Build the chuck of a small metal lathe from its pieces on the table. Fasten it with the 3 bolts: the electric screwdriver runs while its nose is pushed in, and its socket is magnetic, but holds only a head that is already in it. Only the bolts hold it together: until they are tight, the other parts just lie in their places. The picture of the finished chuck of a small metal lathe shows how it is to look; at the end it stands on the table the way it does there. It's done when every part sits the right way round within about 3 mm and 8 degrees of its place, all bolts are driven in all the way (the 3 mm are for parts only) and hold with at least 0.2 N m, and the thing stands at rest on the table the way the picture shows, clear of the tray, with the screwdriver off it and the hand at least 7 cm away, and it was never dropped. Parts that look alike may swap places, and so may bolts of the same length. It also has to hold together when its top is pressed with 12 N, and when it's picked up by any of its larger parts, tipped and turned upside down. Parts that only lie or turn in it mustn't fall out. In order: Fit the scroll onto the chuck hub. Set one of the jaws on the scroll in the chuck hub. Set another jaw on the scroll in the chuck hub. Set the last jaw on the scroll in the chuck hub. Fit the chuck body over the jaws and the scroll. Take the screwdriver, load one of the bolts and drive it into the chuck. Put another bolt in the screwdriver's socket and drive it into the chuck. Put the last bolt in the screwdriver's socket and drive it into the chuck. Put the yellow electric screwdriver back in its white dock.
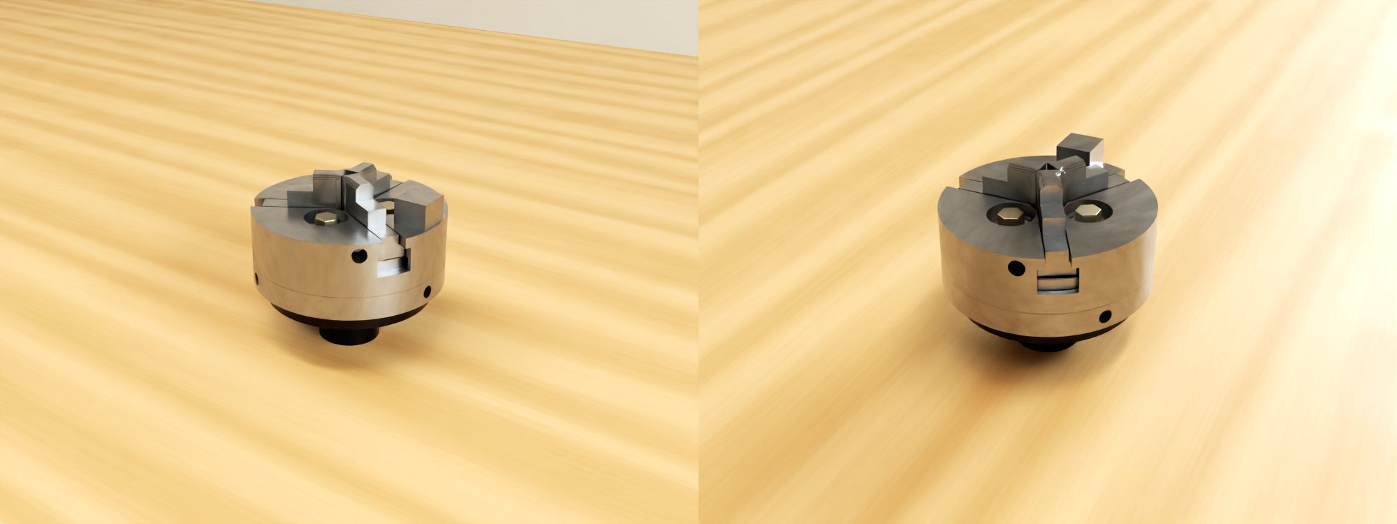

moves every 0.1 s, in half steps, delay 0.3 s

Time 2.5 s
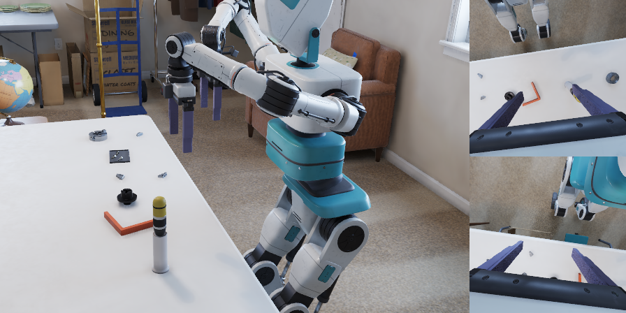C523 R485657714500600499534499406128e504577785 L468644613499600499535500406128e528596573

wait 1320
R500496500 L500496500
R500484500e500484500 L500484500e500484500
R500470500e500468500 L500470500e500468500
R500462500e498458500 L500462500e500460500
R500464500e498462500 L500464500e500462498
R500476500 L500474500
hold
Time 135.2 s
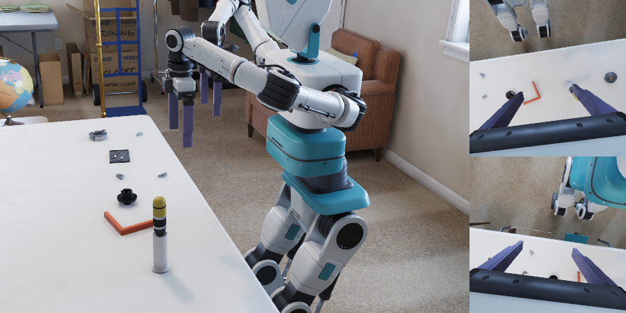C523 R485652714500600499534499406128e505574786 L468639613499600499535500406128e528593573

R500498500
hold
hold
hold
hold
hold
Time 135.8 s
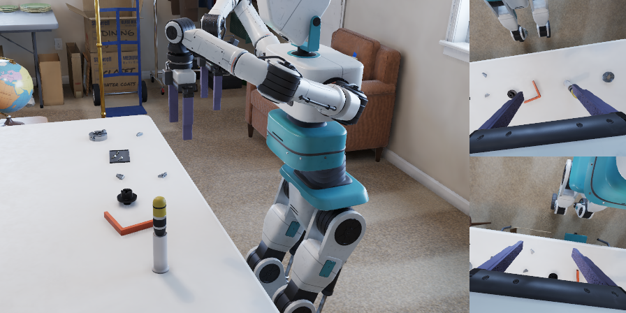C523 R485648714500600499534499406128e505569786 L468634613499600499535500406128e528588574

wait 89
L500502494500498500472
L503508482498490500500
L506516464496482498500
L509524443494472498500
L512532425492464498500
L514540413492458498500
L511544409490454501500e530512466
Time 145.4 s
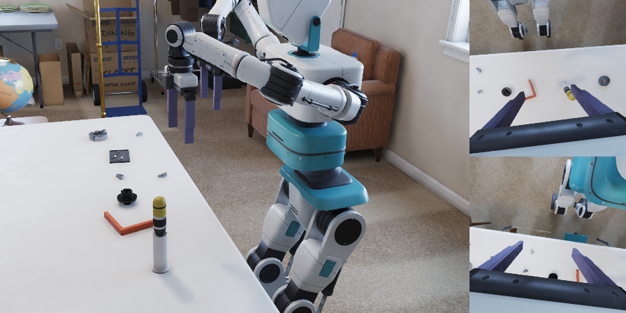C523 R485648714500600499534499406128e505569786 L469637607500600497544498410109e530588572

L509548409490458501500
L509552409492462500500
L510558411492466500500
L512560413492468502500
L512562413492470502500
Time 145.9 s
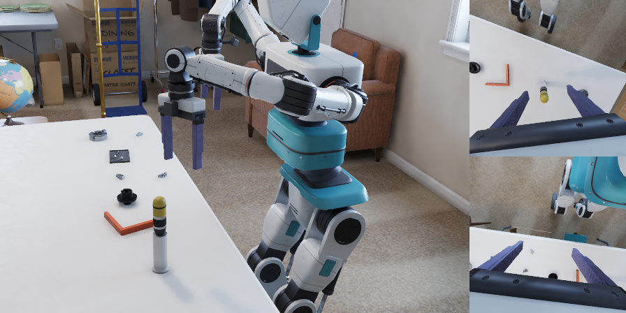C523 R485648714500600499534499406128e504568786 L472649583503599490575491435100e537592563

L512562413492470502500
L510560415492470502500
L512558415490472504500
L514558417490472504500
L514560419492470504500e512520491
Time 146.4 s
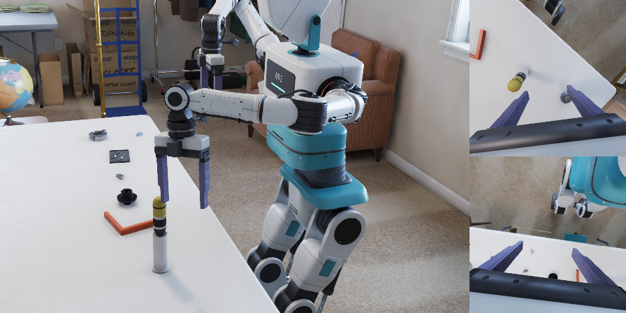C523 R485648714500600499534499406128e504568786 L475666559506599484592489461100e544601556

L512564419490470504500
L512566421490470504500
L514570423490468506500
L512574425490468506500
L512576427490468506500
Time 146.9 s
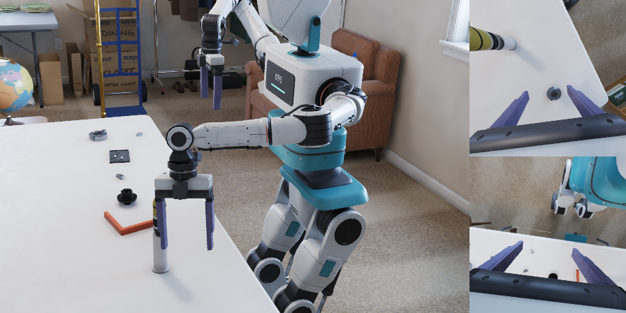C523 R485648714500600499534499406128e505569786 L479683537508597478599490489100e547608553

L511574433490470506500
L509566441490472506500
L506554452490478506500
L502538466492484506500
L501524480496490504500
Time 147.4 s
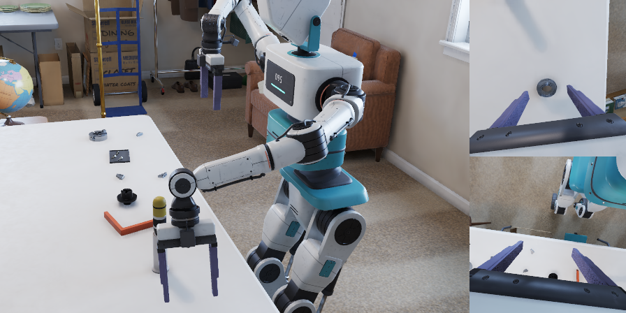C523 R485648714500600499534499406128e505569786 L482703517510596473598495520100e545618554

L500510492498496502500
hold
hold
hold
hold
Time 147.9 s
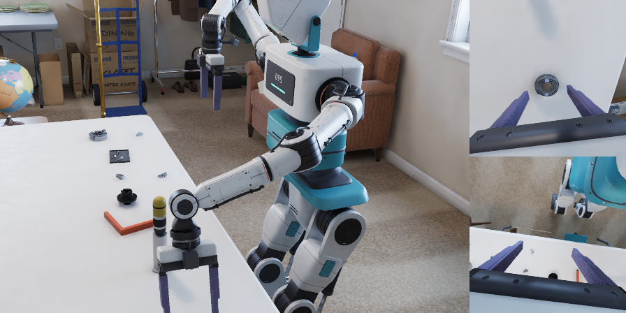C523 R485648714500600499534499406128e505569786 L483711511510595470595500531100e542624556

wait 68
L500502500
L500512496500498500500
L500524492500496500500
L501534488500496500500
L503536486500496500500
L503530490
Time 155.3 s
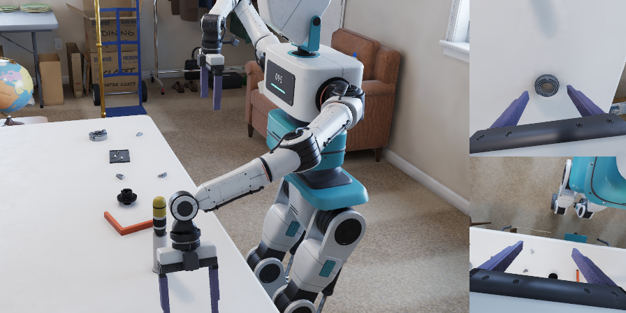C523 R485648714500600499534499406128e505569786 L483712510510595470595500532100e542624556

L502522494
L500514496
L498506498
hold
hold
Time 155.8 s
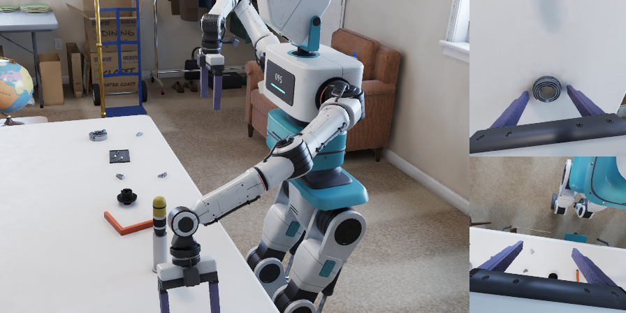C523 R485648714500600499534499406128e505569786 L484720507511595470594500535100e538630559

L502502498500500500460
L502500498500500500460
L500500500500500500460
hold
L500500500500500500460
L498500500500500500490
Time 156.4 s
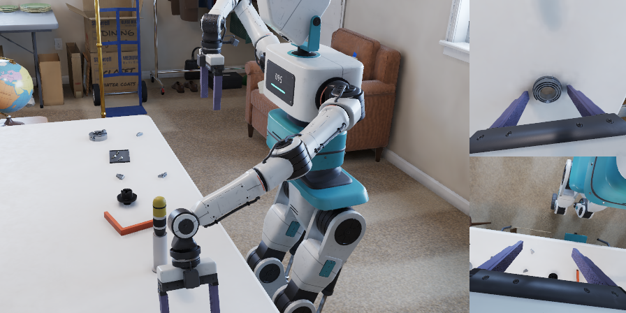C523 R485648714500600499534499406128e505569786 L483721507511595470594500534100e537631560

L498500500500500500490
L500500500500500500490
hold
hold
hold
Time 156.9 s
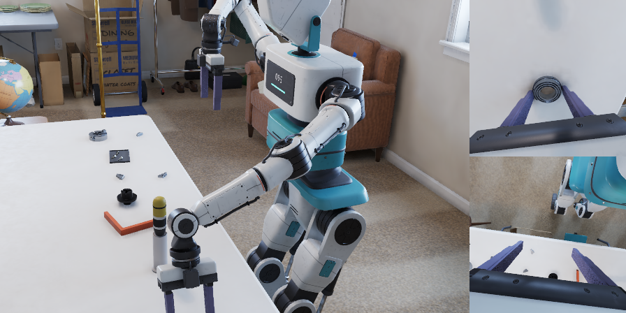C523 R485648714500600499534499406128e505569786 L483721507511595470594500535075e537631560

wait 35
L500498500
L500486500
L500468502
L502444500
L506426500
L516412497
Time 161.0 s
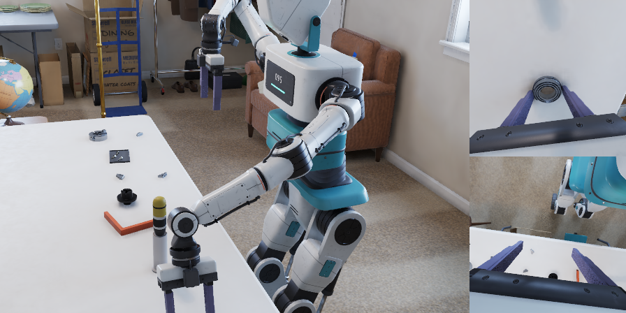C523 R485648714500600499534499406128e505569786 L484719507512595470594499534075e538630560

L524402495
L528396493
L528394495e541446482
L530394496
L528392497
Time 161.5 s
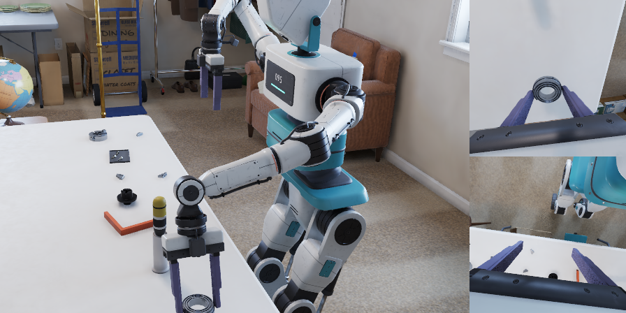C523 R485648714500600499534499406128e505569786 L487697506511595470594500534075e547618553

L530394496
L530396496
L526406495
L520416495
L514436495
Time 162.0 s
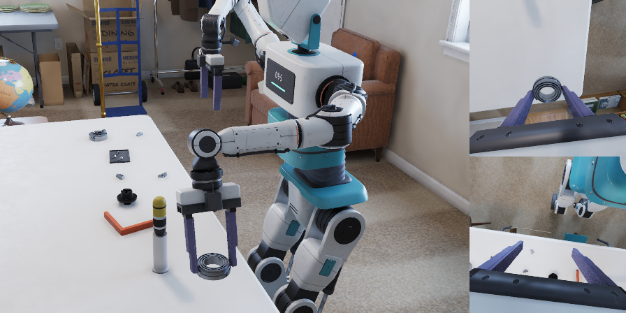C523 R485648714500600499534499406128e504567785 L495668505511595470594500534075e558606549

L510456498500500500500
L504476498
L502490500
hold
hold
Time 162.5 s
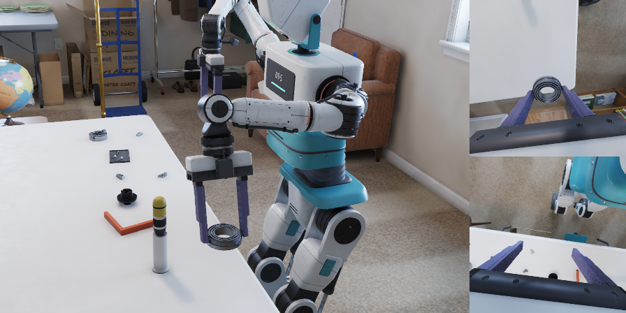C523 R485648714500600499534499406128e504567786 L500651504511595471594500534075e562599549

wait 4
R500500502 L498496502 B500500497
R502500506500502500500 L488496505500502500500 B500500490
R505500512500504500500 L475496511500504500500 B500500483
R505500518500506500500 L465496518498506500500 B500500475
R507500520500506500500 L463496520498506500500 B500500468
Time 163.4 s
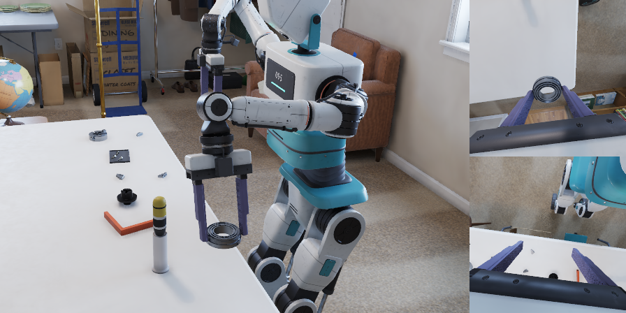C523 R485648715500600499533499406128e504568786 L499651504511595471594500534075e561599549

R509500520500506500500 L463498522500506500500 B500500462
R509500520500506500500 L463498522500506500500 B500500456
R511500517500506500500 L465496522498506500500 B500500449
R511502517500506500500 L467496524498506500500 B500500443
R511500517500506500500 L471496525500506500500 B500500438
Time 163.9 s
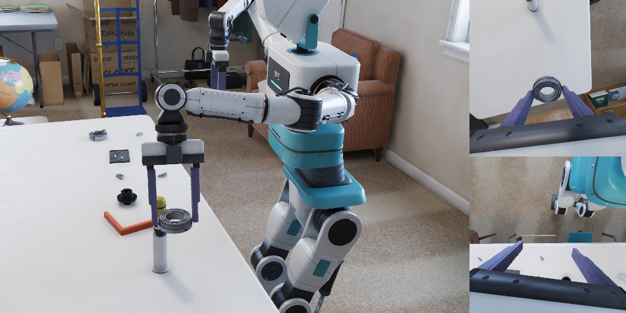C523 R492648729500600499516499401128e518571797 L469651519506595469598500517075e540599554

R511500513 L475496523500506500500 B500500434
R511500511502504500500 L479496521500506502500 B500500429
R510500509502504500500 L481496521 B500500426
R510500509500504500500 L485496521498504500500 B500500423
R508500508 L489496519498504500500 B500500420
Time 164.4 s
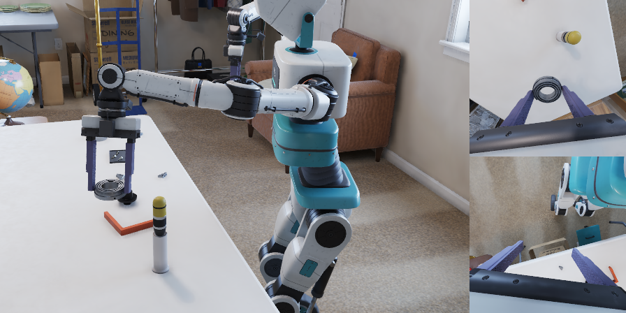C523 R508648750500600499488499401128e549576810 L427651555497595469599499489075e506598571

R506500506500502500500 L493496514 B500500418
R506500504 L495496512500502500500 B500500418
R506500502 B500500418
R504500500500502498500 L500498504 B500500418
B500500419
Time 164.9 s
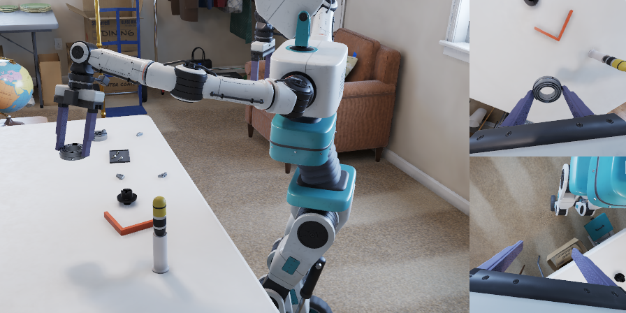C523 R534648768499600499456499410128e591580813 L393651611487595471590499457075e473598600

R500500500 L502496498 B500500421
R498500500502498500500 L502496492 B500500423
R496498500 L501496488500498502500 B500500426
R494498498500498500500 L501496486 B500500429
R492500498500496500500 L501496482502498500500 B500500433
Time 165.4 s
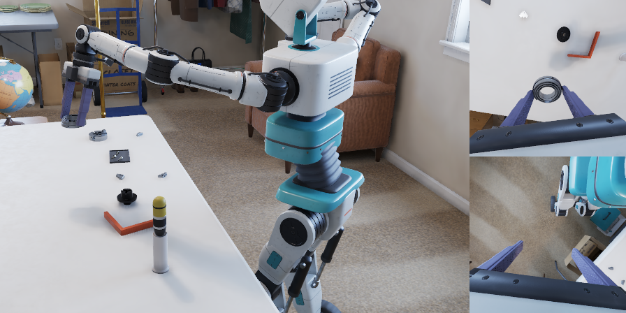C523 R562648776500600499430499429128e630580801 L379651670479595476572499431075e453598636

R490500501 L501496478502496500500 B500500438
R486500501500496500500 L499498472500496500500 B500500444
R486500501500496500500 L494498468500496500500 B500500450
R484500503500496500500 L494496466500494500500 B500500456
R484500503500494500500 L494496464500494500500e499494472 B500500462
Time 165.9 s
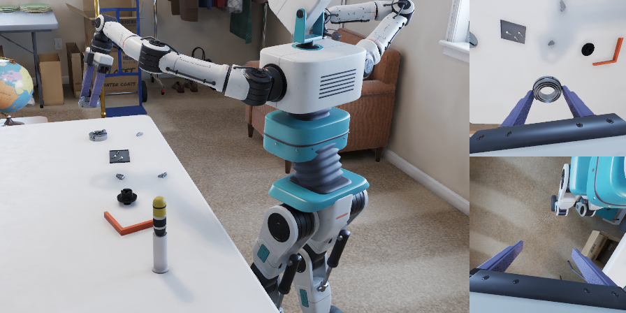C523 R584648776500600500416499447128e657577781 L382651715474595483554500416075e444598665

R484500503500494500500 L492498464500496500500 B500500468
R482498501500494500500 L492498462500494500500 B500500475
R480498503500494500500 L492496458500494500500 B500500483
R480500503500494500500 L490498456500494500500 B500500491
R478500503500494502500 L488498457500494500500 B502500497
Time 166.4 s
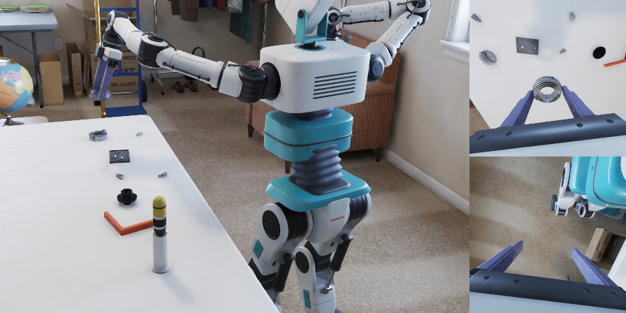C523 R593648774500600499411500455128e667573768 L386651734472595485545500411075e441598679

R482500503500494502500 L490496460500494500500 B510500500
R488500505500496500500 L495496474500494498500 B522500500
R492502506 L498500490 B536500500
B547500499
B555500499
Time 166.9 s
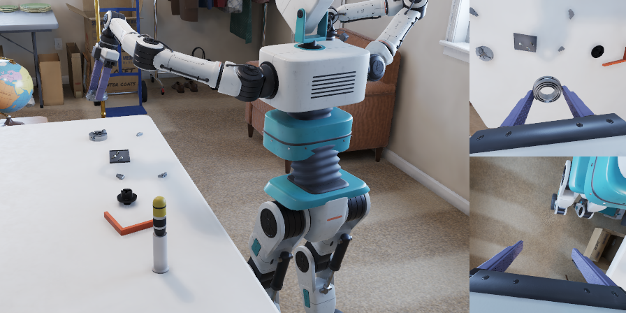C523 R589648776499600500412499452128e663569768 L383650729472595485548500412075e438599675

R500500500 B559500499
R500500500 B561500500
L500498498 B560500500
R500500500 L500496498500500502500 B556500499
L502496500 B549500499
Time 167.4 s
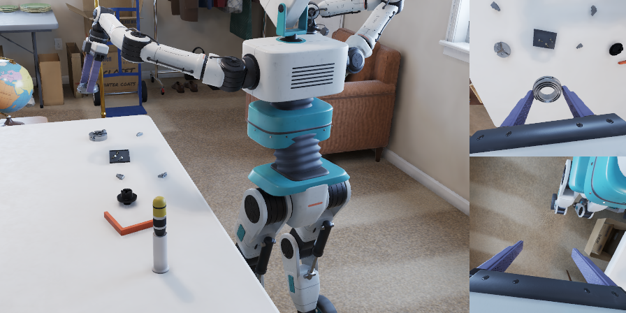C523 R574648802500600500412499452128e650568791 L369651754473595484549499413075e425599698

B539500500
B527500500
L502494496 B514500500
B503500501
R500498498502498500500 L501494490 B499500507
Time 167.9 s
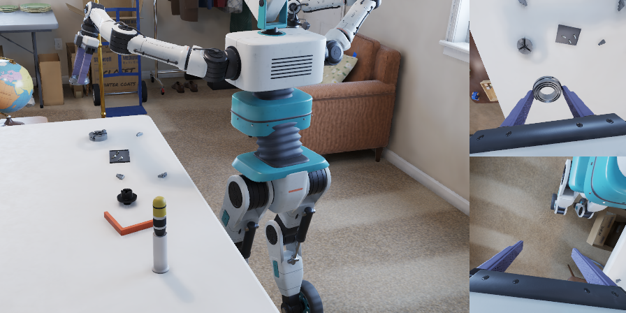C523 R561648826500600499412499452128e635568816 L356651778473595484549499413075e411599723

R492500500500496500500 L497496478500498500500 B499500515
R482500503500494500500 L492498464500494500500 B500500523
R478500503500494500500 L492498456500492500500 B501500531
R478500501500494502500 L494496452500492500500 B501500538
R478500501500494502500 L496498454500494500500 B500500545
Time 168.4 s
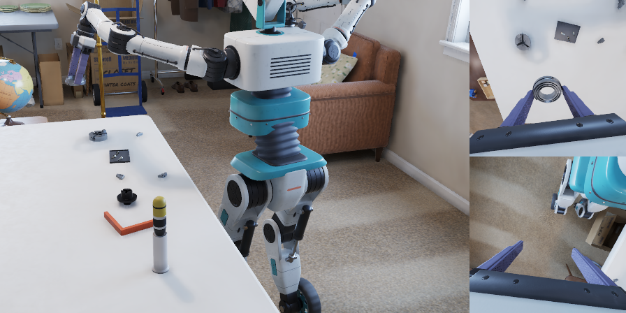C523 R556648828500600499415499448128e631567821 L353651770473595483552499415075e409599721

R480500499500494500500 L498498458500494500500 B500500551
R482500497500494500500 L500496458500494498500 B500500557
R482500499500494500500 L502496462500494498500 B500500563
R484500499500494500500 L504498466500494500500 B500500568
R486500497500494502500 L506498468 B500500572
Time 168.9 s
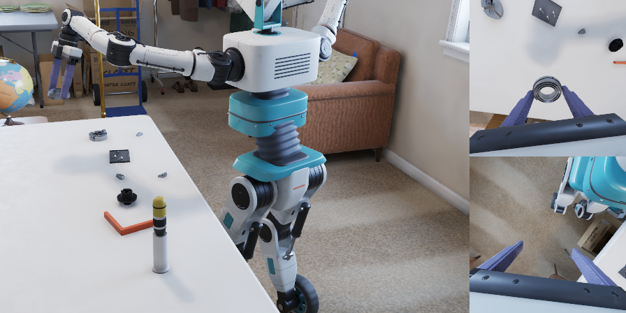C523 R535648828500600499429499430128e610564835 L350651726478595477571500429075e414601691

R488500497500496502500 L509496474500496500500 B500500575
R492500496 L509496478500496500500 B500500578
R492500496500498500500 L507496482500496500500 B500500580
R494500496500496500500 L507496486 B500500581
L506496492 B500500582
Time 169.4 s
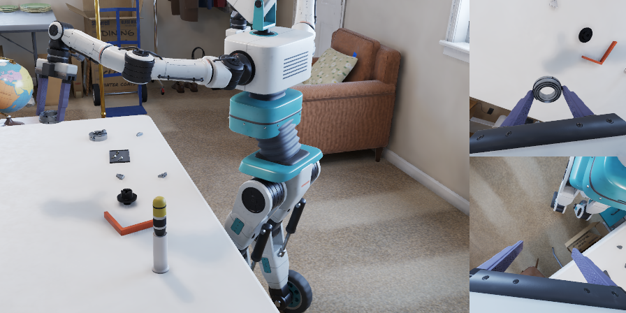C523 R506648821500600499454499411128e577563848 L363651666486595472589500455075e433603653

R500500500 L504496496 B500500582
L502496500 B500500580
L498498504 B500500578
R502498504 L494498508 B500500576
R504498506500502500500 L493496510 B500500572
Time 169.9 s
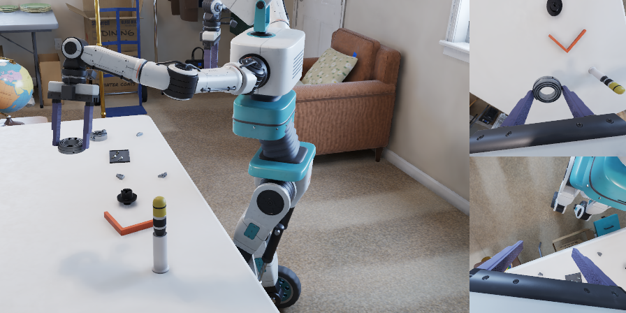C523 R480648804500600499486499401128e539562852 L396651611496595469599500486075e466603621

R506500508500504500500 L489496513498502500500 B500500568
R508502510 L483496515498504500500 B500500564
R509502512500504502500 L479496517500504500500 B500500558
R509500514 L475496519500504500500 B500500552
R507498516500504500500 L473496519500506500500 B500500546
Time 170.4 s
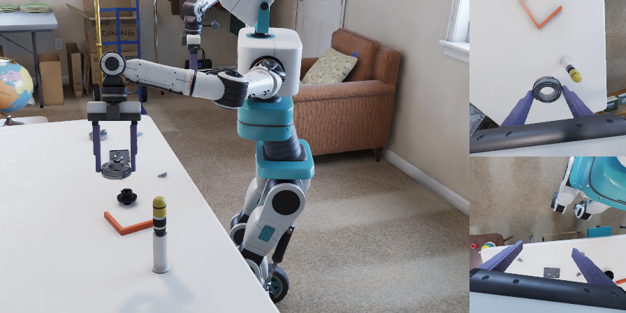C523 R465648785501600500512500401128e507562847 L433651576505595469599499513075e500603605

R507500516500506500500 L469496520500506500500 B500500539
R509502518500506500500 L465496520500506500500 B500500532
R509500520500506500500 L463496522498506500500 B500500525
R509500520498508500500 L461496522498506500500 B500500517
R509500522500508500500 L459498522500506500500e469486514 B500500508
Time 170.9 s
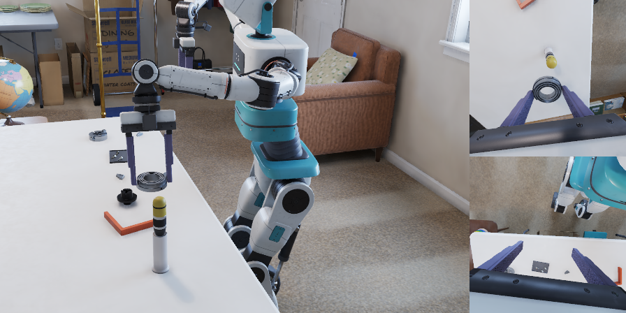C523 R459648774500600500526500403128e489564841 L455651563509595470597499526075e520602601

R509500524500506500500 L457496524500508500500
R509500520500506500500 L463494522
R507500512 L477496515500504500500
L490498506
R500500502 L498498500
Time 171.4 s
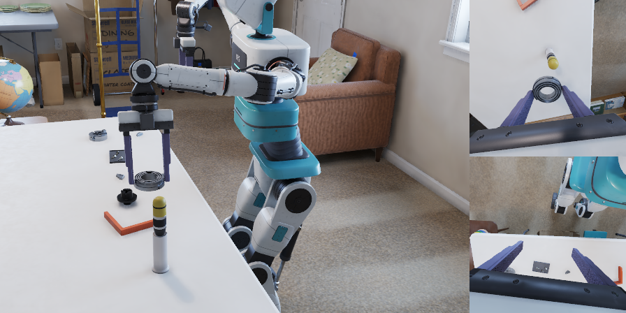C523 R460648776500600499524499403128e487567844 L452651565508595470597499524075e519599603

R500500502
L498496502
hold
R502500500
hold
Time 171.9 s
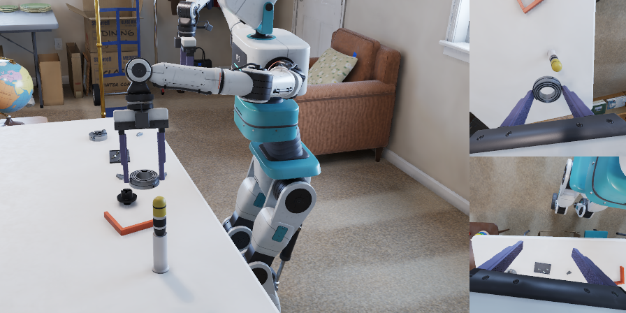C523 R460648777500600499522499403128e488568846 L449651566508595470597499523075e516599604

R500500500
hold
hold
R500500502
hold
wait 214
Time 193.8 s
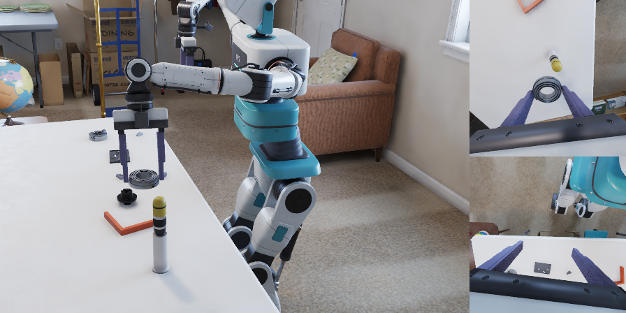C523 R460648777500600499522500403128e489568846 L449651566508595470597499523075e516599604

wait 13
L497502510
L493508524500502500500
L488518543500506500500
L483528559500506500500
L478536575500508500500
L470542588502510500500
L469544592502510500500
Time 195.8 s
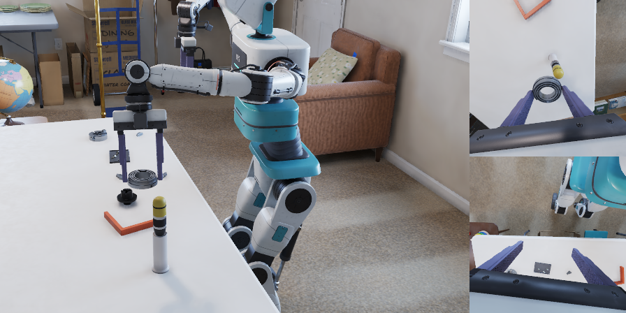C523 R460648777500600499522500403128e488568846 L447654573507595469598500520075e516599604

L473542593502510500500
L473542595500510500500
L471540596500510500500e463504518
L471542596502510500500
L469544596502510500500
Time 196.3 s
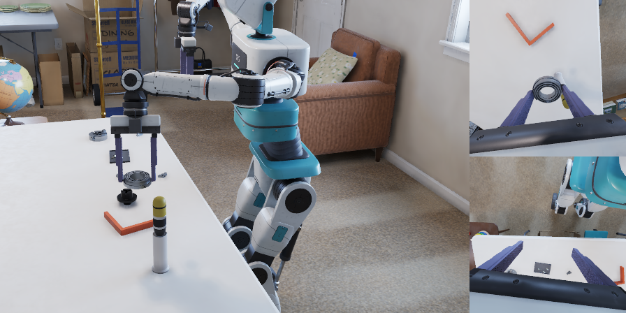C523 R460648777500600499522500403128e488568846 L440666597504595469599500511075e512603605

L471544594500510500500
L473544595500510502500
L475544597500510502500e452512538
L475542595500510500500
L473540593500510500500
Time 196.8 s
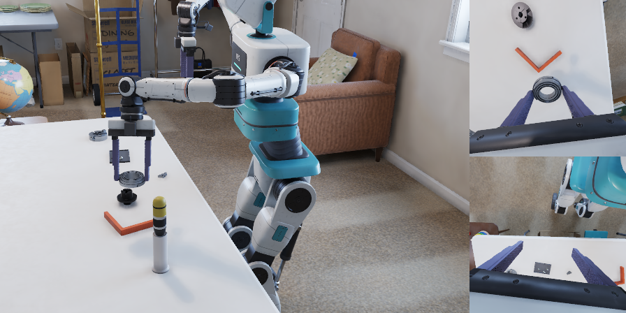C523 R460648777500600500522500403128e488567845 L431679623501595469600499502075e499605612

L471542594500510500500
L469542592500510500500
L469542592500508502500
L474542579
L483542561
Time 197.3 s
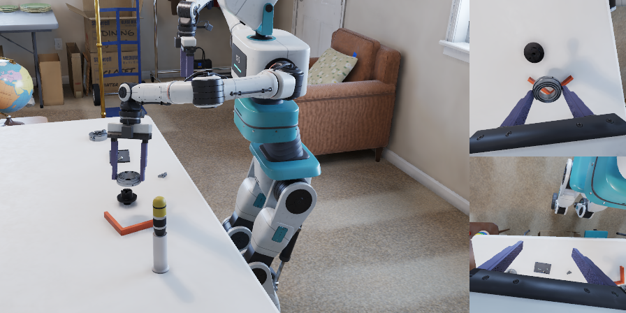C523 R460648777500600500523500403128e489569846 L424692650498595468600499493075e485611625

L490538537
L495534518
L500522508
hold
hold
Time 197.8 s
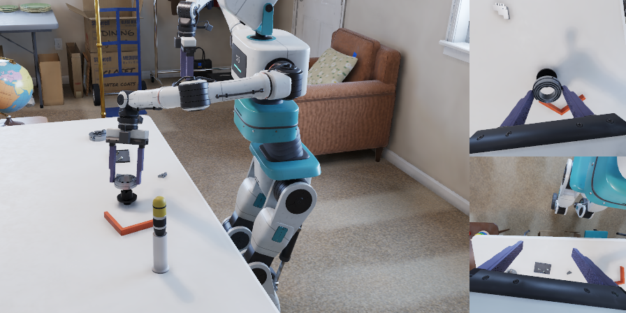C523 R460648777500600500522500403128e489569846 L419704666497595468600500490075e475618639

L500498500
hold
hold
hold
L500496500
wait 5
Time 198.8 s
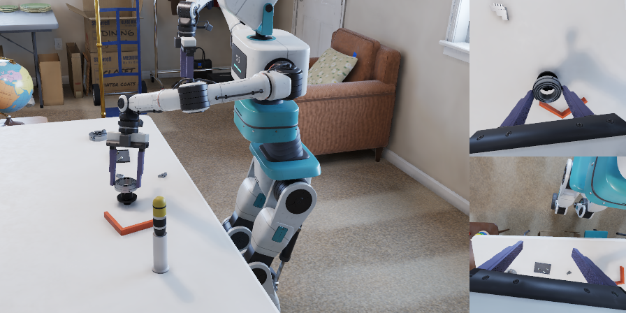C523 R460648777500600499522499403128e489569846 L419706667497595468600500490075e475620640

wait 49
L500500500500502500500
L502504500500504500500
L502506500500504498500
L502506500500504498500
L502506500500504500500
L502506498
L500506498
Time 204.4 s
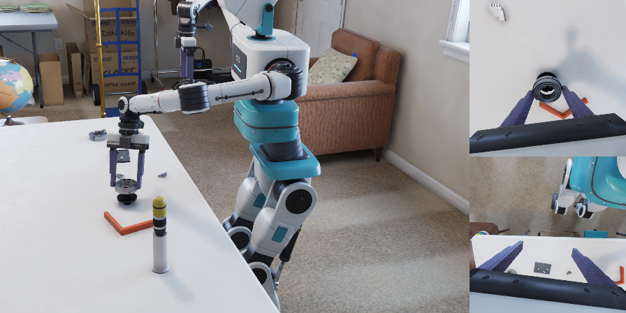C523 R460648777500600499522499403128e489569846 L419708666497595469599499488075e475620640

L500508500
L500508500
L500508500
L500508500
L500508500
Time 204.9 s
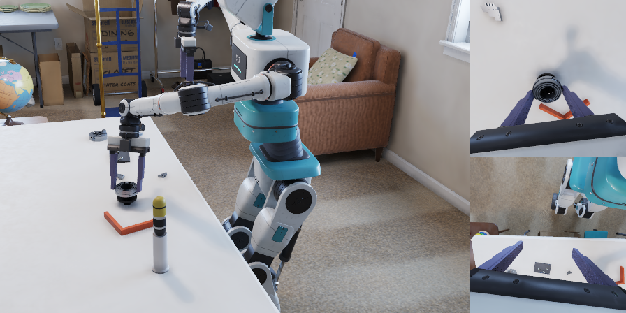C523 R460648777500600499522499403128e489569846 L419710666496595469599500486075e475622640

L500508500
L500506500
L500506500
L500508500
L500506498498500500500
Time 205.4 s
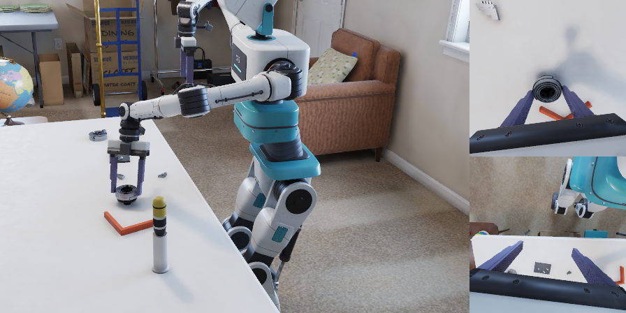C523 R460648777500600499522499403128e489569846 L419713666496595469599500486075e475623641

hold
hold
hold
hold
hold
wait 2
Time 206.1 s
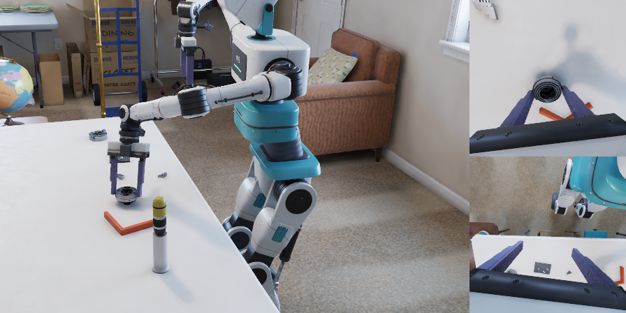C523 R460648777500600499522499403128e489569846 L419714666496595468599499486075e475624641

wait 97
R498500500500502500500
R494498504500506500500
R489498513498512502500
R481498521496518504500e515510521
R475498529494526504500
R472498533494532504500
R470502540492538504500e526532533
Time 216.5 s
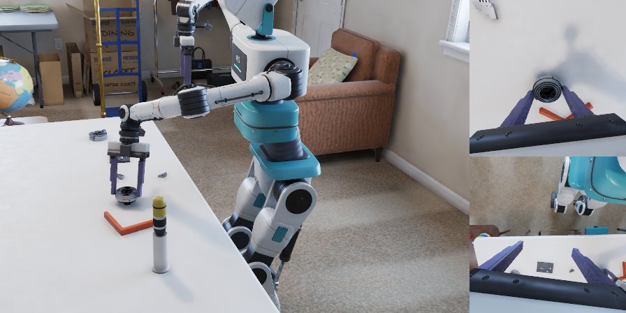C523 R458648779499600498516498401128e490570847 L419714666496595468599499486075e475624641

R468504544492544502500
R468510548490546502500
R470518548488548501500e524562539
R472526545488550497500
R476532539488550495500
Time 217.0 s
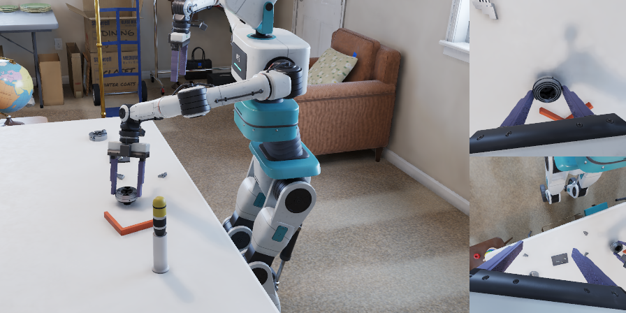C523 R450648790494599492481491402128e496578856 L419714666496595468599500486075e475624642

R477542529488548493500
R479550519487546489500e495584516
R482558507489544487500e484590509
R484562491489540485500e474588501 Le500498500
R485560477493534484500e464582492
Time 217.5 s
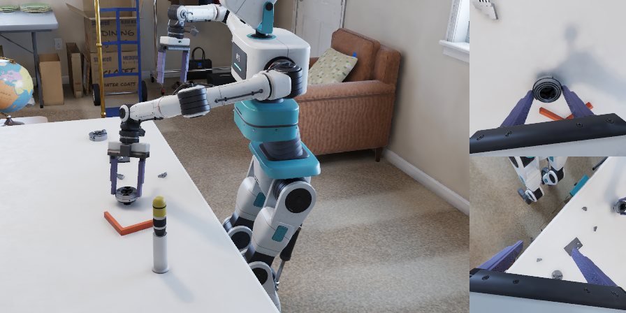C523 R443657800493598481438481424128e500598865 L419714666496595468599500486075e475624642

R486560465497528484500e453578482 Le500498502
R486558453499524486500e445568473
R487554449503520488500e440562467
R487546445507516490500e438548461
R487540445510512492500e438536455
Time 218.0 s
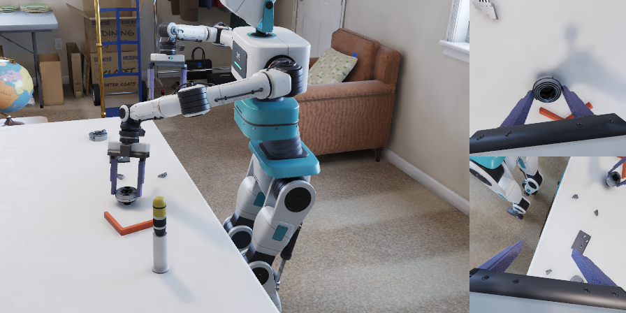C523 R439674795500597475414487450128e492621864 L419714666496595468599500486075e475623642

R487534447512510495500e440524453
R490528450514508499500e444516455
R488522455514506501500e448510455
R488516461514506503500e452502456
R488512469514504505500e460496462
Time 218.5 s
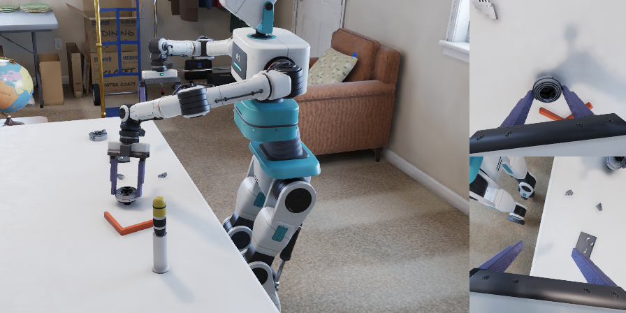C523 R435685780506598483408499461128e474634853 L419714666496595468599499486075e475624642

R489508475512504505500
R491506478510502505500e475494473
R493504484508502506500
R494502490
R498502496502500502500
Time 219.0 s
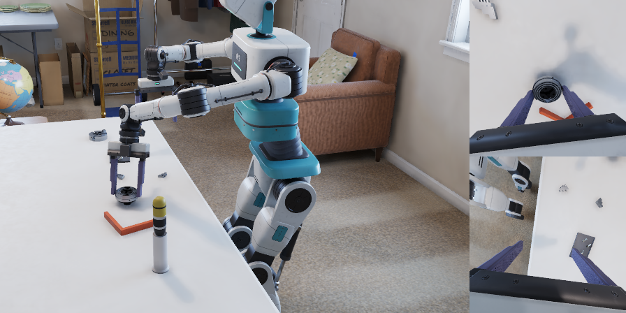C523 R432689770502600496406501466128e462635841 L419714666496595468599499486075e475624642

hold
hold
hold
hold
hold
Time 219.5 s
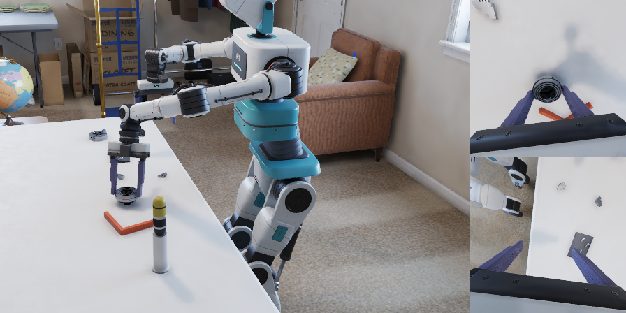C523 R431690769499600500406499466128e459635838 L419714666496595468599499486075e475624642

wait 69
L500504500500500500521
hold
hold
hold
hold
hold
R498500498500500500460 L500498500
R493504488500504500460 L500488500
R489510477500510500460 L500476502
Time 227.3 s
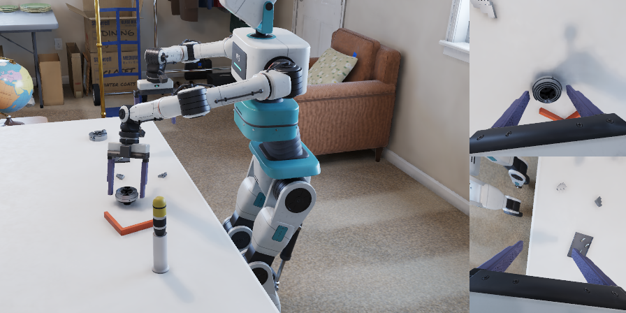C523 R431690768500600500406499466128e459635838 L419715666496595468599499486096e475624642

R480520457500516500500 L500462502
R471528439500522500460 L502452498
R462534426500528500460 L503448486
R456536416500532502474 L507450474
R455536410500534502500 L508460462
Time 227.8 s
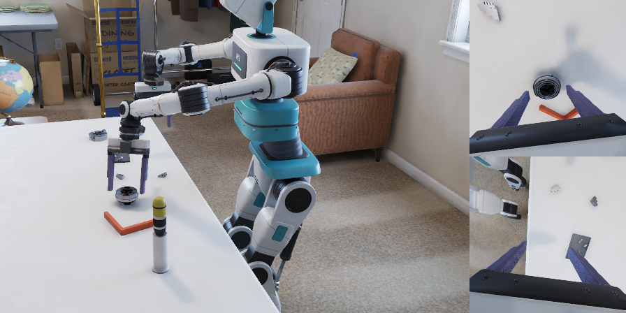C523 R429692763500600500404500473099e456637832 L419710666496595468599500486096e475621641

R457534408498534502500 L510474453
R455534410498534502500 L510484459
R454536414500532502500 L507488472
R458534420500530502500 L503494486
R462528430498526504500
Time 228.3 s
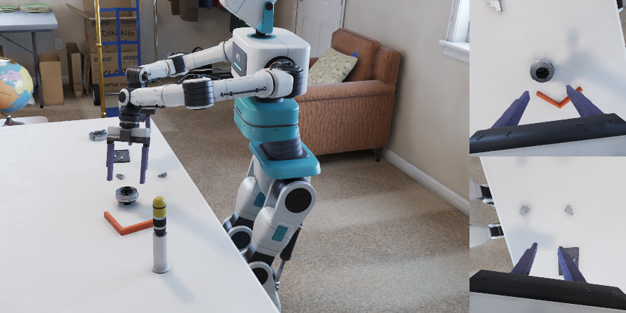C523 R417702740501600500400501503054e447642809 L421698658496595468599500486096e479615633

R469520447498520504500
R478512463498514502500
R487506481
R494502494500502502500
R498500500
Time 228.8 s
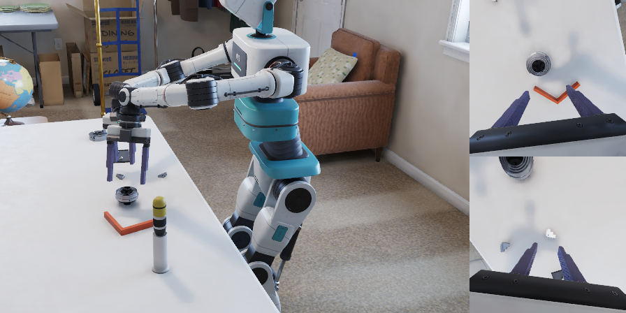C523 R407710720500600500404500529054e446643784 L422697654496595468599500486096e481613630

hold
hold
hold
hold
hold
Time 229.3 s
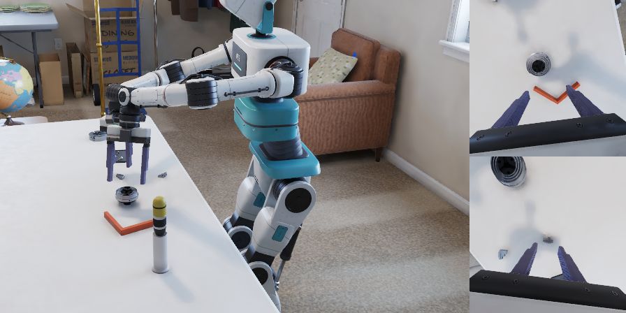C523 R405711718500600500405500531054e446642781 L422697654496595468599499486096e481614630

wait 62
R500508500
R500518498498502500500
R502530498
R502538500
R502536498
R500528498
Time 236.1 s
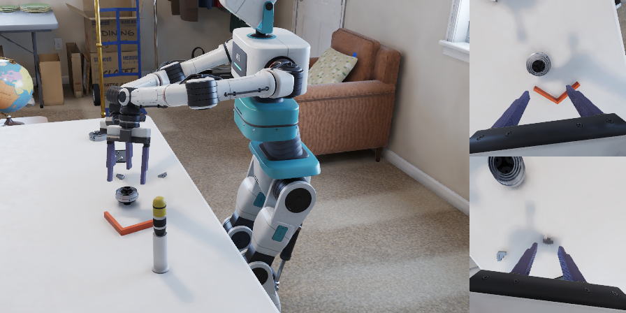C523 R405713718500600499405500532054e446643781 L422697654496595468599499486096e481614630

R500518498500500502500
R500510500
R500504500
R500502500
R500502500500500500460
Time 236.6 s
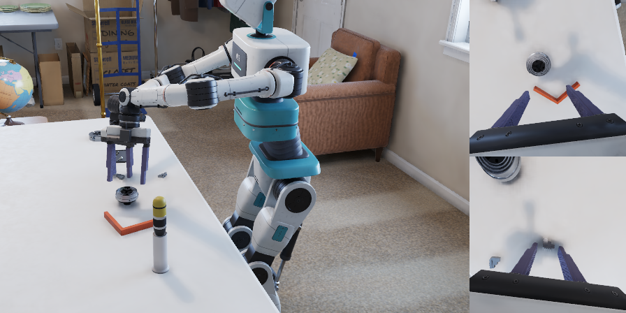C523 R406721717499600500405499532054e448646779 L422697654496595468599499486096e481614630

R500500500500500500460
R500500500500500500460
hold
R500500500500500500460
R500500500500500500490
R500500500500500500490
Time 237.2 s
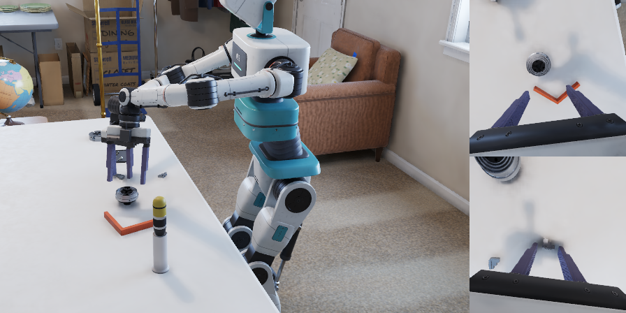C523 R406721717499600500405499532051e448647779 L422697654496595468599499486096e481614630

R500500500500500500490
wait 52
L502498502502496502460
L504496506504490506460
R500494500 L508492510508482510460
R500480500 L513486515515470513460
R502464498498500500500 L517480521519458515467
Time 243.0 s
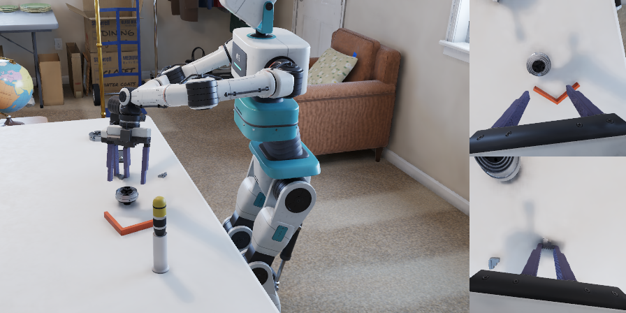C523 R405721717499600500405499532030e448647779 L422696655496595469599501488096e481613630

R510452494494498498500 L519474525523452517500
R517450483484492499500 L519472529527448517500
R526454469466482498500 L521474529529446515500
R538460458452476498500 L521474529529444513500e532494468
R544460450446474501500e516536577 L520474531529444511500
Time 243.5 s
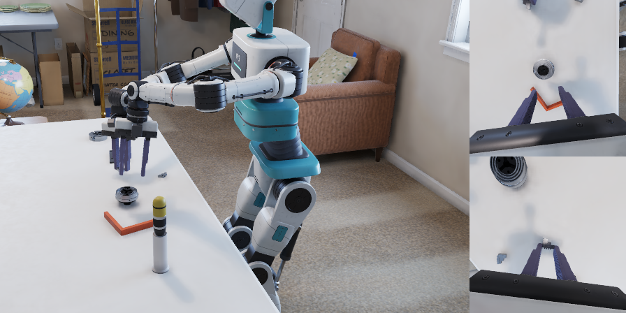C523 R407713716499600496405500531030e447645782 L426691660490598483596514525046e487613623

R547460446444474505500 L522474531530446508500e535500472
R547462448444476507500e531548563 L523474527532446504500
R548458450444478509500 L521468529532446502500e535500474
R548458450445478513500e544544546 L522470531532446500500
R550462449445480513500 L521474529534446498500
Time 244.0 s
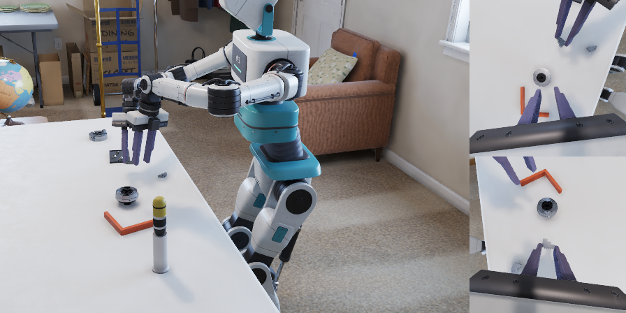C523 R418702704502588452400506507030e449652800 L432684669483598504568509573034e496612614

R548456452443482515500 L521470529534448496500
R548462456445486517500 L525476527534452492500
R540462462451490516500 L521476525532456492500
R532468468459492514500 L517480519526462493500
R523476477471494511500 L513484513520474493500
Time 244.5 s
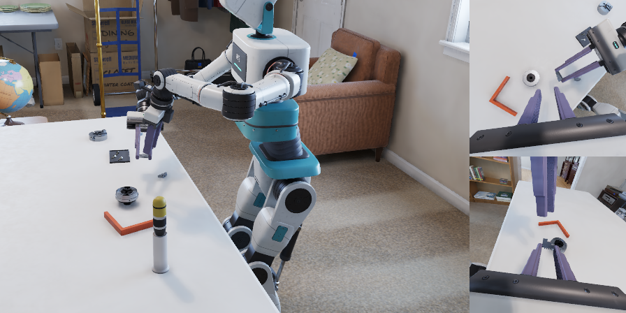C523 R431690691506552415401491488030e462665812 L438675677477594525524481595034e506612607

R515484485482498507500 L508490510514484495500
R508492494492498502500
hold
R500502500500500500500 L500500500500500500500
hold
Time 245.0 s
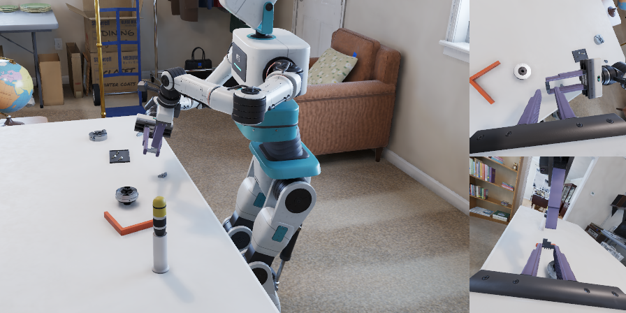C523 R438683684506526404404477488030e472674813 L441671681474590536497462592034e513613603

hold
hold
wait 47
L498506502
L492518504
L488530509
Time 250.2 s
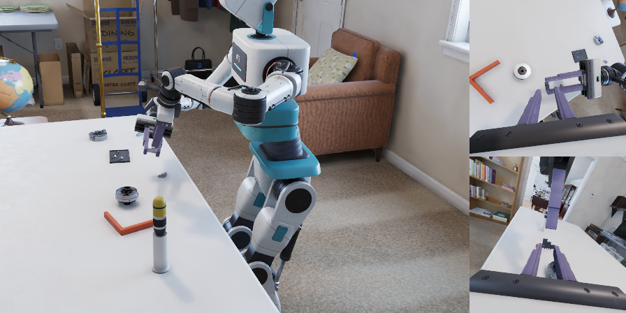C523 R438683684506526404404477487030e472675812 L441671681473589536497462592034e513614603

L487534511
L489530511
L492520508
L496510504502500500500
hold
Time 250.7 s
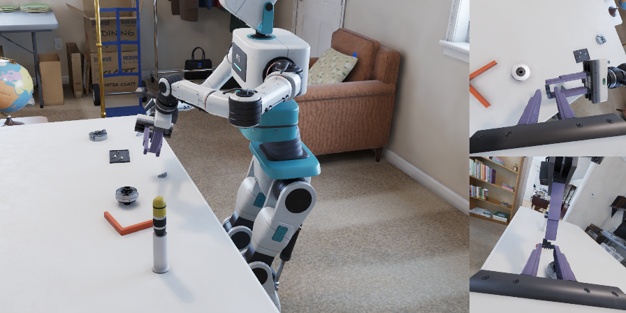C523 R438683684506526404404477487030e472675812 L439678683474590536497462592034e510616604

hold
L500498500500500500466
hold
L500500500
hold
hold
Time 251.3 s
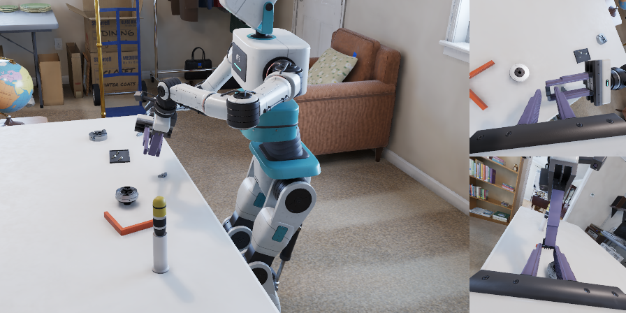C523 R438683684506526404404477487030e472675812 L438680683474589537497461592034e509617605

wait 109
R500498502500500500521
hold
hold
R500500500
R500500502
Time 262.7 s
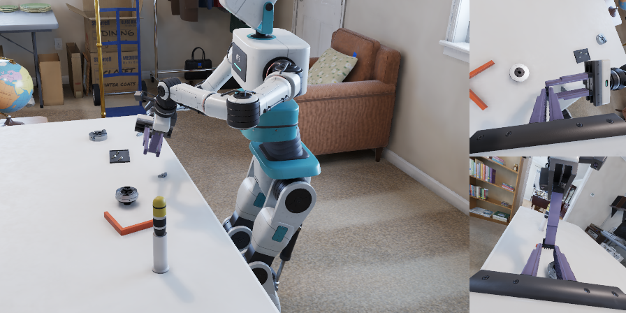C523 R438683684506526404404477488030e472675812 L438679683474589537497461592007e509617605

R501498516
R498492534500500500503
R495488552
R491490569502498502500
R488504583514496507500
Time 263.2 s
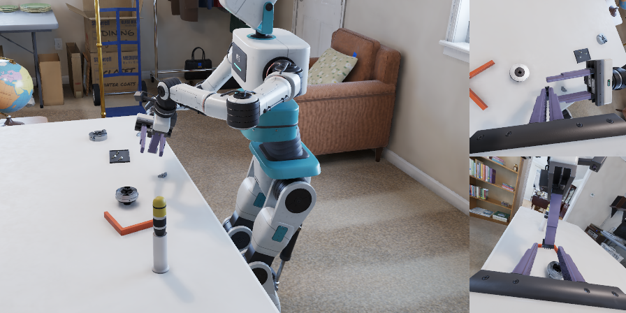C523 R438683686506526404404477488051e473674814 L438680683474589537497461592007e509617605

R483518595525496513500 L500500500498498498500
R477524601531494514500 L496502496500492494500
R475528603533492514500 L492506492499482490500
R473532603533492514500 L487514485499470484500
R471534604533492514500 L483518479499460478500
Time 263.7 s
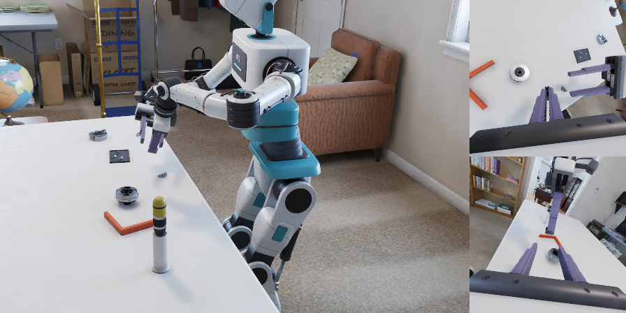C523 R435683706506536407405473484054e474668829 L438680683474590536496462592007e509617605

R473532607533492514500 L479518477499452474500
R476530611533490512500 L477518475497446474500
R474528611535488512500 L477520475495442474500
R472528612535488512500 L475520475493442476500
R472530612535490510500 L475520473493442478500
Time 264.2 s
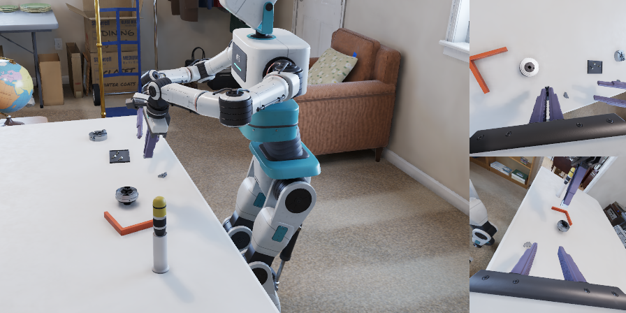C523 R428691735505564423411467468054e474654843 L434683679480594529461466586007e503617609

R472528612533488510500 L475518473491442480500e465490530
R472528612533488510500e501476512 L475518473489440481500
R472528612534488508500 L475518473489440483500e464494534
R471530610534488506500 L477520475487442487500
R471522610534486508500 L477514477487446489500
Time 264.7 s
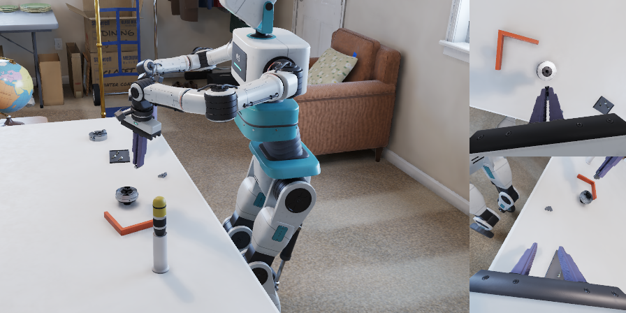C523 R421699766504585447419471448054e475644849 L427689671490598515416484552007e493616616

R477524609534486506500 L479528479492462492500
R479520607534486506500 L477532481494478496500
R481518597532488504500 L485536487
R482516583526490503500 L494532494
R485512561520492503500 L498518498
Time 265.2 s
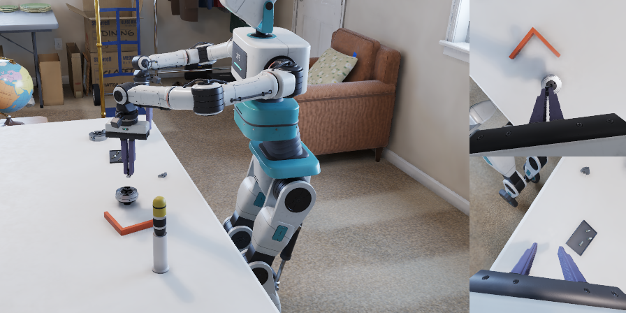C523 R413706796502597476429485432054e475639852 L420695665499600502400499505007e484616625

R490508541514494501500 L500504498
R493504520
hold
hold
hold
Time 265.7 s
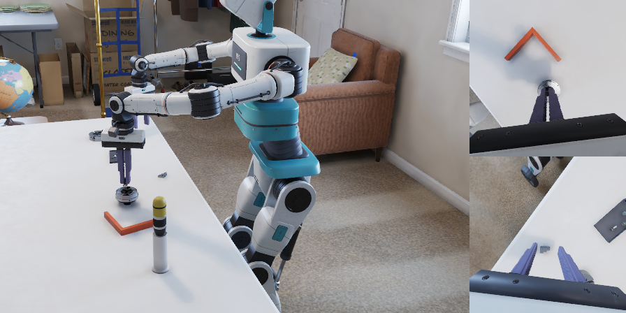C523 R409710816500600498435499424054e475638852 L418701663500600500400500502007e483619627

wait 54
L500502500
L500510498
L500520496502500500500
L498524498
L498522500
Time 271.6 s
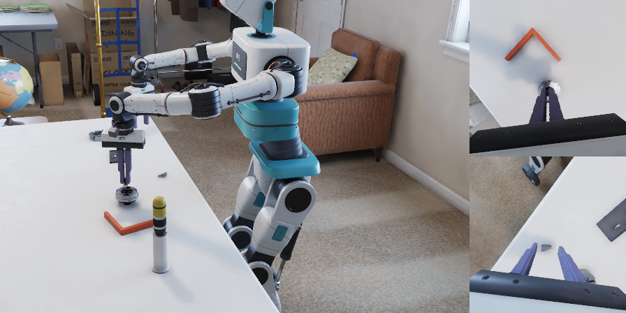C523 R409710817500600499436499424054e475638852 L418701662500600500400500502007e483619627

L498518502
L498512502
L498506500
L500504500
hold
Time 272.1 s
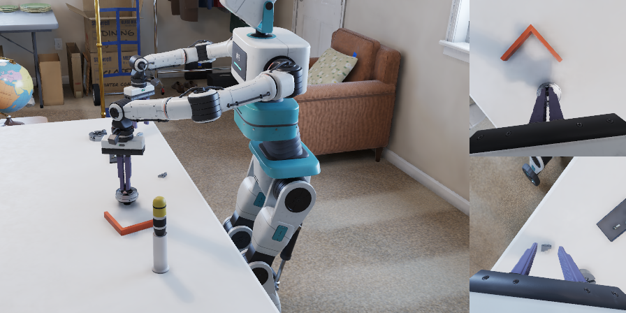C523 R409710817500600499436499424054e475638852 L418707662500600501400500502007e483622628

L502500500
L502500500
hold
hold
L498500500
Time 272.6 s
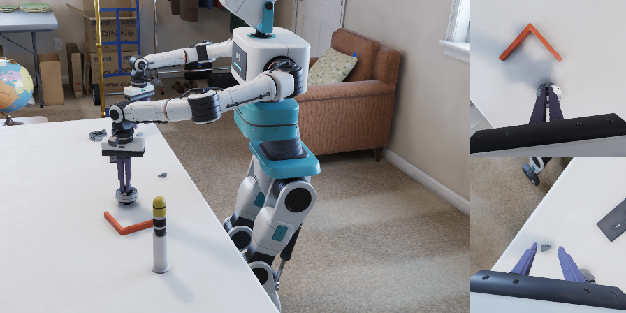C523 R409710817500600499436499424054e475638852 L418708662500600501400500502007e483623628

hold
L498500502
hold
L500500502
hold
L500500504
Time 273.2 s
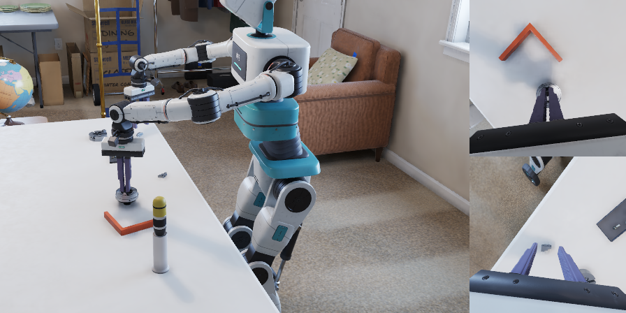C523 R409710817500600499436499424054e475638852 L418708662500600501400500502007e483623628

L500500502
hold
L500500500
hold
L502502498
hold
L500504500
L500504502
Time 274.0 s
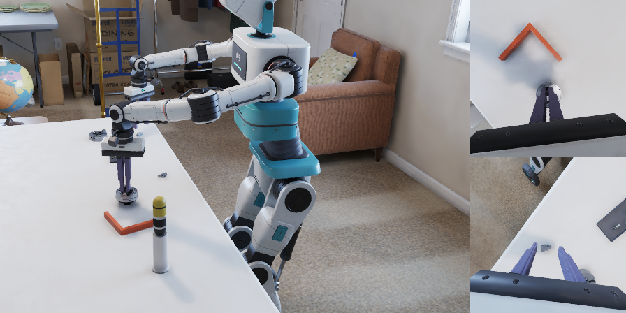C523 R409710817500600499436499424054e475638852 L418708663500600501400500502007e483623628

hold
hold
hold
hold
hold
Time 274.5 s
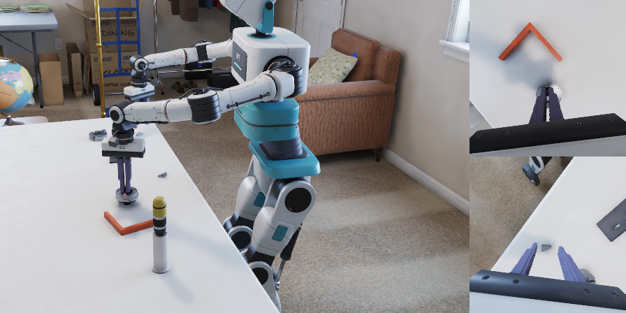C523 R409710817500600499436499424054e475638852 L418708663500600501400500502007e483623628

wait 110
R500502502 L500502500500500500514
R500514502502496500500
R500526502502494502500
R502536502500494502500
R502540502500496500500
R502536502 L500500500
R500526500500498500500
R502516502
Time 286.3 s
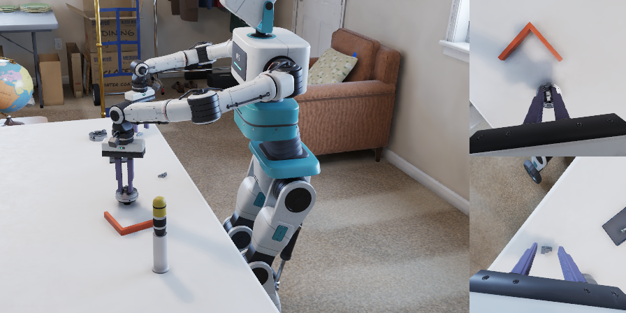C523 R409716818500600500439500421054e475639852 L418709663500600501400500502021e483623628

R502508500
hold
R500500500
R500500500500500500460
R500500500500500500460
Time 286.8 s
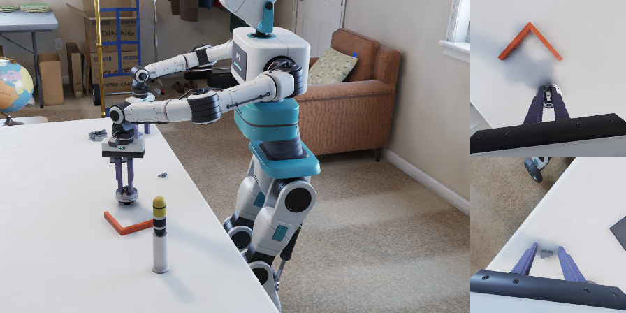C523 R409721818500600500439500420054e475641851 L418709663500600501400500502021e483623628

R500500500500500500460
hold
hold
R500500500500500500464
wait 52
R500490500 L500492500
R498476500 L500476500500500500513
R500456494498498502500 L504462504504496500500
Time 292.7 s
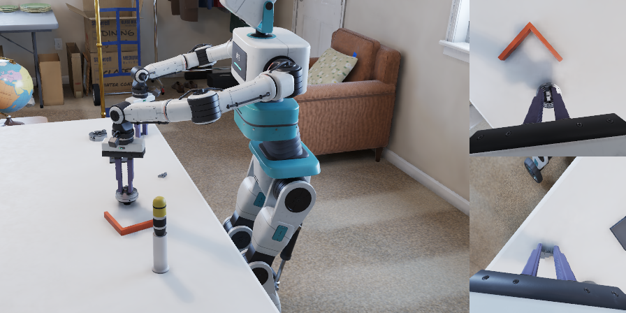C523 R409721818500600500439500420030e475641851 L418709663500600501400500502021e483623628

R505440482498494504500 L511452511512492497500
R510432461496482508500 L519452521524484491500
R515434437495466512500 L524458531537474486500
R520438423495458516500 L528464535545468482500
R522438417495458520500 L530464539549468480500
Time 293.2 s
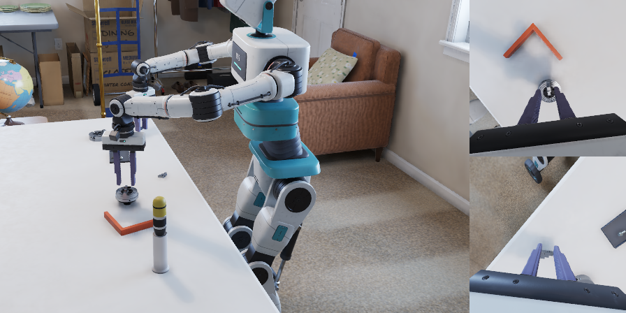C523 R410713816498600499441498419030e476638853 L419701664500600505400500498034e484620626

R522442415495458520500 L532464540549468476500
R522446411497458520500 L532462540547470472500
R523450407499458520500 L532462540547472470500
R523456405501460522500 L532460538546474466500
R525462403501460522500 L530462535542478466500
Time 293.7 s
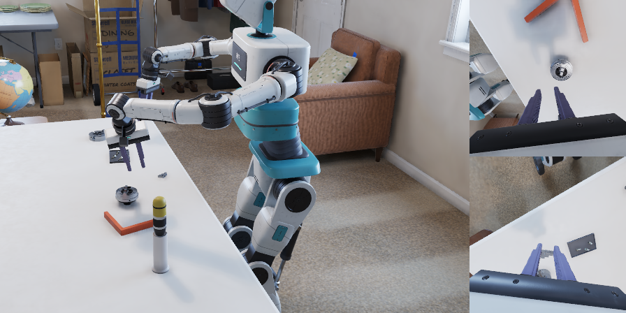C523 R415695796483598492476488404030e478633855 L427691673510589545406523475034e491624619

R527468403503462522500 L525466529538482468500
R527472401505464522500 L523472523531486474500
R525476397505466522500 L517480515521490481500
R525478399505466522500 L508490510511496489500
R527480403507466524500 L502496504
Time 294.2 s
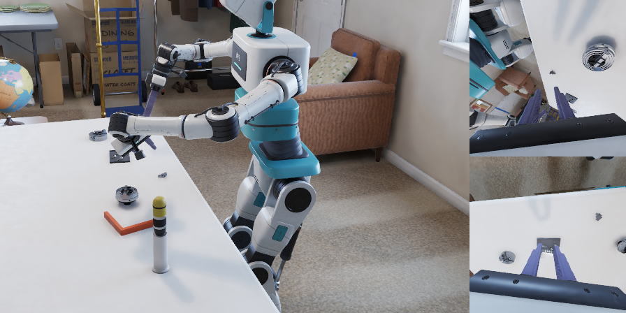C523 R422684769467593484516488402030e470637848 L436681683518558579426561472034e496632616

R527482401507466526500 L500498502502500500500
R529486396509466526500
R527494395511466525500
R525500395511464529500e453480400
R527508397514464533500e453450402 Le498496498
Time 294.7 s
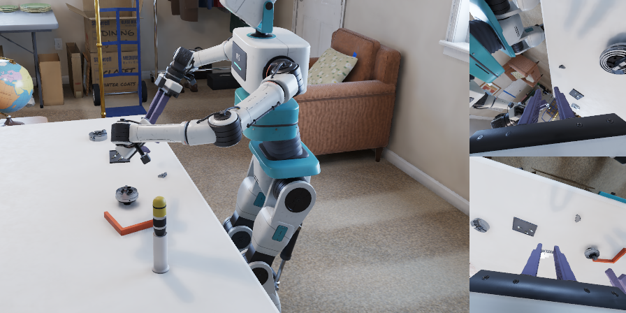C523 R429678742454585477548502412030e456644828 L438678685519548586433570476034e498634615

R527516401518464533500e461438396
R525522409518466531500e475438395
R524528419517470527500e487444399
R519522437513476523500e496450412
R514514455509484516500e501458432
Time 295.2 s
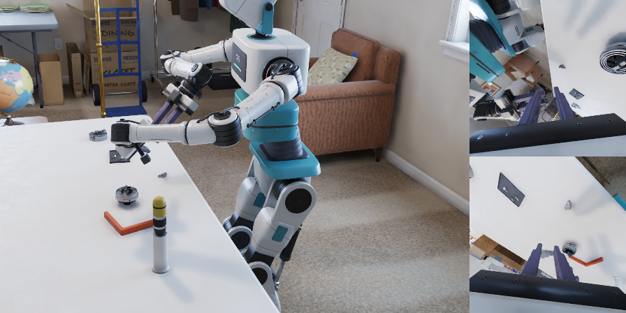C523 R436679713439573470569531435030e443636799 L438678685519548586433570476034e498634615

R509508476506490508500
R503502490 L500498500
hold
hold
hold
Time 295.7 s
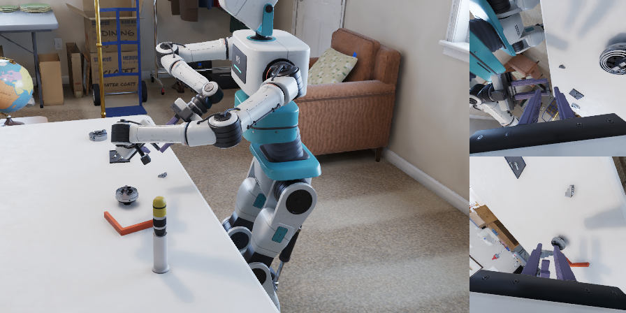C523 R441684697431564466572552454030e442624778 L438678685519548586433570476034e498634615

hold
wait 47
L500502502500500498500
L505510514502502496500
L507516526504504494500
L507518530504502496500
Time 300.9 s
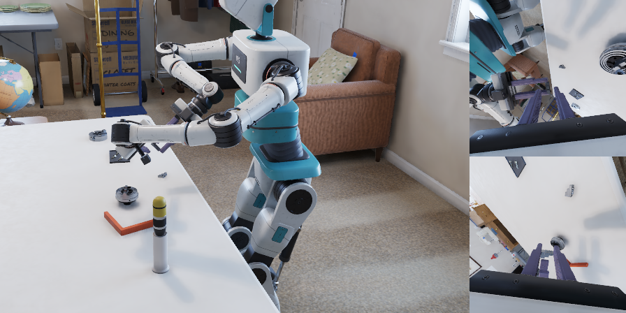C523 R441684697432564465572552454030e442624778 L438678685519548586433570476034e498634615

L507514528
L505510518
L502506510
hold
hold
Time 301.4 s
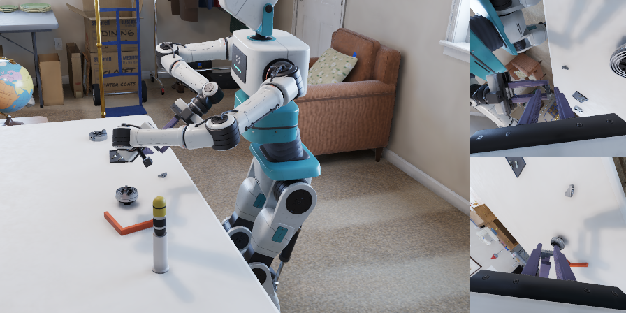C523 R441684697432564465572552454030e442624778 L440682692522545587435573479034e496637617

L500500500500500500466
hold
hold
hold
hold
hold
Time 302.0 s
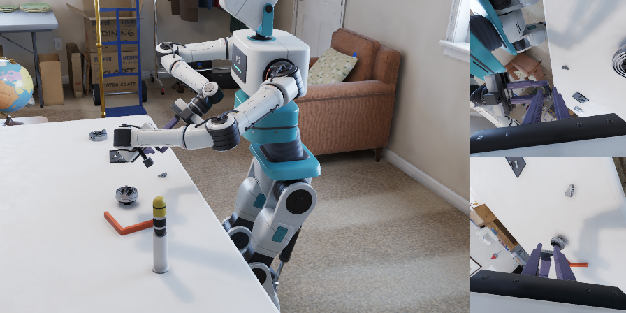C523 R441684697432564465572552454030e442624778 L440682693522545587435573479013e496638617

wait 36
R500500500500500500522
hold
hold
hold
R500498500
R508490506e500480492
R519480511e499460488 Le500500500
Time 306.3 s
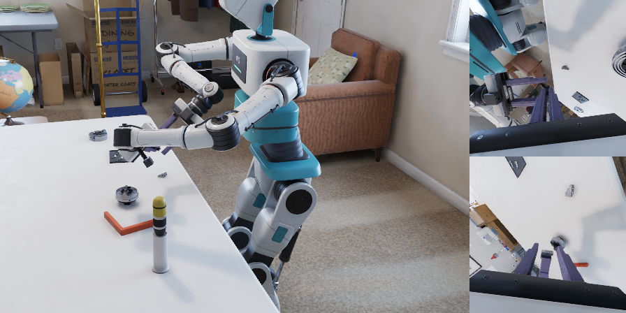C523 R441684697432564466572552454052e442624778 L440682693522545587435573479007e496638617

R527476521500502498500e501454490
R531480528496506492505e500458498 Le500492502
R525502527491516476500
R511516521484528463500 L498500498500500502500
R501528520482534457496 L496498498498504508500
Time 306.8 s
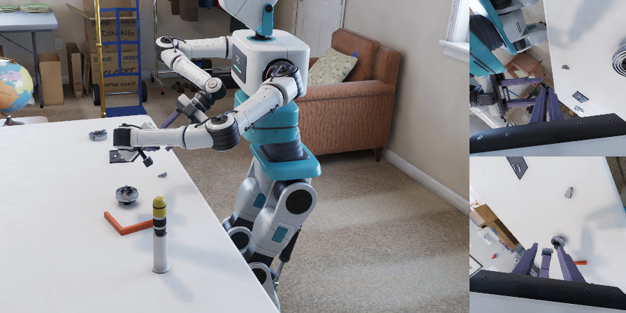C523 R444680700432565466572551453052e442617776 L440682693522545587435573479007e496637617

R497536520482536457500 L496504496497508516500
R495538520484538457500 L492506492495516528500
R495540520488540459507 L490508491492522538500
R495538520490542460500 L487510489490526547500
R495538520492542460500 L485510487491532551500
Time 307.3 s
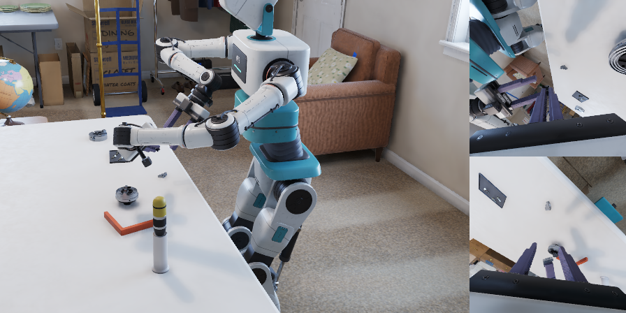C523 R447685706447580471569520430057e441622787 L439683692522547585430568480007e496637617

R495538520494544460500 L483512485491536551500
R497540522496546462500 L483512487488538549500
R497538522500546464500 L483510485488538549500
R497536522502546464500 L483510485488540547500
R495536522506546464500 L483510485488542545500
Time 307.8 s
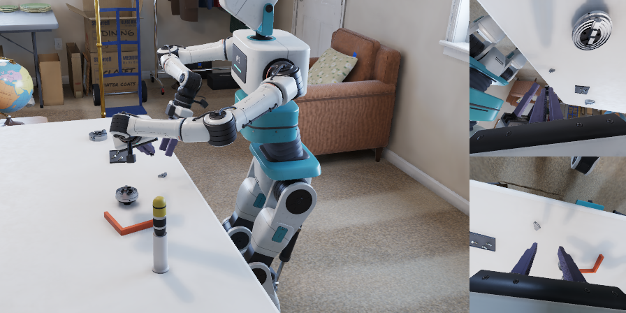C523 R446695712472594480537491407054e442632796 L435685689520563575405530499007e494634618

R495534520508546468500 L483510487486544543500
R499530516509542472500 L481510485486546541500
R499526514509536476500 L483512485486548539500
R499520512507528484500 L481510485486550537500
R498514508505518490500 L483510485486552535500
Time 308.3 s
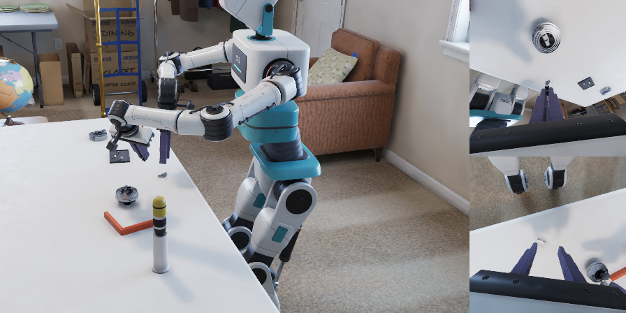C523 R445705717498599490489490401054e444639799 L430688685515579560408490537007e491631620

R498506504504508494500 L483510485484552531500
L483508485483552529500
R500500500 L483508483483554527500
R500500500500500502500 L483508483483554525500
L481508483481556523500
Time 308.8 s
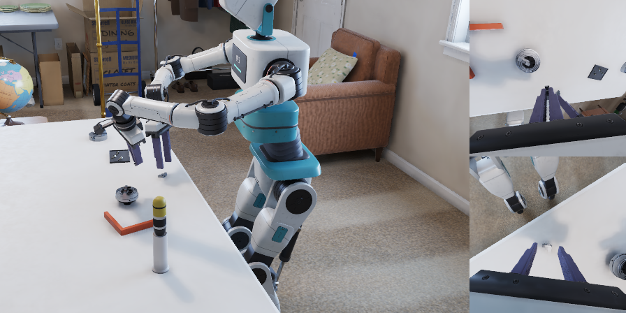C523 R445710720512599495465499406054e445642798 L426690681511590541443472577007e487629623

L483510483481556521500
L483510485481556517500
L483508485481558515500
L485506485481558513500
L487508485481554511500
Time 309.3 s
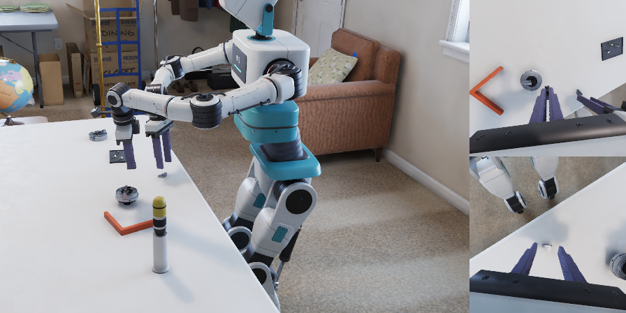C523 R444710720511599495465499406054e445642797 L421693677506598521497480598007e484626627

L481514483486540507500
L479522483490524502500
L483530489496512502500
L492532496
L498520498
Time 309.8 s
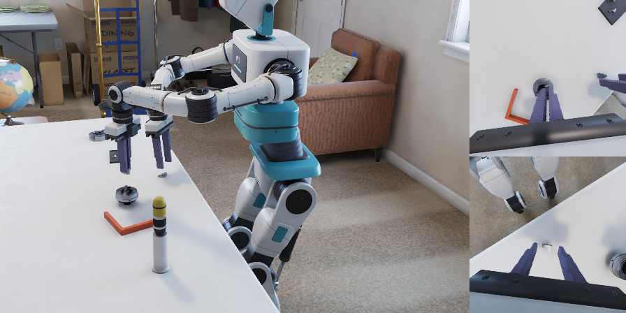C523 R445710720511599495465499406054e445642797 L417695673501600502546498589007e480624632

L500506500
hold
hold
hold
hold
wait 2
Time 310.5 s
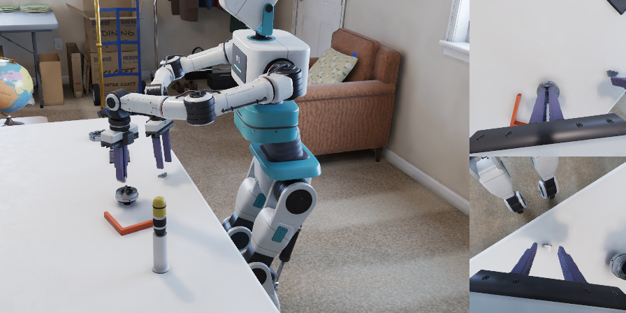C523 R444710720511599495465499406054e445642798 L414701671500600500551500586007e479626633

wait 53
L500508500498500498500
L500518498498500496500
L500524498498500496500
L500524500
L500518500
L500512500
L500506500
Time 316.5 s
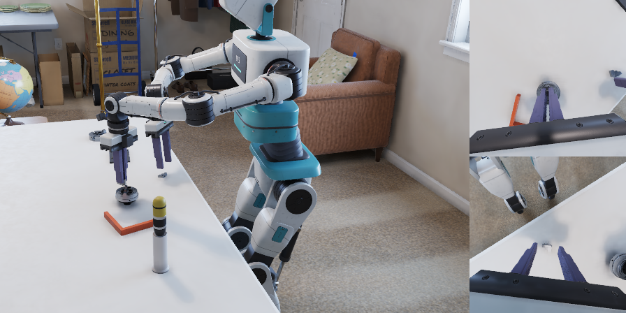C523 R444710720511599495465499406054e445642798 L414704671502600499551500586007e478628635

L500504498
hold
L500500496
hold
L500500498
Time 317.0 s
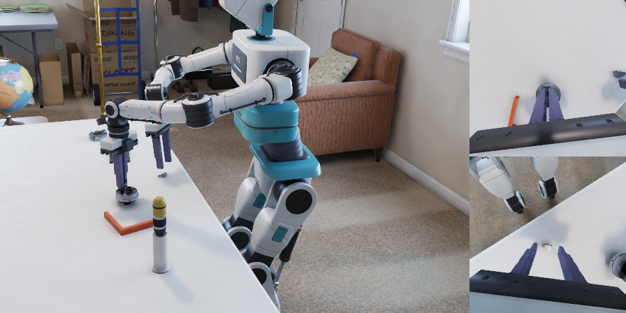C523 R444710720511599495465499406054e445642798 L414708671502600498551500586007e478629636

L502500500
hold
hold
L502500500
hold
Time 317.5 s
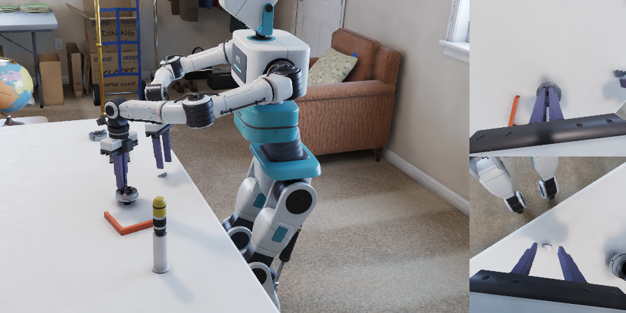C523 R444710720511599495465499406054e445642798 L415708671502600498551500586007e479629635

L502500498
hold
hold
L500502500
L498502502
hold
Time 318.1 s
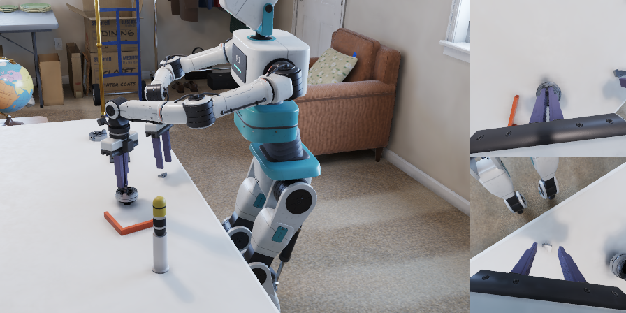C523 R444710720511599495465499406054e445642798 L415708670502600498551500586007e479629635

L498504502
hold
L500502502
hold
hold
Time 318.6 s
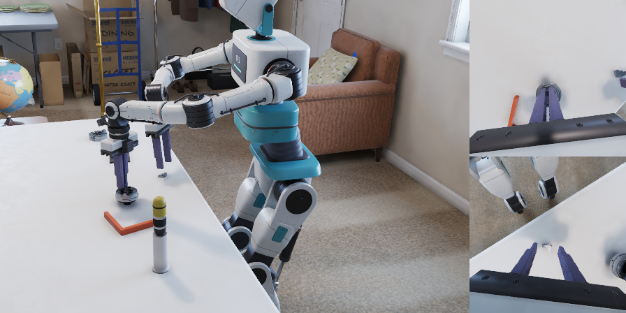C523 R444710720511599495465499406054e445642798 L415708671502600498551500586007e479629635

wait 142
R500506500 L500500500500500500514
R502516502500498500500
R504528502500496502500
R504538500500496502500
R504540500
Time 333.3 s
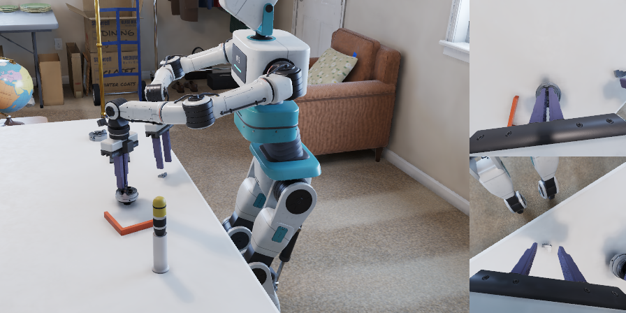C523 R444710720511599495465499406054e445642798 L415709671502600498551500586007e479629636

R504532500500498500500
R502522498
R502514498
hold
R500502500
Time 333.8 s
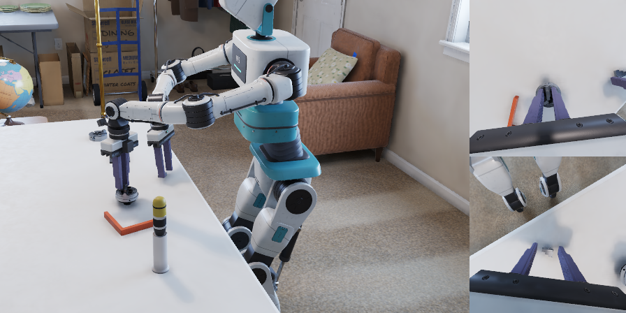C523 R446719720511599496468499405054e446646797 L415709671502600498551500586021e479629636

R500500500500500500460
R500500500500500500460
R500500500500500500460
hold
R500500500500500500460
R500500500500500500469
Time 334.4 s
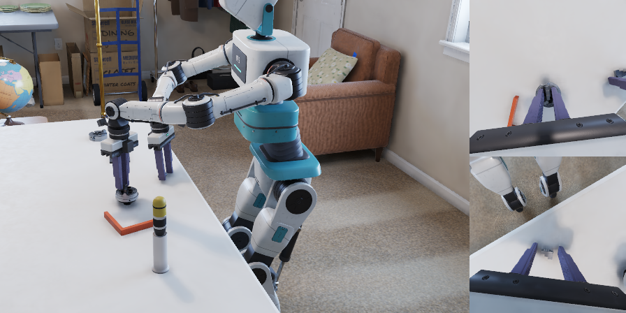C523 R446721720511599496468499405054e447647797 L415709671502600498551500586021e479629636

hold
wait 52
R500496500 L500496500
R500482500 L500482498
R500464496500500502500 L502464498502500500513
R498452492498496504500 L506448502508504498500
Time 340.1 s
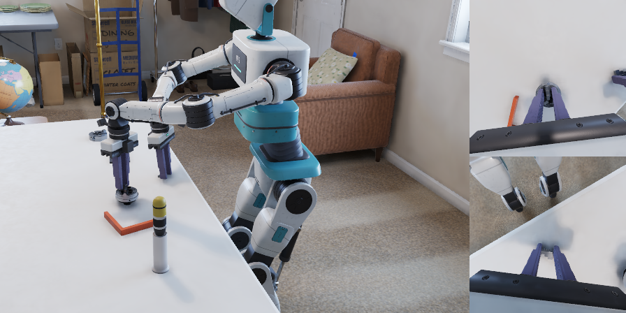C523 R446721720511599496468499405030e447647797 L415709671502600498551500586021e479629635

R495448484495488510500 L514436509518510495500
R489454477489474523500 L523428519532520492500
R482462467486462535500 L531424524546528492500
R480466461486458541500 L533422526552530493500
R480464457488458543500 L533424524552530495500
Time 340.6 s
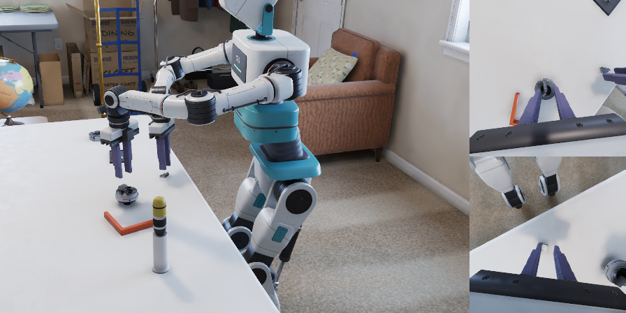C523 R445710717504600493475494403021e445642797 L417695672505600508556491583034e480625632

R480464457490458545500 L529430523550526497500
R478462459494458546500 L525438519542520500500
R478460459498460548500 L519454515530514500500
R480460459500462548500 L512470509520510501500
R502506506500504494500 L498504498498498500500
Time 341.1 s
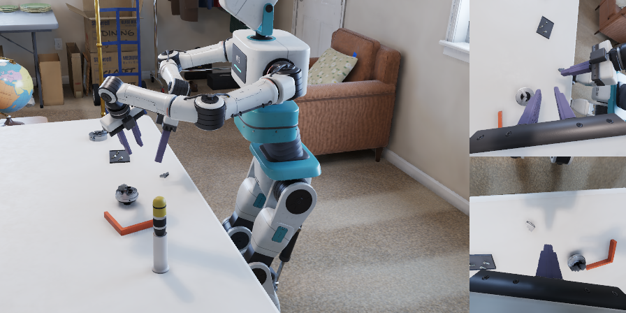C523 R440701707471593477520483404000e443636795 L426675678516586549573457552034e486625624

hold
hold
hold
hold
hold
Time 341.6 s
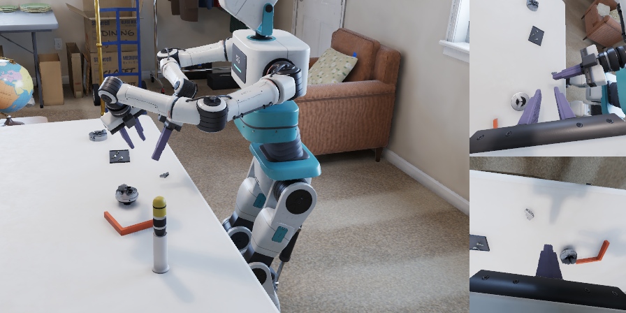C523 R438698704463589473532485406000e442633793 L427672679517582555575453547034e488626622

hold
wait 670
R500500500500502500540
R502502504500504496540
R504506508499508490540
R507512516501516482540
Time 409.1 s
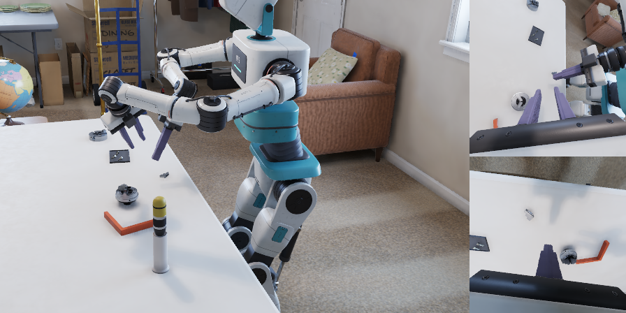C523 R438698704463589474531485406000e442633793 L427672679517582554575453547034e488626622

R511518523501524474529
R516524531502530468500
R518528535504536462500
R518528537506540462500
R520526539510540461500
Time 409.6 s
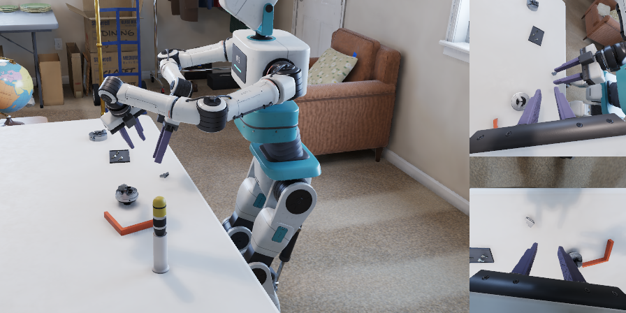C523 R440700707472593478517482403054e443635795 L427672679517582555575453547034e488626622

R518522535512538465500
R515518529511532471500
R511514521509524480500
R507510516507518486500
R504506508506510492500
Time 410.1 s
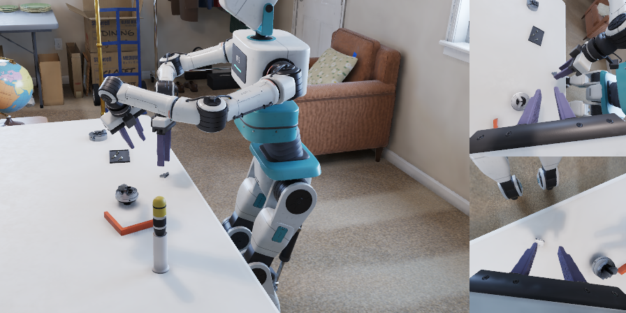C523 R445707717501599490476490403054e444640799 L427672679517582554575453547034e488626622

hold
R500500500
hold
hold
hold
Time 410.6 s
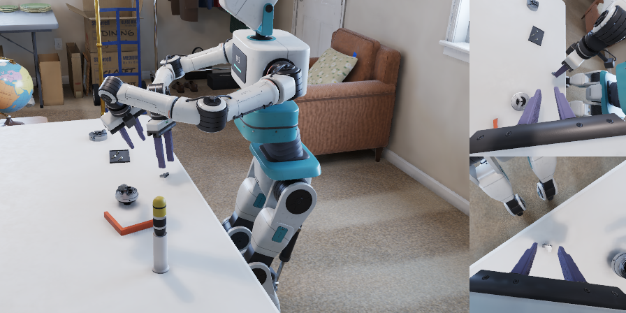C523 R446710721512599495462500408054e445642799 L427672679517582554575453547034e488626622

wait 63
R500506500
R502518500500498502500
R504532498500496502500
R506542498
R506542500500498502500
R504532500
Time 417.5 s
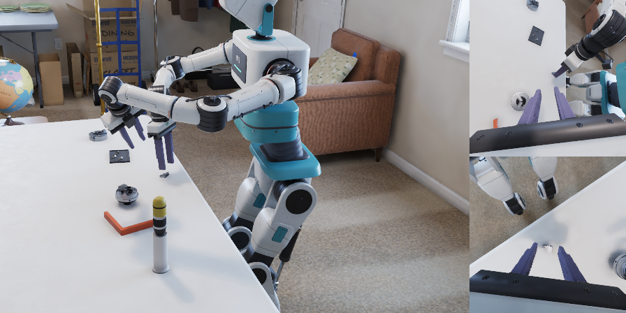C523 R447712721511599495463499407054e445642799 L427672679517582554575453547034e488626622

R502520500
R502512500
R500506500
hold
hold
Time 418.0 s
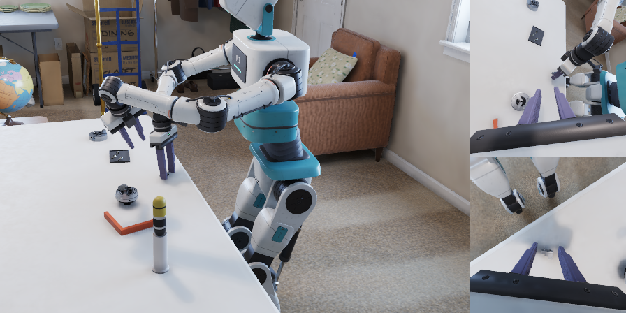C523 R448721720510599495464499407054e446646798 L427672679517582554575453547034e488626622

R500500500500500500460
R500500500500500500460
R500500500500500500460
R500500500500500500460
R500500500500500500490
R500500500500500500490
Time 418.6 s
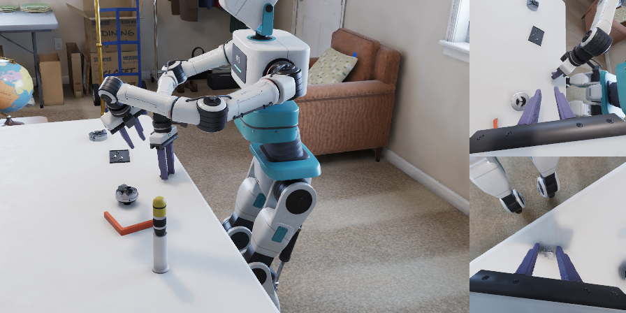C523 R448722720510599495464499407033e447647798 L427672679517582554575453547034e488626622

R500500500500500500490
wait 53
R500490500 L506504502504504500500
R500474500 L514510503512508499500
R498460496500498502500 L520516503518508499500
R497450488498492504500 L522518503518508499500
R493450478495480514500 L516512503514506499500
R487462471489468529500
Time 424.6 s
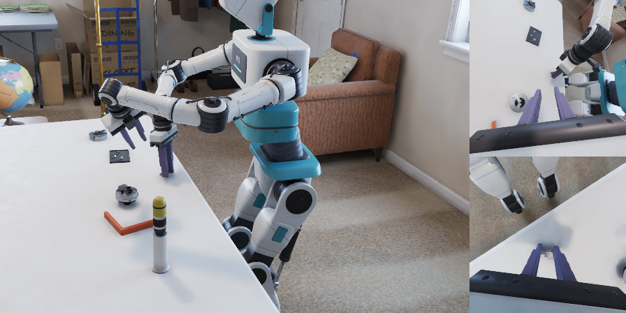C523 R448719720510599495464499407030e446645798 L428672680519580557576452543034e488628622

R482470465488460539500
R480470461490456541500
R482468459494454542500
R482468459496456544500
R482470459500458546500
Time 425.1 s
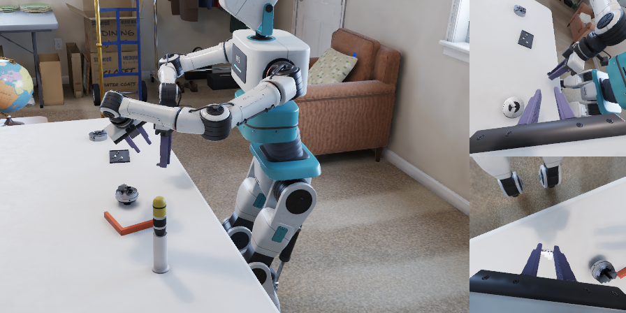C523 R445708715495599490483489402030e444639796 L432675680522574564578447535034e491631620

R482470461502460546500
R482468461506462546500
R484464461508462548500
R486464459512464549500
R484464459515468551500e505478442
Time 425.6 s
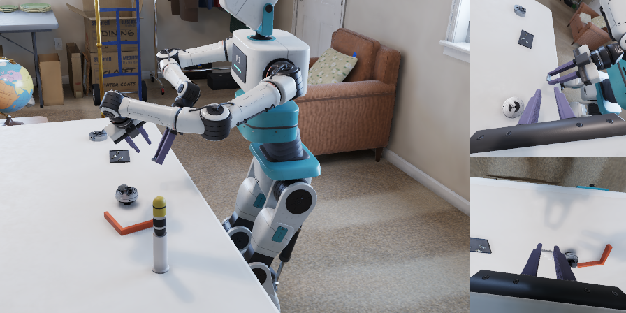C523 R440699703459588476534491406030e442632789 L432675680522574564578447535034e490631621

R486466463514472547500
R488468467516476543500
R491474474514482535500e513456445
R493482482509490524500
R496490490505494514500e507478476
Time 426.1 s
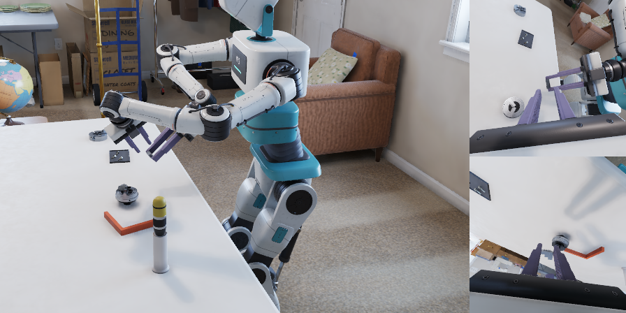C523 R436690692432565468559524423030e443625774 L432675680522574564577447535034e490632621

hold
hold
hold
R500500500
hold
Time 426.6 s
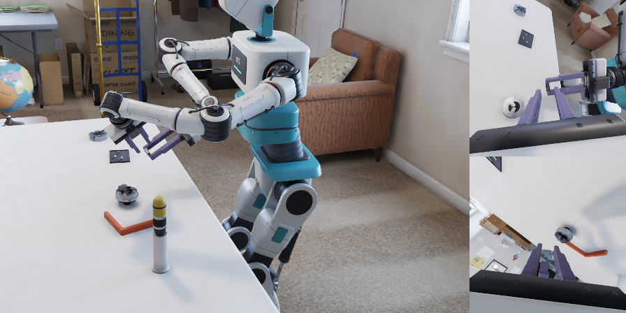C523 R434686688423553465560542432030e445618765 L432675680522574564577447535034e490632620

hold
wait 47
L500502502
L502512510500502500500
L505522520500504502500
L507526524
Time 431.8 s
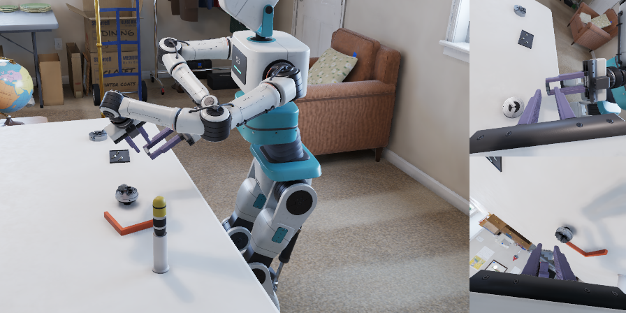C523 R434686688423553465560542432030e445618765 L432675680522574564578447535034e490632620

L507524524
L505518516
L502510508
hold
L500500500
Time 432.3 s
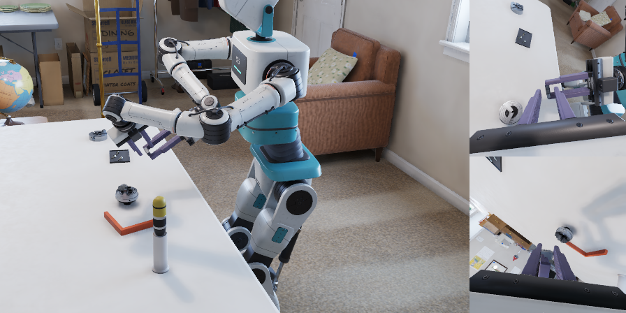C523 R434686688423553465560542432030e445618765 L433680685522574563579448533034e491635621

L500500500500500500466
hold
hold
hold
hold
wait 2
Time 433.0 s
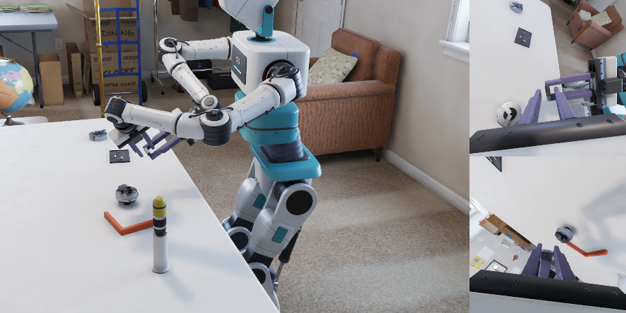C523 R434686688423553465560542432030e445618765 L433682686522574564579448533034e491636621

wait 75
R500500500500500500522
hold
hold
hold
hold
hold
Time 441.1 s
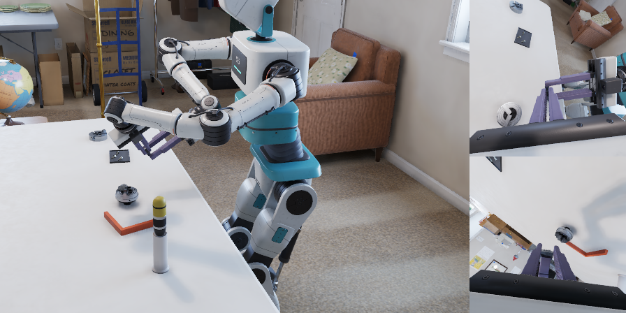C523 R434686688423553465560542432030e445618765 L433682686522574564579448533006e491636621

hold
R510492505
R525482511
R539474518e507468486
R547470524e511456479
R541472522e511458479
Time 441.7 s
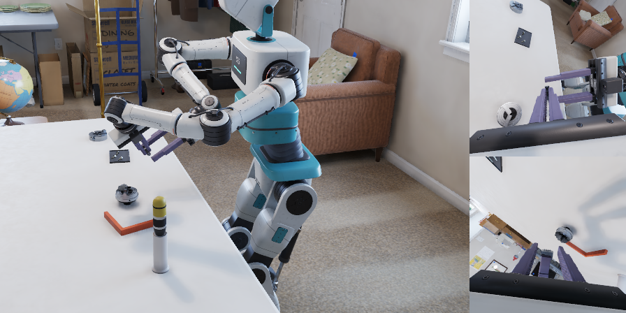C523 R435685689423553465560542432052e445617765 L433682686522574563579448533006e491636621

R533478516e513462479
R518488509 L498504498498506506500
L496506494497512512500
L494506492493522522500
L493512488491532528500
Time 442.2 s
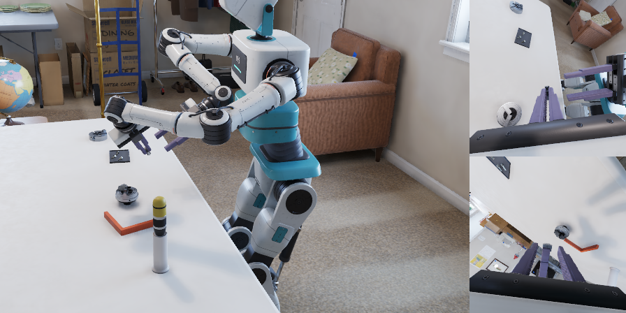C523 R446678694423553465560542432052e447607761 L433681686522574564579448533006e491635621

L491514484488538533500
L489516483486544537500
L489516483484548537500
L489516483484550535500
L487514483484552531500
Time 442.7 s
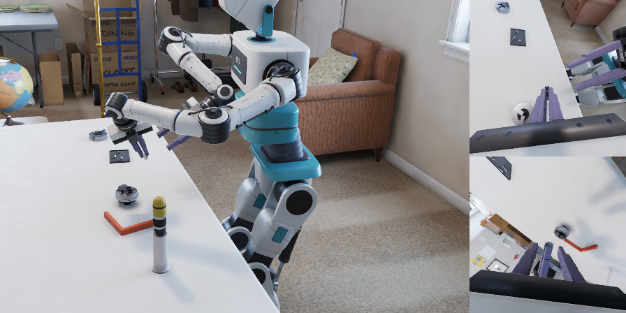C523 R446677694423553465560542432052e448607760 L432684683519583553594469515006e490634622

L487516483481552529500
L489516483481554527500
L489514483481554523500
L489514483479554521500
L489514485477554519500
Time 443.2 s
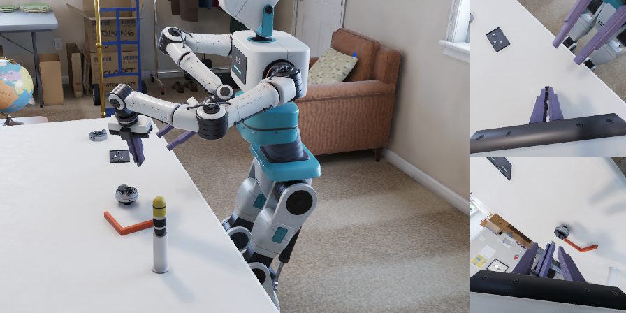C523 R446677694423553465560542432052e448607760 L429688678512593534597497475006e488632623

L491512484479554515500
L491510484479552511500
L489518485482540509500
L489526487488526505500
L492530490496512502500
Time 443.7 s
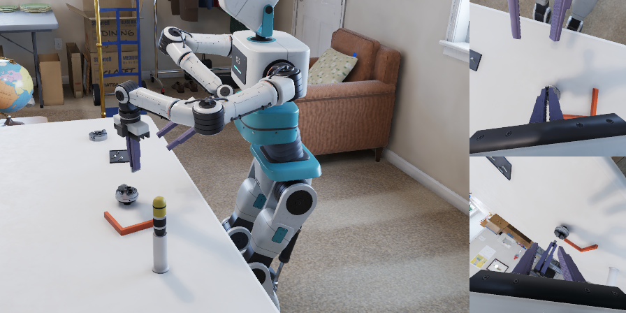C523 R446677694423553465560542432052e448607760 L426693673503600509567505426006e485629625

L496532494
L500520498500500500500
L500506500
hold
hold
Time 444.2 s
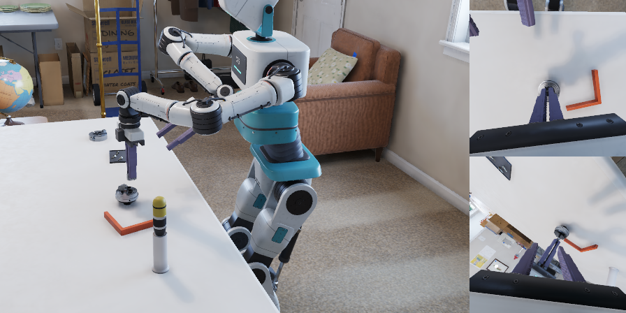C523 R446677694423553465560542432052e448607760 L424700670499600499549500413006e484631627

hold
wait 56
L500506498
L500516498500500502500
L500524498
L502526500500500502500
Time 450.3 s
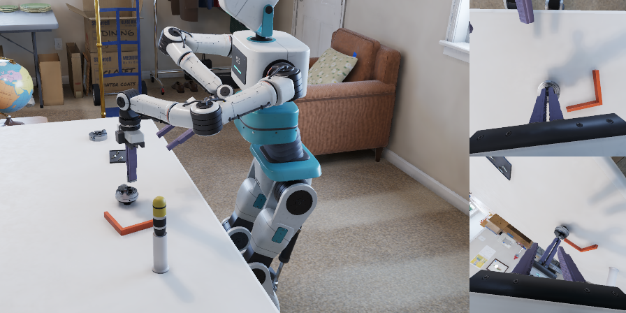C523 R446677694423553465560542432052e448607760 L424701670499600499549500413006e484631627

L500524500
L500516498
L500508500
L500504500
L500504502
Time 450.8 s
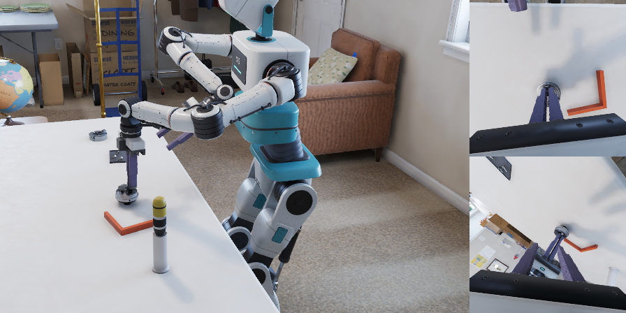C523 R446677694423553465560542432052e448607760 L424707670498600499549500413006e485634627

hold
hold
L498500502
hold
hold
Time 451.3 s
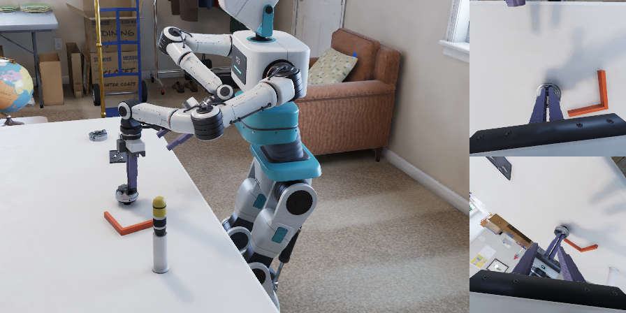C523 R446677694423553465560542432052e448607760 L424708670498600499549500413006e485634627

L500500498
hold
L500500498
L498500498
hold
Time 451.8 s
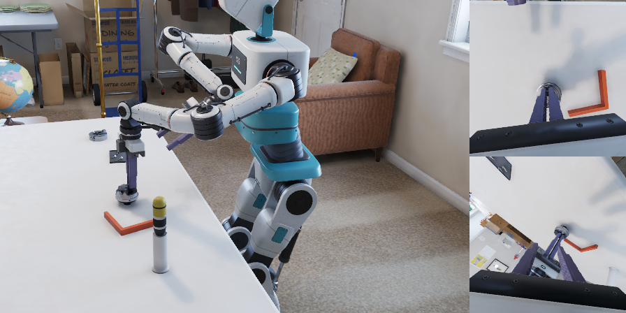C523 R446677694423553465560542432052e448607760 L423708670498600499549500413006e485634627

L496500498
hold
hold
hold
L500500500
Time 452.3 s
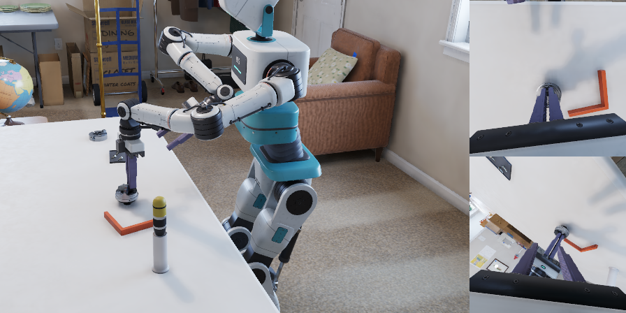C523 R446677694423553465560542432052e448607760 L423708670499600499549500413006e485634627

L500502500
L500502500
L500502500
L500504498
hold
hold
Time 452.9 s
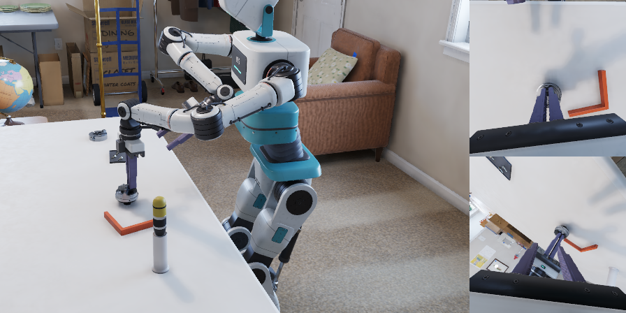C523 R446677694423553465560542432052e448607760 L423708670498600499549500413006e485634627

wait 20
L498502500
hold
hold
hold
hold
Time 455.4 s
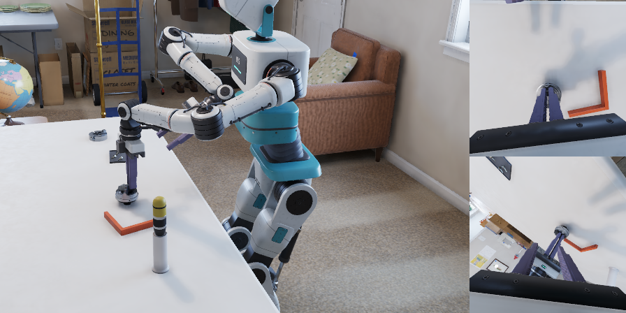C523 R446677694423553465560542432052e448607760 L423708670498600499549500413006e485635627

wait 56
L498502500500500500514
hold
hold
hold
hold
hold
hold
hold
hold
L500492500
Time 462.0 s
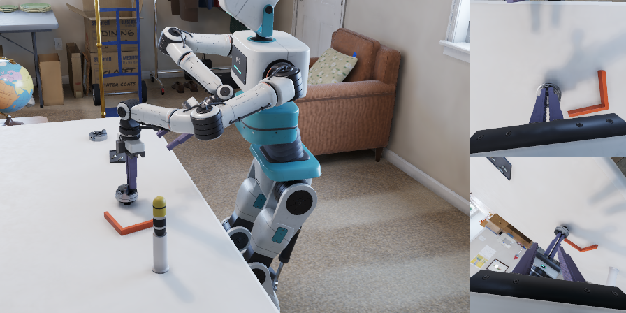C523 R446677694423553465560542432052e448607760 L423708670499600499549500413006e485635628

L502480500
L502466500
L502454500
L500446500
L498444502
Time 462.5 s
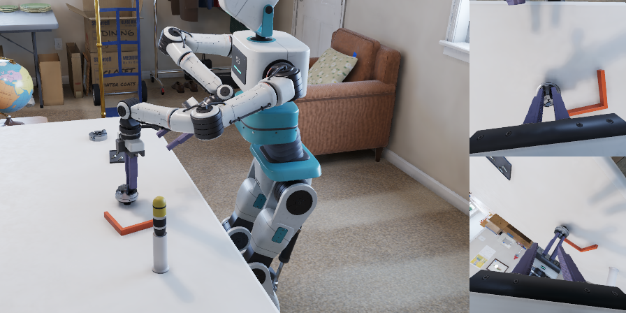C523 R446677694423553465560542432052e448607760 L423707669498600499549500413020e485634627

L496454502
L500468500
L500482500
hold
hold
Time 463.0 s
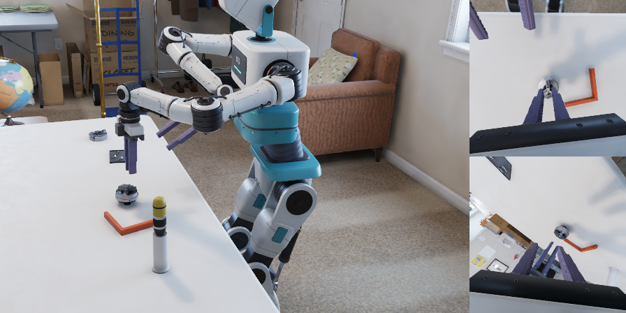C523 R446677694423553465560542432052e448607760 L423693670498600499549500413020e484628626

L500500500
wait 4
L502500498 B500500505
R504500492502498500500 L507500488500496500500 B500500516
R511500475502492500500 L517500471500492500500 B500500532
R520500463500490500500 L526500455500490500500 B500500547
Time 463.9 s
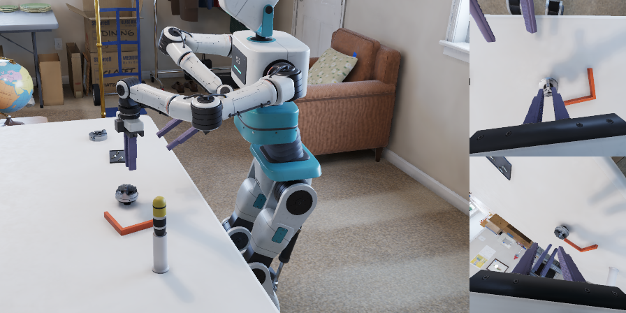C523 R446677694423553465560542432052e448607760 L423691670498600499549500413020e484627626

R524500459500488500500 L534500450500488500500 B500500558
R522500465500488500500 L534500458500490500500 B500500565
R519500475500492500500 L527500473500492500500 B500500568
R513500485500494500500 L517500485500494500500 B500500567
R504500496 B500500561
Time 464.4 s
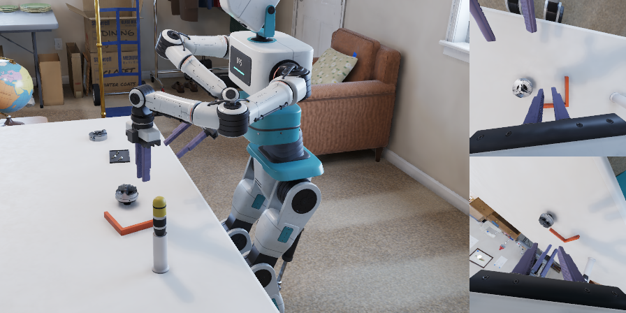C523 R457677675432554450573542446052e447606744 L439691646498600498566500425020e507627613

R494500506498502500500 L492500506500502498500 B500500552
R483500517498506500500 L477500517500506498500 B500500540
R473500523500508500500 L463500524500510500500 B500500525
R465500528500512500500 L453500530500512500500
R465500528500512500500 L452500532498512500500
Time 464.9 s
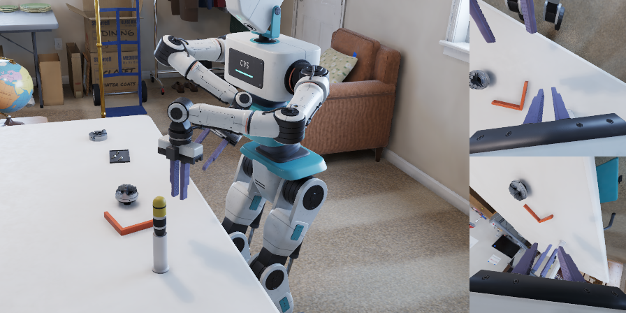C523 R477677653448553433585542467052e450606719 L468691621499600498584500446020e542627606

R471500523500510500500 L461500528498510500500
R485500515500506500500 L479500515
L492500506
R498500500
hold
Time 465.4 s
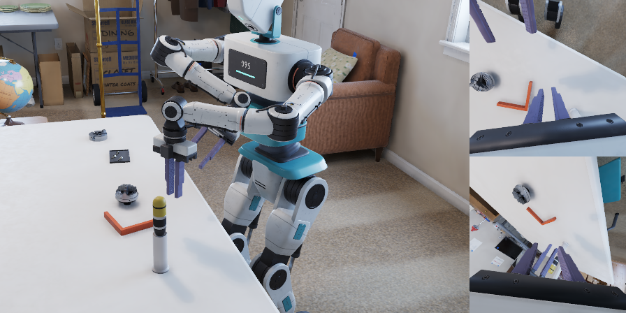C523 R472677657445553436583542463052e447606718 L462691625499600498581500441020e535627611

R498500500 L498500500500502500500
hold
hold
hold
hold
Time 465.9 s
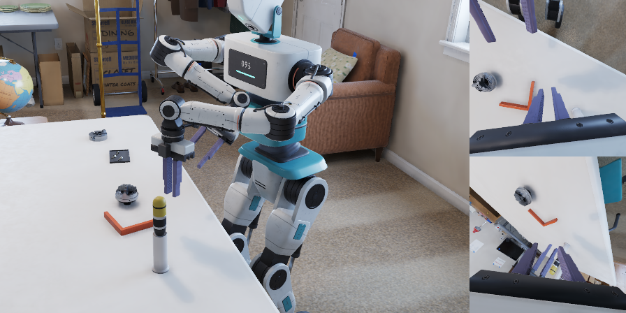C523 R472677658444553436582542462052e447606719 L461691626499600498580500440020e534627611

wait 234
R496494504500502498540
R493484512498504492540
R483468523495508486540
R474454535493514480540
R464442546491518474540
R459432552489522471529
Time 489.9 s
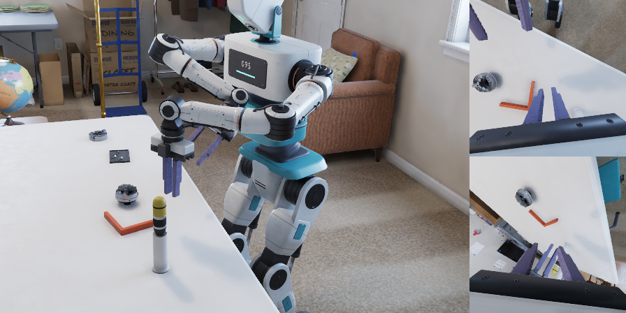C523 R471675660445555437583538460052e445605720 L461691626499600498580500440020e534627611

R457426556488524469500
R459426554490524468500
R459426554490526468500
R459426558490528468500
R457430562490528468500
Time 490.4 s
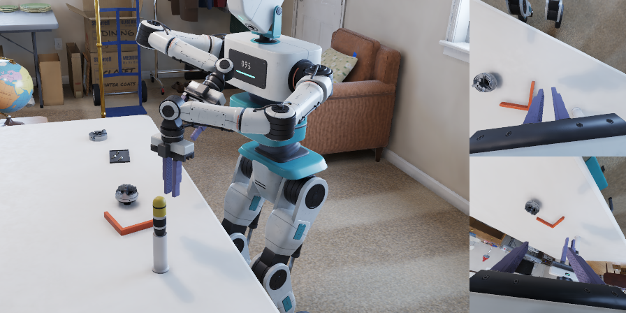C523 R460657673449563441581512442100e431598741 L461691626499600498580500440020e534627611

R449438567492530468500
R446446573492532468500
R446456577492534468500
R444470579492534468500
R442486581495534470500
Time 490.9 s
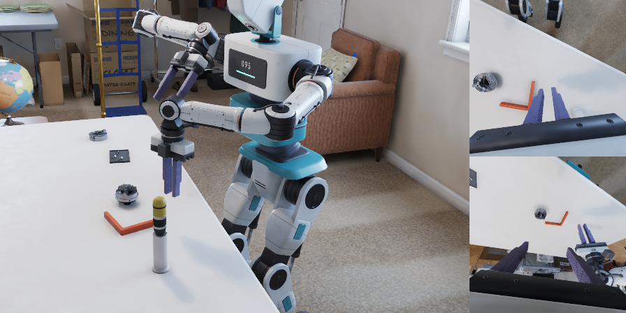C523 R448638690455573448562483423100e423594772 L461691626499600498580500440020e534627611

R438502585497536472500
R436512585497536472500
R436516587497534474500
R438518587497534474500
R440518585497536476500
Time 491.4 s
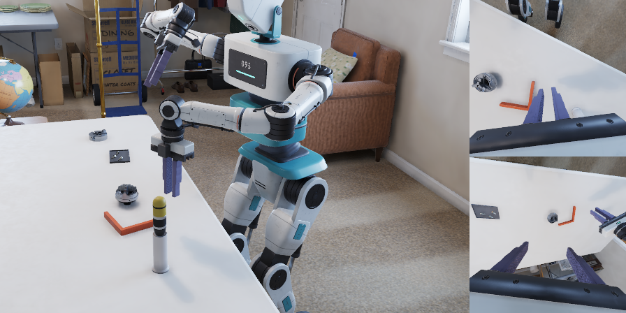C523 R432633713462582457526464410100e426601803 L461691626499600498580500440020e534627611

R440518585499536478500
R440518585499536478500
R440520585499536478500
R440520585501538478500
R438520585501538480500
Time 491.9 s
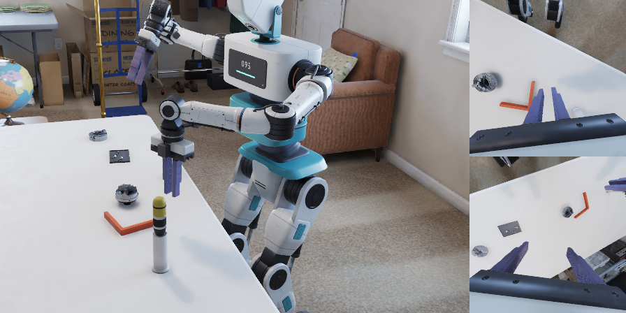C523 R416638737470589465487459410100e438611826 L461691626499600498580500440020e534627611

R438524585501538480500
R440530583503540480500
R442538579503540482500
R446550575503538484500
R449562571505536486500
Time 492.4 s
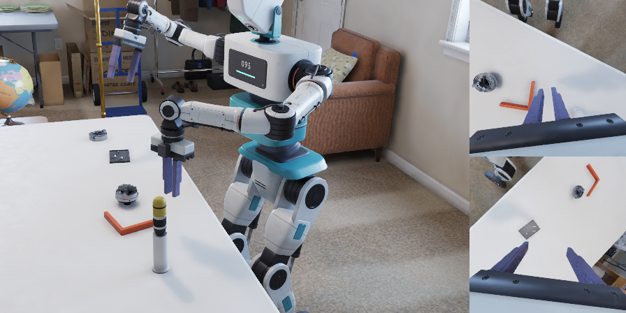C523 R399644760478594473448466422100e447615835 L461691626499600498580500440020e534627611

R453570564505534488500
R459576556503532490500
R463582552505532490500
R464586550505532490500
R464588548505532490500
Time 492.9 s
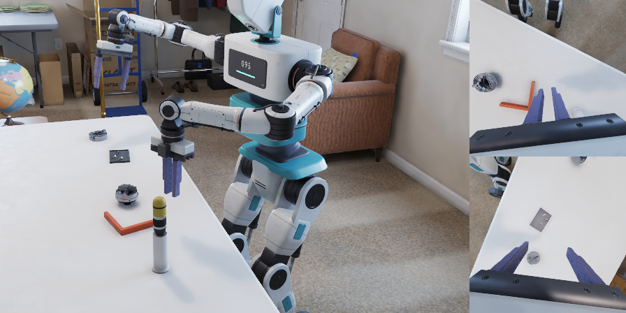C523 R385660779486598483420479444100e449616837 L461691626499600498580500440020e534627611

R466588550506530492500
R466586550506530492500
R466584550506532492500
R466584548508532492500
R468578546508528494500e470508469
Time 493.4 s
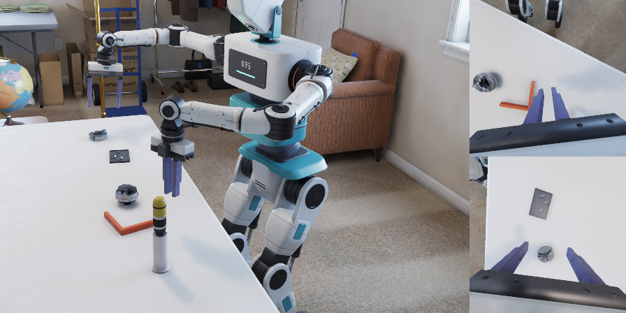C523 R375684793492599491405490470100e447617835 L461691626499600498580500440020e534627611

R470570540508526496500
R476556531506522498500
R481544523504516498500
R487526515502508500500
hold
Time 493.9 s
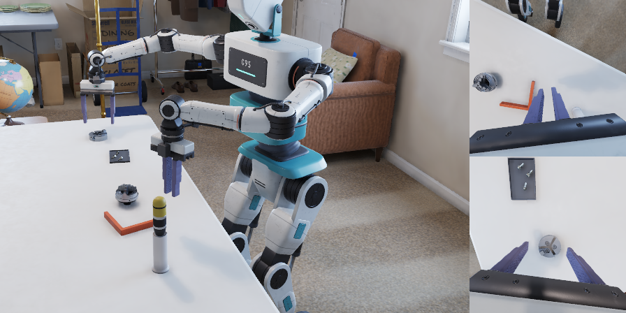C523 R367705806499600498400499497100e439621827 L461691626499600498580500440020e534626612

hold
hold
hold
R500500500
hold
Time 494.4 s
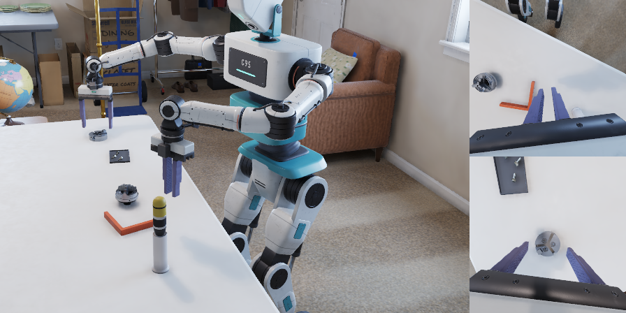C523 R365710808499600499400499502100e436623823 L461691626499600498580500440020e534626612

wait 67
R500510500
R502522498
R502534498
R500542498
R500536500
R502526500
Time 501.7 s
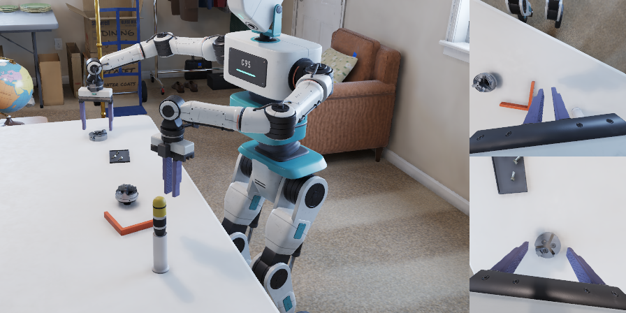C523 R365713808499600499400499502100e435624823 L461691626499600498580500440020e534626612

R500516500502502500500
R500510500
R500506500500500500500
R500502500
hold
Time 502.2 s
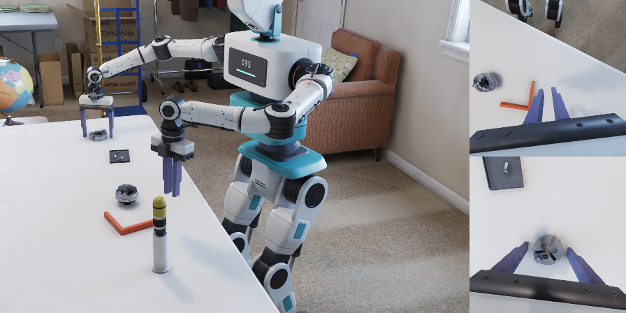C523 R365721808500600500400499503100e434627820 L461691626499600498580500440020e534626612

R500500498500500500460
R500500500500500500460
R500500500500500500460
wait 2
R500500500500500500460
R500500500500500500490
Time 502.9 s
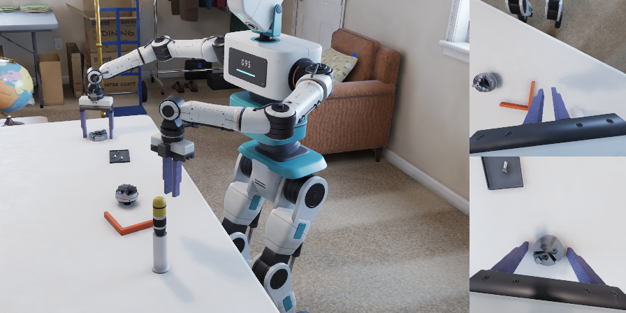C523 R365722808499600500400499503100e434627820 L461691626499600498580500440020e534626612

R500500500500500500490
R500500500500500500490
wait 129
R500488500
R500474502
R503456490500504500500
R511448473500510500500
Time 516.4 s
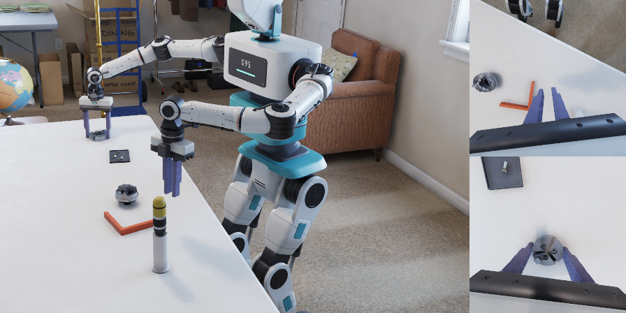C523 R365721808499600500400499502076e434627820 L461691626499600498580500440020e534626612

R521456445500522500500
R530474420500534498500
R535486404498540498500
R539490402498540500500
R539488404500540500500
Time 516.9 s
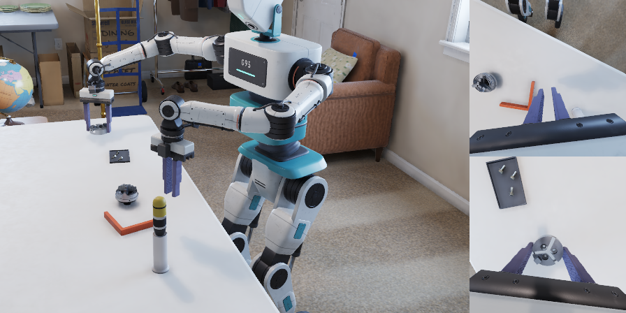C523 R368711799499600500401499515076e436623824 L461691626499600498580500440020e534626612

R539488402500542498500
R537488402498542498500
R537488402498540500500e478500469
R537488402500540500500
R535488402500542500500
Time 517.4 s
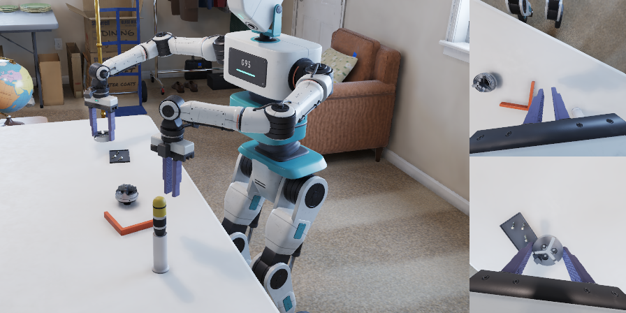C523 R378708775500600500412499548076e434624821 L461691626499600498580500440020e534626612

R535488402498542500500
R537488404498540500500
R539488404500540498500
R539486404500540498500
R539488402500540500500
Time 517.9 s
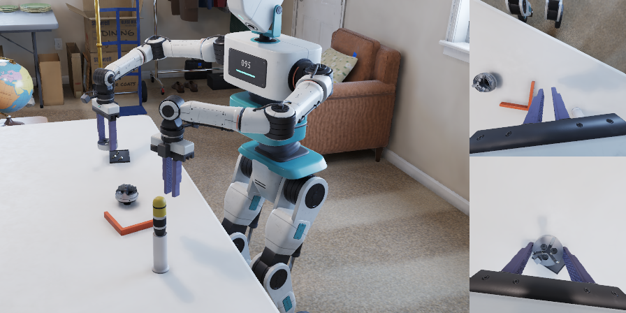C523 R387706748499600500437500578076e428625810 L461691626499600498580500440020e534626611

R539488402500542500500
R539488402500542500500e484500423
R539488402498540500500
R539488402498540500500
R539488402500540500500
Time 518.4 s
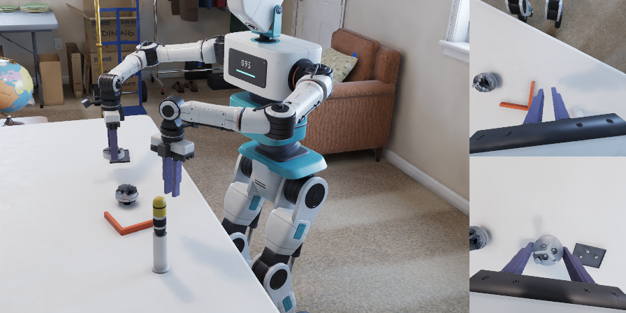C523 R399702718500600500475500597076e422627792 L461691626499600498580500440020e534626612

R537488400500540500500
R535488400498540502500
R535486402498534502500
R537486404498522500500
R534494416500510500500
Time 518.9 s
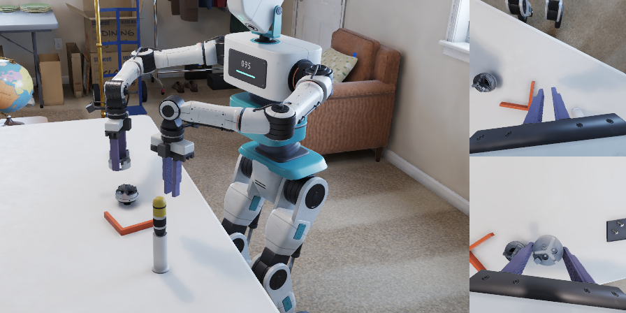C523 R409700691500600501514499599076e421628768 L461691626499600498580500440020e534627611

R529504432
R518516457498500500500
R507526482
R502522496
hold
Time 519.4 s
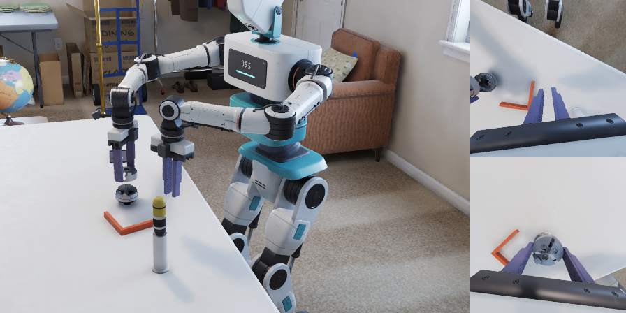C523 R418699669500600501528499596076e427628744 L461691626499600498580500440020e534627611

hold
R500498500
hold
hold
R500498500
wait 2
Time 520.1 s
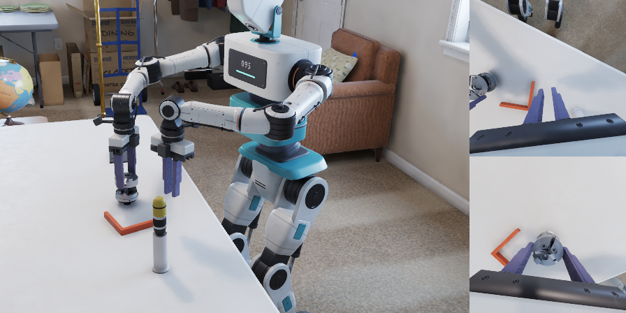C523 R418703667500600500528500596076e429630742 L461691626499600498580500440020e534627611

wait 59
R500500500500502500500
R500504502
R498508502502502500500
R498510502
R500510500
R500508500
R500508500
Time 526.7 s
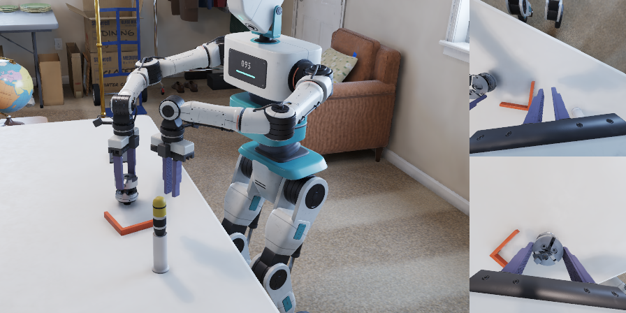C523 R418704668500600501529499596076e429630742 L461691626499600498580500440020e534627611

R500510500
R500508500
R500506500
R500506500
R500506500
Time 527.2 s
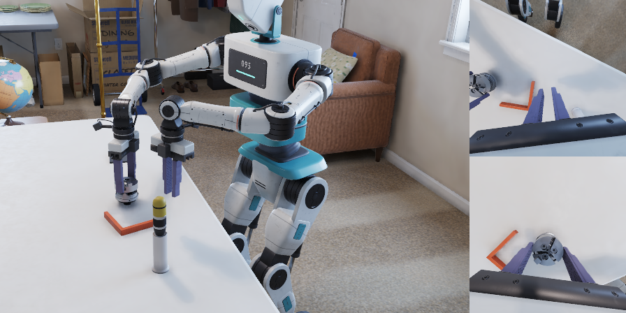C523 R418707668500600501529499596076e429632742 L461691626499600498580500440020e534627611

R500504500
R500504500
R500506500
R500506500
R500506500
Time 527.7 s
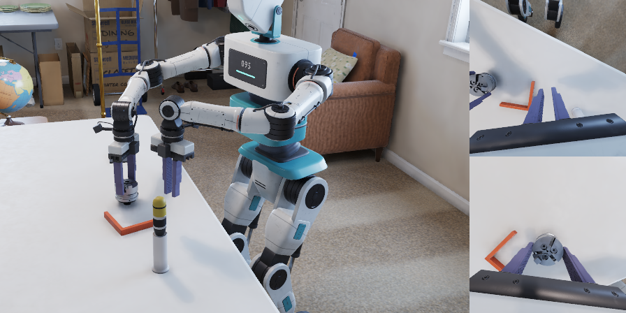C523 R418709668500600501529499596076e430633741 L461691626499600498580500440020e534627611

R500504500
R500506500
R500508500
R500508500
R500508500
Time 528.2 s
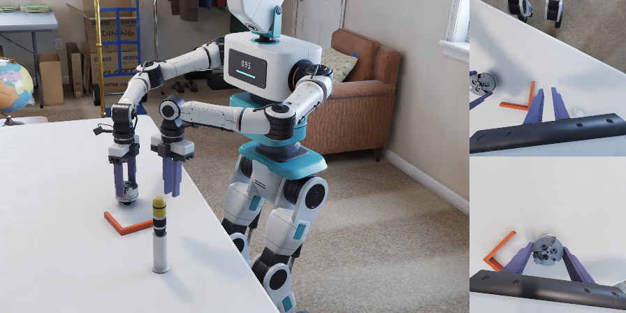C523 R418711668500600501529499596076e430634741 L461691626499600498580500440020e534627611

R500508502
hold
hold
hold
hold
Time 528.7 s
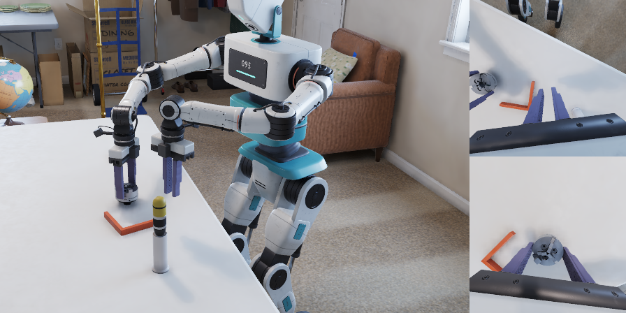C523 R418713668500600500529500596076e430635741 L461691626499600498580500440020e534627611

hold
hold
hold
hold
hold
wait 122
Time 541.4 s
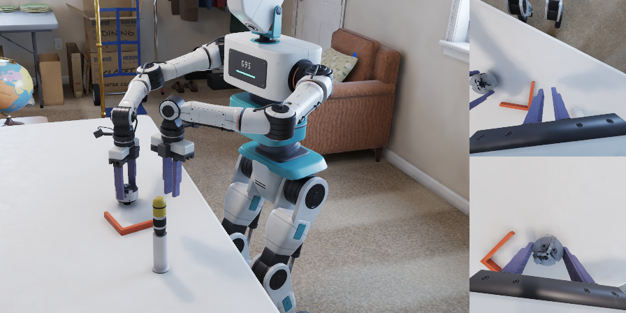C523 R418713668500600500529499596076e430635741 L461691626499600498580500440020e534627611

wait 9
R500502500500500500521
hold
hold
hold
hold
hold
R500496500
R500484500
R500468500
R500448502
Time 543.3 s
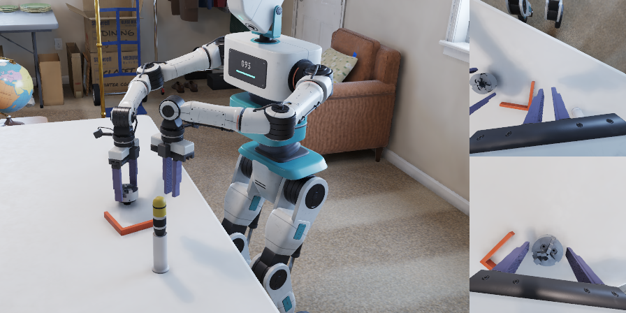C523 R418713668500600501529499596097e430635741 L461691626499600498580500440020e534627611

R502436506
R509430512
R513434517
R513448517502500500500
R511466511
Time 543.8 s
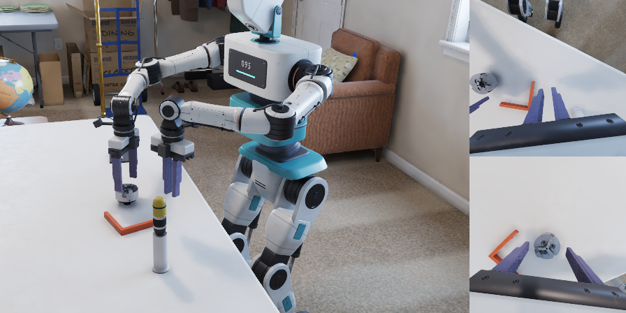C523 R418703668500600500529500596097e428630743 L461691626499600498580500440020e534627611

R506486506
hold
R500500500
hold
hold
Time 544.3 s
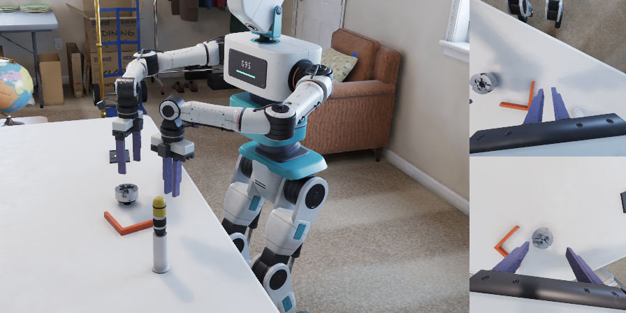C523 R421691672500600501529499596097e426625747 L461691626499600498580500440020e534627611

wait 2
B500500498
R496500508500502500500 L492500506500502500500 B500500488
R487500527500506500500 L477500517500506500500 B500500471
R476502547500510500500 L460500534500510500500 B500500454
R475502557498512500500 L454500542500512500500 B500500443
R483500553498512500500 L462498540498512500500 B500500438
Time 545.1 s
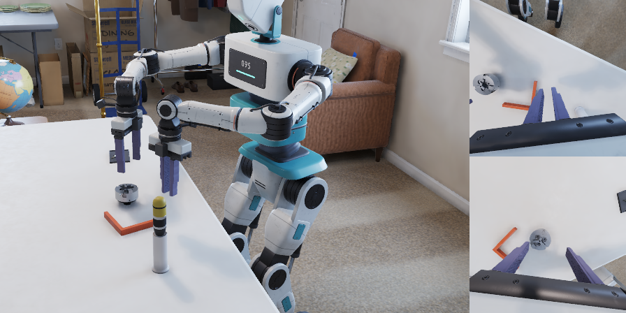C523 R419690676500600501532499595097e426625749 L457691629498600498578500437020e532627612

R492498534 L477498527498508500500 B500500438
R499500512502502498500 B500500445
R501500490502498498500 L505502490500498502500 B500500458
R506500464502494500500 L518502469500492502500 B500500474
R507500446502490500500 L530500452502488500500
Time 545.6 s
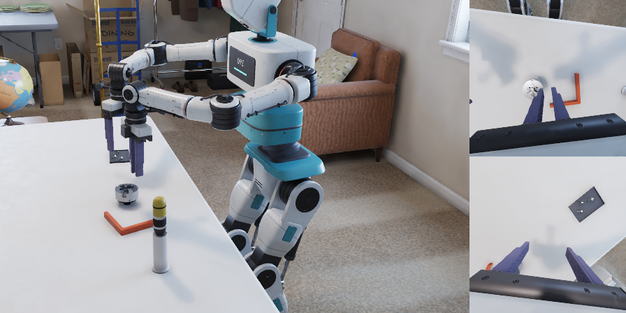C523 R407691718500600500560500580097e430625786 L428691661499600498555499416020e497626626

R507500440500486500500 L533500446502488500500
R507500450500488502500 L528500457500490500500
R505498472 L515500477500494500500
L506500494
R498500500
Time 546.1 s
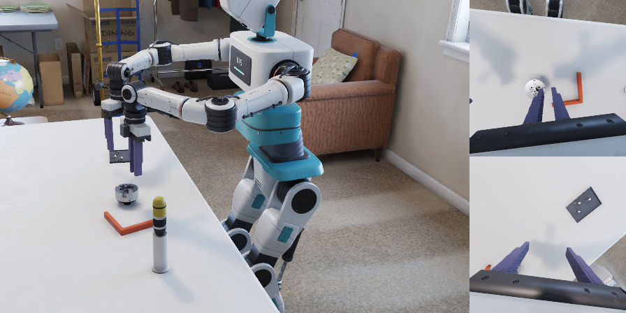C523 R407691715501600501558499582097e435625786 L430691658498600498556500417020e494627623

hold
R500500498 L502500498
hold
hold
hold
hold
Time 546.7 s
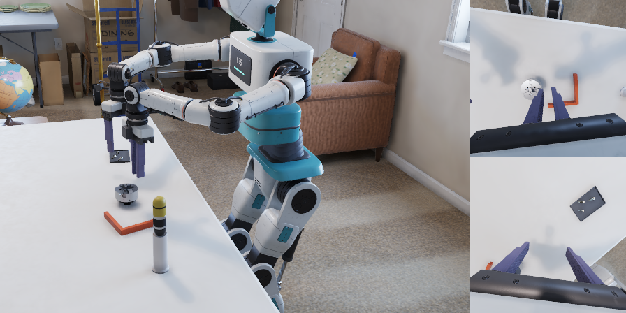C523 R407691712500600501557499582097e435625783 L431691657498600498558500418020e497627620

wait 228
R498502504500502500460 L502498496500500500540
R495506514500508500460 L503490486500496500540
R492512530500518500460 L509480474500492500540
R486520549500528500500 L514468459500490500540
R481526565500536500460 L519460447500486500540
R476530579500544500460 L525454433500482500540
R470532588500550500460 L528452420500482498540
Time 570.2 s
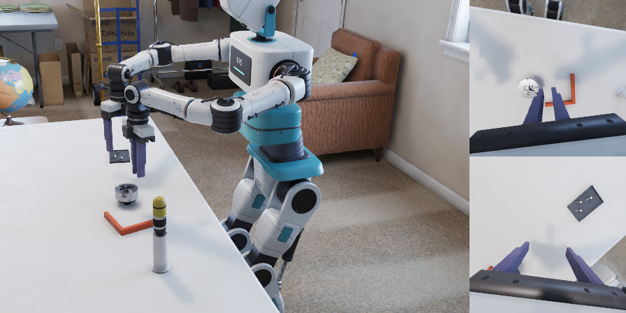C523 R406692716500600501563500578089e435625786 L432689653498600498560500420020e498626618

R470532590498552500460 L528450415502482498536
R470534590498552500478 L526454413502482500500
R472534589500552498500 L528458411500482500500
R474534587500550498500 L532460410500482498500
R480532577500544500500 L529464408500482498500
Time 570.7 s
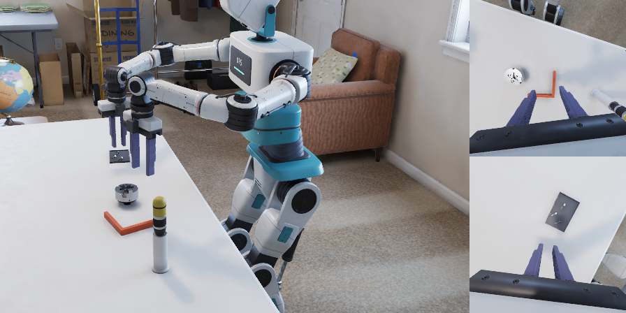C523 R399700738500600500589500545016e437629803 L439676634499600499572500431064e509620610

R483526563500538500500 L529468408498482498500
R486518547500528500500 L531474406498482500500
R490512531500518500500 L533480406500482500500
R497506514 L533486406500480498500
L531492408498480498500
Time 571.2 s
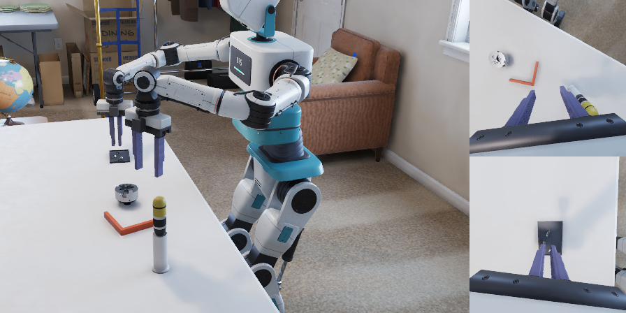C523 R393709760501600499600499502014e441633817 L447666609499600499583500444064e519616604

L528502416498482500500
L523506431500484500500
L517504449500488500500
L510502465498492500500
L505500482
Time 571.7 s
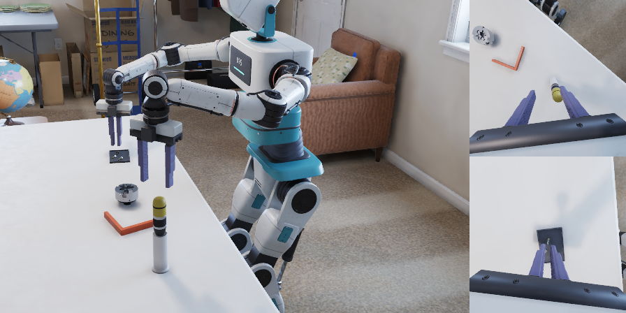C523 R392710764501600499600499494014e443633819 L455663585500600499592500460064e526614601

hold
L500500500
hold
hold
hold
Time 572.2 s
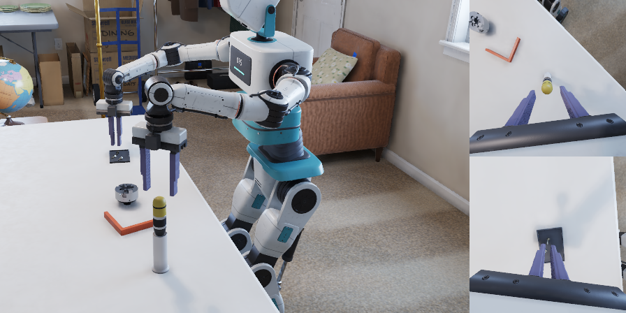C523 R392710764500600499600499494014e442633819 L458663576500600499594500466064e526614601

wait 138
L500504500
L500516500
L498532500
L498548498502498498500
R500504500 L498558498
R500516500 L498558500
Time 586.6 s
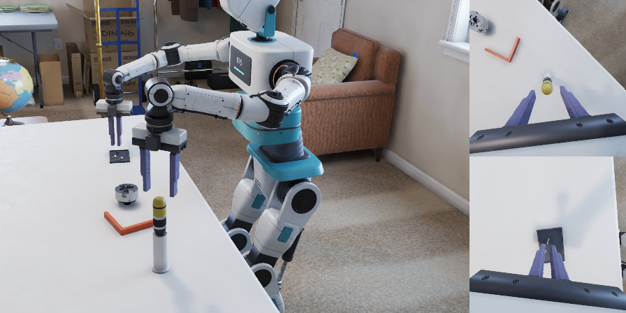C523 R392710764501600499600499494014e442633819 L458665576500600499594500466064e526615601

R500528500 L498554500
R500538498 L500552500
R500540498 L502550500
R500532498 L502542500
R500520500500500502500 L500530500
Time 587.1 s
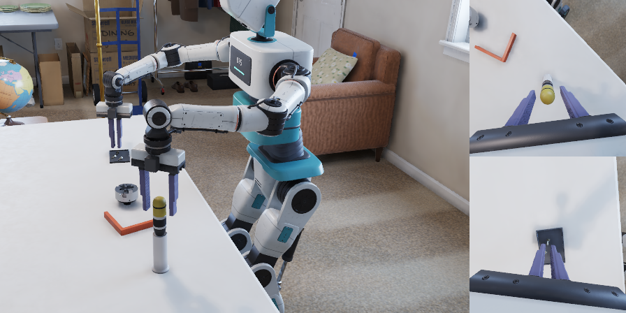C523 R392714764501600499600499494014e443634819 L457679576501600500594499467064e526620601

R500512500 L498518500
R498506500 L498512500
R498504500
hold
R500500500500500500486 L500498500500500500460
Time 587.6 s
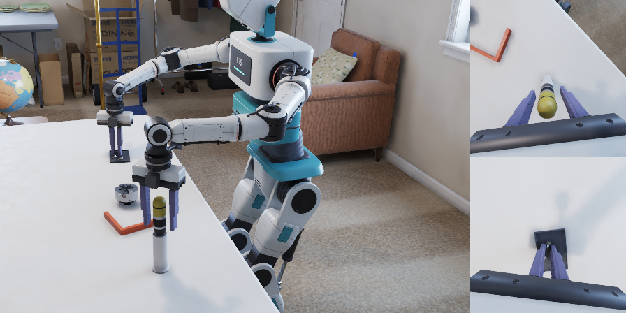C523 R392721763500600499600500494014e443638817 L458689576501600500594499467064e527624601

L500498500500500500460
L500500500500500500460
hold
L500500500500500500460
L500500500500500500465
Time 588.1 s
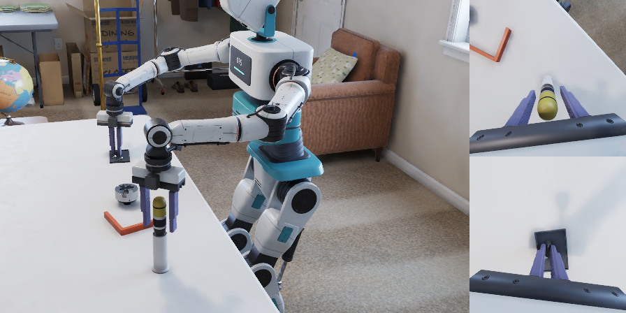C523 R392721763500600499600500494012e443638817 L458690576501600500594499466064e527624601

hold
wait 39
R500498500 L502498500
R500484500 L502484500
R502468498500498500500 L502466500
R505458490498492500500 L500442500
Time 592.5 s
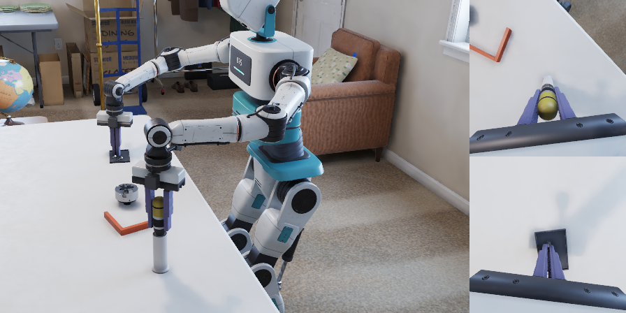C523 R392721763500600499600500494004e443638817 L457690576500600500594499466035e527624601

R511460481494482500500 L498424502
R515472473486466501500 L498410502
R518484469478452501500 L500402504
R520494465476446505500 L502404510
R522496461476446507500 L505418522
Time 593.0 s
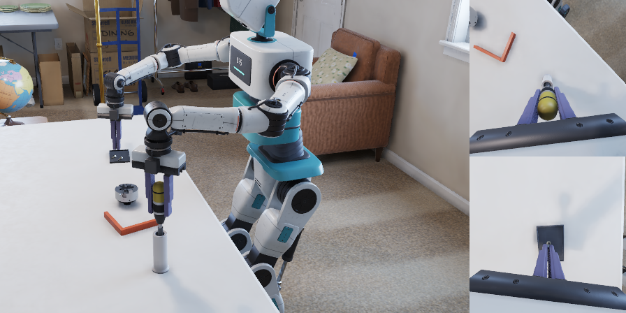C523 R393713760499600496600501504004e443635819 L458676576501600500594499467035e527620601

R524498459476446509500e511502521 L519452553
R522498457475446513500 L530482583e549498486
R522496459475446515500 L533498596
R524496459475446517500 L527500601
R522496459475448521500 L517504601
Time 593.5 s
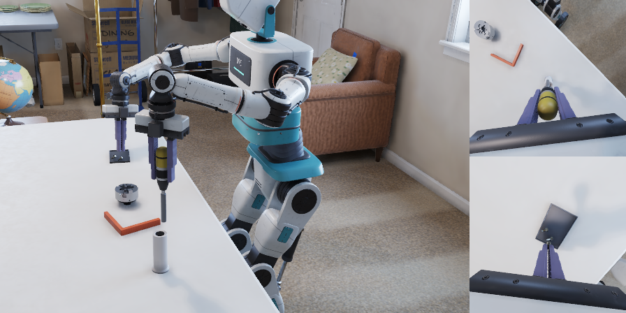C523 R399711750501597474585513552004e446635825 L460657585500600499594499467035e528613601

R520496457475450523500 L507504604
R520496459475450525500 L497506604
R522496459475450525500 L489506605
R522496459475452529500 L481506607
R522496459474454531500 L477506607e449492517
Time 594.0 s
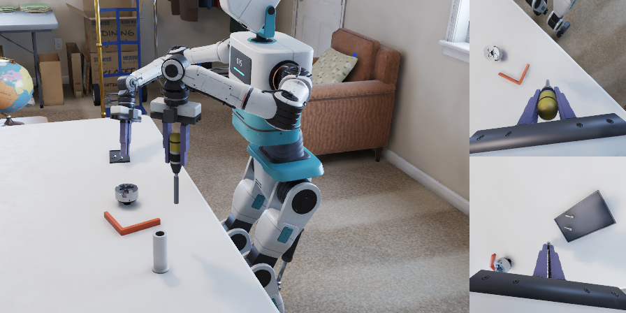C523 R405710738501588453545541579004e449639829 L465658612500600499594499467035e535614599

R522496461474456533500e514518507 L475504605e447478521
R522494461474456535500 L475500603
R522494459474458537500 L473502599500500502500
R522498459476462539500 L467506594
R522494459474464541500 L454504590e426490546
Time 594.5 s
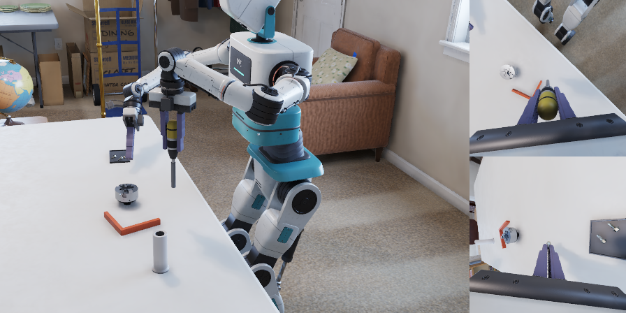C523 R411709727502575434493566575004e453644831 L460659641501600499594499467035e523612603

R522492461474464543500 L446504587
R520492461474466545500 L440504585
R522494461474468545500 L440504581
R522492461474470547500 L441502569
R522492461474472549500 L447500555
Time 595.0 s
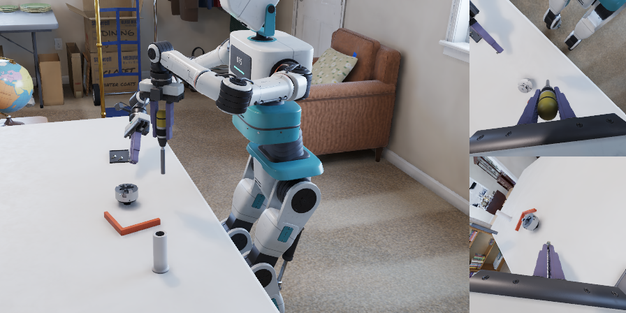C523 R417707716502558419444568547004e457651831 L448661666501600499594499467035e503610614

R522492461475476551500 L458498540
R522492461475478551500 L471498525
R522494461475480551500 L485498513
R524494461475482551500
R526492459476486547500
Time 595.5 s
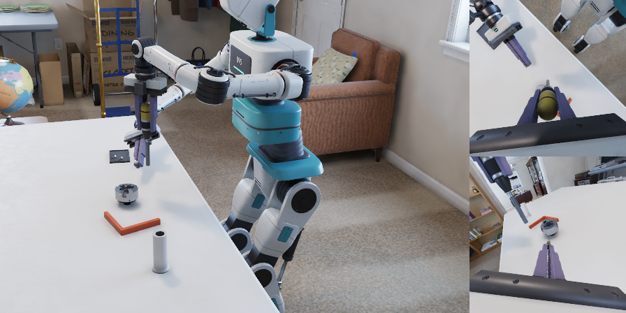C523 R423705705502539408409540514004e463663827 L435662682500600499594499467035e488609631

R528494455482490537500
R527494447491494520500
R523496445
R516498453
R506500466
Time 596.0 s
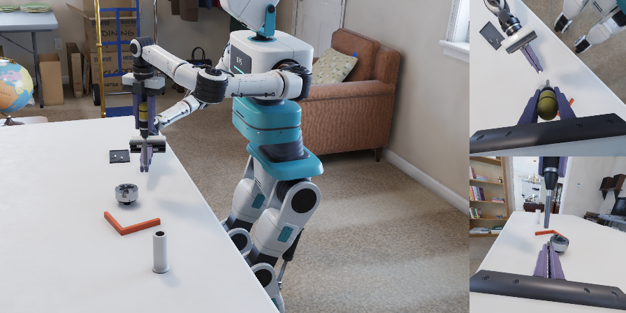C523 R430704693503520402400502497004e472677819 L433662683500600499594500467035e487609633

R501500484
R502500496
hold
hold
R500500500
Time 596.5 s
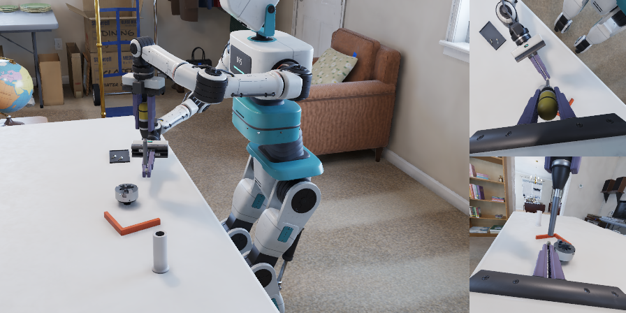C523 R433703684503520402400501497004e471679812 L433662683500600499594500467035e487609633

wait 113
L500500500
L502508504
L502516506
L500516506
L500512504
L500508500
L500506498
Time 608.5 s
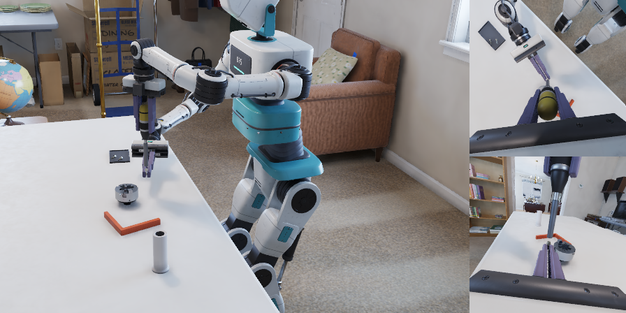C523 R433703684503520402400500497004e471678812 L434664684500600499594500467035e487610633

L500506500
L500508500
L500508500
L500510500
L500512500
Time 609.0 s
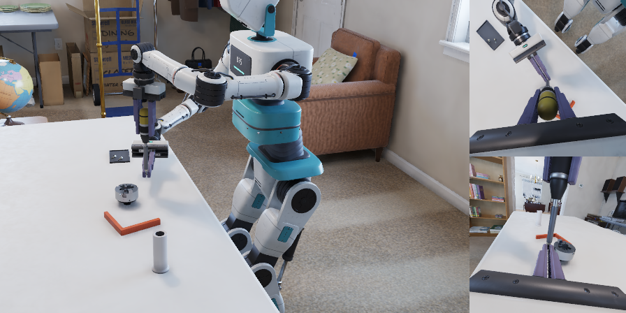C523 R433704684503521402400501497004e471678812 L434667684500600499594500467035e486612632

L500512502
hold
hold
hold
L500504500
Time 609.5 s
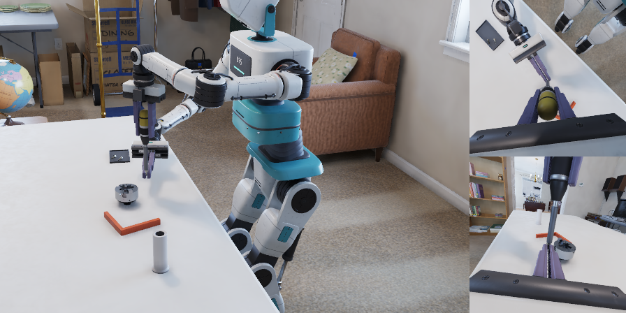C523 R433704684503522402400501497004e470678812 L433668685500600500594500467035e486612633

hold
hold
hold
hold
hold
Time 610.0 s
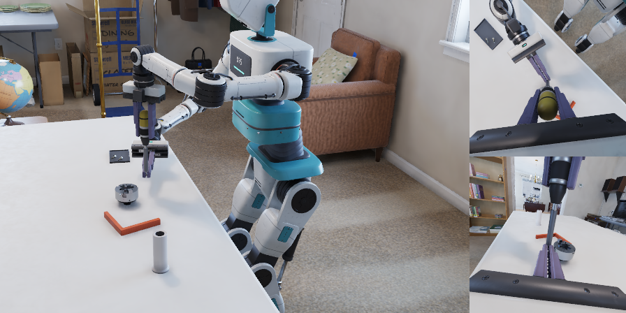C523 R433704684503521402400500497003e471678812 L433669684500600499594499467035e486612633

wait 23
R500498500498500500525
hold
hold
hold
hold
hold
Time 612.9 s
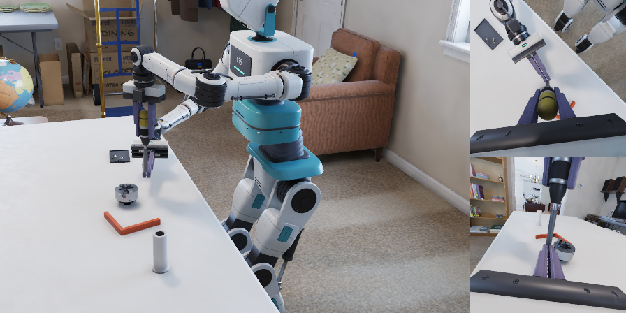C523 R433704684503521402400500497013e471679812 L433669684500600499594500467035e486612633

L500494500
L500482500
L500470498
L496466490
R498500498502500500540 L487472477
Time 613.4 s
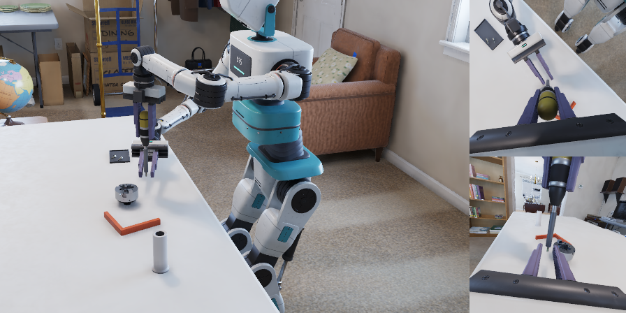C523 R433703684503520402400500497028e471679812 L433669684500600499594500467035e486613632

R488504495506500502540 L474490457
R472510491510500501540 L463506442
R453516484516500501540 L463516440
R445522477520500501540 L467516448
R450522468518500501540 L476520461
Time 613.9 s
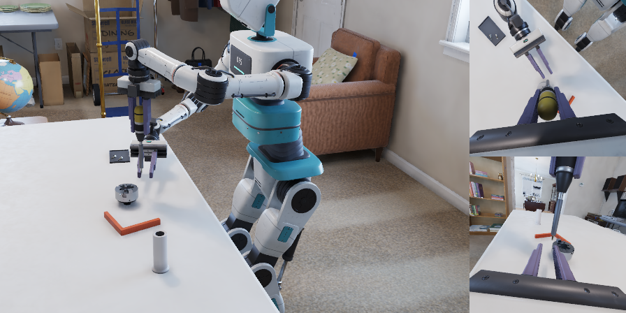C523 R431704683503523403400500497028e469678811 L429664677500600499594500467035e487610632

R462522460514500501536 L487524473
R480522455 L493526486
R496520454502502500500 L498522496
R500516462 L500512500
R501510472 L500502500
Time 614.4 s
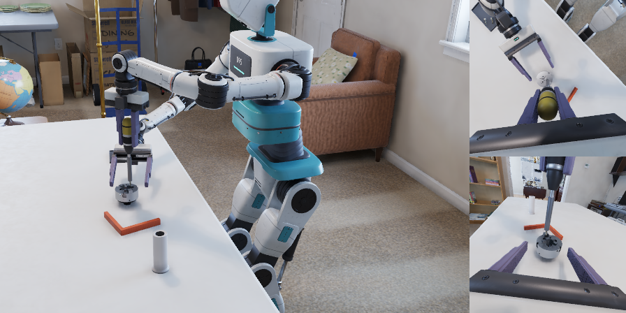C523 R419710675504537407400500496104e458672799 L423670666500600499594500467035e488612631

R501506482
R499502488
hold
hold
R502500500500500500460
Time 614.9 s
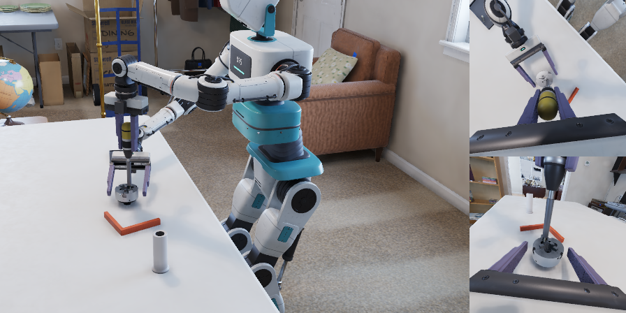C523 R419713666503537407400500497104e458673789 L422673666500600499594500467035e488614630

R502500500500500500460
R500500500500500500460
hold
R500500500500500500460
R498500500500500500460
R498500500500500500490
R500500500500500500490
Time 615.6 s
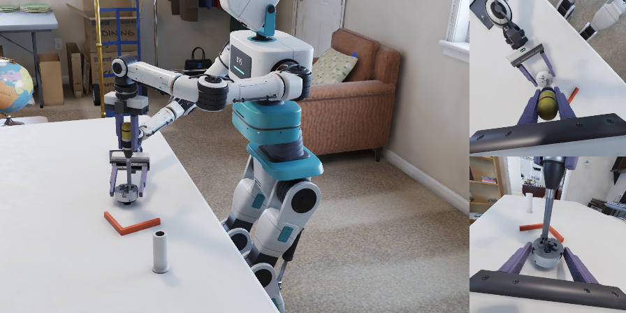C523 R419713666503537407400500497075e458673788 L422673666500600499594500467035e488614631

R500500500500500500490
hold
hold
hold
hold
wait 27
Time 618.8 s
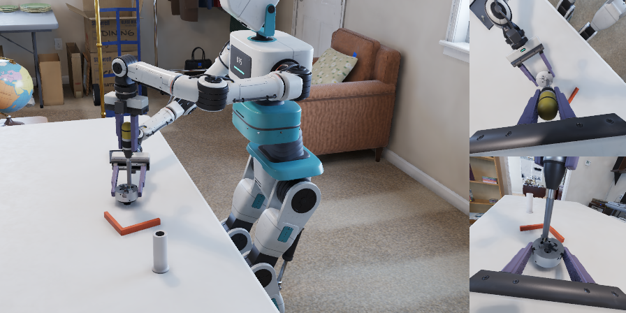C523 R419713666503537407400500496076e458673788 L422673666500600499594500467035e488614631

hold
hold
hold
hold
hold
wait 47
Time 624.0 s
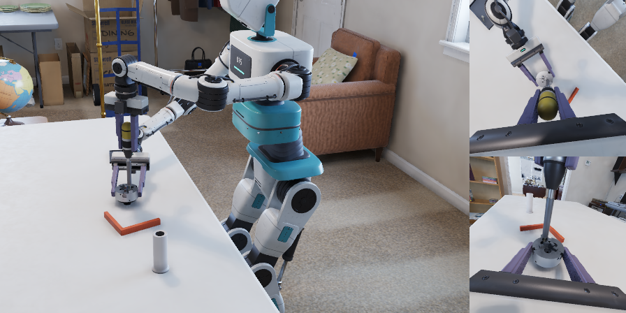C523 R419713666503537407400500496076e458673788 L422673666500600499594500467035e488614631

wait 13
L500500500
L502502500
L502504500
L500504502
L500502502
L500502500
L500504500
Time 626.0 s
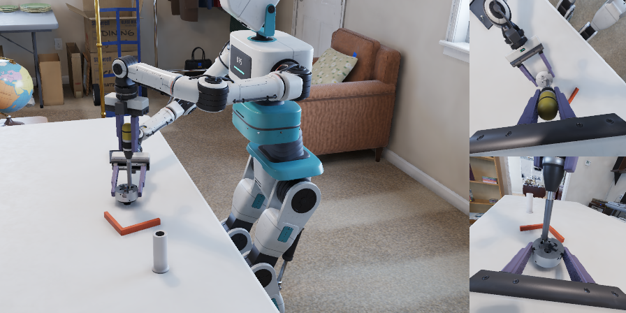C523 R419713666503537407400500496076e458673788 L423674666500600499594500467035e488614630

L500504500
hold
hold
hold
hold
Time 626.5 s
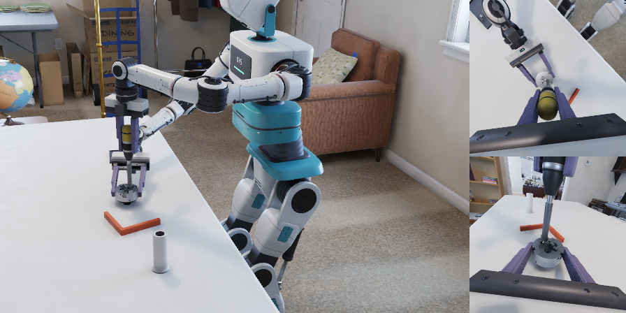C523 R419713666503537407400500496076e458673788 L422675666500600499594500467035e488615630

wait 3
L500500500
L500504500
L500508500
L500510500
L500512500
L500510500
L500512500
L500512500
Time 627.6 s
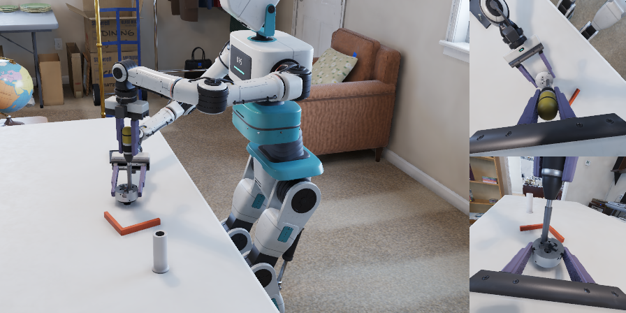C523 R419713666503537407400500496076e458673788 L422677666500600499594500467035e488616630

hold
L500510500
hold
hold
L500510500
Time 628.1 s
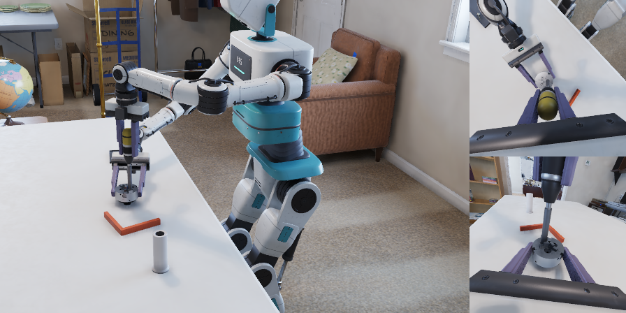C523 R419713666503537407400500496076e458673788 L423678666500600499594500467035e488617630

hold
L500512500
hold
hold
hold
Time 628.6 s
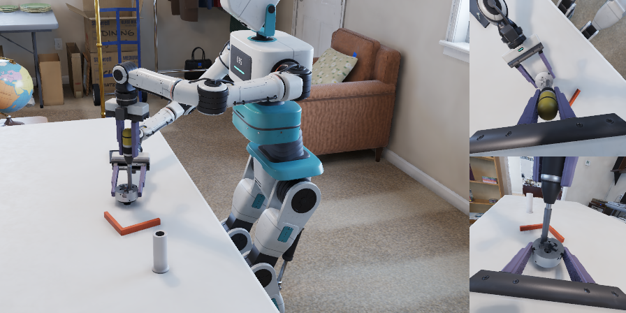C523 R419713666503537407400500496076e458673788 L423678666500600499594500467035e488617630

hold
L500510500
hold
L500512500
hold
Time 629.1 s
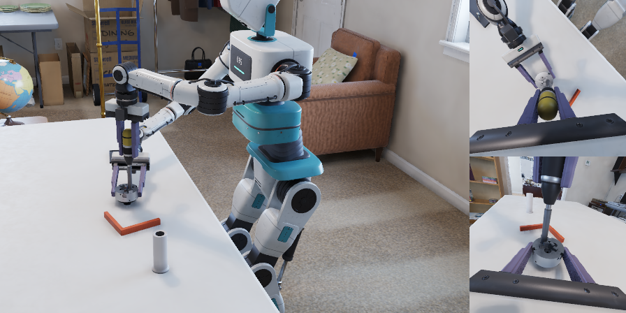C523 R419713666503537407400500496076e458673788 L423678666500600499594500467035e488617630

hold
hold
hold
L500510500
L500512500
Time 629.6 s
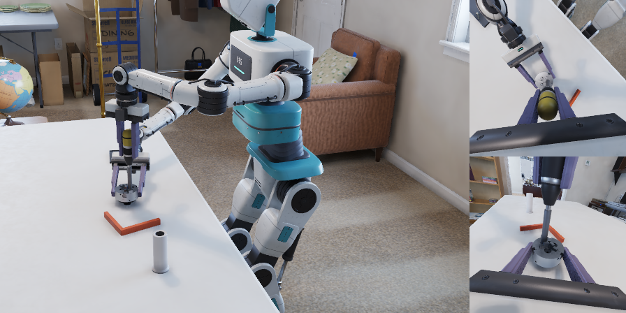C523 R419713666503537407400500497076e458673788 L423679666500600499594500467035e488617630

hold
hold
hold
hold
L500510500
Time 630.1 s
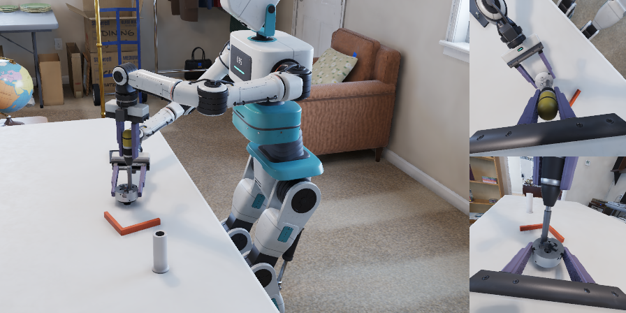C523 R419713666503537407400500497076e458673788 L423679666500600499594500467035e488617630

L500512500
hold
hold
R498498500500500500500 L500510500
hold
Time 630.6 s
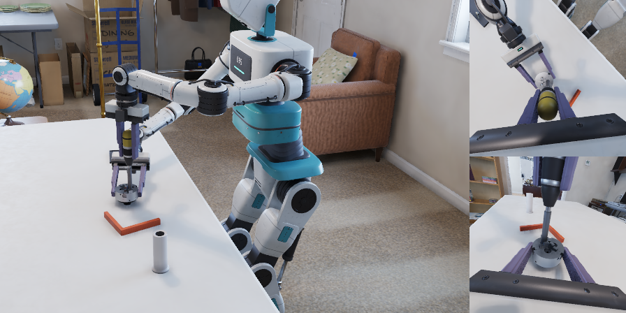C523 R419713666503537407400500497076e458673788 L423679666500600499594500467035e488617630

hold
L500512500
hold
hold
hold
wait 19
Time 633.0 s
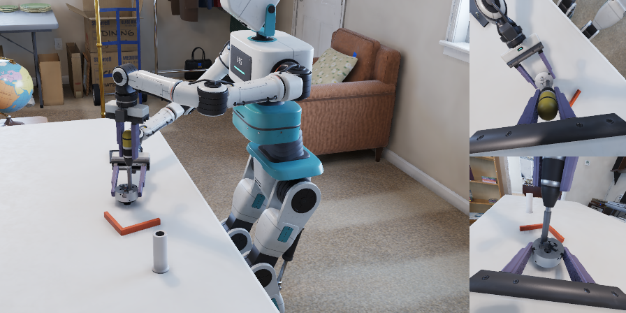C523 R419713666503537407400500497076e458673788 L423680666500600499594500467035e488618630

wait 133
L500510500
L500500500
R500498500500500500528 L500488498
L502474498
L502458500
L506448508
L511454519
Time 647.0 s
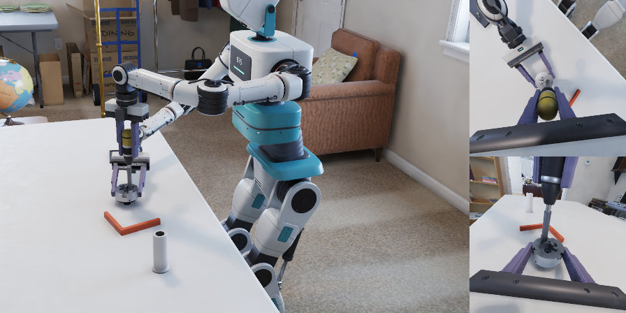C523 R419713666503537407400500496076e458673788 L422678666500600500594500467035e488617630

R502506502 L520462535
L533470552
L537476558
R500500502 L535480554
R499496514 L526484543
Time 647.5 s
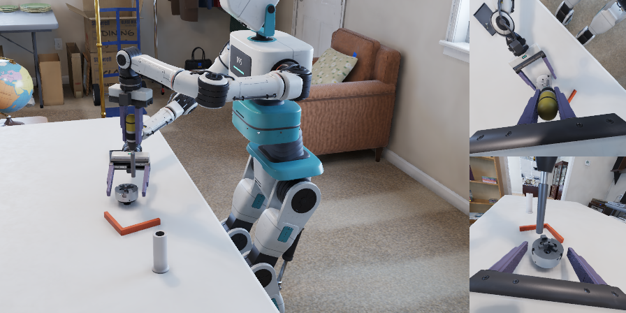C523 R419713666503537407400500497104e458673788 L426667671500600499594500467035e488612630

R497490528 L517486529
R498484546 L509492516
R499478558500500502460 L504496506
R493482562505496514460
R489490559511488527460
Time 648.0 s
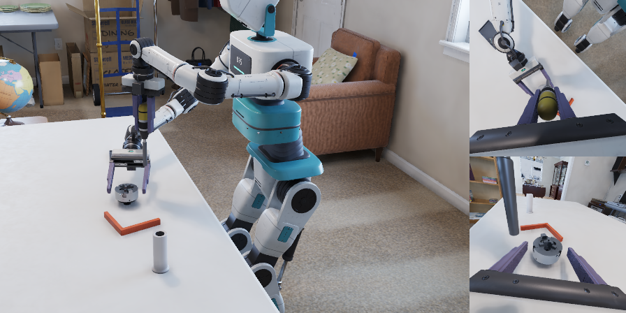C523 R418711670503537407400500497104e458672792 L433662683500600499594500467035e487610632

R487498557520482539500
R485502559524478547500
R481502561525474551460
R483504561526472549460
R483504561526470547460
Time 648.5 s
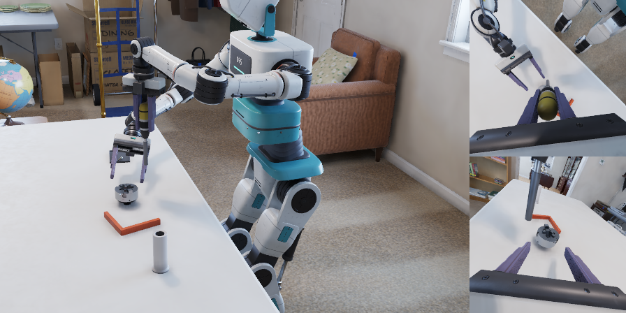C523 R416708687501548412404477486078e455667807 L434662683500600499594500467035e487610632

R481504561526466545460
R483502561528464543460
R483500561528464541480
R481500563528462539500
R483500563528458537500
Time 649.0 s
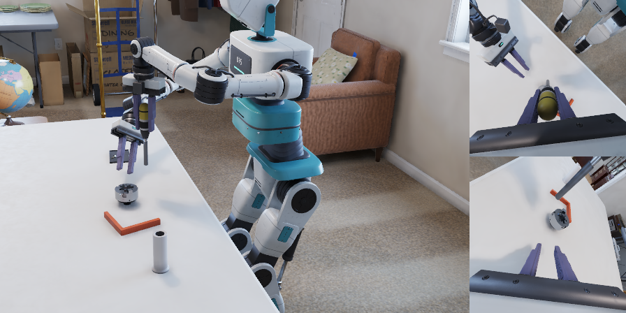C523 R411709704498568427431446452024e451657816 L434662683500600499594500467035e487610632

R483502563530458535500
R483502561530458533500
R481502561530454531500
R479502563529452529500
R479500565531452524500
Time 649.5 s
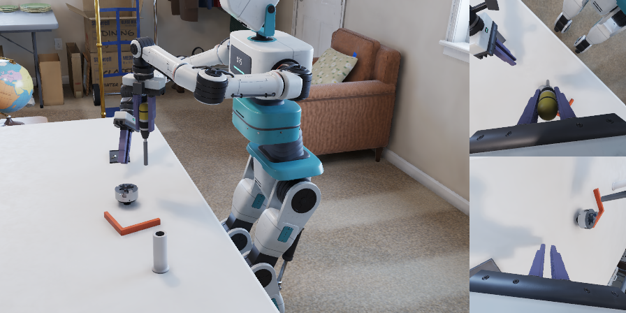C523 R406710721495584446477447419014e448648821 L434662683500600499594500467035e487610632

R483498565531452522500
R483498563531452520500
R485500563531450516500
R483500557529454515500
R485500551527460511500
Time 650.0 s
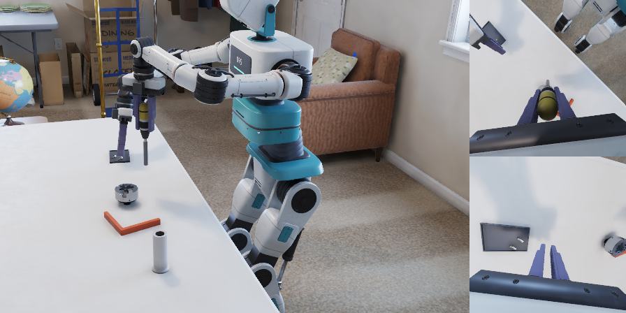C523 R401709739492595469529473408014e446641822 L434662683500600499594500467035e487610632

R488500539520470507500 L500498500
R491498524514478503500
R497500514508488502500
hold
hold
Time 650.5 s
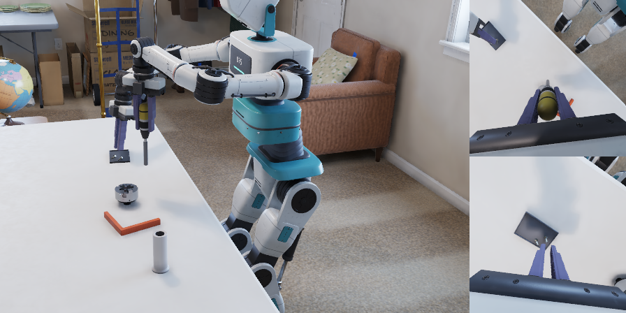C523 R397709752489599488563497422014e445636822 L434662683500600499594500467035e487610632

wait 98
R500502500
R498514498496498496500
R496526498492498492500
R496536496490498491500
R498542496492496490500
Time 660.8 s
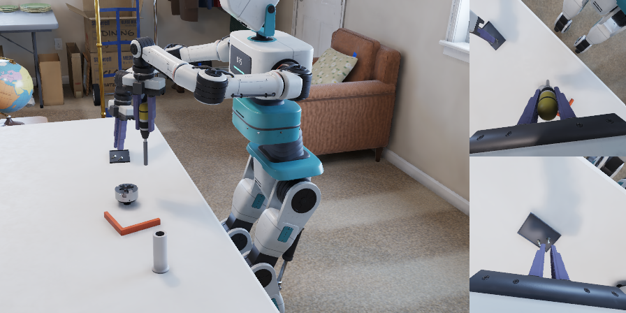C523 R397709753489599490565499424014e445636822 L434662683500600499594500467035e487610632

R498534496
R500522496
R498512498
R498510498
hold
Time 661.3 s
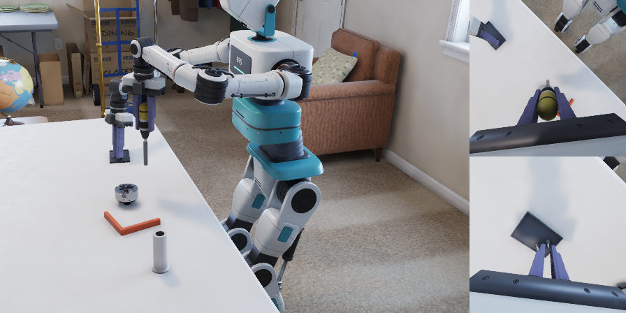C523 R396719752497599483567489427014e445640820 L434663683500600499594500467035e487610632

R502502500498500500500
R502500500498500500486
hold
hold
hold
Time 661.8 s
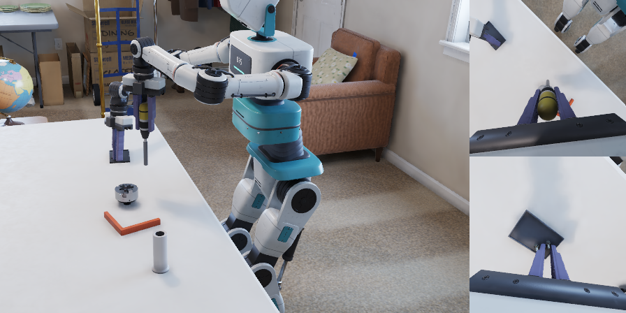C523 R396721752497598483567489427014e445641820 L434662683500600499594500467035e487610632

hold
hold
hold
hold
hold
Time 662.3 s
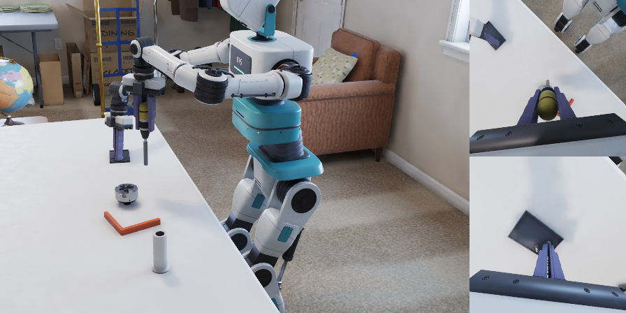C523 R396721752497598482567489427004e445641820 L434662683500600499594500467035e487610632

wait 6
R500494504
R502486508
R509486514
R513494519
R513504517
R506512510500500500515
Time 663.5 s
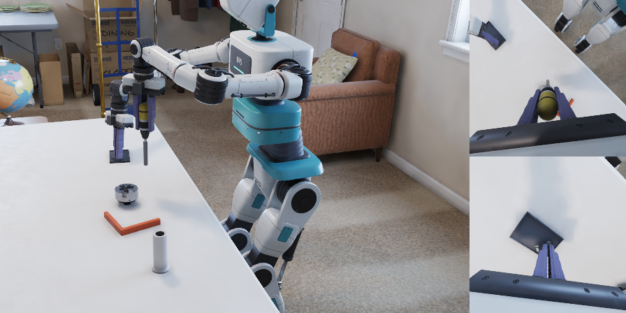C523 R396719753497598482567489427004e445640821 L434663683500600499594500467035e487610632

R502510502500500500510
R500504500
hold
hold
hold
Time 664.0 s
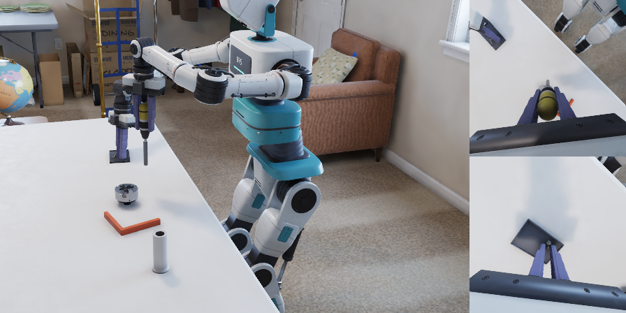C523 R398720756497598482567489427019e447640824 L434663683500600499594500467035e487610632

hold
R500500500504500500500
R500502500510498499500
R502504500514498497500
R502506502518498495500
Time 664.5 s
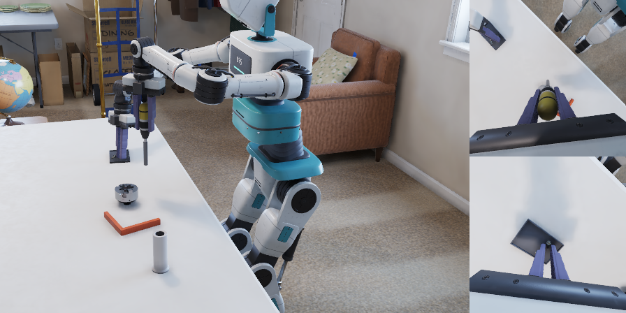C523 R398720756497598483567489426014e447640824 L434662683500600499594500467035e487610632

R500504502518496497500
R500504502514496497500
R502504502508498498500
R502502500504500500500
hold
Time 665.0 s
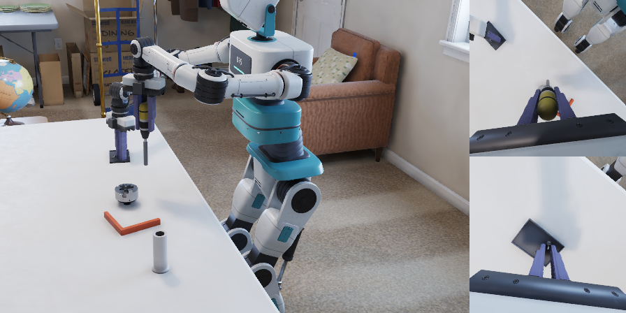C523 R398721756499600497569498427014e444640817 L434663683500600499594500467035e487610632

R500502500500500500486
hold
hold
hold
hold
hold
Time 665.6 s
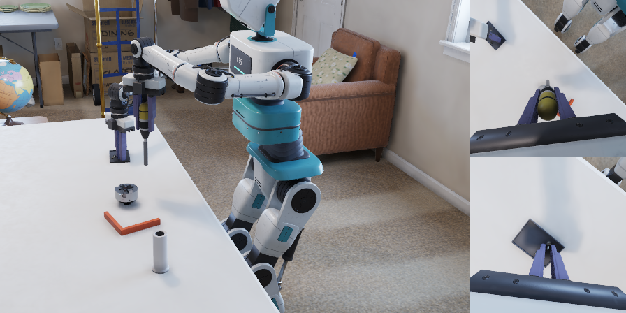C523 R398721756500600500569500428014e443640815 L434662683500600499594500467035e487610632

hold
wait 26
R500500500
R502488500
R502472498
R503458490496506500500
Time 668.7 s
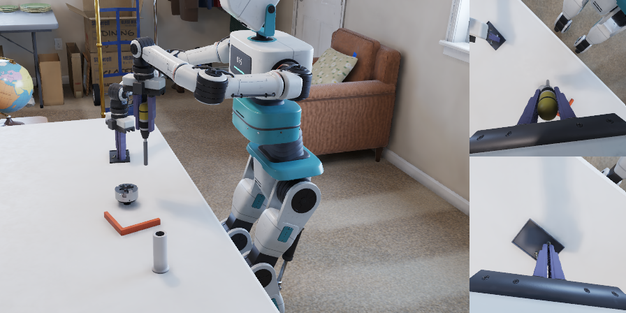C523 R398721756500600500569500428004e443640815 L434662683500600499594500467035e487610632

R509456482492516498500
R517468471482530497500
R518480463474544493500
R522490455469550490500
R525494449467552488500
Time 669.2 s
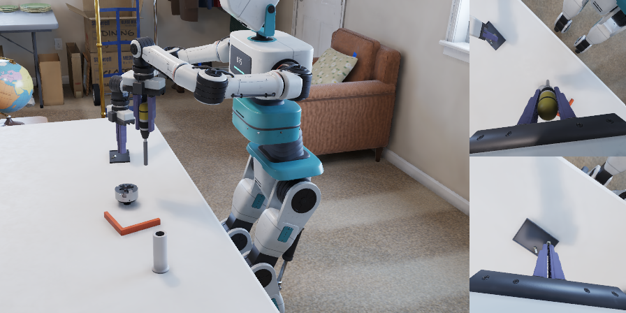C523 R400713753500600495562496422004e442637817 L434662683500600499594500467035e487610632

R525496449467552486500
R525496449467550482500
R523498449469550478500
R521496449469548476500
R524492451469546474500
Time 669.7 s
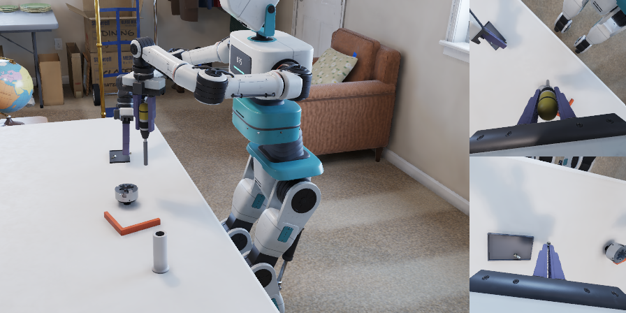C523 R407711740501594466518466408004e447640824 L434662683500600499594500467035e487610632

R526492453468546470500
R528492453468544468500e517518515
R526494455470540465500
R528492455470538463500
R528492453470536459500
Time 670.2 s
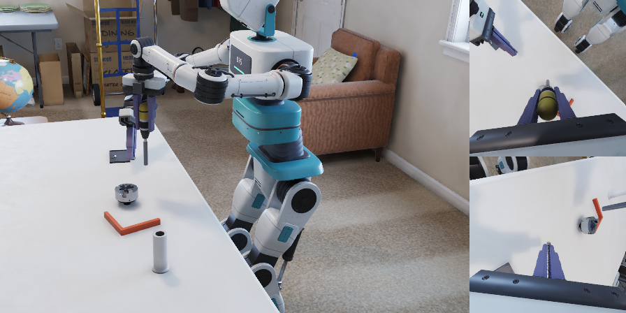C523 R413709726502579439466443425004e452646828 L434663683500600499594500467035e487610632

R528492453470534457500
R526490451470532457500
R526490453470530455500
R526490453470526453500
R526492455470522451500
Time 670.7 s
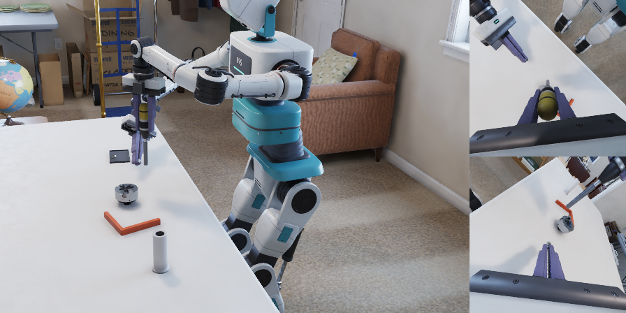C523 R421707713503558418424449461004e457653830 L434662683500600499594500467035e487610632

R526492455469520449500
R526492455472518451500
R528492453476514455500
R527494447485508473500
R523496443
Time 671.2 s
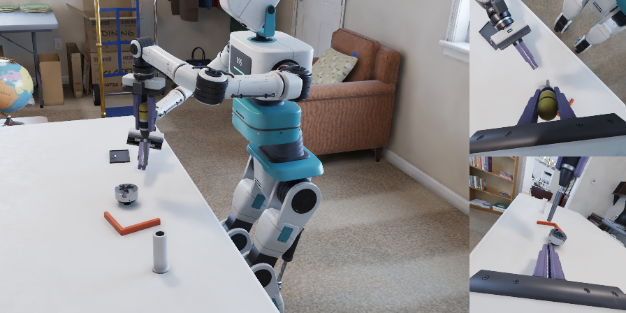C523 R427705700504530405402484491004e464666826 L434662683500600499594500467035e487610632

R517498449
R510496461500500500500
R503498478
hold
hold
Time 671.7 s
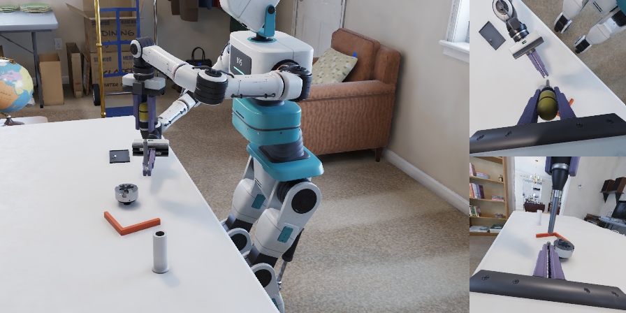C523 R433703686503521402400500497004e467674817 L434663683500600499594500467035e487610632

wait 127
L500502502
L502510504
L502514506
L502512506
R502498500 L500510506
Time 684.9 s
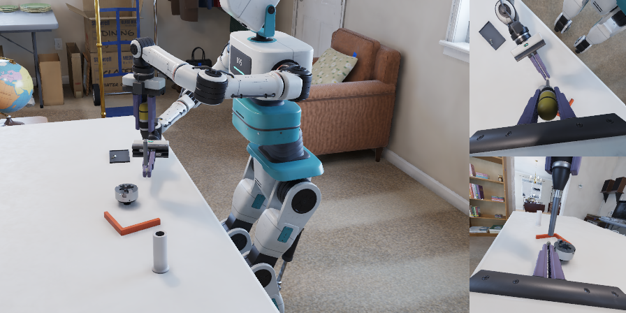C523 R433703685503520402400500497004e466674815 L434663683500600499594500467035e487610632

L500508502
L500506500
L500506500
L500506500
L500508500
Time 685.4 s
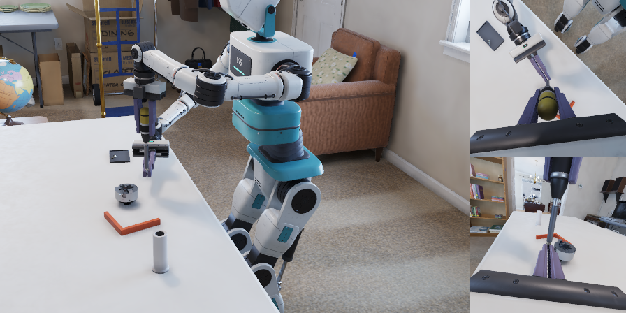C523 R434703685503521402400500497004e466674815 L434666685500600499594500467035e486612633

L500508500
L500510500
L500512500
L500512502
L502512500
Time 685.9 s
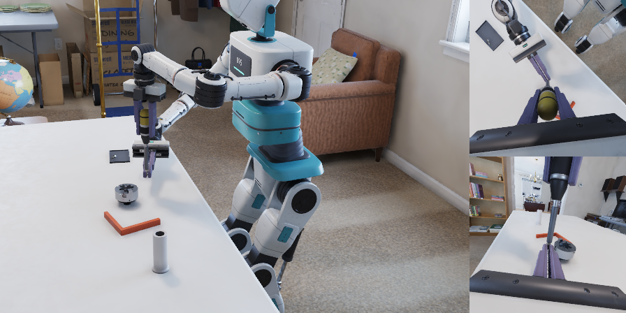C523 R434704685503521402400500497004e465674815 L434668685500600499594500467035e486612633

hold
hold
hold
hold
hold
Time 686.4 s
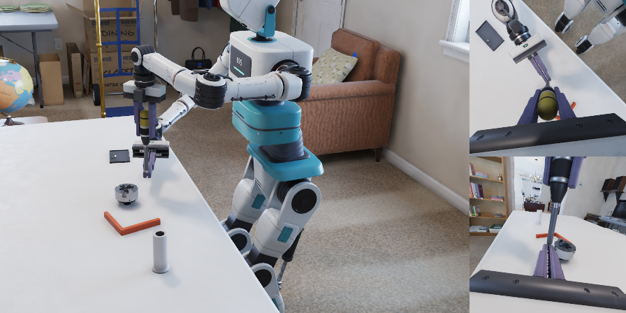C523 R434704685503521402400500497004e466674815 L434669685500600500594500467035e486613633

hold
hold
hold
hold
hold
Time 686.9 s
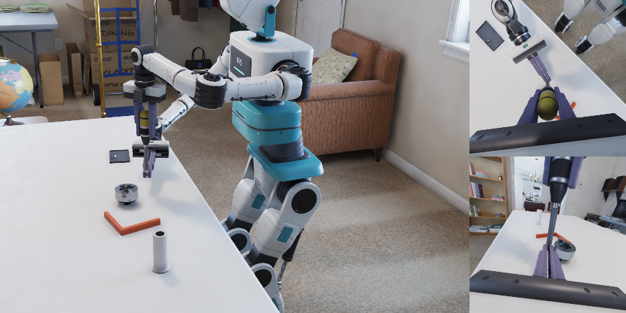C523 R433704685503521402400500497004e465674815 L434669685500600500594500467035e486613633

hold
R498496502
hold
hold
hold
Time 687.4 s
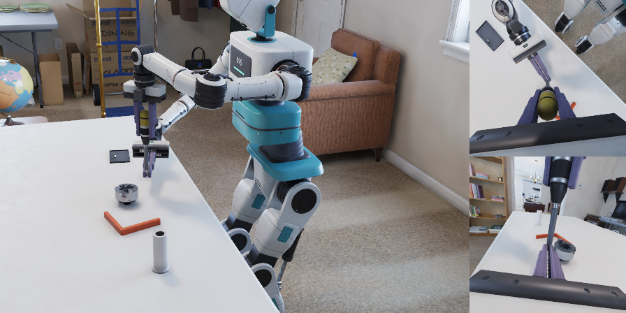C523 R434704685503520402400500497003e466674815 L434669685500600500594500467035e486613632

hold
hold
L500506502
hold
hold
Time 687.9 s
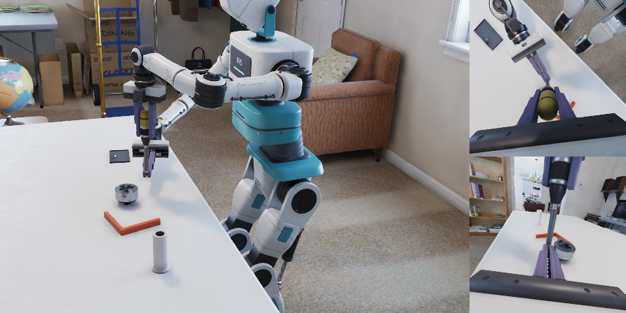C523 R433704685503521402400500497003e465674815 L434669685500600499594500467035e486613633

hold
hold
hold
hold
hold
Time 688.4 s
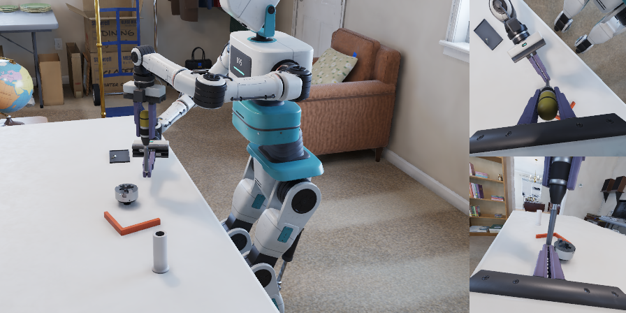C523 R433704685503521402400500497003e465674815 L434669685500600499594499467035e486613633

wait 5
L500506502
hold
L500508502
hold
L500508502
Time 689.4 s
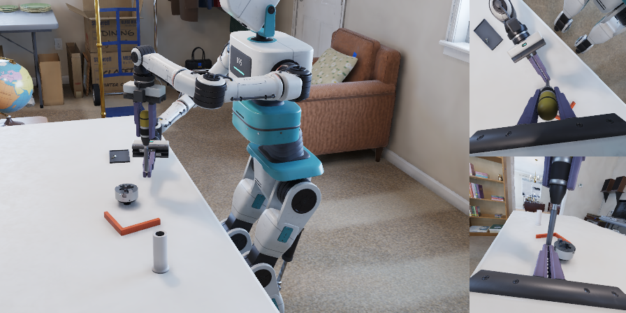C523 R433704685503521402400500497003e465674815 L434669685500600499594499467035e486613633

hold
hold
hold
hold
hold
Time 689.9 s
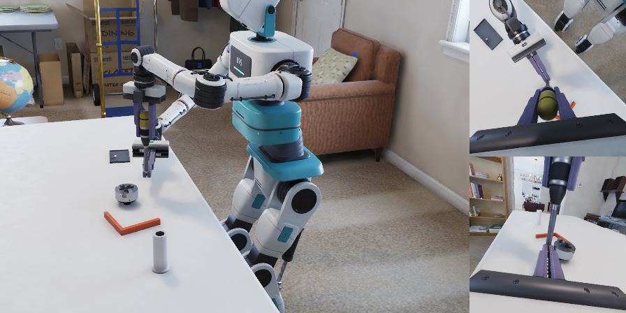C523 R433704685503521402400500497003e466674815 L434670685500600499594499467035e486613633

hold
hold
hold
hold
hold
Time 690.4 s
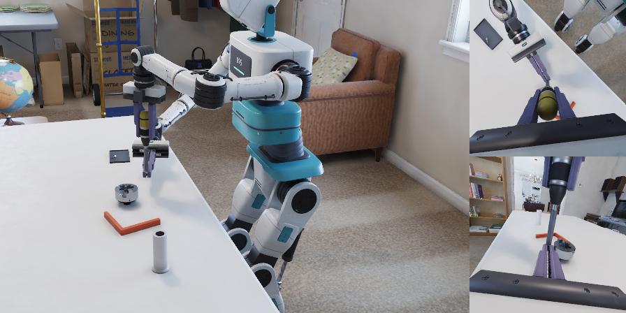C523 R433704685503521402400500497004e466674815 L434670685500600499594499467035e486613633

hold
hold
hold
L500506502
hold
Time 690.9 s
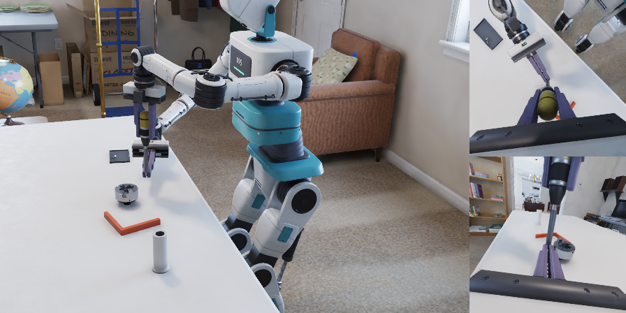C523 R433704685503521402400500497003e465674815 L434670685500600499594499467034e486613633

hold
hold
hold
hold
hold
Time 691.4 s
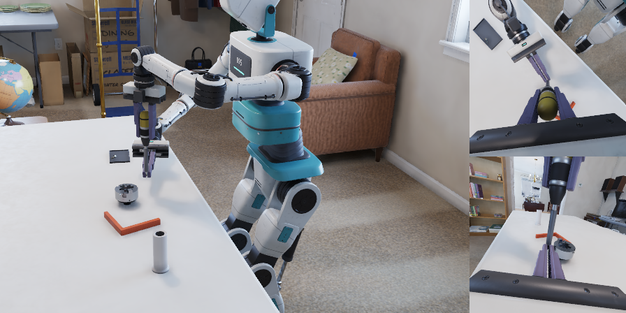C523 R433704685503521402400500497004e465674815 L434670685500600499594499467035e486613633

hold
L500506502
hold
hold
hold
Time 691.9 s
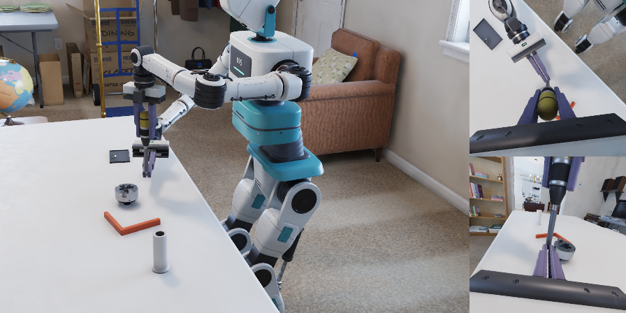C523 R433704685502521402400500498004e466674815 L434670685501600499594499467035e486613633

L500508506
L502506504
hold
hold
hold
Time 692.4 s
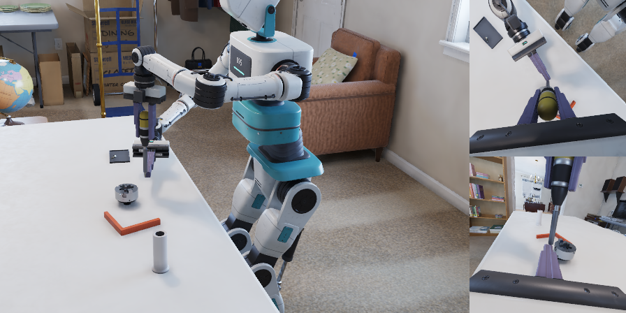C523 R434704685503521402400500497000e466674815 L433670684499600498594501467035e486613633

hold
hold
hold
hold
R496498500498500502528
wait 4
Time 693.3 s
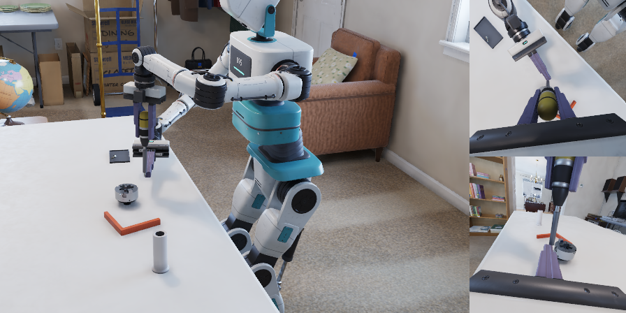C523 R434704685504521402400500496000e466674815 L433670684498600498594501467035e486613633

hold
hold
L502492500
L502478500
L496468496
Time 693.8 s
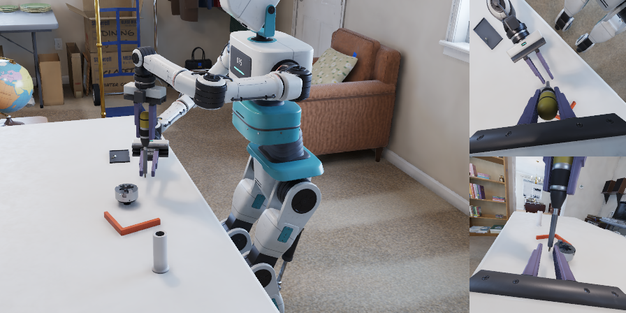C523 R433702684504520402400500496028e465674815 L434671685500600499594500467035e486614633

R500502500500500500540 L488464493
R492504496504500500540 L475476479
R480508493508500500540 L458494462
R463512486514500499540 L450508454
R449518479520500501540 L452512456
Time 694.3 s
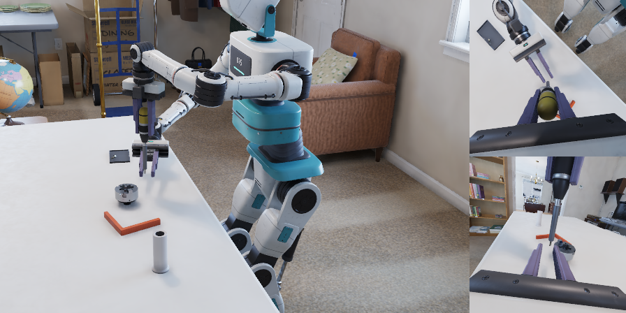C523 R433703685503520402400500496028e466674814 L433666684500600499594500467035e486611633

R445520473520502501540 L462516464
R452522464516502501500 L475520475
R470522457510500501500 L485524487
R486520453 L494524496
R496518456 L500518500
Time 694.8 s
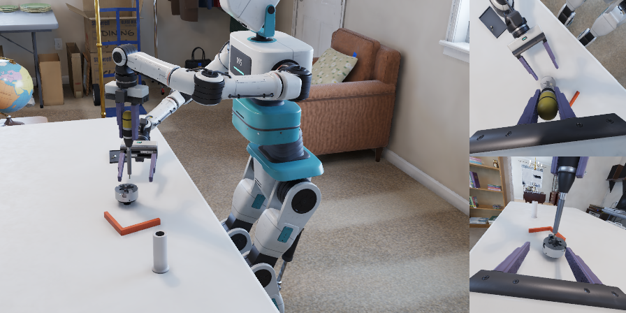C523 R423707680503533406400500497103e456668807 L421667673500600500594500467035e485612636

R500514466 L502506500500500500500
R501508476
R499504486
R500504494 L500498500
R500502498
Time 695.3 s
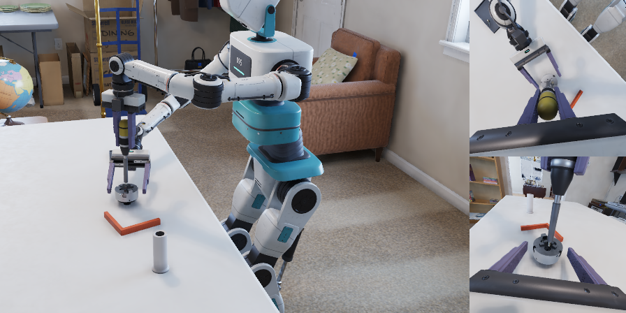C523 R419712668503537407400500496104e453668793 L419673671500600499594500466035e484614636

hold
R502500500500500500460
R500500500500500500460
R500500502500500500460
hold
R500500500
R500500500500500500460
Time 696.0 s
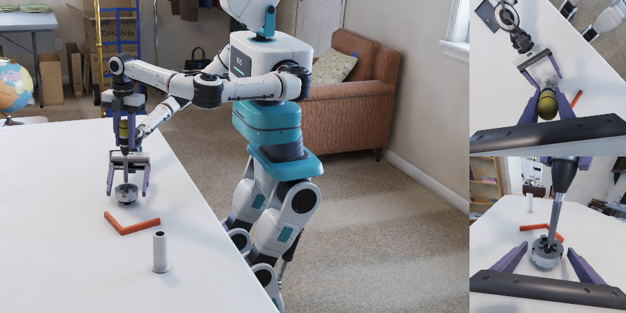C523 R419713666503537407400500497104e454669790 L419673671500600500594500466035e484614636

R498500500500500500490
R498500500500500500490
R498500500500502500490
hold
hold
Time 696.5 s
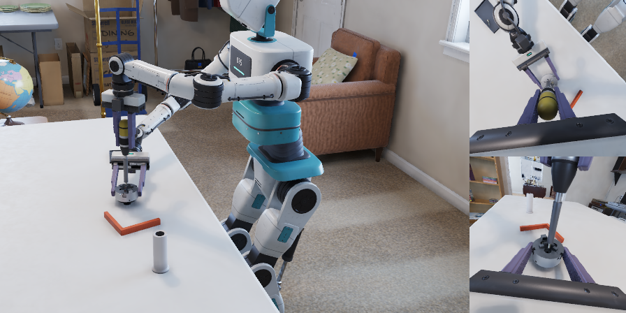C523 R419713666503537407400500496075e454669790 L419673671500600500594500467035e484614636

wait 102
L500500502
L500502502
L500504502
L502506502
L502504504
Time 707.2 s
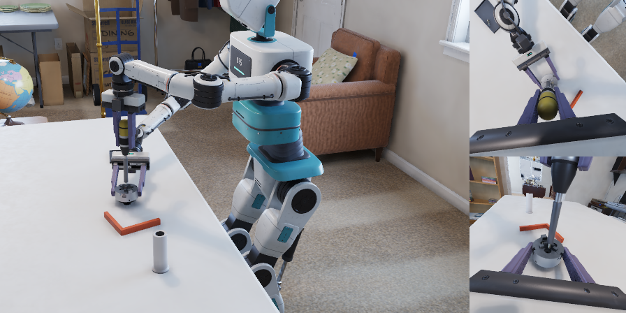C523 R419713666503537407400500497076e454669791 L419673672500600499594500467035e484614636

L500506502
L500510502
L500512502
L500512502
L500512500
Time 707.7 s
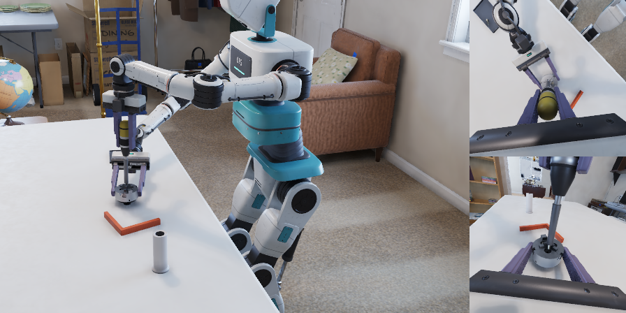C523 R419713666503537407400500497076e454669790 L419674672500600499594500467035e484615636

hold
hold
L500506500
hold
hold
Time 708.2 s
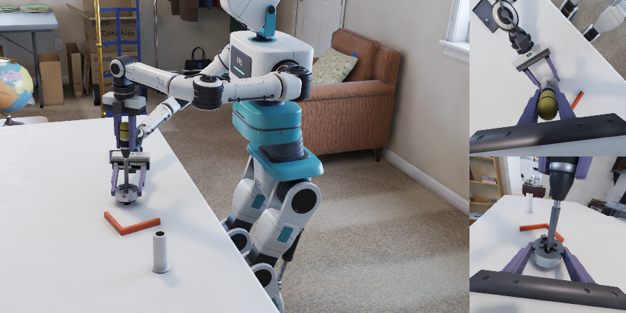C523 R419713666503537407400500497076e454669790 L419675672500600499594500467035e484615636

hold
hold
hold
hold
hold
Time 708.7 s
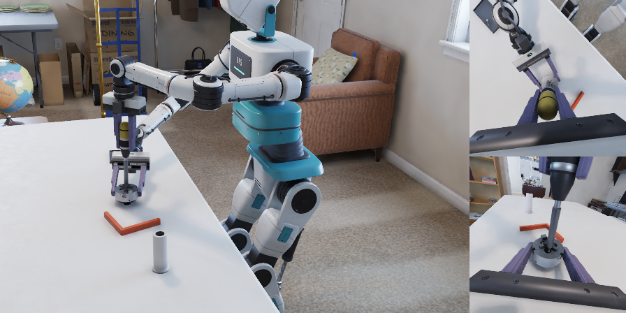C523 R419713666503537407400500497076e454669790 L419675672499600499594500467035e484616636

L502504500
L502504498
L502504496
L500504498
L498502498
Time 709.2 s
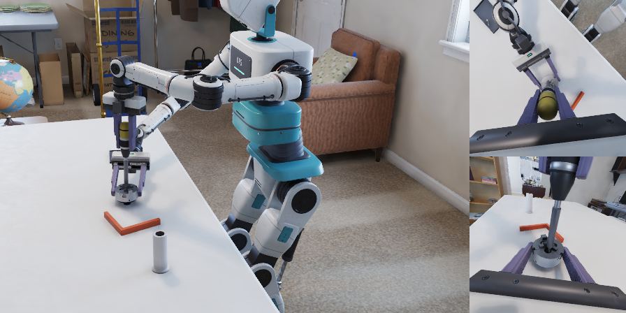C523 R419713666503537407400500497076e454669790 L419675673499600499594500467035e484615636

L500502500
L500504502
L502504502
L502502502
L504502500
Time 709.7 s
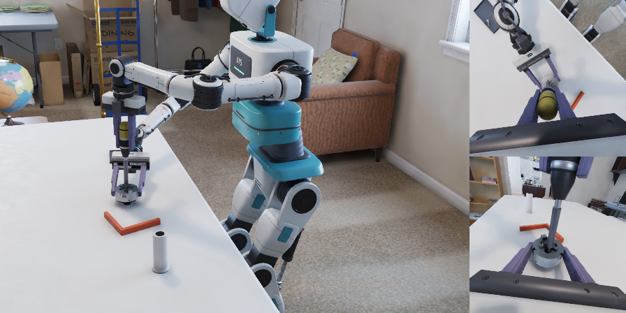C523 R419713666503537407400500497076e454669790 L419675672500600500594500466035e484615636

hold
L504502498
L504502498
L502502496
hold
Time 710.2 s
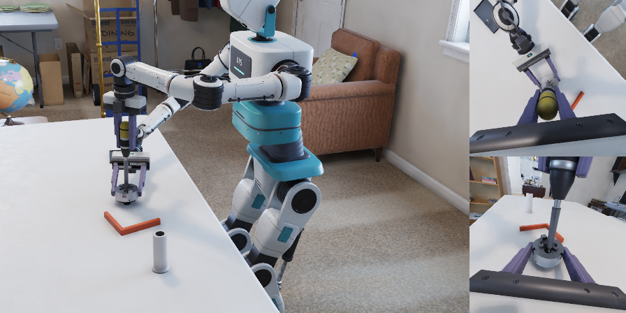C523 R419713666503537407400500497076e454669791 L420675673499600499594501466035e484615636

L498502496
L498502496
L496502496
hold
L496502498
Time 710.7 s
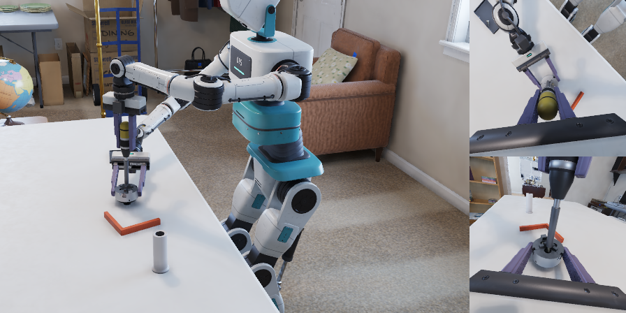C523 R419713666503537407400500497076e454669791 L420675672500600500594500466035e485615635

L494502500
L494500502
hold
L496502502
L496502502
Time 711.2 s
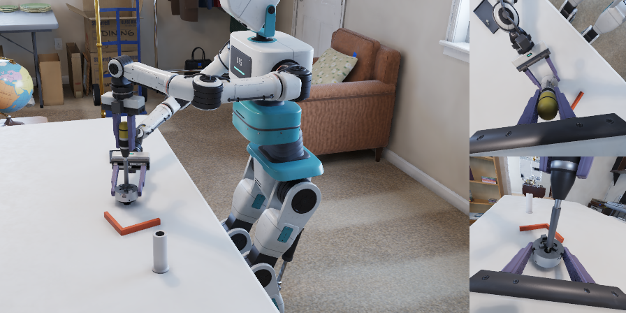C523 R419713666503537407400500497076e454669790 L419675672501600500594499466035e484615636

L496500502
L498500504
L502500506
hold
L502502502
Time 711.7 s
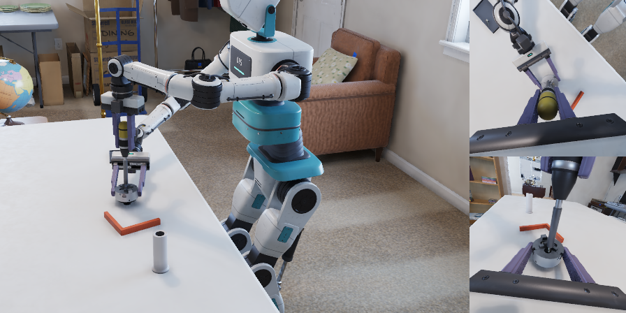C523 R419713666503537407400500497076e454669790 L419675673501600499594499467035e483615637

L504502500
L506502500
L506502498
L504502498
L502502498
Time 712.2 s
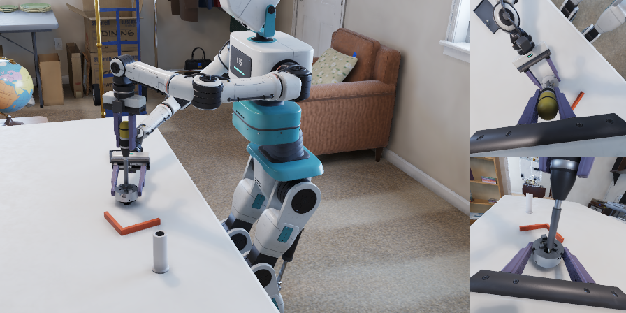C523 R419713666503537407400500497076e454669791 L419675673499600499594500466035e484615636

L504502498
L504502496
L500502496
L500502494
L500502494
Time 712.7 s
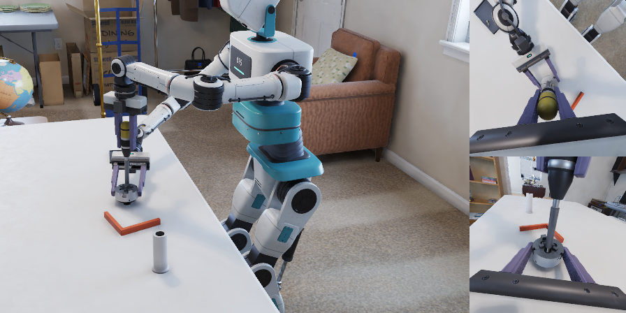C523 R419713666503537407400500497076e454669791 L420675673499600500594501466035e485615635

L500502494
L498502494
L498502494
L496502494
hold
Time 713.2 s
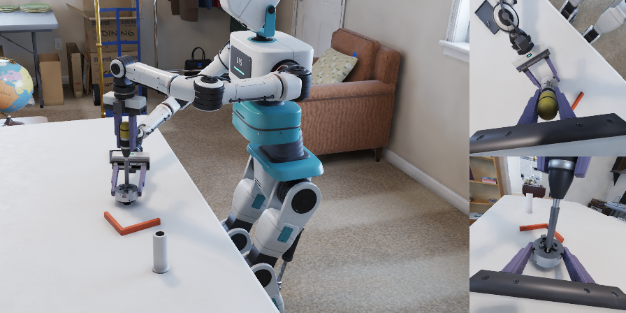C523 R419713666503537407400500497076e454669790 L420675672500600501594501466035e485616635

L494500498
L494500500
L492502500
L492500500
L494500500
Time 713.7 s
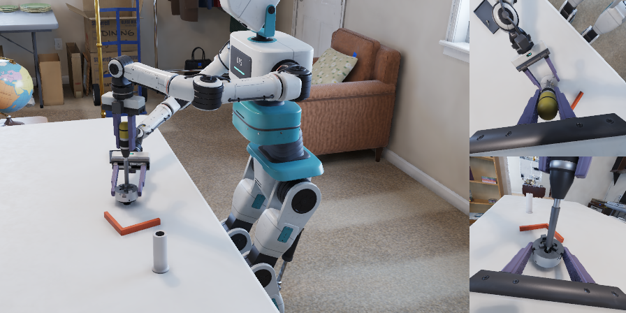C523 R419713666503537407400500497076e454669790 L419675672501600501594499466035e484615636

L496500502
L494502502
R500500500500500500500 L494500504
L498500504
L500500504
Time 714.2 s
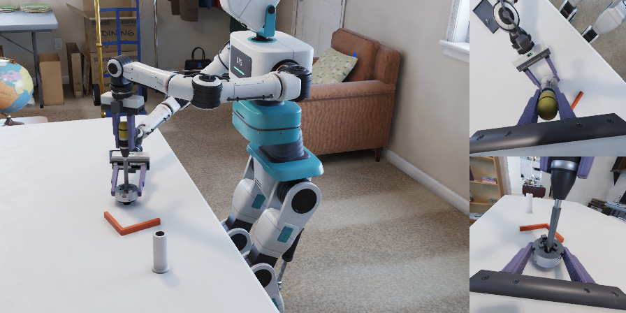C523 R419713666503537407400500497076e454669790 L419675672501600500594499467035e483615637

L504502502
L504502502
L504502504
L504502502
L506502500
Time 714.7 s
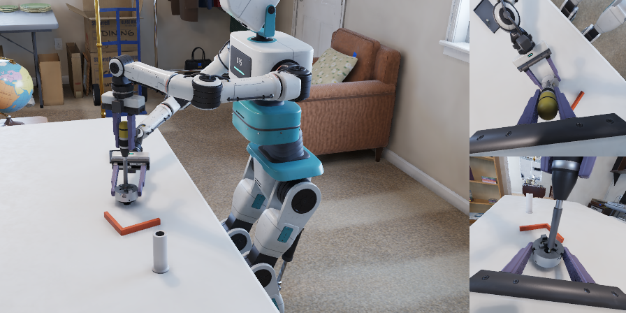C523 R419713666503537407400500497076e454669790 L419675673500600499594500467035e484615637

hold
L504502498
hold
L504502498
L502502496
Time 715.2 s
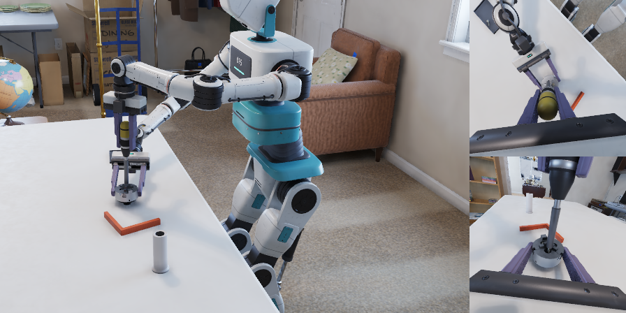C523 R419713666503537407400500497076e454669791 L420675673499600499594501466035e484615636

L498502494
hold
L496502498
hold
L498500498498502500500
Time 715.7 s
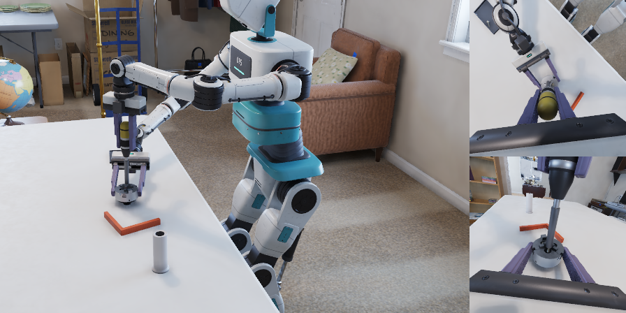C523 R419713666503537407400500497076e454669790 L420675672500600501594500466035e485615635

L498500498498504500500
hold
L498500496498494502500
L498500498498492502500
L498502500500498500500
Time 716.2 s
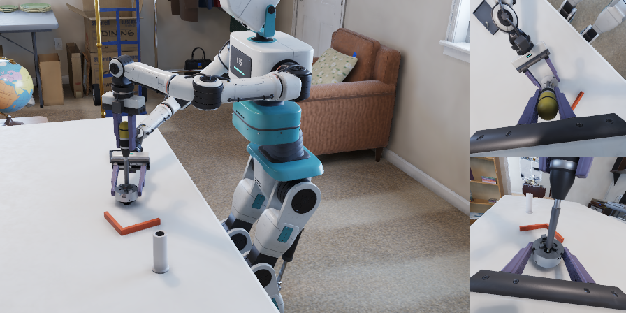C523 R419713666503537407400500497076e454669790 L419675672501600500594499465035e484615636

L500502502500506500500
L500502504500508500500
L502500504500502500500
L502502502500496500500
L500502500500492500500
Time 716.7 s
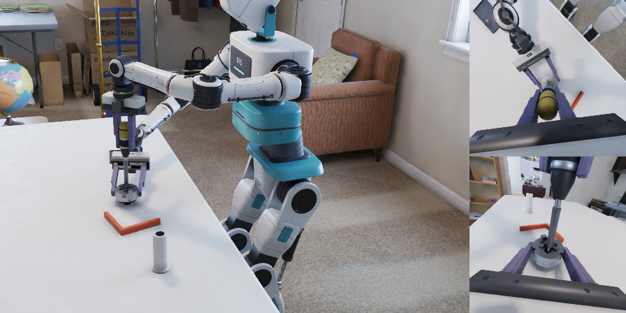C523 R419713666503537407400500497076e454669790 L419675672500600499594500465035e484615636

L500500498502496500500
L502502498500504500500
L500502498500508500500
L500502498
L500502498500498500500
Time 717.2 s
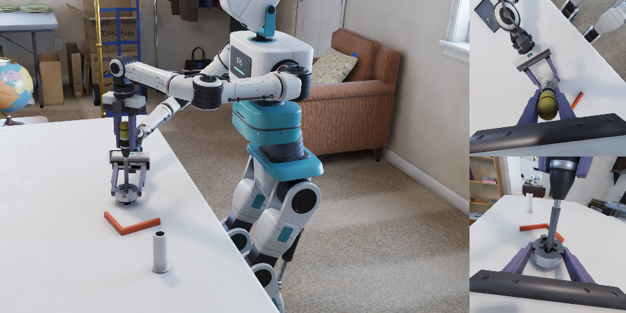C523 R419713666503537407400500497076e454669790 L419675673500600500595500467035e484615636

L498502498500492500500
L498502500
L498500500498500500500
L498500500498506500500
L498502500500508500500
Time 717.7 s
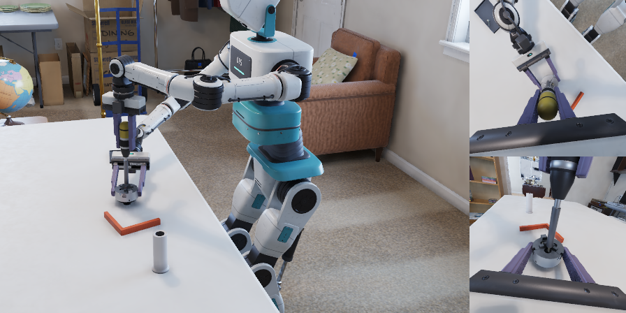C523 R419713666503537407400500497076e454669790 L419675672500600500595500468035e484615636

L500502502500502500500
L500500502500494500500
L498500502500492500500
L500502502500498500500
L502502502500506502500
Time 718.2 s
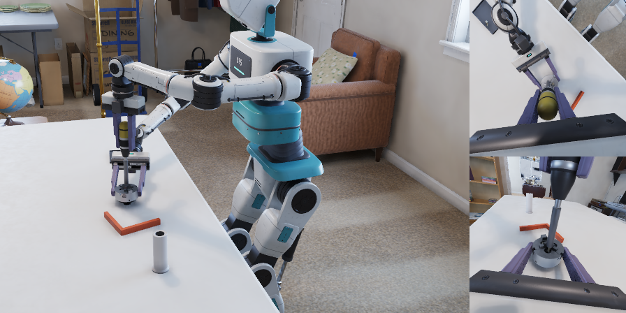C523 R419713666503537407400500497076e454669791 L419675672500600499594499466035e484615636

L502500502500508502500
L502502500502502500500
L502502500502494500500
L502502498500492500500
L502502498500498498500
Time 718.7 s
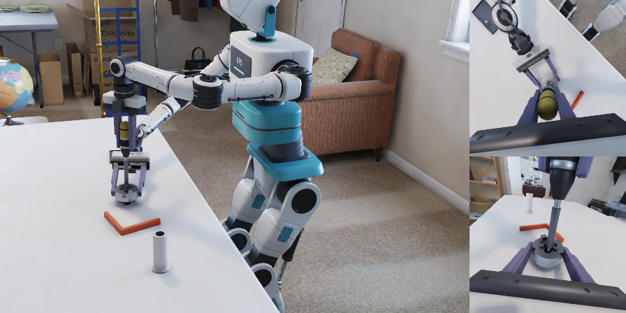C523 R419713666503537407400500497076e454669790 L419675673500600499594500465035e484615636

L500500498500504498500
L500502498500508498500
L502502496
L500502496500496500500
L498502498500492500500
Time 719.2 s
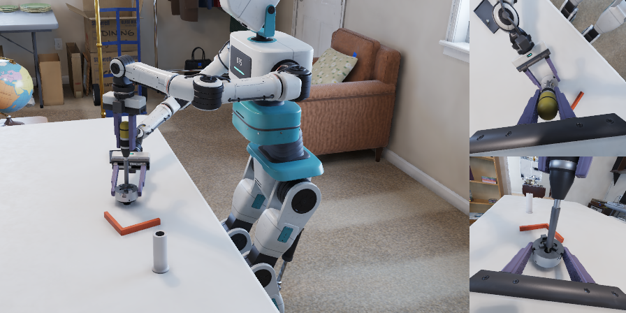C523 R419713666503537407400500497076e454669791 L420675672500600500594500466035e484615636

hold
L496502500498502500500
L496500500498506500500
L496500502
L496502502500500502500
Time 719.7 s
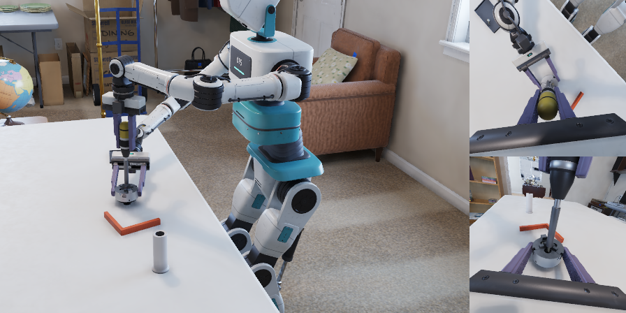C523 R419713666503537407400500497076e454669790 L419675672500600500595500467035e484615636

L496500502500494502500
hold
L500502502500500500500
L502502502500506500500
L502500504
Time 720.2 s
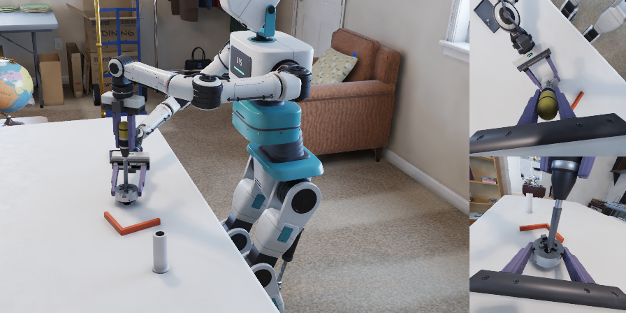C523 R419713666503537407400500497076e454669790 L419675673500600499595499468035e484615637

L504500502
L504502502502496500500
L504502500502492500500
L502502498502498500500
L502502498500504498500
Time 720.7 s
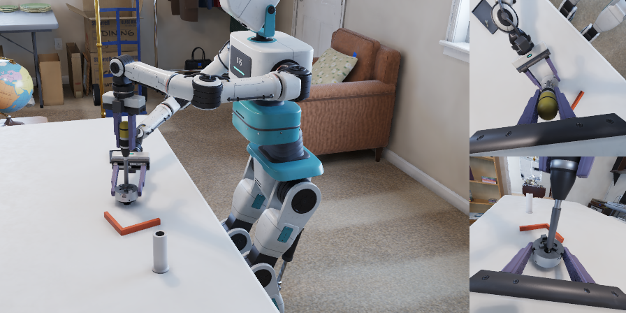C523 R419713666503537407400500497076e454669791 L419675673500600499594500465035e484615637

L502502500500508498500
L504502500500504498500
L502502496500496500500
L502502496500492500500
L500502496
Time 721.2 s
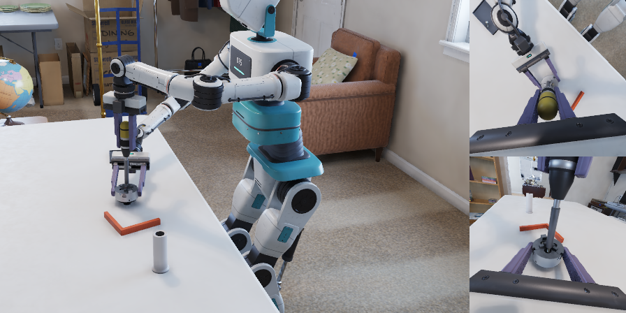C523 R419713666503537407400500497076e454669791 L420675673500600500594500465035e484615636

L498500496498502498500
L498502494498508498500
hold
L498500496498498500500
L498502498498492500500
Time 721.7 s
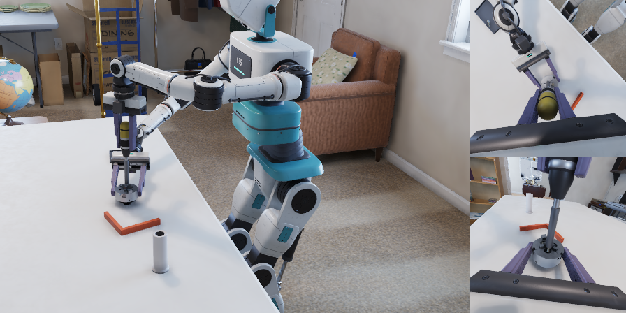C523 R419713666503537407400500497076e454669790 L420675672500600500594500466035e485615635

L496502498
L496500498498500500500
L496500500498506502500
L494502500498506502500
L494500500498500502500
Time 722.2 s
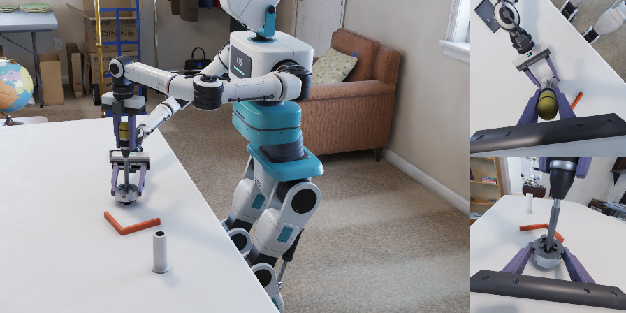C523 R419713666503537407400500497076e454669790 L419675672501600500595499468035e484615636

L498500500498494502500
L498502500498494502500
L496502500500500502500
L496500502500506502500
L498502502500506502500
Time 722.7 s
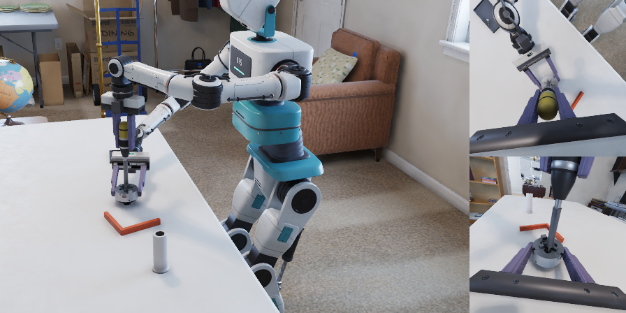C523 R419713666503537407400500497076e453669790 L419675672501600499595499468035e484615637

L500502504
L500502502500496500500
L500500504500492500500
L502502504500496500500
L504502502502504500500
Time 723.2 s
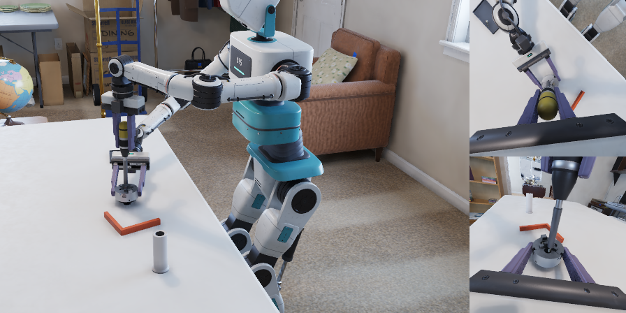C523 R419713666503537407400500497076e454669790 L419675673500600499594500465035e484615637

L504500500502508500500
L504502502
L504502502500498498500
L504502500500492498500
hold
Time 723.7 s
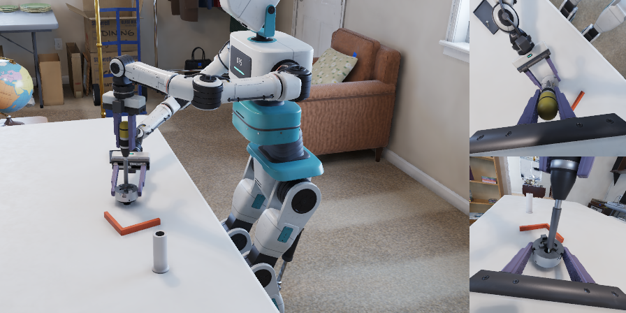C523 R419713666503537407400500497076e454669791 L419675673500600499594500465035e484615636

L502500500502502500500
L502502498500508500500
L502502498500506498500
L502502496500498498500
L500502496500492498500
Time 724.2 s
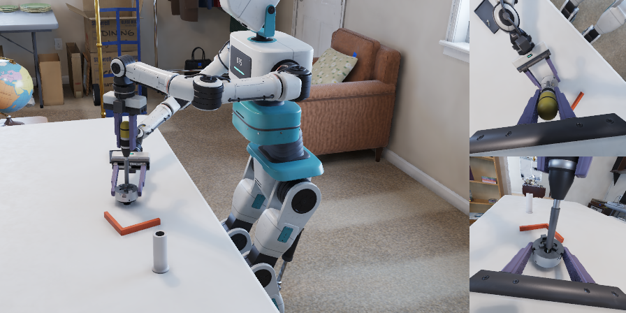C523 R419713666503537407400500497076e454669791 L420675673499600500594500466035e484615636

hold
L500500496498500500500
L500502496498506500500
L498502496498506500500
hold
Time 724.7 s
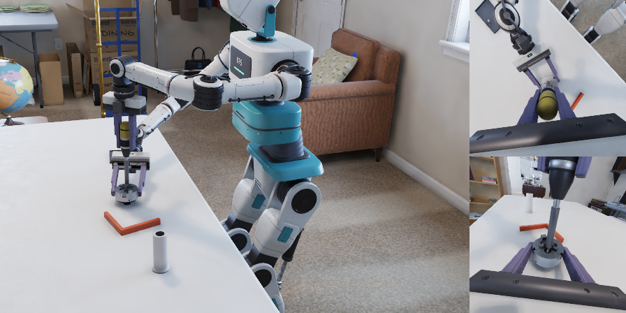C523 R419713666503537407400500497076e454669790 L420675673500600500595500468035e484615635

L498502498
hold
hold
hold
hold
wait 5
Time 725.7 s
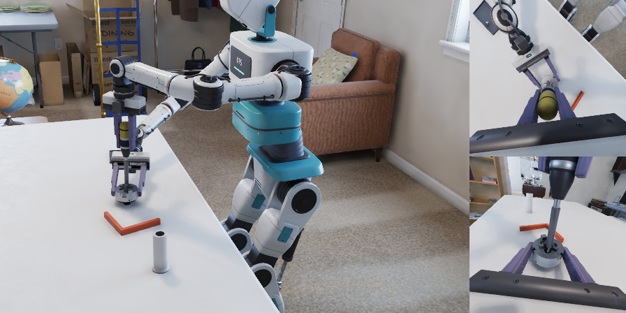C523 R419713666503537407400500497076e454669790 L420675672500600500594500465035e484615635

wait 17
L498502498498498500500
L498502498498496500500
hold
L500502498
L502500498
L500500496
L498502496
L496502500
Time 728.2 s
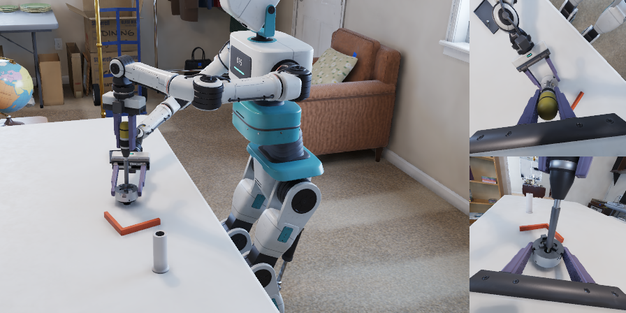C523 R419713666503537407400500497076e454669790 L420675672500600500594500466035e484615636

L498502502
L498500504
L500500504
hold
L502502502
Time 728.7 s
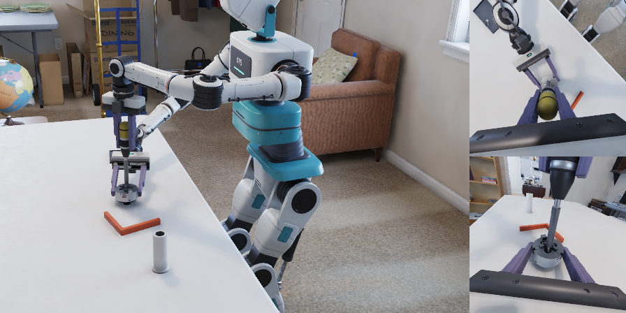C523 R419713666503537407400500497076e454669790 L419675672500600499594500467035e484615636

L502502500
L504502498
hold
hold
L500502496
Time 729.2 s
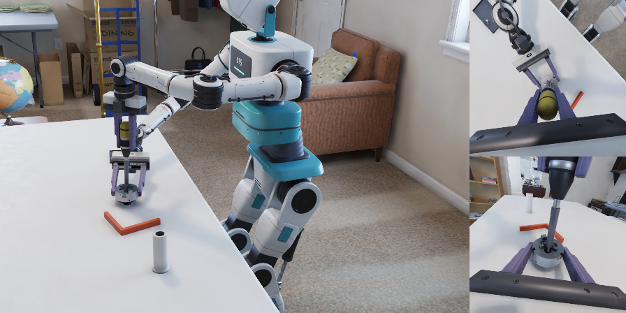C523 R419713666503537407400500497076e454669790 L420675672500600499594500467035e484615636

hold
L500502496
L498500496
L498502496
L496502498
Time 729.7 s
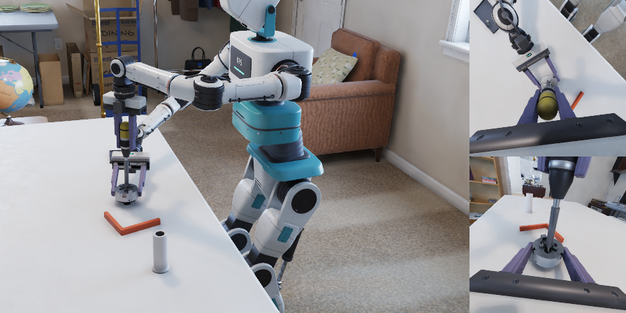C523 R419713666503537407400500497076e454669790 L420675672499600500594500466035e485615635

hold
L496500500
L494500500
L496502502
hold
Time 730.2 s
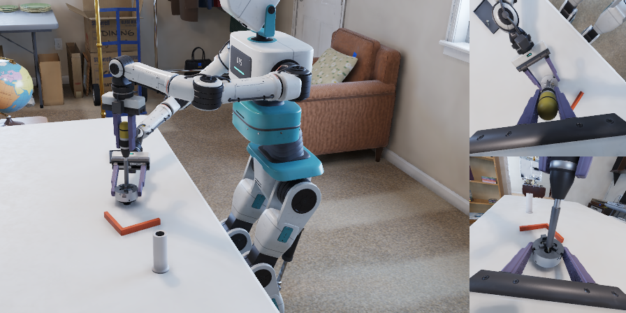C523 R419713666503537407400500497076e454669790 L419675672501600500594500466035e484615636

L498500502
L500500504
hold
L502502504
hold
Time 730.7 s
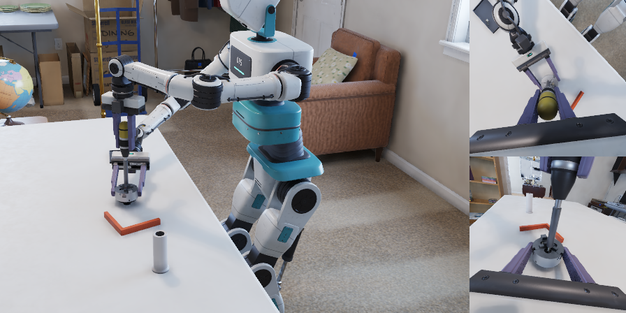C523 R419713666503537407400500497076e454669790 L419675672501600499594499467035e484615637

L504500502
L506502502
L504502500
hold
L504502498
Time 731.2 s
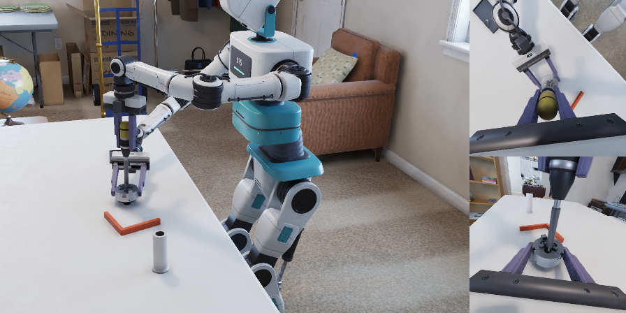C523 R419713666503537407400500497076e454669791 L420675673499600499594500466035e484615636

hold
L504502496
hold
L504502494
L502502494
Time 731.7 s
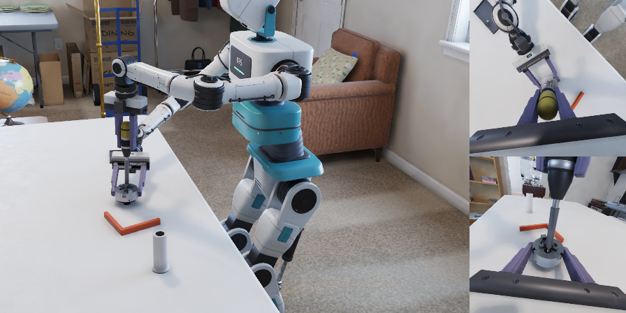C523 R419713666503537407400500497076e454669791 L420675673499600500594501466035e485615635

hold
L498502496
L498500494
L496500494
L496502494
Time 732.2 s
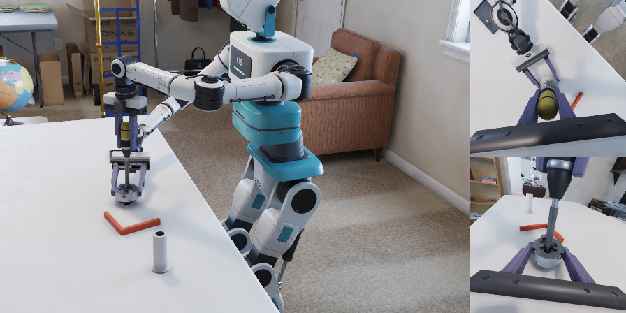C523 R419713666503537407400500497076e454669790 L420675672499600500594501466035e485615634

L496502496
hold
L496500496
L494500496
L492502498
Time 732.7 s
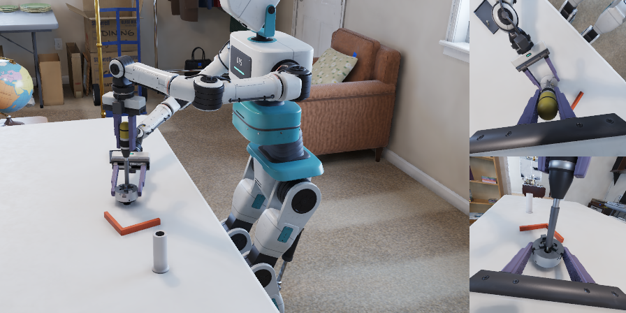C523 R419713666503537407400500497076e454669790 L420675672500600501594500466035e485616635

hold
L494500498
L494500498
hold
L496500500
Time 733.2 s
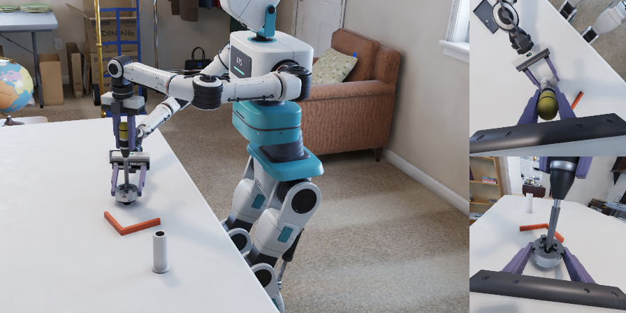C523 R419713666503537407400500497076e454669790 L419675672502600500594499466035e484615636

hold
hold
hold
L494500498
L494500500
L494502502
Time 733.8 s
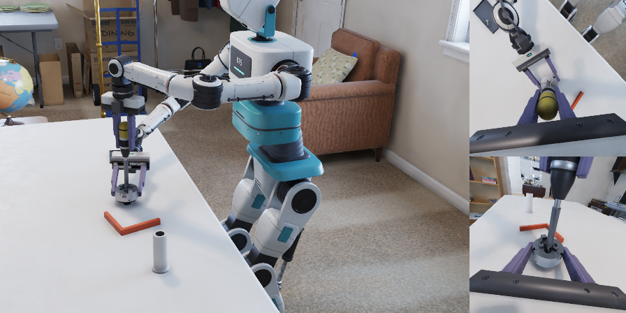C523 R419713666503537407400500497076e454669790 L419675672501600500594499466035e484615636

hold
L496500504
hold
L498500504
L502500504
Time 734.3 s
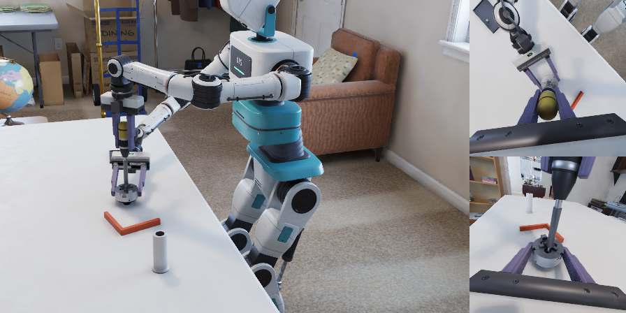C523 R419713666503537407400500497076e454669790 L419675672501600500594499467035e483615637

L504502504
hold
L504502502
L506502502
L506502502
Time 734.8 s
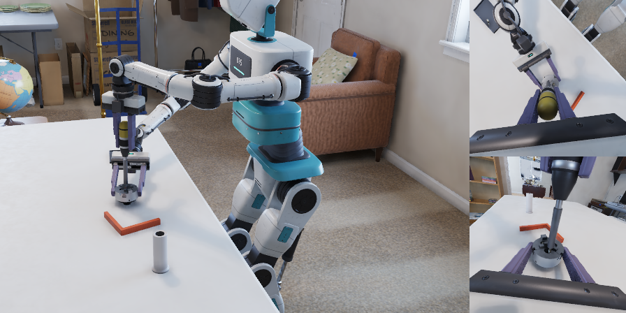C523 R419713666503537407400500497076e454669791 L419675673500600499594500467035e484615637

hold
L504502500
L504502500
L504502498
L502500498
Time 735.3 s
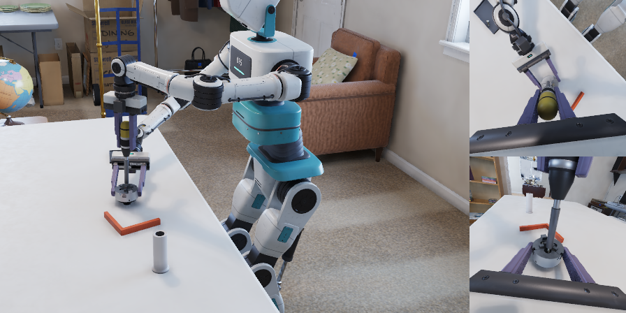C523 R419713666503537407400500497076e454669791 L420675673499600499594501466035e484615636

L500496500
L500498500
L500500500498500500500
L500502500496500502500
L500504498
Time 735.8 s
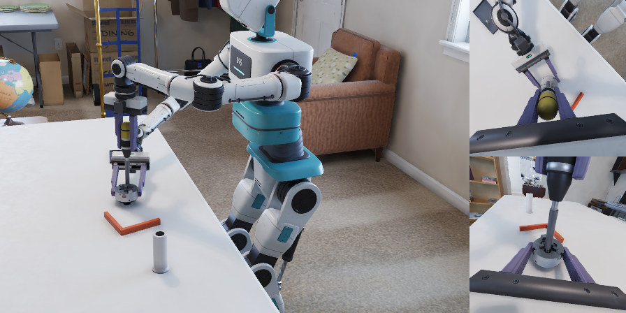C523 R419713666503537407400500497076e454669791 L420675673500600500594500466035e485616635

L500504498498500502500
L498502498
L498502498496500502500
L498502498
L500502498
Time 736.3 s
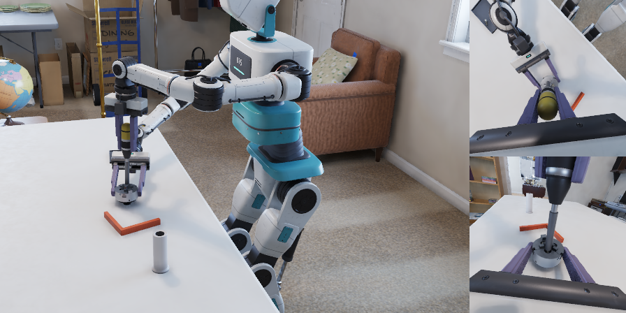C523 R419713666503537407400500497076e453668790 L420676673498600499594501466035e485616635

L500502498
L498504498498500500500
L498506498
hold
L502504500500500500500
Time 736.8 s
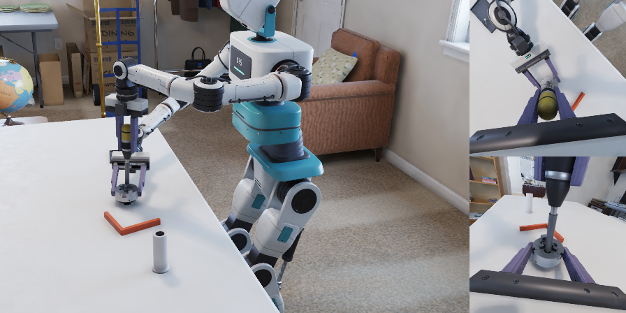C523 R419713666503537407400500497076e454669790 L420677673498600498594501466035e485616635

L502504500500500498500
hold
L502504500
L500498500500500500500
hold
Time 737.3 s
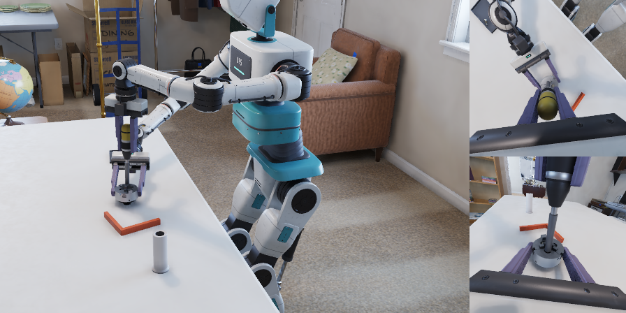C523 R419713666503537407400500497076e454669790 L420677673499600499594501467035e485617635

hold
hold
hold
hold
hold
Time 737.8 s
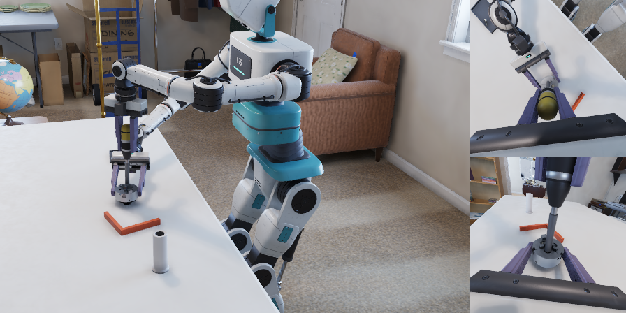C523 R419713666503537407400500497076e454669791 L420677673499600499594501467035e485616635

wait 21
L500500500
L500504500
L500506500
L500510500
hold
L500508500
L500510500
hold
hold
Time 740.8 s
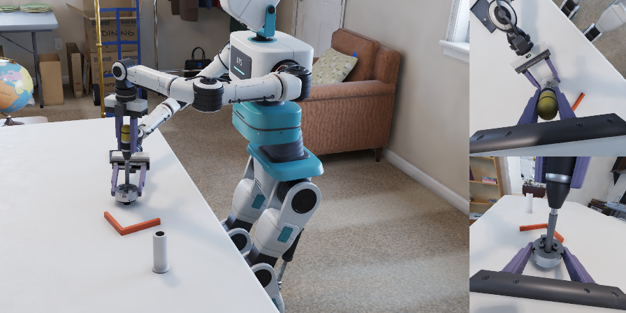C523 R419713666503537407400500497076e454669790 L420678673499600499594501467035e484617635

L500510498
hold
L500510500
hold
L500510500
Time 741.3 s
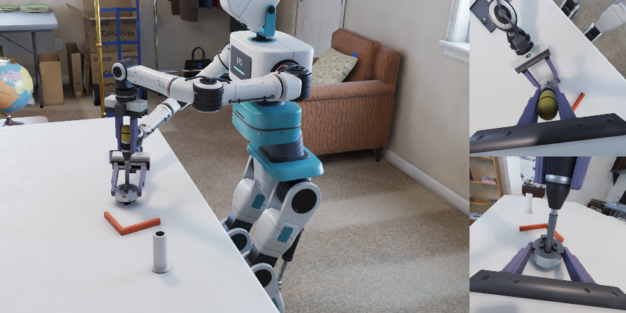C523 R419713666502537407400500497076e454669791 L420678673499600498594501467035e484617635

L500510500
L500512500
hold
hold
hold
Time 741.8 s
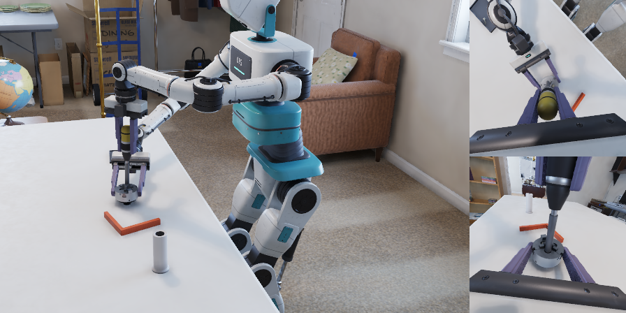C523 R419713666503537407400500497076e454669790 L420678673499600498594500467035e484617635

hold
L500510500
hold
L500510500
hold
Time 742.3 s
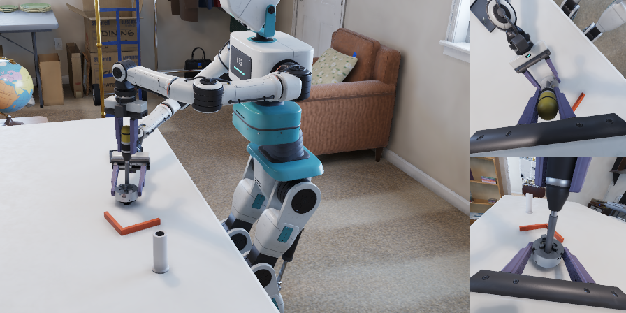C523 R419713666503537407400500497076e454669790 L420679673499600498594500467035e484617635

L500510500
L500512500
hold
hold
hold
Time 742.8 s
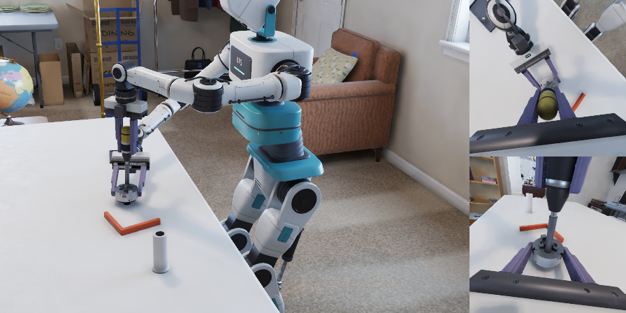C523 R419713666503537407400500497076e454669790 L420679673499600498594500467035e484617636

hold
L500510500
hold
hold
L500510500
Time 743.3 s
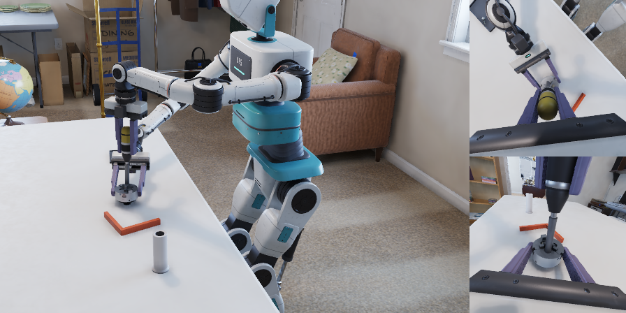C523 R419713666503537407400500497076e454669790 L420679673499600498594500467035e484617636

hold
hold
L500510500
hold
L500512500
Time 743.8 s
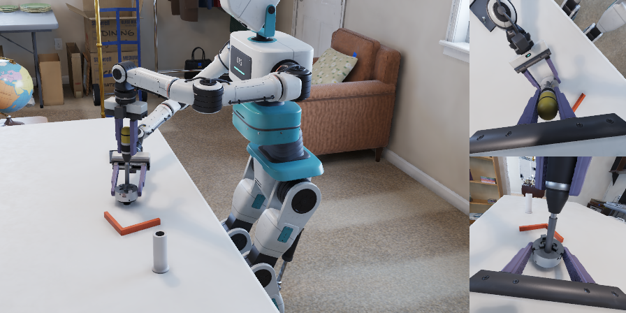C523 R419713666502537407400500497076e454669791 L420680673499600498594500467035e484618635

hold
hold
hold
hold
hold
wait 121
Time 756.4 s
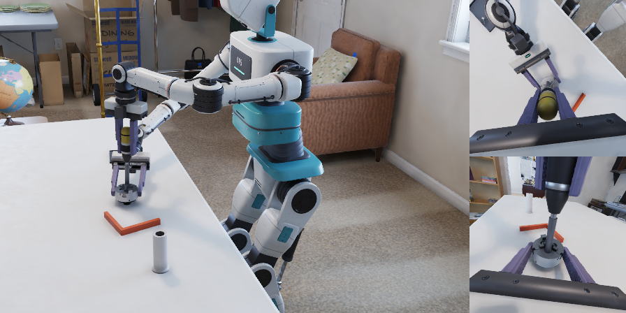C523 R419713666503537407400500497076e454669790 L420680673499600498594500467035e484618636

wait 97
L500502500
L500488500
R500500500500500500528 L502472500
L502454500
L508444508
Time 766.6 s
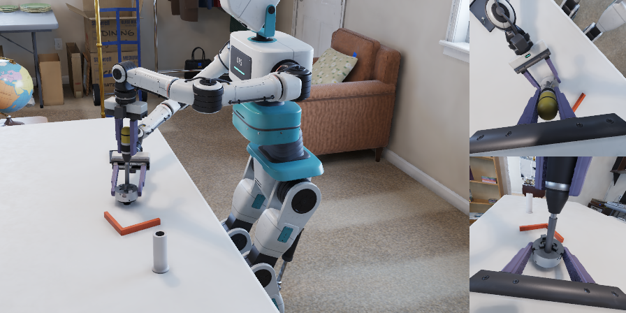C523 R419713666503537407400500497076e454669790 L420679673499600498594500467035e484617636

L523452519502500498500
L537462528504500498500
L550468538504500498500
L552474535504500498500
L541480528504500498500
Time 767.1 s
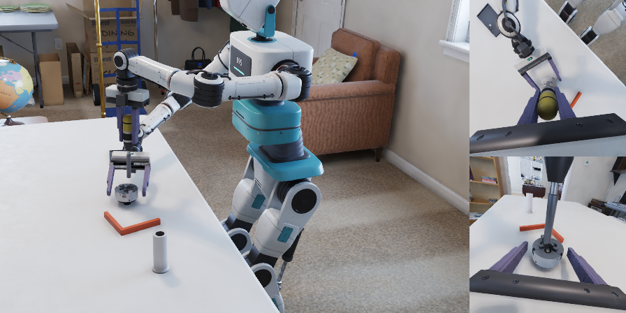C523 R419713666503537407400500497104e453668791 L422669675499600499594500467035e485613635

R500498508 L525488515
R499492520 L510496507
R498486538
R497480556
R497480560502502492460 L500498500
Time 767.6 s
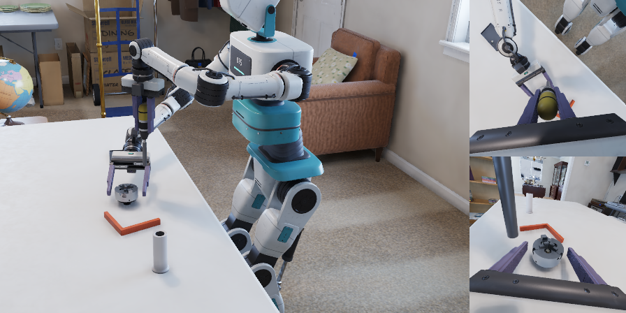C523 R419713666503537407400500497104e453668791 L433663683500600502594501467035e487611631

R493486552507508480460
R488494545514514467460
R484500541520522455500
R484502541522526451500
R484502541522528451460
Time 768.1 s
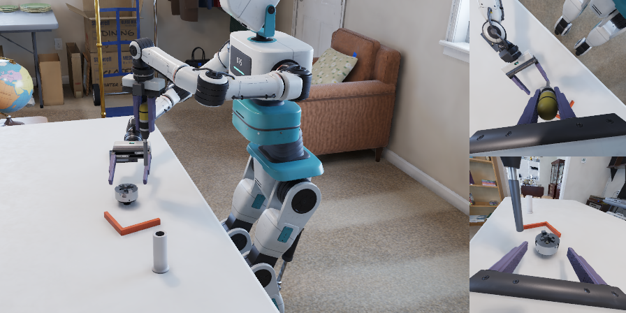C523 R418708680502539408400507500104e452664805 L434663683501600502594500467035e487611631

R484502541522530451460
R486500541522532453460
R484502543522534455460
R484502543522536455460
R482502543522536455473
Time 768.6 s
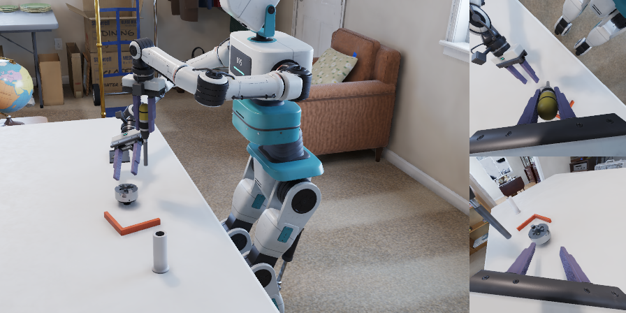C523 R413708691502555416416546529064e445650811 L434663683501600502594500467035e487611631

R484502543522538457500
R484502543522540461500
R484502543522542461500e488452499
R482502543522544463500
R482500543520546465500
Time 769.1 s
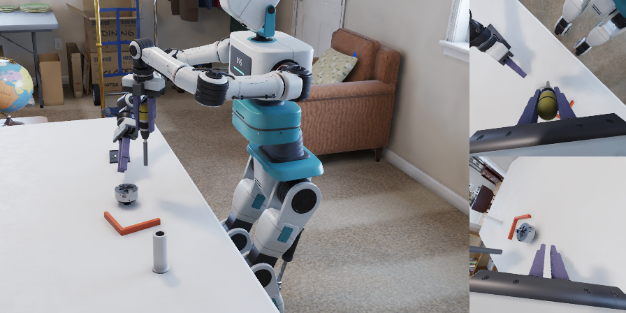C523 R409709703502570429457565563014e441637813 L434663683501600502594500467035e487611631

R484500543520546467500
R484502543522548467500
R484502543522548469500
R484502543521550473500
R484502543521552475500
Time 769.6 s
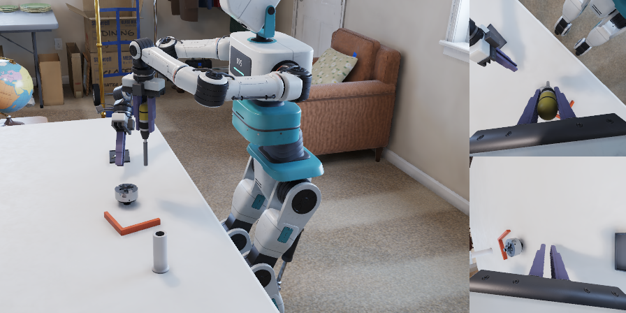C523 R404709715501582443510557582014e439626813 L434663683501600502594500467035e487611632

R484502543521552475500
R482502543521552477500
R480500545521552479500
R482498545521554481500
R484498547521556485500
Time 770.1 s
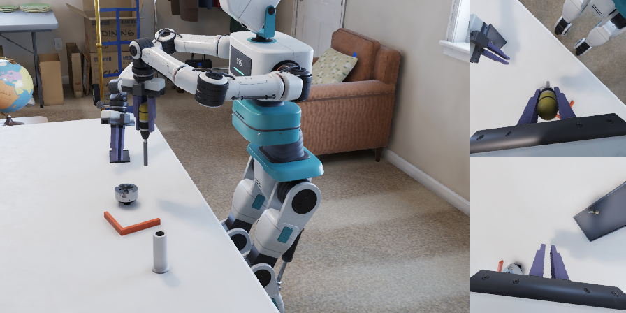C523 R399710727501592460561531573014e438618811 L434663683501600502594500467035e487611632

R484500545521556487500
R484500545519556487500
R484500545519556489500e497492488
R484498545520556493500
R486498541520554495500
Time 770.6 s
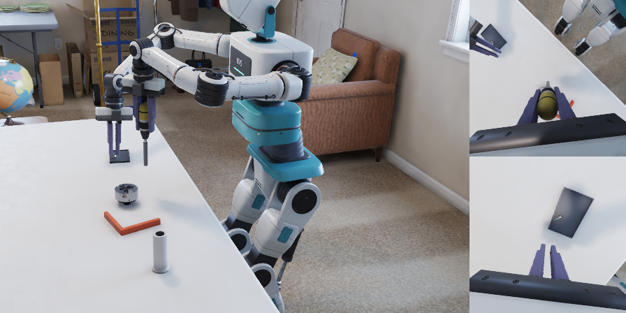C523 R394710740501598478593507535014e437612807 L434663683501600502594500467035e487611632

R486498537518548497500
R490500531514540497500
R491500522510528499500
R495500514506516500500
hold
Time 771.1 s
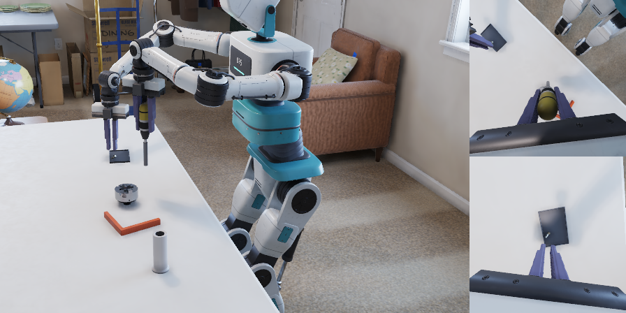C523 R390709751500600495599499485014e436609804 L434663683501600502594500467035e487611631

hold
hold
hold
hold
hold
hold
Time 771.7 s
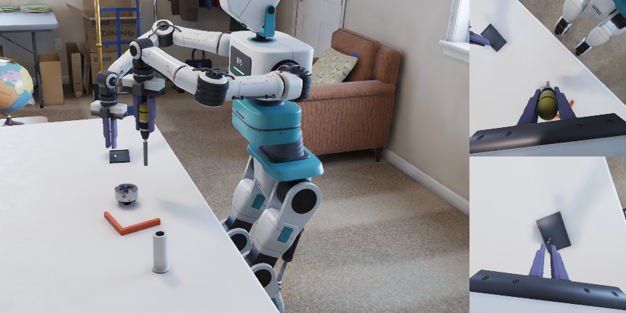C523 R389709755501600500596499471014e436609803 L434663683501600502594500467035e487611631

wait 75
R502502500498500502500
R502512500494500508500
R502522502491498514500e508512540
R502534502487496519500e511526552
R502538500487496517500e510530546
R500530496493498510500
R498524496e500522504
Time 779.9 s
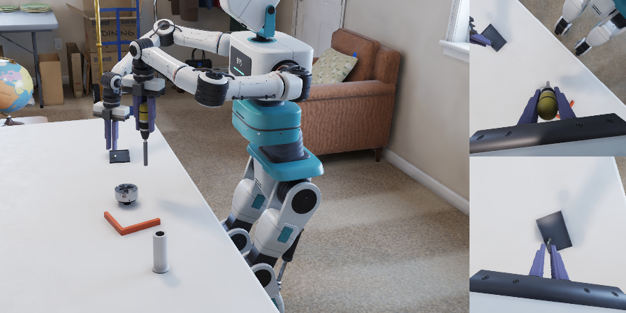C523 R390712755495600496596504471014e437609807 L434663683501600502594500467035e487611631

R498516496
R500510500
R500504500
hold
R500500500
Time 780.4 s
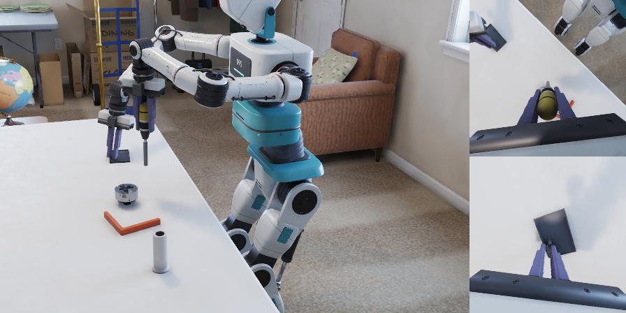C523 R389720754487599490596510473014e438616812 L434663683501600502594500467035e487611632

R500500500500500500486
hold
hold
hold
hold
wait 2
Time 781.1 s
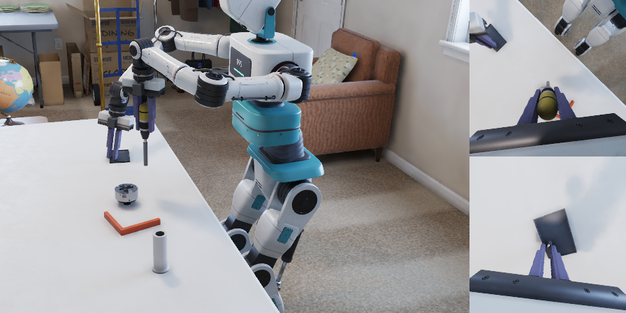C523 R389720754487599490596510473008e438616812 L434663683501600502594500467035e487611632

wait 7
R502498500
R506490502
R512484505
R520490507
R522500509e507504522
R516508507
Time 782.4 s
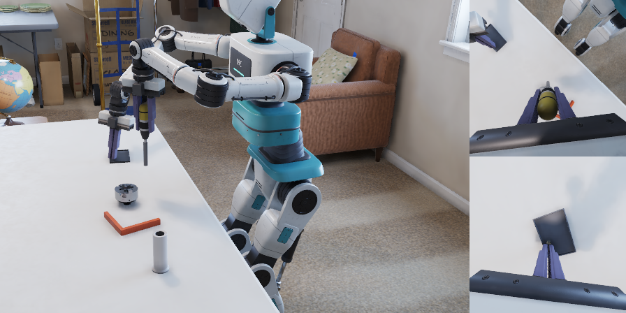C523 R390719754487599490596510473004e438615813 L434663683501600502594500467035e487611632

R508512504498500498515e502516510
R502508500498500500510
R500502500500500500500
hold
hold
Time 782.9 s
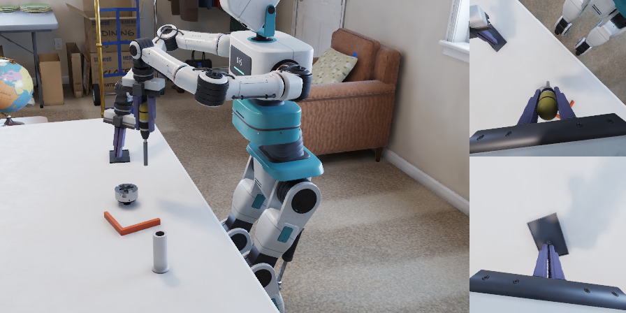C523 R394720756487599489596510473004e440616817 L434663683501600502594500467035e487611631

hold
R500500500
R500502502504502496500
R500504502507502490500
R500506500509502486500
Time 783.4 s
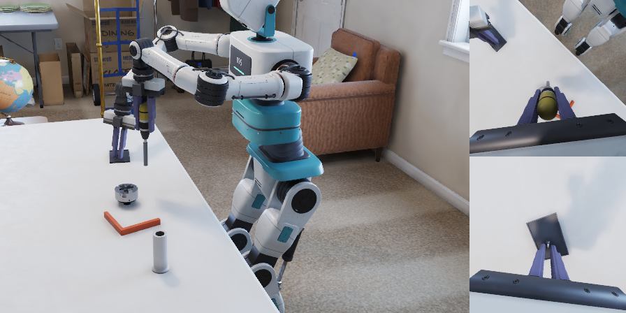C523 R394720756487599489596510473014e440617817 L434663683501600502594500467035e487611631

R500506500511502485500
R500504500511502487500
R500502500508502492500
R502502502504502496500
R502500502
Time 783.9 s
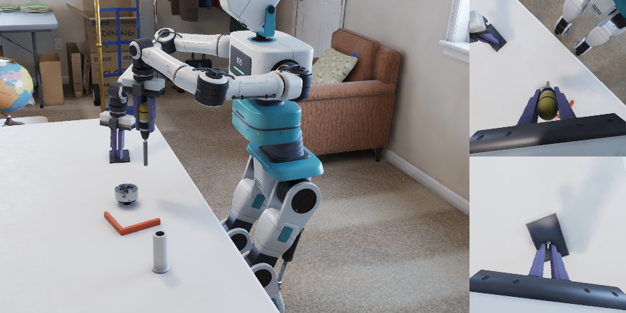C523 R394721756496600496596502471014e437618810 L434663683501600502594500467035e487611631

R500500500
R500500500500500500486
R500500500
hold
hold
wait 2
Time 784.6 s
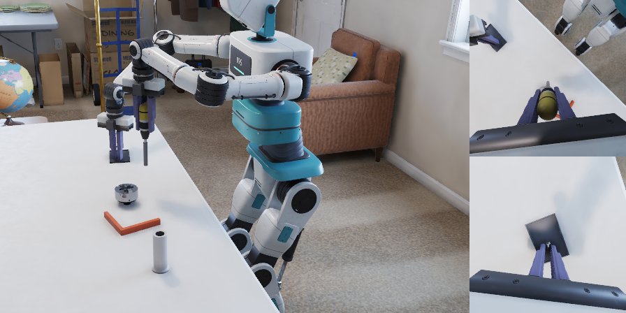C523 R394721756501600500595499470014e437619807 L434663683501600502594500467035e487611631

hold
hold
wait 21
R500496500
R500482500
R502466498498498500500
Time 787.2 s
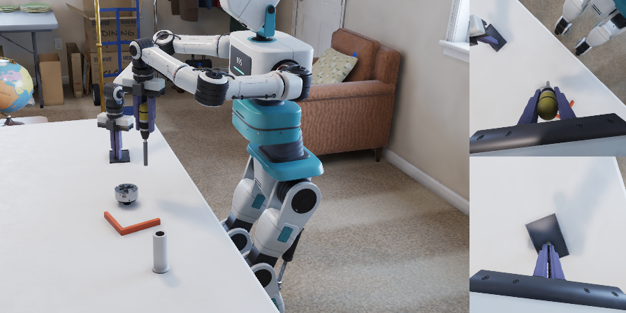C523 R394721756501600500595499470004e437619807 L434663683501600502594500467035e487611631

R505458490496492500500
R509460482494482500500
R511472475488464501500
R515486473480450503500
R517494471478446505500
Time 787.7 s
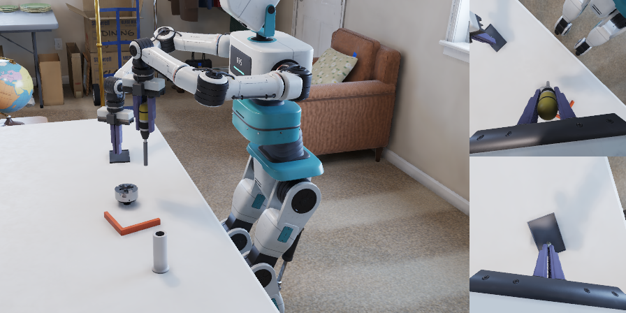C523 R395714754500600498597499475004e437616809 L434663683501600502594500467035e487611631

R518496467478446507500
R520498465476444509500
R522498465477444511500
R522498465477446515500
R520498463477448517500
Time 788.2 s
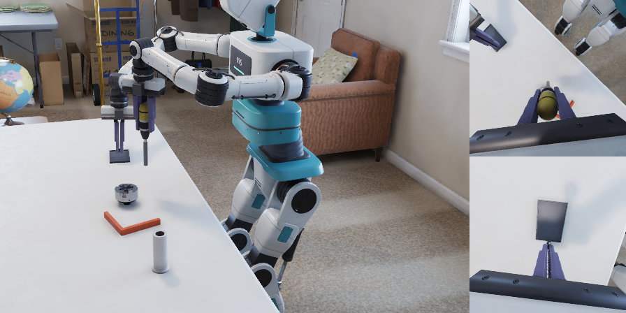C523 R399711746501598480597504522004e439617816 L434663683501600502594500467035e487611631

R520496463477448519500
R520496465477448521500
R520496467475448523500
R522496467475450525500
R518496467477452527500
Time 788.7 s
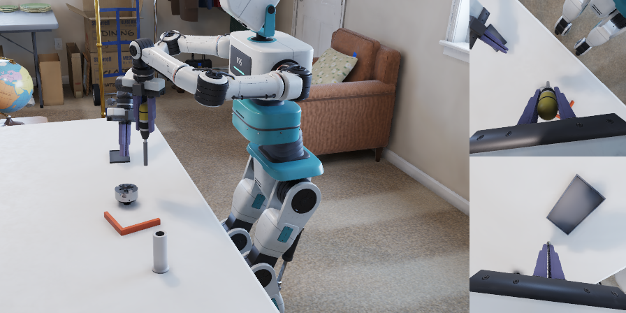C523 R405710736501592460572527564004e442622822 L434663683501600502594500467035e487611631

R518496467477452529500e509518512
R518496467476454531500
R520496467476456533500
R520494465476456535500
R520494465476458537500
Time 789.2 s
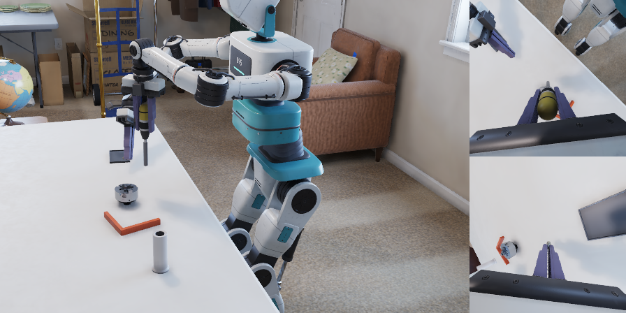C523 R410709727501581442527556578004e445628826 L434663683501600502594500467035e487611631

R520494467476460539500
R518494469476462541500
R518494467476464543500
R520494465476464545500
R520494465476466545500
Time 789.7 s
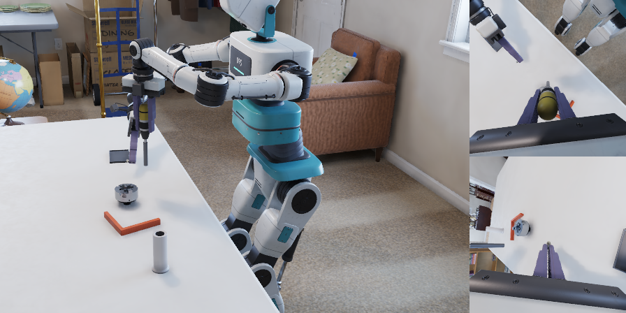C523 R416708718502567426474572564004e448636829 L434663683501600502594500467035e487611631

R520494467474470547500
R522492467474472549500
R522492469476474549500
R520494469476476549500
R520494467475476551500
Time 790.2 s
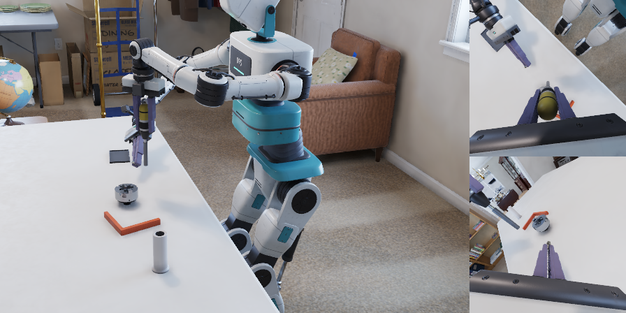C523 R421706708502549413428561533004e454649829 L434663683501600502594500467035e487611631

R520494467475480553500
R520492467477484553500
R522492465478486549500
R524494461482488539500
R526496453491494520500
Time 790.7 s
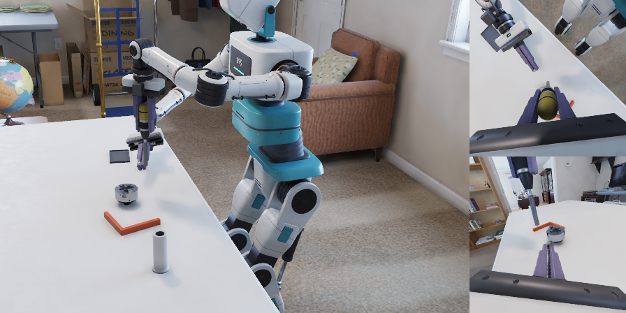C523 R427704700502530404403523505004e463665826 L434663683501600502594500467035e487611631

R523498449
R516498453500500502500
R506500466
R501500484
hold
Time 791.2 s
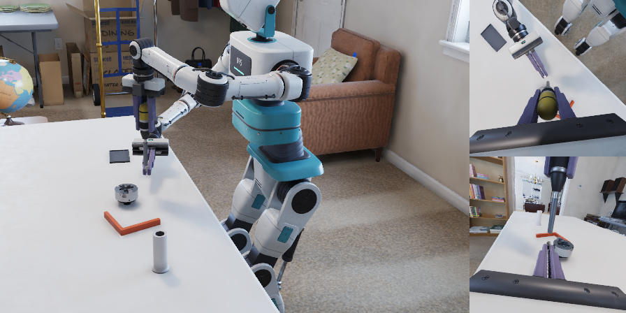C523 R433703687503520402400500497004e468675817 L434663683501600502594500467035e487611632

hold
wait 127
L500500502
L500506506
L502514510
L502514508
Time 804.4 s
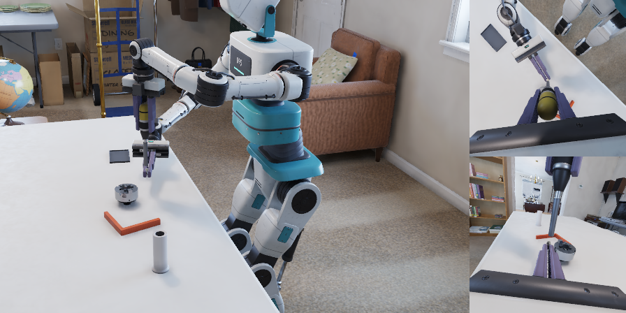C523 R434703684503520402400500497004e467675814 L434663683501600502594500467035e487611631

R500498500 L502510504
L502506502
L502506500
L500506500
L500506500
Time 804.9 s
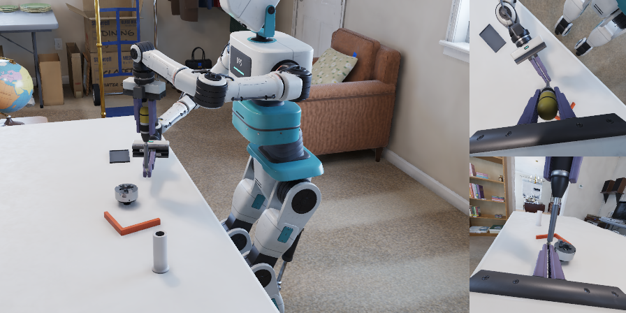C523 R434703684503520402400500497004e467675814 L434666685501600502594500467035e487612632

L500508500
L500510500
L500512500
L500512500
hold
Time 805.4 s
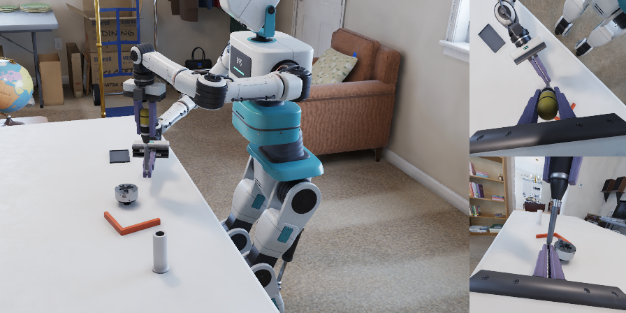C523 R434704684503521402400500497004e466675814 L434667685501600502594500467035e487613632

L500508498500500500500
L500508500
hold
hold
hold
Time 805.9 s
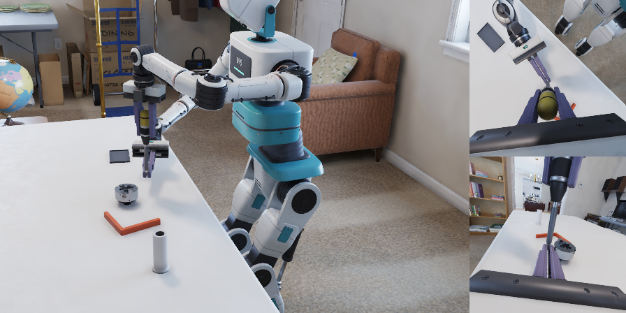C523 R433704684503521402400500497004e466675814 L434668685501600502594500467035e487614632

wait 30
R500498500498500500524
hold
hold
hold
hold
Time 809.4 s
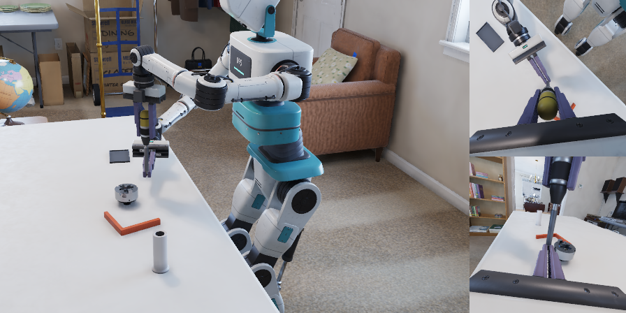C523 R433703684503520402400500497004e467675814 L434669685501600502594500467035e487614632

hold
L500490500
L500478500
L496468496
L487468487
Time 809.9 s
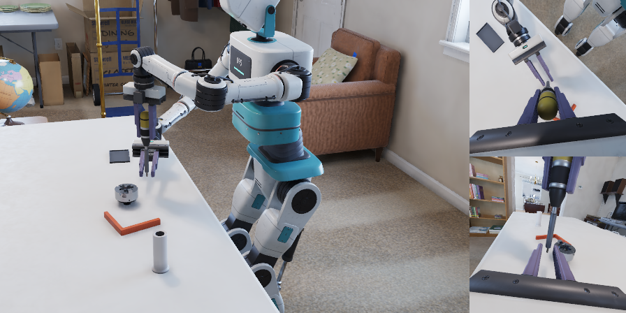C523 R433703684503520402400500497028e467675814 L434670685501600503594500467035e487614632

R496502498502500500540 L473476471
R484506493506500500540 L454494454
R467510488512500499540 L441508445
R451516482518500501540 L441512443
R445520475520500501540 L449514450
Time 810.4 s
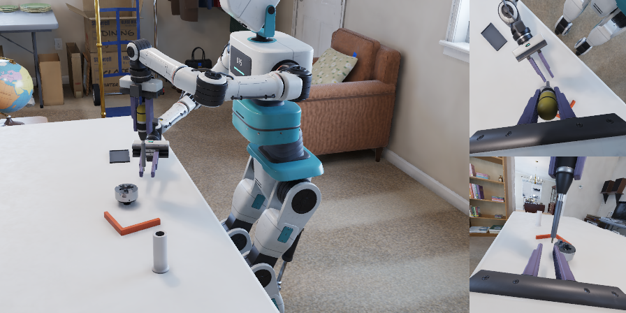C523 R433703684503520402400500497028e467675814 L431663682501600503594500467035e486611633

R452522466518500501536 L464518464
R464522460512500501500 L479524479
R480520453 L491526488
R494518452 L498522496
R500514462502502500500 L500512498
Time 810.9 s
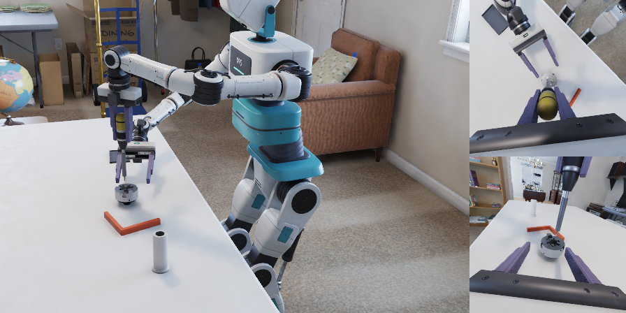C523 R421708678503534406400500497102e456669804 L417667668502600503594500467035e484612637

R499510474
R499506484
R500502492
hold
hold
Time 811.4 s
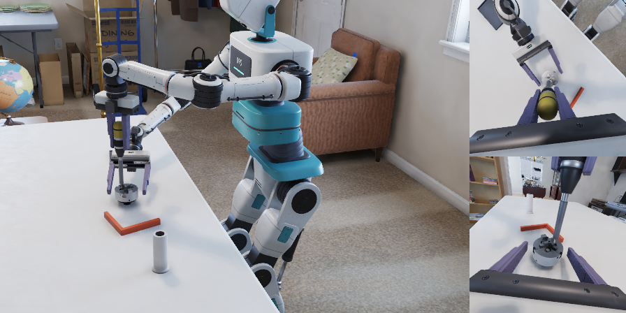C523 R419712667503537407400500497104e454669791 L416672667501600503594500467035e484614637

R500500500500500500460
R500500500500500500460
R500500500500500500460
R500500502500500500460
R500500502500500500460
R498500502500500500490
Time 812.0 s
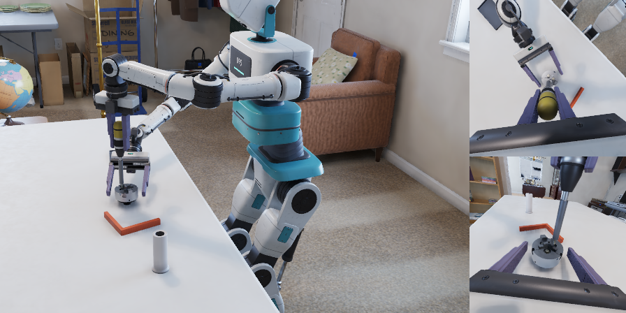C523 R418713666503537407400500497098e454669790 L416672667501600503594500467035e484614637

R498500500500500500490
R498500500500500500490
hold
hold
hold
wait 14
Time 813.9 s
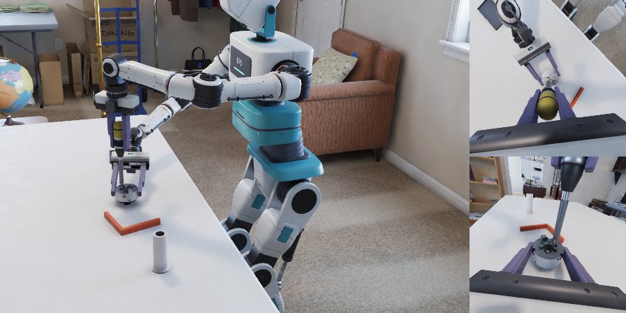C523 R419713666504537407400500496076e454669790 L416672667501600503594500467035e484614637

hold
hold
hold
hold
hold
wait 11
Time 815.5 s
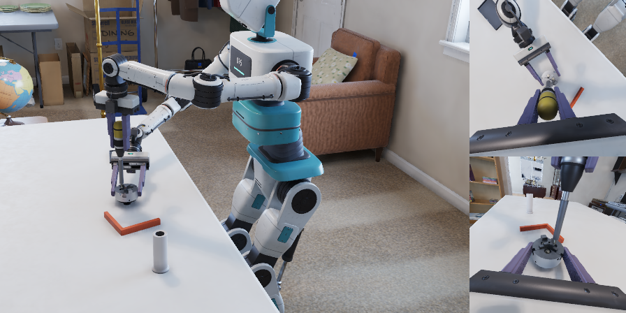C523 R419713666504537407400500496076e454669790 L416672667501600503594500467035e484614637

hold
hold
hold
hold
hold
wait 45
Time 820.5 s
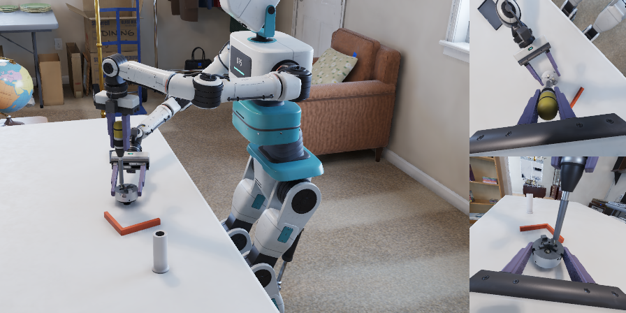C523 R419713666504537407400500496076e454669790 L416672667501600503594500467035e484614637

hold
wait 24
L500502500
L500504500
L500504500
L500504500
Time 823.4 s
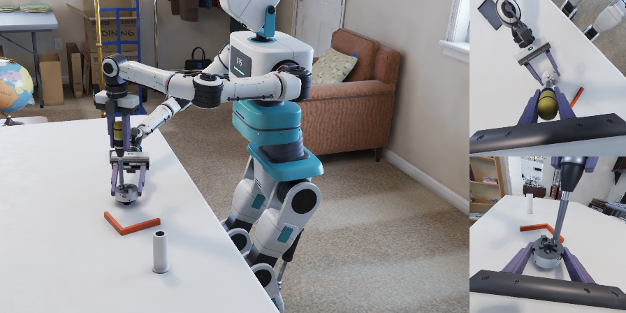C523 R419713666504537407400500496076e454670790 L416672667501600503594500467035e484614637

L500504500
L500502500
L500502500
L500504500
L500504500
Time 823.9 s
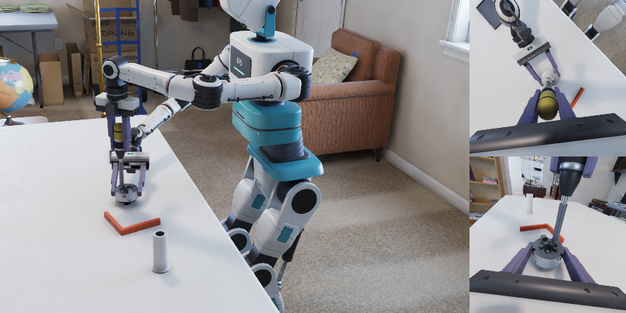C523 R419713666504537407400500496076e454669790 L416674667501600503594500467035e484615636

L500502500
hold
hold
hold
hold
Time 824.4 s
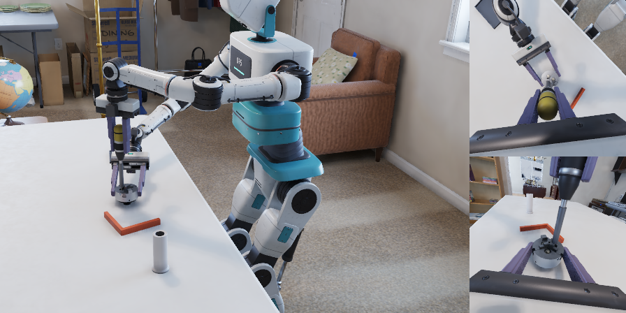C523 R419713666504537407400500496076e454670790 L416675667501600502594500467035e484616636

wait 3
L500502500
L500506500
L500510500
L500510502
L500510502
L500512502
L500514502502500498500
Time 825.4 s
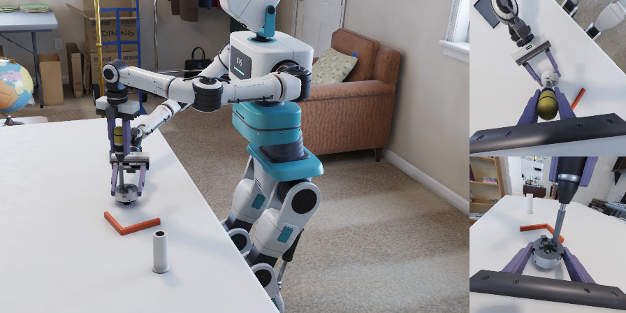C523 R419713666504537407400500496076e454670790 L416677667501600502594500467035e484617636

hold
hold
L502510502
hold
hold
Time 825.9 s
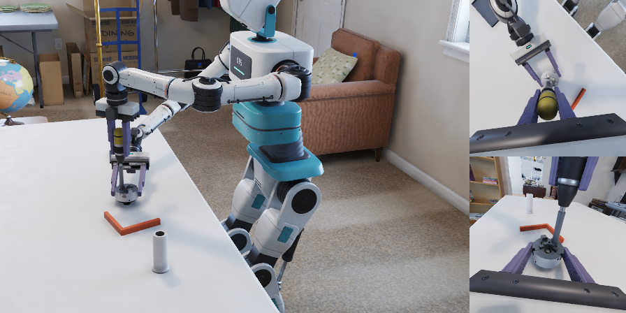C523 R419713666503537407400500496076e454670790 L416678667501600502594499467035e484617637

L500512502
hold
hold
hold
hold
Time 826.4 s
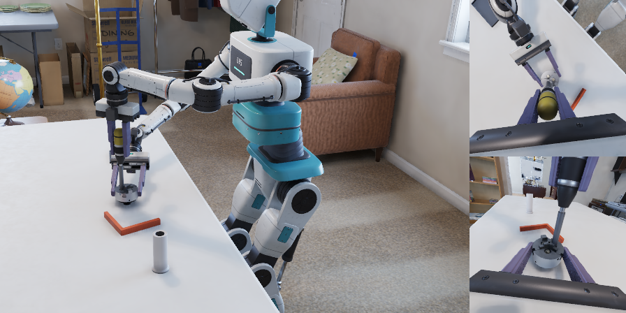C523 R419713666503537407400500496076e454670790 L416678667501600502594499467035e484617637

L502512502
hold
hold
hold
hold
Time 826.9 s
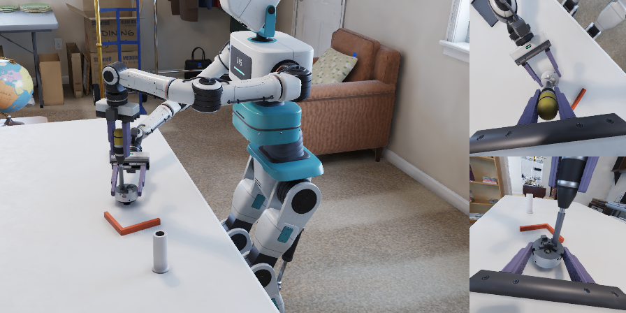C523 R419713666503537407400500496076e454670790 L416679667501600502594499467035e484617637

L500512502
hold
hold
L502510502
hold
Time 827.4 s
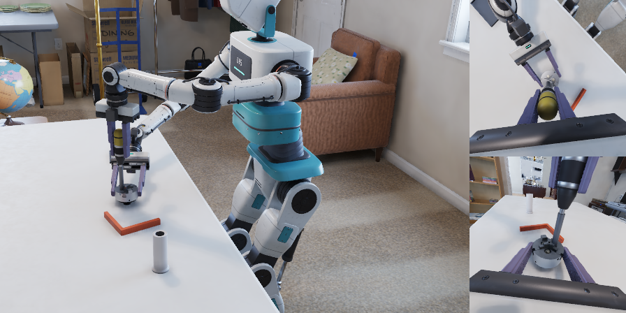C523 R419713666503537407400500496076e454670790 L416679667501600502594499467035e484618637

L502512502
hold
hold
hold
L500512502
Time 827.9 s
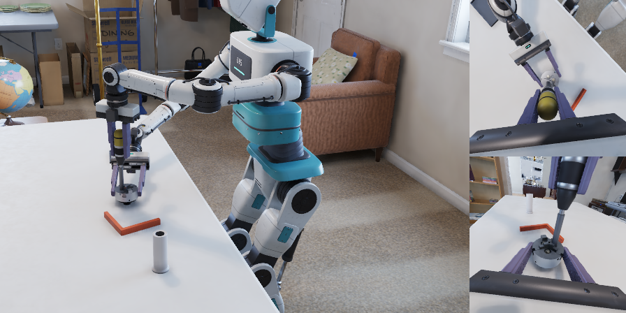C523 R419713666503537407400500496076e454670790 L416679667501600502594500467035e484618637

hold
hold
hold
L502512502
hold
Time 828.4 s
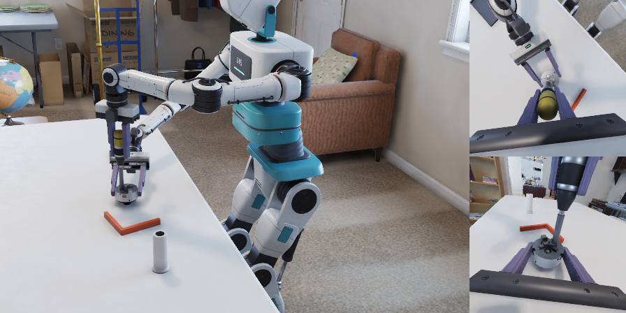C523 R419713666503537407400500496076e454670790 L416679667501600502594499467034e484618637

hold
hold
hold
hold
hold
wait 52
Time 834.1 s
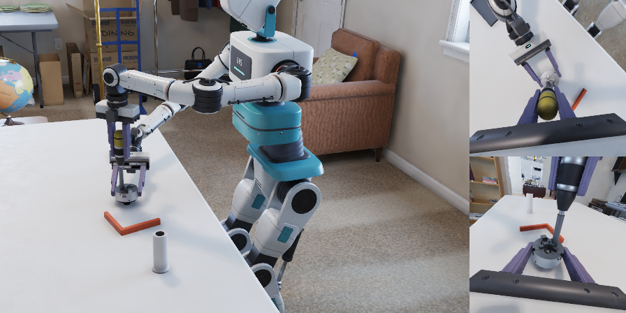C523 R419713666503537407400500496076e454669790 L416680667501600502594500467035e484618637

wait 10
L502512502
hold
hold
hold
hold
hold
hold
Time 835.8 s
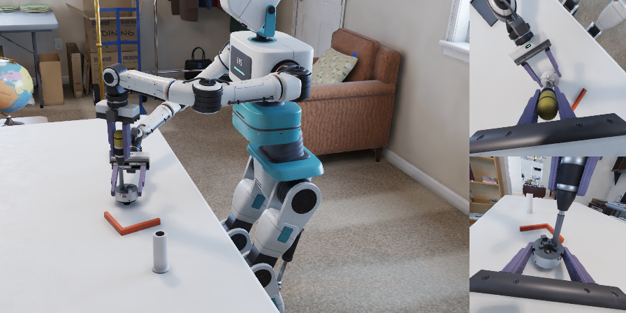C523 R419713666503537407400500496076e454669790 L416680667501600502594500467035e484618636

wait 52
L502508502
L502494502
R498500500500502500528 L502478502
L502464502
L504446498
L507450484
L514456463
L525458443
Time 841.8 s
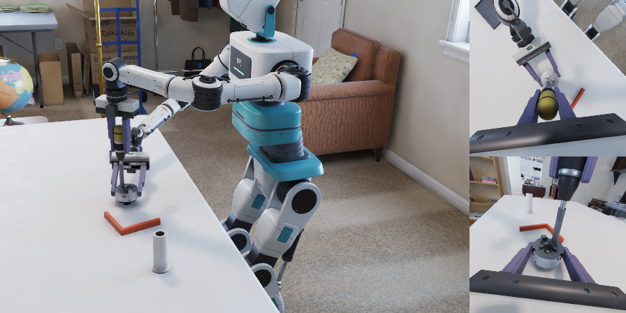C523 R419713666503537407400500497076e454669790 L416674667502600503594499467035e484616636

L534458424
L540460416
R500500506 L544464414
R501494518 L544468414
R500488532 L542472412
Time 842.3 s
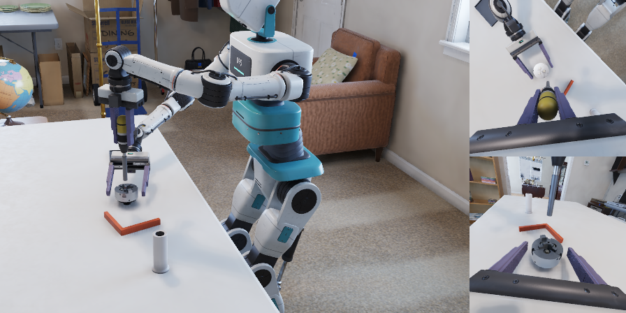C523 R418713666503537407400500497104e454669790 L422662652501600503594500467035e490611628

R498480548 L540476410
R495474560e495480560 L541480408
R497464564 L544486410
R499456566 L544488410
R499444568 L544492410
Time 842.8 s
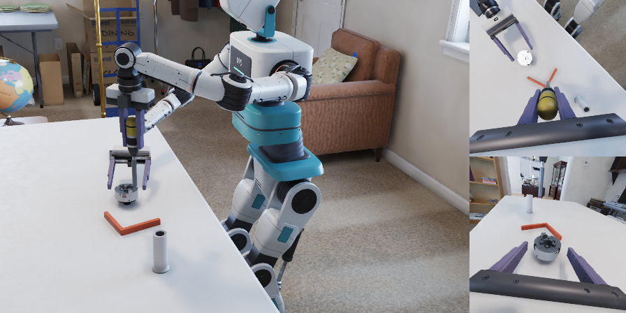C523 R418709675502537407400500498104e454668798 L434655628502600503594500467035e502608615

R497438568 L544494410
R497442562 L544498410
R499450552 L542502410
R500464538 L542510410
R499480522 L540518416
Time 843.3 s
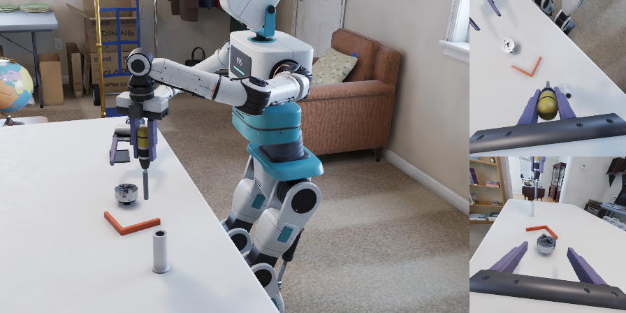C523 R417695693502537407400500498104e453659817 L446653603502600503594499467035e515608607

R499492510 L534530428498502500500
R500498502 L525540447
L515552471
L507558490
L504560498
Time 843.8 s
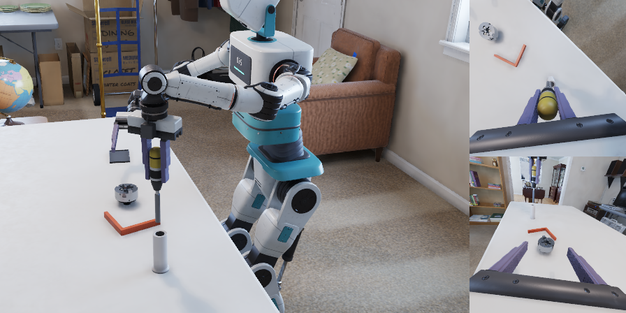C523 R417689701502537407400500497104e455654826 L456658580502600503594499466035e522610603

L500560500
L498562498
L500560498
L502558498
L502550500
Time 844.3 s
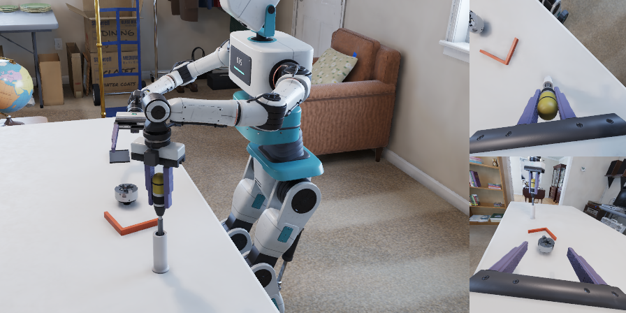C523 R417689700503537407400500497104e455654826 L458675578502600502594499466035e526616601

L500536502
L500524502
L500516502
L502510504
L502508504
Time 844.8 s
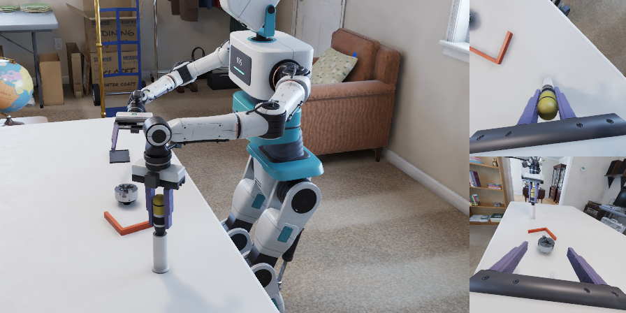C523 R417689700503537407400500497104e455654826 L458688577502600502594499466035e526622601

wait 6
L502510504502500498529
hold
hold
hold
hold
hold
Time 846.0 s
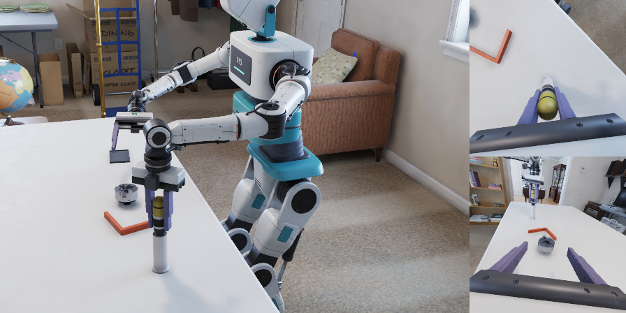C523 R417689701503537407400500497104e455654826 L458690577501600502594499466038e526622601

L500494500
L500484500
L500470500
L500454500e502476498
L500442500
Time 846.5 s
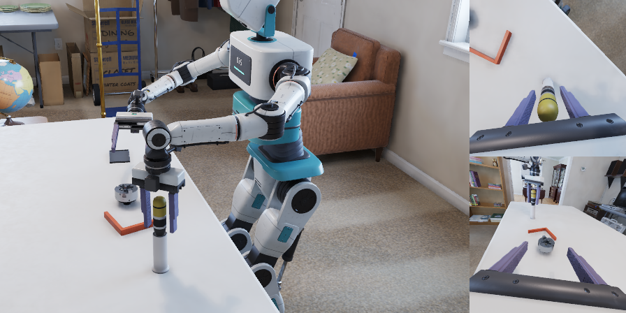C523 R417689700503537407400500497104e455654826 L458690577502600502594499466064e526623601

L500436498
L500434498
L500436500
L498440500
L498452500500500500500
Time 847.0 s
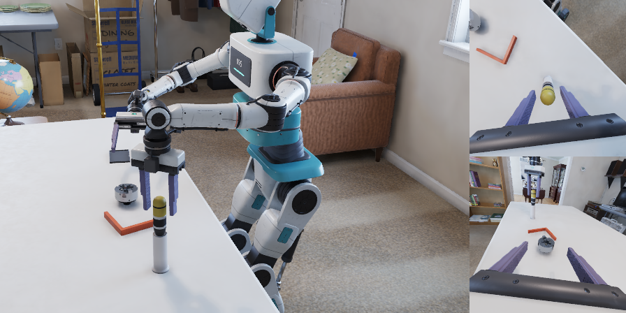C523 R417689700503537407400500497104e454655826 L458676577502600502594499466064e526617601

L500468500
L500486500
hold
hold
hold
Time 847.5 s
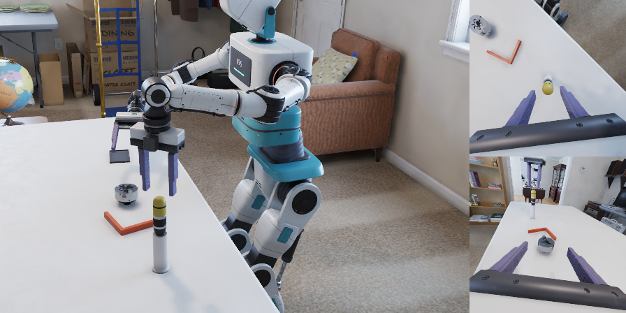C523 R417689700503537407400500497104e454655826 L458663577502600502594499466064e524612602

hold
hold
hold
hold
hold
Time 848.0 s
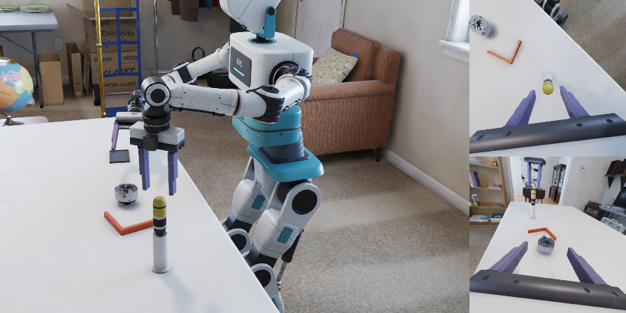C523 R417689700503537407400500497104e454655826 L457663577502600502594499466064e524611602

hold
hold
hold
hold
hold
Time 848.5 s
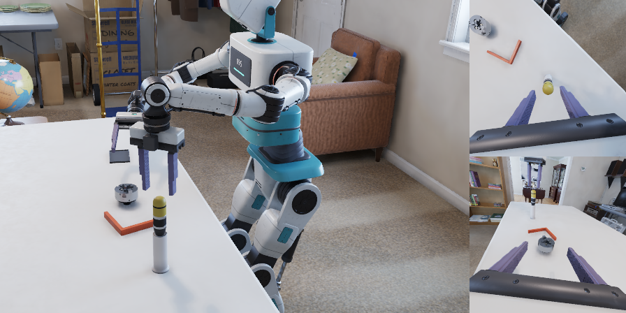C523 R417689700503537407400500497104e454655826 L457663577502600502594499466064e524611602

done
